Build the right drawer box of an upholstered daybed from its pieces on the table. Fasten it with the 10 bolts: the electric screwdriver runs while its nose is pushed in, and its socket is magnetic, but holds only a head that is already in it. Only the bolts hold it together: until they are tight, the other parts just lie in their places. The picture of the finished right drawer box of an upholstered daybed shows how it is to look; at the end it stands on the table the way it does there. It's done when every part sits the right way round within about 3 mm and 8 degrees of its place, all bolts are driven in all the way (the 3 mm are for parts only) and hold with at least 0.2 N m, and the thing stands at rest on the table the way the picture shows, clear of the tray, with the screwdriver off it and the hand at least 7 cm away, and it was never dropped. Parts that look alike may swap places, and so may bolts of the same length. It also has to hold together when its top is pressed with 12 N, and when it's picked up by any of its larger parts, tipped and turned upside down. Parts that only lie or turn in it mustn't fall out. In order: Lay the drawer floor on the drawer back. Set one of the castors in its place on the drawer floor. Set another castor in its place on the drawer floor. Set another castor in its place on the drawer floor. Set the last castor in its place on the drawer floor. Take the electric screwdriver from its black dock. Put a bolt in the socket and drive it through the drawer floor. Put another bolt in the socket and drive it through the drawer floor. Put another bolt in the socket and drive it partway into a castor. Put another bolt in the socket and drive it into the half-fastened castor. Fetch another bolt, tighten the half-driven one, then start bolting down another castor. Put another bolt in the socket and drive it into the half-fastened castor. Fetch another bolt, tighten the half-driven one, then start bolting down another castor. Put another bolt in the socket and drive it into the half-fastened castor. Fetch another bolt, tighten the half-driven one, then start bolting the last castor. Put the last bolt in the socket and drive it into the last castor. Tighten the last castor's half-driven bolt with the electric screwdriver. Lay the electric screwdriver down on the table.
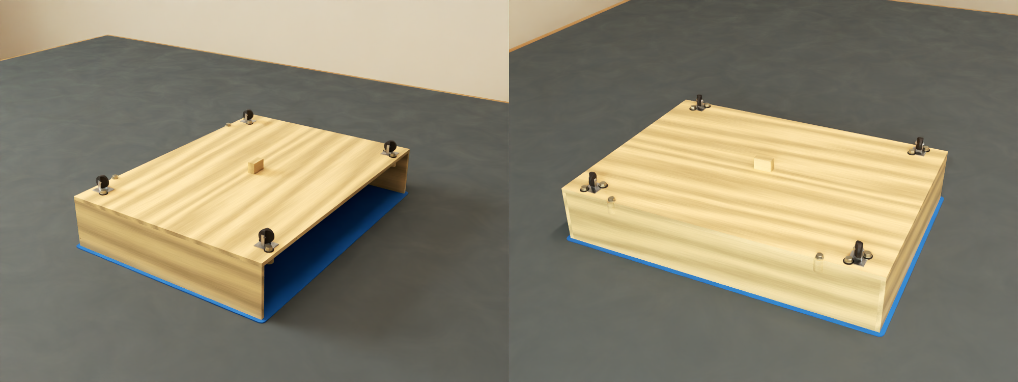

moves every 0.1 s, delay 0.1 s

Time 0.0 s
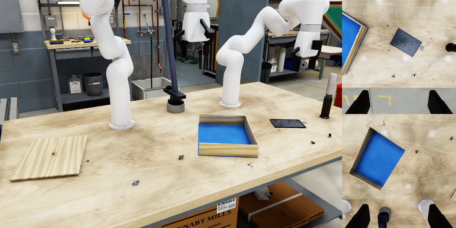C521 R522549526500600500411500455089e426500570 L641569554500600500589500545089e636521659

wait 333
R499500500500501500460
R495502499500504500460
R489506497500508500460
R479511495500514500500
R470514494500520500460
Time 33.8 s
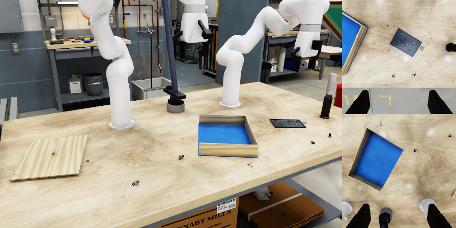C521 R519550526500600500408500461084e424501571 L641569554500600500589500545089e636521659

R462518492500527500460
R457522491500531500461
R457522490500531500500
R456522490500532500500
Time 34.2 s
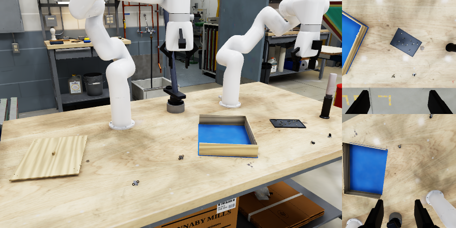C521 R504558522500600500400500498047e412504576 L641569554500600500589500545089e636521659

R455523490500532500500
R455522490500532500500
R456522491500531500500
R456522490499532501500
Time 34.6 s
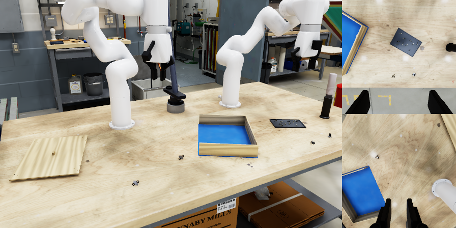C521 R484568518500600501411500545026e403509587 L641569554500600500589500545089e636521659

R456522490500531501500
R455522490500531500500
R456521489499531500500
R456522490500532501500
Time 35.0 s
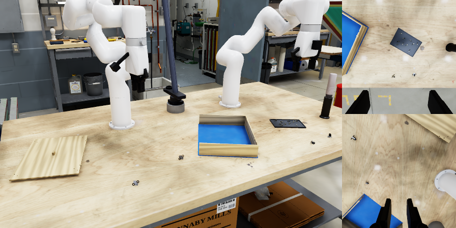C521 R465577513500600501442500582026e401515599 L641569554500600500589500545089e636521659

R456522490500532500500
R456521490499531500500
R454521490499532501500
R455522490500531501500
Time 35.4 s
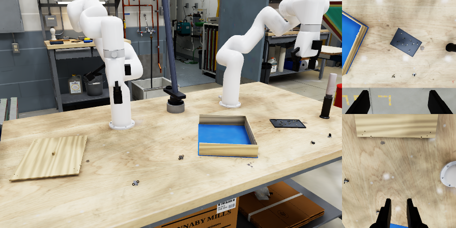C521 R445587509501600501488500599026e406516608 L641569554500600500589500545089e636521659

R455522490500531500500
R455522490499531501500
R454523490499532501500
R456523491500532501500
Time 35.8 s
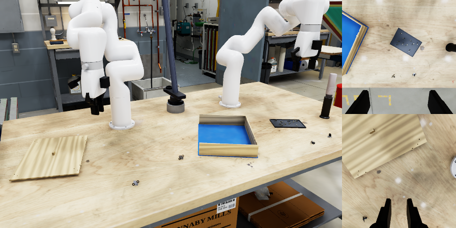C521 R425597504501600501535499594026e416512608 L641569554500600500589500545089e636521659

R455522490500532501500
R456522490499532501500
R453523489499533501500
R456522488499531501500
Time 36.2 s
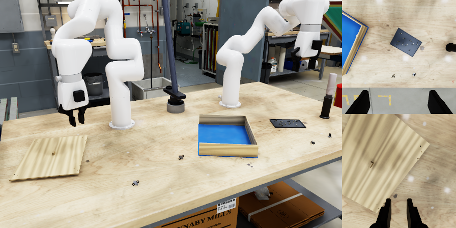C521 R406607500501600501575499566026e423505597 L641569554500600500589500545089e636521659

R459523489499528501500
R464524490499525501500
R473522493499518501500
R481519494499512501500
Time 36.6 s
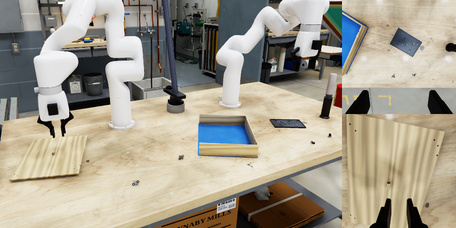C521 R389617496501600501596499529026e427500577 L641569554500600500589500545089e636521659

R490513496499506501500
R496509497
R499505499
hold
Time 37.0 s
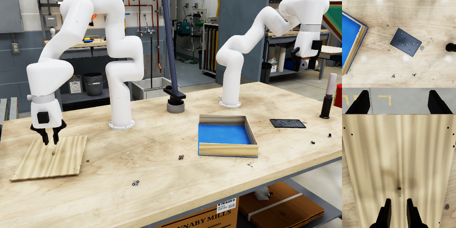C521 R383623495500600500599500517026e429500566 L641569554500600500589500545089e636521659

R500500499500500500500
hold
hold
hold
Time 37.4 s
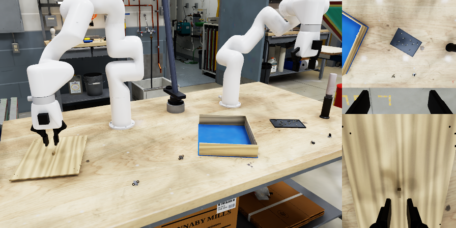C521 R383624494500600500599500517026e429500565 L641569554500600500589500545089e636521659

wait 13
R500501500
R500504500
R501509501
R501513501
R500515501
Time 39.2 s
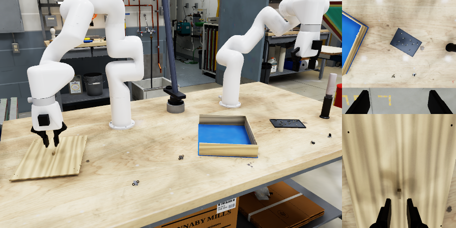C521 R384625495500600500599500517026e430500563 L641569554500600500589500545089e636521659

R500515500
R500513500
R500511500
R500508500
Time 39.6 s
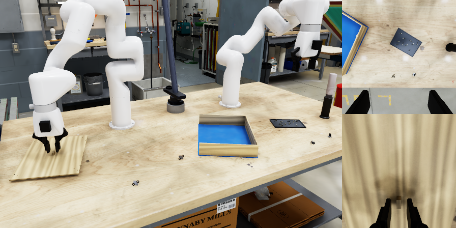C521 R384632495501600500599499517026e432502555 L641569554500600500589500545089e636521659

R501504500
R500502500
hold
hold
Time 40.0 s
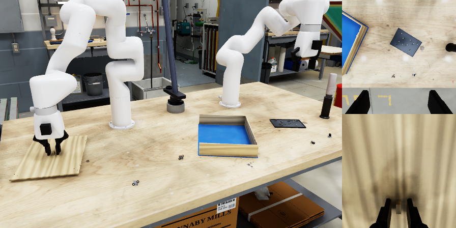C521 R384634495500600500599500517026e433502552 L641569554500600500589500545089e636521659

R500499500500500500474
hold
hold
hold
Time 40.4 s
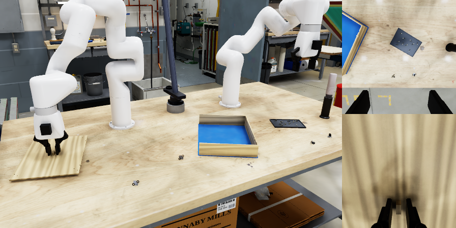C521 R384634495500600500599500517019e433502552 L641569554500600500589500545089e636521659

hold
hold
hold
hold
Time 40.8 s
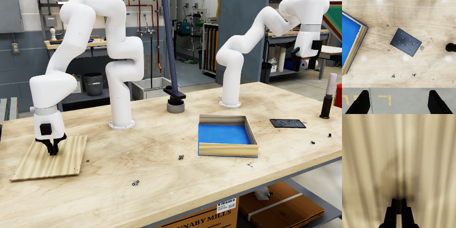C521 R384634495500600500599500517008e433502552 L641569554500600500589500545089e636521659

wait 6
R500499500
R500496500
R500490500
R500483500
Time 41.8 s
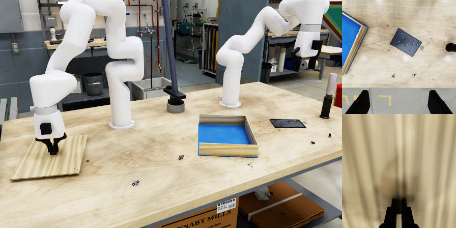C521 R384633495500600500599500517007e432502553 L641569554500600500589500545089e636521659

R502479500
R505476498
R512477497
R522481495500501500500
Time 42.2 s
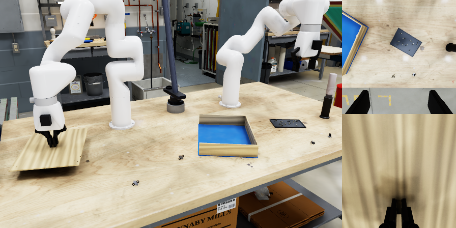C521 R386624494500600500599500517007e429500565 L641569554500600500589500545089e636521659

R533487493
R542491491500502500500
R546494491
R551494492500502500500
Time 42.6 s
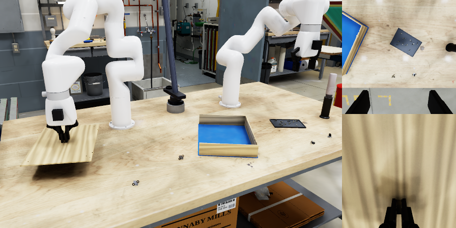C521 R401619491500600500599500514007e427500575 L641569554500600500589500545089e636521658

R551494493e497501508
R551495494500502499500
R551495495500502499500
R551495496500502499500
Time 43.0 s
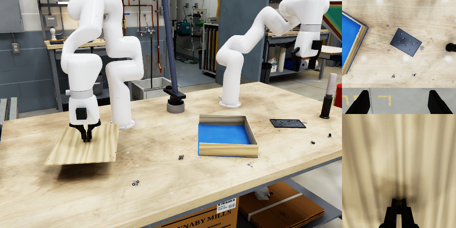C521 R423616488500600500599500511007e427500579 L641569554500600500589500545089e636521659

R549495498
R551495500501501499500
R550495501500502500500
R551496503500502500500
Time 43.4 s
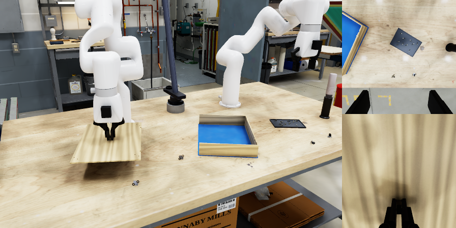C521 R445614488500600500600500508007e428500578 L641569554500600500589500545089e636521659

R549496505500502500500
R551496507500502499500
R551496508500502499500
R550497509500502500500
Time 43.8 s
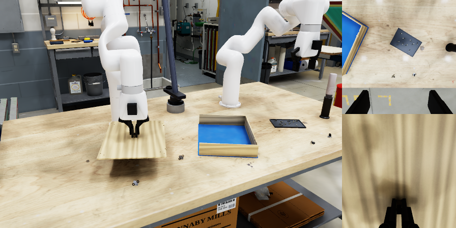C521 R467613491500600500600500505007e431500576 L641569554500600500589500545089e636521659

R549497510500502500500
R547499513
R549498514500502499500
R549498516
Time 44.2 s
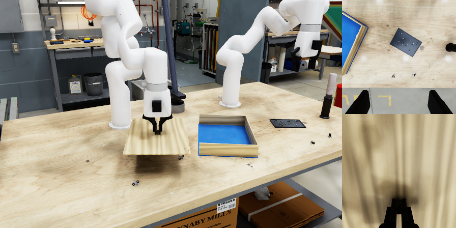C521 R488612496500600500600500502007e435499572 L641569554500600500589500545089e636521659

R548499517500502499500
R546499518500502500500
R546499520500502500500
R547499522
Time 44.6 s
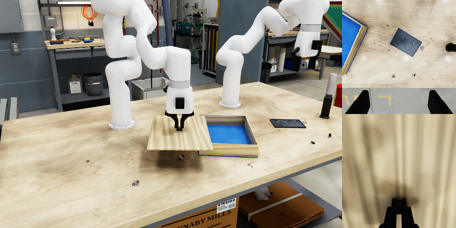C521 R509612503500600500600500498007e442499568 L641569554500600500589500545089e636521659

R545500522500502500500
R545499524500502499500
R544499526500502499500
R542500526
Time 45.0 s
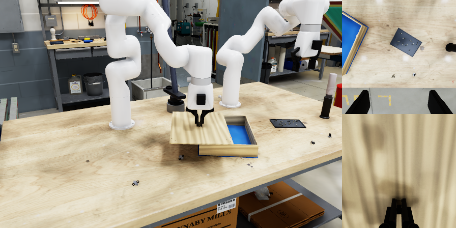C521 R529612514500600500600500495007e449501564 L641569554500600500589500545089e636521659

R542500526500501500500
R542500528500502500500
R538502527
R533505524500501499500
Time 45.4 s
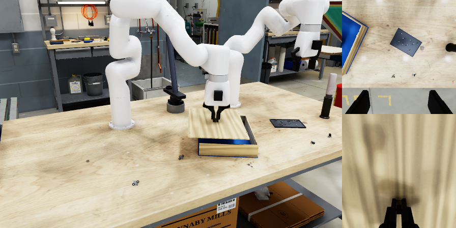C521 R547612526500600500600500492007e458503561 L641569554500600500589500545089e636521659

R523508517500501499500
R515511510
R508512506
R503509502
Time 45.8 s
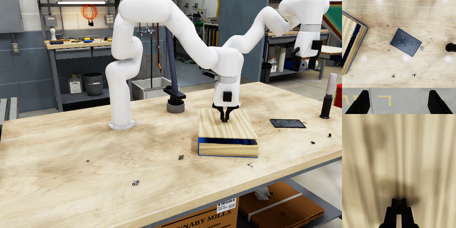C521 R556616532500600500600500491007e465506559 L641569554500600500589500545089e636521659

R501505500
R499503499
hold
hold
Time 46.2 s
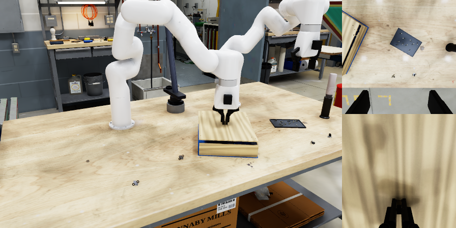C521 R556619533500600500600500491007e467507558 L641569554500600500589500545089e636521659

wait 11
R500500500500501500500
R500502500
R500504500
R500506500
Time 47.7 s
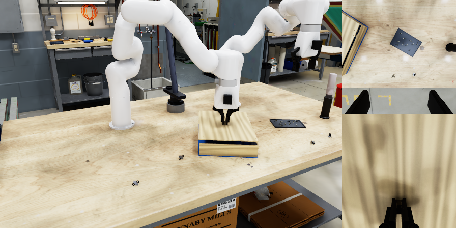C521 R556619533501600500600499490007e467507558 L641569554500600500589500545089e636521659

R501506500
R500506500
R500504500
R500502500500501500500
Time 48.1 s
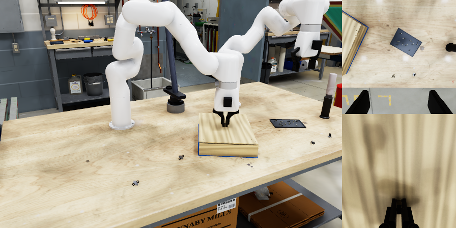C521 R556622533500600500600500490007e468508557 L641569554500600500589500545089e636521659

hold
hold
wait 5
R501500500
R502500500
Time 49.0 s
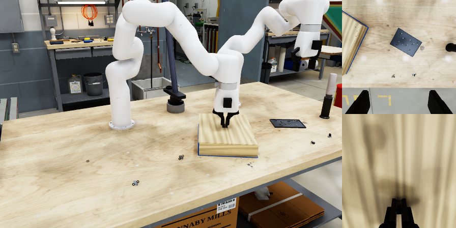C521 R556622532500600500599500490007e469508557 L641569554500600500589500545089e636521659

R502500500
R502500500
R503500500
R503500500
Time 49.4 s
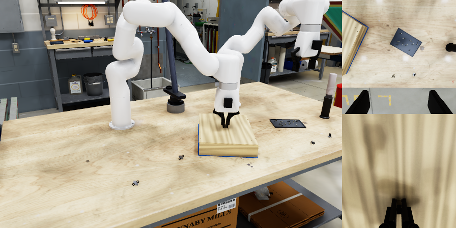C521 R557622532500600500599500490007e469508557 L641569554500600500589500545089e636521659

R502500500500500500500
R502500500
hold
hold
R502500500500500500515
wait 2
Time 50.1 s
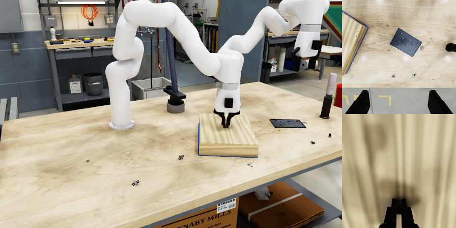C521 R557622532499600500600501490009e469508557 L641569554500600500589500545089e636521659

R500501500
hold
hold
hold
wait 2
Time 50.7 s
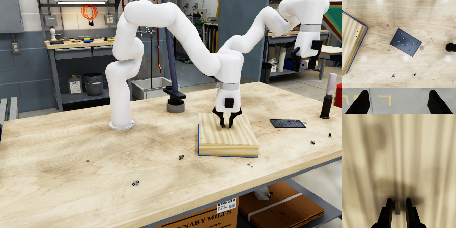C521 R558622532500600500600500490023e470508557 L641569554500600500589500545089e636521659

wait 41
R500498500
R500495500
R499490499500498499500
R497486498500495500500
R494483495500489500500
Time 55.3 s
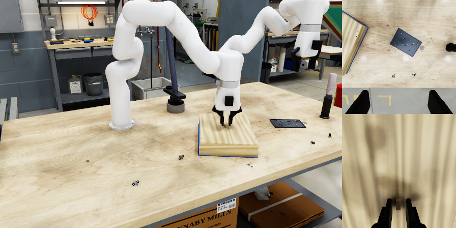C521 R557619532500600500600500492023e469508557 L641569554500600500589500545089e636521659

R491483493500481500500
R487485490500475500500
R484488490501469501500
R482490487501465501500
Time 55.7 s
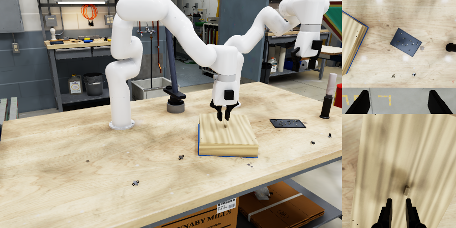C521 R553613529500600500597500524023e463505559 L641569554500600500589500545089e636521659

R482492486501465500500
R482494487500465500500
R482494486500465500500
R482496487500465501500
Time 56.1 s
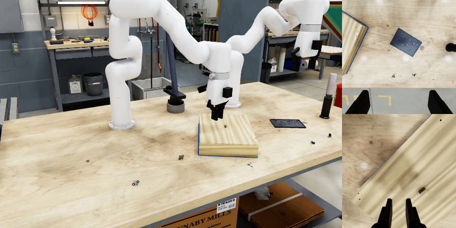C521 R545609523500600500572500570023e457503560 L641569554500600500589500545089e636521659

R481497486500464501500
R483499488501465501500
R483500487500465500500
R482502487500464500500
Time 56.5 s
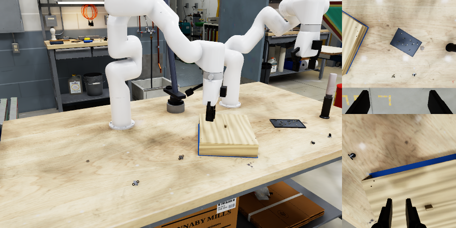C521 R537608517499600501525500597023e453502562 L641569554500600500589500545089e636521659

R482503486500465501500
R481503485500464501500
R482505487500464500500
R482507487500464500500
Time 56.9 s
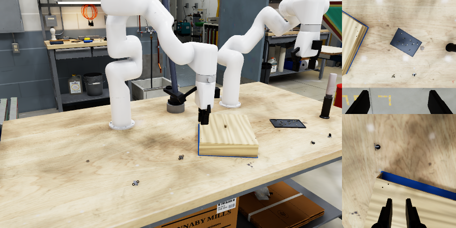C521 R529609511498600500472500596023e451501563 L641569554500600500589500545089e636521659

R483508487500465501500
R482508486499465501500
R482510486500464500500
R482512486500464500500
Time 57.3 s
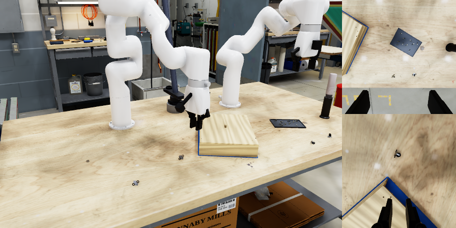C521 R522613506498600498427500569023e449501563 L641569554500600500589500545089e636521659

R481514487500464500500
R482515488499465500500
R482516486499465500500
R483517488500466500500
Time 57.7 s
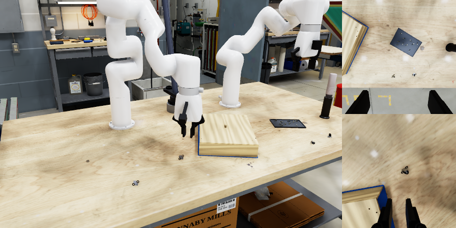C521 R514619500499600497402500521023e449501561 L641569554500600500589500545089e636521659

R484518488499468500500
R486518490499473500500
R491516493500481500500
R493513495500488500500
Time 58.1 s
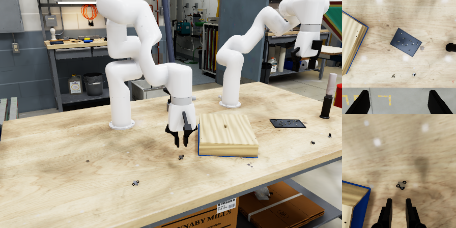C521 R508627495500600497403500477023e450502557 L641569554500600500589500545089e636521659

R497510498
R500505500
hold
R500500500500499500500
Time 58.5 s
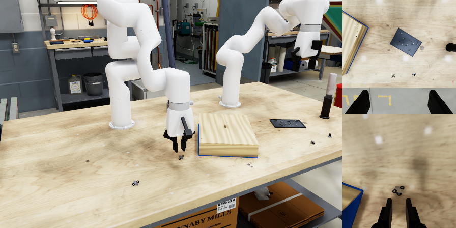C521 R506630494501600497404500470023e451503554 L641569554500600500589500545089e636521659

hold
hold
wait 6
R500502500
R501504500
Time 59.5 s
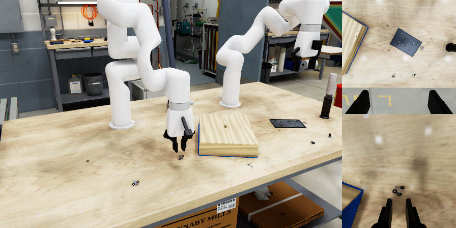C521 R506630494501600497405500470023e451503554 L641569554500600500589500545089e636521659

R500507501
R500510501499499500500
R499512501
R500510500
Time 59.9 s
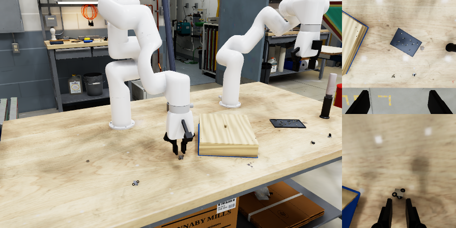C521 R506634494500600497405499469023e452504552 L641569554500600500589500545089e636521659

R500507499
R501504500
R500502500
hold
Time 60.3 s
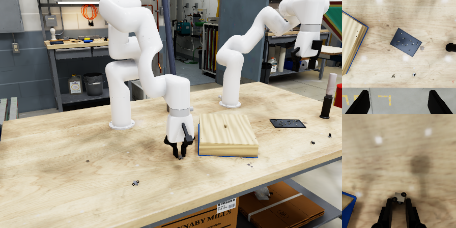C521 R506637494501600496405499469023e454505550 L641569554500600500589500545089e636521659

R500501500500500500477
hold
R500500500
hold
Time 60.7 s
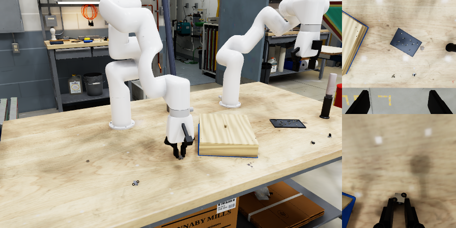C521 R506637494501600496405499469014e454505550 L641569554500600500589500545089e636521659

hold
hold
hold
hold
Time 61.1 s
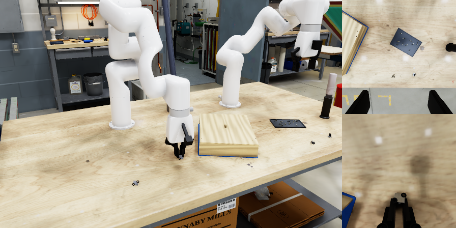C521 R506637494501600496405499469012e454505550 L641569554500600500589500545089e636521659

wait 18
R500498500
R500495500501501500500
R502491498503503500500
R505489496505506501500
R510488494510512502500
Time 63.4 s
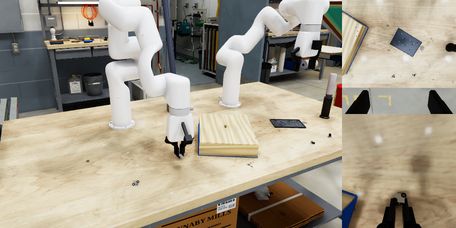C521 R506635494501600498404500471012e453504550 L641569554500600500589500545089e636521659

R513488493515517502500e510507486
R516489490519520502500
R520490488522523501500
R520493488524525499500
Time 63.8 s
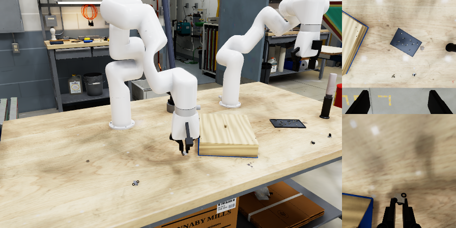C521 R512630491500598518400501494012e457507545 L641569554500600500589500545089e636521659

R521495487523525496500
R522497487522525494500
R522497487522525492500
R522498486522526490500
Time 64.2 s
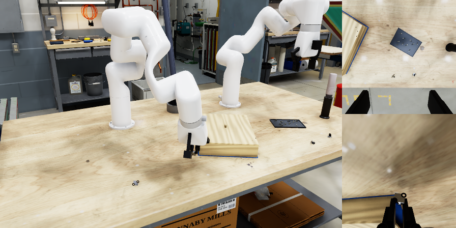C521 R521627486516587547405501531012e460516531 L641569554500600500589500545089e636521659

R522500486520526488500
R523502485519526486500
R522503485517525484500
R519506485515523485500
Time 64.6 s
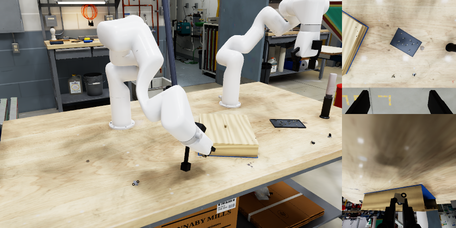C521 R531626480548566558423500564012e457525520 L641569554500600500589500545089e636521659

R516508488512520487500
R512510492508515490500
R507511494505510493500
R503509497502505496500
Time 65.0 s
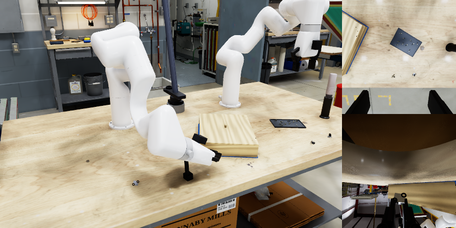C521 R538629475574544551444499583012e453531513 L641569554500600500589500545089e636521659

R501508500
R500504500
hold
R500501500
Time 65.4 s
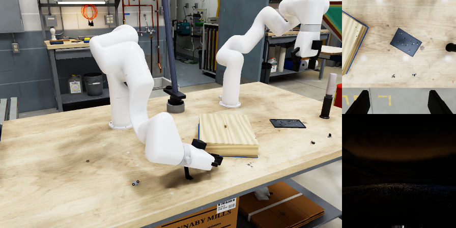C521 R539632474578540548447500585012e453534511 L641569554500600500589500545089e636521659

hold
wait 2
R500501500
R499502500
R499503500
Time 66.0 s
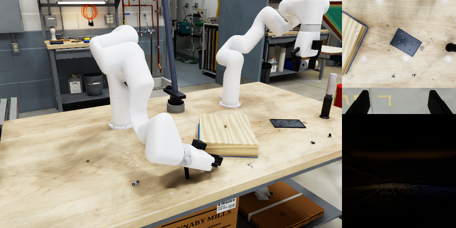C521 R539633474578541548447500585012e453534511 L641569554500600500589500545089e636521659

R499502500
R500502500
R500502500
R500502500
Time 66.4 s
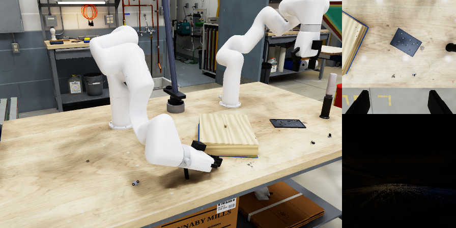C521 R539634474578541548447500585012e453535511 L641569554500600500589500545089e636521659

R500500500
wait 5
R500500500500500500514
hold
hold
hold
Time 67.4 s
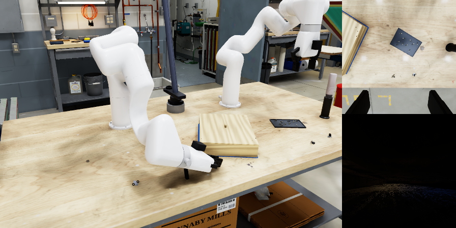C521 R539634474578541548447500585018e453535511 L641569554500600500589500545089e636521659

hold
hold
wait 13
R500498500
R500495500
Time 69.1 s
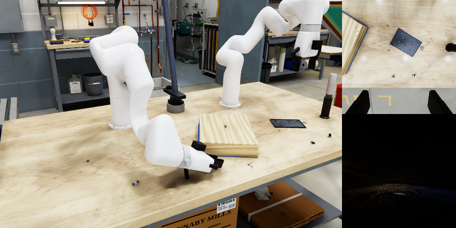C521 R539634474578541548447500585026e453535511 L641569554500600500589500545089e636521659

R500490500499499501492
R500485500498495503500
R501480500496489506500
R500478500492483509500
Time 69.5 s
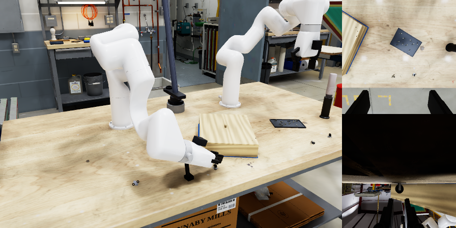C521 R539629474574544551443500582017e453532512 L641569554500600500589500545089e636521659

R500478501489477511500
R499480501486473512500
R499483500484470512500
R499487499482469511500
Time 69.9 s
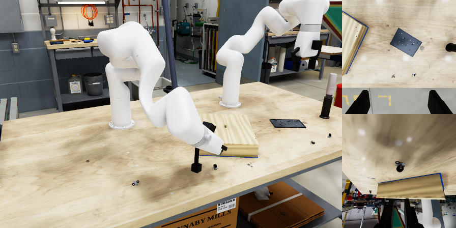C521 R539620474545564562418502558018e459530516 L641569554500600500589500545089e636521658

R500493499481469510500
R500497498480469508500
R501501498479469505500
R501505498479469502500
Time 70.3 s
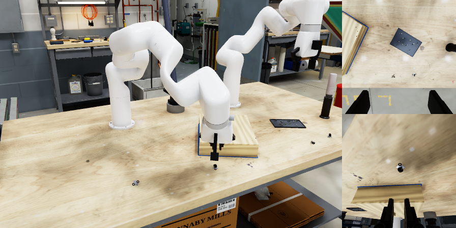C521 R539617473510584553401502516018e468532519 L641569554500600500589500545089e636521658

R501508498479469500500
R501513498479469497500
R502516498479469495500
R502520498481472494500
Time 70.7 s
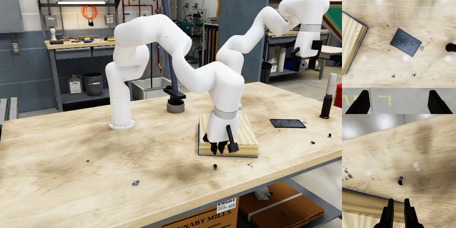C521 R539621472494597525405502470018e471526526 L641569554500600500589500545089e636521658

R502522499484475493500
R501522499488482494500e498491510
R501518499492488496500
R501513501495493497500
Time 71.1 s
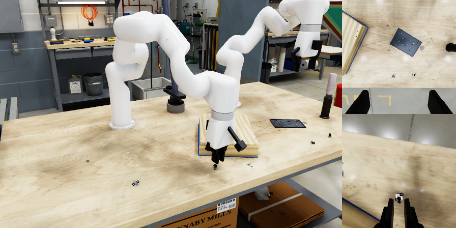C521 R540630471498600503419500441018e469520532 L641569554500600500589500545089e636521659

R500507500
hold
hold
hold
hold
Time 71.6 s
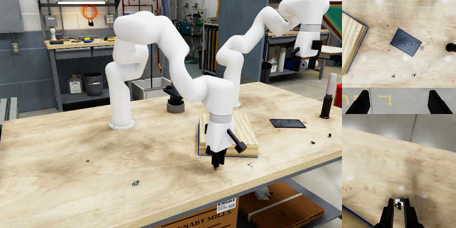C521 R540632471500600500422500438018e469520532 L641569554500600500589500545089e636521659

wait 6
R500501500
R500503500500499501500
R500506500
R500508500
R499507499
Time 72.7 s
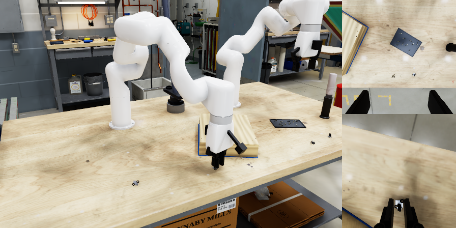C521 R540634472499600500422499437018e470521532 L641569554500600500589500545089e636521659

R500505500
R500502500
hold
R500500500500499500482
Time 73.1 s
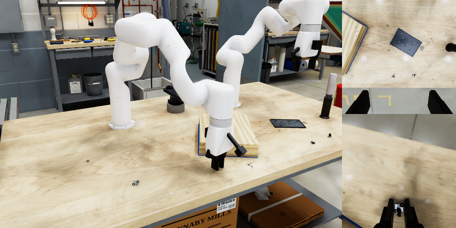C521 R540636471499600500422499437018e471522531 L641569554500600500589500545089e636521659

hold
hold
hold
hold
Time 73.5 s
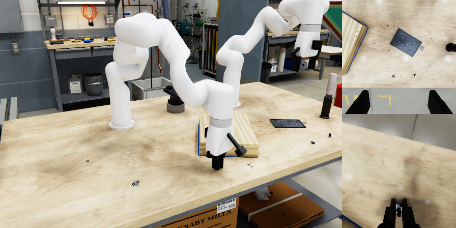C521 R540636471499600500423499436009e471522531 L641569554500600500589500545089e636521659

hold
hold
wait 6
R500499500
R500496500
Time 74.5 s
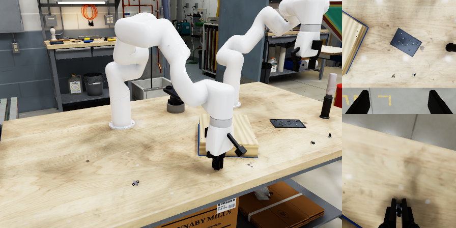C521 R540636471499600500423499436008e471522531 L641569554500600500589500545089e636521659

R500491501500501500500
R500485505500504500500
R499480511500507500500
R499474519500513500500
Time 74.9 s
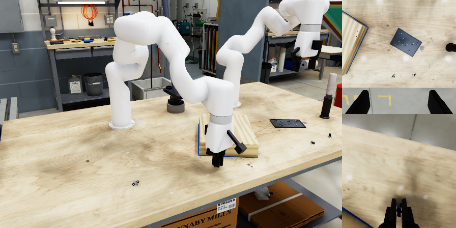C521 R539632472499600500421499439008e470520532 L641569554500600500589500545089e636521659

R498471527500519500500
R498470536500525500500
R498473540501528500500
R497475544501530500500
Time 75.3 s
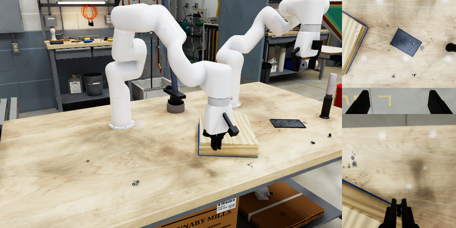C521 R539620484500600499407500463008e465511543 L641569554500600500589500545089e636521659

R497477545501532501500
R498479548500534501500
R496483548500534501500
R497485548500534500500
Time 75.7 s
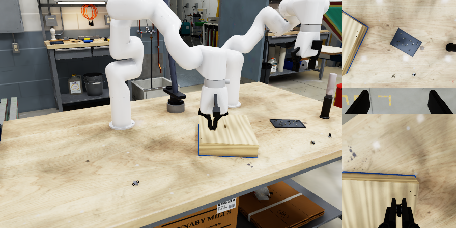C521 R538610504499600500401499510008e457504556 L641569554500600500589500545089e636521658

R497488550501536500500
R497493552501536500500
R497497550500536500500
R497500551500536500500
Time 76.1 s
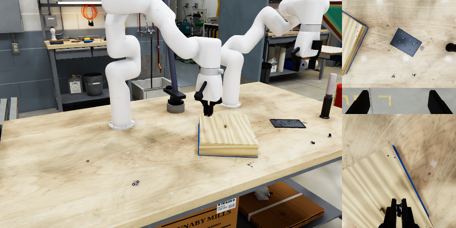C521 R536605525500600500419500559008e448500567 L641569554500600500589500545089e636521659

R497502553500536500500
R497506553501536500500
R497509549501535500500
R497513546500533500500
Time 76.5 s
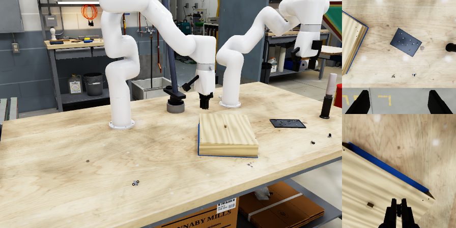C521 R535606548500600500462500592008e442499575 L641569554500600500589500545089e636521659

R498516540500528500500
R498516529500520500500
R498514518501514500500
R499511509501507500500
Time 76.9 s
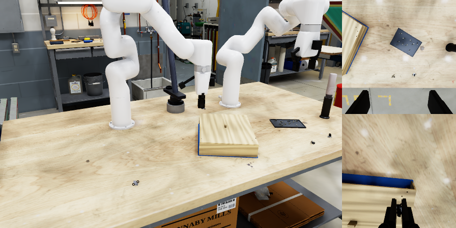C521 R534612565500600500503500600008e442500577 L641569554500600500589500545089e636521659

R500507503
R500503501
hold
hold
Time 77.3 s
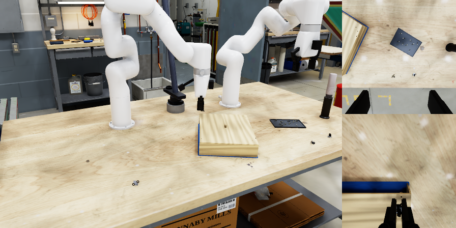C521 R533616567500600501509499600008e444500576 L641569554500600500589500545089e636521659

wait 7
R500502500
R500505500
R499508500
R500510500
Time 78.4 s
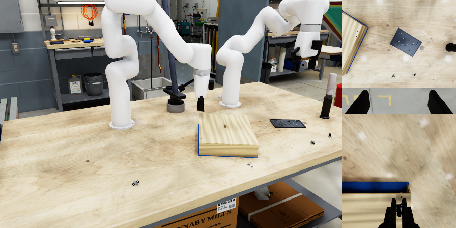C521 R533616567500600501509499600008e444500576 L641569554500600500589500545089e636521659

R500511500499500499500
R500509500
R500506500
R500504499
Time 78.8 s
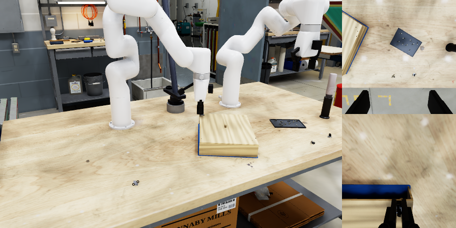C521 R533621567500600500509500600008e447500574 L641569554500600500589500545089e636521659

hold
hold
hold
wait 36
R499501500500501501514
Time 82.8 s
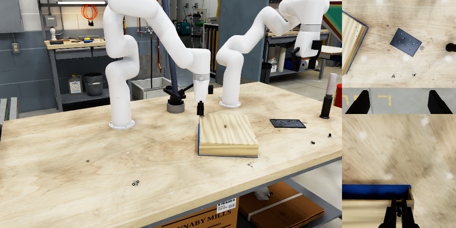C521 R533622567501600500509500600008e447500574 L641569554500600500589500545089e636521659

R499501500500501501510
R500502500500500500500
hold
hold
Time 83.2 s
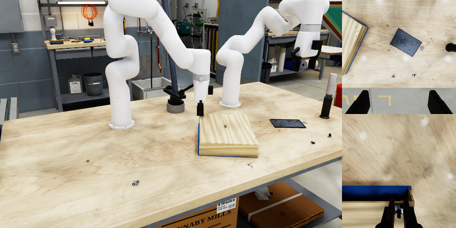C521 R533622567500600500510500600019e448500573 L641569554500600500589500545089e636521659

R500499500
R500498500
R500496500
R500494499500500500505
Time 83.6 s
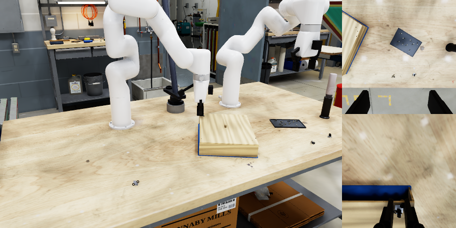C521 R533622567500600500510500600018e448500574 L641569554500600500589500545089e636521659

R498491495500498500500
R494490489500495500500
R488491480500492500500
R483494471500488501500
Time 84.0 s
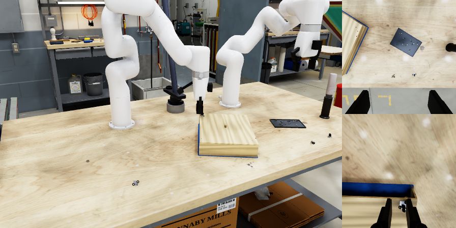C521 R531618564500600500504500600023e444500575 L641569554500600500589500545089e636521659

R480499464500485501500
R477503460501483501500
R475504458500483501500
R476503457500483500500
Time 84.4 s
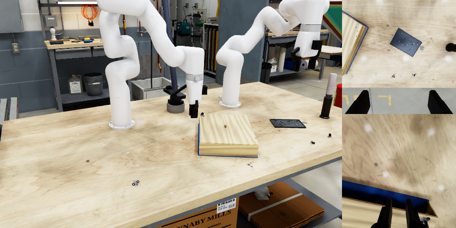C521 R522618548499600500481500598023e439499577 L641569554500600500589500545089e636521659

R476504458500482500500
R475505456499482501500
R476505458499482501500
R477504457500483500500
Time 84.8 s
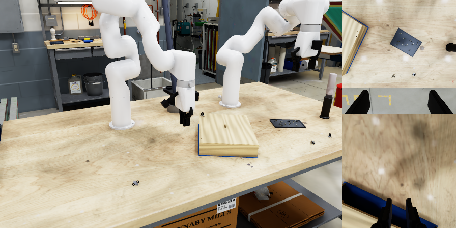C521 R512619529499600500456500590023e438499575 L641569554500600500589500545089e636521659

R476503457500483500500
R477503459499482501500
R476504458499483501500
R476504457499483500500
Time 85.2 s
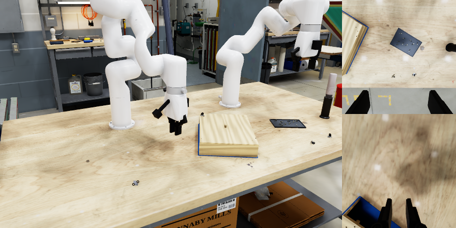C521 R501621511499600499434500575023e440499571 L641569554500600500589500545089e636521659

R476504456499482500500
R476503457499482500500
R476504458499483500500
R476504458499483500500
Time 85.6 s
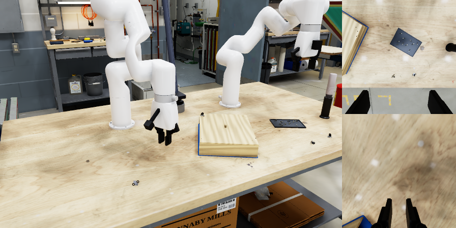C521 R491623492499600498416500555023e443500564 L641569554500600500589500545089e636521659

R476505458499483501500
R476504457499482501500
R477504458500482500500
R477504458499483500500
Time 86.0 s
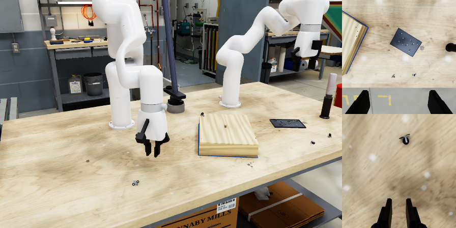C521 R480625473499600498405500531023e447502554 L641569554500600500589500545089e636521659

R478505461499484500500
R480506464499485500500
R485507473499489500500
R490509481500492500500
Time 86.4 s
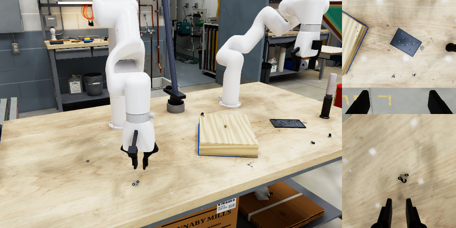C521 R471627457500600497400500508023e450506543 L641569554500600500589500545089e636521659

R494508490
R498506496499498500500
R500503499
hold
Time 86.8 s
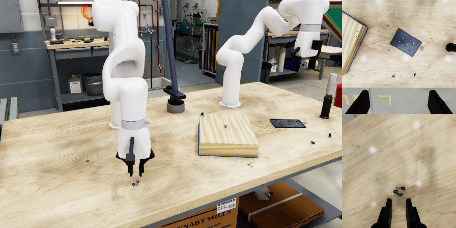C521 R469630453500600497400500501023e451509538 L641569554500600500589500545089e636521659

R500500500500501500500
hold
hold
hold
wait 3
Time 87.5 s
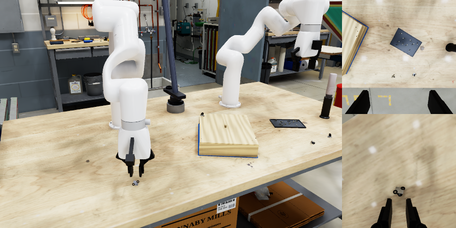C521 R469630453500600497400500502023e451509538 L641569554500600500589500545089e636521659

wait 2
R500502500
R500505500500499500500
R500509501
R499511501
R499512501
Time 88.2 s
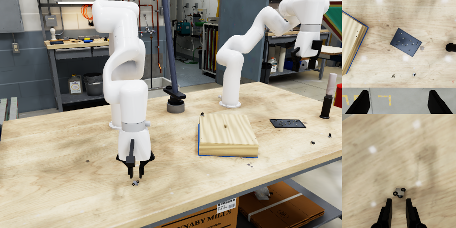C521 R469632453500600497400500501023e451510537 L641569554500600500589500545089e636521659

R500510500
R501506500
R500503500
hold
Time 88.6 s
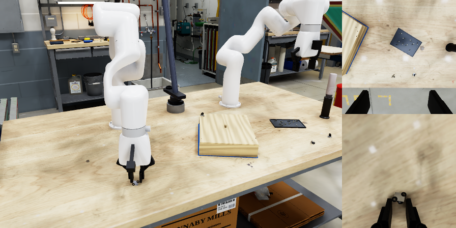C521 R469637453500600497400500501023e452511535 L641569554500600500589500545089e636521659

hold
R500500500500500500477
hold
hold
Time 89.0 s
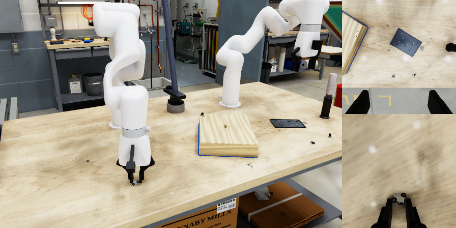C521 R469637453500600497400500501020e452511535 L641569554500600500589500545089e636521659

hold
hold
hold
hold
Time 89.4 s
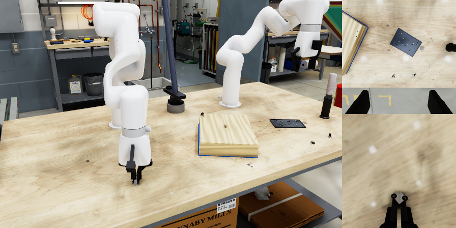C521 R469637453500600497400500501006e452511535 L641569554500600500589500545089e636521659

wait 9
R500500500
R500497501
R502493504502502500500
R507488507505504500500
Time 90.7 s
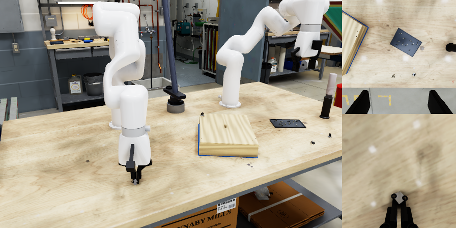C521 R469636454500600497400500502006e452511535 L641569554500600500589500545089e636521659

R512486514510508499500
R517486523516513498500
R523488531521518496500
R529489536524520494500
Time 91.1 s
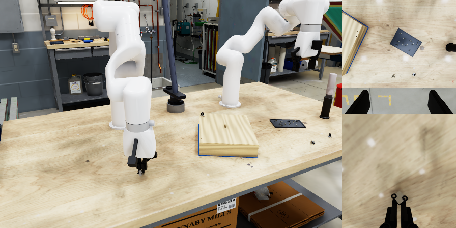C521 R475630461503599514401500517006e452510537 L641569554500600500589500545089e636521659

R530492539526521491500
R531494540526522489500e501505492
R532496540525523487500
R531497538523522485500
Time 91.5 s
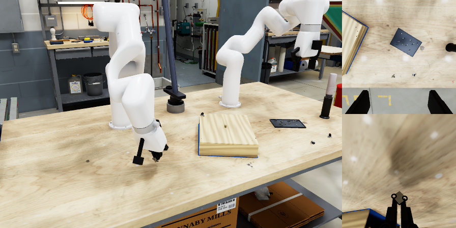C521 R488627478524586544412501547006e452511535 L641569554500600500589500545089e636521659

R530500539522522483500
R531501538520522481500
R529503534518521482500
R524506529515519483500
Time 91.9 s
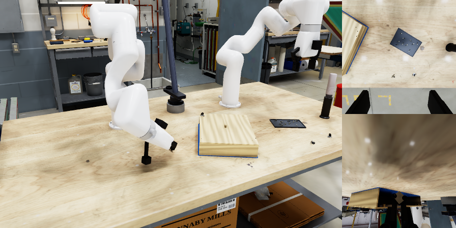C521 R501627494558561554431500573006e450512533 L641569554500600500589500545089e636521659

R519508522511515486500
R513511515507511490500
R508509508503506495500
R502507504
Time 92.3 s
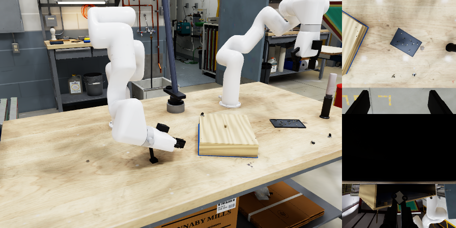C521 R508631503577542549446500584006e449514529 L641569554500600500589500545089e636521659

R500504500
hold
R500501500
hold
hold
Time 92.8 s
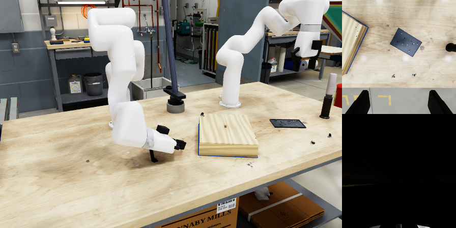C521 R508632503577541548447500585006e449515527 L641569554500600500589500545089e636521659

hold
R500501500
R500502500
R501502500
R501502500500500499500
R500502500
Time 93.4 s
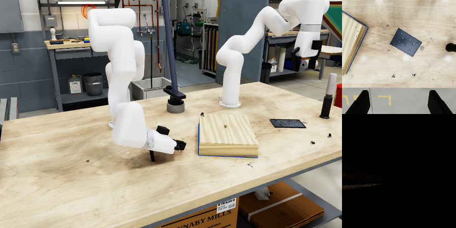C521 R508633503577541548447500585006e449516527 L641569554500600500589500545089e636521659

R499502500
R500500500
hold
hold
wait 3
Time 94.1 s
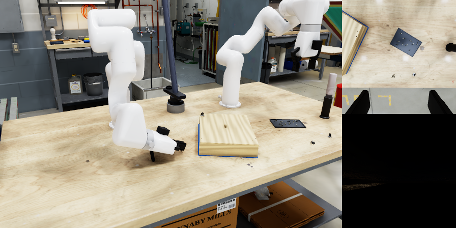C521 R508633503578540548447500585006e449516526 L641569554500600500589500545089e636521659

R500500500500500500520
hold
hold
hold
hold
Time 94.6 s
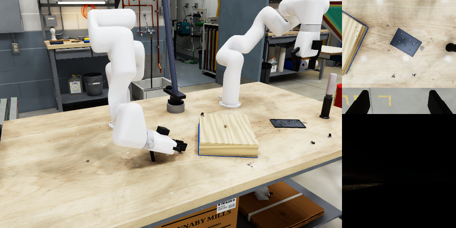C521 R508633503578540548447500585022e449516526 L641569554500600500589500545089e636521659

hold
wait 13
R500497500
R500492500
R500484500499501502500
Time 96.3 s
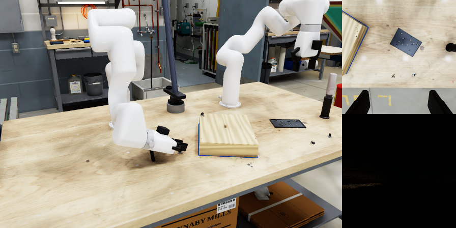C521 R509632503578540548447500585026e449516527 L641569554500600500589500545089e636521659

R499476500498503504492
R500468499496505508500
R499463499495507512500
R499458499493509516500
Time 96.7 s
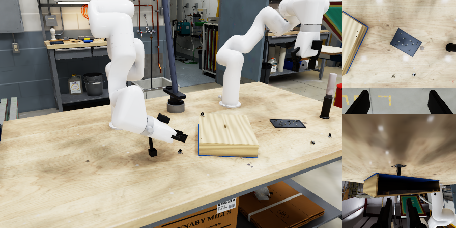C521 R508621503576549542452499588020e447508538 L641569554500600500589500545089e636521659

R498458500491512521500
R498467500491513525500
R497478500492515527500
R496494499492516529500
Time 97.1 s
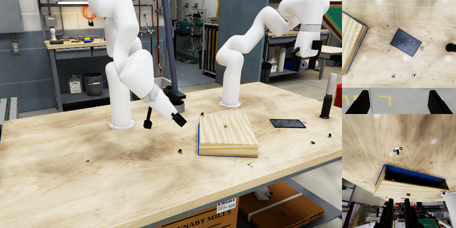C521 R507605502562576521470498595018e440499569 L641569554500600500589500545089e636521658

R497509499493516530500
R497525501496515529500
R497535500497515527500
R496543501498513523500
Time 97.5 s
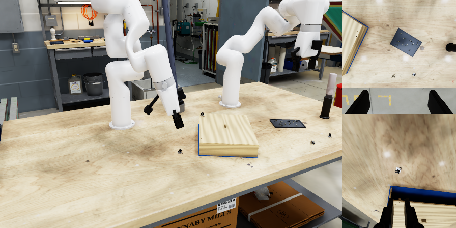C521 R505611502527596504494498600018e439500578 L641569554500600500589500545089e636521659

R499544500499510519500
R499539500500507513500
R500532501500504509500
R500520500500502504500
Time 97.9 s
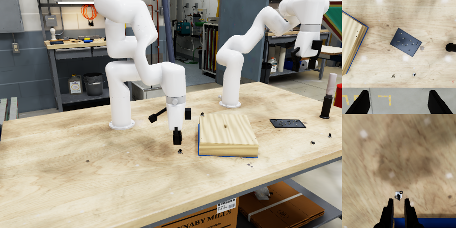C521 R504628502503600501509499600018e447501562 L641569554500600500589500545089e636521659

R500512501500501502500
R499506500
R500501500
hold
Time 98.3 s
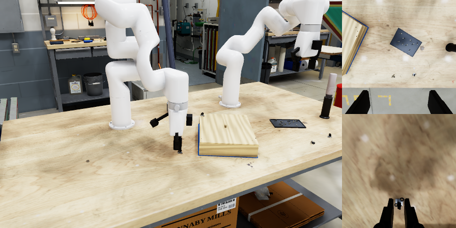C521 R505632502500600500510500600018e449502555 L641569554500600500589500545089e636521659

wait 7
R500501500
R500503500
R500505500
R500507501
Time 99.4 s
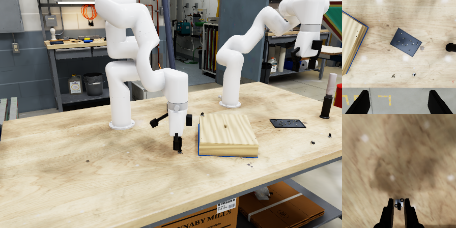C521 R505633502500600500510500599018e449502555 L641569554500600500589500545089e636521659

R500508501500499500500
R500506500
R500503500
hold
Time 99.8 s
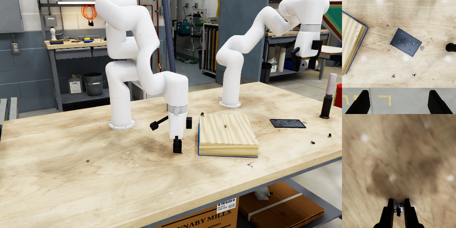C521 R504636503500600501509499600018e450503552 L641569554500600500589500545089e636521659

R500500500
R500500500500500500482
hold
hold
hold
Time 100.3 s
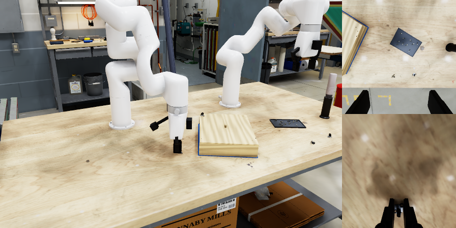C521 R505636503500600500509500600011e450503552 L641569554500600500589500545089e636521659

hold
hold
hold
hold
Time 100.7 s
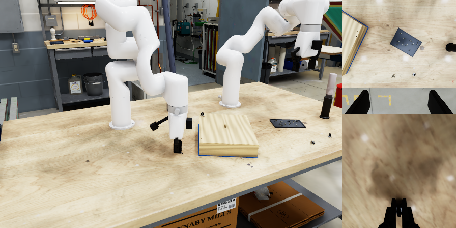C521 R505636503500600501509499600008e450503552 L641569554500600500589500545089e636521659

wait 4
R500499500
R500496500
R501491499
R502485500
R506478500
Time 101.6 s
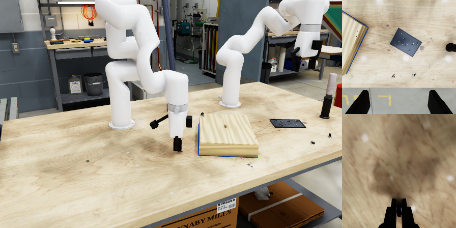C521 R505633502500600501509500600008e449503554 L641569554500600500589500545089e636521659

R512471500
R519468500
R527467501
R530471501
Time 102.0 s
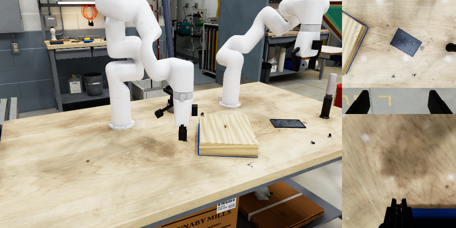C521 R511621503500600500509500600008e447501561 L641569554500600500589500545089e636521659

R533479501
R530490502
R523499501
R515503500
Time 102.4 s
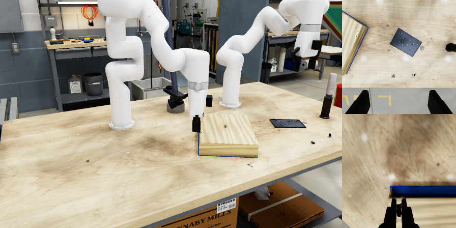C521 R524613503500600500509500600008e449501560 L641569554500600500589500545089e636521659

R507506501
R503505500
hold
hold
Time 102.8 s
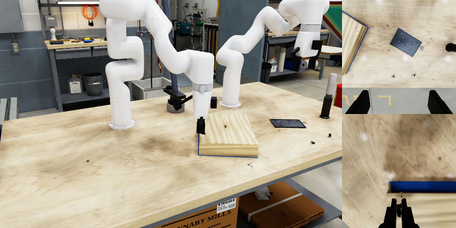C521 R527616503500600501509499600008e451502556 L641569554500600500589500545089e636521659

hold
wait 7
R500502500
R500505500
R500509500
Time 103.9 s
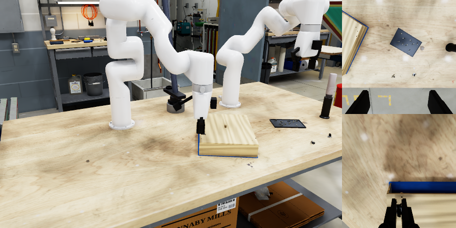C521 R527616503500600500509500600008e451502556 L641569554500600500589500545089e636521659

R500511500
R500511500
R500509500
R500506500
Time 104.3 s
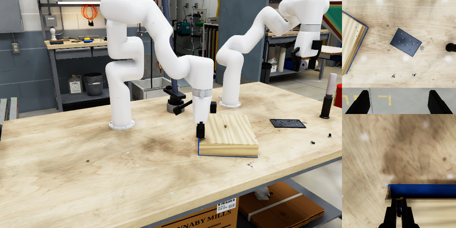C521 R527620503500600501509499600008e453503553 L641569554500600500589500545089e636521659

R500504500
hold
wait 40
R500501500500500500514
R500501500500500500510
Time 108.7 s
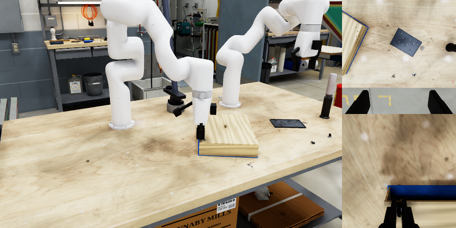C521 R527622503500600501509499600008e453504552 L641569554500600500589500545089e636521659

hold
hold
hold
hold
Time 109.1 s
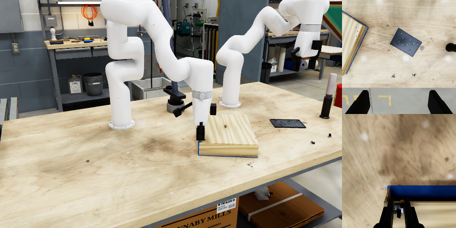C521 R527622503500600501509499600018e453504552 L641569554500600500589500545089e636521659

R500498500 L500499499500498500460
R500495500 L501498498500494500460
R497490499 L501495496500488500460
R491484498 L502493494500480500460
R483479496 L502491491500474500460
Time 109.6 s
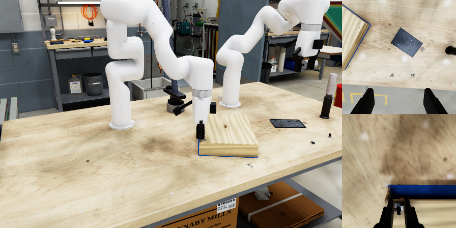C521 R527620503500600500509500600018e452503554 L642568553500600500585500553073e634519658

R474475494 L503490489499467500460
R466473492 L503492488499465499468
R460473491 L504494488500464499500e484487487
R457473491 L504497488500463500500
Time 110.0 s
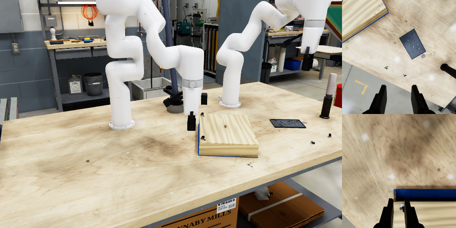C521 R516609501500600500509500600018e447500565 L643564548501600499551500586037e627513653

R454473490 L505500489500462500500
R456473490 L503503488499464500500
R455473489e494502527 L503506488499464499500
R458474490 L504509488500463499500
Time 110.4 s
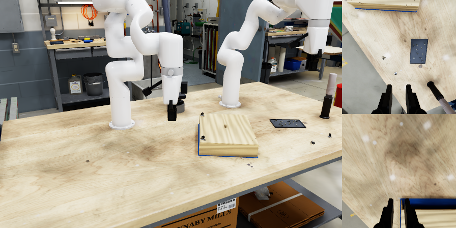C521 R497598496501600500509500600018e441500580 L644564543501600500498500600023e620508646

R463477492 L503511487500463500500
R470482493 L504514488499464500500
R478487494 L505518488499463499500
R487493497 L503521488500463499500
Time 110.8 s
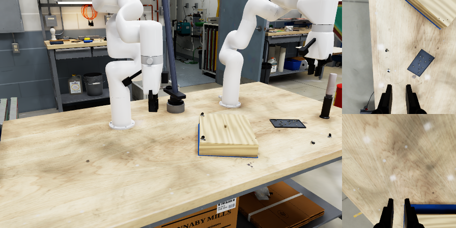C521 R481588493501600500509500600018e439501588 L646568538501600501445500584023e615506639

L503524488500464500500
R499499499 L504527488500463500500
L504529488500463499500
L503531488500464499500
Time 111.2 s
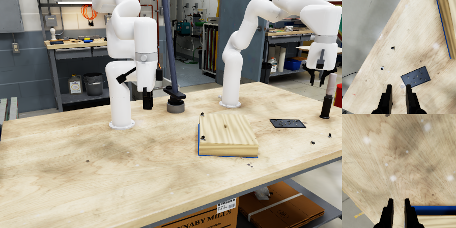C521 R478586492500600500509500600018e438501589 L648579533500600502409499541023e617508633

L503535488500464500500
L503538488500464500500e508509485
L502540488500465500500
L501543488500464499500
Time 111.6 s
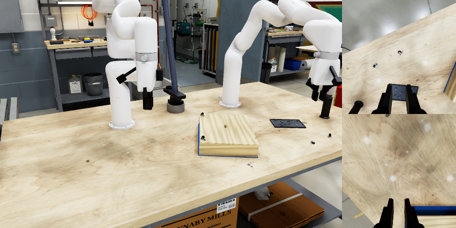C521 R478586492500600500509500600018e438501589 L650593527499600503401499487023e621512626

L503545489500464499500
L502546488500465500500
L503547490500468500500e509516481
L502544491499473500500
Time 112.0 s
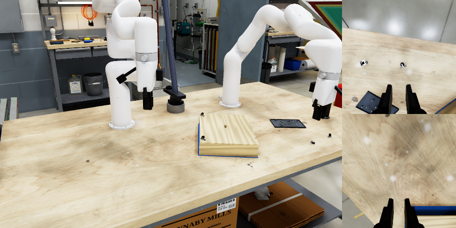C521 R478586492500600500509500600018e438501589 L651612522498600503422500438023e627518619

L501536493499480499500
L501528495499486499500
L498518497499493500500
L500508499
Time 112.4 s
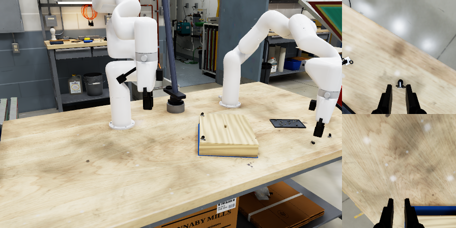C521 R478586492500600500509500600018e438501589 L652628519497600502446500416023e630524612

hold
L499501500
hold
hold
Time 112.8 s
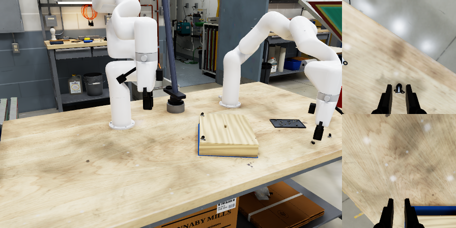C521 R478586492500600501509500600018e438501589 L652630519497600501448499415023e630525612

Le496498497
Le489495493
Le483493490
L500500500e480492489
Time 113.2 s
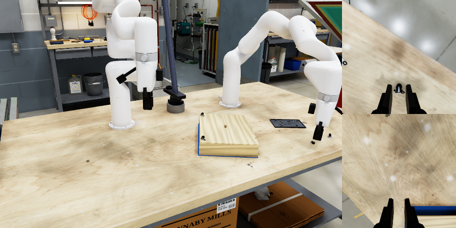C521 R478586492500600501509499600018e438501589 L651630519497600501448499415023e628524611

Le480493489
L500500500e483495491
L501499500
hold
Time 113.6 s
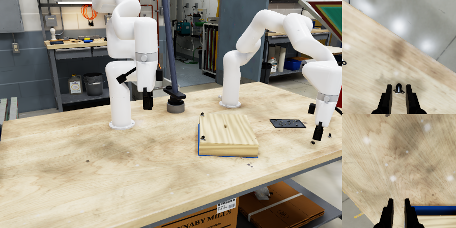C521 R478586492500600501509500600018e438501589 L651631519497600501448499415023e620521607

hold
hold
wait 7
L500502500
L500504499
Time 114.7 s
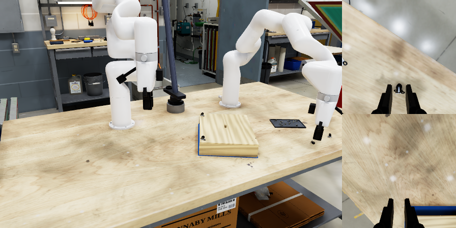C521 R478586492500600501509499600018e438501589 L652630519497600501448499415023e620521606

L500508499e506505499
L500511499
L501512501501499500500e508507499
L499511500
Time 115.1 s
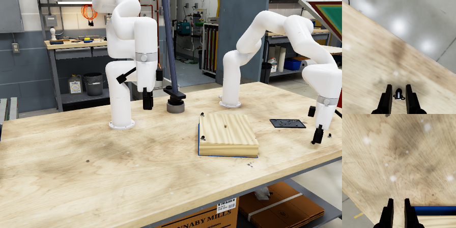C521 R478586492500600501509499600018e438501589 L652634519497600502448500415023e621523606

L501507500e507505501
L500504500
hold
hold
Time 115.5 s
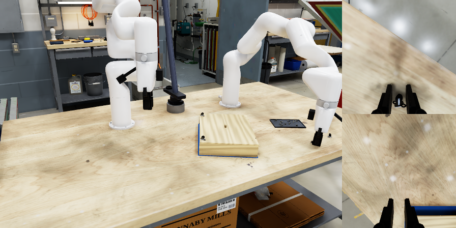C521 R478586492500600501509499600018e438501589 L652637519497600502448500414023e624525606

L500501500500500500477
hold
L500500500
hold
hold
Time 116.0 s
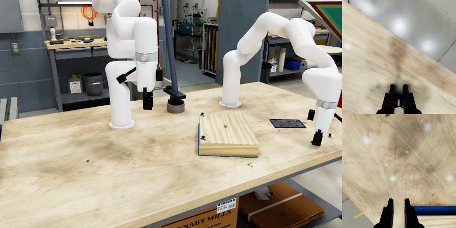C521 R478586492500600501509499600018e438501589 L652637519497600502448500414012e624525606

hold
hold
hold
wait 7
L500497500
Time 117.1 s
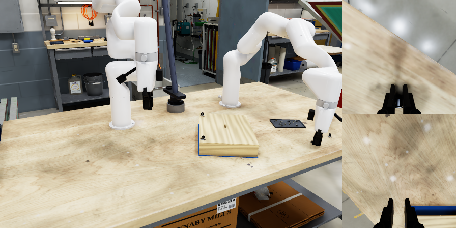C521 R478586492500600501509499600018e438501589 L652637519497600502448500414011e624525606

L499494500500501500500e504499505
L497486499500504500500
L494480499500508500500e504495511
L489470497500515500500
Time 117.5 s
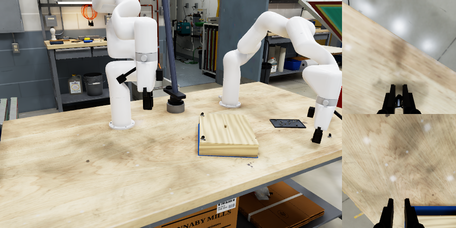C521 R478586492500600501509499600018e438501589 L651633519497600502445500417011e625524607

L485465499501520500500
L478460497500526500500
L476461496499530500500
L475467495497532499500
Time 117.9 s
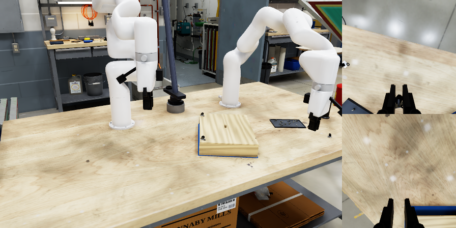C521 R478586492500600501509499600018e438501589 L643617517499600502420500439011e623519613

L475471494493533498500
L475478494489532497500
L477485495485529498500
L477491495481528500500e492486526
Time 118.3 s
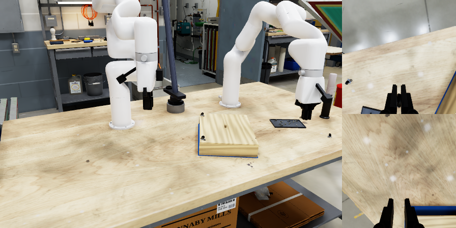C521 R478586492500600501509499600018e438501588 L633606515501599489401500484006e619513620

L478496494478527501500
L477504494476525503500
L477510494475521506500
L475516493473517508500
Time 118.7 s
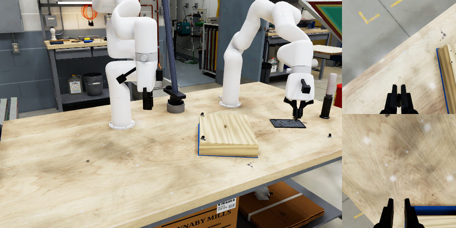C521 R478586492500600501509499600018e438501588 L622606512490591460403499523006e619509630

L473521492471513510500
L471529493472507511500
L473534494473503512500
L475538495476501511500
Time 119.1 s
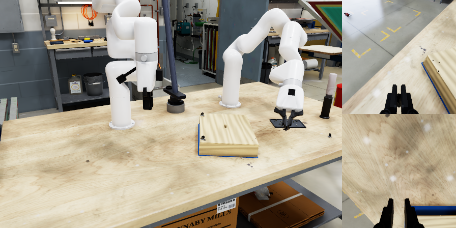C521 R478586492500600500509500600018e438501589 L611615509470565431408500540006e638523632

L482537496481499509500
L484533498487500506500
L491526499492499504500
L496517499496499502500
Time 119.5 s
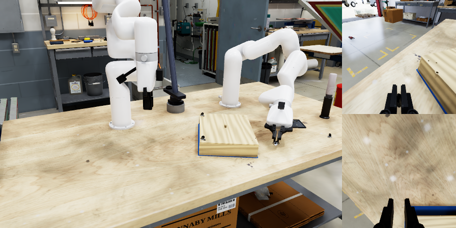C521 R478586492500600500509500600018e438501589 L604629507464543417408501540006e652549624

L498511500
L500504500
hold
hold
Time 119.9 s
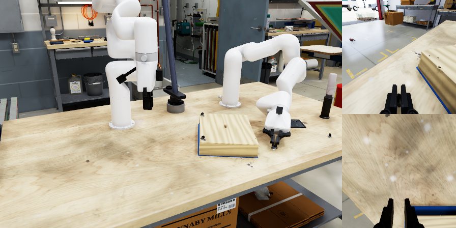C521 R478586492500600501509499600018e438501589 L603632507464541416408501539006e653556622

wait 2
L500501500
hold
L500502500
L500502500
L500503500
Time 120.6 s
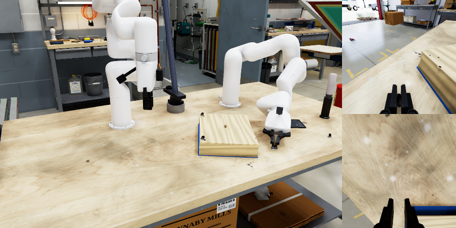C521 R478586492500600501509499600018e438501589 L603633507464541416408500539006e653557622

L500500500
hold
hold
hold
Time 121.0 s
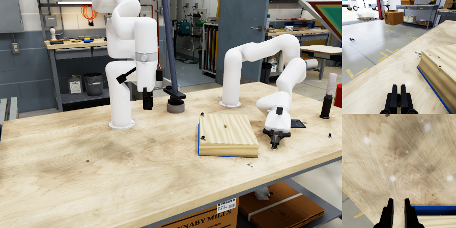C521 R478586492500600501509499600018e438501589 L603633507464541416408500539006e653557622

hold
hold
L500500500500500500520
hold
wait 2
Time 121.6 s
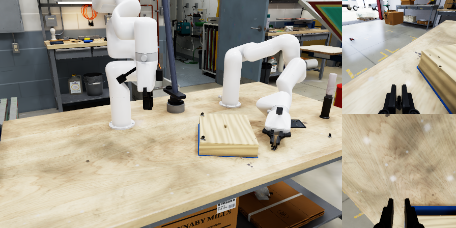C521 R478586492500600501509499600018e438501589 L603633507464541416408500539013e653557622

hold
hold
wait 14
L500499500
L500496500
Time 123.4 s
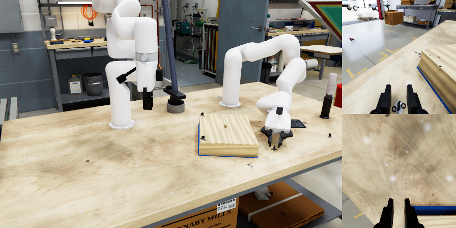C521 R478586492500600501509499600018e438501589 L603633507464541416408500539026e653557622

L500492500500502500492
L500489500500506500500
L500489501502511499500
L499490501505516497500
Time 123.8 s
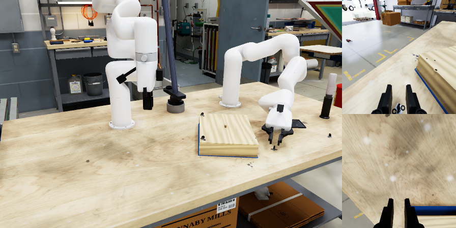C521 R478586492500600501509499600018e438501589 L603629507459541418411500545019e654556625

L501493501509520493500
L503498502514522488500
L503500503518521484500
L502501504522518479500
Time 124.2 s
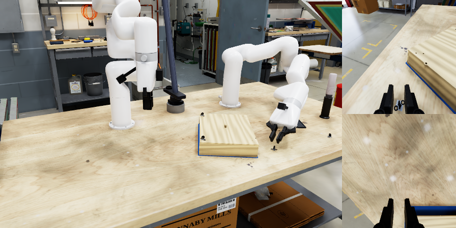C521 R478586492500600501509499600018e438501589 L603628508446559440427502568018e658561636

L502501503523514475500
L501501502523510474500
L503502502522506473500
L504502501520503472500
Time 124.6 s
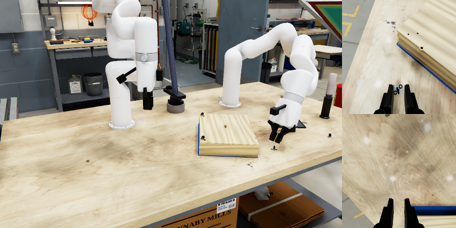C521 R478586492500600501509499600018e438501589 L604629509465590475441500581018e648542623

L504504502517502475500
L503505501513501481500
L503506500509500487500
L501507500505499492500
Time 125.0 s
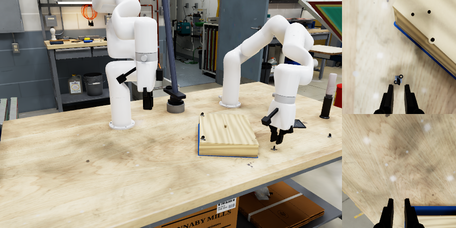C521 R478586492500600500509500600018e438501589 L605631510495600497443499582018e633531609

L501505500
hold
hold
hold
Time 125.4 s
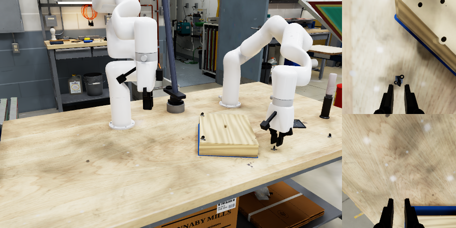C521 R478586492500600500509500600018e438501589 L605632510499600500443500582018e631531605

hold
L500501500e497498499
Le485489497
L499500500e474481495
L499499499500501500500e469479495
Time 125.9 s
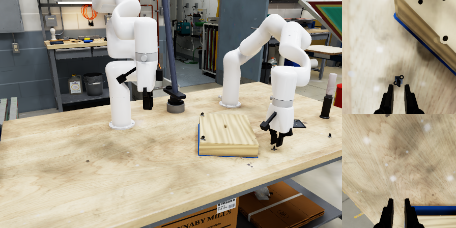C521 R478586492500600501509499600018e438501589 L605633510499600500443500582018e628529605

Le469482495
Le471485496
Le471487496
L500499500
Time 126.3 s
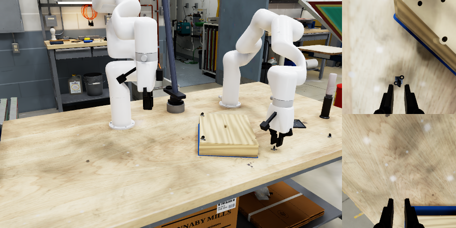C521 R478586492500600501509499600018e438501589 L605633510499600500443499582018e615522602

hold
hold
hold
hold
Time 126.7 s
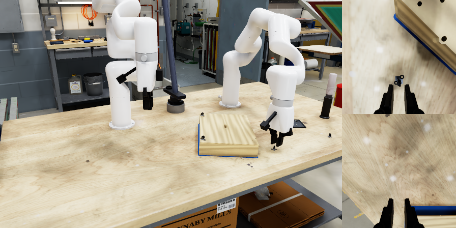C521 R478586492500600501509499600018e438501589 L606633510499600500443500582018e611520602

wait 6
L500501500500499500500
L500503500
L500506501
L500507501
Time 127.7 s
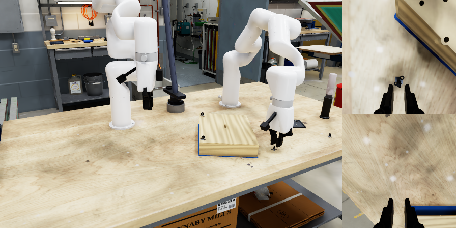C521 R478586492500600501509499600018e438501589 L605634510500600500443500582018e611520602

L500507500e506505498
L500505500
L501503500
Le504502500
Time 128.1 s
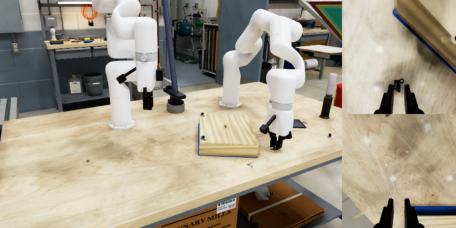C521 R478586492500600501509499600018e438501589 L606636510500600500443500582018e613522601

hold
hold
L499500500500500500482
hold
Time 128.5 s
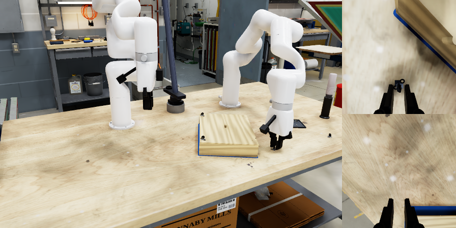C521 R478586492500600501509499600018e438501589 L606636510500600500443500582018e614522601

hold
hold
hold
hold
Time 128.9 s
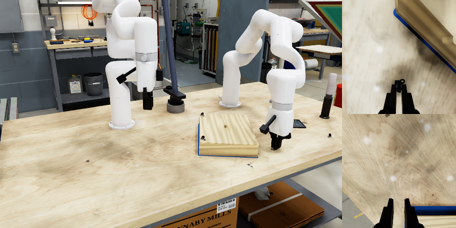C521 R478586492500600501509499600018e438501589 L606636510500600500442500582009e614522601

hold
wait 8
L500499500
L500496500
L499490499500501500500e504498505
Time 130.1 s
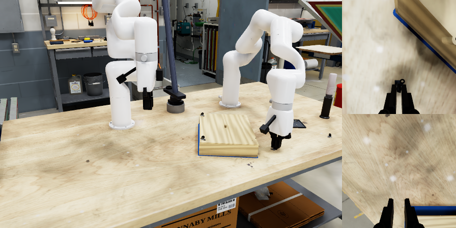C521 R478586492500600501509499600018e438501589 L606636510500600500442500582008e614522601

L497483498500503500500e507498507
L493477497500506500500e507498507
L486470493500511500500
L479467490500517500500
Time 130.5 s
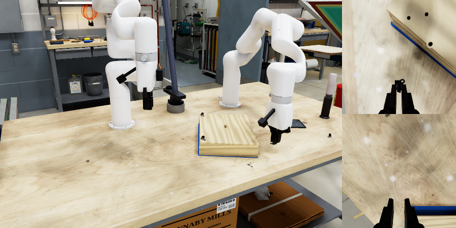C521 R478586492500600501509499600018e438501589 L603628509500600499448500586008e616521604

L471467487501524500500
L467473486501527500500
L465482485501528500500
L470491485500525500500
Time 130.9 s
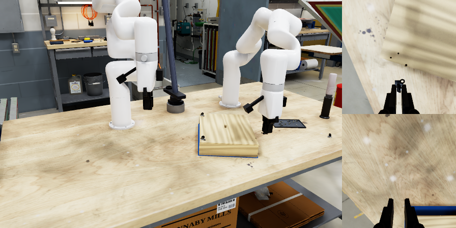C521 R478586492500600501509499600018e438501589 L590615503500600500483500598008e614521603

L476500489500519500500
L484503492500513500500e502512489
L492506496500507500500
L499505498
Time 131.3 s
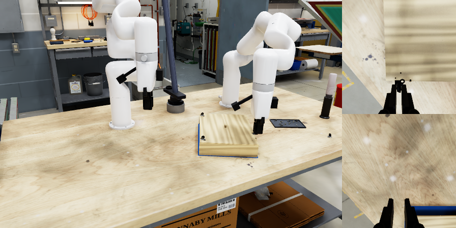C521 R478586492500600500509500600018e438501589 L581615499500600500509500600008e613526597

hold
L500501500
hold
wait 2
Le493495501
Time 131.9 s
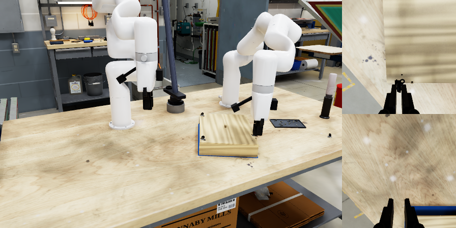C521 R478586492500600501509499600018e438501589 L581616498500600500509500600008e614527596

Le485490502
Le483489502
hold
hold
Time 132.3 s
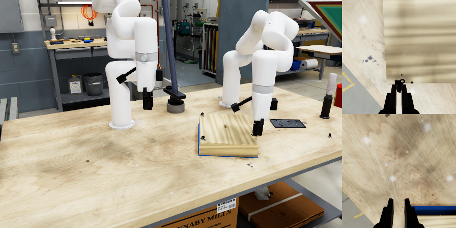C521 R478586492500600501509499600018e438501589 L581616498500600500509500600008e609524597

hold
hold
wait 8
L500503500
L500506500
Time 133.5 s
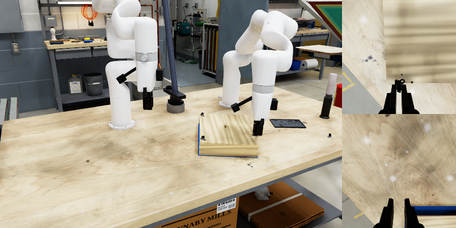C521 R478586492500600501509499600018e438501589 L581616498500600500509500600008e609523597

L501510501e506506497
L501511500
L501511500e507507497
L500509500
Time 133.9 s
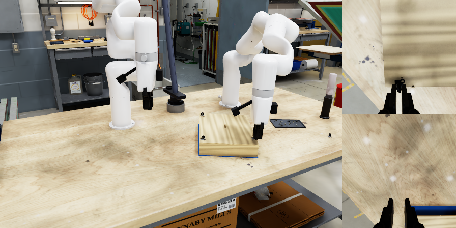C521 R478586492500600501509499600018e438501589 L581620498500600500509500600008e610525596

L501505500e507506498
L500504500
hold
hold
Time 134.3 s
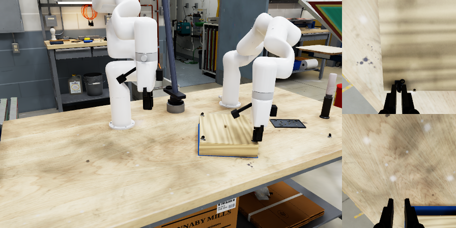C521 R478586492500600501509500600018e438501589 L582622498500600500509500600008e613528595

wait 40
L500501501500500500514
L500501501500500500510
hold
hold
L500497499
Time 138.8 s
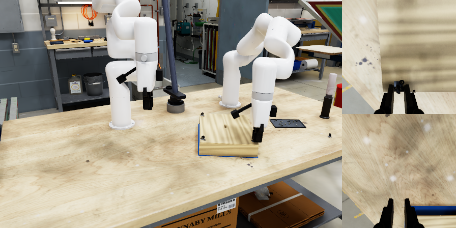C521 R478586492500600501509499600018e438501589 L582622499500600500509500600022e613528595

L500495499e504502500
L503492500500499500500
L509491504500496500500e509499506
L516490507500492500500
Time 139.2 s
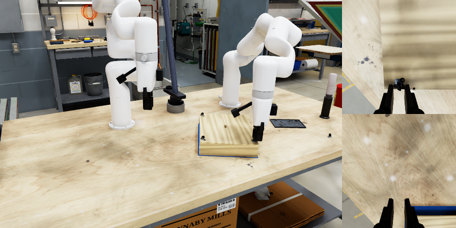C521 R478586492500600501509499600018e438501589 L582621499500600500509500600018e614528595

L527494512500488500500
L535499515500485500500
L542502518500481500500
L543505520501479500500e507488520
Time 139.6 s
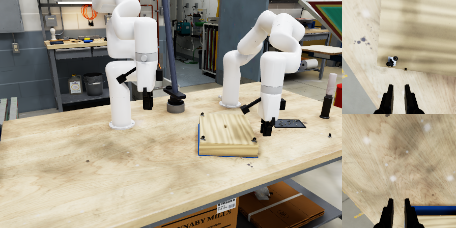C521 R478586492500600501509499600018e438501589 L593618503500600499491501600018e619524602

L546506520500479500500
L546506519500480501500
L548507520500479501500e507494517
L546507519500479500500
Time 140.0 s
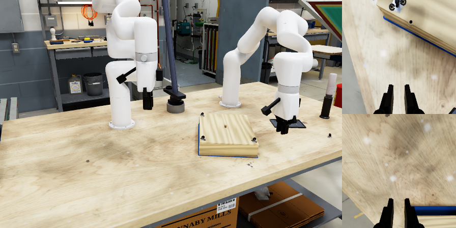C521 R478586492500600501509499600018e438501589 L613620512500600500461500592018e623520611

L547507520500479500500
L547507521501479500500e505497513
L545507520500479500500
L544506520500479500500
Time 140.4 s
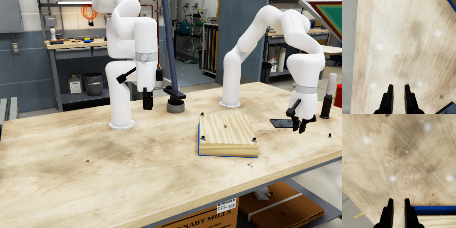C521 R478586492500600501509499600018e438501589 L633623521500600500433500575018e625518617

L547507522500479500500e506500510
L546505519500479500500
L545505519500479500500
L546506520500479500500e507503506
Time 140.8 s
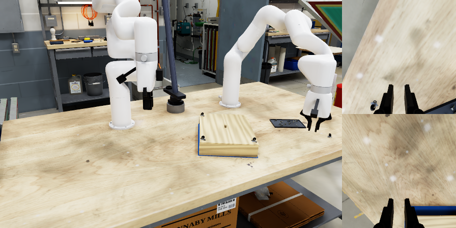C521 R478586492500600501509499600018e438501589 L653626530500600500413500550018e628518622

L543507519500481500500
L534508515500484500500
L527510513500487500500
L517509507500492499500
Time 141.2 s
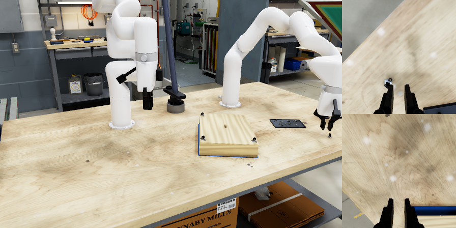C521 R478586492500600501509500600018e438501589 L671629538499600500403499523018e632520624

L507508503500497499500
L503505501500499500500
hold
hold
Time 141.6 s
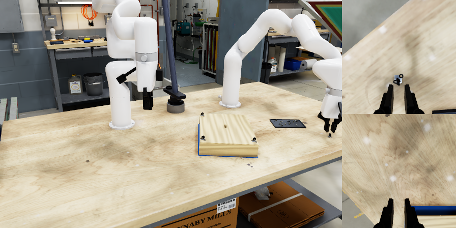C521 R478586492500600501509500600018e438501589 L676632540500600500401500515018e634522624

L499500499
hold
Le495498496
Le488494490
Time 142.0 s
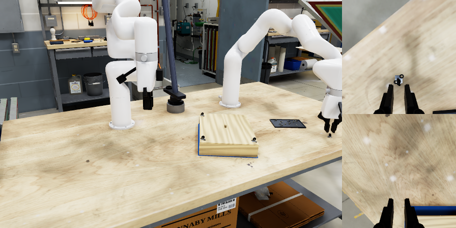C521 R478586492500600501509499600018e438501589 L676632540500600500401500515018e634522624

Le483492485
Le481492484
Le481493484
L500500500e481495484
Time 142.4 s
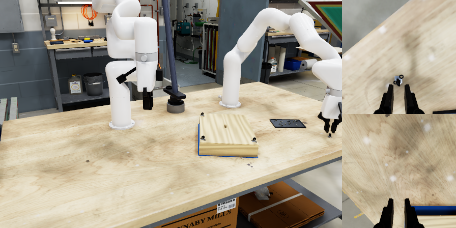C521 R478586492500600500509500600018e438501589 L676633540499600500401499515018e628519618

hold
Le493498495
hold
hold
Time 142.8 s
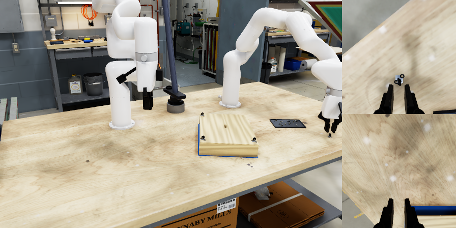C521 R478586492500600500509500600018e438501589 L676633540500600500401500515018e623518614

hold
hold
hold
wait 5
L500502500
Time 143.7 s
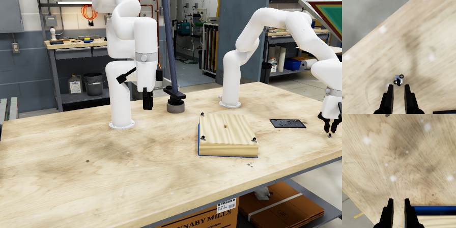C521 R478586492500600501509499600018e438501589 L676633540500600500401500515018e622518614

L500504500
L500507500e507504501
L501508500500500499500
L501507500e507504502
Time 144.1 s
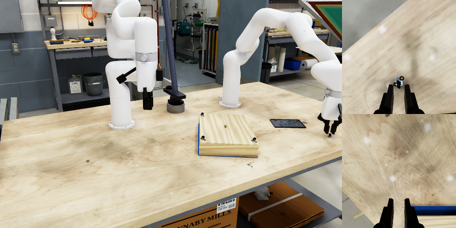C521 R478586492500600501509499600018e438501589 L676635540500600500401500515018e623519614

L499504499
hold
hold
hold
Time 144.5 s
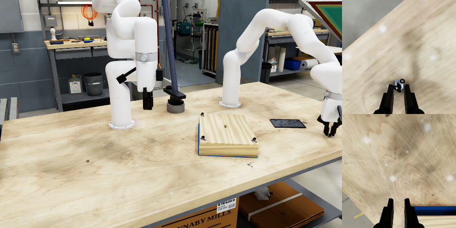C521 R478586492500600501509499600018e438501589 L676636540501600500401501515018e625520614

L500500500500500500482
hold
hold
hold
hold
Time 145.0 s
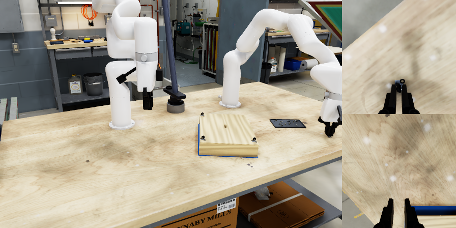C521 R478586492500600501509499600018e438501589 L676636540501600500401501515009e625520614

hold
hold
hold
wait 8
L500497500
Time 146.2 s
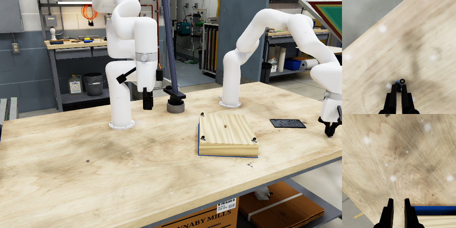C521 R478586492500600501509499600018e438501589 L676636540500600500401501515008e625520614

L500493500e502499505
L497488501
L494484505e498492514
L486480511e495486521
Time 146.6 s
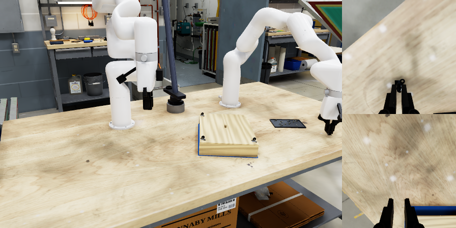C521 R478586492500600501509499600018e438501589 L675633540501600500401501516008e625519616

L479480519
L469482522500500501500e478478524
L463484526
L461486528500497501500
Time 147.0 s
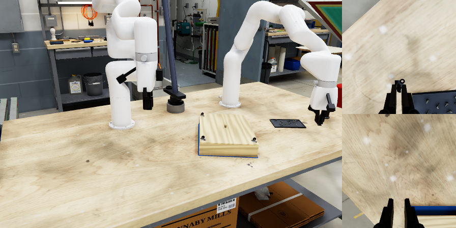C521 R478586492500600501509499600018e438501588 L664624549501600500401501515008e619511626

L457487526500494501500
L455488524501488501500
L454489522501482501500
L453489518500475500500
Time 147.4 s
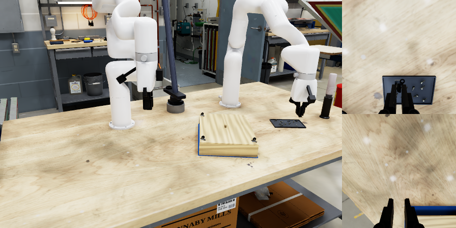C521 R478586492500600501509499600018e438501588 L645619559500600500400500502008e600502634

L452490515500469500500e445497516
L451490512500466501500
L452491509500464501500
L450493505500463501500e456508520
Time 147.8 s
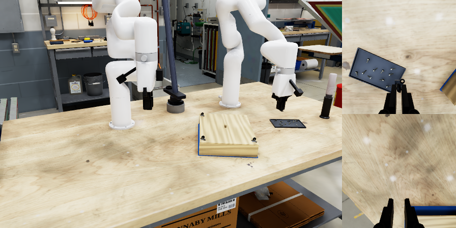C521 R478586492500600501509499600018e438501588 L625614566500600499410500456008e575500640

L448494502500463501500
L448495499500464501500e467512519
L449497496501465501500
L450499493501467501500
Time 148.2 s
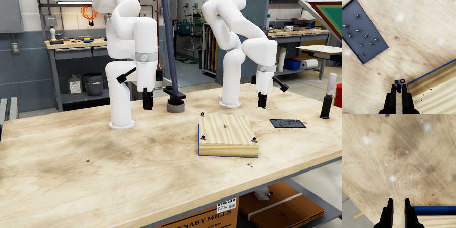C521 R478586492500600501509499600018e438501588 L602612566500600499447500415008e557505649

L454501491500470500500e483510510
L464504493500477501500
L474507494500484501500
L487507496500491501500
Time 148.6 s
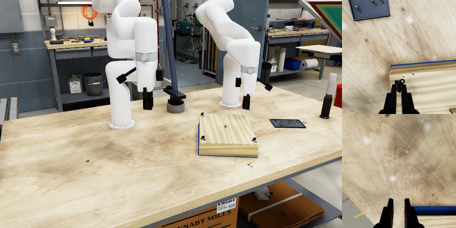C521 R478586492500600501509499600018e438501589 L585613563500600500485500401008e548509654

L493506497499496500500
L498504499
L500502500500500500500
hold
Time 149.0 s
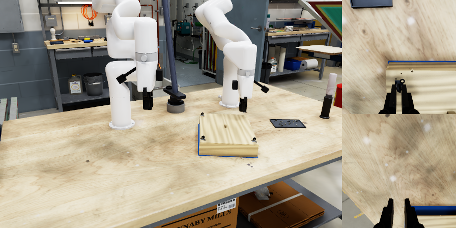C521 R478586492500600500509500600018e438501589 L582616562500600499491500400008e548510653

hold
hold
Le510494501
L500499500e524488502
Le531486502
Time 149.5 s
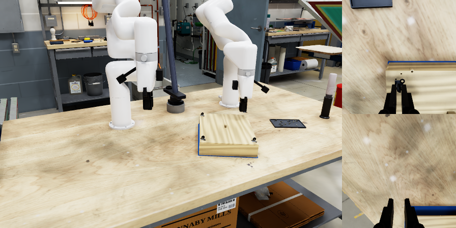C521 R478586492500600501509499600018e438501589 L582616562500600500491500400008e550508652

Le531487501
Le526491500
L500501500
hold
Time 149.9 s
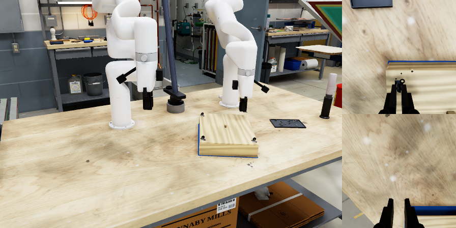C521 R478586492500600501509499600018e438501588 L582616562500600500491500400008e562503653

hold
hold
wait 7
L500502500
L500505500
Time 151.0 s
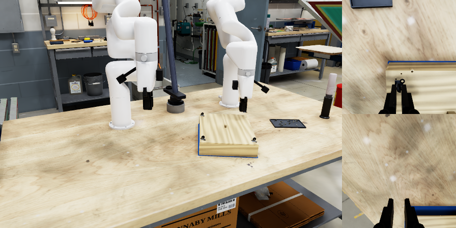C521 R478586492500600501509499600018e438501589 L582616562500600500491500400008e563503653

L500508501e500500495
L500511501
L500511500
L500510500
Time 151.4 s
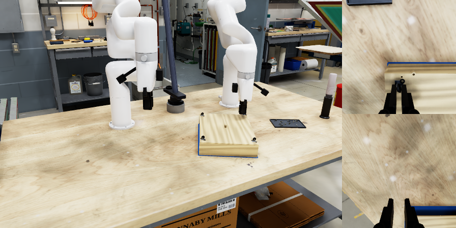C521 R478586492500600500509500600018e438501589 L582620563500600500491500400008e564503650

L500506500
L501505501
hold
hold
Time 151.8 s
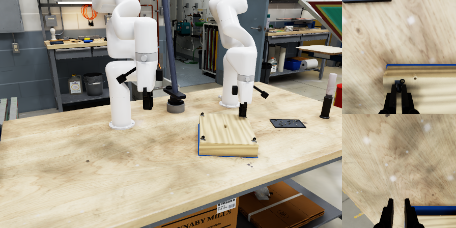C521 R478586492500600500509500600018e438501589 L582622562500600500491500400008e565502648

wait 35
L500501500500500500515
L500501500500500500510
hold
hold
hold
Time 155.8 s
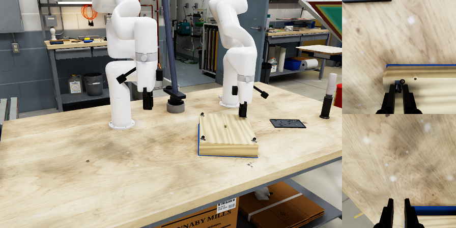C521 R478586492500600501509499600018e438501589 L582622562500600500491500400018e566502648

L500498500
L499494500
L501487500
L503478499
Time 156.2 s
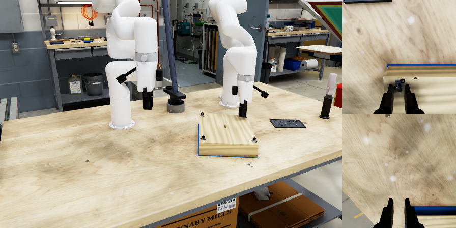C521 R478586492500600501509499600018e438501589 L582621563500600500491500400018e565502649

L506469499e478509518
L508462499
L511456499
L512453499
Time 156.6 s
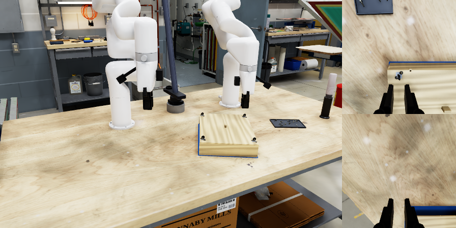C521 R478586492500600501509499600018e438501588 L585609562500600499491499400018e556506657

L513454498
L513459498e488506499
L510468499
L506479499
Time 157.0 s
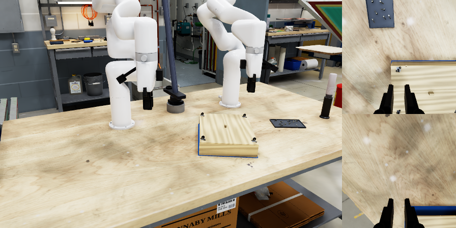C521 R478586492500600501509499600018e438501588 L590590562500600499491499400018e550509660

L504489500
L501495500
hold
hold
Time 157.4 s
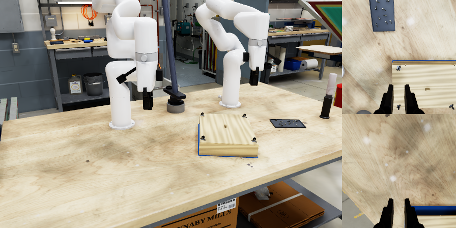C521 R478586492500600501509499600018e438501589 L591584562500600499491499400018e549510659

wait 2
L500501500
L500503500502500502500
L500507501504501504500e501497489
L500510502505501505500e499498483
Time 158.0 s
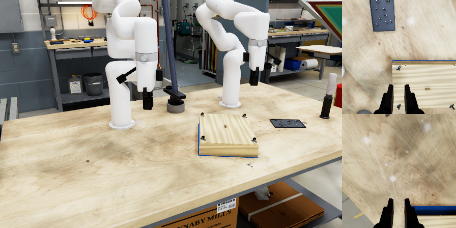C521 R478586492500600501509500600018e438501589 L591584561499600501491501400018e550509658

L498512503507501508500e501497479
L498513503508501511500e506495474
L496513502507502514500e509494471
L495513502507503517500e513494469
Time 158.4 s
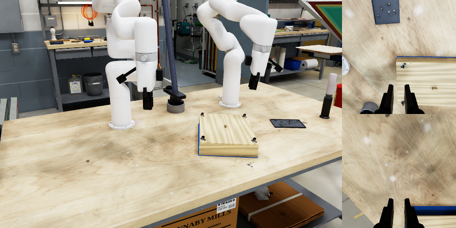C521 R478586492500600500509500600018e438501589 L591589563488599510488509401018e551508649

L494512501506503520500e519493467
L493510500504504523500e525493468
L493507500501504526500e531493470
L494504500498504528500e536494475
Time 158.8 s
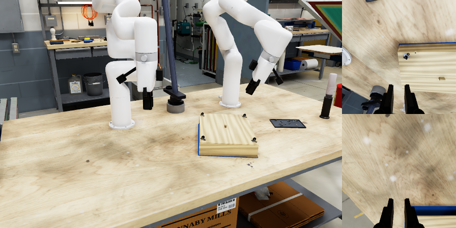C521 R478586492500600500509500600018e438501589 L588594563461590520480513403018e559505635

L497501502495504527500e540494482
L500498506492506526500e543494491
L503497513489511523500
L504496520486516519500e542495510
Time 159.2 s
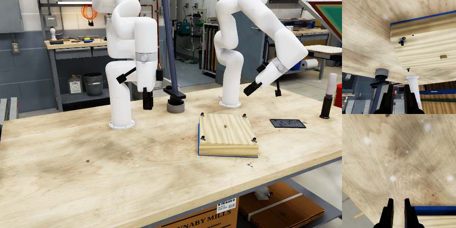C521 R478586492500600500509500600018e438501589 L586595564430568520470496405018e576502627

L506493526483519515500e537496520
L510491526480521509500
L517492521478522503500e521497531
L524495512476521496500e509498528
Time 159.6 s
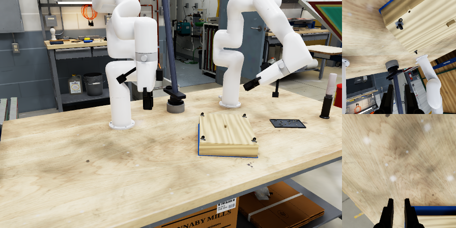C521 R478586492500600500509500600018e438501589 L589592575422557525449465422018e592500636

L532498501476519488500e499498525
L540501490477517481500e493499521
L544499483478517478500e490499517
L544494481481515477500e488499513
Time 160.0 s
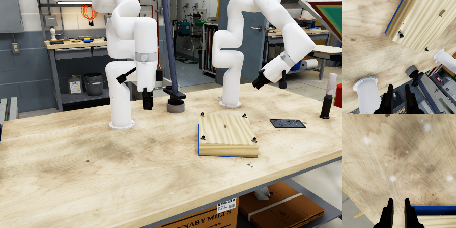C521 R478586492500600501509499600018e438501588 L602591576440577522424452456018e593500647

L543489480483515477500e486499512
L538486481486514478500e485500509
L534485482488513480500e485500507
L529484484491511482500
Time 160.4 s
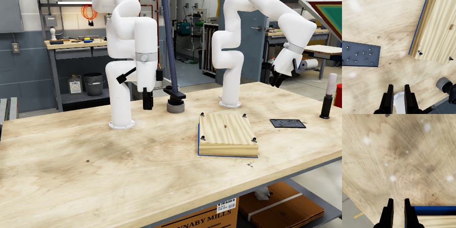C521 R478586492500600501509499600018e438501588 L621587568472595510405473486018e588500652

L524485487493509484500e489500504
L518487489495508487500
L512491493497506491500e492500501
L507495496498503494500
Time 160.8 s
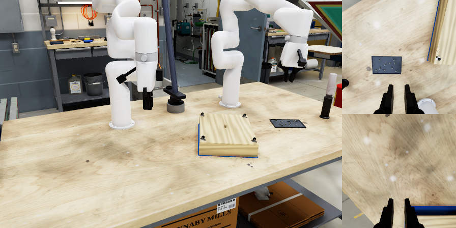C521 R478586492500600501509499600018e438501589 L631580562495600501400495503018e583500653

hold
L500501500
hold
hold
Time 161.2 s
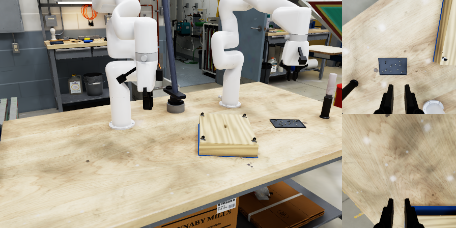C521 R478586492500600501509499600018e438501589 L633579561500600500400500506018e582500654

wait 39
L501500500500500500540
L504501502503503500540
L509503505506506499540
L516507510511510498540
L525509514516515496533
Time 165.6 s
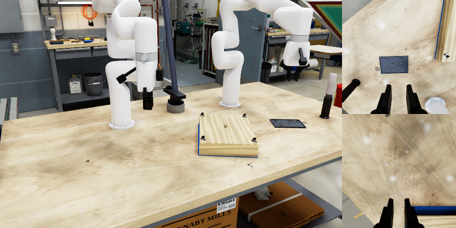C521 R478586492500600501509499600018e438501589 L635580562501600504401500510029e583500652

L532513519521519494500
L536514521523522492500
L538515522524523490500
L541515521524524487500
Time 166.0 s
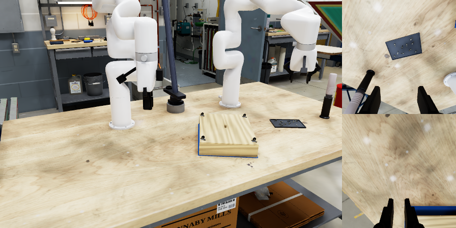C521 R478586492500600500509500600018e438501589 L648585570513595530407501537063e588500641

L541515520523524485500
L539515520521523483500
L539514519519524481500
L539514519517524480500
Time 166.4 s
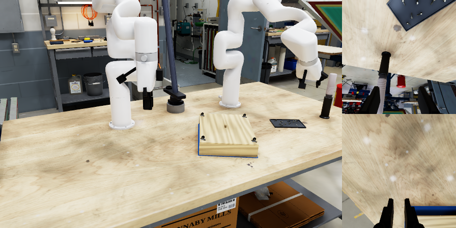C521 R478586492500600500509500600018e438501589 L666591579545575549426500567062e592501634

L538513518514521481500
L533513516510517485500
L526511512506513489500
L521510511504508493500
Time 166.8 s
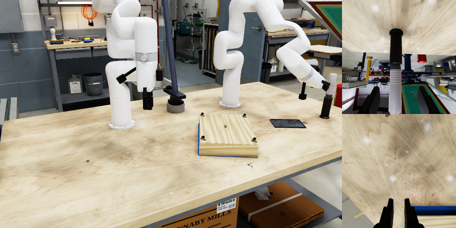C521 R478586492500600501509499600018e438501589 L682597587575549545449500586062e594501632

L514508508
L509505505
hold
hold
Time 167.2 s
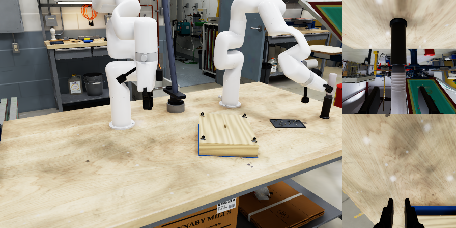C521 R478586492500600501509499600018e438501589 L688600590580543541455500589062e596502630

L500500500
L500500500500501500500
hold
hold
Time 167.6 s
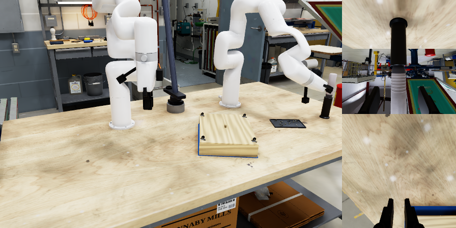C521 R478586492500600501509499600018e438501589 L689600590581543541455500589062e596502631

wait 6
L501501501
L503502501
L506503503
L510504505
L514507507
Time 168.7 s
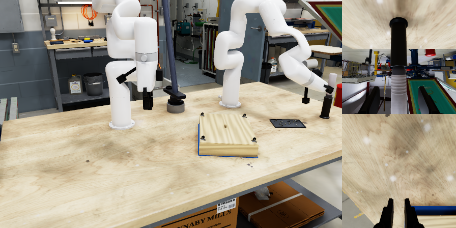C521 R478586492500600501509499600018e438501589 L690601591581543540455500589062e597502630

L517509508
L517508508
L514506508
L510505504
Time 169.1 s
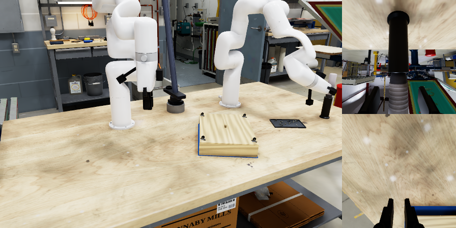C521 R478586492500600501509500600018e438501589 L697604595581543541455500589062e600503628

L507503503
L504501501
L501501500
hold
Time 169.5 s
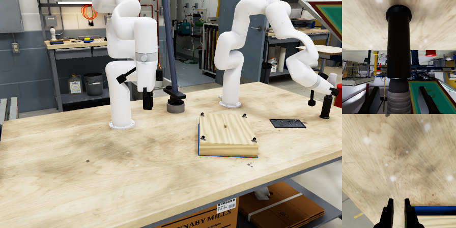C521 R478586492500600501509500600018e438501589 L700606596581543541455500589062e602504626

hold
L500500500500500499460
L500500500500500499460
L499501499500500500460
L499500499500500500460
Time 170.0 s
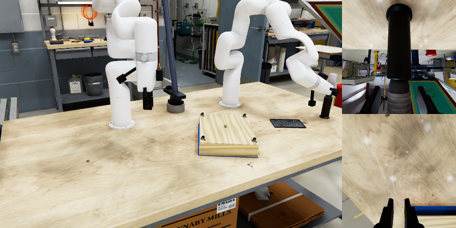C521 R478586492500600501509499600018e438501589 L700606596581542541455500589055e602504626

L500500500500501500460
L500500500500500500463
hold
hold
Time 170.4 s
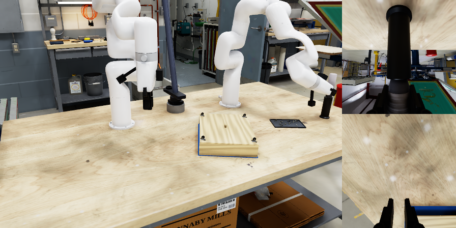C521 R478586492500600501509499600018e438501589 L700606596581542541455500589033e602504626

hold
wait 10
L501497500
L501492500
L501482500
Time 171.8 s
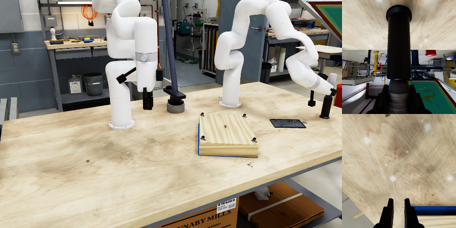C521 R478586492500600501509499600018e438501589 L700606596581542541455500589033e602504626

L500474500
L500467500
R500500500500500500540 L499462500
R503499501 L500458500
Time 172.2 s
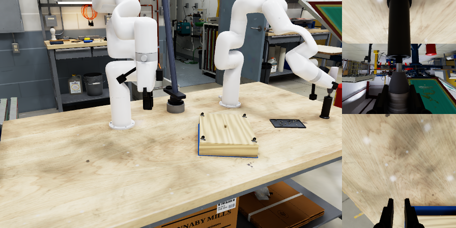C521 R478586492500600501509499600018e438501589 L700596596581542540455500589033e598502632

R508497503500500501500 L500456499
R517493506500500503500 L498460499500498500500
R526491508500500505500 L494464496500496500500
R535488511501500506500 L487473492500490500500
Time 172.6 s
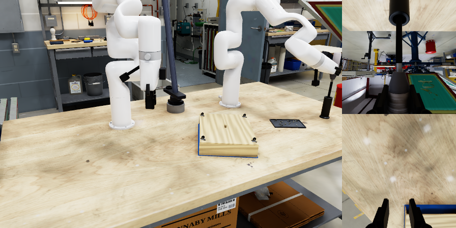C521 R481584493498600501510499600038e439501588 L700578596581543541455500589033e591500641

R540486513501500507500 L478480487500483499500
R543484514501501507500 L467491481501477500500
R544484515501502507500 L460499478501471500500
R543484514501506507500 L455504474501468500500
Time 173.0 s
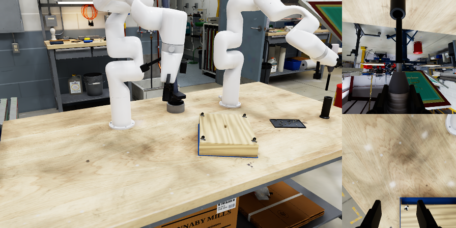C521 R498578499489599501510500599058e441500582 L691569591570543557436501577033e592500636

R544485515502509507500 L453506474501466500500
R542486514503515507500 L452505473501466500500
R541486514503521507500 L452506472501467501500
R539485513503526506500 L453506472502467501500
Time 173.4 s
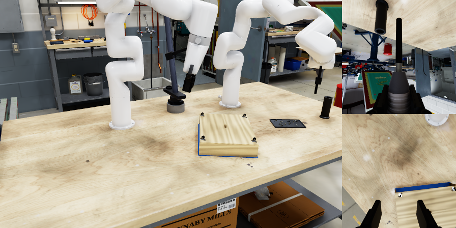C521 R517572505479598506525499597058e447500567 L671571580536544583408501539033e600509614

R538486512503529506500 L454506473502467500500
R539487512504533506500 L453507473502466500500
R540487514505535505500 L453506472501466500500
R539487513505535504500 L454506472501466501500
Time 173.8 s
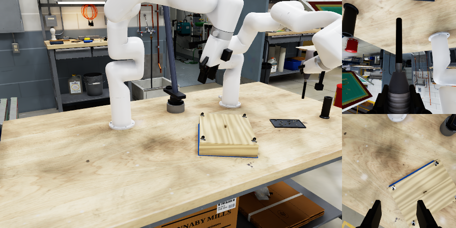C521 R534565511476595520563500578058e457506549 L651573568494543590400500493033e607524595

R538487513505534503500 L454505472501466501500
R539487513505535502500 L454506472501466501500
R539487513504535501500 L455506472501467501500
R540487513503535501500 L454505471500467501500
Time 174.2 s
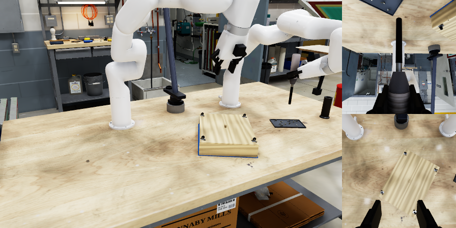C521 R551559517487592536594500535058e467513541 L630575555452543577415500447033e613536589

R541487513502535500500 L454505470500465500500
R540487511501535499500 L454504470500465500500
R540486511501535499500 L455505470500466500500
R540485513500536499500 L459505472500468500500
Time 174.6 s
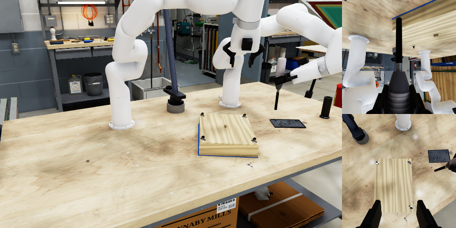C521 R568554522506591541599501484058e470515541 L610577542422543546449500414033e609525595

R540486511500536499500 L465504476500472500500
R538488511499533499500 L474503482500477500500
R532495509499529499500 L481502488500485500500
R524500507499522498500 L490502493500491500500
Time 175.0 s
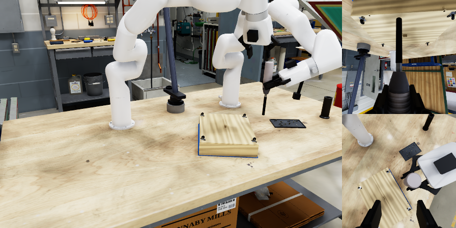C521 R585548527526591533577501437058e472513546 L595579532410542512486500401033e601513606

R516505503499515499500
R509508501499509499500
R504508501
R501505499
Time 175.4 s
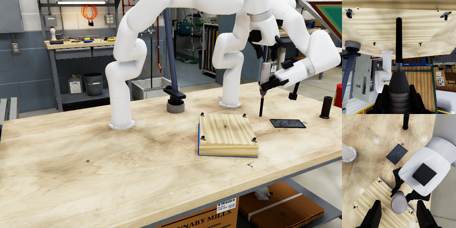C521 R593550530533591525560501420058e473512549 L592579530409542505494499400033e599511609

hold
hold
L500499500
hold
hold
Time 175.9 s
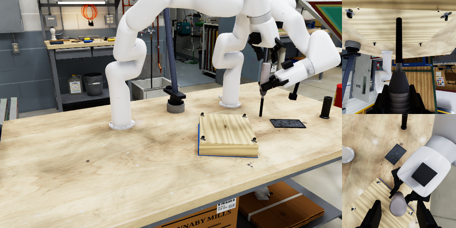C521 R593551530534591525559499419058e472512550 L592579530409542505494500400033e599511609

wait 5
R500501500
R500503500
R500507501500500501500
R499510501
R499514501
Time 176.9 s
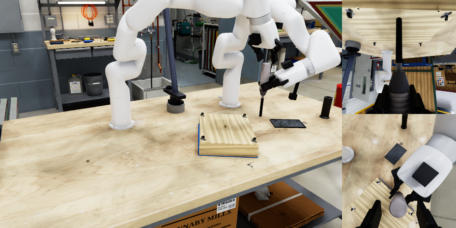C521 R593553530534591525559500419058e472512550 L592579530409542505494500400033e599511609

R499516500
R499517500
R500517500
R500514500
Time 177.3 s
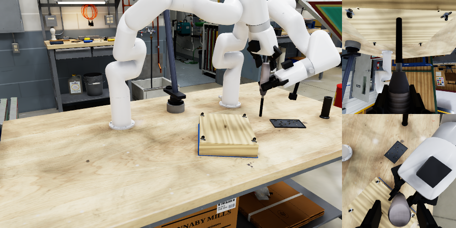C521 R593560530534591525559500420058e471511550 L592579530409542505494500400033e599511609

R500512500e499501495
R500508499
R500505500
hold
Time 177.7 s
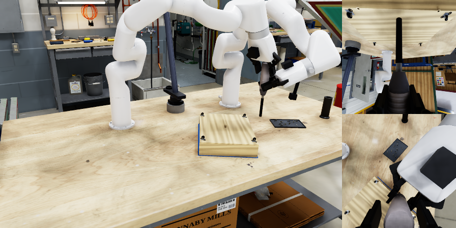C521 R592565530533591525559500419058e471511549 L592579530410542505494500400033e599511609

hold
R500500500500500500460
R500500500500500500460
R500500500500500500460
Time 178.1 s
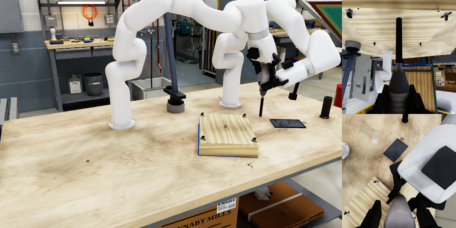C521 R593565530534591525559500420058e471511549 L592579530409542505494500400033e599511609

R500500500500500500460
R500500500500500500460
R500500500500500500463
hold
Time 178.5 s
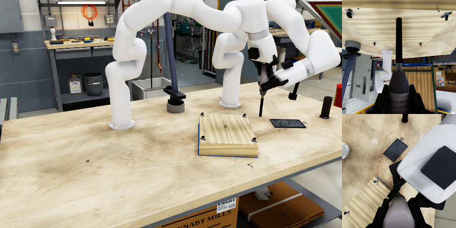C521 R593565530534591525559500419034e471511549 L592579530410542505494500400033e599511609

hold
R500500500
hold
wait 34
L500500500500500500529
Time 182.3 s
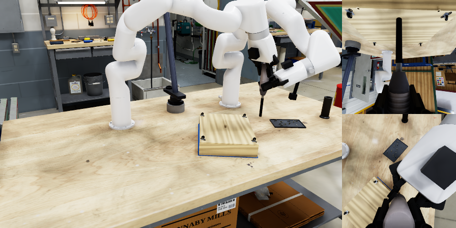C521 R593565530534591525559500419034e471511549 L592579530410542505494500400033e599511609

hold
hold
hold
hold
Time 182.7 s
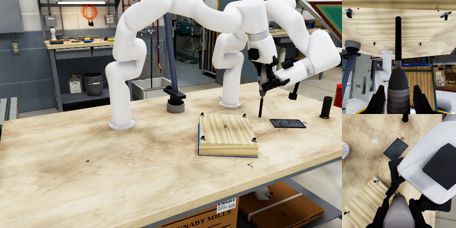C521 R593566530533591525559500420034e471511549 L592579530410542505494500400052e599511609

hold
hold
L503499500
L506497499
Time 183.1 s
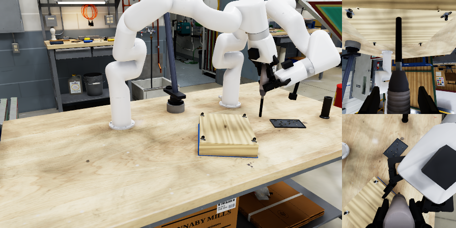C521 R593566530534591525559500420034e471511549 L592579530409542505494500400062e599511609

L512494499
L516493499
L522491499
L524492500500502499460
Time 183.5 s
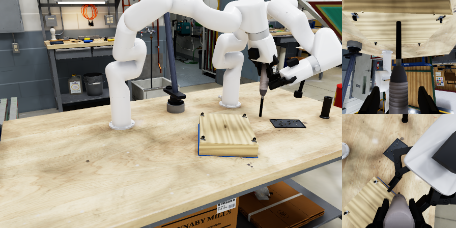C521 R593566530534591525559500419034e471511549 L598577530410542505494500400062e601512608

L526498504500507497460
L526505509499512494460
R496499499 L526516516498518491460
R490499498 L528524521496524488460
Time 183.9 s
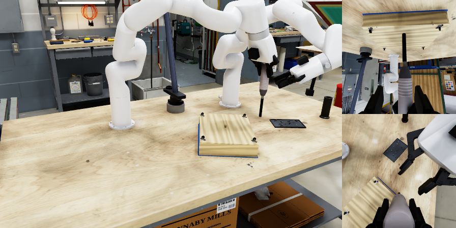C521 R593566530534591525559500420034e471511549 L609577532414549515482499402047e606516604

R480498495500502500500 L527532525495528486466
R471498493501503500500 L526534525493530485500
R461497490500503500500 L527535526491531486500
R454498488500504500500 L528535526490532486500
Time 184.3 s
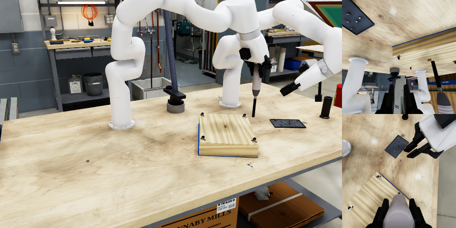C521 R583565528535591524557500418034e464507552 L621591543437566541444498417011e606520599

R451497489500504500500 L529535526488532487500
R452498489500504501500 L527534524486532489500
R452496490500504501500 L528535525485532490500
R452495489500504500500 L527535524484532491500
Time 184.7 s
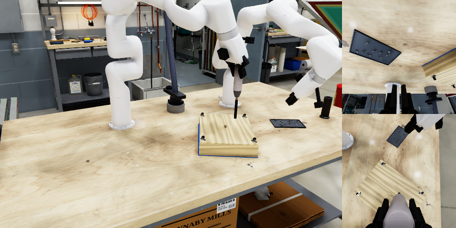C521 R562565523536591522552500415034e450501564 L634606554471583548413498451007e600514604

R451496489500504500500 L526535524483531493500
R451497490501504501500 L526534523483530496500
R450496489500504501500 L524534522484529497500
R451497489500503501500 L519532520485525498500
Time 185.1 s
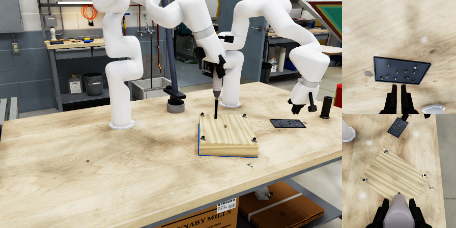C521 R541563518538591519546500411034e440499577 L646621564496594535400498494007e597507616

R455497490500503500500 L514526515488519499500
R462497491501503500500 L510521510492513500500
R473499494501502501500 L504515504
R482499496500502501500 L501510503498502499500
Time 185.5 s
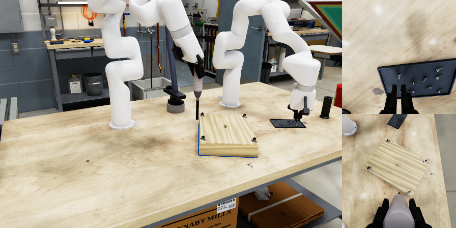C521 R522562514539590518542500409034e433501587 L652631570503598521402499519007e598505621

R491498498
R497498499500500500500 L500501499
hold
hold
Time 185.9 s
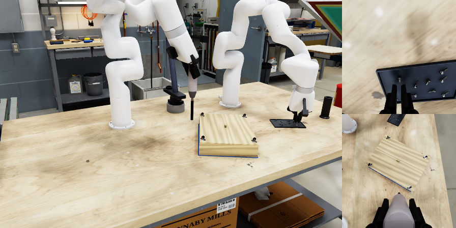C521 R519562514538591517541500409034e432501589 L652633570505598520402500520007e598505621

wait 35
L500500501
L500502501500499501500
L500504502500498501500
L500506502501498500500
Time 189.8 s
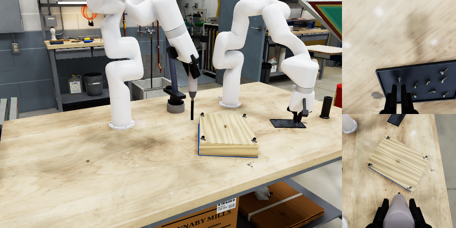C521 R519562514538591517541500409034e432501589 L652633570504598520402500520007e598505620

L499506501
L499506500
L500504499
L500503500
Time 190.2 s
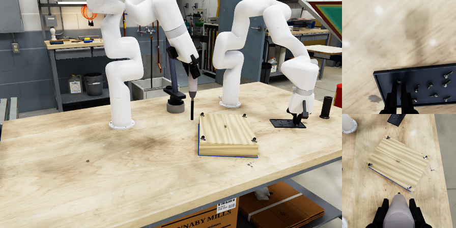C521 R519562514538591517541500409034e432501589 L652636570504598521402500518007e599506619

L500502500
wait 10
L499502500500500500495
hold
hold
hold
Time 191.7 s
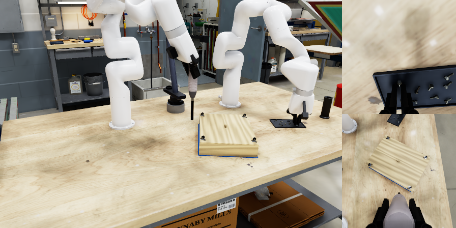C521 R519562514538591517541500409034e432501589 L652636570504598520402500518007e599506618

L500502501
hold
hold
hold
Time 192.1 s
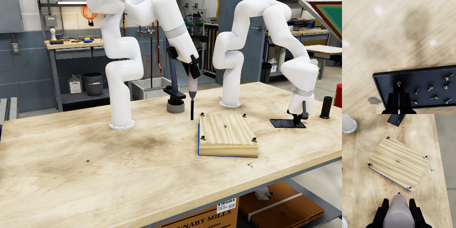C521 R519562514538591517541500409034e432501589 L651636570504598520402500518002e599506618

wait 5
L500501501
L500499501499500501500
L499495500496500501500
L498489498492501501500
L494482494489503503500
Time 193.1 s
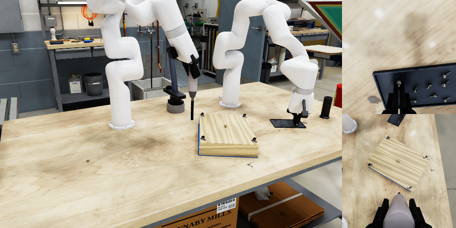C521 R519562514538591517541500409034e432501589 L651635570503599516402500518002e599505620

L489477492486506504500
L482473486484511505500
L476472482483514506500
L470470478482517507500
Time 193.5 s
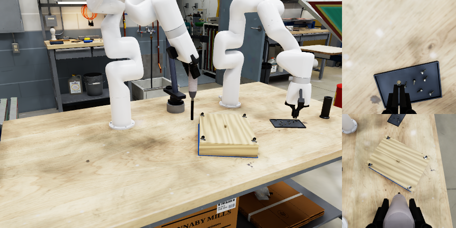C521 R519562514538591518541500409034e432501589 L645624565497600495405499531002e595501632

L467472477483518508500
L464474475483520510500
L465477475483520512500
L462480474483522514500
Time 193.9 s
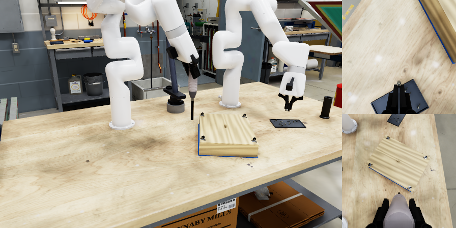C521 R519562514538591518541500409034e432501589 L630613555480594473417499556002e590499643

L460484473484522515500
L459490473485523517500
L459494472486523519500
L459499473488523520500
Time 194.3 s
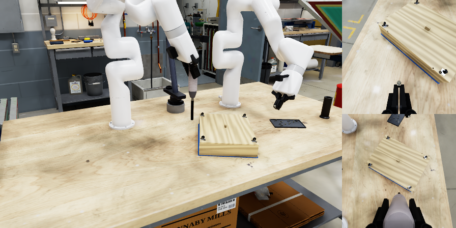C521 R519562514538591517541500409034e432501589 L613607543449578464441499581002e591500639

L459504474489523521500
L460510476491522521500e515523440
L462514478494520520500
L465518483496517517500
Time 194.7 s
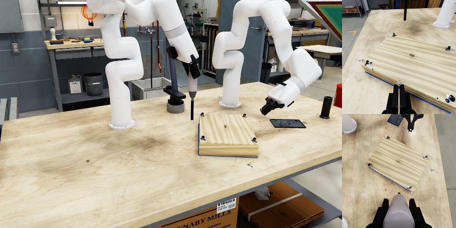C521 R519562514538591517541500409034e432501589 L595609532420554476471500596002e597506618

L469520487497512513500
L476519491499507508500
L481516495
L488511498500501501500
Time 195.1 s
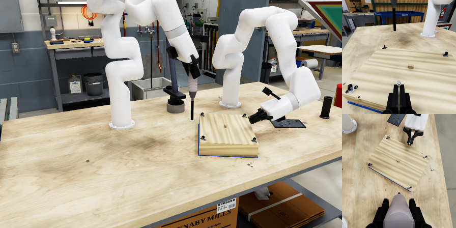C521 R519562514538591517541500409034e432501589 L583616527409540488487500599002e601517601

L492506500
L497503500
hold
hold
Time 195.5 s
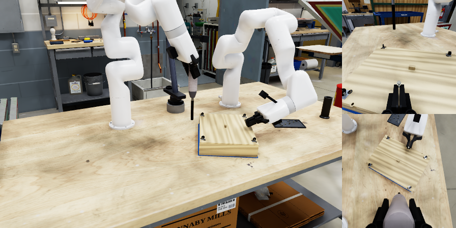C521 R519562514538591517541500409034e432501589 L580618526409539489488500599002e601518599

L500500500
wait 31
R504499501
R510498502500499500500
R520497505500497500500
R529496506500497500500
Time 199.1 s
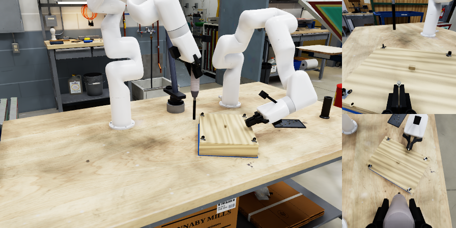C521 R522562514538591518542500409034e433501588 L580619526409539489488500599002e601518599

R540496509500496500500
R546495509499495500500
R549495510500494500500
R550495510500494500500
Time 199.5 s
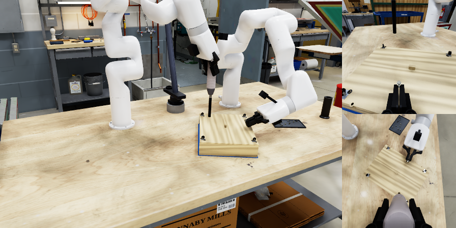C521 R540560518536591520549500413034e438500580 L580619526409539489488500599002e601518599

R550496510500495500500
R551496511500495499500
R547497510500495499500
R544498509500495499500
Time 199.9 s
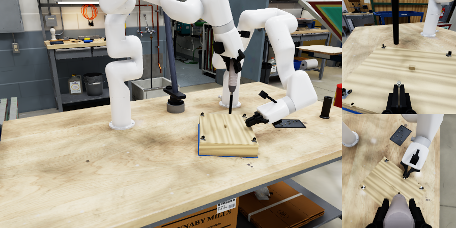C521 R562559523534591524555501417034e448500566 L580619526409539489487500599002e601518599

R536501507500496500500
R526504506
R515504503500499499500
R507504502
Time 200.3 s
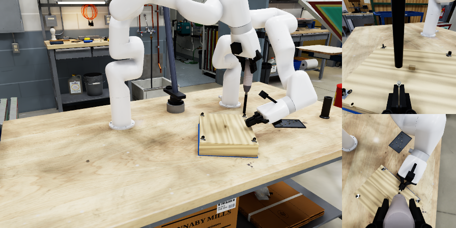C521 R576560526533591525559501420034e458504556 L580619526409539489488500599002e601518599

hold
hold
hold
hold
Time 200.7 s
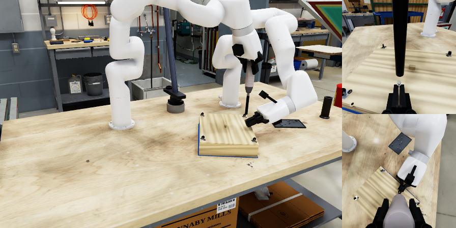C521 R577561526533591525560501420034e459505555 L580619526409539489487500599002e601518599

hold
hold
hold
R500500500
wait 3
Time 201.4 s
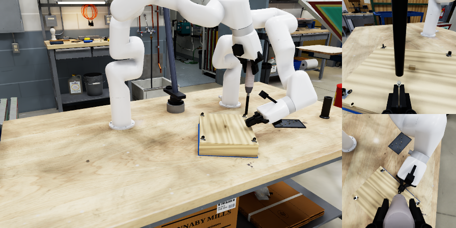C521 R577562526533591525560501420034e459505555 L580619526409539489488500599002e601518599

R500500499
R500502499
R500505499
R500508499
R500509499
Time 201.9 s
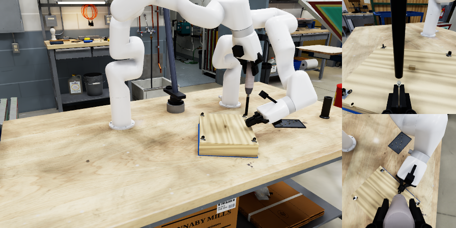C521 R577563526533591525560501420034e459505555 L580619526409539489488500599002e601518599

R500507500
R500504500 L500499500
R500501500
R500501501
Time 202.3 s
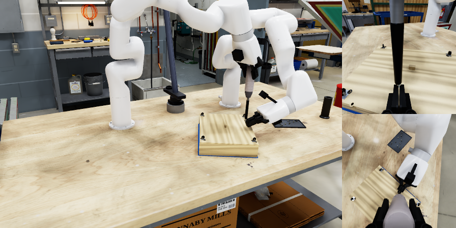C521 R577566525533591525560501420034e460505555 L580618526409539489488500599002e601518599

hold
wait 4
R499500499
R499501498500499500500
R501501499500498500500
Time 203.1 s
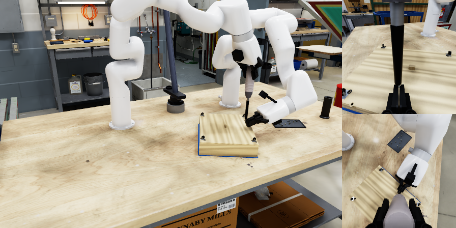C521 R577566526533591525560500420034e459505555 L580619526409539489488500599002e600518599

R502500501500496500500
R500500502499494500500
R499500502499492500500
R498501500500490500500
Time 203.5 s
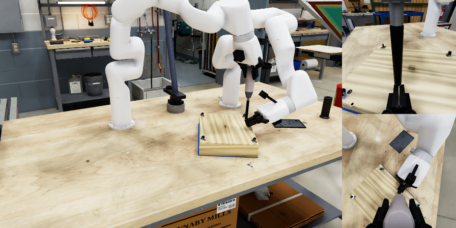C521 R577566526532591527564500424034e460505554 L580619526409539489488500599002e600518599

R498501498501488500500
R500500497501488500500
R502500499500487501500
R502500501499487500500
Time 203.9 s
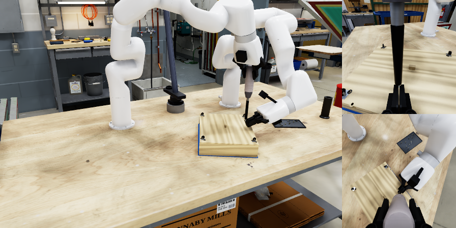C521 R576566525527591532576500436034e463507550 L580619526409540489487500599002e600518599

R500500501499487500500
R499500501500487500500
R499500500500488500500
R500500499500488500500
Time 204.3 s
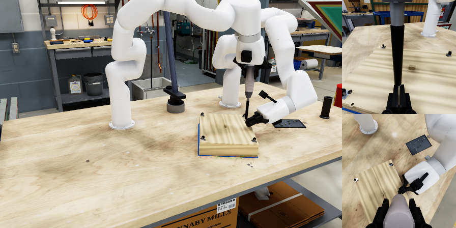C521 R577566526520591536588500452034e467510546 L580618526409539489488500599002e600518599

R500499499500490500500
R500500499500497500500
R501500500500503500500
R500500501
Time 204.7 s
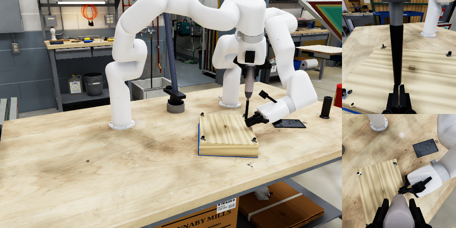C521 R577566525515591539593500463034e469513544 L580618526409539489487500599002e600518599

hold
hold
hold
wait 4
Re504499508
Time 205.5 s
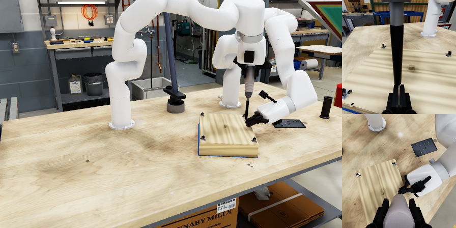C521 R577566526516591538592500461034e469512544 L580618526409539489488500599002e600518599

hold
hold
hold
R501499500
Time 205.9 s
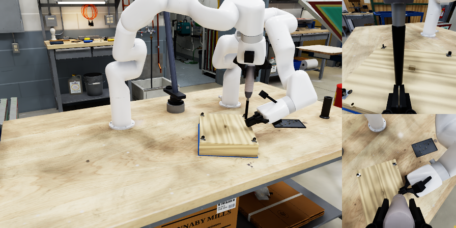C521 R577567526516591539592500461034e470512546 L580618526409539488488500599002e600518599

R502499500
R502499501
R500500501500497499500
R498500501500495499500
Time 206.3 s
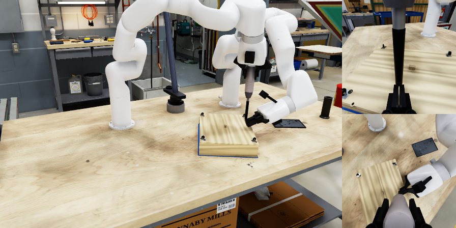C521 R577567526516591539592501461034e470512546 L580618526409539488487500599002e601518599

R499500499500494500500
R500500498500492500500
R502500498500490500500
R502500499499489500500
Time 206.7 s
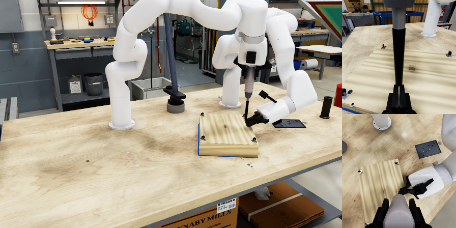C521 R577567526512591540595501470034e472514544 L580618526409539488487500599002e600518599

R501500501499489499500
R500500501500489499500
R499500500500489499500
R499500500500488499500
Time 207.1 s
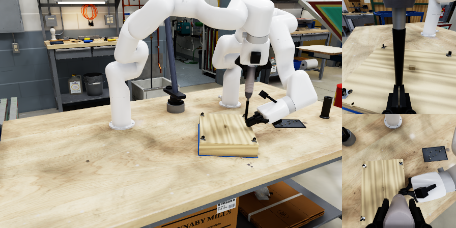C521 R577567526505591541599501486034e477518542 L580618526409539488487500599002e600518599

R500500499500489500500
R501501499500488500500
R501500500499488500500
R501500500499492499500
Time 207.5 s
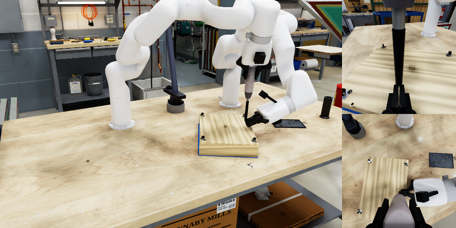C521 R577567526498591542600501504034e482524540 L580618526409540489487500599002e600518599

R501500500499500499500
R500500499500504499500
hold
hold
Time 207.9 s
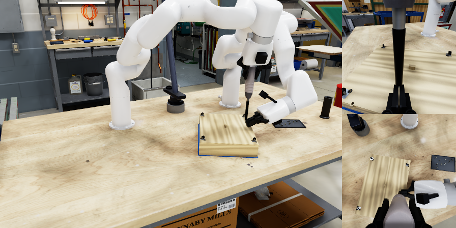C521 R577567526497591542600500507034e483525540 L580619526409539488487500599002e601518599

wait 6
Re502498506
Re502498506
Re502498506
Re502498506
Re502498506
Re502498506
Re502498506
Re502498506
Re502498506
Re502498506
Re502498506
Re502498506
Re502498506
Re502498506
Re502498506
Re502498506
Re502498506
Re502498506
Re502498506
Re502498506
Re502498506
Re502498506
Re502498506 L500500500500500500514
Re502498506
R501499500e502498506
R501497500 L503499501
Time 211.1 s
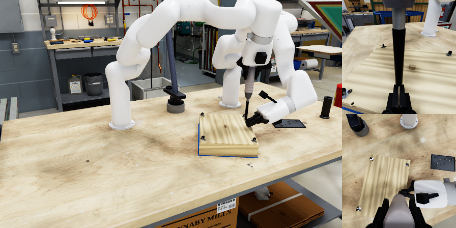C521 R577567526497591542600500507034e483525540 L580619526409540489487500599002e600518599

R501495500 L508498501500500500505
R500492500 L515497502500500498503
R500490499500501500500 L520496505501500495500
R501491497500505500500 L526493510501500489500
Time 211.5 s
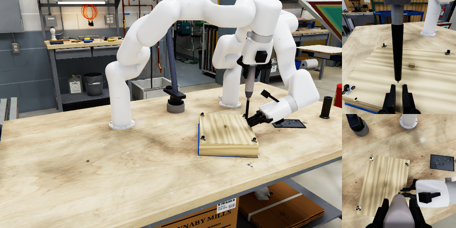C521 R577566526497591541600500507034e484524541 L583618527409541489487500599006e601518600

R502493492500510500500 L531491515502500482500
R504496485500518500500 L533489519504499474500
R506502479500525500500 L532489523506497469500
R508507474500532500500 L532491524507493467500
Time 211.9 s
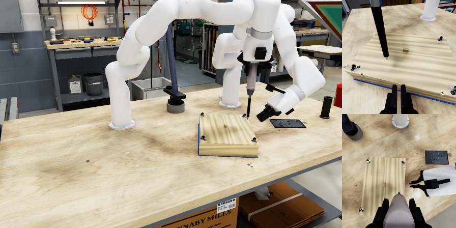C521 R578563522503591541600500491034e482523541 L596614533423562490487500599006e598510610

R508508470500535500500 L531494523508489468500
R506510472500533499500 L526495519508483472500
R505512476500529499500 L523497516509476476500
R504513482499522500500 L519499515510471481500
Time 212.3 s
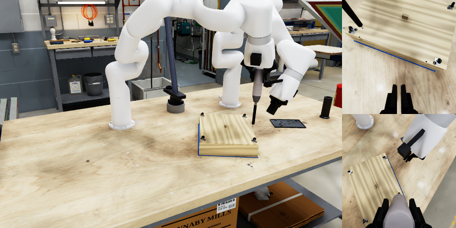C521 R581567511522591536584501446034e476517542 L609611542459590489469498595006e591501630

R503513488499514500500 L516500512510469485500
R501509495 L513501510510468488500
R500506499500502500500 L512501510510466489500
L513501510510465491500
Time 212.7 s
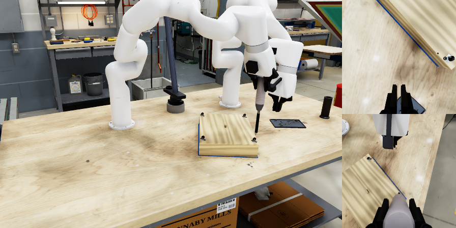C521 R582573505529591529570500429034e473515543 L617611548486599491430496571006e590500639

L512502510511466493500
R500500500 L512502510512466495500
L511503510514466497500
L512503510514465499500
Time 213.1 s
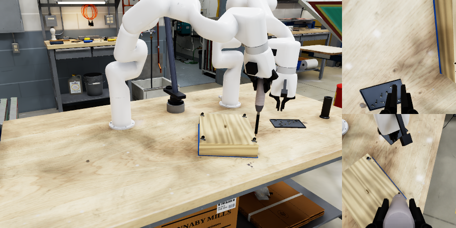C521 R582574505529591529570500428034e473515544 L622611552498600503404497526006e589500638

L511503510513466500500
L511503511512465500500
L510504510510465501500
L511505510508464503500
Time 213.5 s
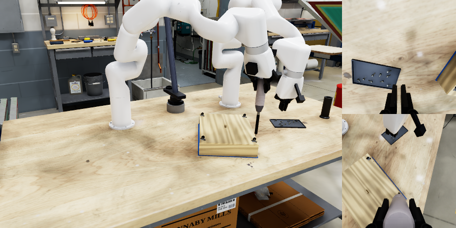C521 R582574505529591529570500428034e473515543 L627613557492598520404498474006e591501629

L511505510506465503500
L511505509504464503500
L511506508503464503500
L512507509503463503500
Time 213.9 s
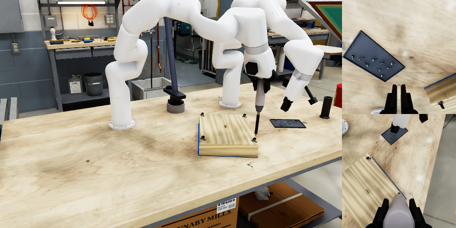C521 R582574505529591529570500428034e473515543 L631615561477595521431499428006e594503625

L510507509501464503500
L512507509500463502500
L512508509500464500500
L512509509500463500500
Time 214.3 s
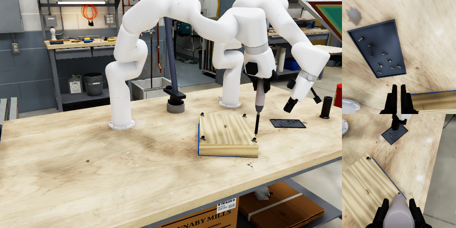C521 R582574505529591529570500428034e473515543 L637618565465593507480500402006e597503626

L512509509500463500500
L512508509500464500500
L512510509499463500500
L513510509499463499500
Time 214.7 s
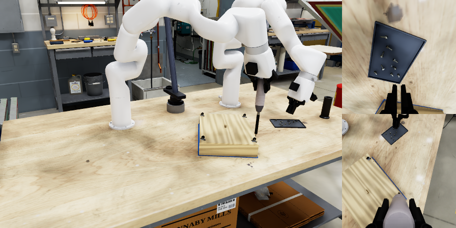C521 R582574505529591529570500428034e473515543 L642622569466593488535501406006e597502631

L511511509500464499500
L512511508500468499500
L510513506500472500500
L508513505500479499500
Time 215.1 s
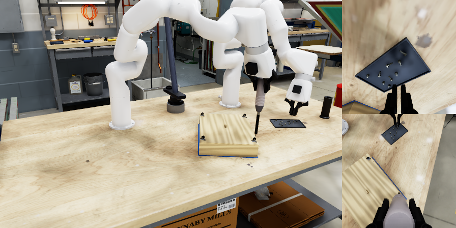C521 R582574505529591529570500428034e473515543 L647626573478593472578500438006e596501635

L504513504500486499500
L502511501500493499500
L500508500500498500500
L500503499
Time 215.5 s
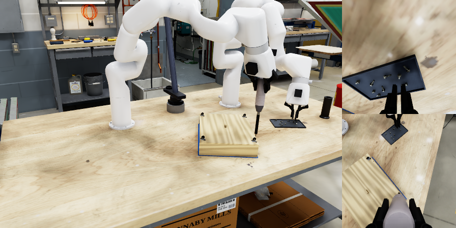C521 R582574505529591529570500428034e473515543 L650632574485593468591500458006e597502632

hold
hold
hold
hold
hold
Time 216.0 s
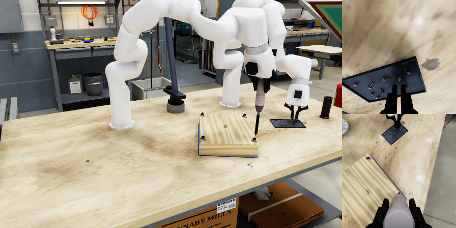C521 R582574505529591529570500428034e473515543 L650633574485593468591500458006e597502631

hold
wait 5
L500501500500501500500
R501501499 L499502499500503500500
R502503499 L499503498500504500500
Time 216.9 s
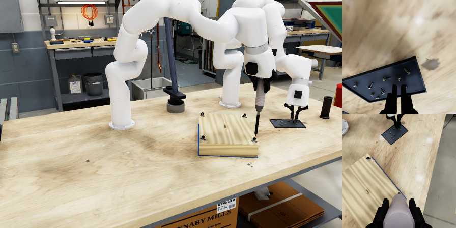C521 R582574505529591529570500428034e473515543 L650633574485593468590500457006e597502631

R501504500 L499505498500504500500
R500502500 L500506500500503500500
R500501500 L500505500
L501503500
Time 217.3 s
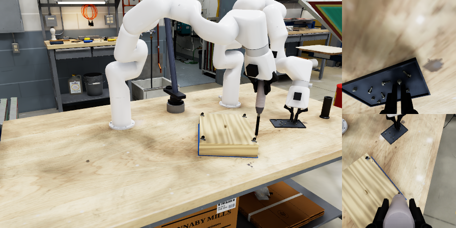C521 R583576505529591529570500428034e474516543 L649635574483593469588500452006e598503628

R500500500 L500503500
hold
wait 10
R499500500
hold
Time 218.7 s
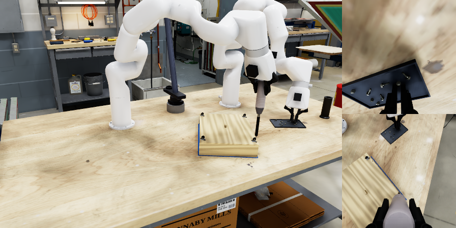C521 R583576505529591529570500428034e474516543 L649636573483593469588500452006e599503627

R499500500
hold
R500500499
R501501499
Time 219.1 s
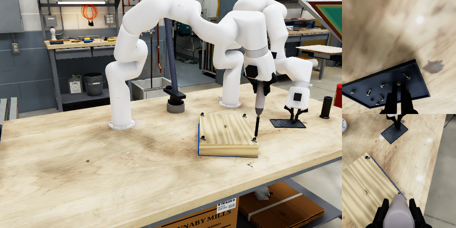C521 R583576505529591529570500428034e474515543 L649636573483593469588500452006e599503627

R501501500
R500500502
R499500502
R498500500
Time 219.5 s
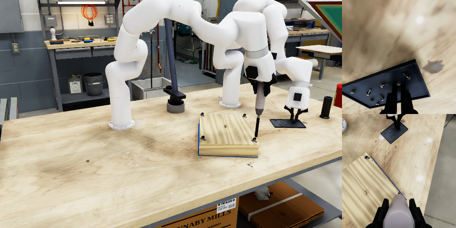C521 R583577505529591529570500428034e474516543 L649636573483593469588500452006e599503627

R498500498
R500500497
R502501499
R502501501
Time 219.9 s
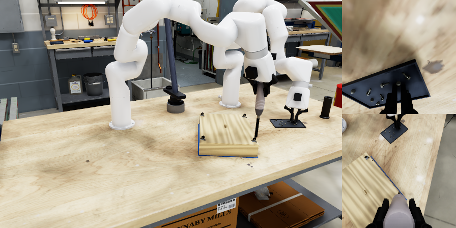C521 R583577505530591529570501428034e474516543 L649636573483593469588500452006e599503627

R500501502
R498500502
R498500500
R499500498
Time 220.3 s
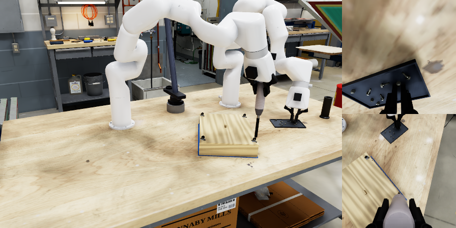C521 R582578505529591529570500428034e473515544 L649636573483593469588500452006e599503627

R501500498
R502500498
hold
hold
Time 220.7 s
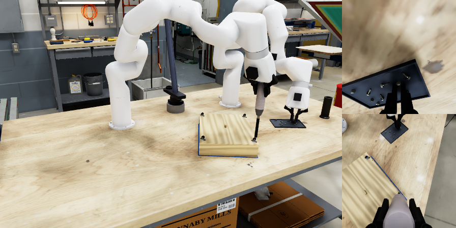C521 R583578505529591530570501428034e474516543 L649636573483593469588500452006e599503627

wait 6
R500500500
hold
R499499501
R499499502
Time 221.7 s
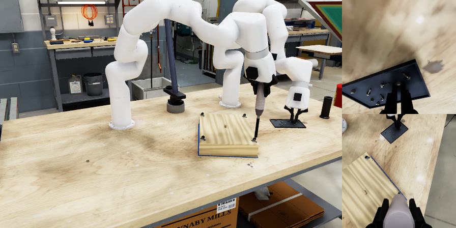C521 R583578505529591530570501428034e474516543 L649636573483593469588500452006e599503627

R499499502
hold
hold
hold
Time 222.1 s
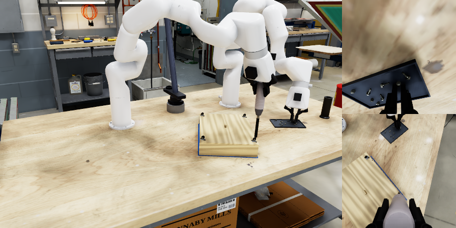C521 R582578505530591529570500428034e473515544 L649636573483593469588500452006e599503627

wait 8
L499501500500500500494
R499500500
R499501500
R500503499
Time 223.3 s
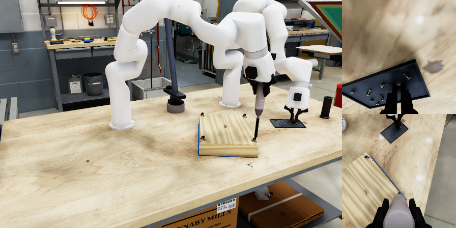C521 R582578505530591529570500428034e473515544 L649636573483593469588500452005e599503627

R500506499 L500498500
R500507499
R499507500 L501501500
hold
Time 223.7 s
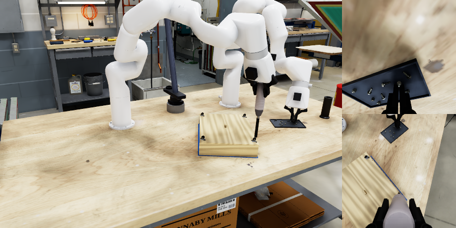C521 R583578505529591529570500428034e474515543 L649635574483593469588500452002e599503628

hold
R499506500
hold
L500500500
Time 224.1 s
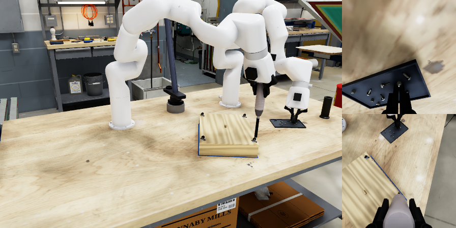C521 R582578505530591529570500428034e473515543 L649636574483593469588500452002e599503627

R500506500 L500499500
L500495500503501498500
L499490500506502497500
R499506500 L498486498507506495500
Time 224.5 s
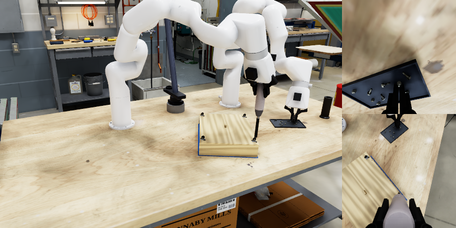C521 R583578505529591529570500428034e474516543 L649635574484594470588500452002e598503628

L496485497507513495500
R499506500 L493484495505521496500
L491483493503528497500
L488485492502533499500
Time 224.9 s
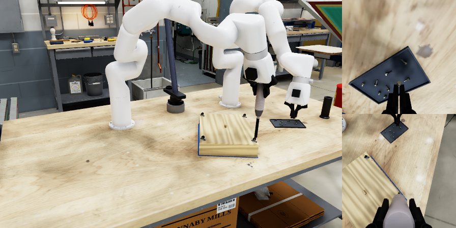C521 R582578505530591529570500428034e474515543 L647628572486597482577499436002e595501634

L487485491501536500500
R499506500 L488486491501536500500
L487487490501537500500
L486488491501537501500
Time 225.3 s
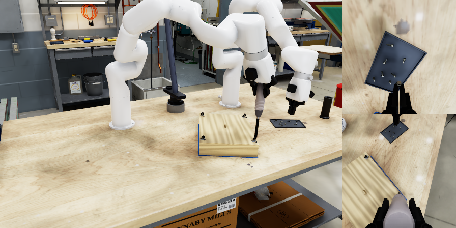C521 R582579505530591529570500428034e473515543 L642622569481598492534499406002e594501635

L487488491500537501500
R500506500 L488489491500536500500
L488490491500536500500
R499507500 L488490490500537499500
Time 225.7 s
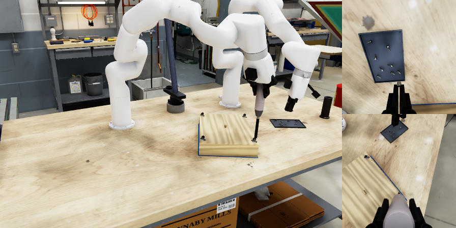C521 R582579505530591529570500428034e474515543 L637617565480598503479499402002e593501634

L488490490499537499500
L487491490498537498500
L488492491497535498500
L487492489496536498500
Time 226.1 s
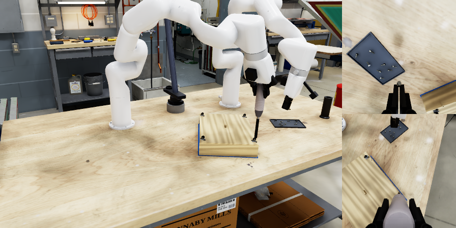C521 R582579505530591529570500428034e473515543 L631613561486598512431499428002e592501634

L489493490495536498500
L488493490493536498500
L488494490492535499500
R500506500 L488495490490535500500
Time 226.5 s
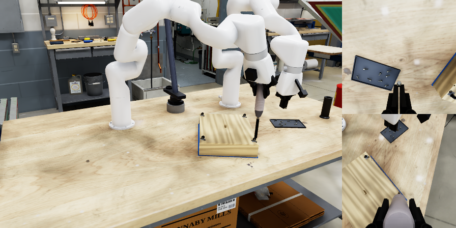C521 R582579505530591529570500428034e473515543 L626609556496600509403498475002e590500638

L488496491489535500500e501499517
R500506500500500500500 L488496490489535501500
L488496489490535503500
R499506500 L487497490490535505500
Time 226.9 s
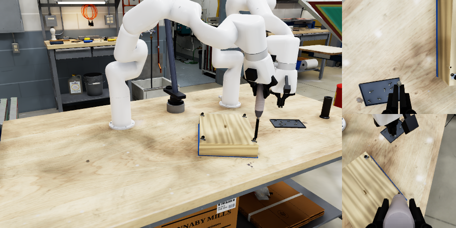C521 R583579505529591529570500428034e474516543 L621607552497600495404498528002e590499644

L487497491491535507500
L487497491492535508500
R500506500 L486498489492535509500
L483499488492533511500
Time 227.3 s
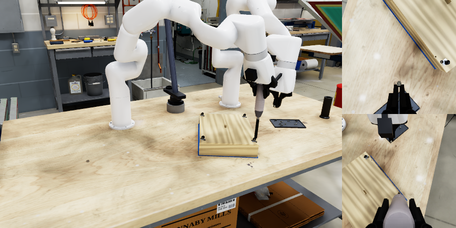C521 R582579505530591529570500428034e473515543 L615606547483598487432498574002e590500644

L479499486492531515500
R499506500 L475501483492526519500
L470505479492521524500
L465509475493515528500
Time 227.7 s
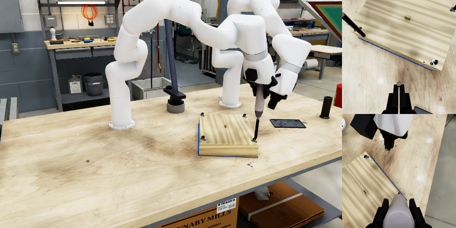C521 R583579505530591529570500428034e474516543 L606606541458590489472499596002e590501633

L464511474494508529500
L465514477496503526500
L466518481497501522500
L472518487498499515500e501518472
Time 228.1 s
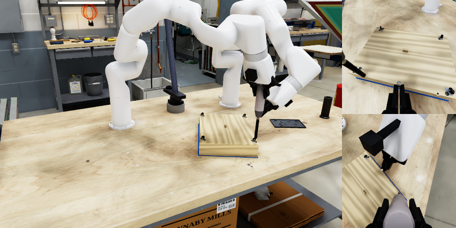C521 R582579505530591529570500428034e474515543 L591610530425565491488500599002e591509611

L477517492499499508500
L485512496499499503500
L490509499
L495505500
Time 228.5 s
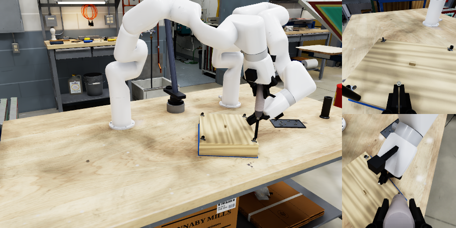C521 R582579505530591529570500428034e474515543 L581617526416553489487501599002e591514602

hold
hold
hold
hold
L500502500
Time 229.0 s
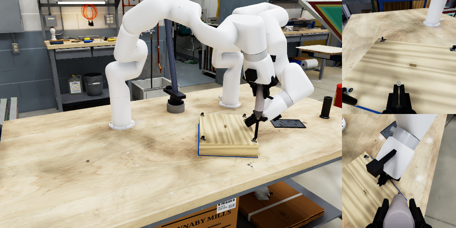C521 R582579505530591529570500428034e474515543 L579618526416553489487501599002e591514602

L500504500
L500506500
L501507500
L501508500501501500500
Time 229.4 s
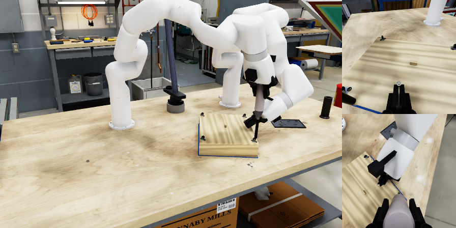C521 R582579505530591529570500428034e474515543 L579620526416553489487500599002e591515601

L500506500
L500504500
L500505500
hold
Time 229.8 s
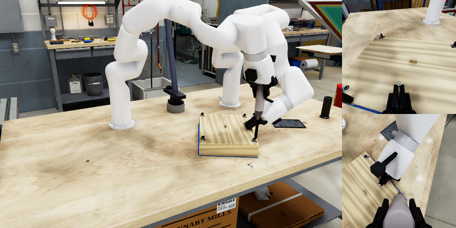C521 R582579505530591529570500428034e474515543 L580622526416553490488500599002e591516599

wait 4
R500505500
R500502500
R499496500
R499485500
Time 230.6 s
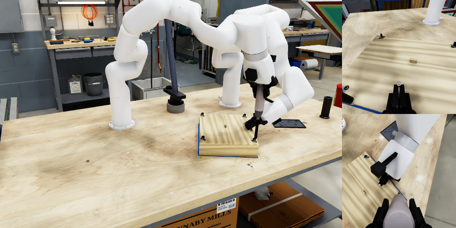C521 R583579505530591529570500428034e474516543 L580622526416553490488500599002e591516599

R500475499
R501470499
R500480500
R500491500
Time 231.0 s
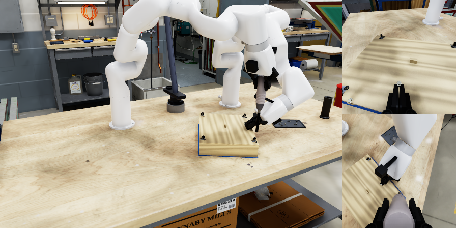C521 R582571505530591529570500428034e473515544 L580622526416553490488500599002e591516599

hold
hold
hold
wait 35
R499498502500499500500
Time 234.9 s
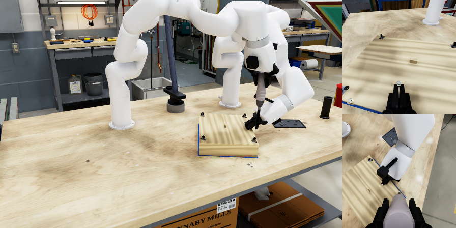C521 R582569505530591529570500428034e474515543 L580622526416553490488500599002e591516599

R497495507500496500500 L500503500
R496491513500492500500 L500501500
R493487522500487500500 L500498500
R491485528500482500500 L500495500
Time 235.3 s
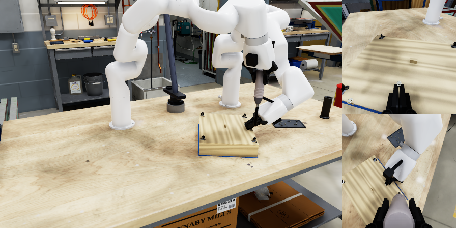C521 R581566509527591531575500434034e473515544 L580622526416553490488500599002e591516599

R489483534500479499500 L500492500
R489487532500480500500 L500492500
R491493525500485501500 L499494500
R494499516500490501500 L500497500
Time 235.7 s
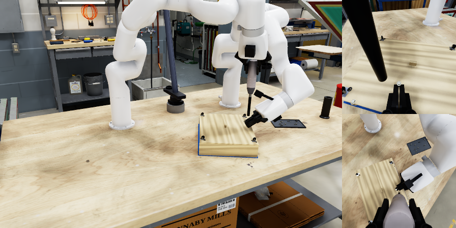C521 R577561523517591538591500458034e471512547 L580619526416554490488500599002e591515601

R497502507501495500500 L500499501501500501500
R499503503501498500500
R500502500 L500500500500500500500
hold
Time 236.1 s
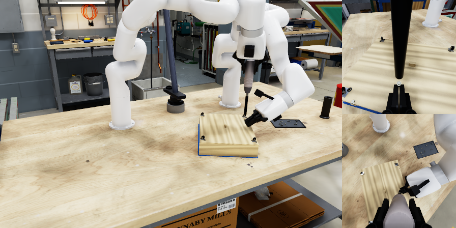C521 R575562526514591539594500465034e471512548 L580618526416553490488499599002e591515601

hold
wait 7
R500500500
R500502500
R500505500
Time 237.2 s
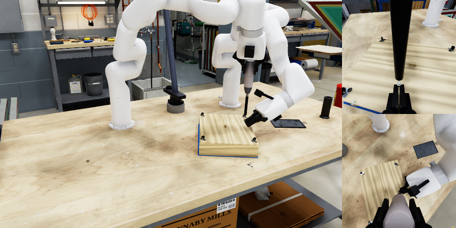C521 R576562526515591539594500465034e471512548 L580618526416553490488499599002e591515601

R500508500
R500508499
R500506499
R500503499
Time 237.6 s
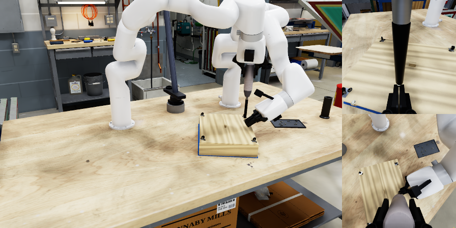C521 R576566526515591539594500465034e471512548 L580618526416553490488499599002e591515601

R500502501
R500501500
hold
R500499500
hold
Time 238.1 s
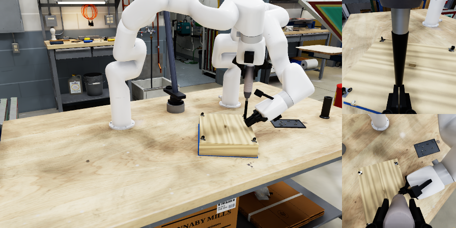C521 R576567526515591539594500465034e471512548 L580618526416553490488499599002e591515601

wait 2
R499499499
R499500498
R501500499
R502501500
R501500502499499500500
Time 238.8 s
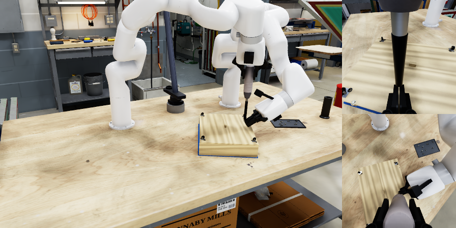C521 R576567525515591540593500465034e471512548 L580618526416553490488499599002e591515601

R499500502499498499500
R498500500500497499500
R498500498
R500500497500501500500 L500499500
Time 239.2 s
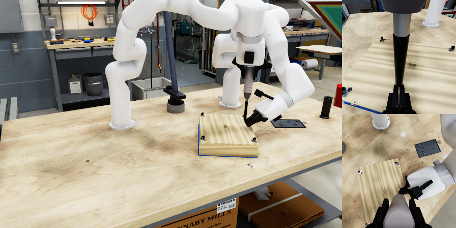C521 R575567526514591539594500467034e471512548 L580618526416553490488499599002e591515601

R502500498500504501500
R501501500499504500500
R499501501499503500500
R500500501499500500500
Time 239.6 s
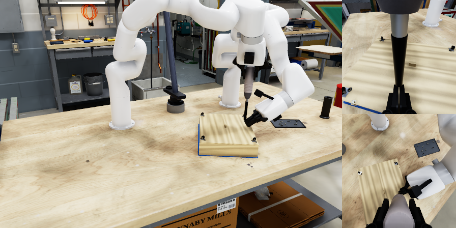C521 R576567525515591539593500464034e471512548 L580618526416553490488499599002e591515601

R500500500500498500500
hold
hold
hold
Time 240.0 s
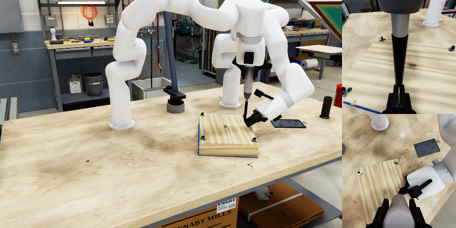C521 R576567526515591539593500464034e471512548 L580618526416553490488499599002e591515601

hold
hold
R500500500
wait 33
L500500500500500500514
hold
L500500500500500500504
R500496500 L503500501
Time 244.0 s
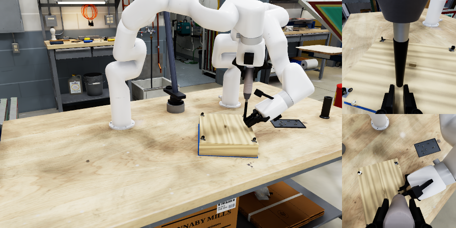C521 R576568526514591539593501465034e471512548 L580618526416553490488499599019e591514601

R500494500 L506499501
R500492500 L513498502500500499500
R500491500 L518496505500500497500
R502490503500501500500 L526493509501499491500
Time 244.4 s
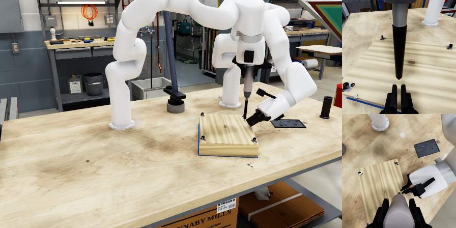C521 R575566526515591539593500464034e471512548 L583618527417554490488499599006e592514602

R504491509500503500500 L533489514502500485500
R507495518500506500500 L536488519504498478500
R511500527500510500500 L538489524506495472500
R515505536500513500500 L537490523507491469500
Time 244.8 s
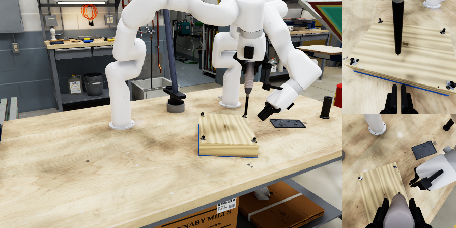C521 R578563531517591538591500458034e470511550 L598613534434574491485499599006e591508611

R516509542499516500500 L535494523508485471500
R515511540499515499500 L528497519509479476500
R514512537500514499500 L525498516509472479500
R510514526500511500500 L519500513509469483500
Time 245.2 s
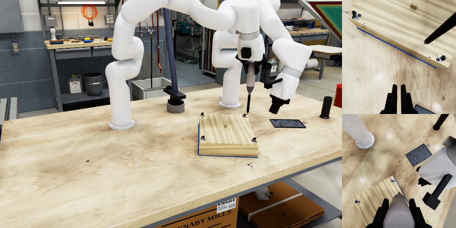C521 R585568548525591533580500440034e467507557 L612610543469595489458497591006e590501631

R507513517500507500500 L516502512509467487500
R504510508500504500500 L514503511509467489500
R501508503 L515503511510465490500
R500503500 L514503510511466493500
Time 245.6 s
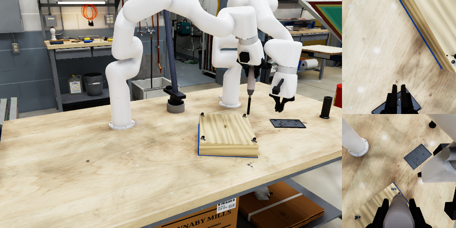C521 R587573555528591531573500432034e467506560 L619611548492599493420498560006e591500639

L515504512513465494500
L515504512512465496500
L514505511511465497500
L515506511509464499500
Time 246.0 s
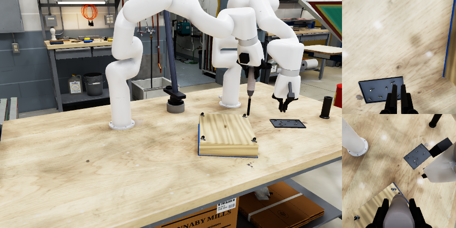C521 R587574555528591531573500432034e467506560 L626613553499600508401498510006e590500635

L514507511508464500500
L516507512506463501500
L514509512504464501500
R500500500 L516510512502463501500
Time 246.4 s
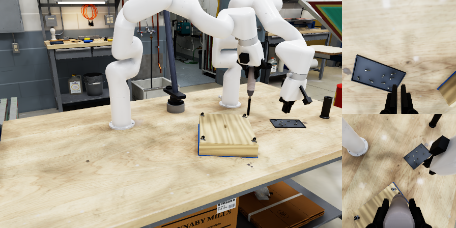C521 R587574555528591531573500432034e467506560 L632616558491598517410499456006e591502628

L513510510501464501500
L514511511501464500500e501502495
L515512511500464500500
L515512510500464500500
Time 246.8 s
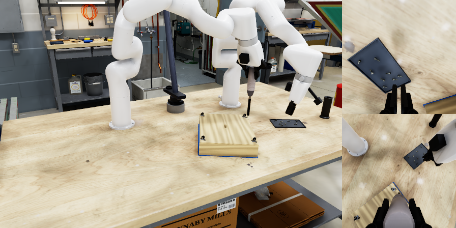C521 R587574555528591531573500432034e467506560 L638621563482598511447500415006e592503625

L516514511500463500500
L513515509499466500500
L513516510500470500500
L510515508500477500500
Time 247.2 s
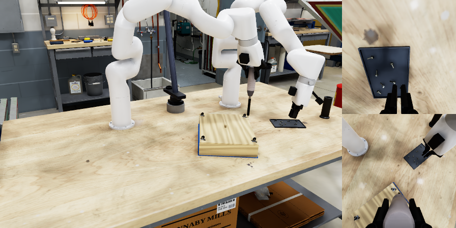C521 R587574555528591531573500432034e467506560 L645627567479598501497500400006e594503623

L507514505500483499500
L503512502500491499500
L501509500
L501504500499499500500
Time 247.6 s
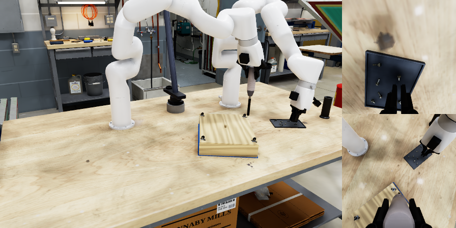C521 R587574555528591531573500432034e467506560 L647632569480598496518500402006e595505620

hold
L500500500
hold
hold
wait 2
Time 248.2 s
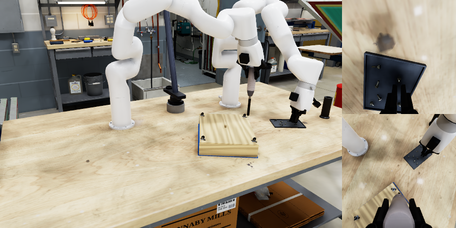C521 R587574555528591531573500432034e467506560 L647633569480598496519499402006e595505619

hold
hold
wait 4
R500500500 L500501500
R500501500 L500502500
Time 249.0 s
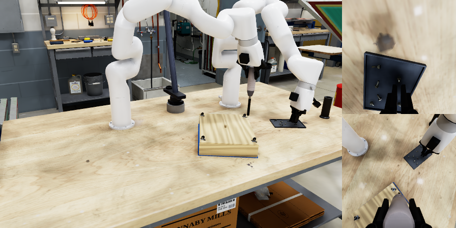C521 R587574555528591531573500432034e467506560 L647633569480598496518499402006e595505619

R500503500 L499504500501500500500
R500503500 L500506500
R500502500 L500506499
R501501500 L500504500
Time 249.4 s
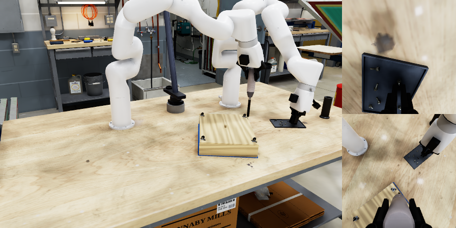C521 R587576555528591531573500432034e467506560 L647635569480598497518500402006e595506617

L499502499
L500502500
hold
hold
hold
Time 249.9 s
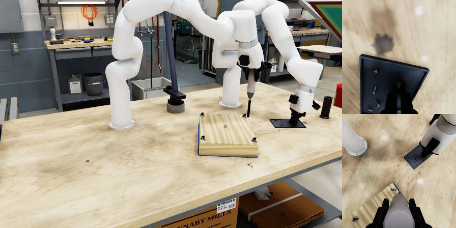C521 R587576555528591531573500432034e467507560 L647636569480598496519500402006e595506616

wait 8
R499500500
R499501500
hold
R500500499
R500501499
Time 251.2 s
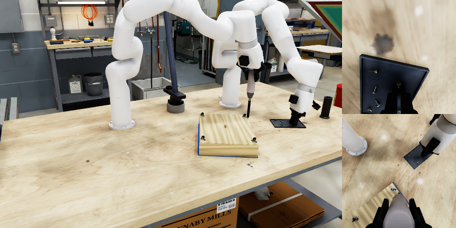C521 R587576555528591531573500432034e467506560 L647636569480598496518500402006e595506616

hold
R501500501
R500500502
R498501501
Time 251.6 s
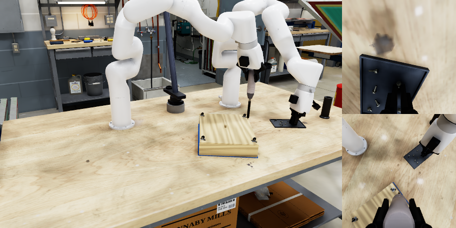C521 R587577555528591531573500432034e467507560 L647636569480598496519500402006e595506616

hold
R500500498
R501500498
R502500499
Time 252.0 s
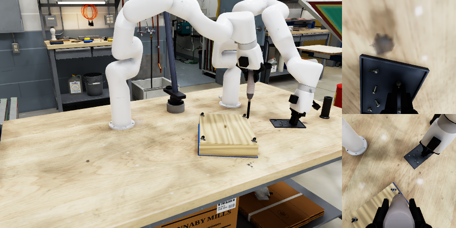C521 R587577555528591531574500432034e467506560 L647636569480598496518500402006e595506616

R501500501
R500500502
R498500501
R498500499
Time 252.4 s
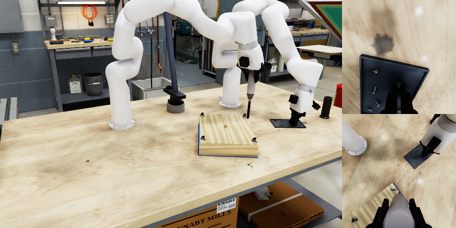C521 R587578555528591531573500432034e467507560 L647636569480598496519500402006e595506616

R499500498
R501500498
R502500499
hold
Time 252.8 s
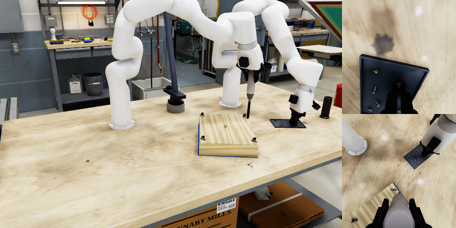C521 R587578555528591531574500432034e467507560 L647636569480598496519500402006e595506616

hold
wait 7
R500500500
R499500501
R498499501
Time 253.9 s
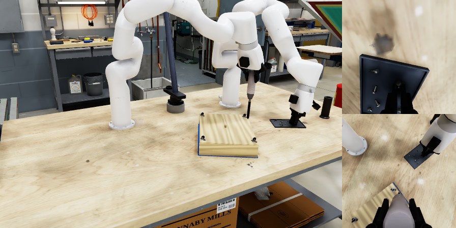C521 R587578555528591531573501432034e468507559 L647636569480598496519500402006e595506616

R499499501
hold
hold
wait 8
R500500500 L500501501500499500495
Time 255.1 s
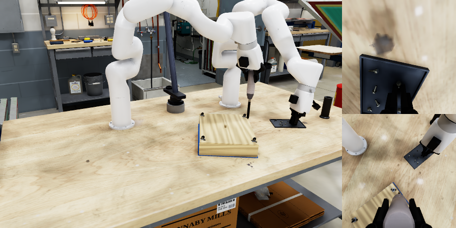C521 R587578555528591531573500432034e467506560 L647636569480598496518500402006e595506616

R500501500
R500503500 L500501501500500500500
R500505500
R500507500
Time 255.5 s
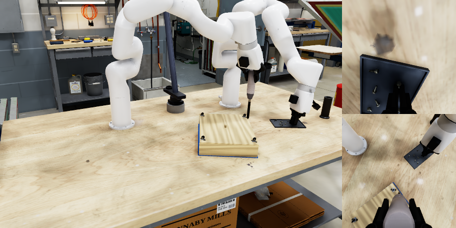C521 R587578555528591531573500432034e467507560 L647636569480598496519500402002e595506616

R500507500
hold
R500506500
hold
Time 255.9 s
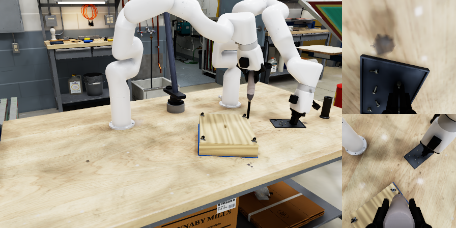C521 R587578555528591531573500432034e468507560 L647636569480598496519500402002e595506616

R499506500
hold
L500500500500500499500
L500498500501500498500
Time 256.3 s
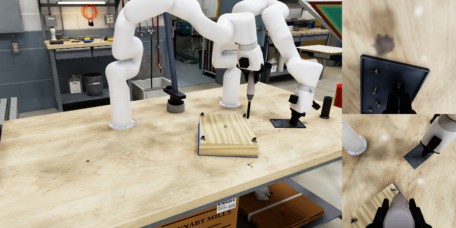C521 R587578555528591531573500432034e468507560 L647636569480598496519500402002e595506616

L500494499501501496500
L500489497501503493500
L500488495501508492500
R500506500 L499487491501515492500
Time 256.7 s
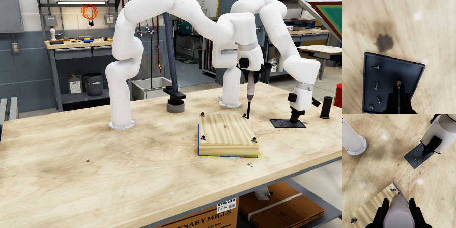C521 R587578555528591531574500432034e468507560 L647633569487599498515500401002e594505620

L496490488501523494500
L496491483500529496500
R499506500 L494492480500533498500
L494493480500534500500
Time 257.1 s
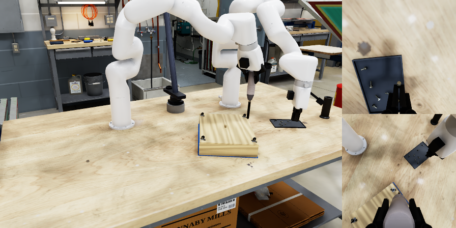C521 R587579555528591531574501432034e468507560 L646629562495600501478500402002e592503623

L493494482500534501500
L493494482499535500500
R500506500 L493495483499535500500
L493495483500536500500
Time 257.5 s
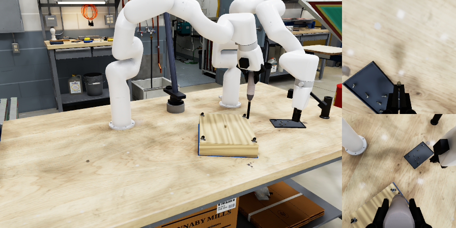C521 R587579555528591531573500432034e468507560 L643626554497600503432500427002e592504621

L492495484499535500500
R499506500 L491495485498534500500
L492495485497535500500
L491494485497535499500
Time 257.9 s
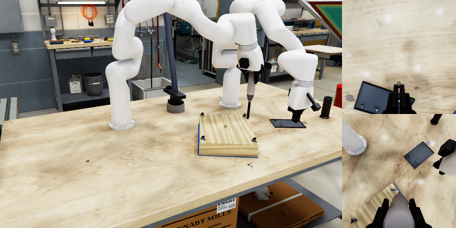C521 R587579555528591531573501432034e468507560 L639624547499600502404499472002e592505619

L490496488496535500500
L489495487494534501500
L489496488493534502500
L488496488492534504500
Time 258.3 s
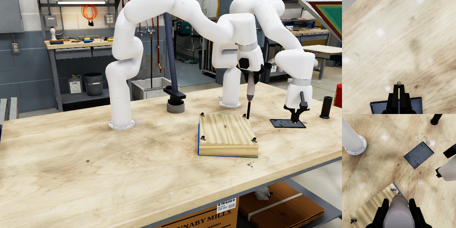C521 R587579555528591531573501432034e468507560 L635622542498600496403499524002e592504621

R499506500 L488496490492533505500
L488496490491533506500
L487496491491534508500e501501496
R500506500 L487497493493533509500
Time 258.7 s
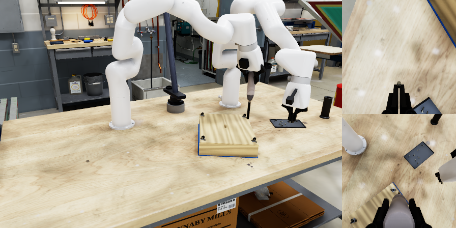C521 R587579555528591531573500432034e468507560 L629620537486598487428499569002e593504622

L486496492494533509500
L485496493495534510500
L484496494496533512500
L482495494497532514500
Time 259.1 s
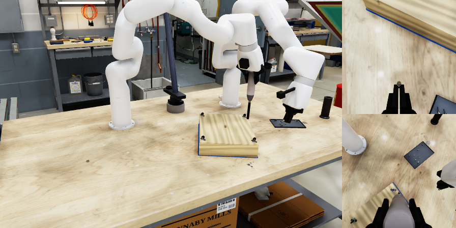C521 R587579555528591531573501432034e468507560 L623618534466594491470499596002e594506618

L477495495499529516500
L471495496500526520500
L465494498501520524500
L460494500503513526500
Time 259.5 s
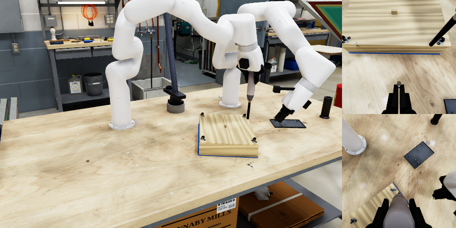C521 R587579555528591531573501432034e468507560 L612616531443582507512500599002e599511609

L455494502505507526500
L454496504506503525500
L458501506505501520500
L466508507504500514500
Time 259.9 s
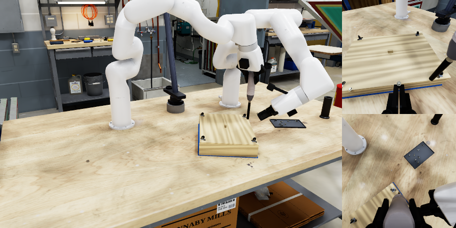C521 R587579555528591531574500433034e468507560 L593614532419555518522500598002e605518601

L473513506502500509500
L480517505
L488514503
L493512502
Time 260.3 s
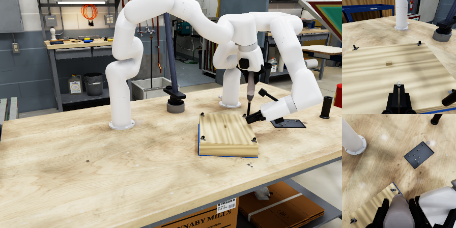C521 R587579555528591531574501432034e468507560 L582619534413546519522501598002e606521597

L498510501
L499506500
L500504500e497502496
L500505500501500500500
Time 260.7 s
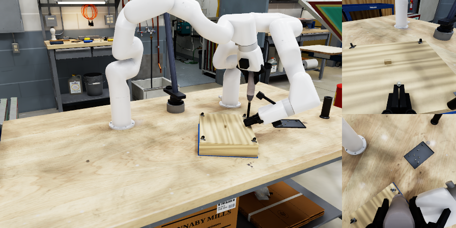C521 R587579555528591531574501432034e468507560 L581622535413546520522501597002e606522596

hold
hold
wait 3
R499503500
R499500500
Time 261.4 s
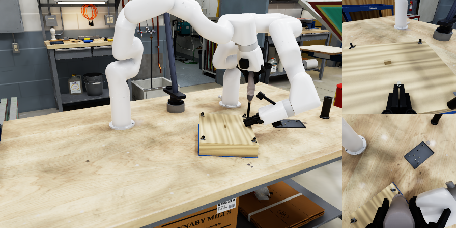C521 R587579555528591531573501432034e468507560 L581622535413545520523500597002e605523595

R500496500
R500491500
R500481500
R500472500
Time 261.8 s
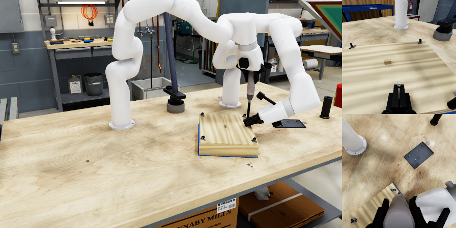C521 R587578555528591531573500432034e467507560 L581622535413545520523500597002e605523595

R500476500
R499487500
R501492500
R501495499
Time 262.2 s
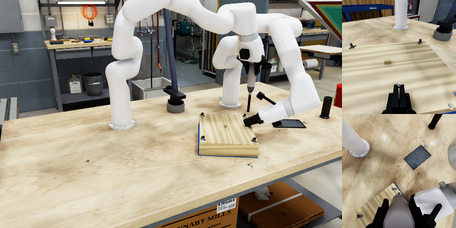C521 R587569555528591531573500432034e466506560 L581622535413545520523500597002e605523595

hold
R500499500
hold
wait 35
R498497497500498500500 L500504500
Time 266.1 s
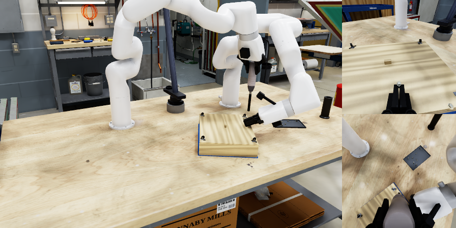C521 R587569555528591531573500432034e466506560 L581622535413545520523500597002e605523595

R496494493500494500500 L500502500500499500500
R492490484500489500500 L500500500500499501500
R488486477500483500500 L500497501500500502500
R485484471501479500500 L500493501500500503500
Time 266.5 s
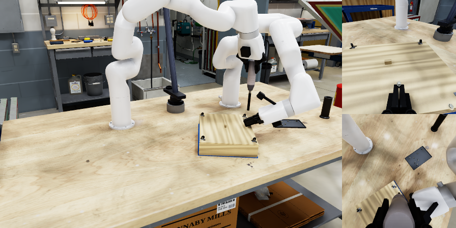C521 R585566552525591533579500439034e467507559 L581622535412544519522500598002e605523595

R483483468501476500500 L501491500500500503500
R485488471500479500500 L501493499501500503500
R489494479500484500500 L500496499
R493500489500489501500 L500498500500500502500
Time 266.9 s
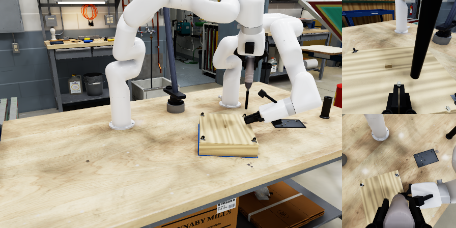C521 R579560539515591539594499466034e471510552 L581619535411540520522501598002e606523596

R497504494500495501500
hold
R500501500
hold
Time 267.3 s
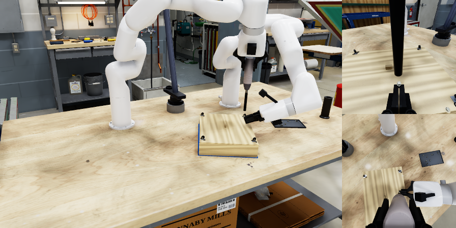C521 R577561536510591540597500476034e473512550 L581618535410539520522501598002e607523596

hold
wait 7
R500500500
R500503500
R500506500
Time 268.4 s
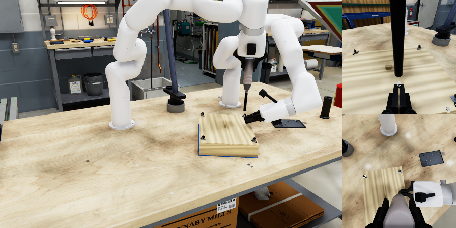C521 R577561536510591540597500476034e473512550 L581618535410539520522501598002e607523596

R500509500
R500508500
R500506500 L500499500
R500503499
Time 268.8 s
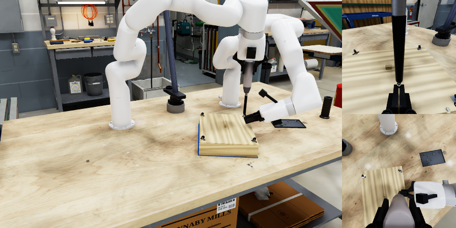C521 R577565536510591540597500476034e472512550 L581618535410539520522501598002e607523596

R500502500
hold
hold
R500499500
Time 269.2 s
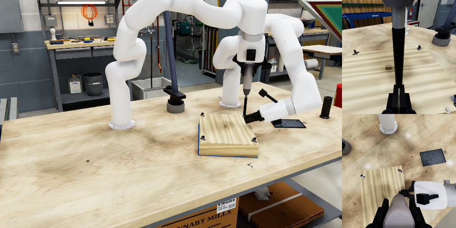C521 R577567536510591540597500476034e472512550 L581618535410539520522501598002e607523596

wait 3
R499500499
R500500498
R501500499
R502500501
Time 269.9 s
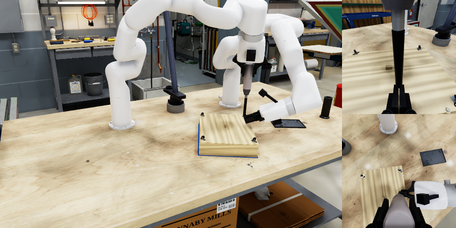C521 R577567536510591541597500476034e472512550 L581618535410539520522501598002e607523596

R500500502500499500500
R499500502500498500500 L500500500
R498500500501497499500
R498500499501498500500
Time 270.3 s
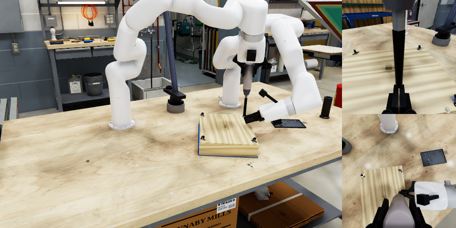C521 R577567536509591540598500478034e473512550 L581618535410539520522501598002e607523596

R500500498501501500500
R502500499500504501500
R501500500500504500500
R500500501500503500500
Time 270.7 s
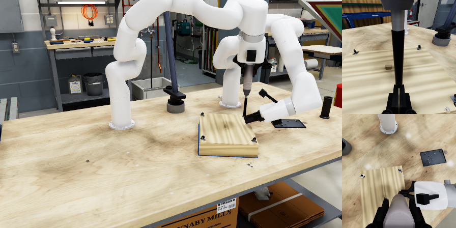C521 R578567536510591541597500476034e473512549 L581618535410539520522501598002e607523596

R499500501500500500500
R500500501500498500500
hold
hold
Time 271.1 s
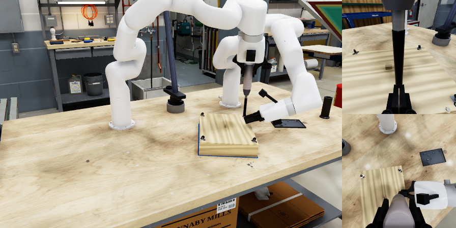C521 R577567536510591540597500476034e472512550 L581618535410539520522501598002e607523596

hold
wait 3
Re502500504
hold
hold
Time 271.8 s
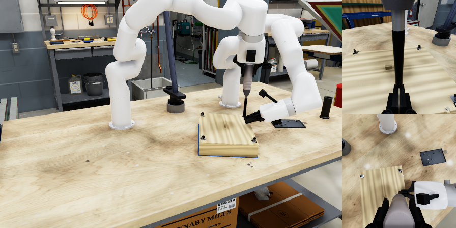C521 R577567536510591540597500476034e473512551 L581618535410539520522501598002e607523596

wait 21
L500500500500500500514
hold
R500498500 L502499500
R500496500 L505499499
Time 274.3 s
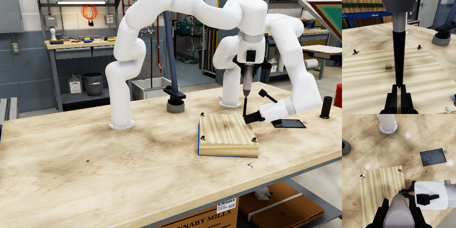C521 R577568536510591541597500476034e473512551 L581618535410539520522501598012e607523596

R500492499 L511500499500500499492
R500490499 L517499500500500498500
R500490496500501500500 L524499503499500495500
R500491491500504500500 L530501509498500490500
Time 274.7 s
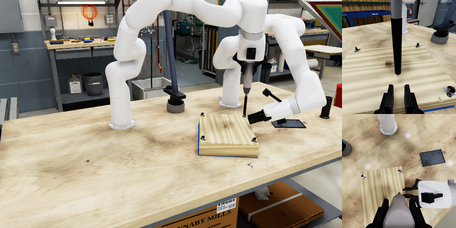C521 R577564536510591540597500476034e473512551 L587618535411542520522501598014e608524596

R500495481499510500500 L534504517497500484500
R500499471499515499500 L538506523495500479500
R499504461499520499500 L540508528494500475500
R499509453498524499500 L540509530494500473500
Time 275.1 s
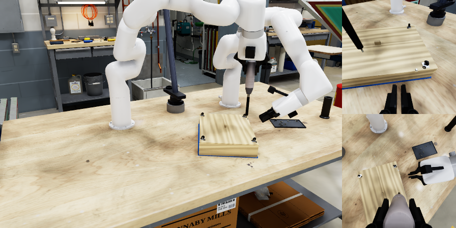C521 R577564526517591537591499460034e472511550 L602620543425564516522501598006e606517603

R500511453498524499500 L540509531494501473500
R500512457498522499500 L541508531494501472500
R500514466499518500500 L541508532494500472500
R500513477499512500500 L540508531494500472500
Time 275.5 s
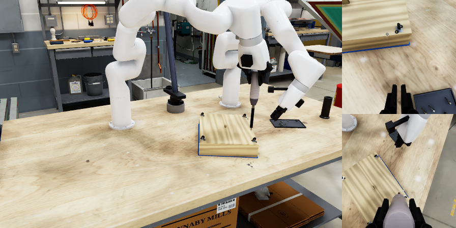C521 R577569507529592527573497432034e470511548 L620623556455589509522501597006e599506618

R500512487499507500500 L541509532494500472500
R501507495 L540508531494500472500
R500504499 L539508530495500473500
L535509526495500475500
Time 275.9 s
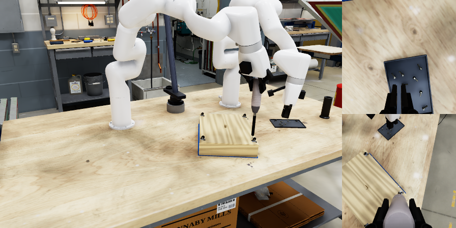C521 R578573502531592524566497425034e470512547 L638627570494600501522500598006e593501634

L526510520496500481500
L518511515497500487500
L511510509498500492500
L504508504499500496500
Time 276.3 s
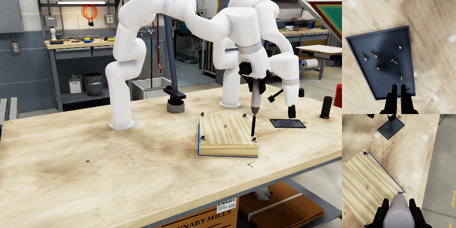C521 R577574502531592524566497425034e470511547 L648631578518598496522500598006e593500638

L501505500
hold
hold
hold
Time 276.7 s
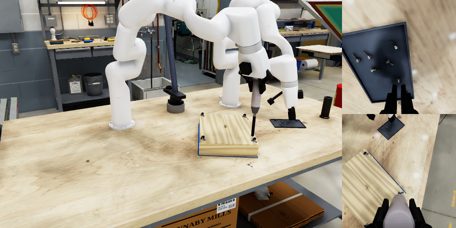C521 R577574502531592524566497425034e470511547 L649633578520598495522500598006e594500636

hold
hold
hold
hold
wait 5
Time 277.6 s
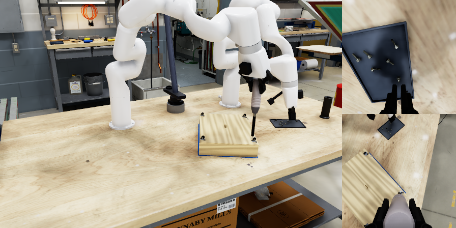C521 R577574502531592524566497425034e470512547 L649633578520598495522500598006e594500636

hold
R500500500 L501501500
R500501500 L501503500500499500500
R500503500 L501505500500498500500
R500503500 L501506500
R500502500 L501505500
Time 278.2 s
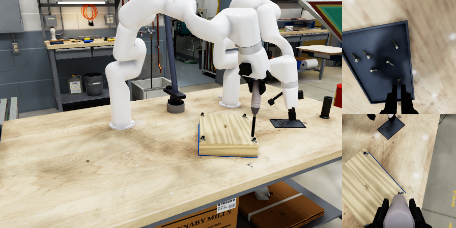C521 R578575502531592524566497425034e470512547 L649634578520598496521500598006e595501635

R500501499 L500504499
hold
L500502500
hold
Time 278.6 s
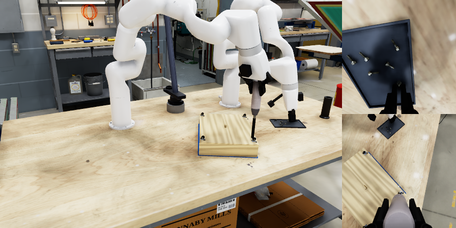C521 R578576502531592524566497425034e470512547 L649636578520598496520500598006e596501633

hold
hold
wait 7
R500500500
R500501501
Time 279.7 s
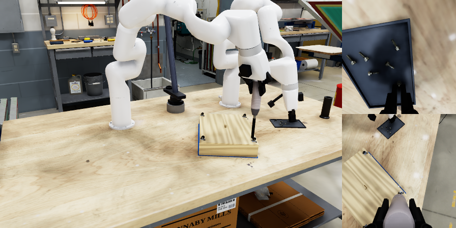C521 R578576502531592524566497425034e470512547 L650636578520598496521500598006e596501633

R499501501
R499501500
R500500499
R500502499
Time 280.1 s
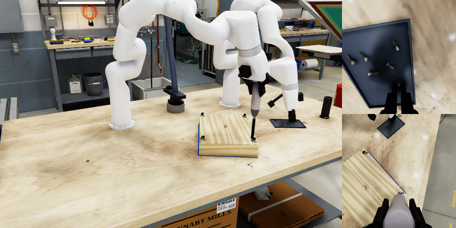C521 R577577502531592524566497425034e470512547 L650636578520598496521500598006e596501633

R501502500
R501501501
R500501502
R498501501
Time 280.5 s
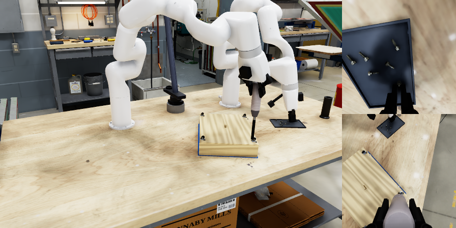C521 R578577502531592524566497425034e470512547 L650636578520598496521500598006e596501633

R498501500
R499501498
R501501498
R502501499
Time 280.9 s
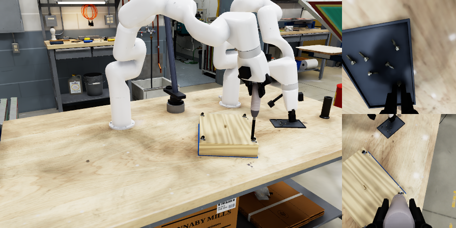C521 R577577502531592524566497425034e470511547 L650636578520598496521500598006e596501633

R501501501
R499501502
R498500502
R498500500
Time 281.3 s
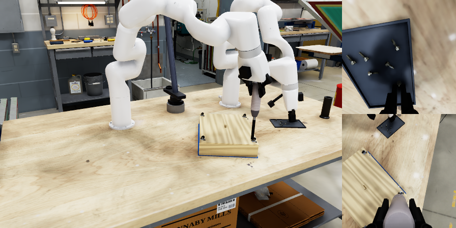C521 R577577502531592523566496425034e470512547 L649636578520598496521500598006e596501633

R499500498
R501499498
R502499498
hold
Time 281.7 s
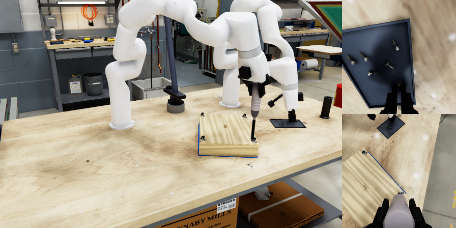C521 R577577502531592524566497425034e470512547 L649636578520598496521500598006e596501633

hold
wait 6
R500500501
hold
R500500502
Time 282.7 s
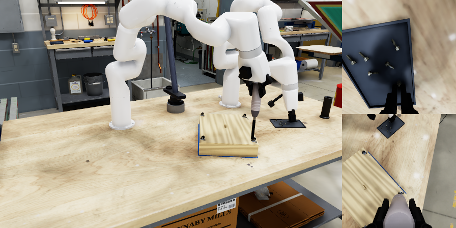C521 R578577502531592524566497425034e470512547 L649636578520598496521500598006e596501633

R499500502
hold
hold
hold
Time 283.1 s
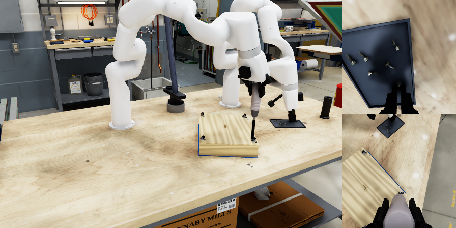C521 R577577502531592523566496425034e470511548 L649636578520598496521500598006e596501633

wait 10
L500500500500500500495
R500500499501500500500
R500501498502500500500
R500501496503500500500
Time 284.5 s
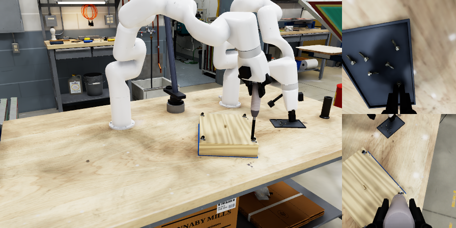C521 R577577502531592524566497425034e470511547 L649636578520598496521500598003e596501633

R500502496503500500500
R500503496502500500500
R501505497502500500500
R500506498
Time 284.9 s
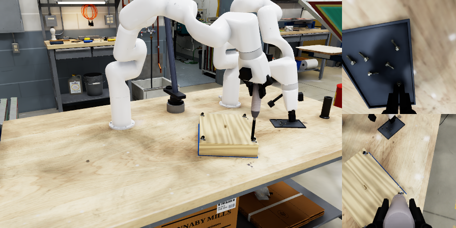C521 R577578500531591527566499425034e471513545 L649636578520598496521500598002e596501633

R500507499
hold
R500506500
L500499500
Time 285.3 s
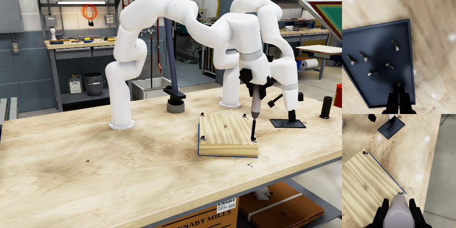C521 R578578500531591528566500425034e472514544 L649636578520598496521500598002e596501633

L500497500500499502500
L499493500501499505500
L496489498502499508500
L490486492503497513500
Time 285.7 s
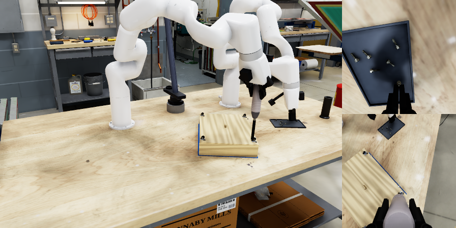C521 R578578500531591528566500425034e472514545 L649634578515599497519500598002e595501634

L482484485503495517500
L473483477503493519500
L468485473502491519500
L464486470502490520500
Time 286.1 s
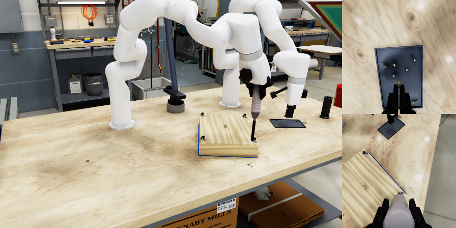C521 R578578500531591528566500425034e472514545 L640627571491600500511501599002e594501635

L463487468501490520500
L462487466500489520500
L463489468500488520500
R500503501 L462489467499489521500
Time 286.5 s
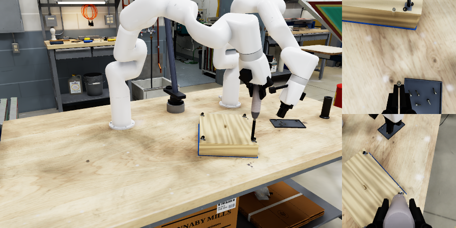C521 R578578500531591528566500425034e472514545 L624621557463593497494501600002e595502629

R500501501 L463490467498489520500
R500500501 L463490467496488520500
R500500500 L462491466495488520500
L463492466495488520500
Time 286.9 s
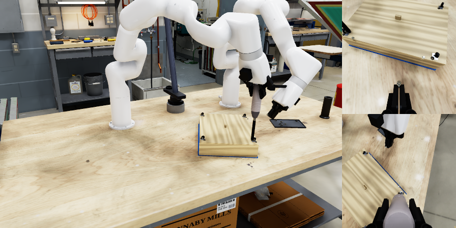C521 R578578500531591528566500425034e471513545 L608617542439578485478501597002e597504623

L464492466495488519500
L465494467494488518500
L465497469493489517500
L469503474494492513500
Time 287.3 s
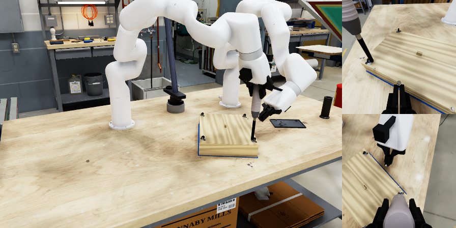C521 R578578500531591528566500425034e471513545 L592613527424557468462501592002e599507617

L473509479496494509500
L478514485498496506500e498509483
L483517490
L490516494
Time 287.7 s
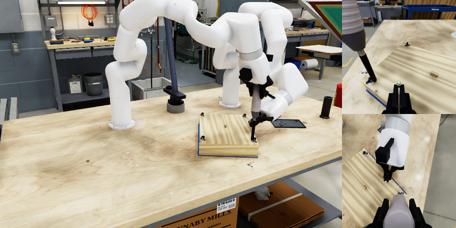C521 R578578500531591528566500425034e471513545 L581617519420545460455500589002e600510610

L494513497
L497510499
L500506500
L500503500
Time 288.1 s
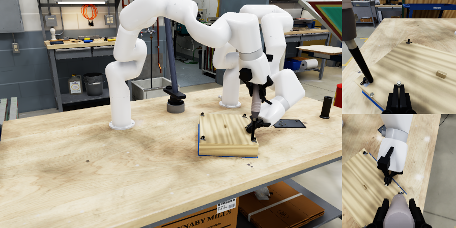C521 R577578500531591528566500425034e471513545 L579622517420545460455500589002e600513606

L500504500
hold
L500504501
hold
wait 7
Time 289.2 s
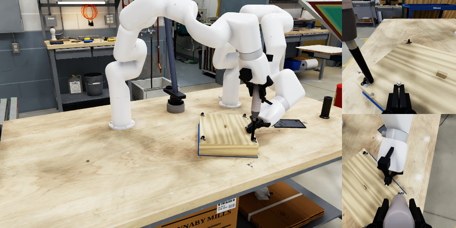C521 R578578500531591528566500425034e471513545 L579622517420545460455500589002e600513605

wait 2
R500498501
R499493501
R500485501
R500477501
R501476500
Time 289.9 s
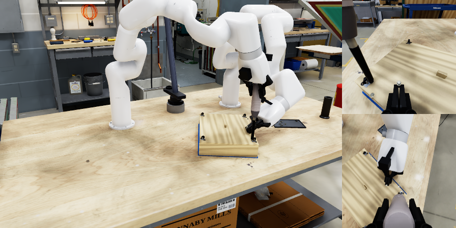C521 R577576500531591528566500425034e471513545 L579622517420545460455500589002e600513605

R500484500
R500491500
R500495499
hold
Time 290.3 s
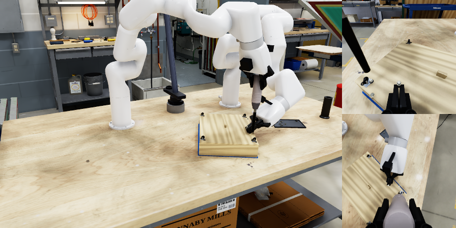C521 R577569501531591528566500425034e471513545 L579622517420545460455500589002e600513605

hold
hold
hold
hold
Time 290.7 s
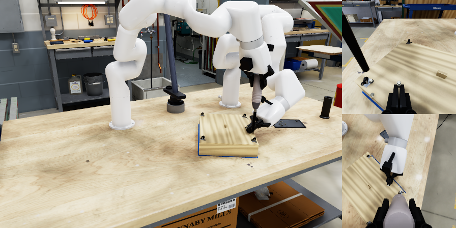C521 R577569500531591528566500425034e471513545 L579622517420545460455500589002e600513605

hold
hold
hold
hold
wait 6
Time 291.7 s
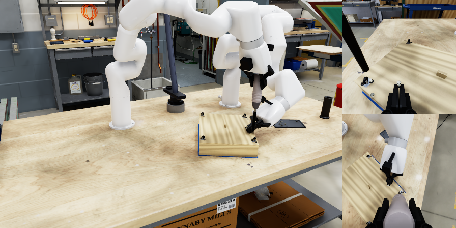C521 R577569500531591528566500425034e471513545 L579622517420545460455500589002e600513605

hold
hold
hold
hold
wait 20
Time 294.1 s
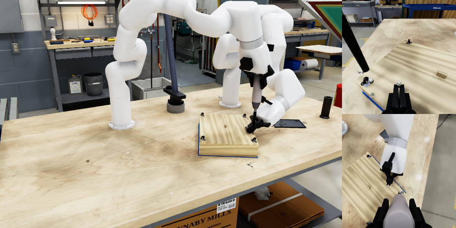C521 R577569500531591528566500425034e471513545 L579622517420545460455500589002e600513605

R500498501500499500500
R500496504500497500500 L500503501500499500500
R499492509500493500500 L500501501500499501500
R498487517500488500500 L500498502499500502500
R498483523500484500500 L500495502499500502500
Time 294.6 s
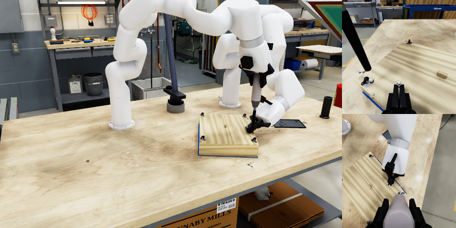C521 R577567502530591529570500429034e471513545 L579622517420544459454500589002e600513605

R498482526500481500500 L501492500498500502500
R497485523500482501500 L501492499498500503500
R498492518501486501500 L501495500
R499498513501490500500 L500497500499500501500
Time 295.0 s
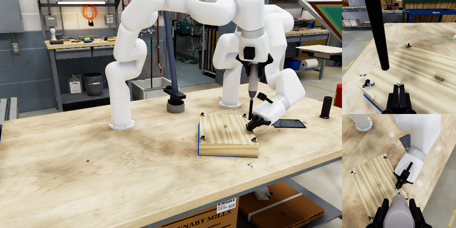C521 R576561512521591535586500449034e472514546 L579619518419541458454501589002e601513606

R499503506 L500498500
R500503502500498500500
hold
hold
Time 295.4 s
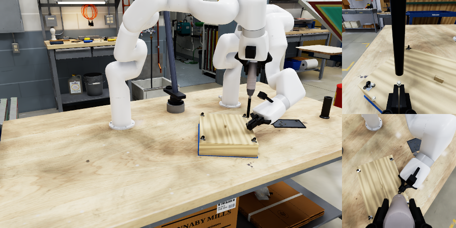C521 R576561516518591538590500457034e473514545 L579618518419539457454501589002e601513607

hold
hold
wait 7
R500501500
R500504500
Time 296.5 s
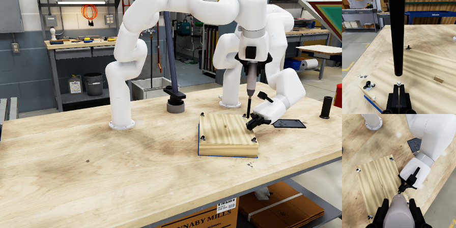C521 R576561516518591538590500457034e473514545 L579618518419539457454501589002e601513607

R500507501
R500509501
R501508500
R500505500
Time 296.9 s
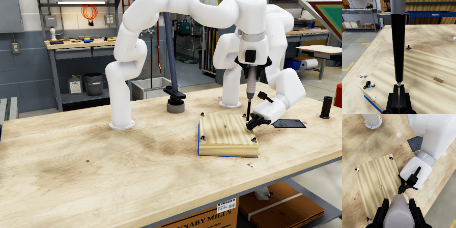C521 R576565516517591538590500457034e473514546 L579618518419539457454501589002e601513607

R500503500
L500499500
hold
hold
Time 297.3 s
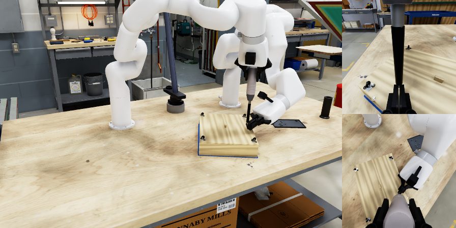C521 R576566516518591538590500457034e473514546 L579618518419540457454501589002e601513607

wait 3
R500500499
R499500498
R500501498
R502500499
R502500501
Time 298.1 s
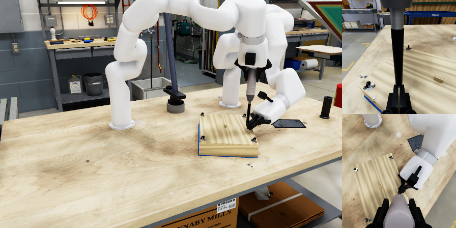C521 R576567516518591538590500457034e473514545 L579618518419539457454501589002e601513607

R500500503500498499500
R498500501500498499500
R498500499500498500500
R499500498500500500500 L500499500
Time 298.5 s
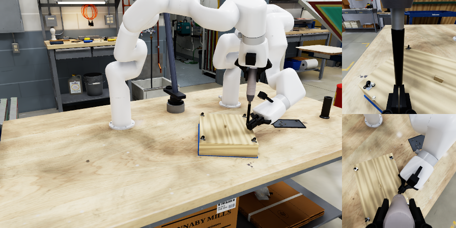C521 R576567516517591538591500459034e473514546 L579618518419540457454501589002e601513607

R501500498500503500500
R501500499500504500500
R501500500500503500500
R500500501
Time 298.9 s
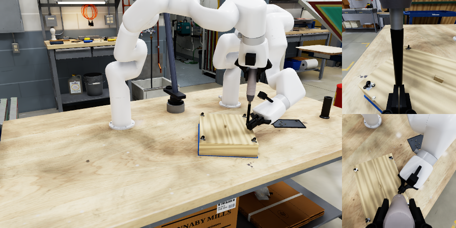C521 R576567516518591538590500457034e473514545 L579618518419540457454501589002e601513607

R500500501499499500500
R500500501499498500500
R500500500 L500500500
hold
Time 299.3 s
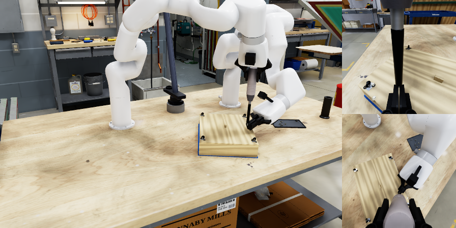C521 R576567516518591538590500457034e473514546 L579618518419540457454501589002e601513607

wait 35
L500500500500500501514
hold
R500499500 L502500501
R500496500 L504499502
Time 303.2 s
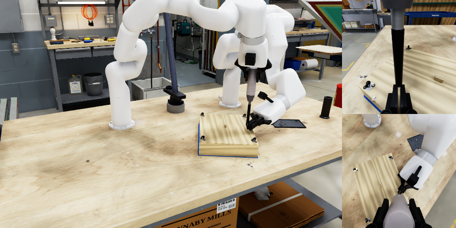C521 R576567516518591538590500457034e473514546 L579618518418539457454501589009e601513606

R500493500 L509499505500500499489
R500490500 L515498509501500498500
R501490497500501500500 L522499516503500495500
R502492491501504500500 L527501523505500491500
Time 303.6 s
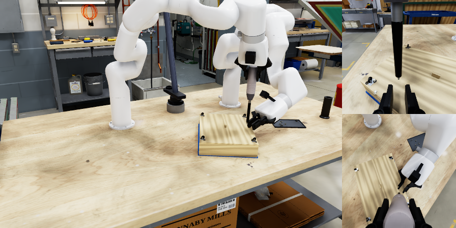C521 R576565516518591538590500457034e473514546 L583618520419540458454501589018e602512608

R503498483502509500500 L530504528507500486500
R505503473502515500500 L533507532509500481500
R508509467502518500500 L534508536511501478500
R508514464501519500500 L534508538513500476500
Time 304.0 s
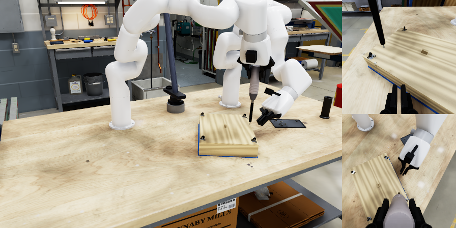C521 R578564509522590537584502445034e474516543 L596619532429560462454502589006e599507617

R507517468501517500500 L535508538513500475500
R505515477501513500500 L535509539513500475500
R503513486501508500500 L536510540514500475500
R501509495 L535508539513500475500
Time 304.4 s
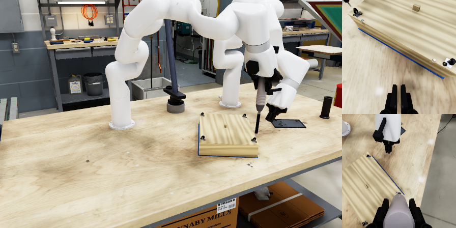C521 R581571496530590532568503427034e476519539 L612623549455586476454501589006e593502630

R500505498 L537507539513500474500
L536507539514500475500
R500499500 L534508537513500476500
L531509534511500478500
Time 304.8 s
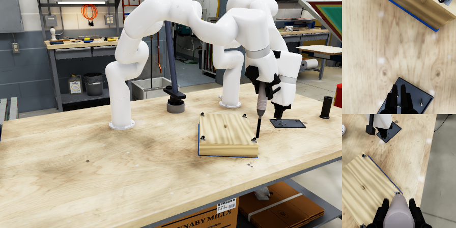C521 R581574494531590532566504425034e476520539 L627626566489599494454501589006e590500639

L525510528510500482500
L518512520507500487500
L511511511504500492500
L505509506503500496500
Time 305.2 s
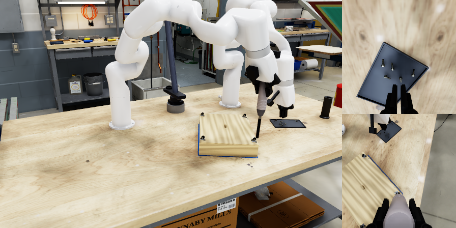C521 R581574494531590532566504425034e476520539 L638630578515599507454501589006e591500639

L501505501
L500503500
hold
hold
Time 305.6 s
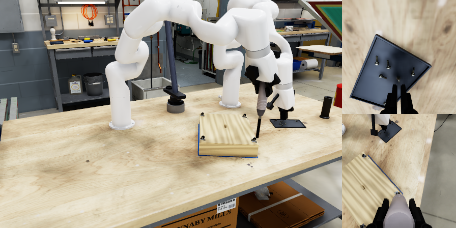C521 R581574494531590532566504425034e476520539 L639633579518598509454500589006e592500637

hold
hold
hold
hold
hold
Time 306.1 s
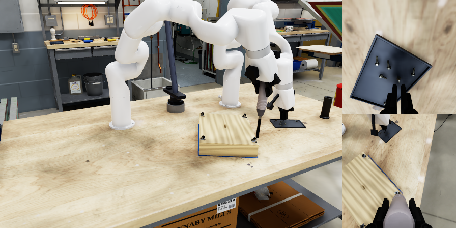C521 R581574494531590532566504425034e476520539 L639633579518598510454500589006e592500637

hold
hold
hold
hold
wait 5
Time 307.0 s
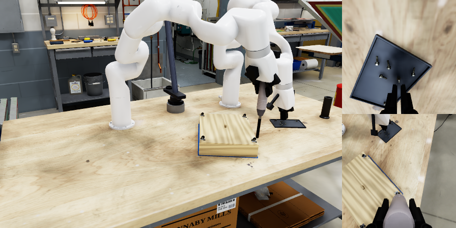C521 R581574494531590532566504425034e476520539 L639633579518598510454500589006e592500637

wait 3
R500500500 L500500500500499500500
R499501500 L500501501500496500500
R499502501 L501503501500495500500
R499502500 L501505501500495500500
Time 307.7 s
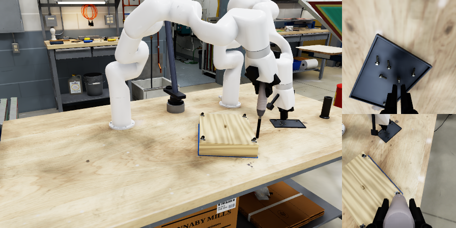C521 R581574494531590532566504425034e476520539 L639633579518598510452500588006e592500636

R499502500 L500506500500496500500
R499503501 L500505500
L500504500
L500503500
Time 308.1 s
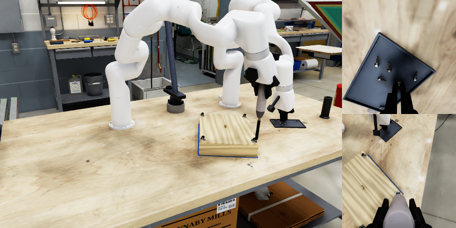C521 R580576495531590532566504425034e476519539 L639635579517598511447500585006e593501634

hold
R500499500 L500501500
hold
hold
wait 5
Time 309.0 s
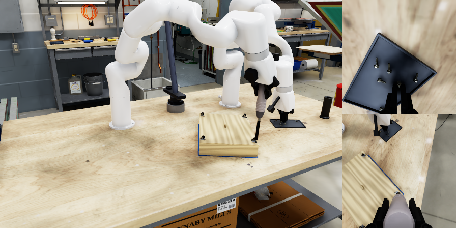C521 R580576495531590532566504425034e476519539 L639636579517598511447500585006e594501633

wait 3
R500500500
R499501500
hold
R500500499
R501500498
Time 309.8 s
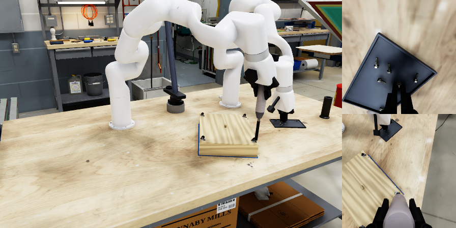C521 R580577495531590532566504425034e476519539 L639636579517598511447500585006e594501633

R501501500
hold
R500500502
R498500501
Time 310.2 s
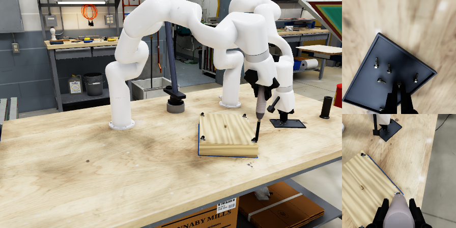C521 R581577495531590532566503425034e476519539 L639636579517598511447500585006e594501633

R498500499
R499500497
R501500498
R502500500
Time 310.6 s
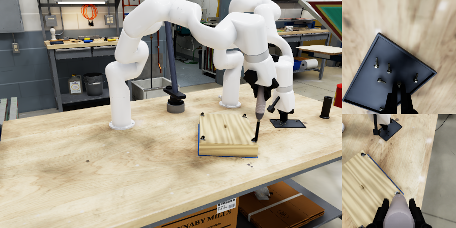C521 R580577494531590532566504425034e476519539 L639636579517598511447500585006e594501633

R502501502
R500501503
R498501501
R497500499
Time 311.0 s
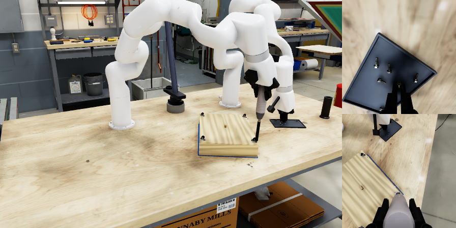C521 R581577495531590531566503425034e476519540 L639636579517598511447500585006e594501633

R499500498
R502500498
hold
hold
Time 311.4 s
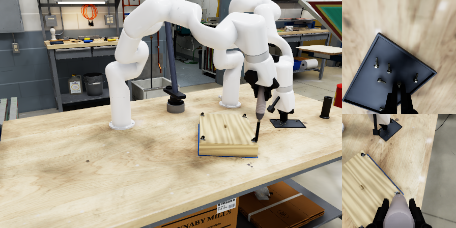C521 R581577494531590532566504425034e476519539 L639636579517598511447500585005e594501633

hold
hold
hold
hold
hold
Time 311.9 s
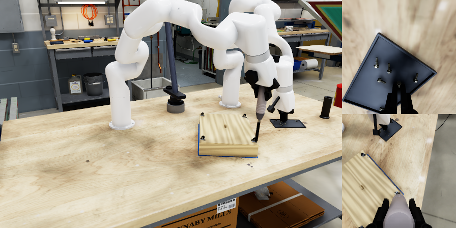C521 R581577494531590532566504425034e476520539 L639636579517598511447500585005e594501633

hold
hold
hold
R500499501
R499500501
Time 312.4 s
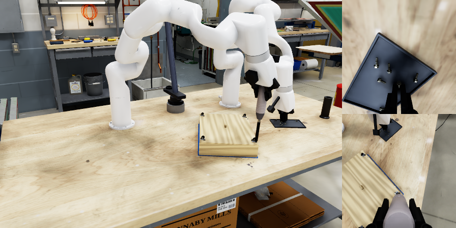C521 R581577494531590532566504425034e476520539 L639636579517598511447500585005e594501633

R499499502
R499500501
hold
hold
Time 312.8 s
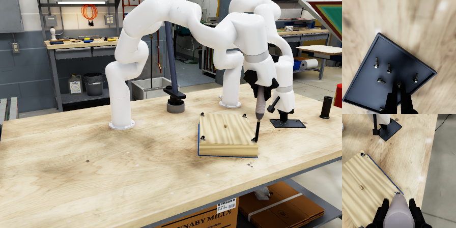C521 R580577495532590531566503425034e476519540 L639636579517598511447500585005e594501633

hold
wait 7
L500501500500500500495
R500500501500500500500
R500500502499500500500
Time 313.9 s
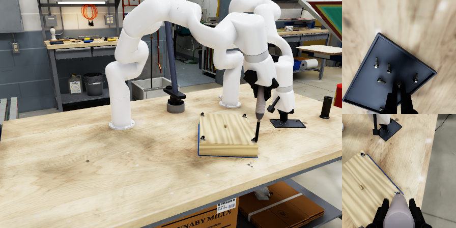C521 R580577495532590531566503425034e476519540 L639636579517598511447500585005e594501633

R500501504498500500500
R500502505498500500500
R500503503498500500500
R500505502
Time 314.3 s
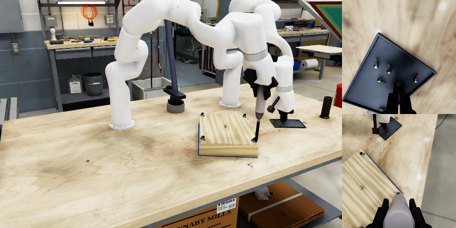C521 R580577496531591528566501425034e475517542 L639636579517598511447500585002e594501633

R501506501
R501507501
R500506500500500500500
R500506500
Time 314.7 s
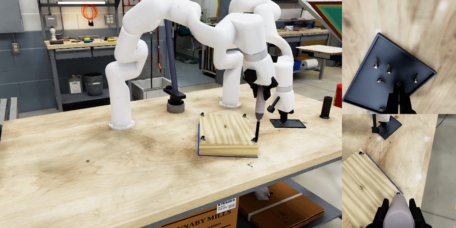C521 R581578497531591527566500425034e475517542 L639636579517598511447500585002e594501633

L500500500
L500498500499500501500
L499494499497500503500
L498490497496500506500
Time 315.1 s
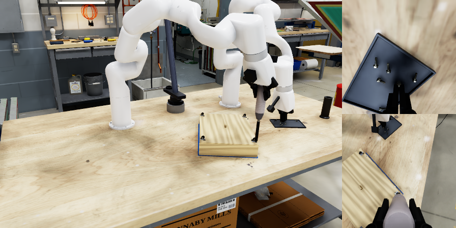C521 R580578497531591528566500425034e475517542 L639636580516598510447500585002e594501634

R500506500 L493486492494500511500
L487483485491500514500
L479482476490501517500
L473484470490501518500
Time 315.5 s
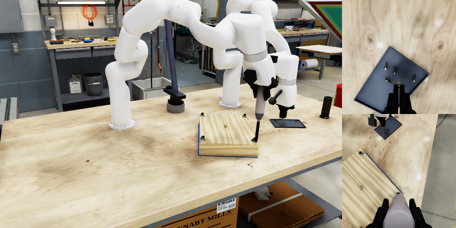C521 R580578497531591528566500425034e475517542 L635629575499600499447500585002e591500639

L469485465489502518500
L466486463489502519500
R500506500 L464485462489502520500
L464485461489501520500
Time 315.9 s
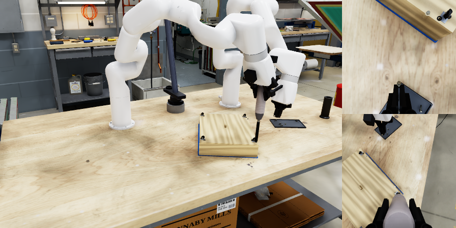C521 R581578497531591528566500425034e475517542 L622623560472595484449500586002e591500638

L464487462489501520500
L463488460489502520500
L464489461489502520500
L466490463489501520500
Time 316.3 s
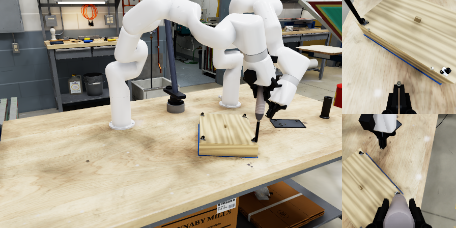C521 R581579497531591528566500425034e475517542 L606617543447580471452500588002e593501631

L464492463489501520500
R500506500 L464494463490502519500
L467499467492501517500
L470504472494501514500
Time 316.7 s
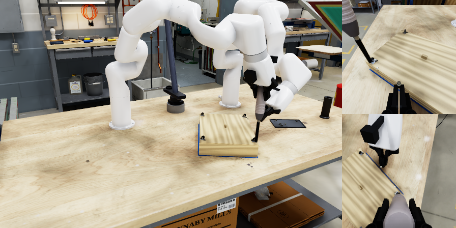C521 R581579497531591528566500425034e475517542 L591613526427557462454500589002e597505619

L474511480496500509500
L479515487498500504500
L485516493499500502500
L491514496
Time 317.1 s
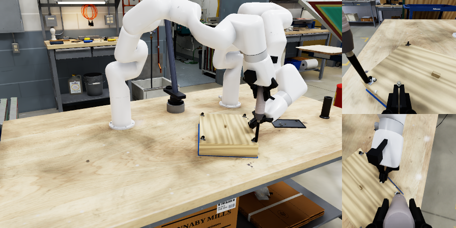C521 R581579497531591528566500425034e475517542 L581618519421546460455500589002e600511609

L496511498
L498507499
R500506500 L499505500
hold
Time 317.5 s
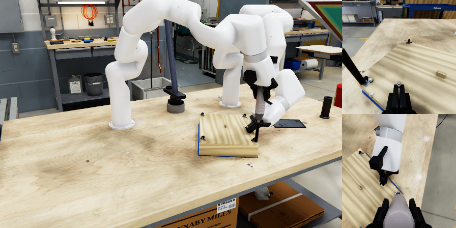C521 R581579497531591528566500425034e475517542 L579622517421545459454500589002e600513606

hold
hold
hold
R499506500
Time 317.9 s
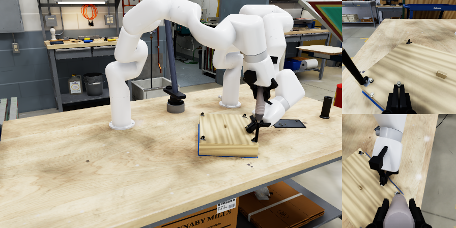C521 R581579497531591528566500425034e475517542 L579622517421545459454500589002e600513606

hold
hold
L500503501
hold
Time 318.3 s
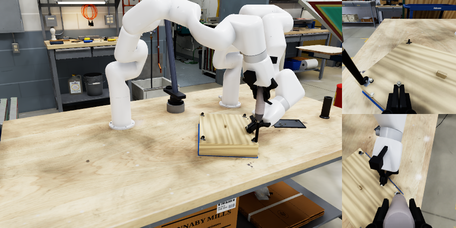C521 R580579497531591528566500425034e474517542 L579622517421545459454500589002e600513606

hold
R500506500
hold
hold
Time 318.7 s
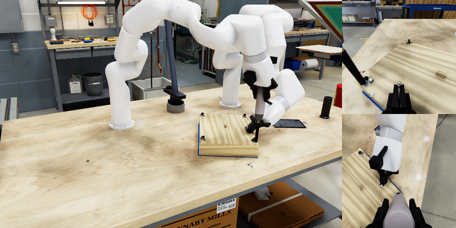C521 R580579497531591528566500425034e474517542 L579622517421545459454500589002e600513606

R500505500
hold
hold
hold
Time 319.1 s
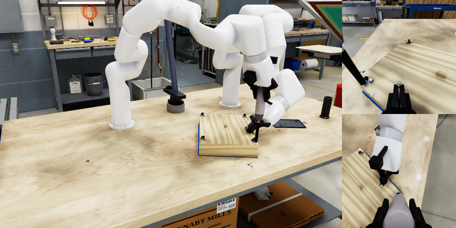C521 R580579497531591528566500425034e475517542 L579622517421545459454500589002e600513606

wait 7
R500504500
R500501500
R501495499
R501488499
R499479501
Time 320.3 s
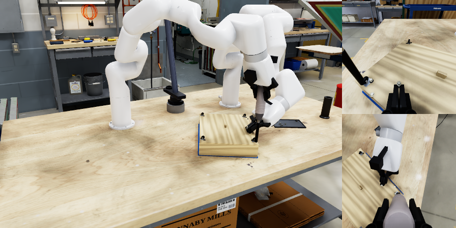C521 R581579497531591528566501425034e475517542 L579622517421545459454500589002e600513606

R496471505
R493477507
R492491508
R494493506
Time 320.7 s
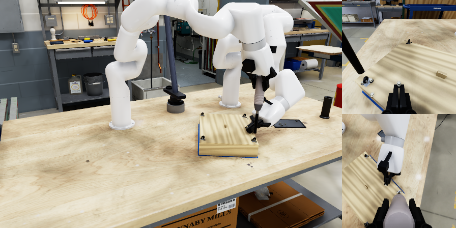C521 R579570499531591528566500425034e473515544 L579622517421545459454500589002e600513606

hold
hold
hold
hold
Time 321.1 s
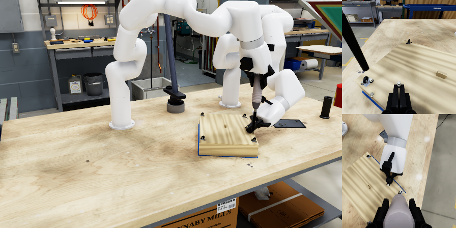C521 R577569500531591528566500425034e471513545 L579622517421545459454500589002e600513606

hold
hold
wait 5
R500500501499503500500
R500501501499507500500
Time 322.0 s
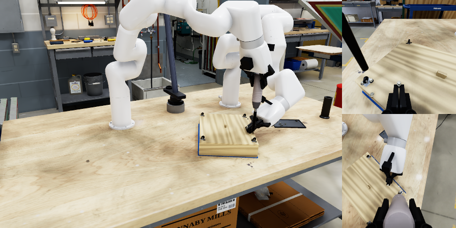C521 R578569500531591528566500425034e471513545 L579622517421545459454500589002e600513606

R500502503499511499500
R499504503498515499500
R499505505497517499500
R499505505497518500500
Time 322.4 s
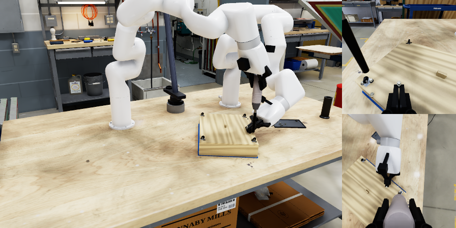C521 R577570501536591521553498415034e468510549 L579622517421545459454500589002e600513606

R499505504498517500500
R499506503498515499500
R499507502498511499500
R500508502499506500500
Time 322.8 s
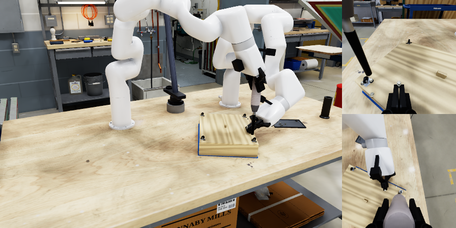C521 R577573503540591508530495405034e463506555 L579622517421545459454500589002e600513606

R500508500499503500500
R500506499
R501504500
R502500499
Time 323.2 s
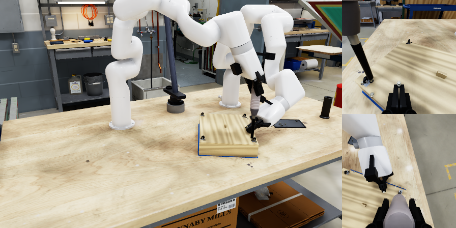C521 R577577503541591504524493403034e463506556 L579622517421545459454500589002e600513606

hold
R500499499
hold
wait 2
R499499500
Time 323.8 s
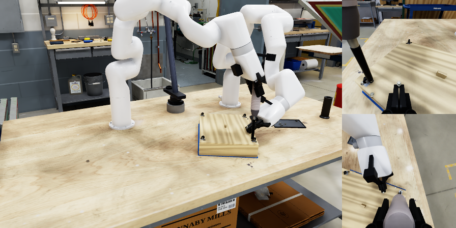C521 R577577503541591504524494403034e464506556 L579622517421545459454500589002e600513606

R498499500
R499499499
R501499498
R502500499500499500500
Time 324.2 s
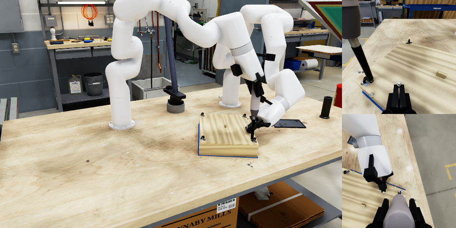C521 R577577503541591504524494403034e463506556 L579622517421545459454500589002e600513606

R502500501
R501500502499498500500
R498500502499497500500
R498500500500499500500
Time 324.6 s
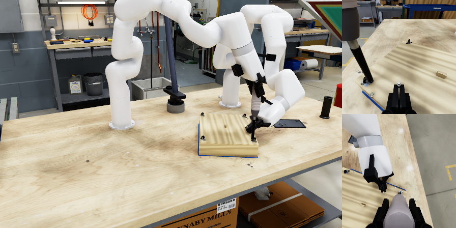C521 R578577503540591505527493404034e464506556 L579622517421545459454500589002e600513605

R499499497500503500500
R500499498500504500500
R500499499500504500500
R500499500499502500500
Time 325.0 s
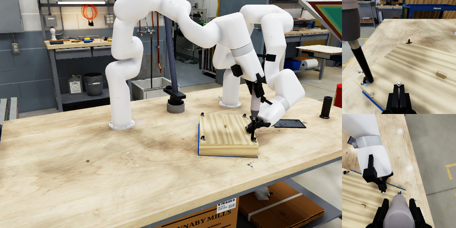C521 R577578503541591504524494403034e464506556 L579622517421545459454500589002e600513606

R501499501499499500500
R500499500499498500500
hold
hold
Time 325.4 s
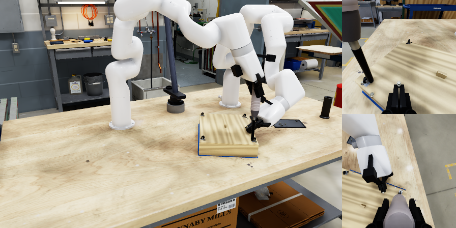C521 R577578503541591504524494403034e464506556 L579622517421545459454500589002e600513606

hold
hold
hold
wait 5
R500500501
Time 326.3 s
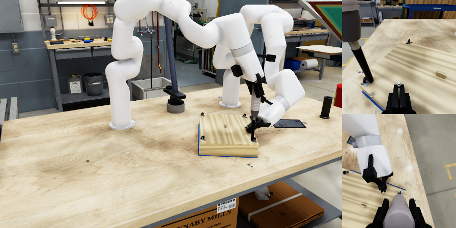C521 R577578503541591504524494403034e464506556 L579622517421545459454500589002e600513605

R500501502498500500500
R500502503
R500504502498500500500
R500506501
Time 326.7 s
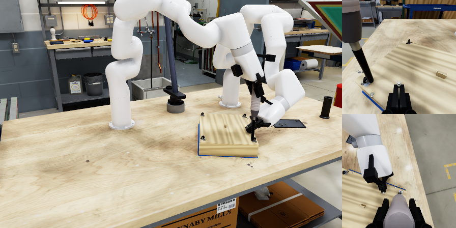C521 R578578504540591503524492403034e464506556 L579622517421545459454500589002e600513605

R500507500
R499507500
hold
hold
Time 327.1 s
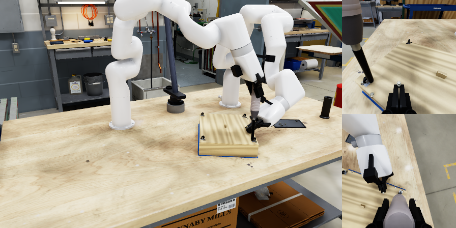C521 R578578504540591502524492403034e463506557 L579622517421545459454500589002e600513605

R500506500
hold
hold
hold
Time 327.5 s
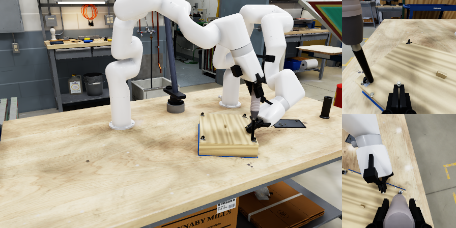C521 R578579504540591502524492403034e463506557 L579622517421545459454500589002e600513605

hold
hold
R500506500
hold
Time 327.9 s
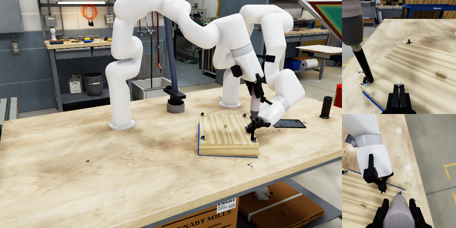C521 R578579504540591502524491403034e463506557 L579622517421545459454500589002e600513605

hold
hold
R500506500
hold
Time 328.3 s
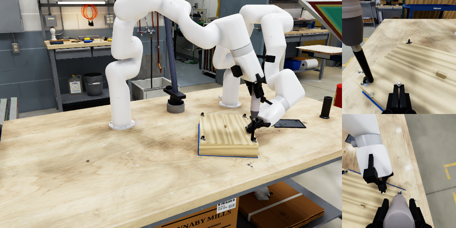C521 R578579504540591502524492403034e464506557 L579622517421545459454500589002e600513605

hold
R499506500
hold
hold
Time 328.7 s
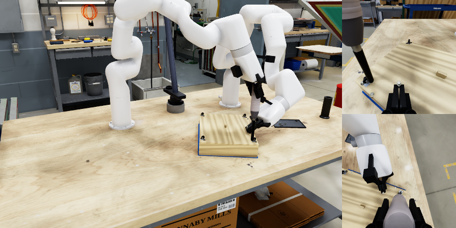C521 R578579504540591502524491403034e464506557 L579622517421545459454500589002e600513605

R500506499
hold
R499506500
R499506500
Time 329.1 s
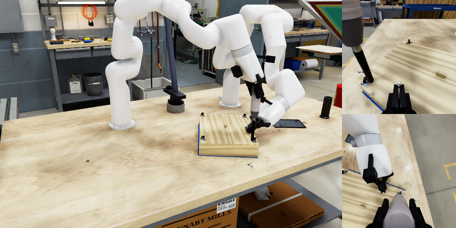C521 R578579504540591502524492403034e464506556 L579622517421545459454500589002e600513605

hold
hold
hold
hold
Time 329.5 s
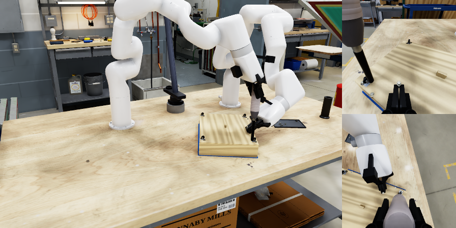C521 R578579504540591502524492403034e464506557 L579622517421545459454500589002e600513605

hold
hold
hold
hold
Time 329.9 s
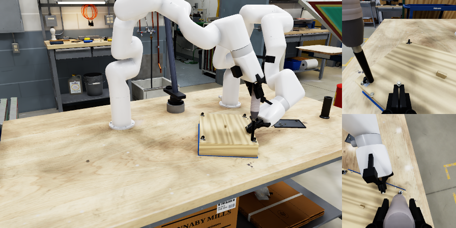C521 R578579504540591502525491404034e464506557 L579622517421545459454500589002e600513605

hold
hold
hold
hold
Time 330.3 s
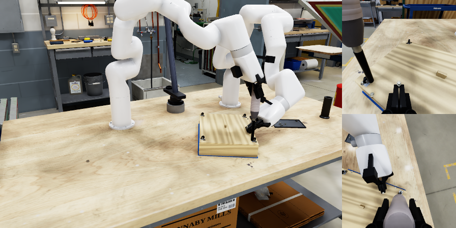C521 R578579504541591502524492403034e464506556 L579622517421545459454500589002e600513605

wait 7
R499502501
R499498501
R498493502
R499485501
R499476501
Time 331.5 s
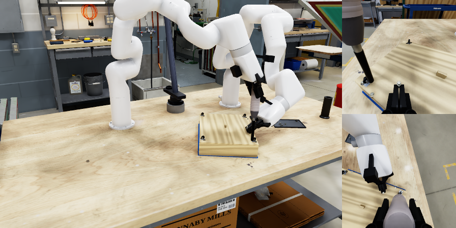C521 R577579504541591502524491403034e463505557 L579622517420545459454500589002e600513606

R500475499
R500482499
R500490500
R500494500
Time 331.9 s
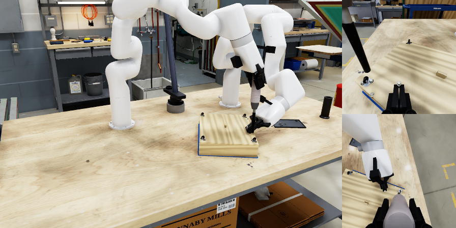C521 R577570504540591502524491403034e462505558 L579622517421545459454500589002e600513605

hold
hold
hold
hold
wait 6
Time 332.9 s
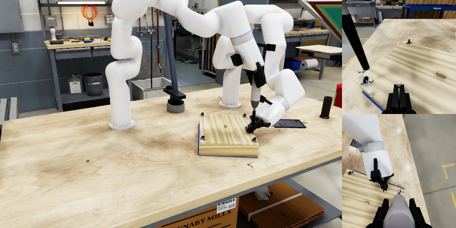C521 R577569504541591502524491403034e461505558 L579622517421545459454500589002e600513605

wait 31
R500494501501500500500 L500502501
R500487503501501500500 L500501501500500500500
R499478507501503500500 L500498501499500502500
R498473512502504500500 L500495501499500503500
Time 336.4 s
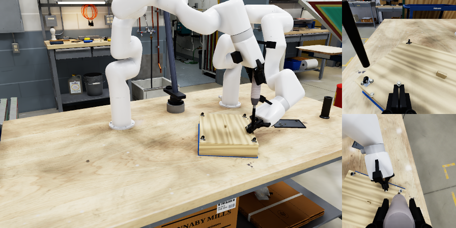C521 R577565505540591503523493403034e461505558 L579622517420545459454500589002e600513606

R498476517504505500500 L501493500498500503500
R498485519504505500500 L501493500498500503500
R499498519504505500500 L501494500
R499506514503504499500 L500496500499500501500
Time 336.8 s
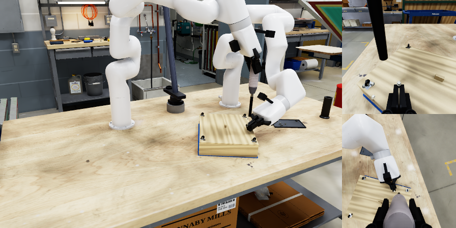C521 R576557513541591504516498401034e458503561 L579619518419540458454500589002e601513606

R498511507 L500498500
R499508503501501500500
R500503501
hold
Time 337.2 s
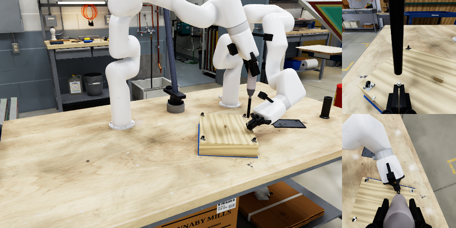C521 R576561516541591505512500401034e456502562 L579618518418539458454501589002e601513606

hold
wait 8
R501501500
R501503500
R501507500
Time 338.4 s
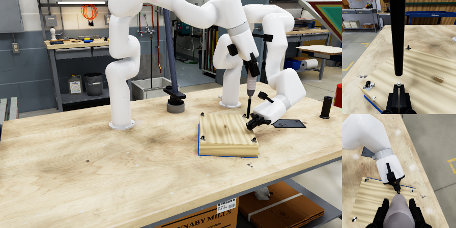C521 R576562515541591505512500401034e457502562 L579618518418539458454501589002e601513606

R501508500
R500508501
R500506501 L500499500
hold
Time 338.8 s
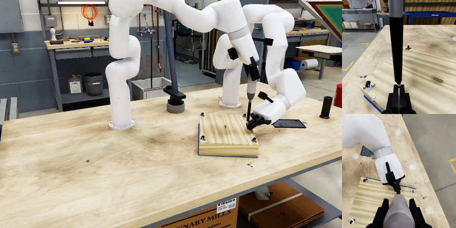C521 R576565516541591505512500401034e457503562 L579618518418539458454501589002e601513606

R500501500
hold
hold
hold
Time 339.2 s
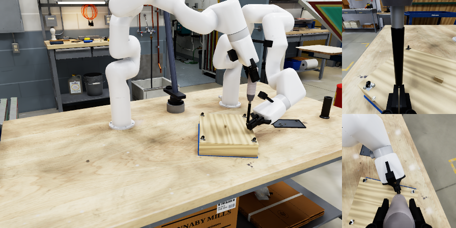C521 R576566516541591505512500401034e457503562 L579618518418539458454501589002e601513607

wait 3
R499499500
R499500499
R500501498
R501501499500499500500
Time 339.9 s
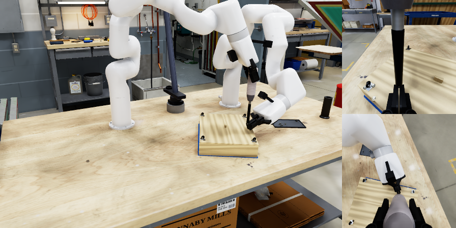C521 R576567516541591505512500401034e457503562 L579618518418539458454501589002e601513607

R502501501
R501501502499498500500
R499501502499497499500
R498501500500499499500
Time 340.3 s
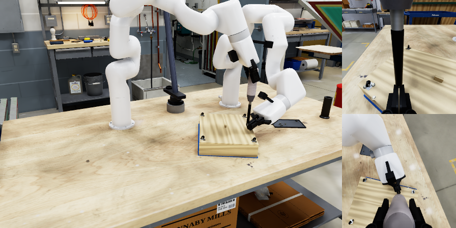C521 R577567516541591506514500401034e458503561 L579618518418540458454501589002e601513606

R499500497500503500500
R500500498500504500500
R500501500500504500500
R500501501499502500500
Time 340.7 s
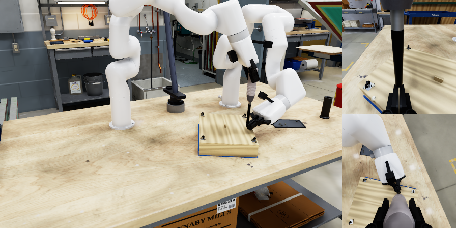C521 R576567516541591506512501401034e457503562 L579618518418540458454501589002e601513606

R501500501499498500500
hold
hold
hold
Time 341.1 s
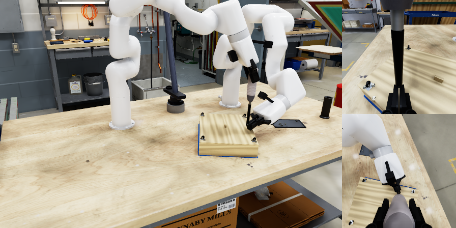C521 R576567516541591505512500401034e457503562 L579618518418540458454501589002e601513606

R500500500
hold
hold
hold
R500500500
L500499500500500501500
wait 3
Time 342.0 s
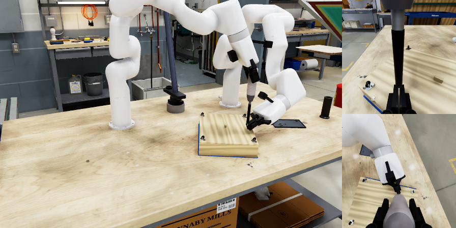C521 R576567516541591505512500401034e457503562 L579618518418539458454500589002e601513606

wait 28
L500500500500500500514
hold
hold
R501496500 L503500502
R500494500 L506500504500500500489
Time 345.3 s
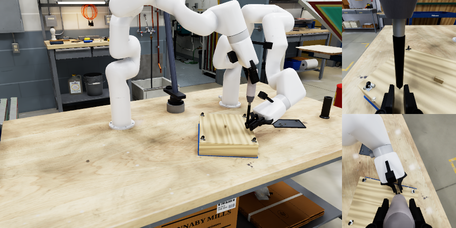C521 R576568516541591505512500401034e457503562 L579618517418539458454501589020e601513606

R500493500 L512498507500499499500
R500491500 L517496511501499498500
R497489499500499499500 L523493516504496494500
R493489498500498499500 L528491521507493490500
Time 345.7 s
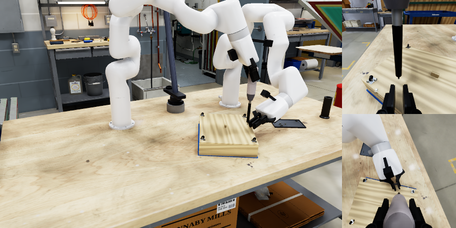C521 R576565516541591505512500401034e457503562 L584617520419541457453501588008e602512609

R485493496500496500500 L532488525510489485500
R475498495499494501500 L535489531514486481500
R465501493499491500500 L537490535517485478500
R459504493499489500500 L537496537519484478500
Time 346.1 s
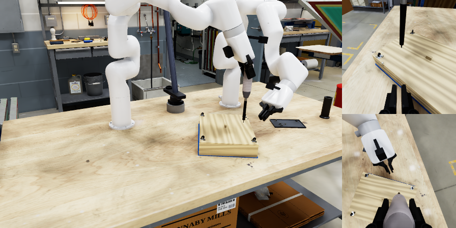C521 R570563514541591507518499402034e453501564 L598612532437562453440499580007e594503626

R454508492499488501500 L538500537520483479500
R454507492499488501500 L537504536521483480500
R453507492499488501500 L538510538523483481500
R453507491499488501500 L536514536524484483500
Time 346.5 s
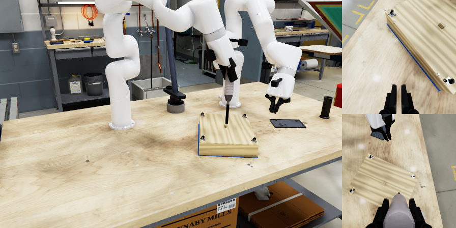C521 R551566511539591512535497406034e443500568 L614612548470589464422499562007e587499643

R458508492500489500500 L535520537525484485500
R465509493500491500500 L533523535524484487500
R474510496499493501500 L531526532522486489500
R482510497499496501500 L527527528520488491500
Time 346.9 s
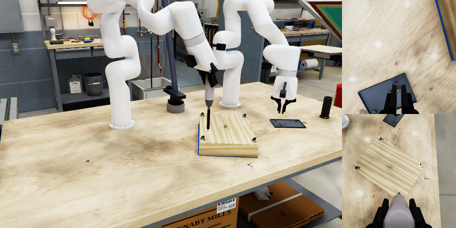C521 R533570508537591517550496413034e436499572 L629620564496600494409499541007e587499642

R491509499500498501500 L521525522516490494500
R496507499 L515522515511493496500
R500503500 L508516508506497498500
L503511503503499499500
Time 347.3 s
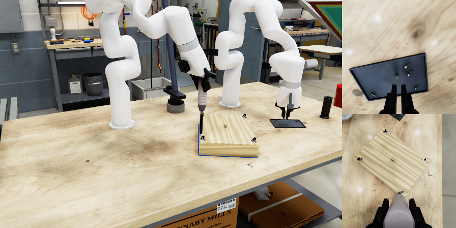C521 R528573507535592518553496415034e435499573 L639630573504598517404500527007e595501632

L501505500
hold
hold
hold
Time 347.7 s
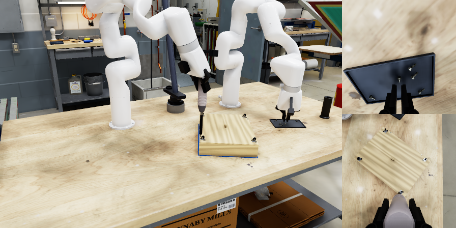C521 R528574507535592518553496415034e435499573 L639633574505598520403500526007e597502629

hold
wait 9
R501501500 L500502500
R501502500 L500504500501501500500
R501503501 L500505501
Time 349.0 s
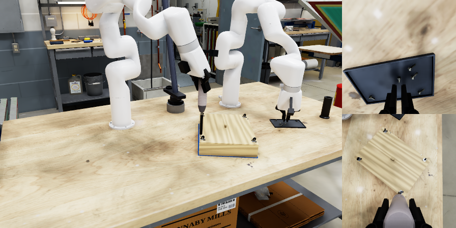C521 R528574507535592518553496415034e435499573 L639633574505598519403500526007e597502629

R500502500 L500505500500501500500
R500502500 L500505500
R500501499 L500504500
L500502500
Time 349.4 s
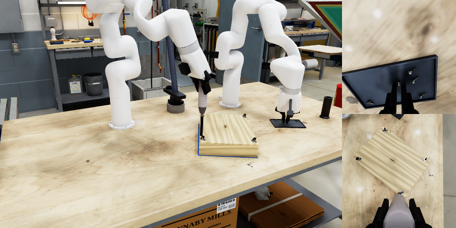C521 R528576507535592518553496415034e435499573 L639636574505598520404500527007e598503627

L500501500
R500499500 L500501500
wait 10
R499500500
hold
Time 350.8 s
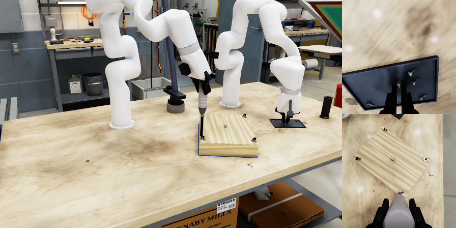C521 R528576507535592518553496415034e435499572 L639636574505598520404500527007e598503627

R499501500
hold
R501501499
R502500500
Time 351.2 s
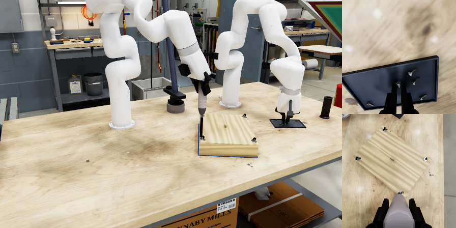C521 R528577507535592518553496415034e435499573 L639636574505598520404500527007e598503627

R501500501
R499500502
R498500501
R498500499
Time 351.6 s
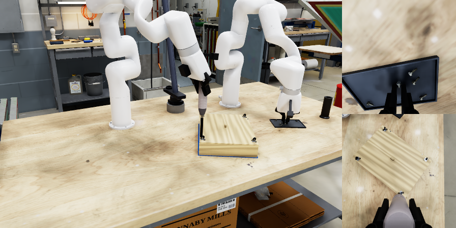C521 R528577507535592518553496415034e435499572 L639636574505598520404500527007e598503627

R500500497
R501500498
R502500500
R501500502
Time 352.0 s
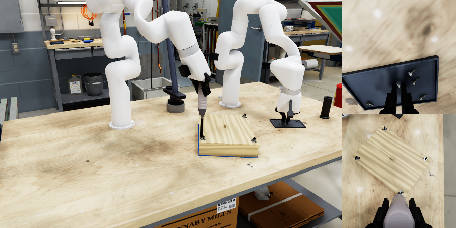C521 R528577507535592518553496415034e436499572 L639636574505598520404500527007e598503627

R500500503
R498500501
R498500499
R499500498
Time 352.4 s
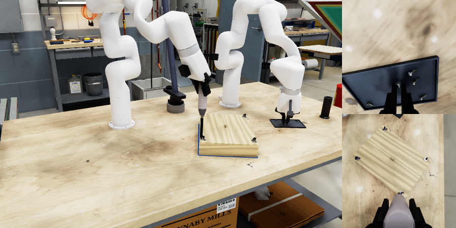C521 R528577507535592518553496415034e435499573 L639636574505598520404500527007e598503627

R501500498
R502500498
hold
hold
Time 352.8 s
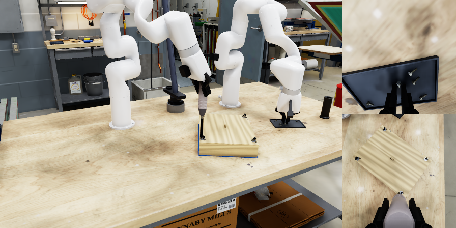C521 R529577507535592519553497415034e436499572 L639636574505598520404500527007e598503627

hold
Re503500505
hold
hold
hold
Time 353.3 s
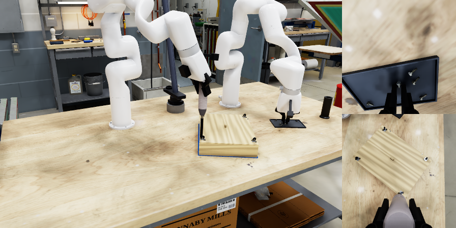C521 R529577507535592519553497415034e437499573 L639636574505598520404500527007e598503627

hold
R500499501
R499499502
R499499502
R499499502
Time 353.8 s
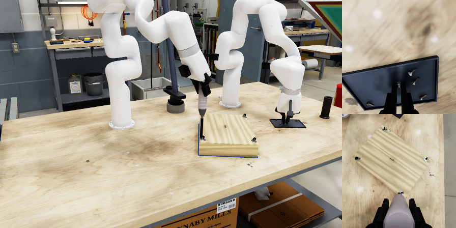C521 R528577507535592518553496415034e437499573 L639636574505598520404500527007e598503627

hold
hold
hold
hold
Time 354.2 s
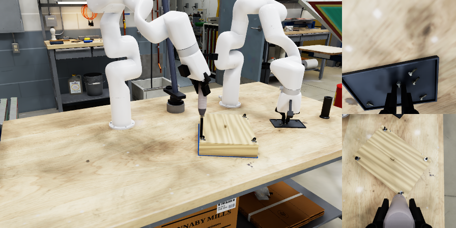C521 R528577507536592518553496415034e436499574 L639636574505598520404500527007e598503627

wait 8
R500500499501500500500 L500501500500500500495
R500500498
R500500497502500500500
R500501496503500500500
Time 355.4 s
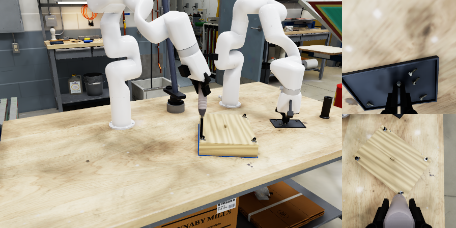C521 R528577507535592518553496415034e437499573 L639636574505598520404500527002e598503627

R500501495
R500503496502500499500
R500504497502500499500
R500506499
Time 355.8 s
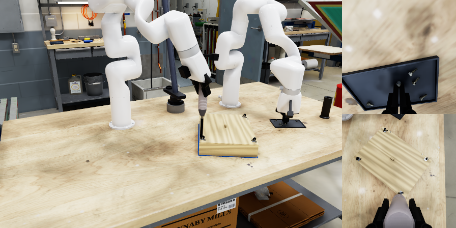C521 R528578505535591522553499415034e438499571 L639636574505598520404500527002e598503627

R501506500
hold
L500500501
R500505501 L500499501499500500500
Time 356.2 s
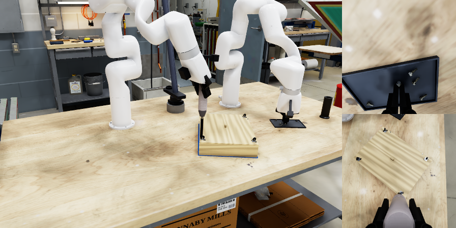C521 R528578504535591523553500415034e439499570 L639636574505598520404500527002e598503627

L500496500497500501500
L499490497494501502500
L495484494490502503500
L488479491487504504500
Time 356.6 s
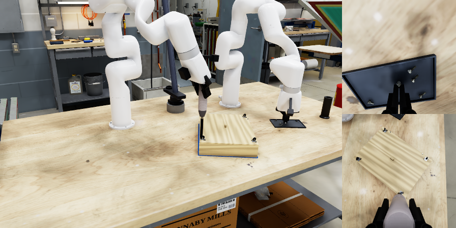C521 R528578505535591523553500415034e439499570 L639634574504599515404500528002e597502630

L481475487486507505500
L473472482485510506500
L468473478485512507500
L464474475486513507500
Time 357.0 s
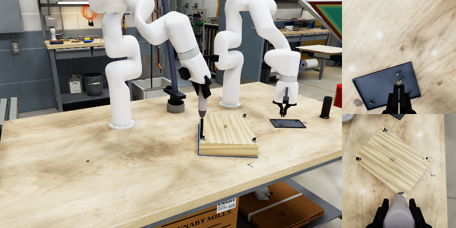C521 R528578504535591523553500415034e439499570 L631624568498600495407500537002e587499641

L461475474486514508500
L459477474486515509500
R500503501 L459481474486515511500
R500502501 L458483472486515512500
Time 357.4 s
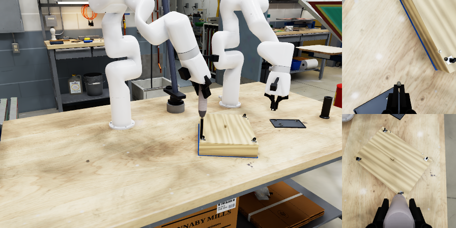C521 R528578504535591523553500415034e439499570 L615613557484596476417500556002e582499650

R500500501 L458485471486516513500
R501499501 L457489472487516514500
L455493472488516515500
L455497471489516515500
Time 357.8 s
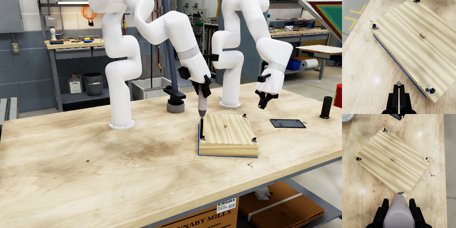C521 R528578505536591522553500415034e439499570 L596606545460584464432500574002e585499648

R500500500 L456501472490516516500
L455505471490517517500
L458509473491515516500
R501500500500500500500 L457513474493515516500
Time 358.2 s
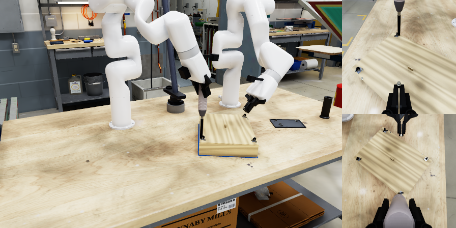C521 R528578505536591522553500415034e439499571 L577606533435567465452499588002e589501632

L460516478494513514500
L466519482496510511500
L470521486498507508500
L477520492499503504500
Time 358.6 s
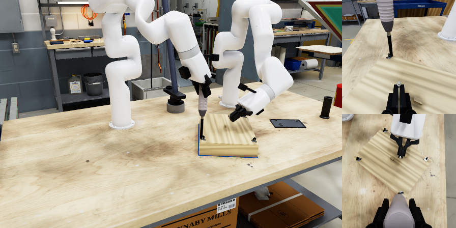C521 R528578505535591522553500415034e439499570 L560613523417549474471500596002e592508612

R500500500 L485519495499501502500
L491516498
L496512499
L497507499
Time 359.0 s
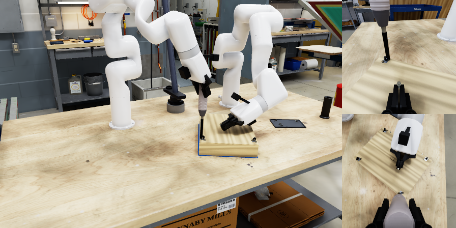C521 R528578505535591522553500415034e439499570 L553620520414545476474500596002e592513604

L499505500
L501505500
hold
hold
hold
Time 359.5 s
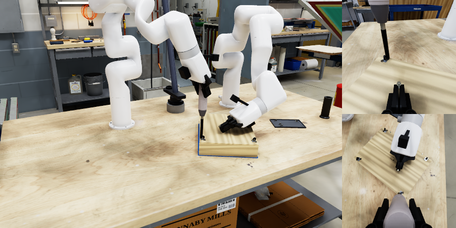C521 R528578505535591522553500415034e439499570 L552622520414545477474500597002e592514602

hold
hold
hold
hold
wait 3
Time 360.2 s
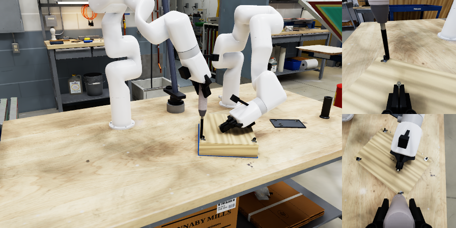C521 R528578505535591522553500415034e439499570 L552622520414545477474500597002e592514602

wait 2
R500498500
R499495501
R499487501
R499479500
R499478499
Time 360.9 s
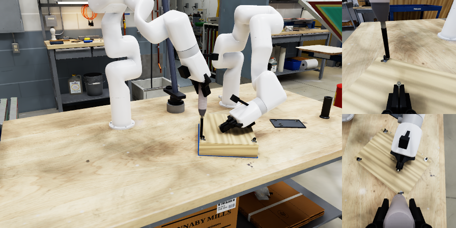C521 R528576505536591522553500415034e438499571 L552622520414545477474500597002e592514602

R499483499
R500489500
R500494499
hold
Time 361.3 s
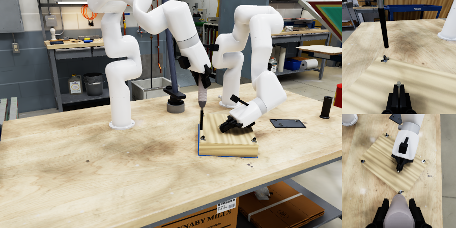C521 R528569505536591522553500415034e437499572 L552622520414545477474500597002e592514602

hold
R500500500
hold
hold
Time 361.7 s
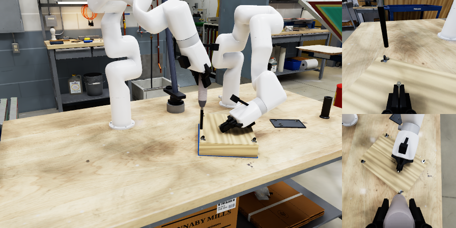C521 R528568505536591522553500415034e437499572 L552622520414545477474500597002e592514602

hold
hold
hold
hold
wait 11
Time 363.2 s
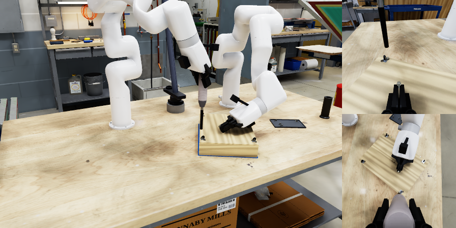C521 R528569505536591522553500415034e437499572 L552622520414545477474500597002e592514602

hold
hold
hold
hold
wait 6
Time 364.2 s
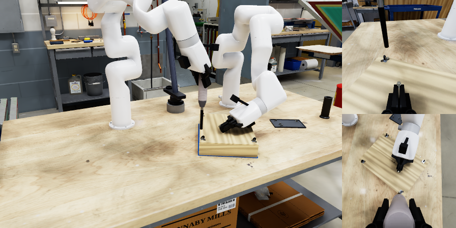C521 R528569505536591522553500415034e437499572 L552622520414545477474500597002e592514602

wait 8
R501498500
R506497498500498500500 L501503501
R513495496500495500500 L501502501501499500500
R522493495500490500500 L501499501501500501500
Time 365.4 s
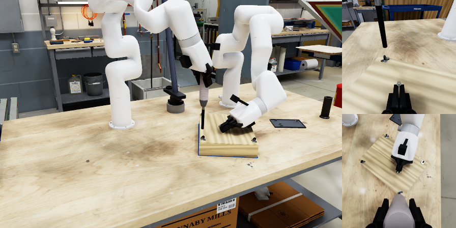C521 R530568504535591523555500416034e438499571 L552622520414545476474500596002e592514602

R529488497500486500500 L501496501500500502500
R532486506500482500500 L501492500500500503500
R532484515500480500500 L501492500
R525486524500480500500 L501494500500500502500
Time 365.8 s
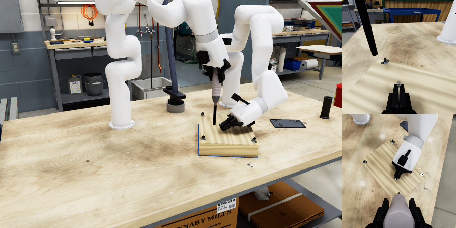C521 R542563505529591530573500431034e447501562 L552620520412542476473499596002e593514603

R516490529500483499500 L500496500
R509496527500488499500
R504500521500492500500
R501503511500496500500
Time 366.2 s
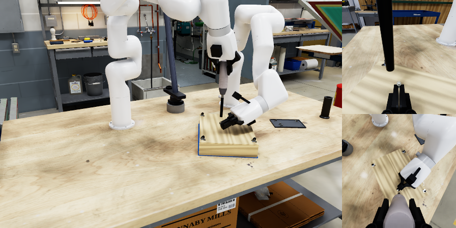C521 R549560517521591536586500450034e452502560 L552618520412541476473499596002e593513603

R500504505
hold
hold
R500498499500500500500
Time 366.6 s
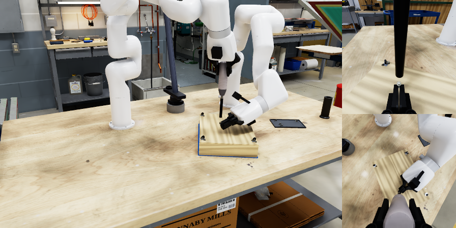C521 R549562519521591536588499452034e451501561 L552618520412541476473499596002e593513603

hold
hold
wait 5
R500500500
R500502500
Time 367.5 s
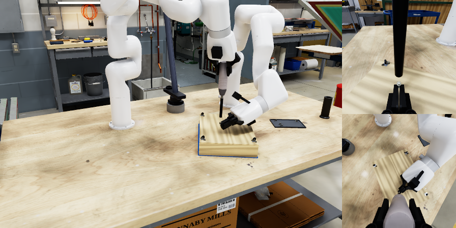C521 R549562519521591536588500452034e452501561 L552618520412541476473499596002e593513603

R501504500
R501507500
R500509501
R500508501
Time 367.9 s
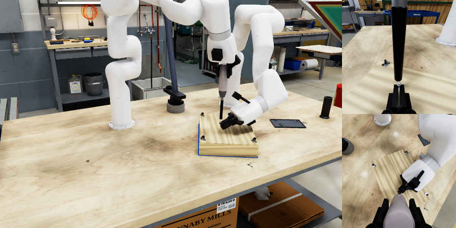C521 R549564519521591536588500452034e452502561 L552618520412541476473499596002e593513603

R500505500 L500499500
hold
R499501499
R500500499
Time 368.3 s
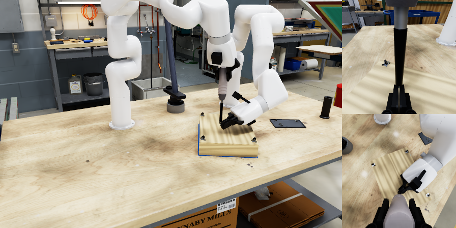C521 R549567519521591536588500452034e452502561 L552618520412541476473499596002e593513604

hold
R500499500
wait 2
R499499499
R499500499
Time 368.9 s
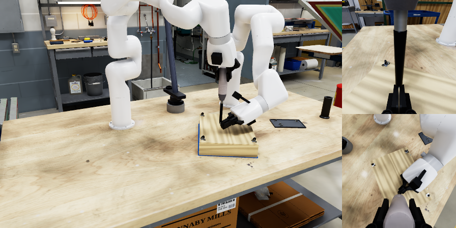C521 R549567519521591537588500452034e452502561 L552618520412541476473499596002e593513604

R500500499
R502500499
R501500501500499500500
R500500503499498500500 L500500500
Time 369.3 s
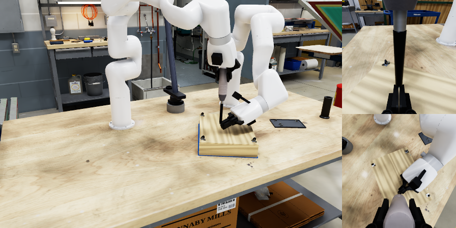C521 R549567519520591537588500452034e452502561 L553618520412541476473499596002e593513603

R499500502500498500500
R498500499500498500500
R499500497501500500500
R500500497500503500500
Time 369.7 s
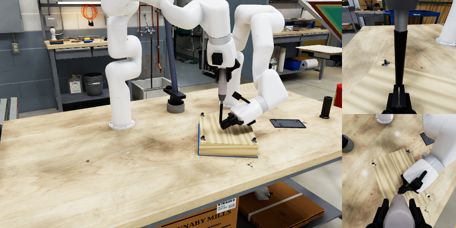C521 R549567519520591537589499454034e452502561 L552618520412541476473499596002e593513603

R501500499500504500500
R500500501499504500500
R500500501499501500500
R500500501499498500500
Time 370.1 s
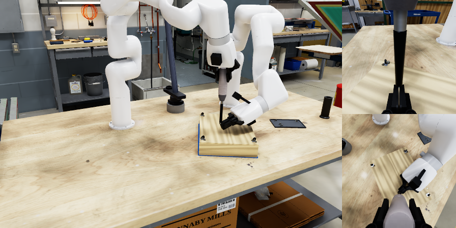C521 R549567519522591536587499450034e452501561 L553618520412541476473499596002e593513603

R500500500500498500500
hold
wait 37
L500500500500500500514
hold
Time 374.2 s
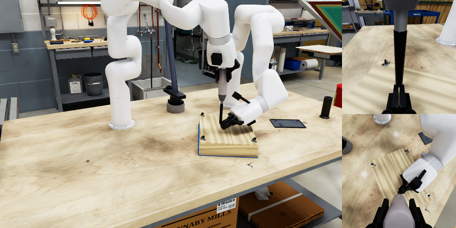C521 R549567519521591537588500452034e452502561 L552618520412541476473499596002e593513603

R500499500
R500498500 L503499501
R500495500 L507499502500500500496
R500492500 L513498504500500499500
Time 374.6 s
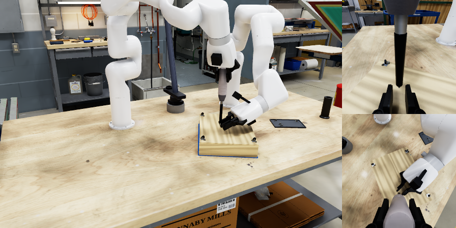C521 R549567519521591537588500452034e452502561 L553618520412541476473499596020e593513604

R500490500 L518496507501500497500
R498490498500501500500 L526494513503500490500
R496491494500504500500 L532492519505500483500
R490495487501509500500 L535489524507500476500
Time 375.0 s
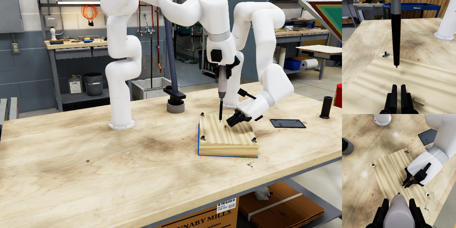C521 R548564519521591536587500451034e451501561 L562616524417550477473499596007e593510608

R484500482502513501500 L537490530510498471500
R477506475502518501500 L536491530511494468500
R474509471502521500500 L535494529512490469500
R474511471501522500500 L532494525513484472500
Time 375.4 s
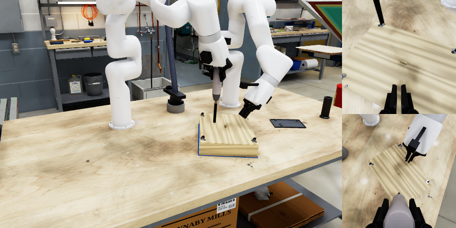C521 R541565510528590533574502432034e448501563 L578612537446582483466497594007e588502628

R477514475501519501500 L529496523513478475500
R485513483501513500500 L523499520513474480500
R489513488501509500500 L521500518513470483500
R495511495 L518501516513468486500
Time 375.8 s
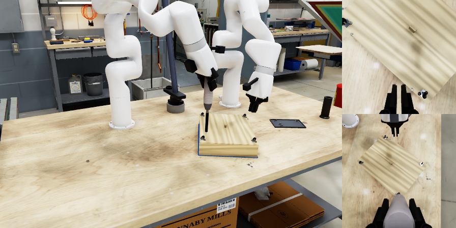C521 R532571500535590527555503416034e444500565 L590610546480597488435496576007e586499643

R499507499 L517502516513467489500
R500502499 L516502515514467491500
L515503514515467493500
L515504514516467495500
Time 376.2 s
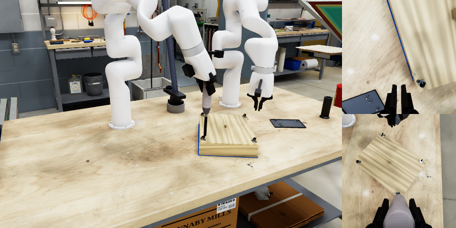C521 R531574499536590526553504415034e443500565 L597611553498600503406497535007e584499644

L516504515515467497500
L515505516514466499500
L516506516513465500500
L515506516510464501500
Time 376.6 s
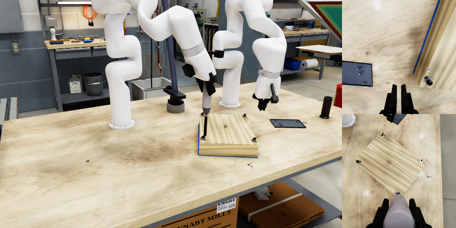C521 R531574499536590526553504415034e444500565 L604613560494597523401498484007e587500637

L515506515507464502500
L516508515506464502500
L515509515504464502500
L515509513502464502500
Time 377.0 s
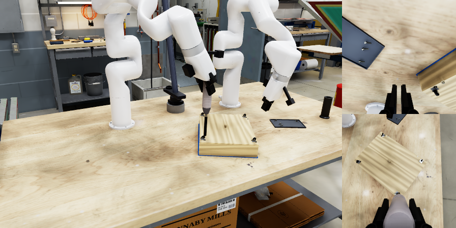C521 R531574499536590526553504415034e444500565 L611616566478594525424500435007e590500634

L516510513501463501500
L516511513500464501500
L516511514500464500500
L517512515500463500500
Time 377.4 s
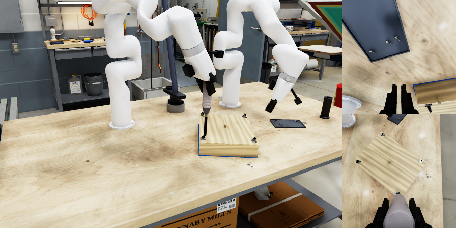C521 R531574499536590526553504415034e444500565 L618621572466593511470500405007e591500636

L516512513499464500500
L516514513499466500500
L514515511500470499500
L510515509500478499500
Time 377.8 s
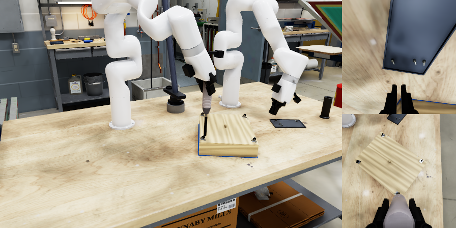C521 R531574499536590526553504415034e444500565 L625626578465593492522500403007e591500640

L508515506500484499500
L504511503500491500500
L501508502
hold
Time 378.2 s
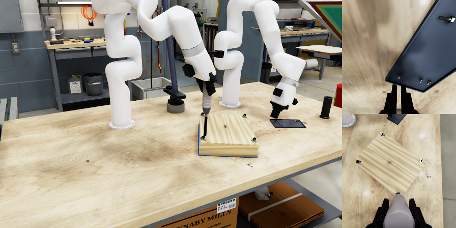C521 R531574499536590526553504415034e444500565 L628632580467593485542500409007e593500639

hold
L500500499
hold
hold
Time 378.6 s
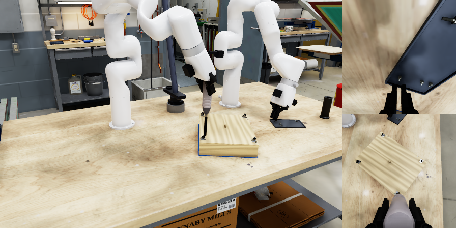C521 R531574499536590526553504415034e444500565 L627633580467593485542500409007e593500638

hold
hold
hold
hold
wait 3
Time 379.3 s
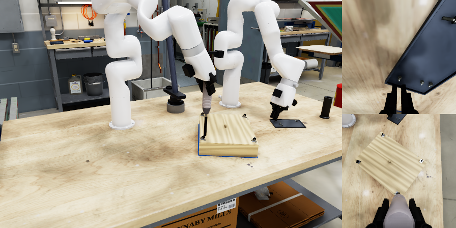C521 R531574499536590526553504415034e444500565 L627633580467593485542500409007e593500638

hold
hold
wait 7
R500500500 L500500500500501500500
R500501500 L500501499500503500500
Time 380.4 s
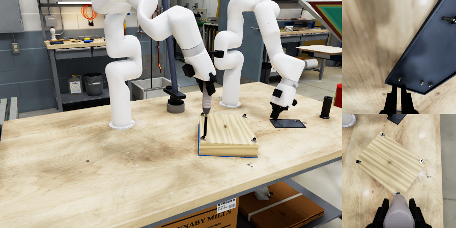C521 R531574499536590526553504415034e444500565 L627633580467593485542500409007e593500638

R499503500 L499503499500505500500
R499503500 L498506500500504500500
R499503500500501500500 L499507500500503500500
R500502500 L500505500
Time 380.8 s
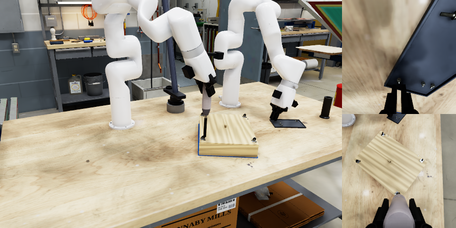C521 R531575499536590526553504415034e444500565 L627635580467593487537500407007e594500636

L500503500
L500502500
R500499500 L500501500
hold
L500501500
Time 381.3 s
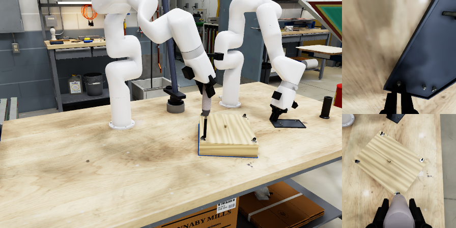C521 R531576499536590526552504415034e444500565 L627636580467593487536500407007e595501635

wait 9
R499500500
hold
R499500500
R500500499
hold
R501500500
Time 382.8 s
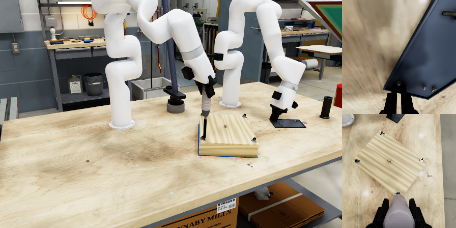C521 R531576499536590526552504415034e443500565 L627636580467593487536500407007e595501635

R501500501
R500501501
R498501501
R498500499
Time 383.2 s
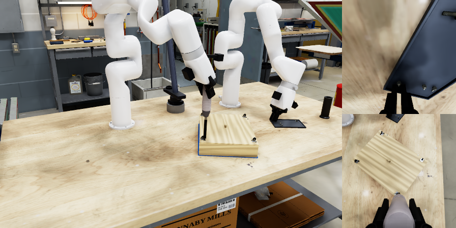C521 R531577499536590526553504415034e444500565 L627636580467593487536500407007e595501635

R499500497
R501500498
R503500500
R502500502
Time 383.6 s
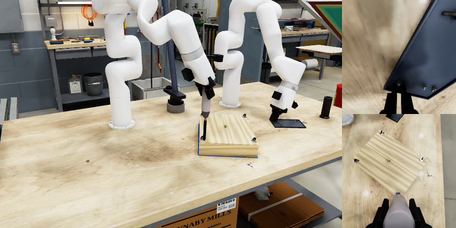C521 R531577499536590526552504415034e444500565 L627636580467593487536500407007e595501635

R499500503
R497501501
R498500499
R499500498
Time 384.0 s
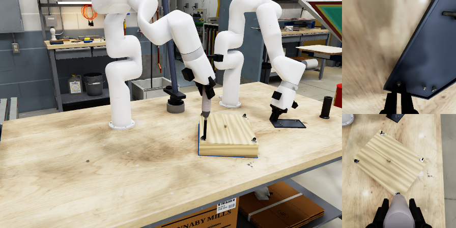C521 R531577500536590526553503415034e443500565 L627636580467593487536500407007e595501635

R501500498
R502500498
hold
hold
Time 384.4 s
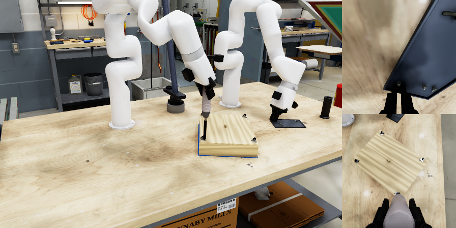C521 R531577499535590527553505415034e444500564 L627636580467593487536500407007e595501635

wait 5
R500500500
R500499501
R499499501
R499499502
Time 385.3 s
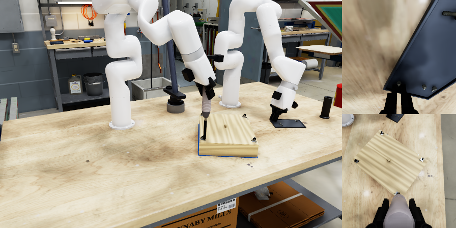C521 R531577499536590526552504415034e444500564 L627636580467593487536500407007e595501635

R499499502
hold
R500500501
hold
hold
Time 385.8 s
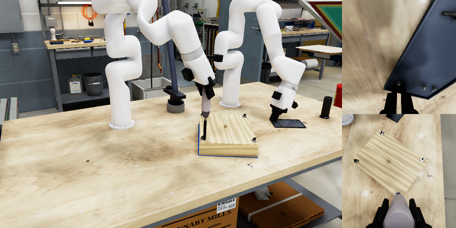C521 R531577500536590526552503415034e443500565 L627636580467593487536500407007e595501635

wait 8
L500501500500500500495
R500501501500500500500
R500501502499500500500
R500502504498500500500
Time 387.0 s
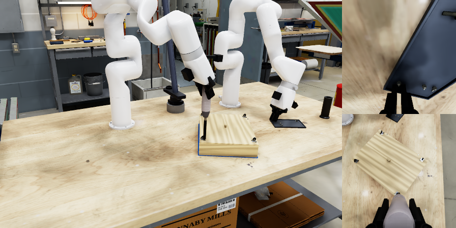C521 R531577500536590525552503415034e443500565 L627636580467593487536500407006e595501635

R501503505497500501500
R501505504 L500498500
R500506502499500500500
R499506500 L501502500
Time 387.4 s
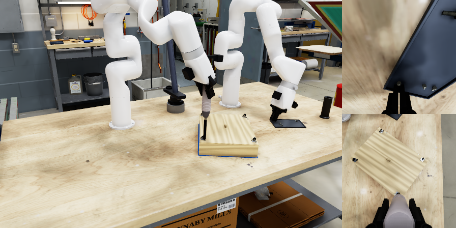C521 R531578501535591522553500415034e442500567 L627635580467593487536500407002e595501635

R499506500 L500503500
hold
hold
R500505501 L499500500500500499500
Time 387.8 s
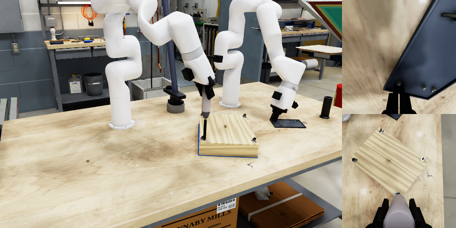C521 R531578501536591522553500415034e442500567 L627636580467593487536500407002e595501635

L499498500500500498500
R500506501 L499493500501501496500
L499489499502503494500
L497485496503509492500
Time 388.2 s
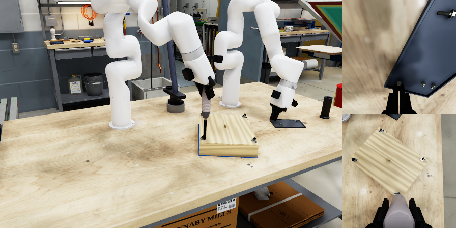C521 R531578501535591522552500415034e442500567 L627634580471595488535499406002e593500637

L493482493503516492500
L487480489501524494500
L484482487501530497500
L482482484501533498500
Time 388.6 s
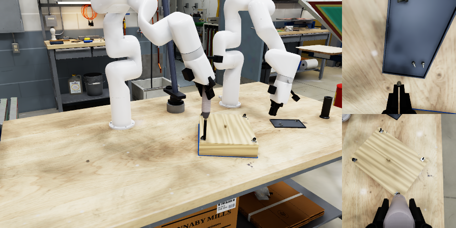C521 R531579501535591522552500415034e442500567 L623626576479598498507499400002e588499643

L481483483500536500500
L480484483500537501500
L480485484500537500500
L481486484500536500500
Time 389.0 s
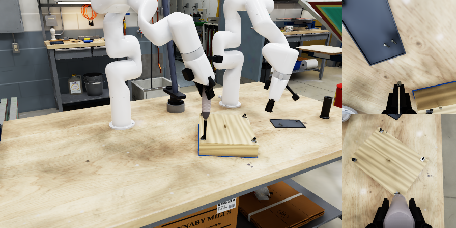C521 R531579501535591522552500415034e442500567 L614619569482598509454499411002e587499643

L482487484500535500500
L481488483499536499500
R499506501 L481489482497537498500
L482491483496536499500
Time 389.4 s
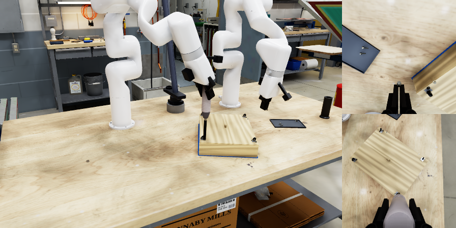C521 R531579501535591522552500415034e442500567 L606613562490598515415499448002e586499641

L481491482494536499500
R500505500 L482492483492535499500
L481492483491535501500
L482493484490533502500
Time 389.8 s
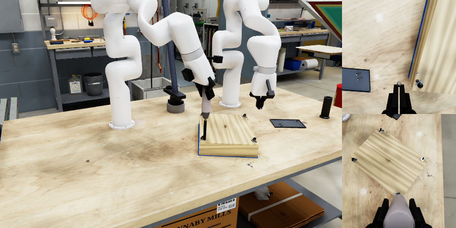C521 R531579501535591522552500415034e442500567 L598609554498600509400498501002e585499642

L481493483488534503500
L480494483487534505500
R500506501 L481495483488534506500
L482497483489533508500
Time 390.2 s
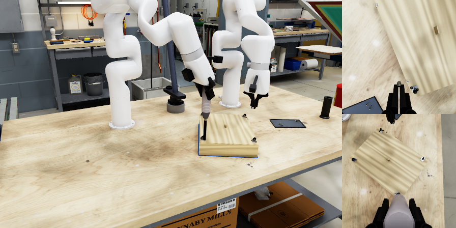C521 R531579501536591522552500415034e442500567 L590606547494600493414498550002e584499646

L480498483490534510500
L478498482491532512500
L474498479490531514500
L470501475490527517500
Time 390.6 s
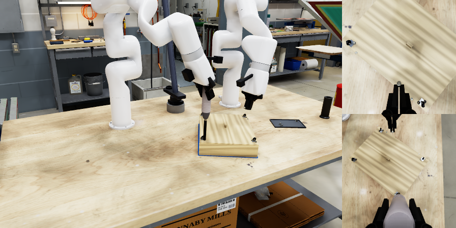C521 R531579501535591522552500415034e442500567 L580605539473595487449498586002e585499642

L467502472491522521500
L463505470492515523500
L461507467492509525500
R499505500 L460510468493504525500
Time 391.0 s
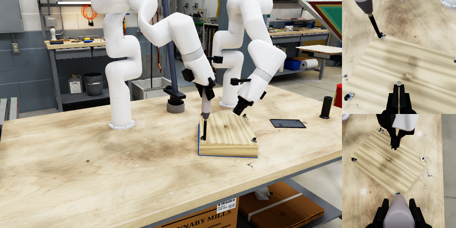C521 R531579501535591522552500415034e442500567 L565607526442580487477500597002e586502627

L463512470494501524500
L466516475496500520500
R500506501 L471518481497499514500
L477518488498499508500
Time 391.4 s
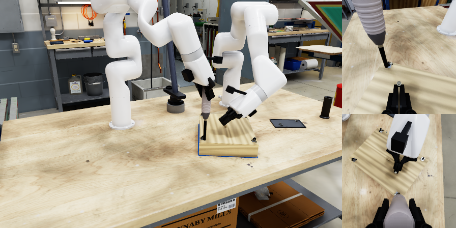C521 R531579501536591522552500415034e442500567 L550613514420558483480500598002e588510608

L482518494500499504500
L488516496
R500505500 L493514498
R500505500500500500500 L497509499
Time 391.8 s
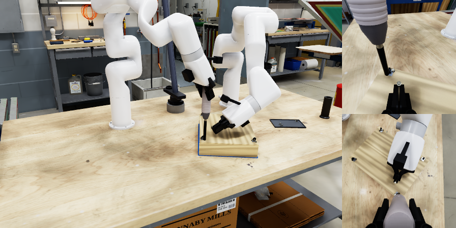C521 R531579501535591522553500415034e442500567 L543620511417553482479500598002e588515600

L499507500500500500500
hold
L500504501
hold
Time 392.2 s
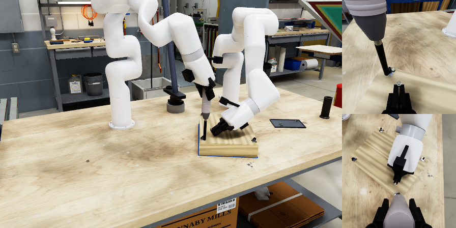C521 R531579501535591522553500415034e442500567 L542622511417553482479500598002e588516599

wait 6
R499503500
R500500500
R500493499
R500485500
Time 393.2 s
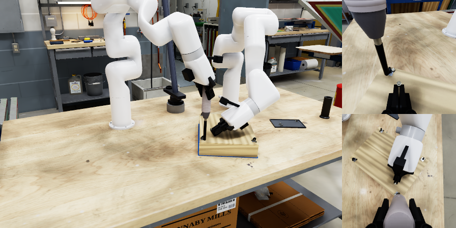C521 R531579501535591522553500415034e442500567 L542622511417553482479500598002e588516599

R498477502
R495474505
R493483507
R493489507
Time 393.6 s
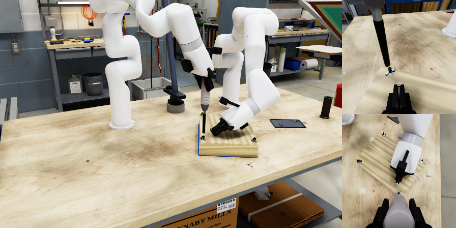C521 R530571503535591522553500415034e440499570 L542622511417553482479500598002e588516599

R495494504e498500508
R498498502
hold
hold
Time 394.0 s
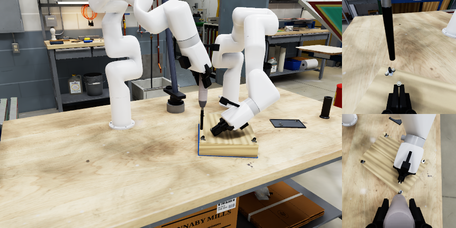C521 R528569505535591522553500415034e439499573 L542622511417553482479500598002e588516599

hold
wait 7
R500500501499497500500
R499502503498494500500
R499506505498489500500
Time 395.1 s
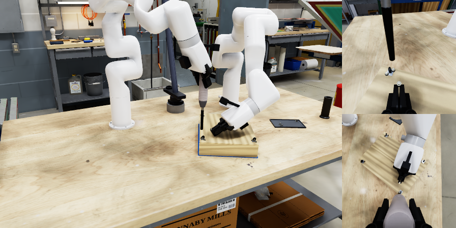C521 R528569505535591522554500416034e439499572 L542622511417553482479500598002e588516599

R499508506497486500500
R499509506497487500500
R499508505497489500500
R499509503498492501500
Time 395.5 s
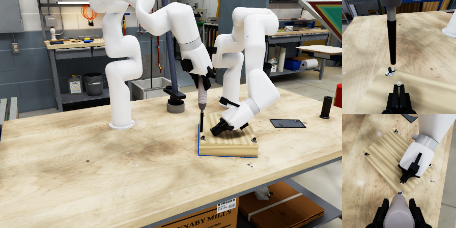C521 R528572507531592524568496427034e439499572 L542622511417553482479500598002e588516599

R500509501
R500508500
R500505499
R501502499
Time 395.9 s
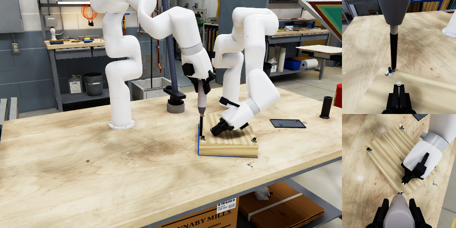C521 R528576508528593525574496432034e440499571 L542622511417553482479500598002e588516599

hold
hold
R500499499
hold
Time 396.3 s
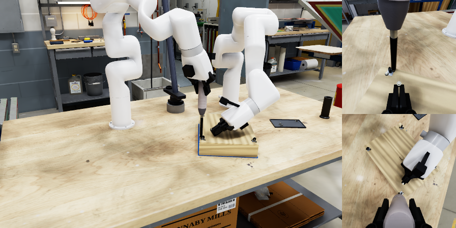C521 R528577508528593525573496432034e440499570 L542622511417553482479500598002e588516599

hold
hold
hold
R499500499
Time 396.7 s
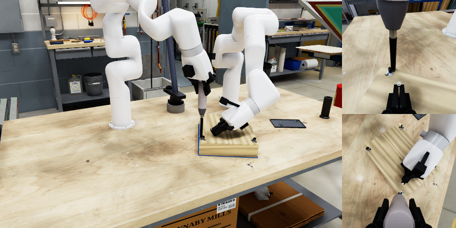C521 R528577508528593525573496432034e441499570 L542622511417553482479500598002e588516599

hold
R501500499
R502500500500499500500
R501500502499498500500
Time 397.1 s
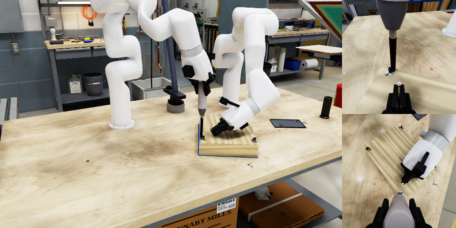C521 R528577507529592525573496432034e441499570 L542622511417553482479500598002e588516599

R499499502499498500500
R498499500500498500500
R498499498
R500500497500502500500
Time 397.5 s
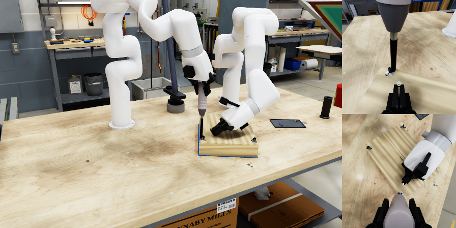C521 R528578508528593525575495434034e441499570 L542622511417553482479500598002e588516599

R501500499500504500500
R500501500499504500500
R500501501
R500501501499499500500
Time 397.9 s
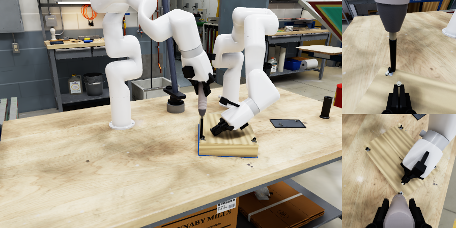C521 R528578507529592525572496431034e441499570 L542622511417553482479500598002e588516599

R500500500
R500500500500499500500
hold
hold
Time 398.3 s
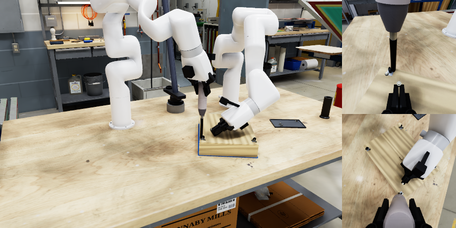C521 R528578508529592525573496432034e441499570 L542622511417553482479500598002e588516599

hold
hold
hold
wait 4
R500500501499500500500
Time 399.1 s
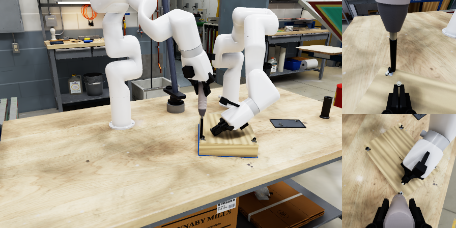C521 R528578508529592525573496432034e441499570 L542622511417553482479500598002e588516599

R500501502
R501502503498500501500
R501504504
R500505503
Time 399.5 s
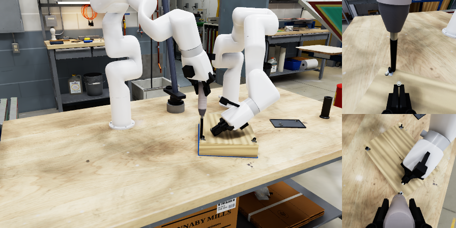C521 R528578508528593524573495432034e440499571 L542622511417553482479500598002e588516599

R499506501
R500506500500500500500
hold
hold
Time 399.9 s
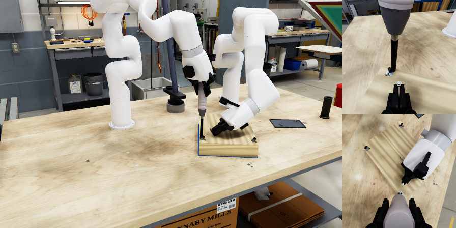C521 R528579509528593522573494432034e440499572 L542622511417553482479500598002e588516599

R499505501
hold
hold
hold
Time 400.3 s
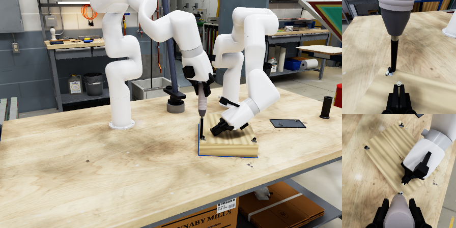C521 R528579509528593522573494432034e440499572 L542622511417553482479500598002e588516599

hold
hold
R500505500
hold
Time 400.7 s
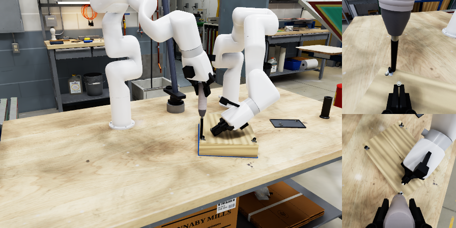C521 R528579509528593522573494432034e440499572 L542622511417553482479500598002e588516599

hold
hold
R499505501
hold
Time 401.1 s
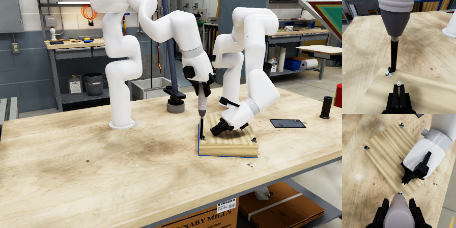C521 R529579509528593522573494432034e440499571 L542622511417553482479500598002e588516599

hold
hold
hold
hold
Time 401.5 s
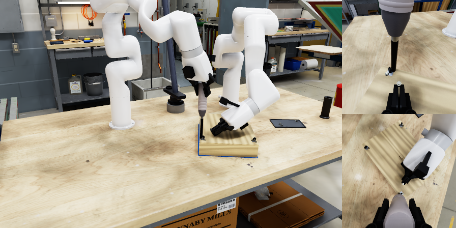C521 R528579509528593522573494432034e440499572 L542622511417553482479500598002e588516599

hold
hold
hold
hold
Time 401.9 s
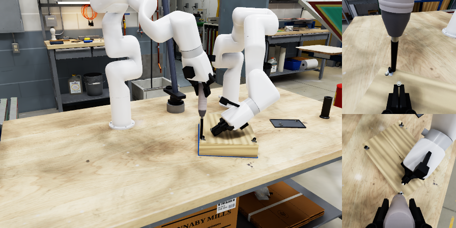C521 R528579509528593522573494432034e440499572 L542622511417553482479500598002e588516599

R499505500
hold
hold
hold
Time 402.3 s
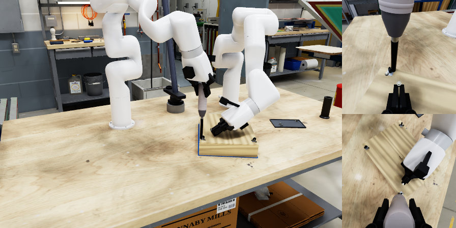C521 R528579509528593522573494432034e440499572 L542622511417553482479500598002e588516599

hold
hold
hold
R500504501500500500500
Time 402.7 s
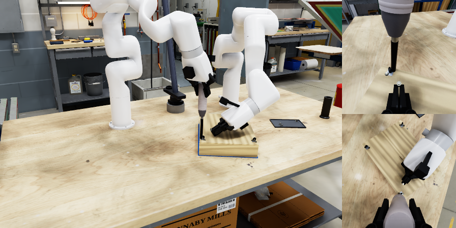C521 R528579509528593523574494433034e440499571 L542622511417553482479500598002e588516599

hold
hold
hold
hold
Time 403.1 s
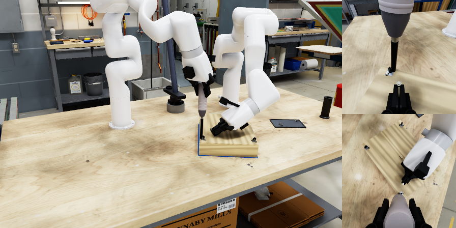C521 R528579509528593522573494432034e440499572 L542622511417553482479500598002e588516599

hold
hold
hold
hold
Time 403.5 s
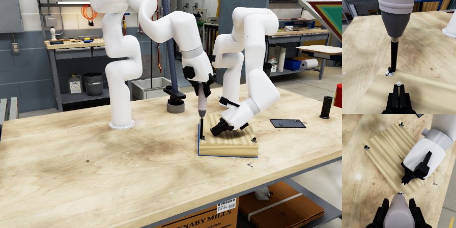C521 R528579509528593522573494432034e440499572 L542622511417553482479500598002e588516599

R499503501
R499500502
R499496502
R499491502
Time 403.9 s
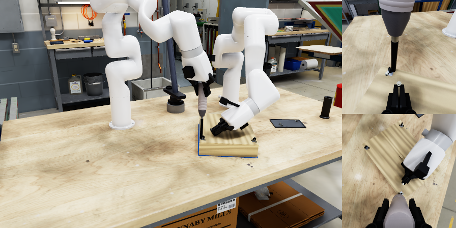C521 R528579509528593522573494432034e440499572 L542622511417553482479500598002e588516599

R499482502
R500473500
R500478498
R500484499
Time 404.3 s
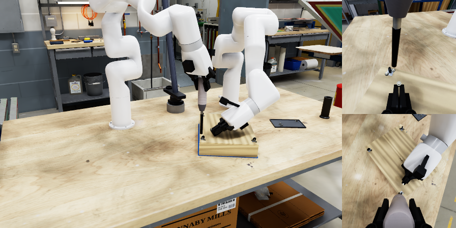C521 R528573510528593522574494433034e438499573 L542622511417553482479500598002e588516599

R500490499
R500495499
hold
hold
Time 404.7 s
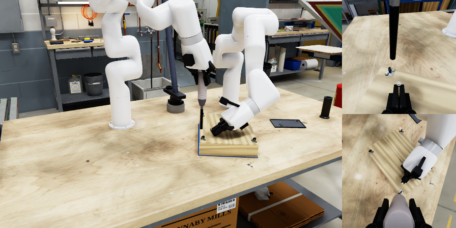C521 R528569509528593523574494432034e438499573 L542622511417553482479500598002e588516599

hold
hold
hold
hold
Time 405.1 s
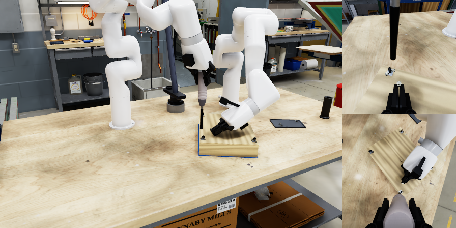C521 R528569510528593523574494433034e438499573 L542622511417553482479500598002e588516599

hold
hold
hold
hold
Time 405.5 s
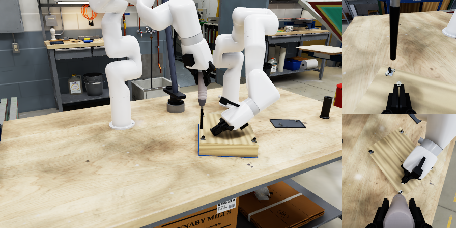C521 R528569510528593523574494433034e438499573 L542622511417553482479500598002e588516599

hold
hold
hold
hold
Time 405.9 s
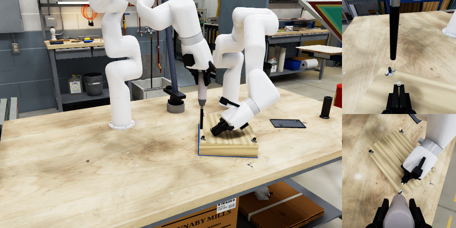C521 R528569510528593523574494433034e438499573 L542622511417553482479500598002e588516599

hold
hold
hold
hold
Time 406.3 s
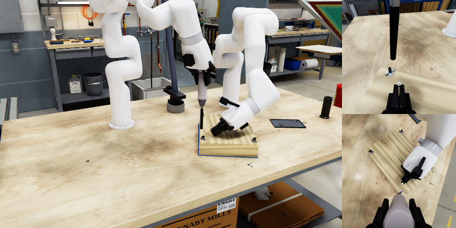C521 R528569510528593523574494433034e438499573 L542622511417553482479500598002e588516599

hold
hold
hold
hold
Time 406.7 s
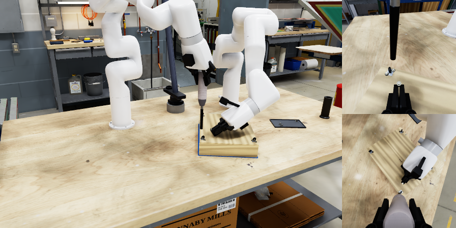C521 R528569510528593523574494433034e438499573 L542622511417553482479500598002e588516599

hold
hold
hold
hold
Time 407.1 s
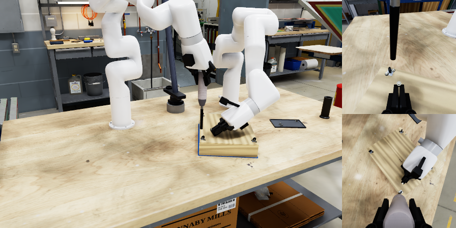C521 R528569510528593523574494433034e438499573 L542622511417553482479500598002e588516599

hold
hold
hold
hold
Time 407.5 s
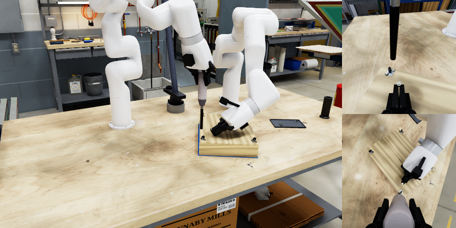C521 R528569510528593523574494433034e438499573 L542622511417553482479500598002e588516599

hold
hold
hold
hold
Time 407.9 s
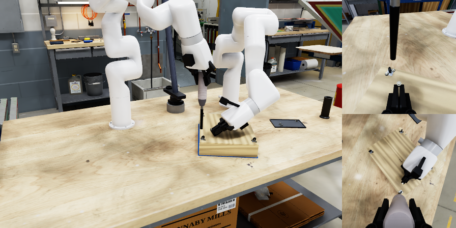C521 R528569510528593523574494433034e438499573 L542622511417553482479500598002e588516599

hold
hold
hold
hold
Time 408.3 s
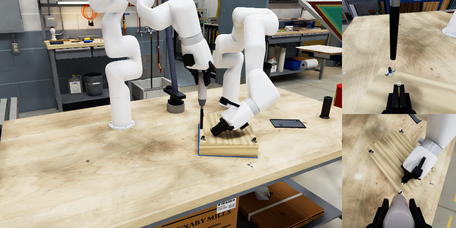C521 R528569510528593523574494433034e438499573 L542622511417553482479500598002e588516599

hold
hold
R501495500500501500500 L500503502
R502489500501503500500 L500502502
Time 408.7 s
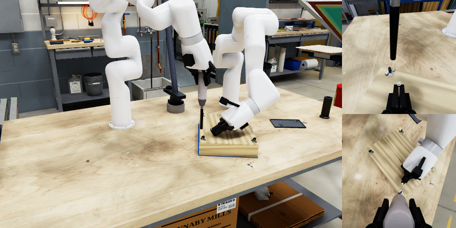C521 R528569510528593523574494433034e438499573 L542622511417553482479500598002e588516599

R506479500502507500500 L500499502
R510473500503511500500 L500496502
R515475501503515499500 L500493501
R517483502504519499500 L501492500
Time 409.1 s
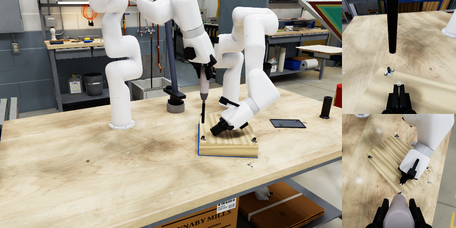C521 R531561510530593522566496425034e438499573 L542621512417553482479500598002e588516599

R516495502504518499500 L501494500
R513505501503514498500 L500496500
R508512501502509499500
R503510500501504500500 L500499500
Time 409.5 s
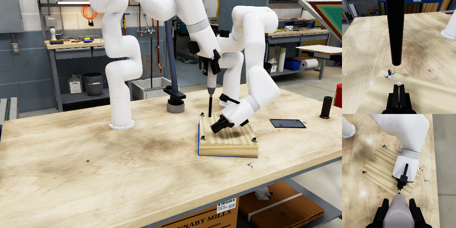C521 R537558510537591519545500411034e439499574 L542618512417553482479500598002e588515601

R501504500
hold
hold
hold
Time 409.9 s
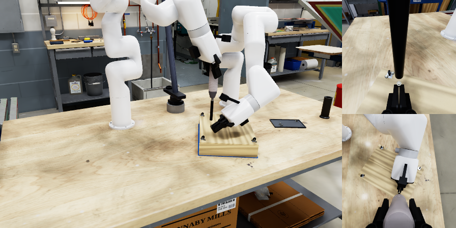C521 R538561511538591518542501409034e439499574 L542618512417553482479500598002e588515601

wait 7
R500501500
R500504500
R501507500
R501509500
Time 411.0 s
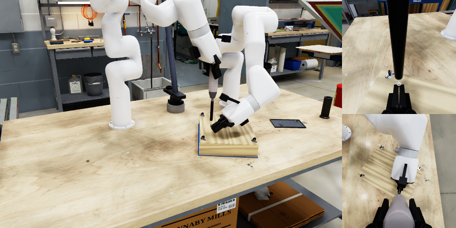C521 R538562510538591518542501409034e439499574 L542618512417553482479500598002e588515601

R500508500
R500506499 L500499500
R500502499
R500502500
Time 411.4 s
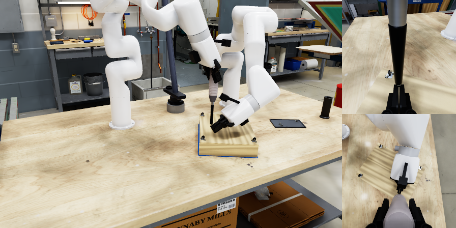C521 R539566510538591518542501409034e439499573 L542618512417553482479500598002e588515601

hold
hold
L500500500
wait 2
R499499500
R498500500
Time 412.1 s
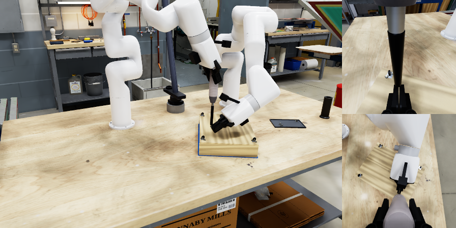C521 R539566510538591518542501409034e439499573 L542618512417553482479500598002e588515601

hold
R500500499
R502500499
R502500501500499500500
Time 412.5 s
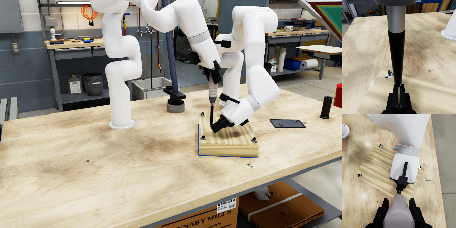C521 R538566510538591518542501409034e439499573 L542618512417553482479500598002e588515601

R500500503500498499500
R498500502500498499500
hold
R499500498500502501500
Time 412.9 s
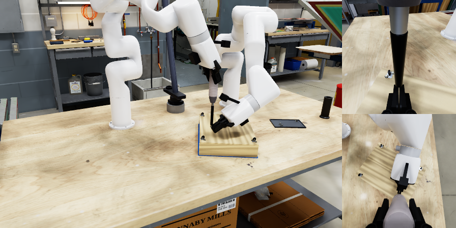C521 R538566511538590519544500410034e439499573 L542618512417553482479500598002e588515601

R500500498500504501500
R501500499500504500500
R501499500
R501498501499499500500
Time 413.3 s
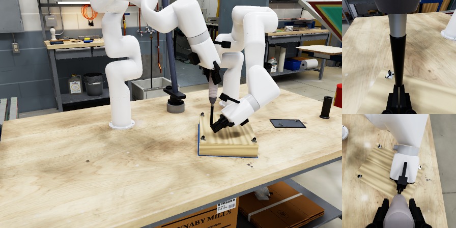C521 R538567510538591518540501408034e439499574 L542618512417553482479500598002e588515601

R500499500499498500500
R500499500
hold
hold
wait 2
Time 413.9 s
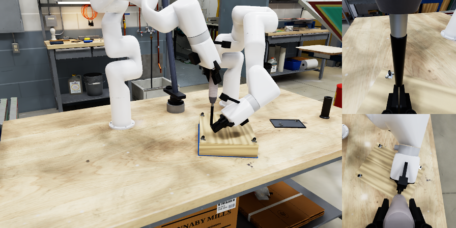C521 R539567511538591518541501409034e439499574 L542618512417553482479500598002e588515601

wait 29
L500501500500500500514
hold
L500500500500500500503
R500499500500499500500 L502499500
R500497500 L506498501
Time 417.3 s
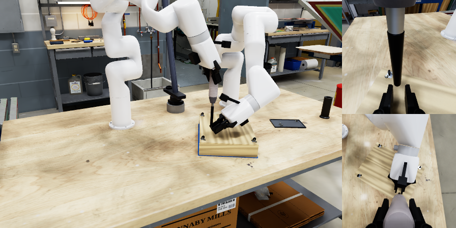C521 R539567510538591517541500409034e439499574 L542618512417553482479500598020e588515601

R500493500 L512498503
R499490500 L518496504500498499500
R499488500 L525495509501496496500
R500489500 L531493513502493494500
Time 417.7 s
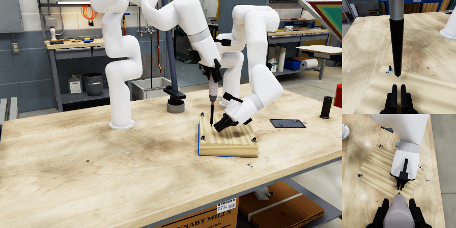C521 R539565510538591518542500409034e439499574 L547617513418554481478500597006e589513603

R500491500 L536491517504489491500
R500494500 L539490522505485488500
L541490525506483486500
L542493527508482486500
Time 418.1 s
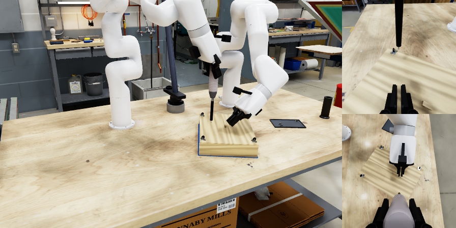C521 R538561511538591518542500409034e439499574 L562613520429565472462499593006e589506616

L542494527509482486500
L542495527509482486500
L543497528510482486500
L544498528511482487500
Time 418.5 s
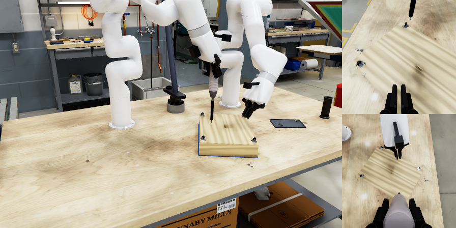C521 R539561510538591518542500409034e439499574 L580611532453581465439499579006e587500634

L543500528512482488500
L542502527513482489500
L544503528514481490500
L543505528515481491500
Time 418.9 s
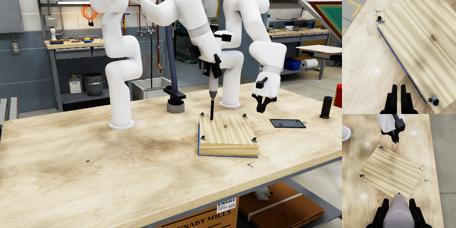C521 R539561510538591518542500409034e439499574 L599610544477592470419499559006e585499646

L542507528515482492500
L543508528515482493500
L542510528516482494500
L542512529517482495500
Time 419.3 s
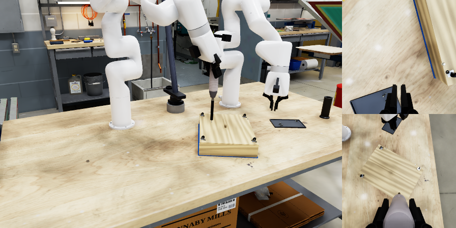C521 R538561510538591518542500409034e439499574 L617613556493599486406499535006e584499647

L541513527516482496500
L541515526516483497500
L539517526516483499500
L539517526516483500500
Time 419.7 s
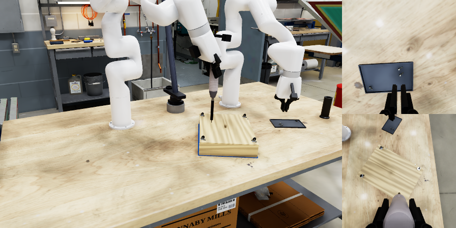C521 R538561510538591518542500409034e439499574 L635619569500600509400499508006e590500639

L535518524514484500500
L530520521512486500500
L522519516510490500500
L516516512507493500500
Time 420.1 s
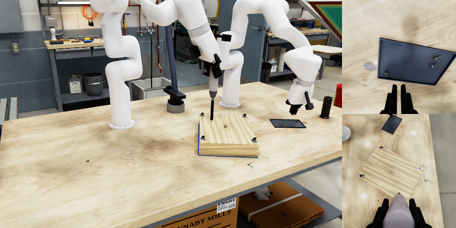C521 R538561510538591518542500409034e439499574 L650627579494596529401499483006e600503627

L509512506
L504508503501499500500
L500504499
hold
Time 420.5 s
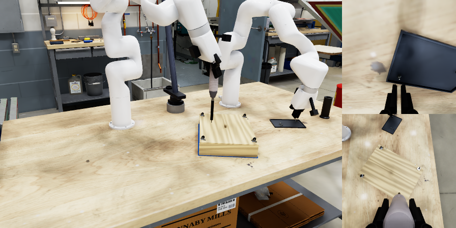C521 R539561510538591518542500409034e439499574 L655632583492594534403500477006e605506622

L499500500500500500500
hold
L500500500
hold
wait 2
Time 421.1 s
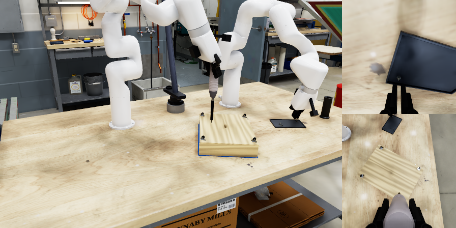C521 R538561510538591518542500409034e439499574 L655633582492594534403500477006e605506621

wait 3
R501499501 L500500500500499500500
R506499503500499500500 L499502500500497500500
R514500506500498500500 L499504501501496500500
R523502511500496500500 L500505501501496500500
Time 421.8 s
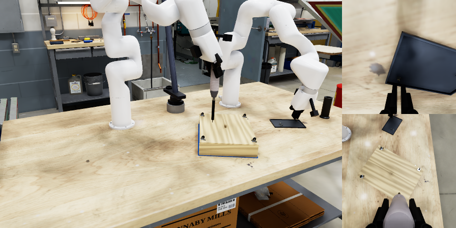C521 R540561511538591518543500410034e439499574 L655633583491593534403500474006e605507621

R531504516500494500500 L500505500500497500500
R538503521499493500500 L500505500
R540504524499492500500 L500504501
R540504529499491500500
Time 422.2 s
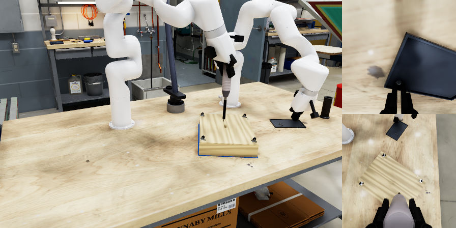C521 R555563519536591521551500414034e445500569 L655635583489593534404500471006e606507620

R537505531499492500500 L500501500
R534504534499492499500
R531504538499491500500
R526505541499491500500
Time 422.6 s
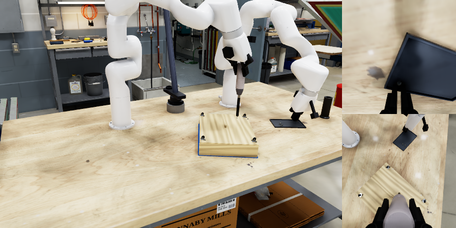C521 R570565533532592524562499421034e453501563 L655636583489593534404500471006e607508620

R523504544499491500500
R519504544499492499500 L500501500
R516504544500492499500
R513507541500492500500
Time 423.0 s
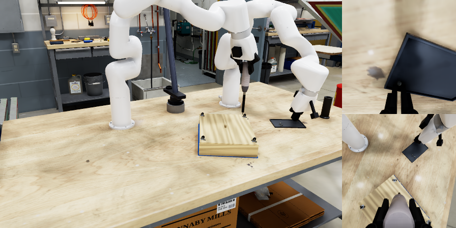C521 R580567552529592527572498430034e459503562 L655636583489593534404500471006e607508620

R509509532499494500500
R505510523
R502510516500498500500
R501508507
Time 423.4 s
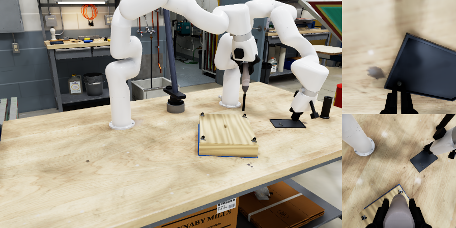C521 R583572565527592528577497436034e462504563 L655636583489593534404500471006e607508620

R500505502
hold
hold
hold
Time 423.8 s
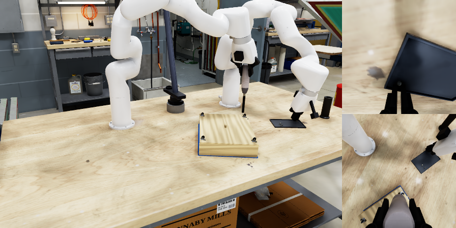C521 R583574566526592529577498436034e462504563 L655636583489593534404500471006e607508620

hold
hold
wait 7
R500500499
R501502499
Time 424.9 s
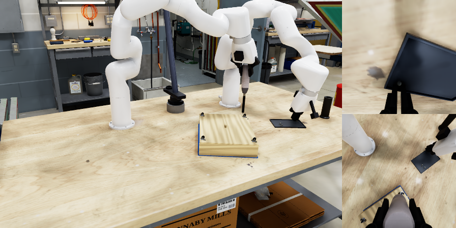C521 R583574566527592529577498436034e462504563 L655636583489593534404500471006e607508620

R501503498
R500503499
R500502499
R500502500
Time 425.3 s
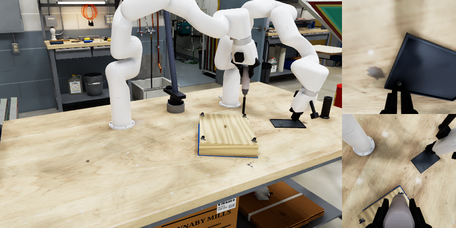C521 R584575566527592529577498436034e463504563 L655636583489593534404500471006e607508620

hold
hold
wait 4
R500500500
R500501500
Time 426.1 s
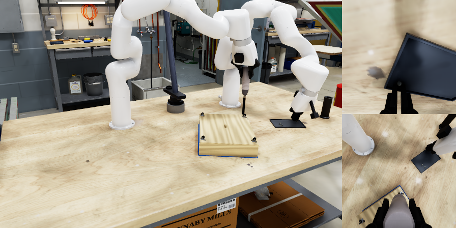C521 R584576566527592529577498436034e463504563 L655636583489593534404500471006e607508620

R499502500
R500502499
R501501499
R501501500
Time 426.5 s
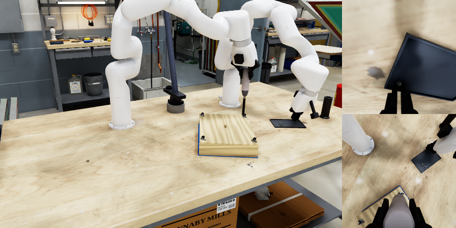C521 R584577565527592529577498436034e463504563 L655636583489593534404500471006e607508620

R501501501
R499502502
R497502501
R497502500
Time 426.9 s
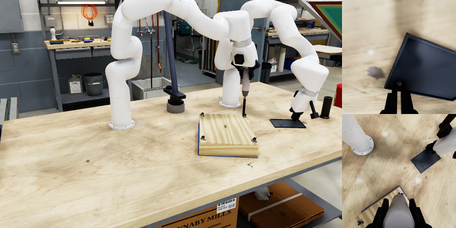C521 R584577566527592528577497436034e463505563 L655636583489593534404500471006e607508620

R499502498
R501501498
R502501499
R501501501
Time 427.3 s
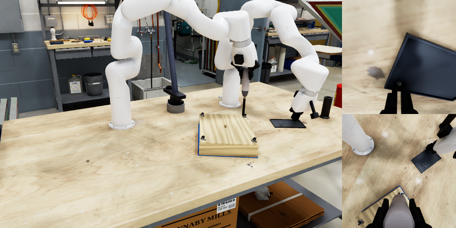C521 R584577565527592529577498436034e463504563 L655636583489593534404500471006e607508620

R499500502
R498500501
R498499499
R500499498
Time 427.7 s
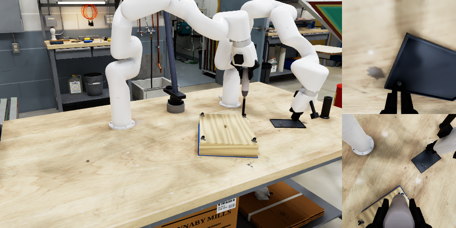C521 R583577566527592529577497436034e463504563 L655636583489593534404500471006e607508620

R502499498
R503499499
hold
hold
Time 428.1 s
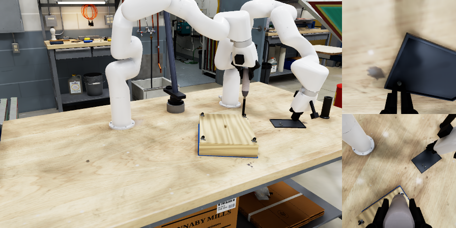C521 R584577565526592529577498437034e464505562 L655636583489593534404500471006e607508620

hold
hold
hold
hold
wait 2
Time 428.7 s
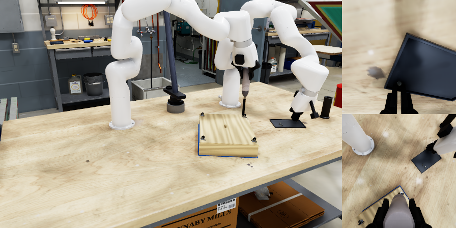C521 R584577565526592529577498436034e464505562 L655636583489593534404500471006e607508620

R500499500
R499499501
hold
R498500502
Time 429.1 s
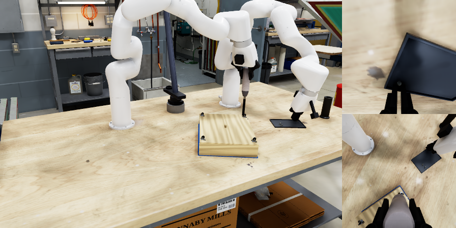C521 R584577565527592529577498436034e463505562 L655636583489593534404500471006e607508620

hold
hold
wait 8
L500501500500500500495
R500501499
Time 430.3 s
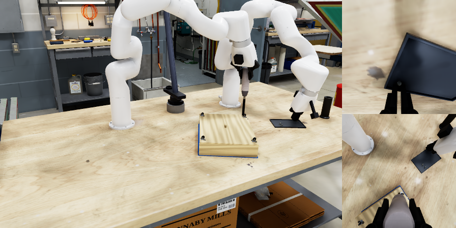C521 R583577566527592529577497436034e463504563 L655636583489593534404500471006e607508620

R500501498501500501500
R500501497502500500500
R500502495503500500500
R501503496
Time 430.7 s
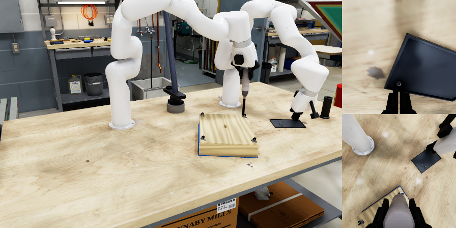C521 R583577565527592530577498436034e463505562 L655636583489593534404500471002e607508620

R501505497502500500500
R501505498501500500500
R500507499
hold
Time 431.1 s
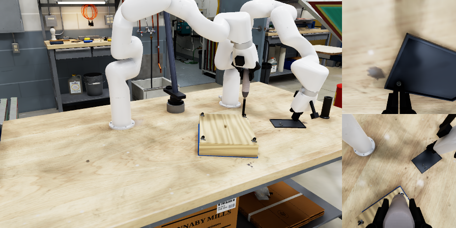C521 R584578564526591533577501436034e464505561 L655636583489593534404500471002e607508620

hold
L500500501
L500499500499500500500
L499495500496501499500
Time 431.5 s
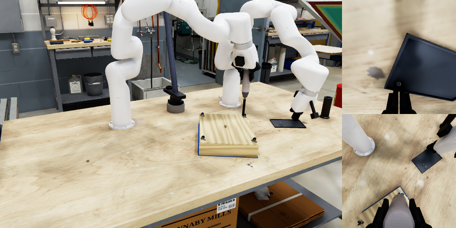C521 R584578564526591533577501436034e464505561 L655636583489593534404500471002e607508620

L499490498493502498500
L495486494489505497500
L488485491485510497500
R500505500 L480485487482518498500
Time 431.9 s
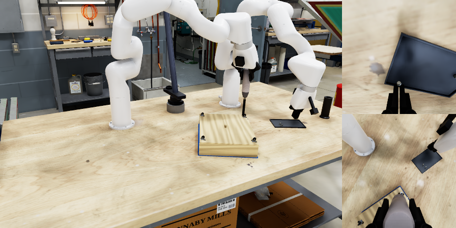C521 R584578564526591533577501436034e464505561 L654632582493597525403500475002e603504625

L474486483481524499500
L469486479481528500500
L467488478481530502500
L466489478482531505500
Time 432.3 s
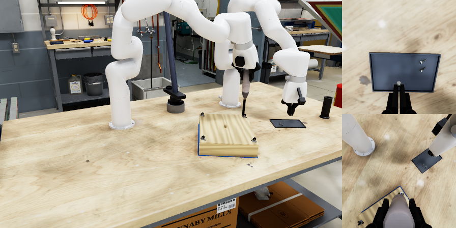C521 R584578564526591533577501437034e464505561 L643626574499600499400499508002e592500638

L465489478482531507500
R500503500 L465489477483531509500
R500502500 L464490478485531511500
R500501500 L464490478486531513500
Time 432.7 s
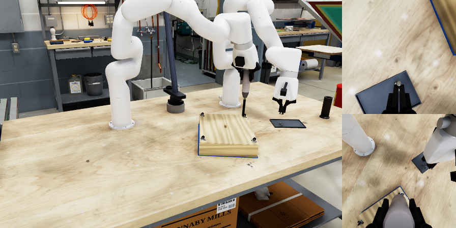C521 R584578564526591533577501437034e464505561 L628621565485596477415499553002e587499645

R500500500 L464490478487531514500
R500500500 L464491479489531516500
L465490479491531517500
L465491479493531519500
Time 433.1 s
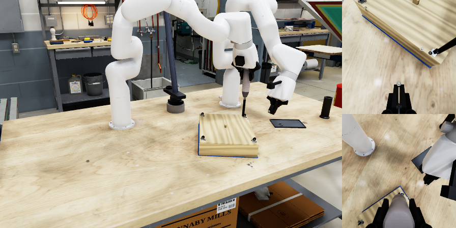C521 R584578564526591533577501436034e464505561 L613617556455585474448499586002e590500639

L465492480495531520500
L464494482497531520500
L465496484499529518500
L468502488501523515500e510523456
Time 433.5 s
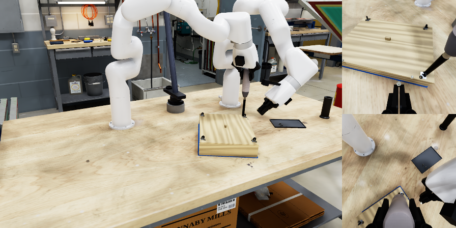C521 R584578564526591533577500436034e464505561 L597613547426568495492500600002e598505621

L471507492501518512500
L476512497501512507500
L482515500501505503500
L487516501
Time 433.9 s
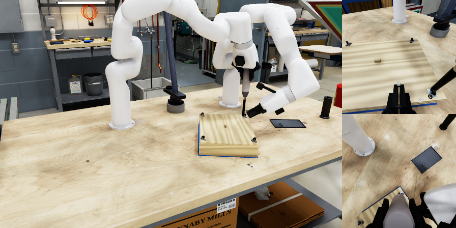C521 R584578564526591533577501436034e464505561 L585616543418554517520500598002e601513606

L493514501
L497510501499500500500
L498506501
L500504500
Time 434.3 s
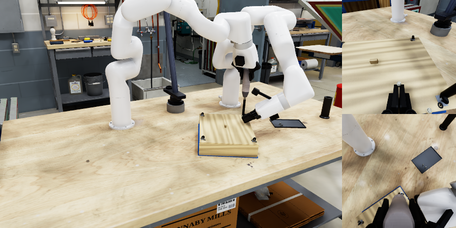C521 R584578564526591533577501436034e464505561 L581622544417553518521500598002e601515603

hold
hold
hold
L501505500
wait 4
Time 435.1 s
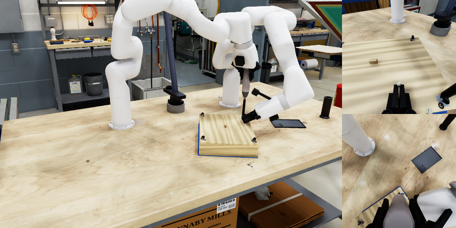C521 R584578564526591533577501436034e464505561 L581622544417553518522500598002e601515603

hold
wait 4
R500498500
R499495501
R499487501
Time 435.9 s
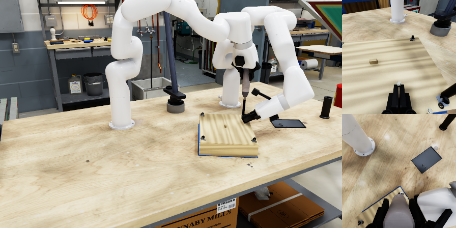C521 R584578564527591533577500436034e464505561 L581622544417553518522500598002e601515603

R500478502
R501475501
R500483500
R500490499
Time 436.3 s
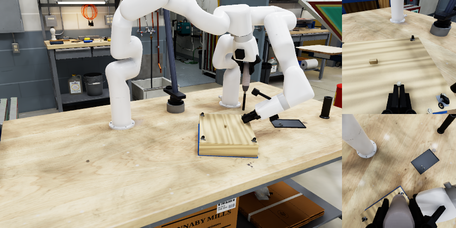C521 R584570564526591532577500436034e463504562 L581622544417553518522500598002e601515603

R500494499
hold
hold
hold
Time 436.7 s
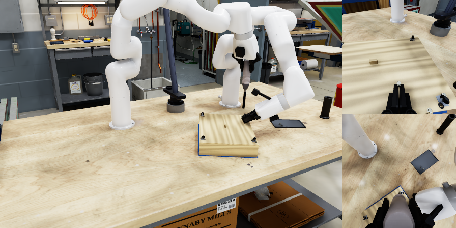C521 R583569564526591533577500436034e462504562 L581622544417553518522500598002e601515603

hold
hold
hold
hold
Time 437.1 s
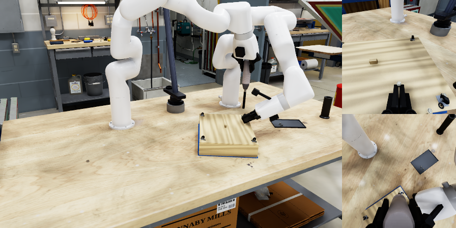C521 R583569564526591533577500436034e462504562 L581622544417553518522500598002e601515603

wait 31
R499497496500501500500 L501503501
R497494491500503500500 L501502501
R494489482500506500500 L501499501
R491485476500508500500 L501495501
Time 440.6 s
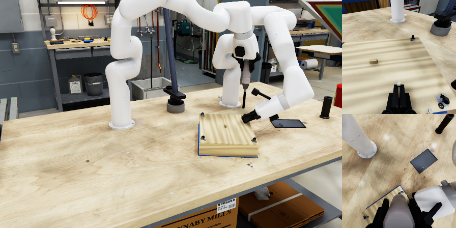C521 R583568562527591532576500435034e462504562 L581622544417553518521501598002e601515603

R491483471500510500500 L501492501
R490484469500511500500 L501491500499500500500
R492489473500509500500 L500494500
R494494481500506500500 L500496500
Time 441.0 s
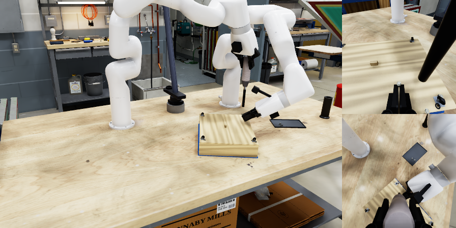C521 R579562551531591528566500425034e457503563 L581619544418554517521501598002e600514605

R496501491 L500498500
R498503496500501500500
hold
hold
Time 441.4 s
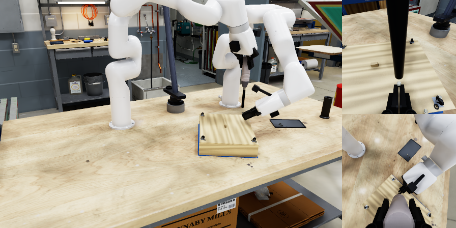C521 R577561545533591526562500421034e456502563 L581618544417554517521501598002e600513606

R500500500
hold
hold
hold
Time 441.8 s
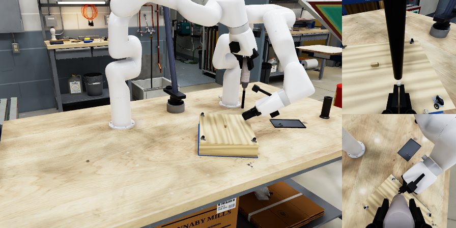C521 R577562545533591526561500421034e456502563 L581618544417554517521501598002e600513606

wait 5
R500501500
R501503500
R501507500
R500508500
R499508501
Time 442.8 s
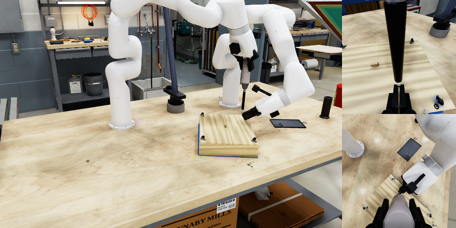C521 R578563545533591526561500421034e456502563 L581618544417554517521501598002e600513606

R500506500 L500499500
R500503500
R500501500
R500500500
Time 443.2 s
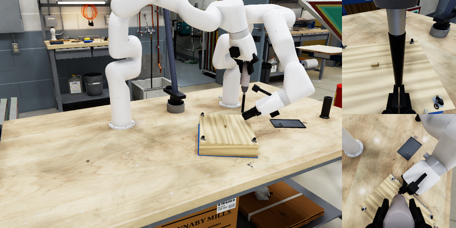C521 R578566545533591526562500421034e457502563 L581618544417554517521501598002e600513606

hold
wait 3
R499499500
R498500499
R499501499
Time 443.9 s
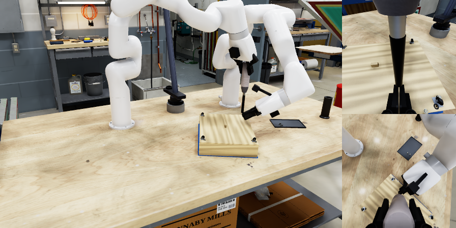C521 R577567545533591526562500421034e457502563 L581618544417554517521501598002e600513606

R501502498
R502502500
R501502502500499500500
R499501502499498499500
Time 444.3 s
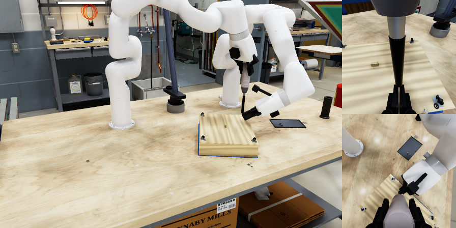C521 R578567545533591527562501421034e457503563 L581618544418554517521501598002e600513606

R498500501500497499500
R499500499500499500500
R500500498500502500500
R501500498500504500500
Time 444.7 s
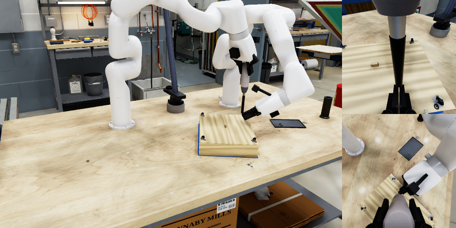C521 R577567545532591527563500423034e457502563 L581618544418554517521501598002e600513606

R501500500500504500500
hold
R500500501499499500500
R500500500500498500500
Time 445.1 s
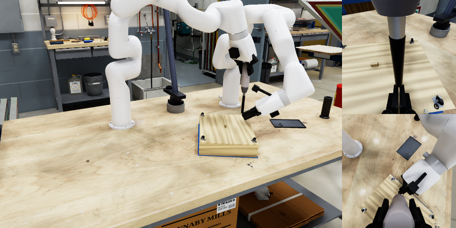C521 R578567545533591526560501420034e456502563 L581618544418554517521501598002e600513606

R500500500
hold
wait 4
L501499499500500501500
hold
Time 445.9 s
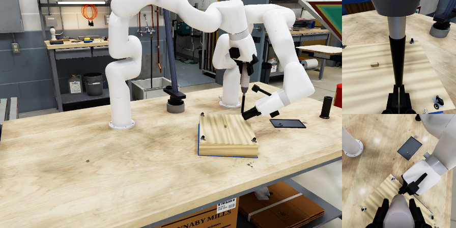C521 R578567545533591526561501421034e457502563 L581618544418554517521501598002e600513606

hold
R500500500500500500500
L500499500
hold
hold
hold
hold
L500500500
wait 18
L500500500500500500514
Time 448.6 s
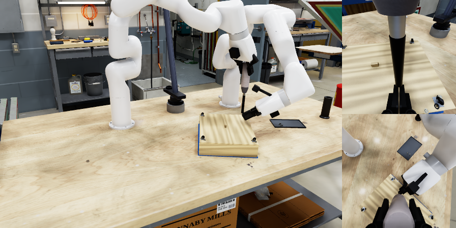C521 R578567545533591526561500421034e457502563 L581618544417553517521501598002e600513605

hold
hold
R500497500 L503500500500500500497
R500495500 L506499499
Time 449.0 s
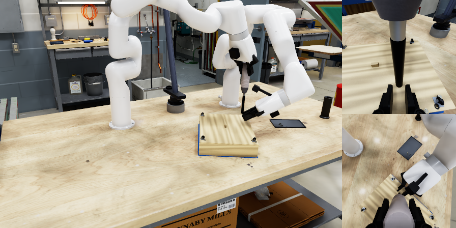C521 R578567545533591526561501421034e457502563 L581618544417553517521501598020e600513605

R500492500 L512497498500499499500
R500491500 L517496499500498497493
R502491502500499500500 L523493502499494493500
R504492505501498500500 L526489505498490488500
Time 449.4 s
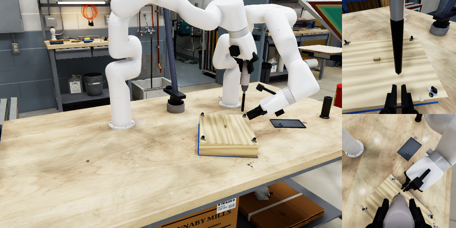C521 R578565545533591526561500421034e456502563 L587617544419556515519501598008e601513606

R508498513501495500500 L530487509499485481500
R512504519502492499500 L528488514500481477500
R515512524502489500500 L529490518501478474500
R516517521502490500500 L530494520503477472500
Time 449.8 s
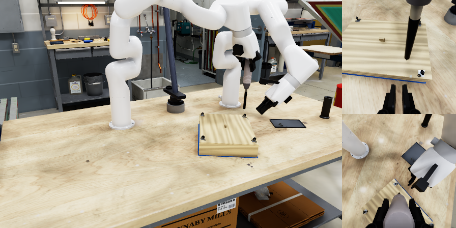C521 R582565552531590531568502427034e459503562 L600611548436577497495500600011e596504622

R513518517502492500500 L530499521506477471500
R509515512502495499500 L528503520508478472500
R505510505 L529508521511477473500
R501507501500499500500 L529513520513478474500
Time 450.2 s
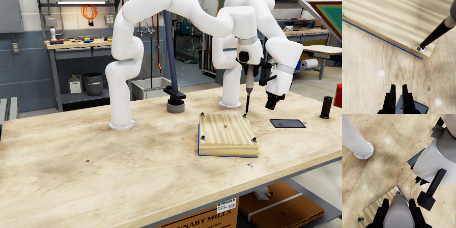C521 R587572558527589536576503435034e466506559 L613611557475596490461499592011e588499644

R500503499 L530519521515478475500
L529522521516478477500
L526527521517479480500
L523529518516481482500
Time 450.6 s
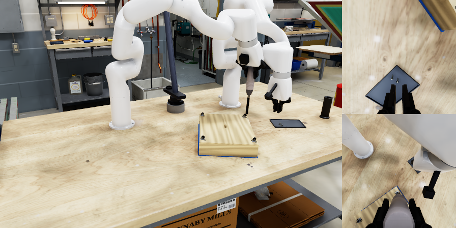C521 R587574558527589536576503435034e467507558 L626619566509599510432499573011e586499643

L518528514513485487500
L512522509509491492500
L507516505506495495500
R500499500 L502511502
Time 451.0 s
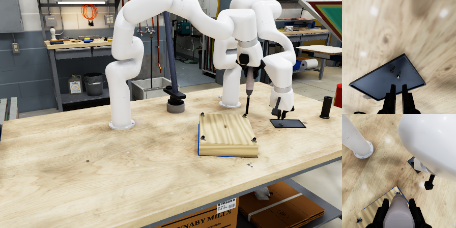C521 R587574558527589536576503435034e467507558 L633630572520593529419499559011e593502629

hold
hold
L500500500
hold
hold
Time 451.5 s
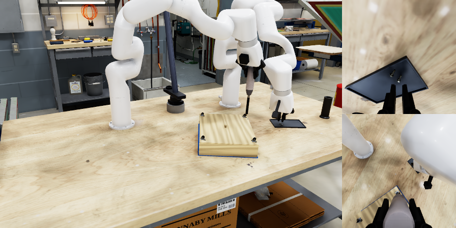C521 R587574558527589536576503435034e467507558 L633632572522593530419500558011e594503626

hold
hold
hold
hold
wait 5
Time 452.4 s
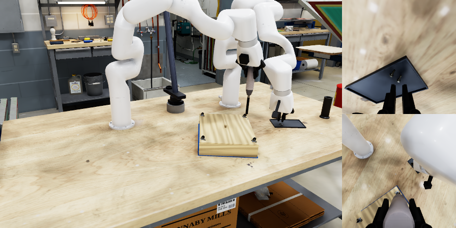C521 R587574558527589536576503435034e467507558 L633632572522593530419500558011e594503626

hold
hold
hold
hold
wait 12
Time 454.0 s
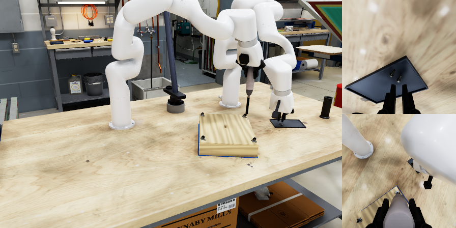C521 R587574558527589536576503435034e467507558 L633632572522593530419500558011e594503626

L500501500
R500501500 L500502500500501500500
R500502500 L500504500501502500500
R499503500 L501505500
R499502500 L500506500500501500500
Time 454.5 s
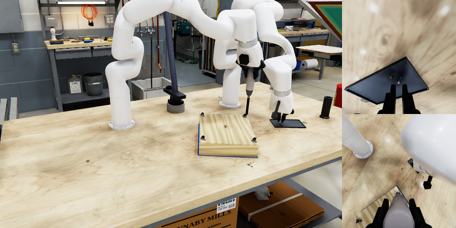C521 R587575558527589536576503435034e467507558 L633633572522593530420500559011e594503625

R500501500 L501505500
R500500500 L500505500
R500500500
L500501500
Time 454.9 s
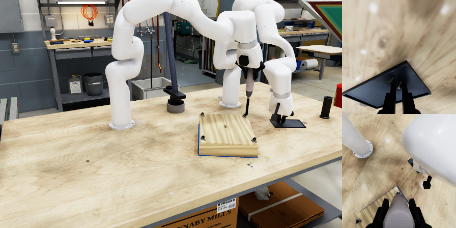C521 R587576558527589536576503435034e467507558 L633635572522593530420499560011e595504624

hold
L500501500500500500489
hold
L499498500
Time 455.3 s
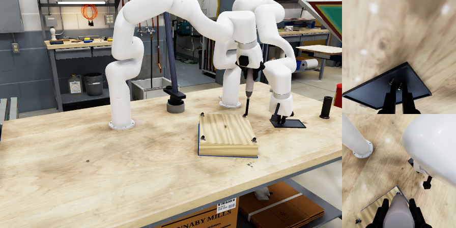C521 R587576558527589536576503435034e467507558 L633636572522593530420500560010e595504623

L500500501
L500501500
hold
hold
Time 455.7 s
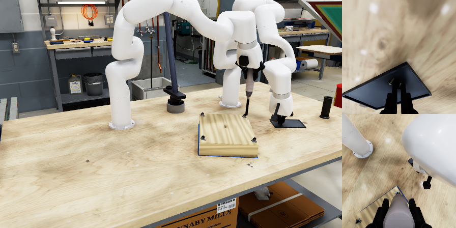C521 R587576558527589536576503435034e467507558 L633636572522593530420500560006e595504624

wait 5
R500500500
hold
R499501500
hold
R500500500
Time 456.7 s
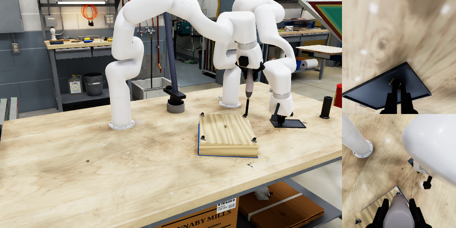C521 R586576558527589536576503435034e467507558 L633636572522593530420500560006e595504624

R501500499
R501501500
R501501502
R499500502
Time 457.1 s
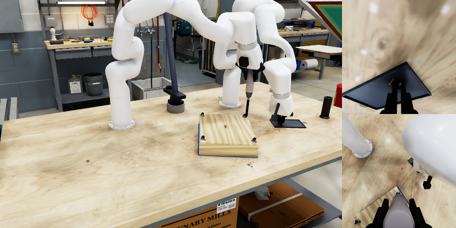C521 R587577558527589536576503435034e467507558 L633636572522593530420500560006e595504624

R497501501
R499501498
R501501497
R502501498
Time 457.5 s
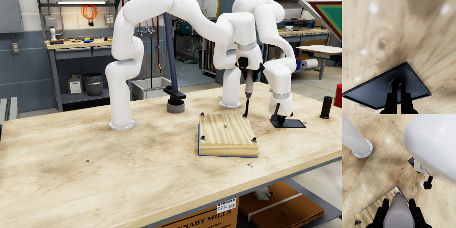C521 R587577558527589536576503435034e467507558 L633636572522593530420500560006e595504624

R501500501
R500500502
R499500502
R498500500
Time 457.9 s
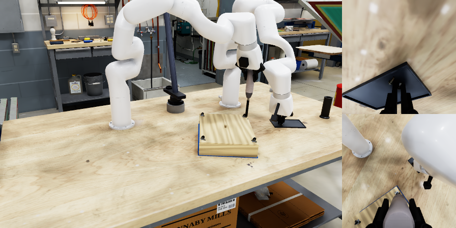C521 R587577558527589536576503435034e467507558 L633636572522593530420500560006e595504624

R498500499
R500500498
R503500499
hold
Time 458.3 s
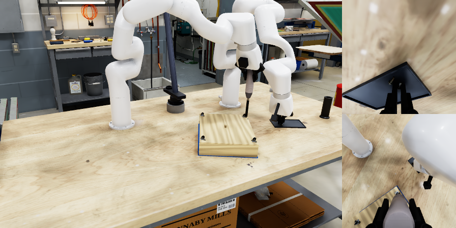C521 R587577558527589536576503435034e467507558 L633636572522593530420500560006e595504624

hold
hold
hold
Re500499505
hold
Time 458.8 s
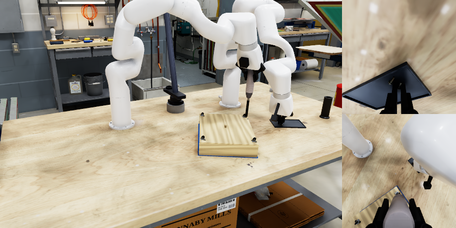C521 R587577558527589537576504435034e468507558 L633636572522593530420500560006e595504624

hold
hold
hold
R499499500
R499499501
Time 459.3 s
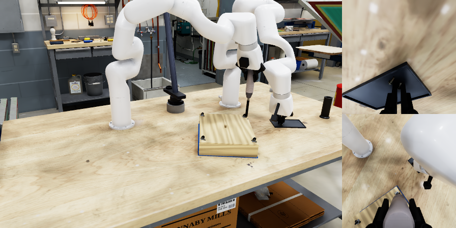C521 R587577558527589537576504435034e468507559 L633636572522593530420500560006e595504624

R499499501
R499499502
R499499501
hold
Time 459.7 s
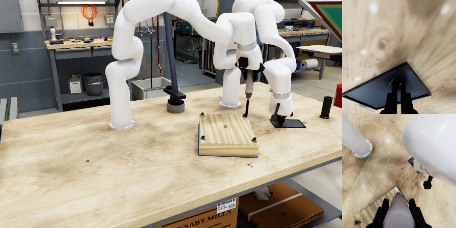C521 R586577558527589536576503435034e467507559 L633636572522593530420500560006e595504624

hold
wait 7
R500500501
R500500502500500501500
R500501504499500501500
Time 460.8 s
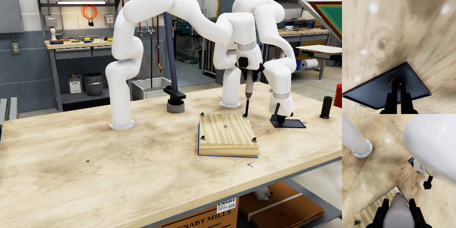C521 R587577559527589536576503435034e467507559 L633636572522593530420500560006e595504624

R500502505498500500500
R500503504498500500500
R500505502
R500507500500500500500 L500498500
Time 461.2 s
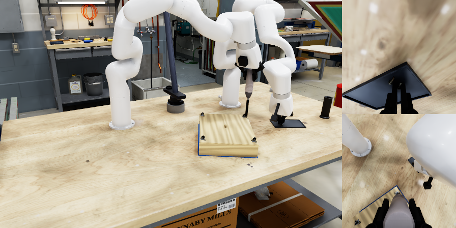C521 R587577560527591532576501435034e467506561 L633636572522593530420500560006e595504624

R500507500 L500495500
R500506500 L500493501
L500494504
L500498506
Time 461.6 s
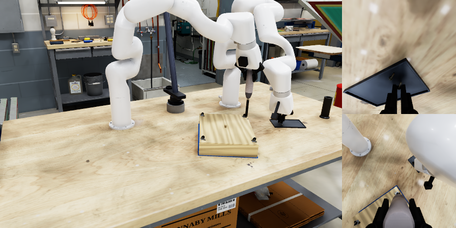C521 R587578560527591532576501435034e467506561 L633633572522593530420500560006e595503625

L501501506
L501504504
L501505501
R499506500 L500505500
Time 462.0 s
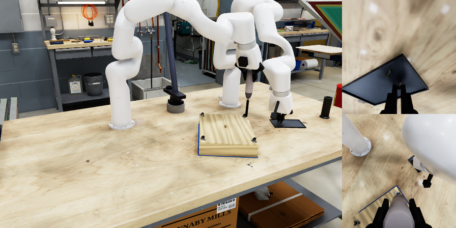C521 R587578560527591532576501435034e467506560 L633634574522593530420500560006e594503626

L500504499
hold
R500506500
hold
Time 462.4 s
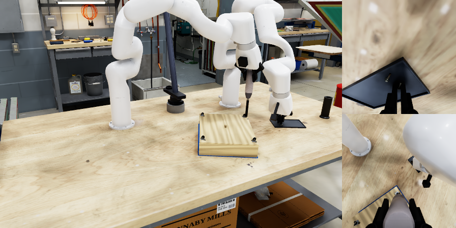C521 R587578560527591532576500435034e467506561 L633635574522593530420500560006e595503625

hold
hold
hold
hold
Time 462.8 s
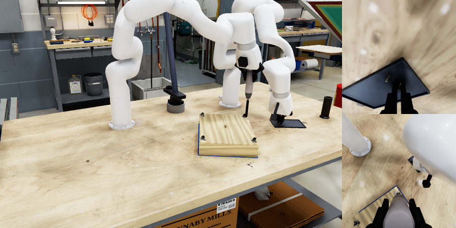C521 R587578560527591532576500435034e467506561 L633636574522593530420500560006e595503625

hold
R500506500
hold
hold
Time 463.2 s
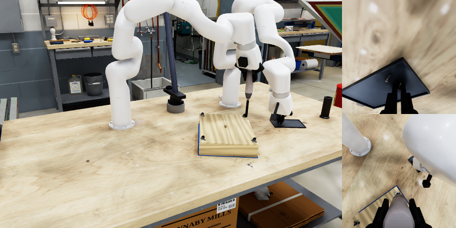C521 R587579560527591532576501435034e467506561 L633636574522593530420500560006e595503625

hold
R499506500
hold
hold
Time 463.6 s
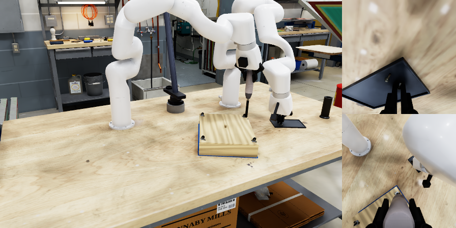C521 R587579561527591532576500435034e467506560 L633636574522593530420500560006e595503625

R500506500
hold
hold
hold
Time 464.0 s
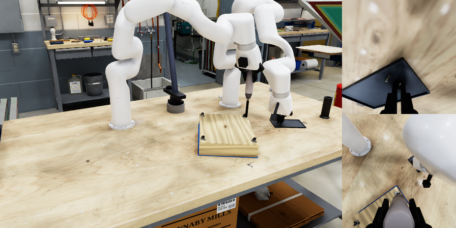C521 R587579560527591532576501435034e467506560 L633636574522593530420500560006e595503625

hold
hold
hold
hold
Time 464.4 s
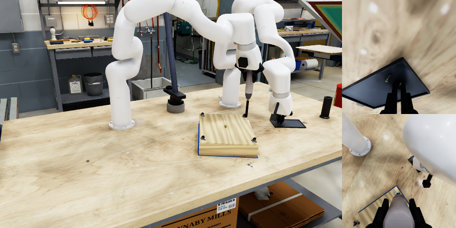C521 R587579560527591532576501435034e467506560 L633636574522593530420500560006e595503625

hold
R500506500
hold
hold
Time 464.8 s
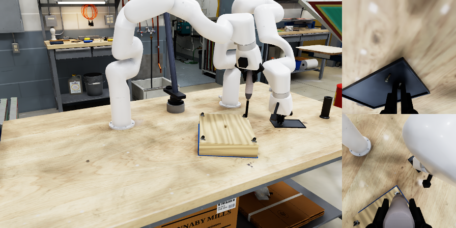C521 R587579560527591532576501435034e467506560 L633636574522593530420500560006e595503625

R499506500
hold
hold
hold
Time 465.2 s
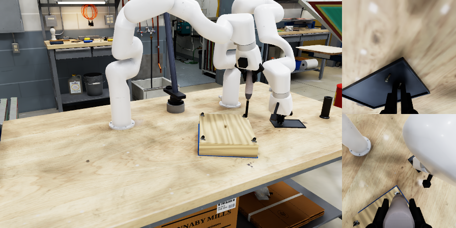C521 R587579560527591532576500435034e467506560 L633636574522593530420500560006e595503625

hold
hold
hold
hold
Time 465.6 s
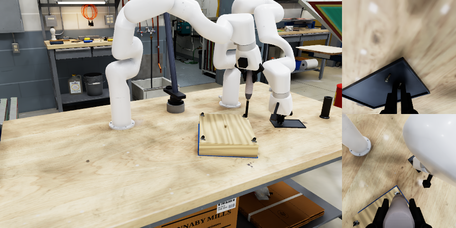C521 R587579561527591532576500436034e467506560 L633636574522593530420500560006e595503625

hold
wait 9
L500500500500500500514
L500500500500500500505
hold
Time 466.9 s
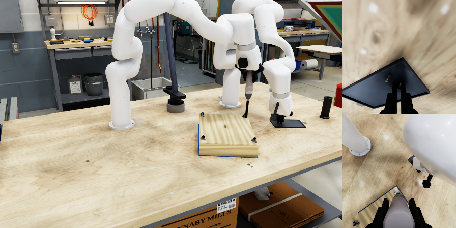C521 R587579561527591532576500435034e467506560 L633636574522593530420500560006e595503625

hold
hold
R500504500 L500497500500499500500
R500502499 L500494500500497500497
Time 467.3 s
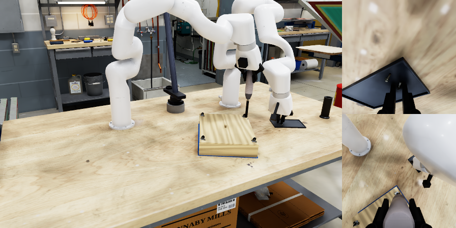C521 R587579561527591532576500435034e467506560 L633636574522593530420500560011e595503625

R500500500 L499492499499492500500
R499500500 L499492500499486500500
L499493500499478500500
R500501500 L498495500499471501500
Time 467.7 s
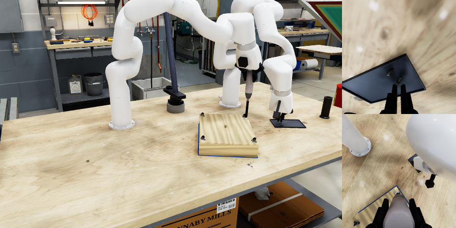C521 R587578561527591532576500435034e467506561 L633633574519593532413500550006e594503626

L498497499498467501500
L498498499498466501500
L497499500498465501500
L497499499498465500500
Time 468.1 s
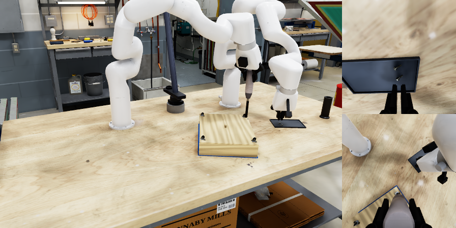C521 R587578560527591532576500435034e467506561 L632631574502594534400500505006e596503625

L498499499498465499500
L498499499498464499500
R500501500 L498499499497465499500
L498499499498465499500
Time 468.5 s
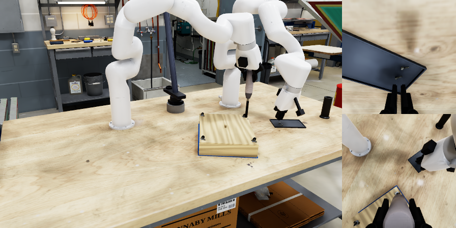C521 R587578560527591532576500435034e467506561 L631630573486595528412501453006e597503626

L498499499498465499500
L498498497498466499500
L499499499499465498500
L499499499499465498500
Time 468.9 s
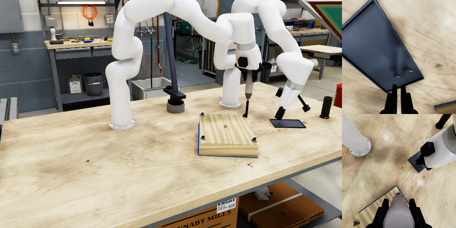C521 R587578560527591532576500435034e467506561 L630630573476596514448500415006e596502629

L499498499499465498500
L499498498499465498500
L499499498499465498500
L499499499500466498500
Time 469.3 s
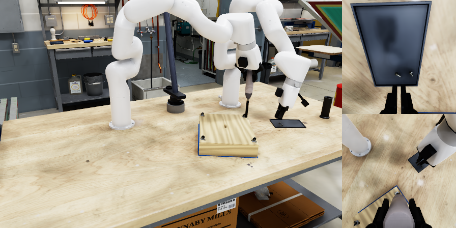C521 R587578560527591532576500435034e467506561 L630629572476597500499500400006e594501634

L499501499501469498500
L499504499500474498500
L498507500500481498500
L499508499500488499500
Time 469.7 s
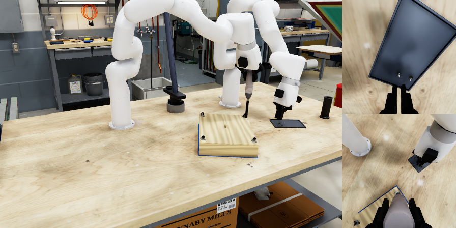C521 R587579560527591532576500435034e467506561 L629630572481598490544500410006e592500637

L500507499500495500500
L500506500
L500503500500500499500
hold
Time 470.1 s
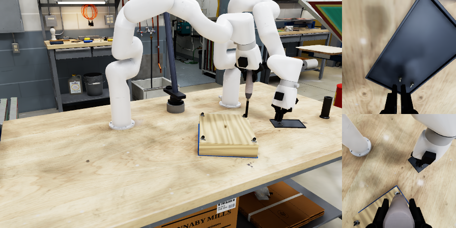C521 R587579560527591532576500435034e467506561 L629633571482598488554500416006e593500635

L500500500500500500500
hold
hold
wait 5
L500500499500499500500
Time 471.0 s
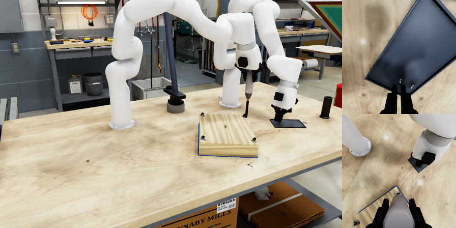C521 R587579560527591532576500435034e467506561 L629633571483598489554500416006e593500635

L500502498500498500500
L500504498500497500500
L500505499
L500506499500499500500
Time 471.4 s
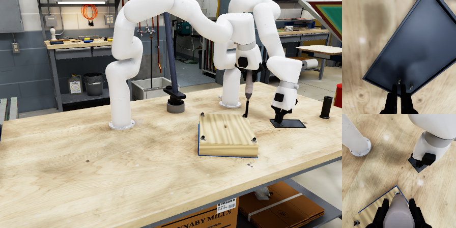C521 R587579560527591532576500435034e467506561 L629634571483598488557500418006e593501634

L500505500500499500500
L500503500
L500502501
L499502500
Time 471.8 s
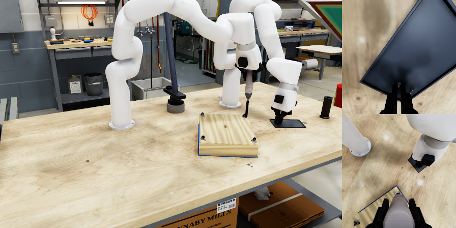C521 R587579560527591532576500435034e467506561 L629636571483598488558500418006e594501632

hold
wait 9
L500501500500500500495
hold
hold
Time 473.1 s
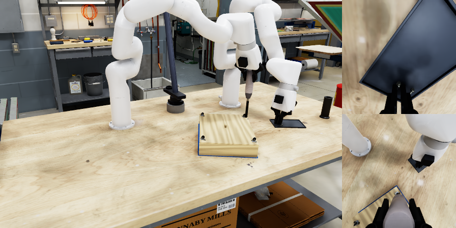C521 R587579560527591532576500435034e467506561 L629636571484598488558500418006e594501632

hold
hold
hold
hold
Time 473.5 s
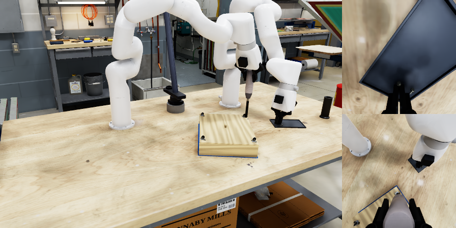C521 R587579560527591532576500435034e467506561 L629636571483598488558500418002e594501632

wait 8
L500500501
L500498500501501499500
L500493500503501496500
L501489498504503494500
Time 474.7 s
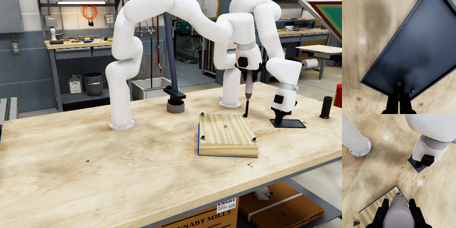C521 R587579560527591532576500435034e467506561 L629636571485598489557500418002e594501632

L501487496504509492500
L500488493504517493500
L500489489503524495500
L500492487502529497500
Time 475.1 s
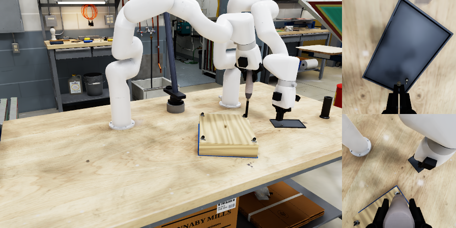C521 R587579560527591532576500435034e467506561 L629630568494600496541499409002e591500636

L499494486501533499500
L499494484500535500500
L499495485500535500500
L499495485500536500500
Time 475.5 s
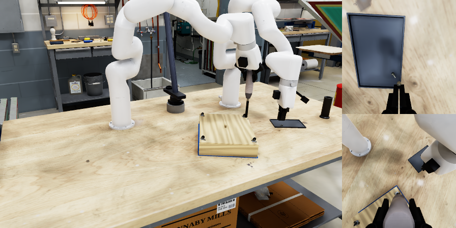C521 R587579560527591532576500435034e467506561 L629628562495600500492500400002e592501633

L498495486500535500500
L498495487500535500500
L497495487500535500500
L498495487499535500500
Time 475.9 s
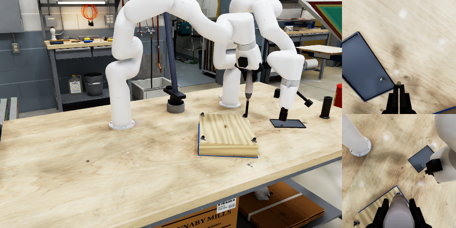C521 R587579560527591532576500435034e467506561 L628625556496600503441500419002e593501630

L497495488498535500500
L496496490498535499500
L496496489497535499500
L495495488496535499500
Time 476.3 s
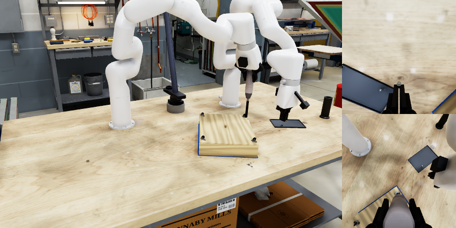C521 R587579560527591532576500435034e467506561 L627623551498600502408499461002e593502629

L495496490495534500500
L495496491494534500500
L495496491493534501500
L493495491492534503500
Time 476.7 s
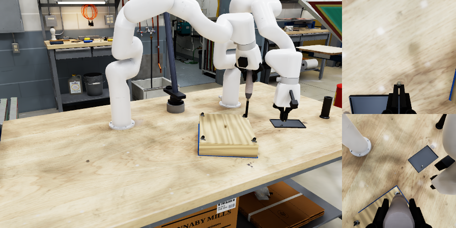C521 R587579560527591532576500435034e467506561 L625622547498600495401499512002e592502629

L493496492491534504500
L493497493491534504500
L492497493492534505500
L491496493492535507500
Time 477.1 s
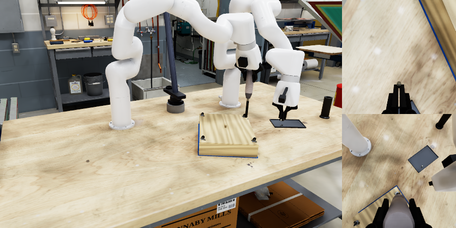C521 R587579560527591532576500435034e467506561 L622620543488598486420499560002e592501630

L492496494493535508500
L491496496495535509500
L489497497496535510500
L489496496496533512500
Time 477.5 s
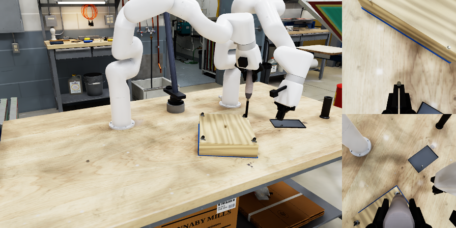C521 R587578560527591532576500435034e467506561 L618618541469594488460499592002e595502627

L485496497498532514500
L481494498499528517500
L473493499500524522500
L468493501502518526500
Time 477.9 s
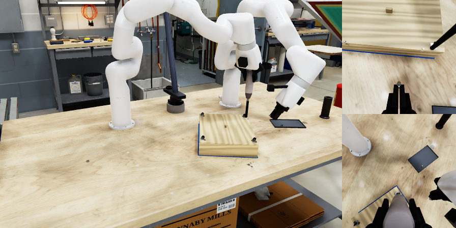C521 R587578560527591532576500435034e467506561 L610616539446584503505499600002e602506620

L462493503504512528500
L461495506505507528500
L461501508504503523500
L465507509504500517500
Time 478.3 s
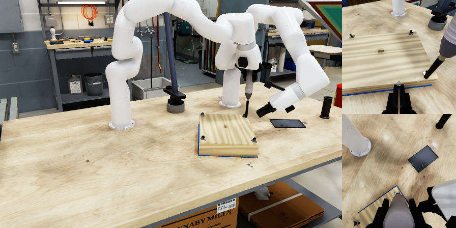C521 R587579560527591532576500435034e467506561 L594613541420557517521500598002e610514610

L472513507503500510500
L482516505501500505500
L488515503
L493513502
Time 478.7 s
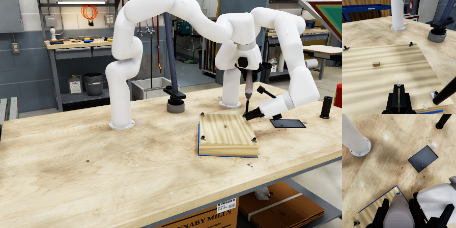C521 R587578560527591532576500435034e467506561 L583619544413545519521500598002e613518606

L496509501
L498506501
L500503500
L500504500
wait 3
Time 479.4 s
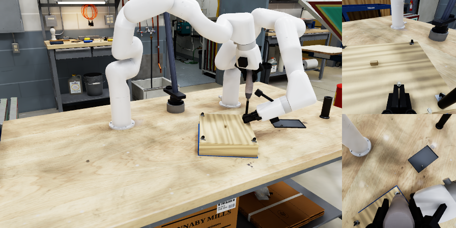C521 R587578560527591532576500435034e467506561 L582622544413545519521500598002e614519605

hold
R500500500
R500498500
R501495499
R501487499
R500480500
R498476503
R494483507
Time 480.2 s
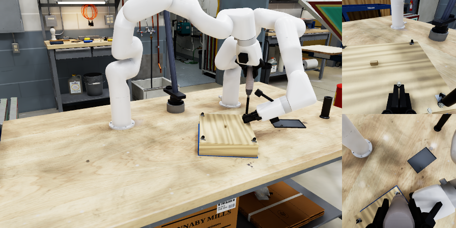C521 R587573560527591532576500435034e466506561 L582622544413545519521500598002e614519605

R493487508
R494490507
R496496503
hold
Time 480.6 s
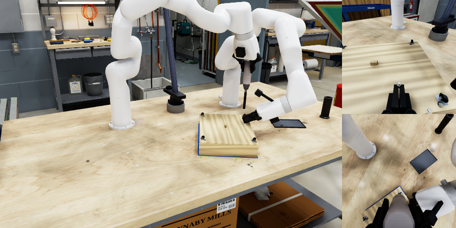C521 R584569564527591532576501435034e463504563 L582622544413545519521500598002e614519605

hold
hold
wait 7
R500500500500501500500
R500500501499504500500
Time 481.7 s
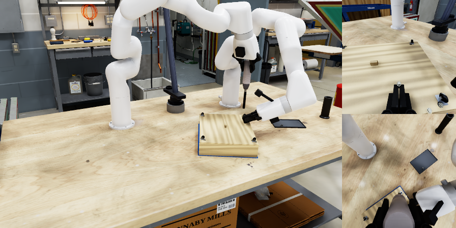C521 R584569564527591532576501435034e463504563 L582622544413545519521500598002e614519605

R500501502499508500500
R500502503499512499500
R499504503498515499500
R499505504498517499500
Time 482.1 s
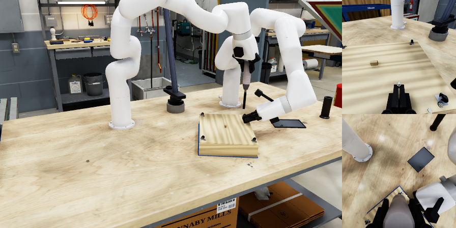C521 R584569564531591528568500427034e461503565 L582622544413545519521500598002e614519605

R500503504498516499500
R499504504498516499500
R499504504498516499500
R499505504498514500500
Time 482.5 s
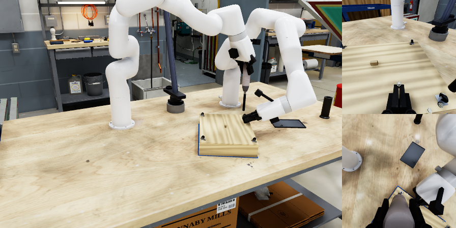C521 R584572566537591517548496412034e457502568 L582622544413545519521500598002e614519605

R500506502498511500500
R500507501499507500500
R500508501
R500507500
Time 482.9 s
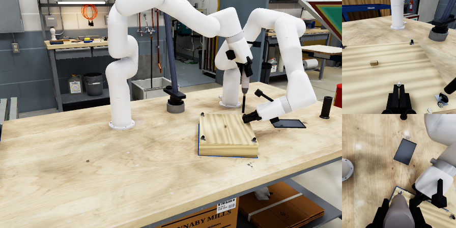C521 R583575567540591508532494406034e456502569 L582622544413545519521500598002e614519605

R501504499
R501502498
hold
hold
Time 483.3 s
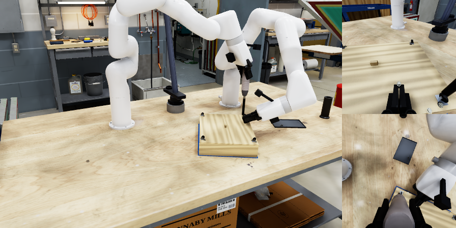C521 R584577567540592508532494406034e457502569 L582622544413545519521500598002e614519605

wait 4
R499499500
hold
R500500499
R501500498
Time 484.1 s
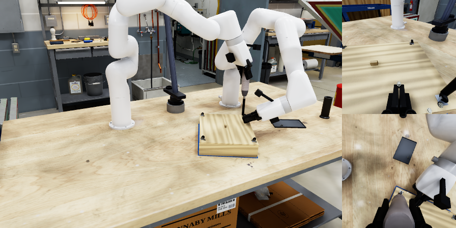C521 R584577567540591508532494405034e456502569 L582622544413545519521500598002e614519605

R502501499500499500500
R501500501
R500499502499498500500
R498499502
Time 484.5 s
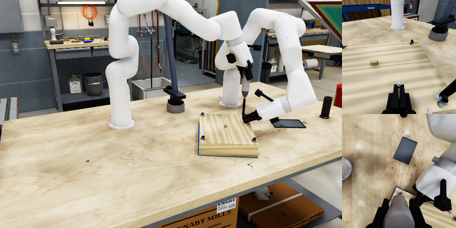C521 R584578566539592509533495406034e457502569 L582622544413545519521500598002e614519605

R498499499500500499500
R499500497500502500500
R501500498500504500500
R501501500500504500500
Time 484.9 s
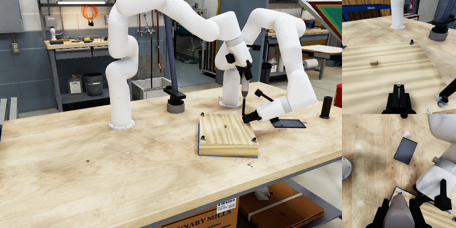C521 R584578566540591509533494406034e456502569 L582622544413545519521500598002e614519605

R500501501499501500500
R500501500499498500500
R500501500500498500500
hold
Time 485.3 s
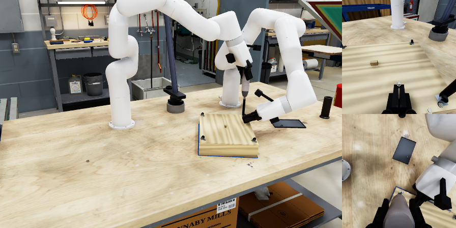C521 R584578567540591508532494405034e457502569 L582622544413545519521500598002e614519605

hold
hold
hold
hold
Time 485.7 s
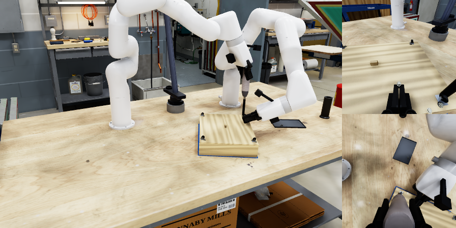C521 R584578567540591508532494405034e457502569 L582622544413545519521500598002e614519605

hold
hold
hold
hold
hold
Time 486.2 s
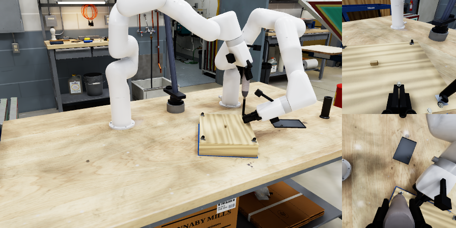C521 R584578567540591508532494405034e457502569 L582622544413545519521500598002e614519605

R500501501499500500500
R499502502
R499503503498500500500
R500505502
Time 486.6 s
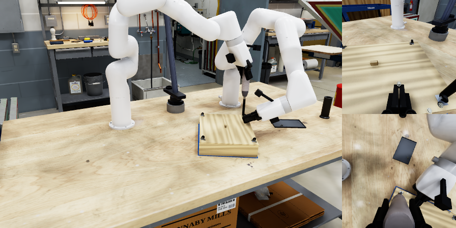C521 R584578567540591507532493405034e457502569 L582622544413545519521500598002e614519605

R500506501
R500507500
hold
hold
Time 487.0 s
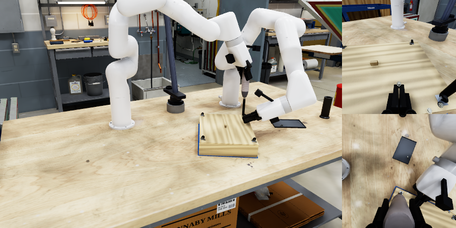C521 R584579568540591506532492406034e457502569 L582622544413545519521500598002e614519605

hold
hold
hold
hold
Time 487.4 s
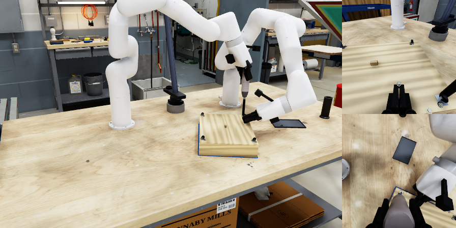C521 R584579568540591506532492406034e457502569 L582622544413545519521500598002e614519605

R499505500500500501500
hold
R499506500
hold
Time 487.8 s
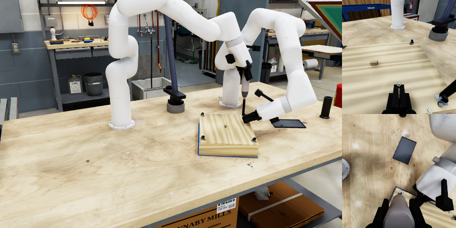C521 R584579568540591506532492406034e457502569 L582622544413545519521500598002e614519605

hold
hold
hold
R499506499
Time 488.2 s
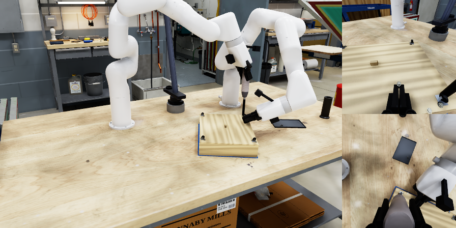C521 R584579568540591506532492406034e457502569 L582622544413545519521500598002e614519605

hold
hold
hold
hold
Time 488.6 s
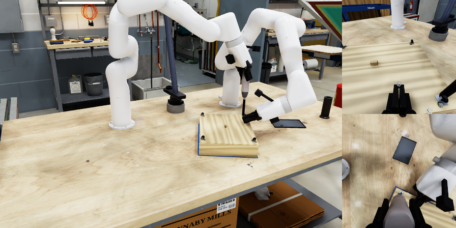C521 R584579568540591506532492406034e457502569 L582622544413545519521500598002e614519605

hold
hold
R499506500
hold
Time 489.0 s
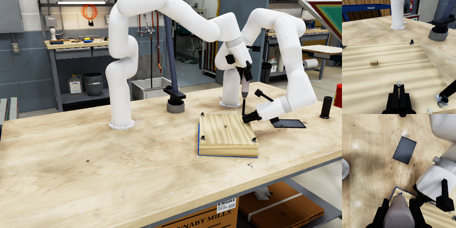C521 R584579568540591506532492406034e457502569 L582622544413545519521500598002e614519605

hold
hold
hold
hold
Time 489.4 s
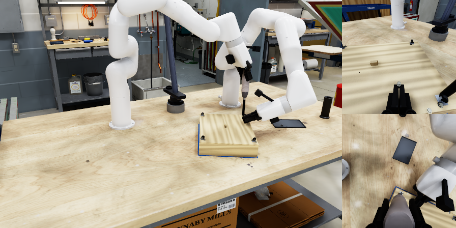C521 R584579568540591505532492406034e457502569 L582622544413545519521500598002e614519605

hold
hold
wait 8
R499504500
R498501500
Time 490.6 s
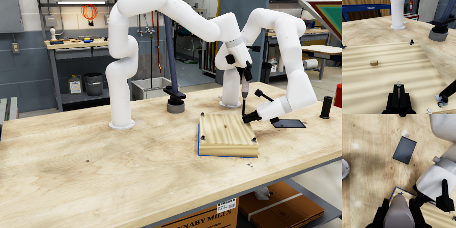C521 R584579568540591506532492406034e457502569 L582622544413545519521501598002e614519605

R498496501
R498486501500500501500
R499476502
R501469501
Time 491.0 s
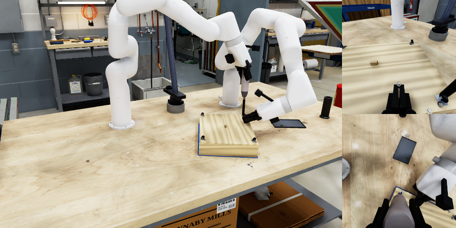C521 R583578568540591505532491406034e456502570 L582622544413545519521500598002e614519605

R501477500
R500489499
R501494499
hold
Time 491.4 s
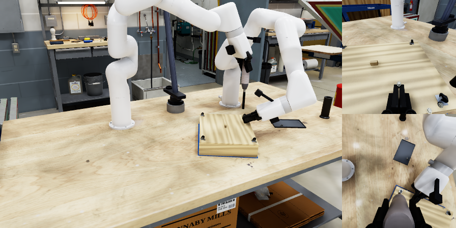C521 R583569568539592506532492406034e454501570 L582622544413545519521501598002e614519605

hold
hold
hold
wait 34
R499498498500498500500
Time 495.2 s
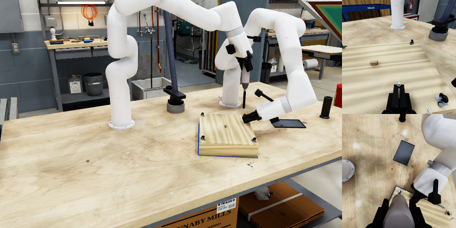C521 R584569568540592506532492406034e454501570 L582622544413545519521501598002e614519605

R498495493501494500500 L500502500500499500500
R497491484502488500500 L500500500500499501500
R494487473503480501500 L500497500500500502500
R492484467504473502500 L500494500500500503500
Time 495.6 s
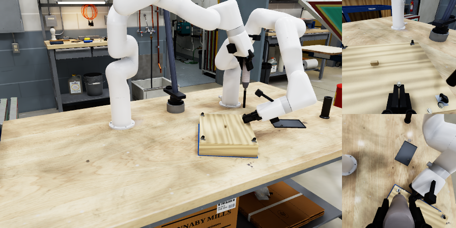C521 R582566563538592512544493411034e454501570 L582622544412544518521501598002e614519605

R491483460504469501500 L501492500500500504500
R491486464504471501500 L501493500
R492492471503477502500 L500495500500500502500
R496497482502485502500 L500496499500500502500
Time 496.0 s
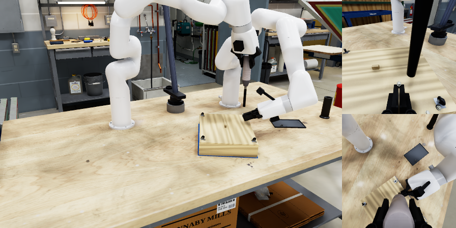C521 R579560548527591531577499436034e459503563 L582619544410540518521502598002e615519605

R498502491501492501500
R499504496501497500500 L500500500
hold
hold
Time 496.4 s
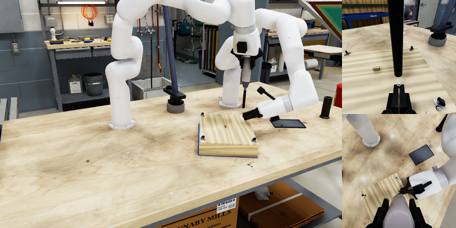C521 R578561544523591535584500445034e463505559 L582618544410539518521502598002e615519605

hold
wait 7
R500500500
R500503500
R500506500
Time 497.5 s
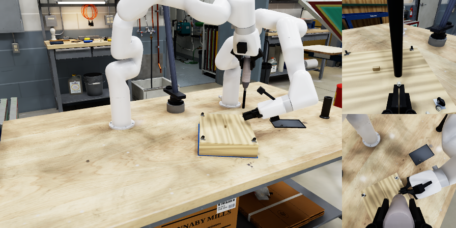C521 R578562544523591535584501445034e463505559 L582618544410539518521502598002e615519605

R500509500
R501508500
R500507500 L500499500
R500503500
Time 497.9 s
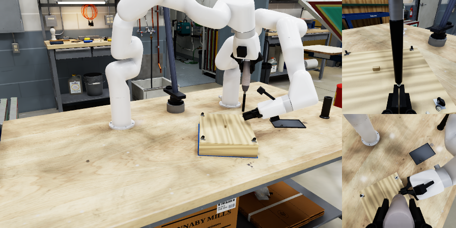C521 R578565545522591535584501445034e464505559 L582618544410539518521502598002e615519605

R500502500
hold
hold
hold
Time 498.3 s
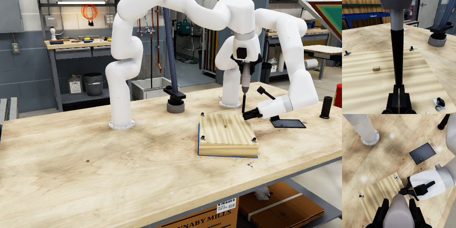C521 R578567545523591535584501445034e464505559 L582618544410539518521502598002e615519605

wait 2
R500499499
R499500499
R499500498
R501501499 L500500500500501500500
R502501500
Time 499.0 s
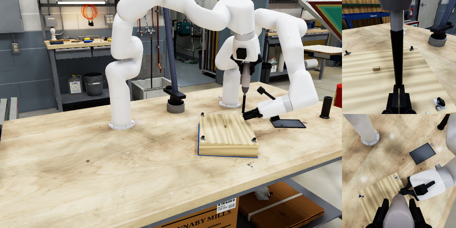C521 R578567544523591536584501445034e463505559 L582618544410539518521502598002e615519605

R501501502499499500500
R499500502499498500500
R498500500500497500500
R498500498
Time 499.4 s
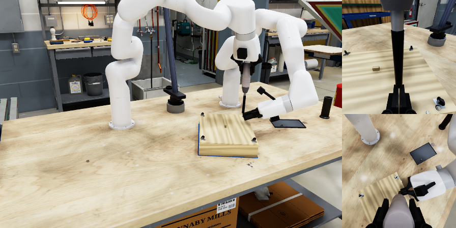C521 R578567545522591535585500447034e464506558 L582618544410539519521502598002e615520605

R500500497500502500500
R501500499500504500500
R501500500499504500500
R500500501
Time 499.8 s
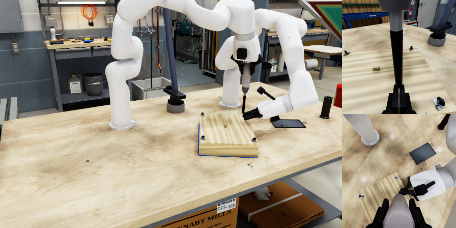C521 R578567544523591536583501444034e464506558 L582618544410539519521502598002e615520605

R500499501499499500500
hold
R500500500500499500500
hold
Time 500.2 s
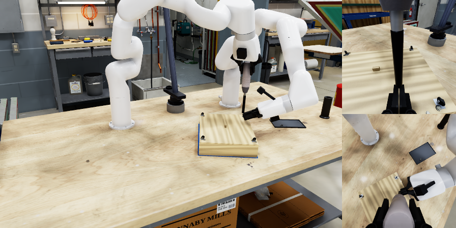C521 R578567545523591535583501445034e464505559 L582618544410539519521502598002e615520605

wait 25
L500500500500500500514
hold
R500499500 L501500500
R500496500 L504500499500500500496
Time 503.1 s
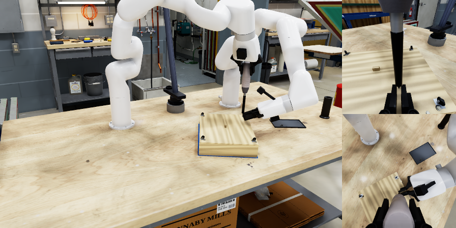C521 R578567545522591535583501445034e464505559 L582618544410539519521502598013e615519605

R500493500 L509499499
R500491499 L515497498500500498500
R499490500 L519495499499500494480
R495490502 L522491501497500488500
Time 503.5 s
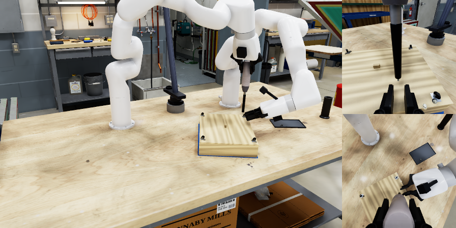C521 R578565545522591535584501445034e464505559 L585618543410540519521502598014e616520605

R490491506 L524490505496500481500
R481495512499501500500 L524489508494499474500
R473500517499502500500 L523488510494497469500
R466503521499502500500 L523490511495492468500
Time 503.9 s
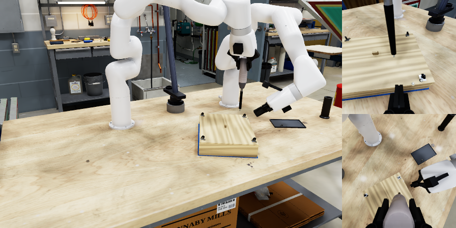C521 R573563547523591535583500444034e459503562 L595613545425564515521502598000e608510614

R460506523499502501500 L521493511497487469500
R458506526498502500500 L519496509499481473500
R458506526499502500500 L515498508501475477500
R458506525499502501500 L513499507503471480500
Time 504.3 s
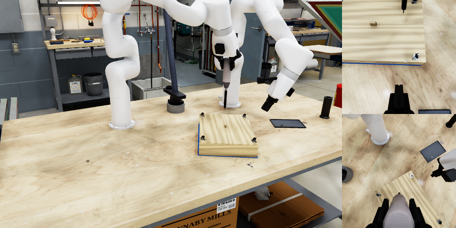C521 R557565557524592532581499442034e442499574 L605610549457590501503500600000e592501632

R459507523499503501500 L511501506505468483500
R465509521 L509502506505466486500
R471511516499501501500 L508501506506466487500
R480511511499501501500 L509501506507466489500
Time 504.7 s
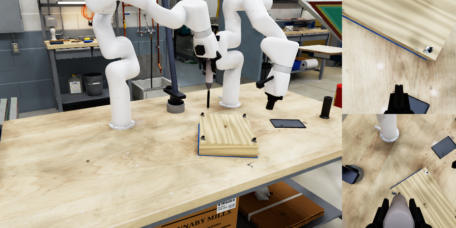C521 R540568567525592530579498439034e425502586 L610610552482598494457498590000e584499642

R488510507 L509502505509466490500
R495508503 L509503506510466491500
R499505501 L507503505511466493500
L508504506511466494500
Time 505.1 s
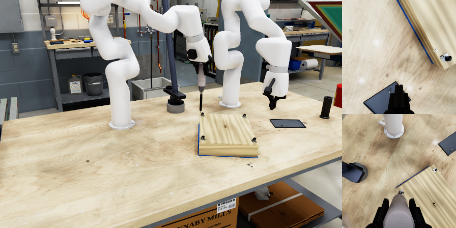C521 R534573571525592529578498438034e419504589 L614611555499600502418498557000e583499642

L508504506511465495500
L507504506510465497500
L508504506508464499500
L508505506506465500500
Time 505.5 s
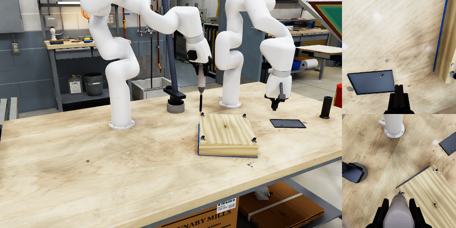C521 R534574571525592529579498438034e419503589 L617613557500598518400499508000e588500635

L507506505505465501500
L507507505504465502500
L508506505503464501500
L508507505502464501500
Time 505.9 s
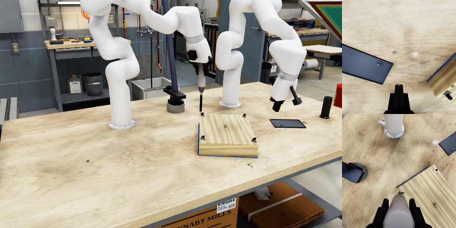C521 R534574571525592529578498438034e419503589 L620615560488597522410499456000e593501631

L508507504501464501500
L508509505500464500500
L507509505500464500500
L507509504500464500500
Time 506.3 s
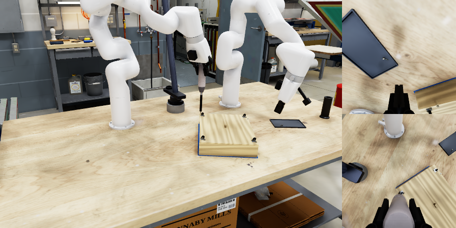C521 R534574571525592529579498438034e419503589 L624618562477596514447500415000e595501631

L508510504499465500500
L508511505499465500500
L509511505500465500500
L507512503500468500500
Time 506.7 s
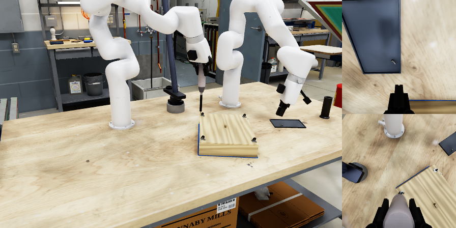C521 R534574571525592529579498438034e419503589 L627623564472596500499500400000e595501633

L506514503500473500500
L505514503500481499500
L504513502500487499500
L501509501
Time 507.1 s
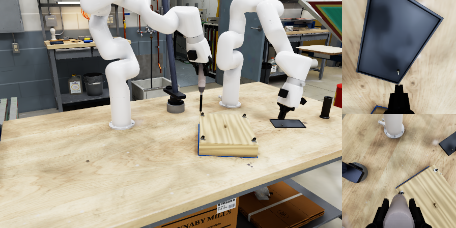C521 R534574571525592529579498438034e419503589 L630628565474596490539500408000e595501633

L499506500499499500500
hold
L499501500500500500500
hold
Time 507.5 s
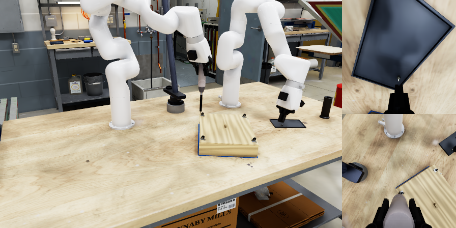C521 R534574571525592529579498438034e419503589 L630631565475596488544500410000e597502632

hold
hold
hold
hold
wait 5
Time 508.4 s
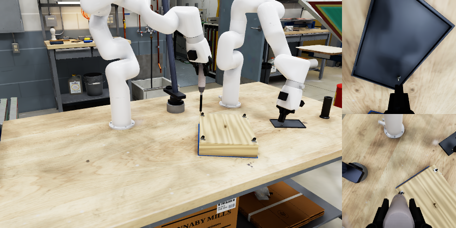C521 R534574571525592529579498438034e419503589 L630631565475596488544500410000e597502632

L500501500
R501501500 L500502500
R502502500 L500503500
R501503500 L500505500
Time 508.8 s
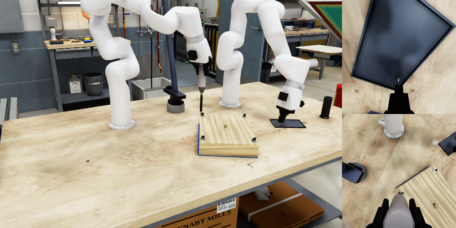C521 R534574571525592529578498438034e419503589 L630632565475596488544500410000e597502632

R501502500500500499500 L500506500
R500503500 L499505500
L499503500
L499503500
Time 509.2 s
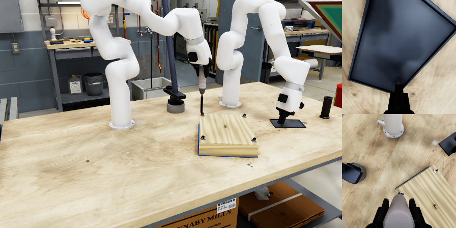C521 R535576571525592529578498438034e420503589 L630634565475596488544500410000e598502630

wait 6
R500500500
hold
R499501500
R499501499
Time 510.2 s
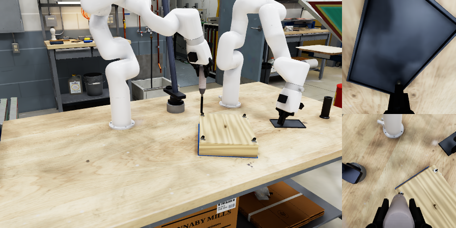C521 R535576571526592529578498438034e420503589 L630634565475596488544500410000e599502630

hold
R500501499
R501500500
R501500501
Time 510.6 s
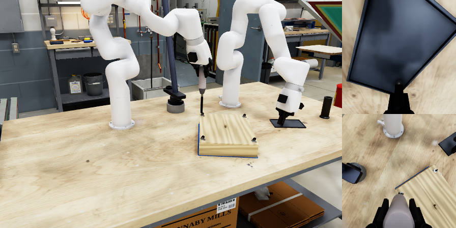C521 R535576570526592529578498438034e420503589 L630634565475596488544500410000e599502630

R499500502
R498500501
R498499499
R501497497
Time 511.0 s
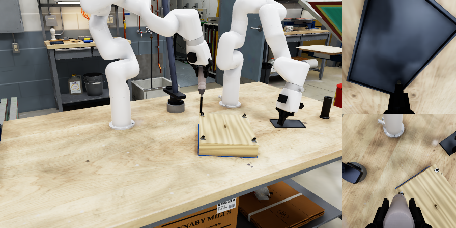C521 R534576571525592529579498438034e419503589 L630634565475596488544500410000e599502630

R503498498
R503500501
R501500502
R498499502
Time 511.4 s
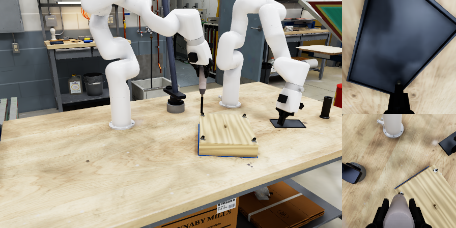C521 R535576571526592529578498438034e420503588 L630634565475596488544500410000e599502630

R497500500
R499500498
hold
R502500499
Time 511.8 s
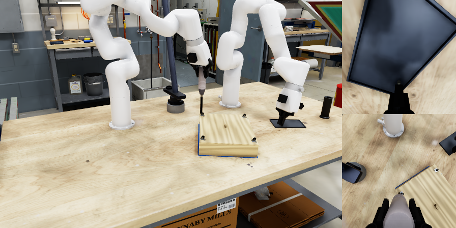C521 R534577570526592529579498438034e420503589 L630634565475596488544500410000e599502630

R503499499
hold
R500499500
hold
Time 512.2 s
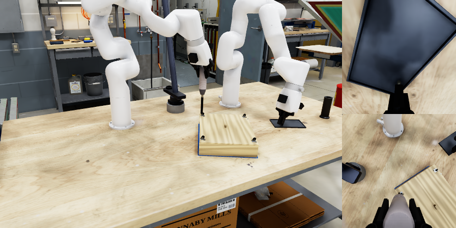C521 R535577570525592529578498438034e421503588 L630634565475596488544500410000e599502630

Re503502510
hold
hold
hold
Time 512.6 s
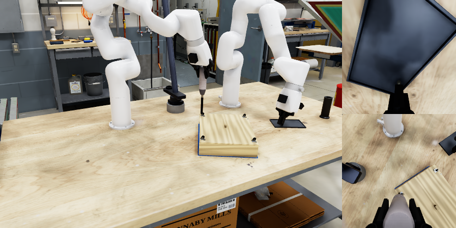C521 R535577570525592529578498438034e421503591 L630634565475596488544500410000e599502630

hold
R498499500
R497500501
R500500501
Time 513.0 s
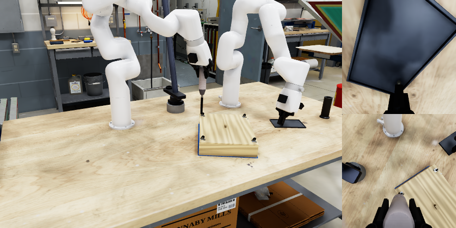C521 R535577570526592529578498438034e421504591 L630634565475596488544500410000e599502630

R502500501
R501500502
R499500502
R497500500
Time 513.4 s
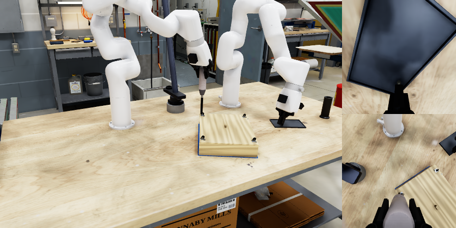C521 R535577571526592529578498438034e421504591 L630634565475596488544500410000e599502630

R498500498
R500501498
R502500499
R502500500
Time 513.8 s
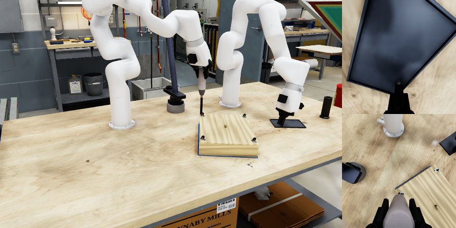C521 R535577571526592529578498438034e421504591 L630634565475596488544500410000e599502630

R501500502
R499500502
R497499501
hold
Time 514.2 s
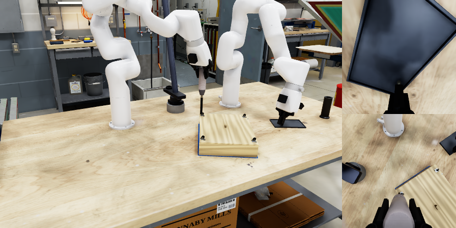C521 R534577571526592528578497438034e421504591 L630634565475596488544500410000e599502630

hold
hold
hold
Re503500504
hold
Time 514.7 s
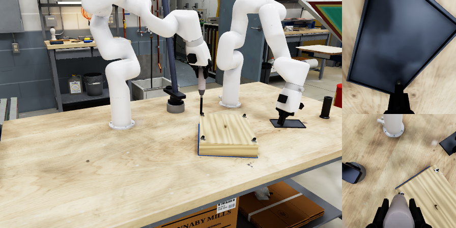C521 R534577571526592529578497438034e420504592 L630634565475596488544500410000e599502630

hold
hold
R500500500
R501500499
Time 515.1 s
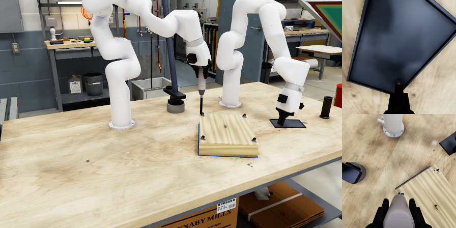C521 R534577571526592529578497438034e420504593 L630634565475596488544500410000e599502630

R502500499
R502500498
hold
R501499499
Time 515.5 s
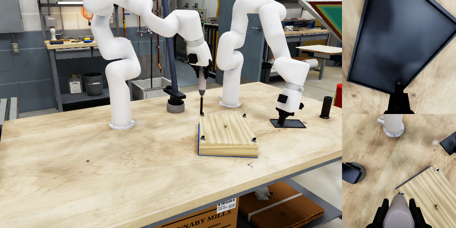C521 R535577571525592529579498438034e422504592 L630634565475596488544500410000e599502630

hold
hold
hold
hold
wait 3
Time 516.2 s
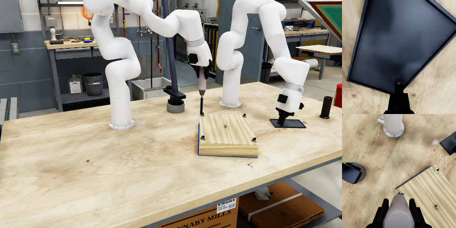C521 R535577570525592529578499438034e422504592 L630634565475596488544500410000e599502630

hold
hold
L500501501
hold
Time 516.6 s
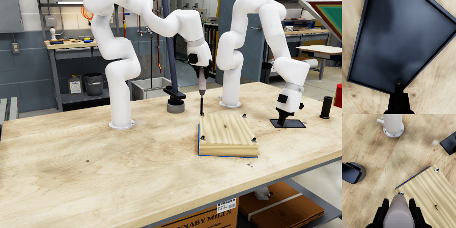C521 R535577570525592529578499438034e422504592 L630634565475596488544500410000e599502630

hold
hold
L501501501
L502501502
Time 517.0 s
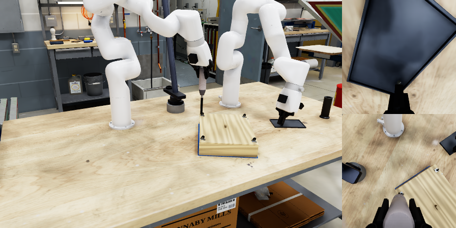C521 R535577570525592529578498438034e422504592 L630634565475596487544499410000e599502630

L503501503
L503500504
L504500504
L505500504
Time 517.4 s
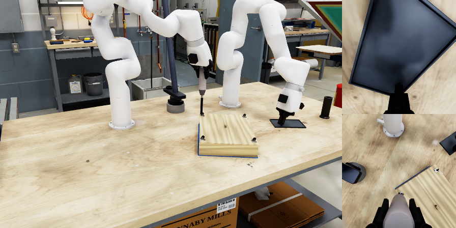C521 R535577570525592529578498438034e422504592 L631635566475596488544500410000e599502630

L505501504
L504501504
L503501503
L502501502
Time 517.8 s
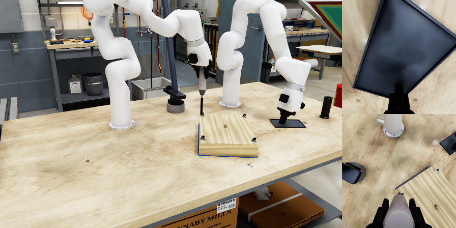C521 R535577570525592529578498438034e422504592 L633635568475596488544500410000e599502630

hold
hold
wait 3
R500500499 L500496500
R500500498501500499500 L500490501
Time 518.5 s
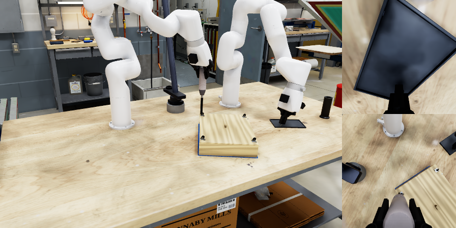C521 R535577570525592529578498438034e422504592 L634635569475596488544500410000e599502630

R500501497502500499500 L500486500
R499501496502500499500 L500485500
R499503496502500499500 L500489500
R500504496502500499500
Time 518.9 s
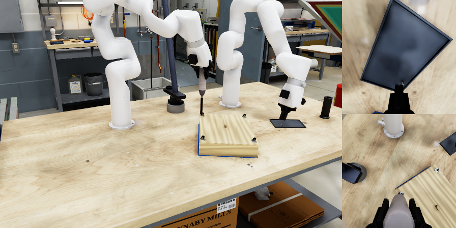C521 R535577569525591532579500438034e422503591 L634629569476596487544499410000e596501634

R500505498
R500506499
hold
R500505500
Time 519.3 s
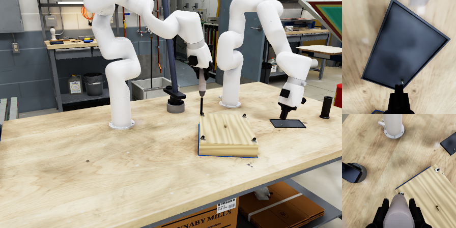C521 R535578568525591534579501438034e423503590 L634629569475596488544500410000e595501634

hold
hold
hold
hold
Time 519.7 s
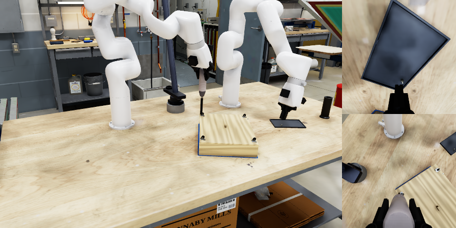C521 R535578568525591534579501438034e424503590 L634629569475596488544500410000e595501634

hold
L500499500
hold
hold
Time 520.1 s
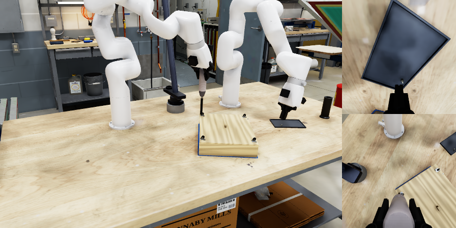C521 R535578568525591534579501438034e424503590 L634629569475596488544500410000e595501634

hold
hold
hold
hold
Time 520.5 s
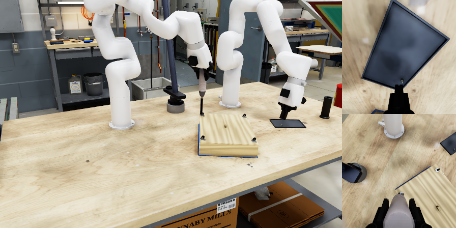C521 R535578568525591534579501438034e424503590 L634629569475596488544500410000e595501634

R500503501
R499501501
R499500501
R500499500
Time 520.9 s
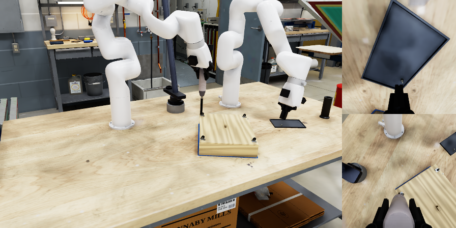C521 R535578568525591533579501438034e423503590 L634629569475596488544500410000e595501634

hold
hold
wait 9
L500499500
L500496500
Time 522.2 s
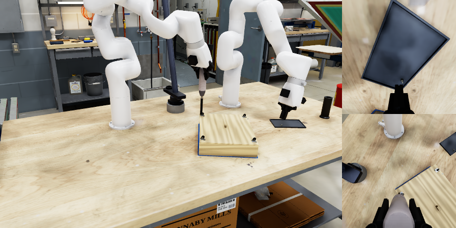C521 R535578568525591533579501438034e423503590 L634629569475596488544500410000e595501634

L499494499500499500500
L498493497500496500500
L495495495500494500500
L494500493500491500500
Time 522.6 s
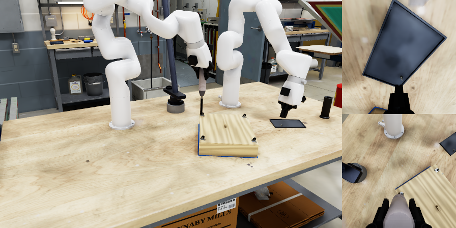C521 R535578568525591533579501438034e423503590 L633627568476596487546500411000e594501636

L494507492500490500500
L495512493500491500500
L496512495500494500500
L498509498
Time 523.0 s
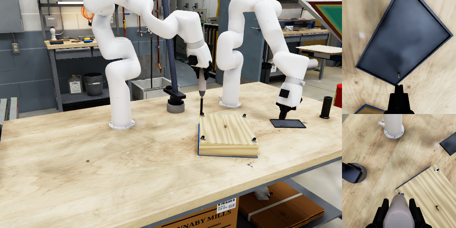C521 R535578568525591533579501438034e423503590 L631629565478596484557500418000e594501634

L499505500
hold
L499501500
hold
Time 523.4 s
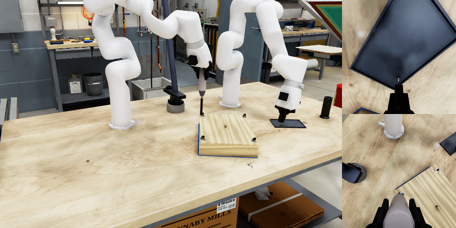C521 R535578568525591533579501438034e423503590 L630631565478596483559500419000e595501633

hold
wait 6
L500501500
L500503500
L500506500
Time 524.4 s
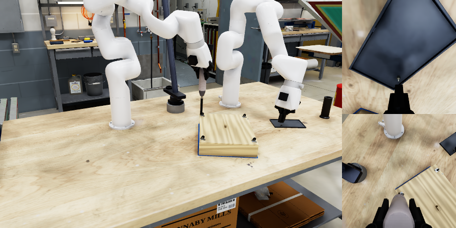C521 R535578568525591533579501438034e423503590 L630632565478596483559500419000e596501633

L500507500
L500505500
L499504501
hold
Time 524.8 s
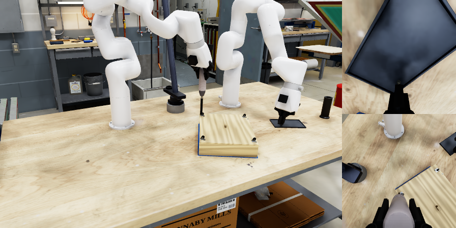C521 R535578568525591533579501438034e423503590 L630634565478596483559500419000e597502631

hold
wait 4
L500501500
hold
hold
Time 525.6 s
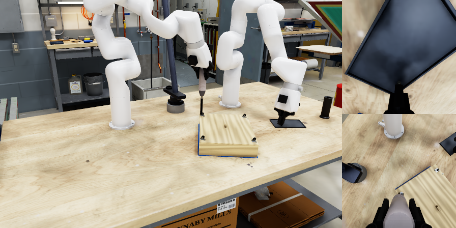C521 R535578568525591533579501438034e423503590 L630634565478596483559500419000e597502631

hold
L501501501
L501501503
L501500505
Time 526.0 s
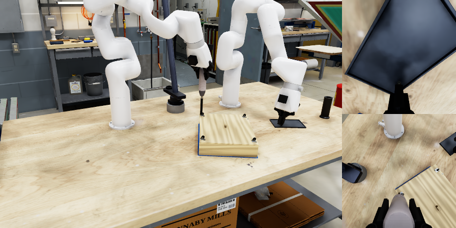C521 R535578568525591533579501438034e423503590 L630634565478596483559500419000e597502631

L501501506
L502501505
R500499500500500500500 L500500499
hold
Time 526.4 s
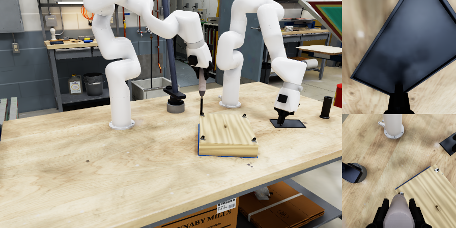C521 R535578568525591533579501438034e423503590 L631635567478596483559500419000e597502632

hold
hold
hold
L500499500
L500495500
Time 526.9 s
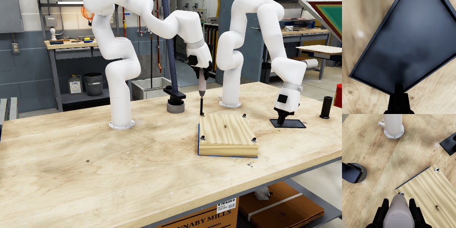C521 R535578568525591533579501438034e423503590 L630635566478596483559500419000e597502631

L500489500
L500486500
L500486500
L500490500
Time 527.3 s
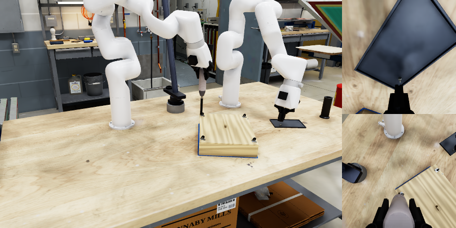C521 R535578568525591533579501438034e423503590 L630630566478596483559500419000e594501634

L501496500
hold
hold
hold
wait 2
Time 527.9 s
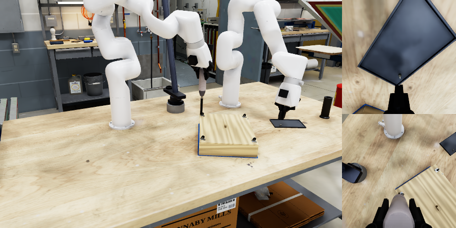C521 R535578568525591533579501438034e423503590 L630628566478596483559500419000e593500636

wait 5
L500498500
L500495500
L500492500500498500500
L500491500499496501514
L500493500498491502511
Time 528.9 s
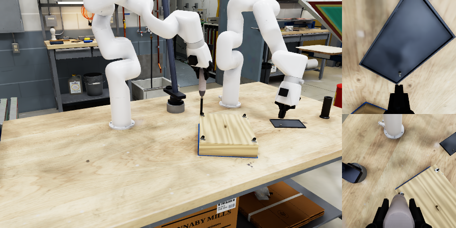C521 R535578568525591533579501438034e423503590 L630626566478596483560500420000e591500637

L501498499498485503500
L500505499497482504500
L500511499496481503500
L500515499496483503500
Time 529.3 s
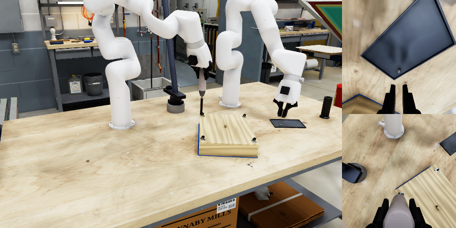C521 R535578568525591533579501438034e423503590 L631625566478594475574500433011e590500638

L500514499497489502500
L501511499499494501500
L500508500
L500504500
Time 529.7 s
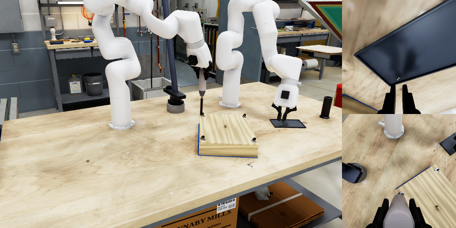C521 R535578568525591533579501438034e423503590 L631631566480593468585500448011e593501635

hold
hold
L500500500
hold
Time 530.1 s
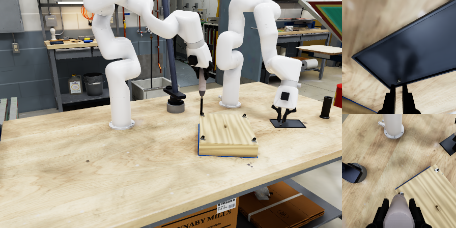C521 R535578568525591533579501438034e423503590 L631632566480593468586500448011e594501634

hold
hold
hold
hold
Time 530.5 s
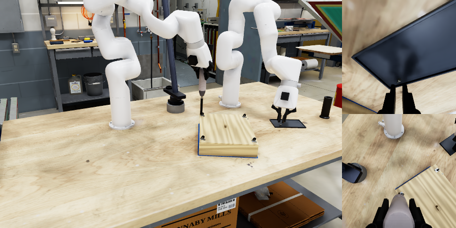C521 R535578568525591533579501438034e423503590 L631632566480593468586500448011e594501634

hold
hold
hold
hold
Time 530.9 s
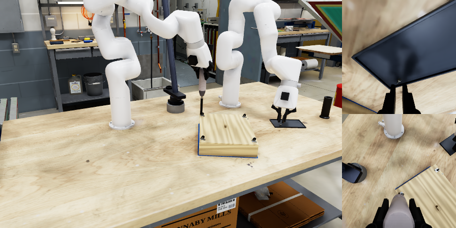C521 R535578568525591533579501438034e423503590 L631632566480593468586500448011e594501634

hold
hold
hold
hold
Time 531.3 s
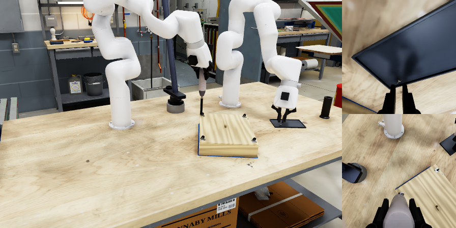C521 R535578568525591533579501438034e423503590 L631632566480593468586500448011e594501634

hold
hold
L500501500
L499503499500500499500
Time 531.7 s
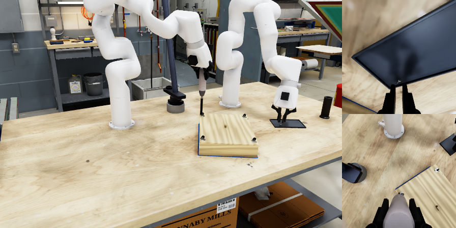C521 R535578568525591533579501438034e423503590 L631632566480593468586500448011e594501634

L499505499
L499506499
L500506500
L500505499
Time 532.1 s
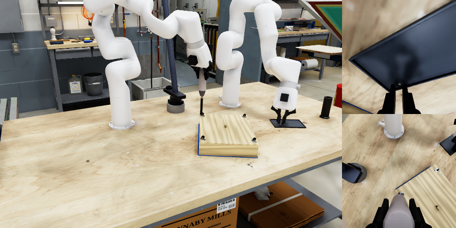C521 R535578568525591533579501438034e423503590 L631634565481593468586500448011e595501633

L500504500
hold
hold
hold
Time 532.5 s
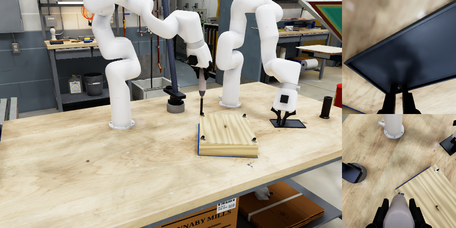C521 R535578568525591533579501438034e423503590 L631636565481593468586499448011e596502632

L500501500500500500489
hold
hold
hold
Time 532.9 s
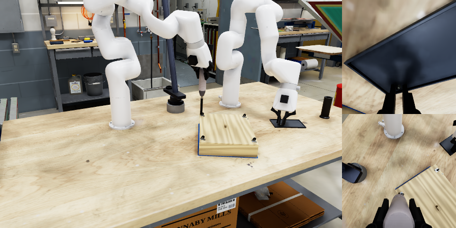C521 R535578568525591533579501438034e423503590 L631636565481593468586500448010e596502632

hold
hold
hold
hold
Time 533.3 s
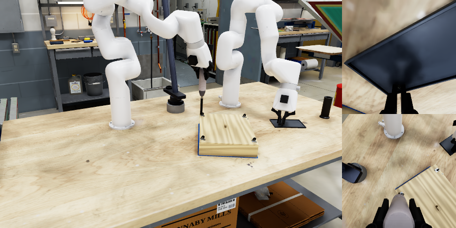C521 R535578568525591533579501438034e423503590 L631636565481593468586500448006e596502632

hold
hold
hold
hold
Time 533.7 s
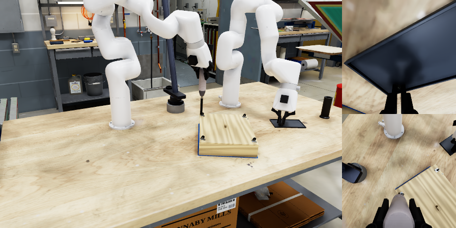C521 R535578568525591533579501438034e423503590 L631636565481593468586500448006e596502632

hold
hold
hold
hold
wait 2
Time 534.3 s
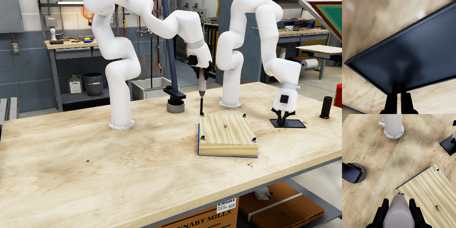C521 R535578568525591533579501438034e423503590 L631636565481593468586500448006e596502632

L500499500
L500497500
L501494500500502500500
L501493501500505500500
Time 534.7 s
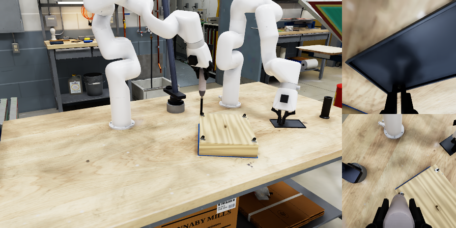C521 R535578568525591533579501438034e423503590 L631635565481593468585499448006e596501632

L503494504500512500500
L503497507500520501500
L505499508500523501500
L504501508500522500500
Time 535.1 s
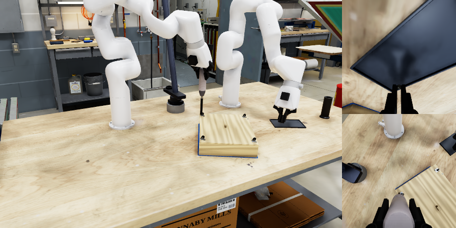C521 R535578568525591533579501438034e423503590 L632633567474593473571499430006e595501633

L503502505500516500500
L501504502500509500500
L500505501
L500505500
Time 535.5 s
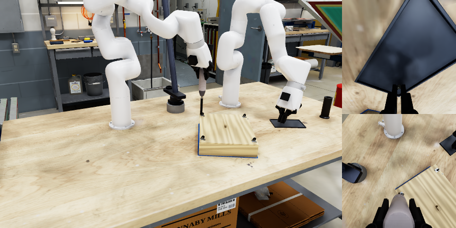C521 R535578568525591533579501438034e423503590 L633634569469593479556499417006e599502632

L500504500
L500504500
hold
hold
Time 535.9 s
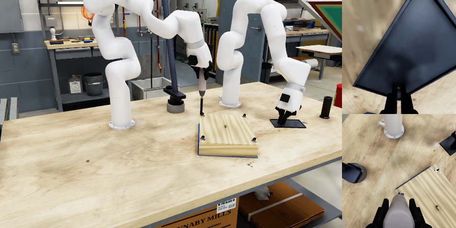C521 R535578568525591533579501438034e423503590 L633636569470593479556499417006e600502631

hold
hold
L500501500500500500514
L500501500500500500505
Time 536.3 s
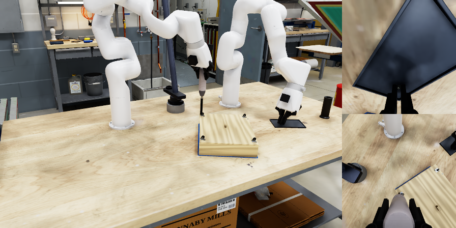C521 R535578568525591533579501438034e423503590 L633636569470593479556499417006e600502631

hold
hold
hold
L499499500
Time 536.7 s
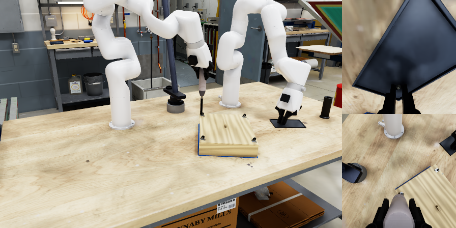C521 R535578568525591533579501438034e423503590 L633636569470593479556499417011e600502631

L499496500500501500500
L498492500501505498497
L497489499502510495500
L495490499503515493500
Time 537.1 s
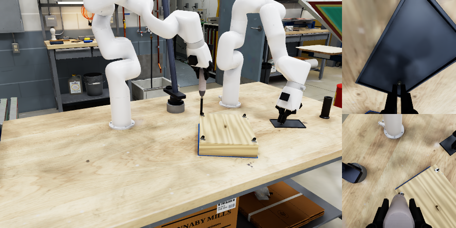C521 R535578568525591533579501438034e423503590 L632633569471594481552499414006e598502632

L494493500504519492500
L494498499504518492500
L496503499503513494500
L497506499502508497500
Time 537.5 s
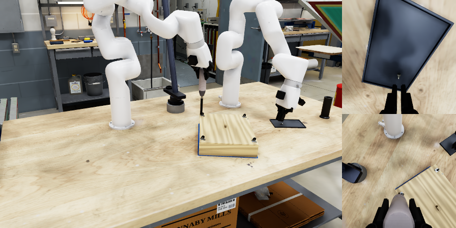C521 R535578568525591533579501438034e423503590 L630631569478597493529499404006e595501634

L500506500501503499500
L500504500
hold
hold
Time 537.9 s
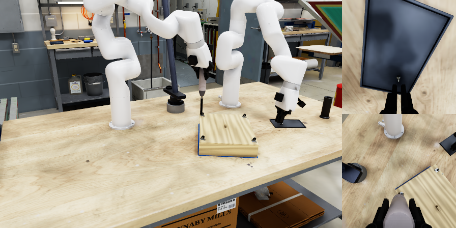C521 R535578568525591533579501438034e423503590 L630633569480598495524500403006e596501632

hold
hold
hold
hold
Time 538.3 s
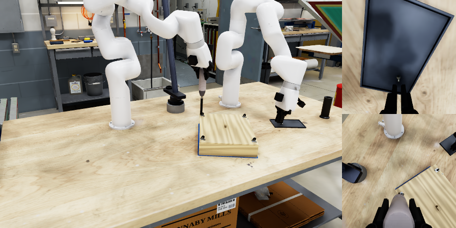C521 R535578568525591533579501438034e423503590 L629633569480598495524500403006e596501632

hold
hold
hold
hold
L501501500
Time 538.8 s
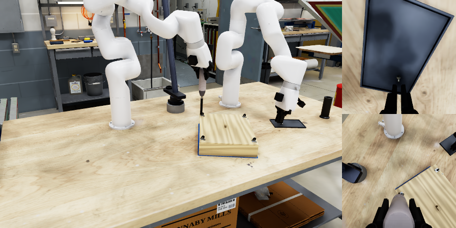C521 R535578568525591533579501438034e423503590 L629633569480598495524500403006e596501632

L501503500500499499500
L501505501
L500506501500499500500
L500506500
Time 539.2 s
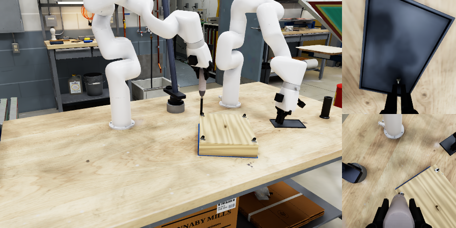C521 R535578568525591533579501438034e423503590 L630634569481598495525500403006e596502631

L500504500
L500503500
hold
hold
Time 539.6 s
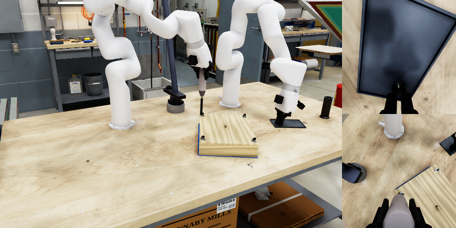C521 R535578568525591533579501438034e423503590 L630636569480598495525500403006e598502630

hold
hold
hold
hold
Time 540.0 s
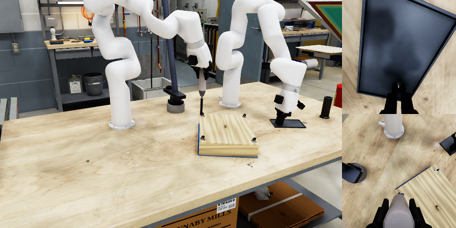C521 R535578568525591533579501438034e423503590 L630636569480598495525500403006e598502630

hold
hold
hold
hold
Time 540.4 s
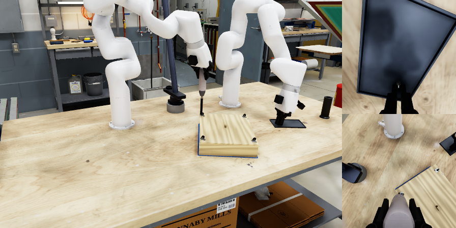C521 R535578568525591533579501438034e423503590 L630636569480598495525500403006e598502630

hold
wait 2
L500502500500500500495
hold
hold
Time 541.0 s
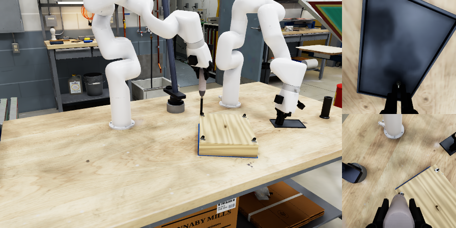C521 R535578568525591533579501438034e423503590 L630636569481598495525500403003e598502630

hold
hold
hold
hold
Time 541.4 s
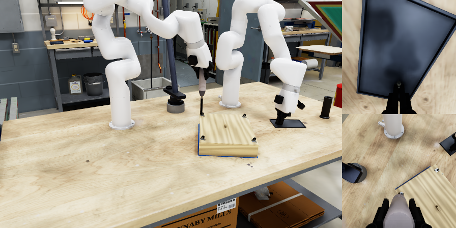C521 R535578568525591533579501438034e423503590 L630636569481598495525500403002e598502630

hold
hold
hold
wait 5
L499501501
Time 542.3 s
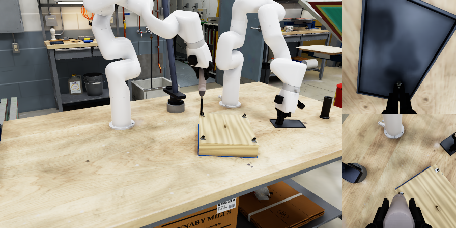C521 R535578568525591533579501438034e423503590 L630636569481598495525500403002e598502630

L500499501500500499500
L500495501501501496500
L500490499501503493500
L497485498501508492500
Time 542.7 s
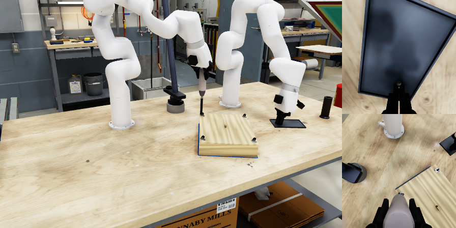C521 R535578568525591533579501438034e423503590 L630635569483598495525500403002e596502631

L493482499502514492500
L488480497501522494500
L484480495501529496500
L482483496501533498500
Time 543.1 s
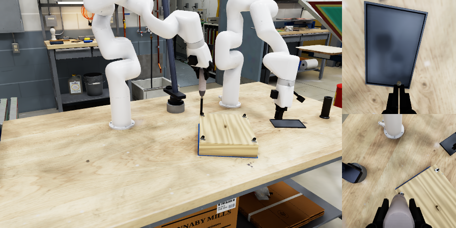C521 R535578568525591533579501438034e423503590 L627628568494600499503499400002e589500637

L481483495500536500500
L480483495500537501500
L480485494500536500500
L480486494500537500500
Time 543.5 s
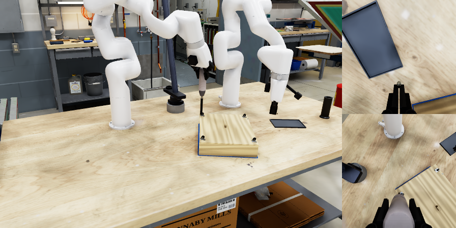C521 R535578568525591533579501438034e423503590 L619620566496600502453500412002e584499643

L481486495500537500500
L482487495498536500500
L481489494497536499500
L481490495496536499500
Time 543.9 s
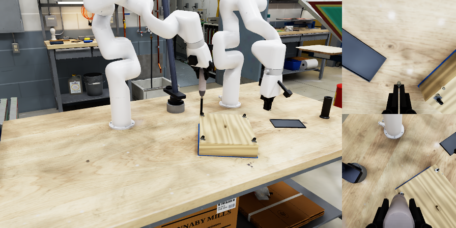C521 R535578568525591533579501438034e423503590 L610614564498600502413499451002e581499648

L481490495495536500500
L481491494493536501500
L480492494491535502500
L480493494490535503500
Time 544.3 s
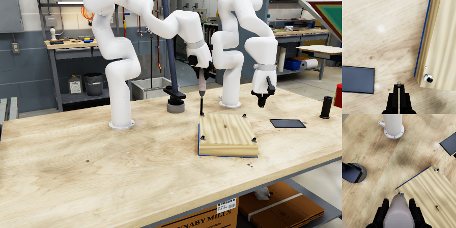C521 R535578568525591533579501438034e423503590 L602610561498600495400499503002e579500655

L481493493489535504500
L481495494489535506500
L481495495489534508500
L480497496491534509500
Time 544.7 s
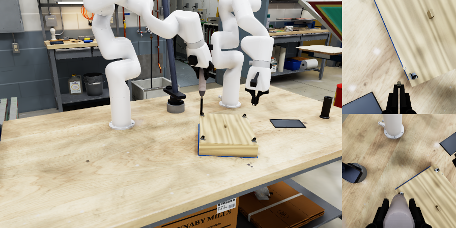C521 R535578568525591533579501438034e423503590 L593607558487598483416498554002e582501661

L479497495491534510500
L477498494492533513500
L473499493492531516500
L467501492492526520500
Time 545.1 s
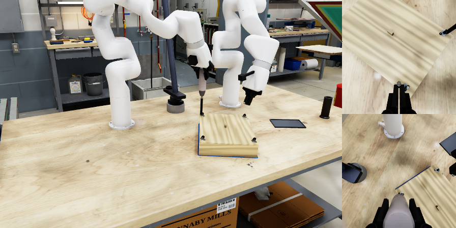C521 R535578568525591533579501438034e423503590 L584606556464591482453498588002e588500658

L461503491493520524500
L455507490493513527500
L454510489494507528500
L457515490495503525500
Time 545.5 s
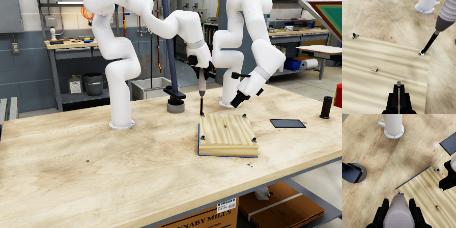C521 R535578568525591533579501438034e423503590 L567607552432572489483499599002e589499642

L462518490496500521500
L469519493498499514500
L475520495499499508500
L483518497500499504500
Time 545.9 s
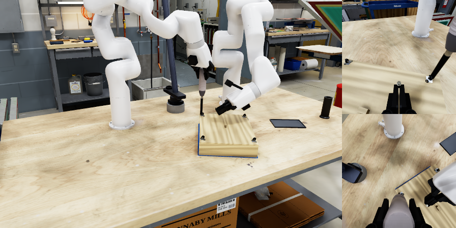C521 R535578568525591533579501438034e423503590 L551615549413548488486500599002e585503622

L490516499
L495512499
L498508500
L500504500
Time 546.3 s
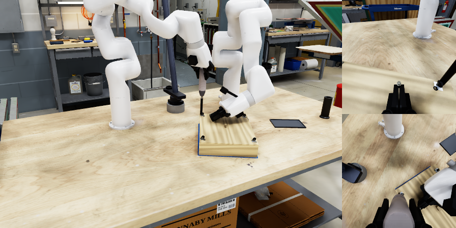C521 R535578568525591533579501438034e423503590 L546621548412545487486500599002e583506614

L500503500
hold
hold
hold
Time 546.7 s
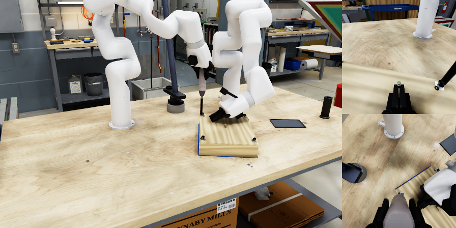C521 R535578568525591533579501438034e423503590 L545622547412545487486500599002e583507614

hold
hold
hold
hold
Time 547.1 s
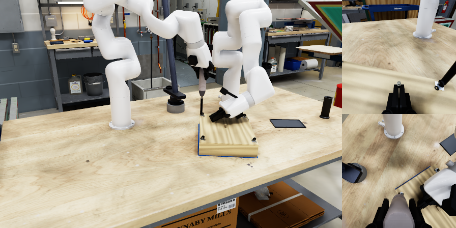C521 R535578568525591533579501438034e423503590 L545622547412545487486500599002e583507614

hold
R500498500
R500496500
R499491501
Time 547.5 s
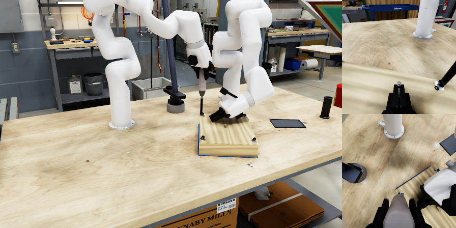C521 R535578568525591533579501438034e423503590 L545622547412545487486500599002e583507614

R499483501
R499480500
R500482499
R501486499
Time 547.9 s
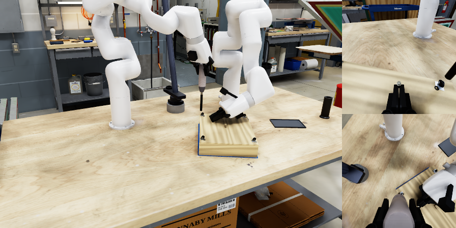C521 R534572569526591533578501438034e422504591 L545622547412545487486500599002e583507614

R500492500
hold
hold
hold
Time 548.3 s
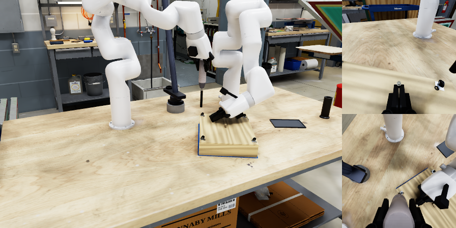C521 R534568569525591533579501438034e422504592 L545622547412545487486500599002e583507614

hold
hold
hold
hold
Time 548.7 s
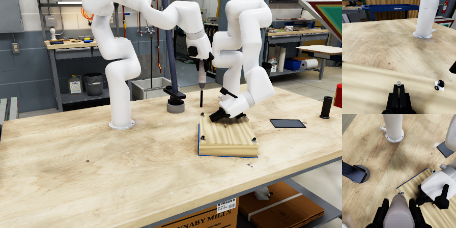C521 R534569569525591533579501438034e422504592 L545622547412545487486500599002e583507614

hold
hold
hold
hold
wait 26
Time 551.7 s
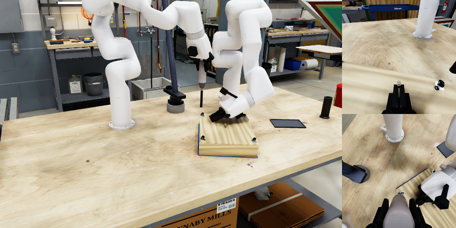C521 R534569569525591533579501438034e422504592 L545622547412545487486500599002e583507614

hold
R502497497500502500500
R503495492500506500500 L501501500500500500500
R506490483500512500500 L501499500499500501500
R510486474500517500500 L501496500499500502500
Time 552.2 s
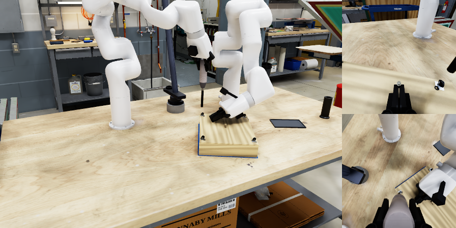C521 R535567566527591532574501433034e422504592 L546622547411545487486500599002e583507614

R512483467500521500500 L501493500499500503500
R512484465500524500500 L501492500499500504500
R511487469499522499500 L501494501499500503500
R508493477499516499500 L501496500499500502500
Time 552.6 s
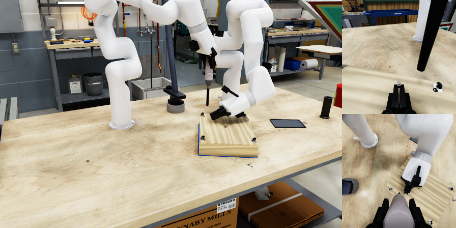C521 R541561552536591521549501413034e425503592 L546619547410540486486501599002e584507614

R504499486500509500500
R502502493500504500500 L500499500
R501503498
hold
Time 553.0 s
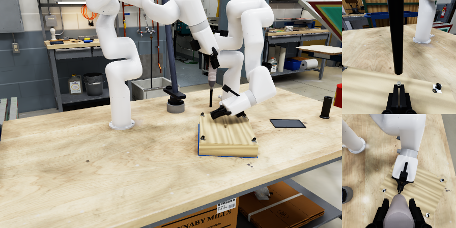C521 R542561547539591517538501407034e427503592 L546618548409539486486502599002e584506614

hold
R499499500500501500500
hold
R500499500500500500500
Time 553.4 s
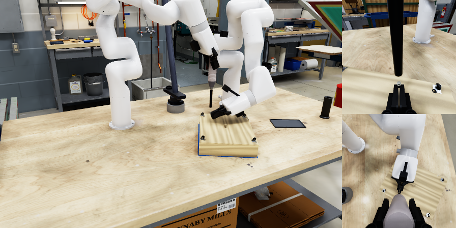C521 R542561547539591516537501407034e427503592 L546618548409539486486502599002e584506614

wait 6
R500500500
R501503500
R501506500
R500509500
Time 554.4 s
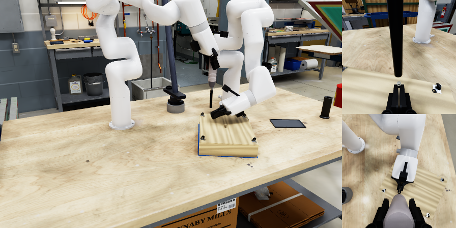C521 R542562547539591516537501407034e427503592 L546618548409539486486502599002e584506614

R500508500
R500506500
R500503500
R500502500
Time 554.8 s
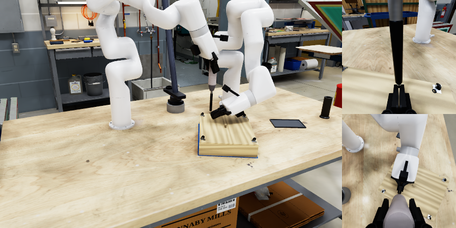C521 R543565547539591516537501407034e428503592 L546618548409539486486502599002e584506614

R500501500
hold
hold
hold
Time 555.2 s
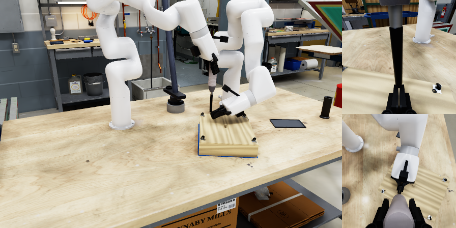C521 R543566547539591516537501407034e428502592 L546618548409539486486502599002e584506614

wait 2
R499499500
R499500500
R500500499
R501500499
R502499500500499500500
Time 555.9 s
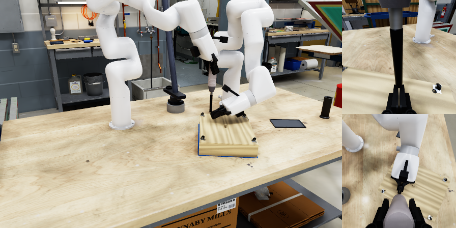C521 R543567547539591517537501407034e428502592 L546618548409539486486502599002e584506614

R501499502499498500500
R499500502499497499500
R498500500 L500500500
R498500498501502500500
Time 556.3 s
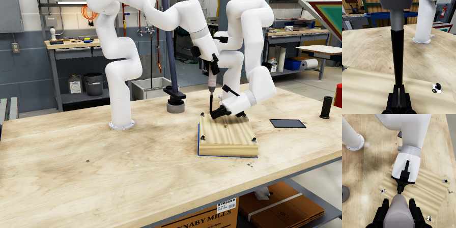C521 R543567547538591517540500408034e428502591 L546618548409539486486502599002e584506614

R500500498500504500500
R500501499500504500500
R501500500
R500500501500500500500
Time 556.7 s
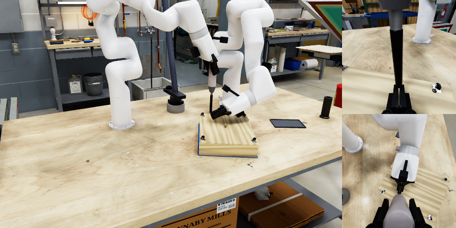C521 R542567547539591516536501407034e428503592 L546618548409540486486502599002e584506614

R500500501499498500500
hold
hold
hold
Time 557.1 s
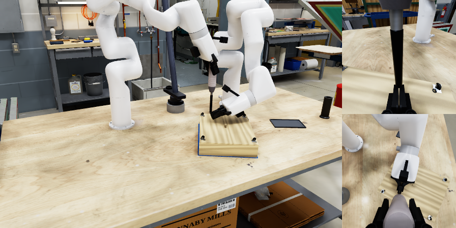C521 R542567547539591516537501407034e428503592 L546618548409540486486502599002e584506614

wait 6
L500499500500500501500
hold
hold
hold
L500500500500500500514
hold
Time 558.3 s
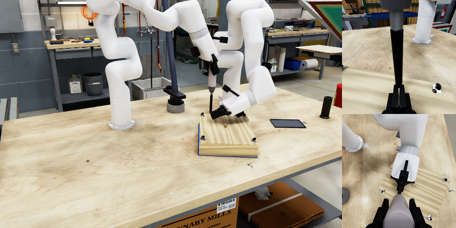C521 R543567547539591516537501407034e428503592 L546618548409539486486502599002e584507614

R500499500
R501496500
R501493500 L500500500500500500489
R500491500
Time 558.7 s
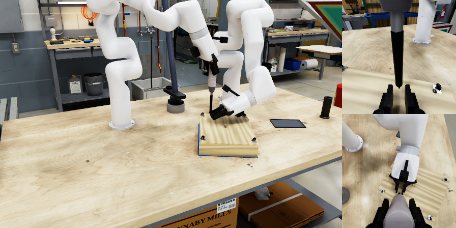C521 R543567547539591516537500407034e428503592 L546618547409539486486502599020e584506614

R499490502500498500500 L500500500
R498492505501495500500
R497496512501489500500
R494502519502482499500
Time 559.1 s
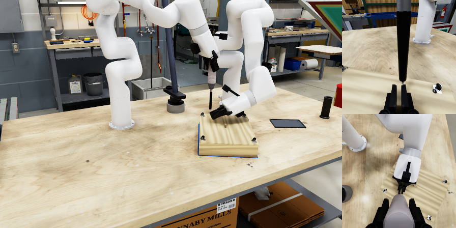C521 R542564549538591519542501409034e427503592 L546618547409539486486502599007e584506614

R492509526502477499500
R491516527502476500500
R493517524502479500500
R495516516502486500500
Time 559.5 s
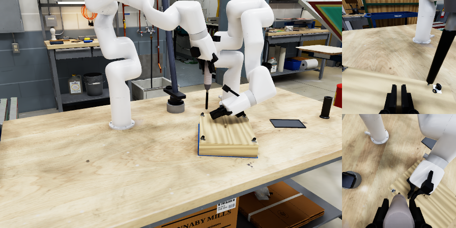C521 R539569559530590532570502428034e426502590 L546618547409539486486502599007e584506614

R497512508501492500500
R498509503
R500504501
hold
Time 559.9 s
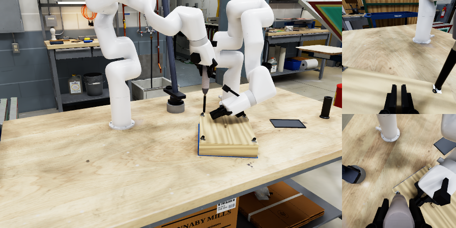C521 R538574563526589536577503436034e427502588 L546618547409539486486502599007e584506614

hold
hold
hold
hold
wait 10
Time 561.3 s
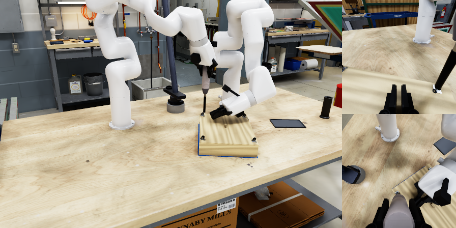C521 R538574563527589536577503436034e427502588 L546618547409539486486502599007e584506614

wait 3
R500500499
R500502499
R499503500
R499503501
R500502500
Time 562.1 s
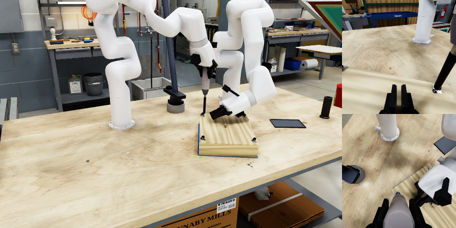C521 R538575563526589536577503436034e427502587 L546618547409539486486502599007e584506614

R500502500
hold
hold
hold
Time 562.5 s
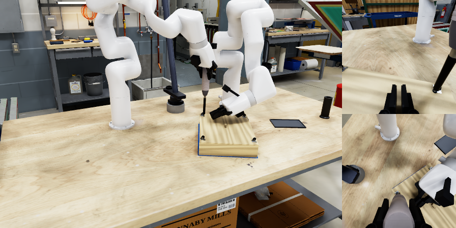C521 R538576563526589536577503436034e427502587 L546618547409539486486502599007e584506614

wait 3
R500500500
hold
R499501500
hold
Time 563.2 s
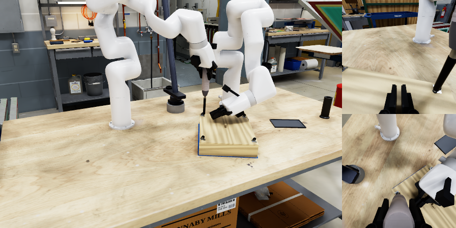C521 R538576563527589536577503436034e427502587 L546618547409539486486502599007e584506614

R500500500
R501500500
R501500501
R500500501
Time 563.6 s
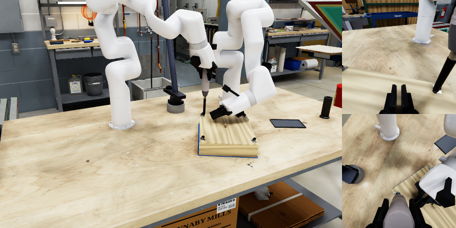C521 R538577563527589536577503436034e428501587 L546618547409539486486502599007e584506614

R499500501
R498500500
R499500498
R501500497
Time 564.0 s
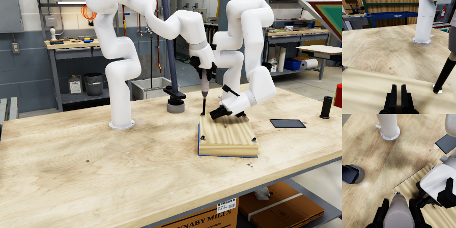C521 R537577563527589536577503436034e427502588 L546618547409539486486502599007e584506614

R502500499
R501501502
R500500503
R498500502
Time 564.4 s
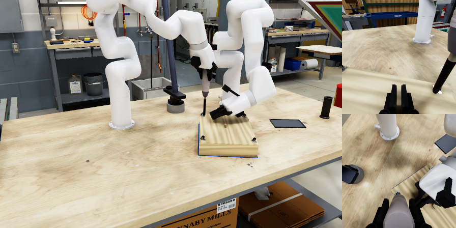C521 R538577563527589536577503436034e428501587 L546618547409539486486502599007e584506614

R498500499
R499500497
R501500497
R502500499
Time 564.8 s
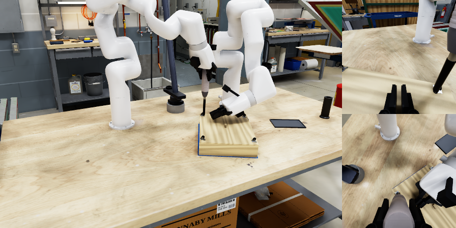C521 R537577563527589537577504436034e427502587 L546618547409539486486502599007e584506614

hold
hold
hold
hold
Re501501505
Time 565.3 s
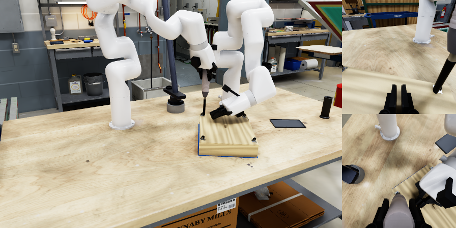C521 R538577563526589537577504436034e428501587 L546618547409539486486502599007e584506614

hold
hold
hold
hold
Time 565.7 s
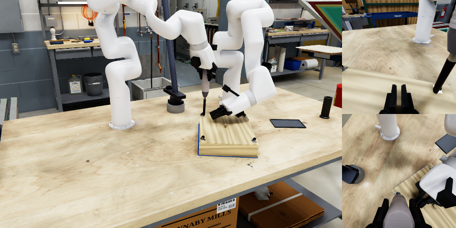C521 R538577563526589537577504436034e429501588 L546618547409539486486502599007e584507614

R500499501
R499499501
R499499502
R499500501
hold
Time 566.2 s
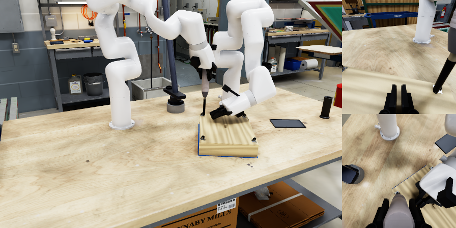C521 R537577563527589536577503436034e428502588 L546618547409539486486502599007e584507614

hold
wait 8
R500500501 L500502500500500499500
R500500503499500500500 L500503500501500498500
R500501504498500500500 L499504500502500496500
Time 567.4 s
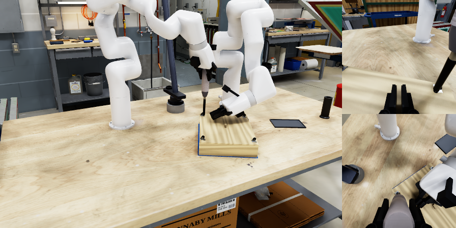C521 R537577563527589536577503436034e428502589 L546619547409540486486502599007e584507614

R500502505498500500500 L500504500501500495500
R500503503498500500500 L500506500501500496500
R500505503 L500507500502500497500
R499506501 L499506500
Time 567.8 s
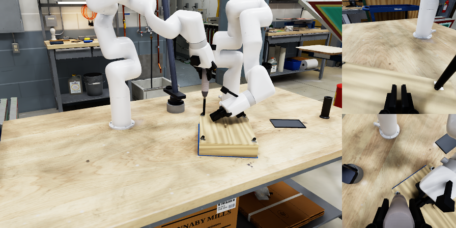C521 R537578565526591533577501436034e427502590 L546621547412545487486500599007e583506615

R499506500 L499504500500500499500
L499503501500500499500
R500505501
L500504501
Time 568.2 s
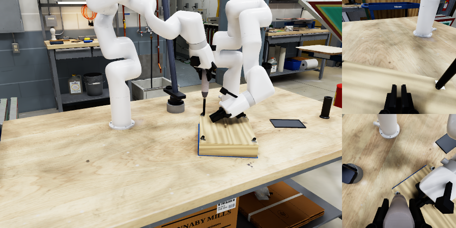C521 R537578565527591533577501436034e427502590 L546622547412547487486500599007e583506615

hold
hold
R499505500
hold
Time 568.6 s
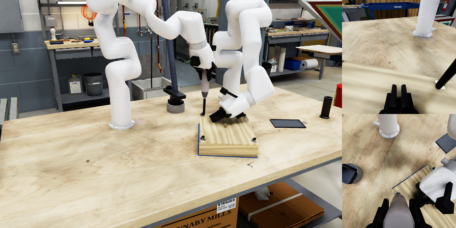C521 R538578565526591532577501436034e427502590 L546622547412547488486500599007e583506614

hold
hold
hold
hold
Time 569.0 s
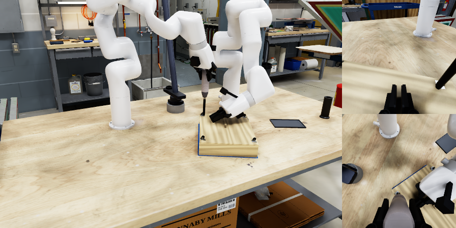C521 R537578565526591533577501436034e427502590 L546622547412547488486500599007e583506614

R500505500
hold
R499505501
R499505501
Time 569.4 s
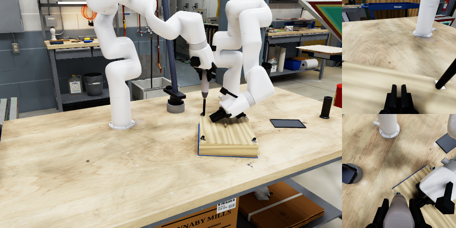C521 R538579565526591533577501436034e427502590 L546622547412546488486500599007e583506614

hold
hold
hold
hold
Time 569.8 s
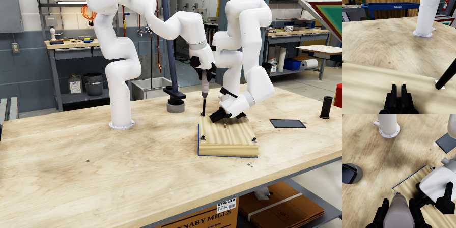C521 R537579565526591532577501436034e427502590 L546622547412546488486500599007e583506614

hold
hold
hold
hold
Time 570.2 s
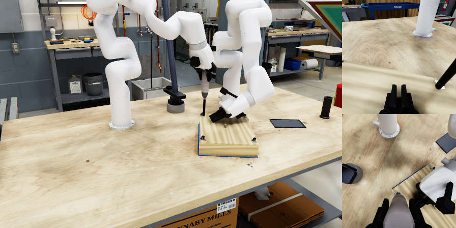C521 R537579565526591532577501436034e427502590 L546622547412546488486500599007e583506614

R499505500
hold
hold
hold
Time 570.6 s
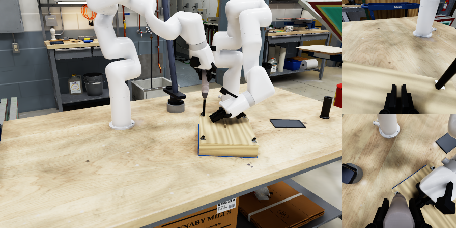C521 R537579565527591533577501436034e427502590 L546622547412546488486500599007e583506614

hold
hold
R500505501
hold
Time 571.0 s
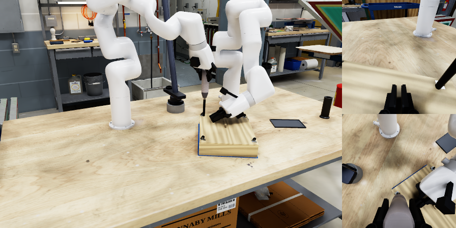C521 R537579565527591533577501436034e427502590 L546622547412546488486500599007e583506614

hold
R499505500
hold
hold
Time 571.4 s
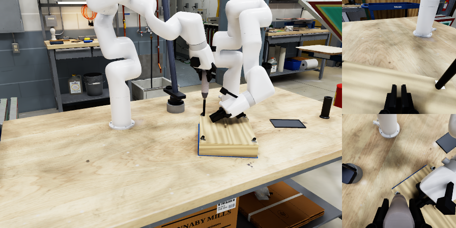C521 R537579565526591532577501436034e427502590 L546622547412546488486500599007e583506614

hold
hold
hold
hold
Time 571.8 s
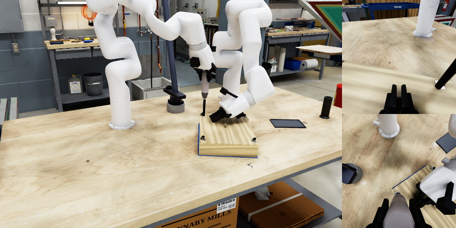C521 R537579565527591532577501436034e427502590 L546622547412546488486500599007e583506614

hold
hold
hold
hold
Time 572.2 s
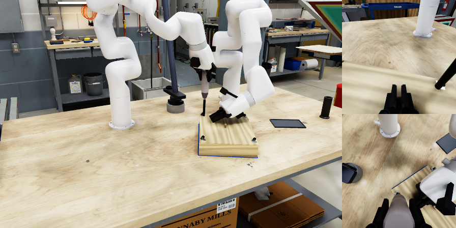C521 R537579565527591533577500436034e427502590 L546622547412546488486500599007e583506614

hold
hold
hold
hold
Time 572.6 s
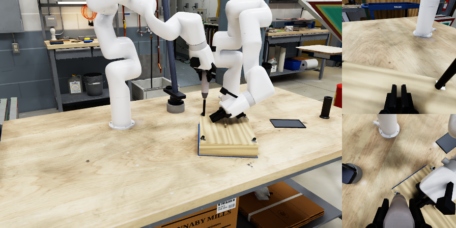C521 R537579565527591533577500436034e427502590 L546622547412546488486500599007e583506614

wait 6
R500503500
R500500500
R500493500
R500486499
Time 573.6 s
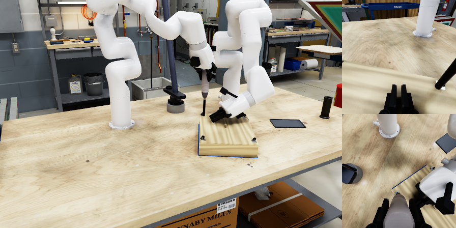C521 R538578565527591533577500436034e427502590 L546622547412546488486500599007e583506614

R499478502
R496474505
R493482507
R493488507
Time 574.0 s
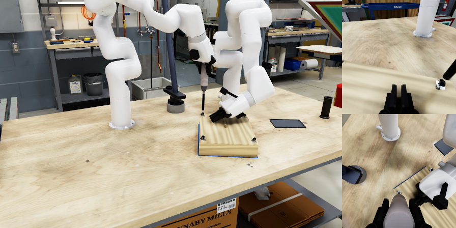C521 R536571567527591532577501436034e424503592 L546622547412546488486500599007e583506614

R495493505
hold
hold
R500499500
hold
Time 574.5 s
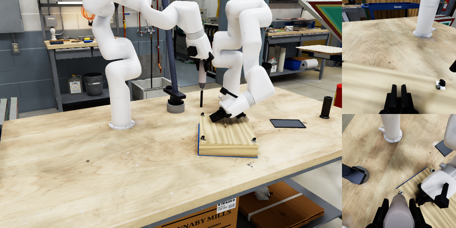C521 R534568569527591533577501436034e422504594 L546622547412546488486500599007e583506614

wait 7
R500501501499503500500
R500503503498506500500
R499506505497509499500
R499508506497513499500
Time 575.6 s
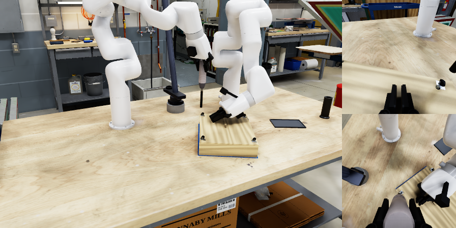C521 R534569569528591530574500433034e421505595 L546622547412546488486500599007e583506614

R499509506497513499500
R499509504497511499500
R499509503498507500500
R500509501
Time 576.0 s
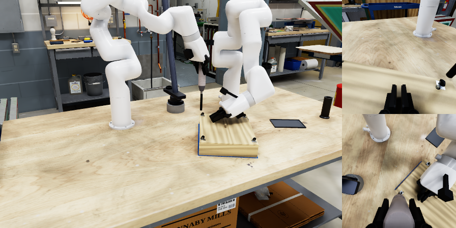C521 R534573572534592521561496421034e416509602 L546622547412546488486500599007e583506614

R501506499
R501504499
R501502499
R500501499
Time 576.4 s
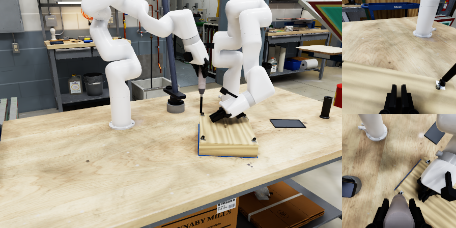C521 R534576572534592519559495419034e416509602 L546622547412546488486500599007e583506614

hold
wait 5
R499500499
hold
R501500499
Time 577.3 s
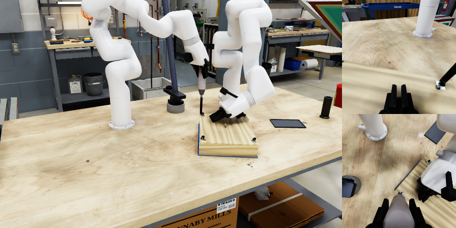C521 R534577571534592519559495419034e417509602 L546622547412546488486500599007e583506614

R502500500
R502500501499499500500
R500500502499498500500
R498500501500497500500
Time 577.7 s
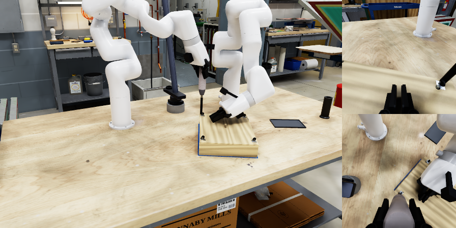C521 R535577571534592519559495420034e417508601 L546622547412546488486500599007e583506614

R498499499500499500500
R499500498500502500500
R500500498500504500500
R500500499500504500500
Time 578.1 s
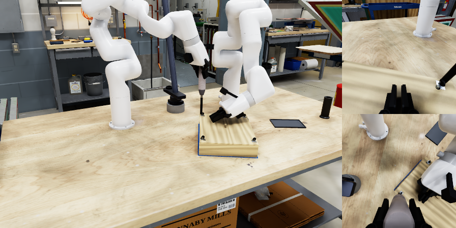C521 R534577571534592520560495420034e417508601 L546622547412546488486500599007e583506614

R500500501
R500500501499499500500
hold
R500500500500499500500
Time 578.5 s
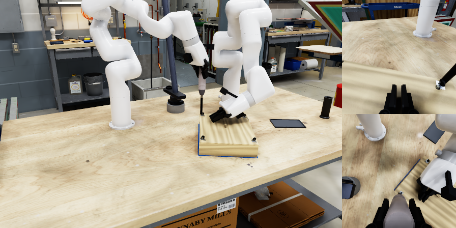C521 R534577571535592519558495419034e416509602 L546622547412546488486500599007e583506614

hold
hold
hold
hold
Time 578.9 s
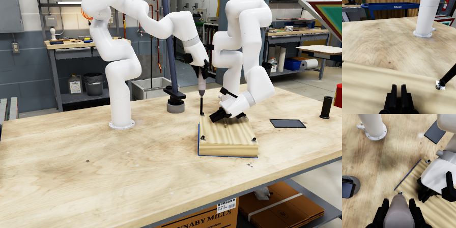C521 R534578571534592519558495419034e416509602 L546622547412546488486500599007e583506614

hold
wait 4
R500499501499500500500
R500500502
R500501502498500501500
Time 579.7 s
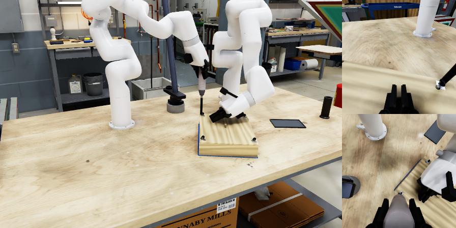C521 R534578572534592519558495419034e416509602 L546622547412546488486500599007e583506614

R500503502
R500505501499500500500
R500507500499500500500
R499506500
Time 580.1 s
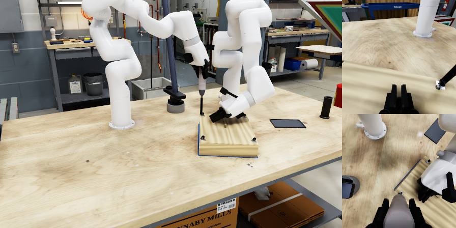C521 R535578572534593517559494419034e416509602 L546622547412546488486500599007e583506614

R499505500
hold
R499505500
hold
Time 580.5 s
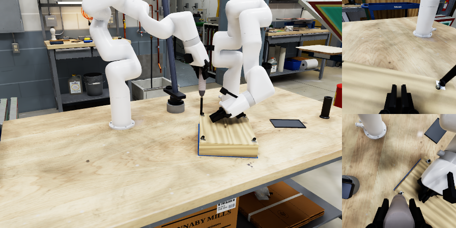C521 R535579573534593517559493419034e416509602 L546622547412546488486500599007e583506614

hold
hold
hold
hold
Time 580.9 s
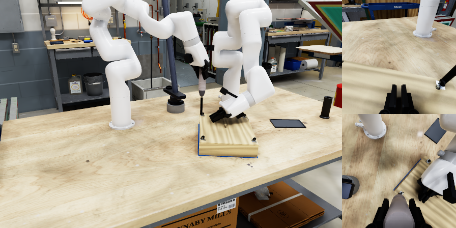C521 R535579573534593517559493419034e416509602 L546622547412546488486500599007e583506614

R499505499
hold
hold
R499505500
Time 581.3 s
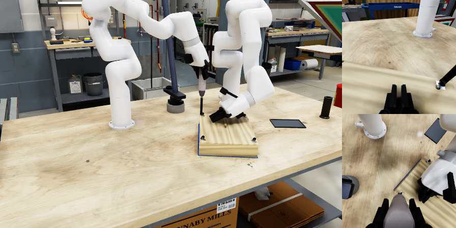C521 R535579572534593517559493419034e416509602 L546622547412546488486500599007e583506614

hold
hold
hold
R499505499
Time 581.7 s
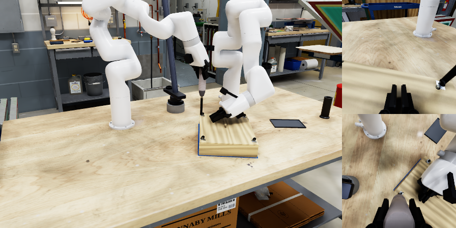C521 R535579573534593517559493419034e416509602 L546622547412546488486500599007e583506614

hold
hold
R499505500
hold
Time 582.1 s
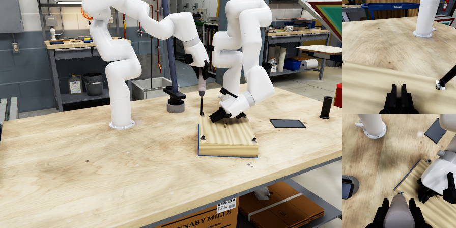C521 R535579572534593517559493419034e417509602 L546622547412546488486500599007e583506614

hold
R499505500
hold
hold
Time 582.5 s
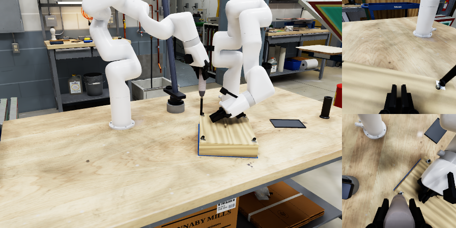C521 R535579573534593517559493419034e416509602 L546622547412546488486500599007e583506614

hold
hold
hold
hold
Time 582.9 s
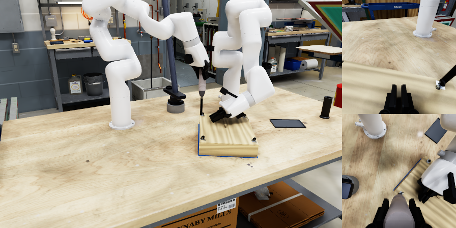C521 R535579573534593517559493419034e417509602 L546622547412546488486500599007e583506614

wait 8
R499503500
R499501501
R498496501
R498491502
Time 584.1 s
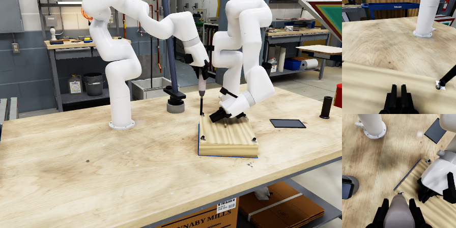C521 R535579573534593516559493419034e416509602 L546622547412546488486500599007e583506614

R499483501
R500476499
R499479498
R500483499
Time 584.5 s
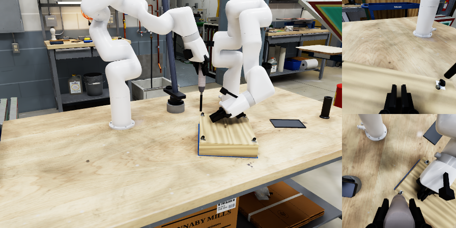C521 R534573573534593516558493419034e415510603 L546622547412546488486500599007e583506614

R500490500
R500495500
hold
hold
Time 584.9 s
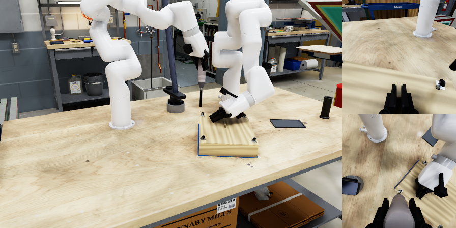C521 R534568573534593516558493419034e415510604 L546622547412546488486500599007e583506614

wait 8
R500501499
R500504499501499500500
R500509499
R500512499501498499500
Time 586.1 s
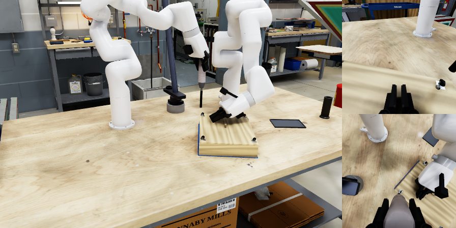C521 R534570572534593517559494420034e415510603 L546622547412546488486500599007e583506614

R499514499
R499511499
R500509500
R501506500500500500500
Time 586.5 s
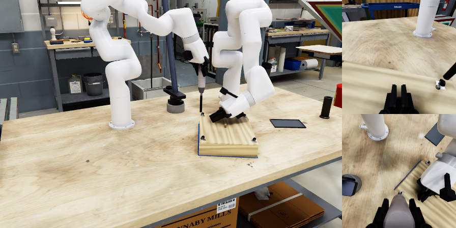C521 R534575572534592519561494421034e416509602 L546622547412546488486500599007e583506614

R500504499
R500502499
R501501499
R501501499
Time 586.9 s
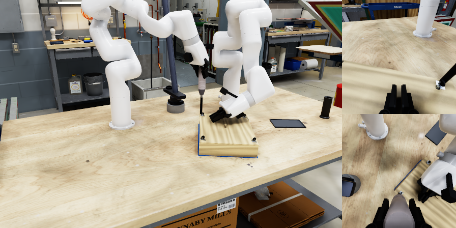C521 R534577572534592519561494421034e416509602 L546622547412546488486500599007e583506614

hold
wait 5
R499500499
hold
R500500499
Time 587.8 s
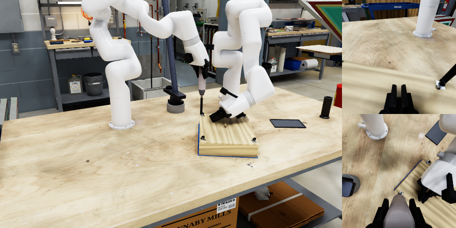C521 R534578572534592519561494421034e417509602 L546622547412546488486500599007e583506614

R502500500
R502500501500499500500
R500499502499498500500
R498499501499497499500
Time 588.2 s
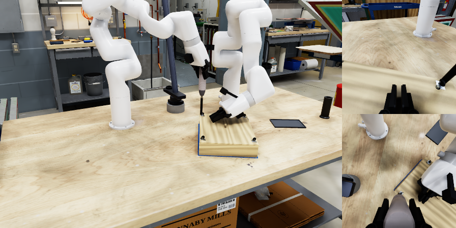C521 R535578572533592519561495421034e417508601 L546622547412546488486500599007e583506614

R498500500
R499500497501502500500
R501500498500504500500
R501500499500504500500
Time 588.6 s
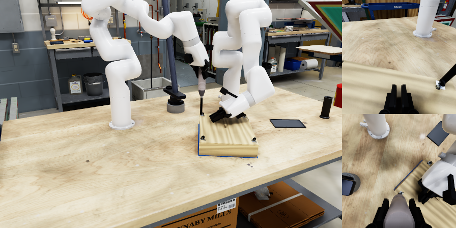C521 R534578572534592520562494422034e417508601 L546622547412546488486500599007e583506614

R501499501
hold
R500499501499498500500
hold
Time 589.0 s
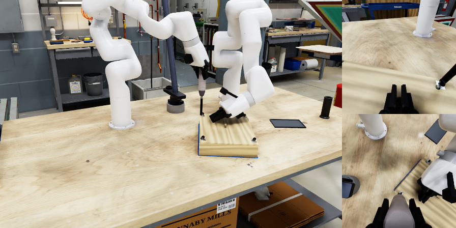C521 R535578572534592518559494420034e417509602 L546622547412546488486500599007e583506614

R500500499
hold
hold
hold
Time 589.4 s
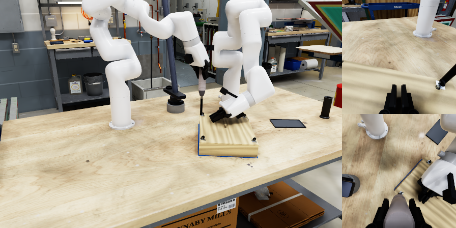C521 R535578572533592519561494421034e417508601 L546622547412546488486500599007e583506614

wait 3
R500500500
hold
R500500501
R500501502
R499502503499500499500
R499503503499500499500
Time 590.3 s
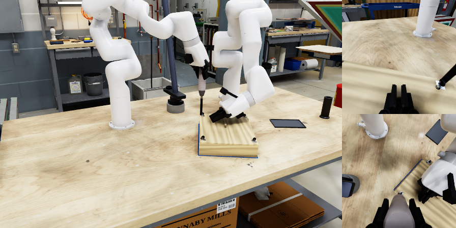C521 R535579572534592518560494421034e417508602 L546622547412546488486500599007e583506614

R500505502
R500506501500500500500
R500507501
hold
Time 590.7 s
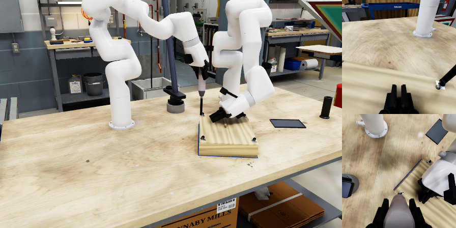C521 R534579573534593517561492421034e416509602 L546622547412546488486500599007e583506614

hold
hold
hold
hold
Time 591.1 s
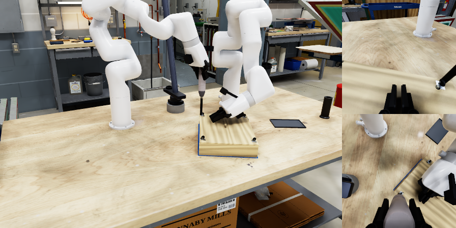C521 R535579573534593516560492421034e416509602 L546622547412546488486500599007e583506614

hold
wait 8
R500504500
R499502501
R499498501
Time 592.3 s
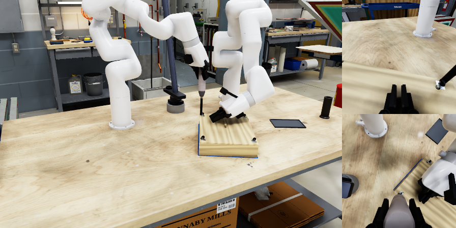C521 R535579573534593516560492421034e416509602 L546622547412546488486500599007e583506614

R498494502
R499488502
R500479502
R501475500
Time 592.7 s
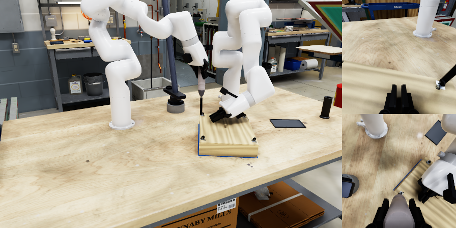C521 R534577574535592516560491421034e414510603 L546622547412546488486500599007e583506614

R500481498
R500485499
hold
R500497500
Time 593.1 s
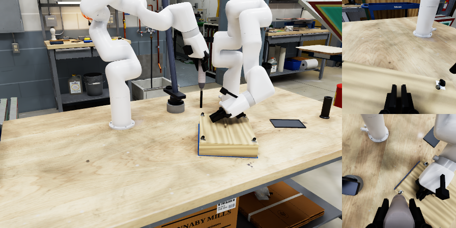C521 R534569573534592517560493421034e415510603 L546622547412546488486500599007e583506614

hold
hold
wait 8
R501500497501498500500
R502502494502496500500
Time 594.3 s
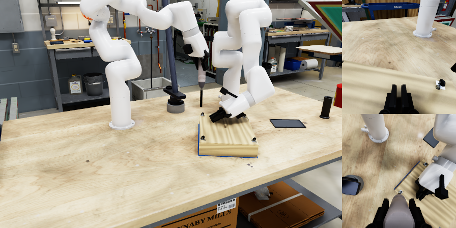C521 R534569573534592517560492421034e414510604 L546622547412546488486500599007e583506614

R503503490504494500500
R504504487505491500500
R505505484506490500500
R505505484507489500500
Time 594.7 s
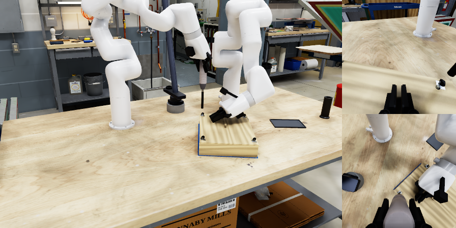C521 R535570569532591525568496426034e419506598 L546622547412546488486500599007e583506614

R505505485506490500500
R504505486506491500500
R503507490504493500500
R502507493502496500500
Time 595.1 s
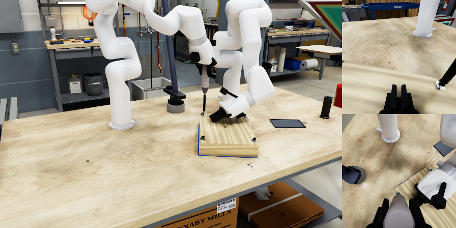C521 R537573563527589538578503438034e427502589 L546622547412547488486500599007e583506614

R500507499
R499506500
R499505501
R499503501
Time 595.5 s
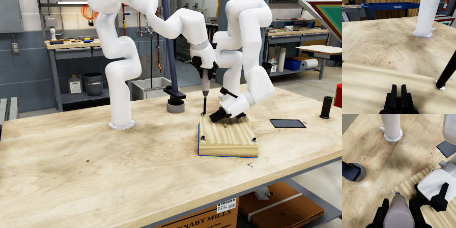C521 R538576561525588541580504441034e430501586 L546622547412546488486500599007e583506614

R499501501
R500501501
R500500500
hold
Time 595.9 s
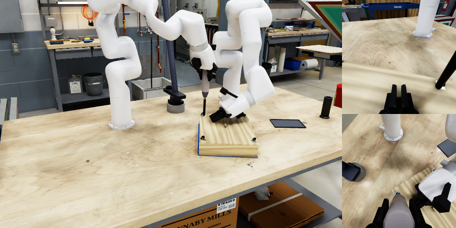C521 R538578562526588540580504441034e430501586 L546622547412546488486500599007e583506614

hold
R500499500
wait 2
R499500499
hold
R501500499
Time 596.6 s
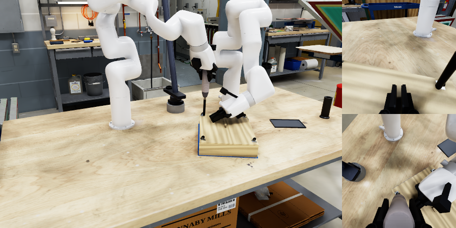C521 R537578562525588540580504441034e430501586 L546622547412546488486500599007e583506614

R502500500500499500500
R501501502
R499501502501498500500
R497501501501497500500
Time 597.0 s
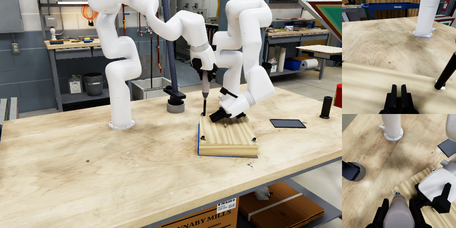C521 R538578562525588540581504441034e430501586 L546622547412546488486500599007e583506614

R498501499501499500500
R500500498500502500500
R502498499500504501500
R501498499500504501500
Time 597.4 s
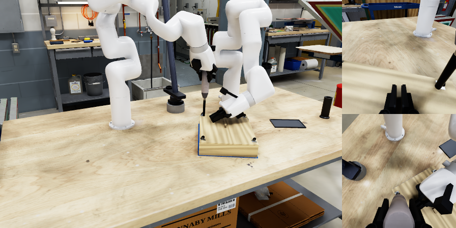C521 R537578562525588541581504442034e430501586 L546622547412546488486500599007e583506614

R500499501
R500499500500499500500
R500500500500498500500
hold
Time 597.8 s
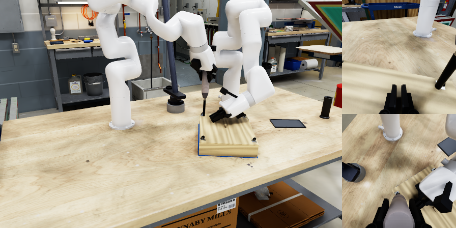C521 R537578562525588541580505440034e430501586 L546622547412546488486500599007e583506614

R500501500
hold
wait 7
R500501499
R499502498501500499500
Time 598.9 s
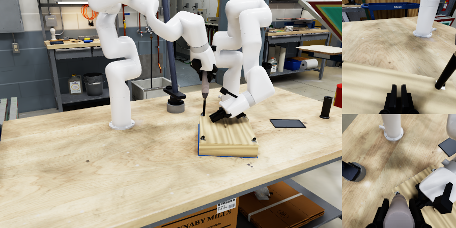C521 R538579562525588541580505441034e431501585 L546622547412546488486500599007e583506614

R499503497
R500504498501500500500
R500505499
R500506500
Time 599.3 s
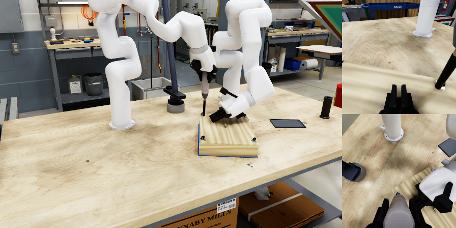C521 R537579561525587543580506441034e431501585 L546622547412546488486500599007e583506614

R500506500
hold
hold
hold
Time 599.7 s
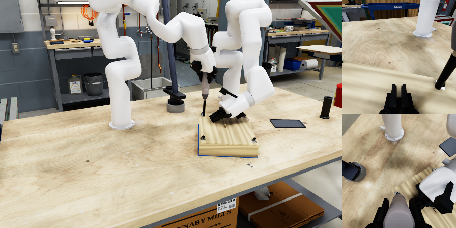C521 R537580561525587543581506441034e432500584 L546622547412546488486500599007e583506614

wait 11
R500503500
R500500499
R501496499
R501491498
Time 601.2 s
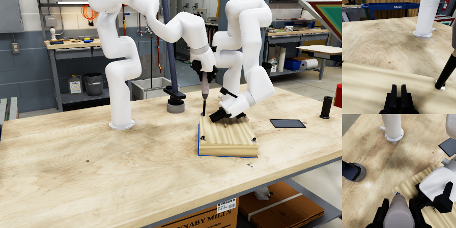C521 R537579560525587543581506441034e432500584 L546622547412546488486500599007e583506614

R501484499
R501475499
R500477500
R500484500
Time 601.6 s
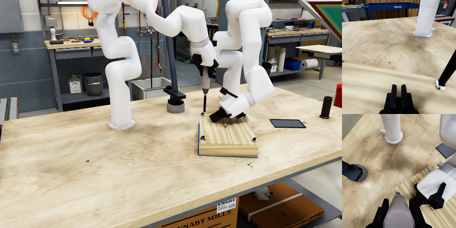C521 R538572560525587542580506441034e430501586 L546622547412546488486500599007e583506614

R500490500
hold
hold
hold
hold
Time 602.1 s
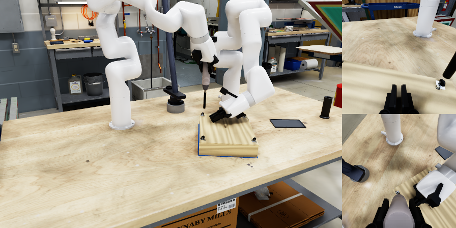C521 R538569561525587542580506441034e430501586 L546622547412546488486500599007e583506614

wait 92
R500497499 L501502501
R499494497 L503500502
R495493491500502500500 L507495502
R491493484501504500500 L513489502500500499500
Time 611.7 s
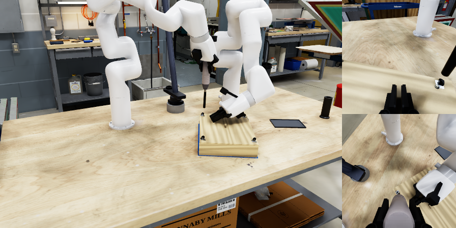C521 R537568560525587542580506441034e430501586 L547622548413547488486500599007e583506615

R485496475501507499500 L519483502500500497500
R480500467500508500500 L525483505501500493500
R476504461500509500500 L532481506502500489500
R475507458500510501500 L539481509502500486500
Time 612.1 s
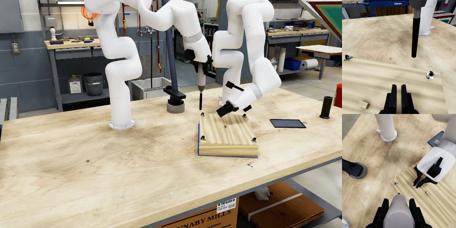C521 R530567548530587540574506432034e428502588 L556615549416553488486500599007e586503623

R475510458499511502500 L542482510502501483500
R476512458497510503500 L543483510503501481500
R476514458495510506500 L544482510503500480500
R476516460494510509500 L546481510503500480500
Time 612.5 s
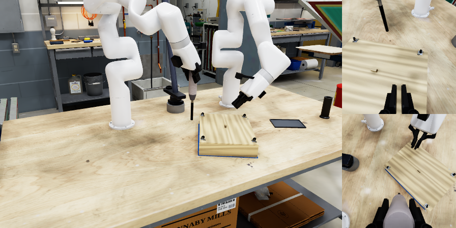C521 R519572529533589532562506422034e428502588 L574607554432573490486501599007e589500640

R475517460491510513500 L548481510503501480500
R475518460489510516500 L546482510504501480500
R476520461488510520500 L546482511504500480500
R476521460488510522500 L546482510503500480500
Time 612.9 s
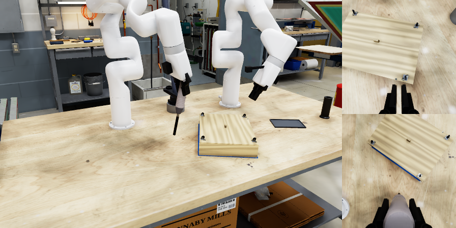C521 R508580512517597516548506412034e433501585 L594599558456589493486500599007e590500654

R477522461488508523500 L548481510503501480500
R477523462489507522500 L546481510504501480500
R478524462489507523500 L544482509503500481500
R478526463490506523500 L537485508503500484500
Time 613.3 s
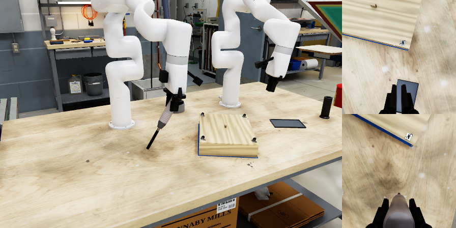C521 R498590495485599500534505406034e440499575 L614591563483598497486501599007e588501660

R478527464490503523500 L529488507503500487500
R478528466491502522500 L518492504502501491500
R480528466492501522500 L511495502501500494500
R480529466492500522500
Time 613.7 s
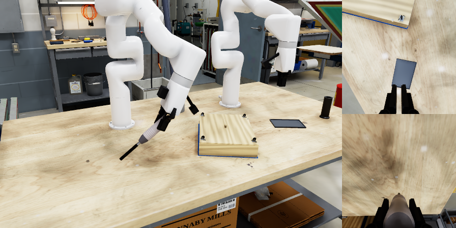C521 R488602479453588489527503404034e448501558 L625586566499600499486500599007e586501662

R481530467492499522500
R481532468492499522500
R482532469493498521500
R483531469493498520500
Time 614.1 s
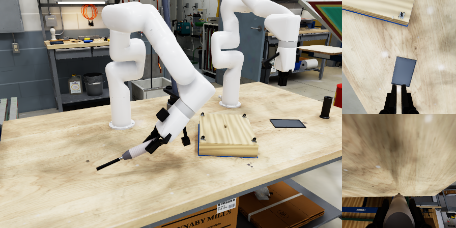C521 R479616465429567481527501404034e458511539 L626586566500600500486500599007e586501663

R484530473494498518500
R487528478495498515500
R492524484496499511500
R496521491497499507500
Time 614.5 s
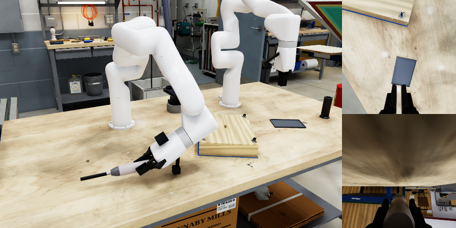C521 R472628454415547476528501404034e469525526 L626586566500600500486500599007e586501662

R500514496
R501509499
R501504500
hold
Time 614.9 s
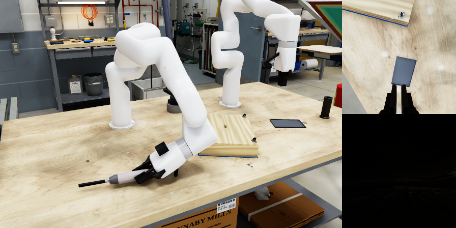C521 R471634452414543474529500404034e473532522 L626586566500600500486500599007e586501662

R500500500500500501500
hold
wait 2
R501500500
R500501500
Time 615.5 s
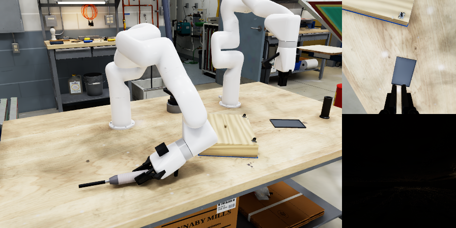C521 R471635452414543474529500404034e473532522 L626586566500600500486500599007e586501662

R500502500
R500502500499500501500
R500501500
R500501500
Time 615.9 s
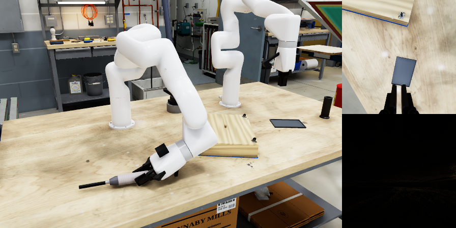C521 R471636452413543474529500404034e473533522 L626586566500600500486500599007e586501662

R499502500
R500499500
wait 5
R500500500500500500526
R499500500
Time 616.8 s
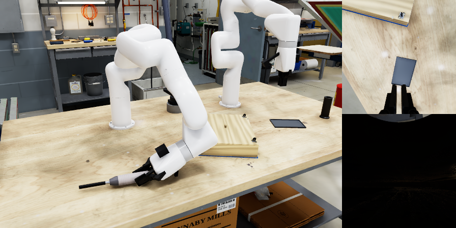C521 R471636452413543474529500404034e473533522 L626586566500600500486500599007e586501662

hold
hold
hold
hold
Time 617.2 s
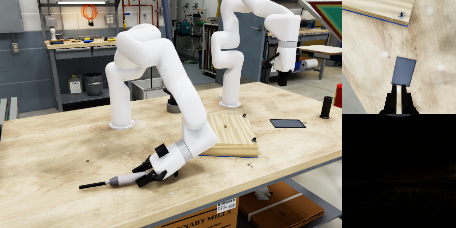C521 R471636452413543474529500404058e473533522 L626586566500600500486500599007e586501662

L500500500500500500540
R501498500 L500500500500500500540
R501494500 L500500500500500500540
R501486500 L500500500500500500540
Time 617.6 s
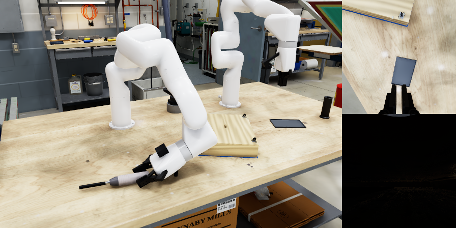C521 R471635452413543474529500404060e473533522 L626586566500600500486500599012e586501662

R500480500 L500500500500500500540
R500471500 L500500500500500500534
R500462500
R501460499
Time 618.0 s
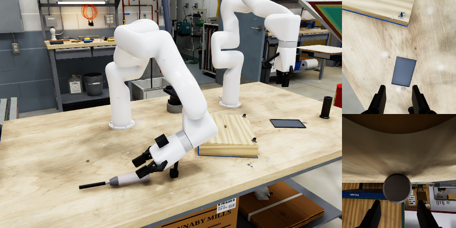C521 R471625452413543474529500404060e471528525 L626586566500600500486500599048e586501662

R500463500
R499470501
R500478500
R499490500
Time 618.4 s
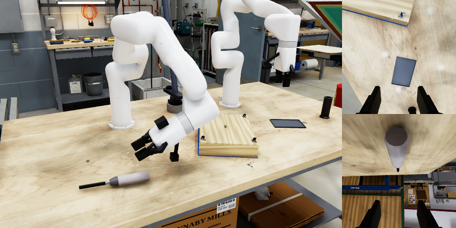C521 R471610452414543474529499404060e468520531 L626586566500600500486500599060e586501662

hold
hold
hold
hold
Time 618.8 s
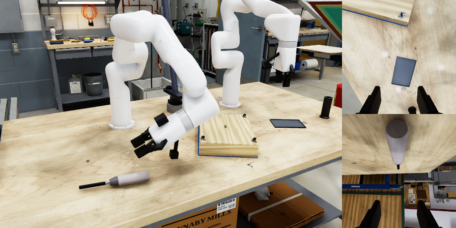C521 R471608452413543474529500404060e467519532 L626586566500600500486500599060e586501662

hold
hold
hold
hold
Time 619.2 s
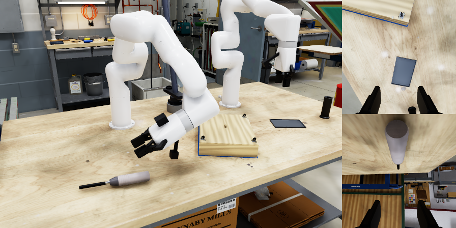C521 R471608452413543474529500404060e467519532 L626586566500600500486500599060e586501662

hold
hold
hold
hold
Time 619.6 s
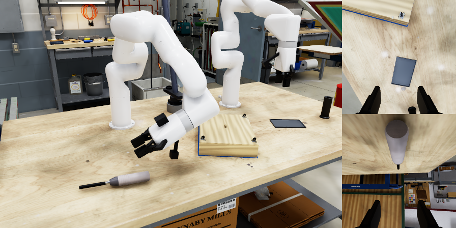C521 R471608452413543474529500404060e467519532 L626586566500600500486500599060e586501662

done
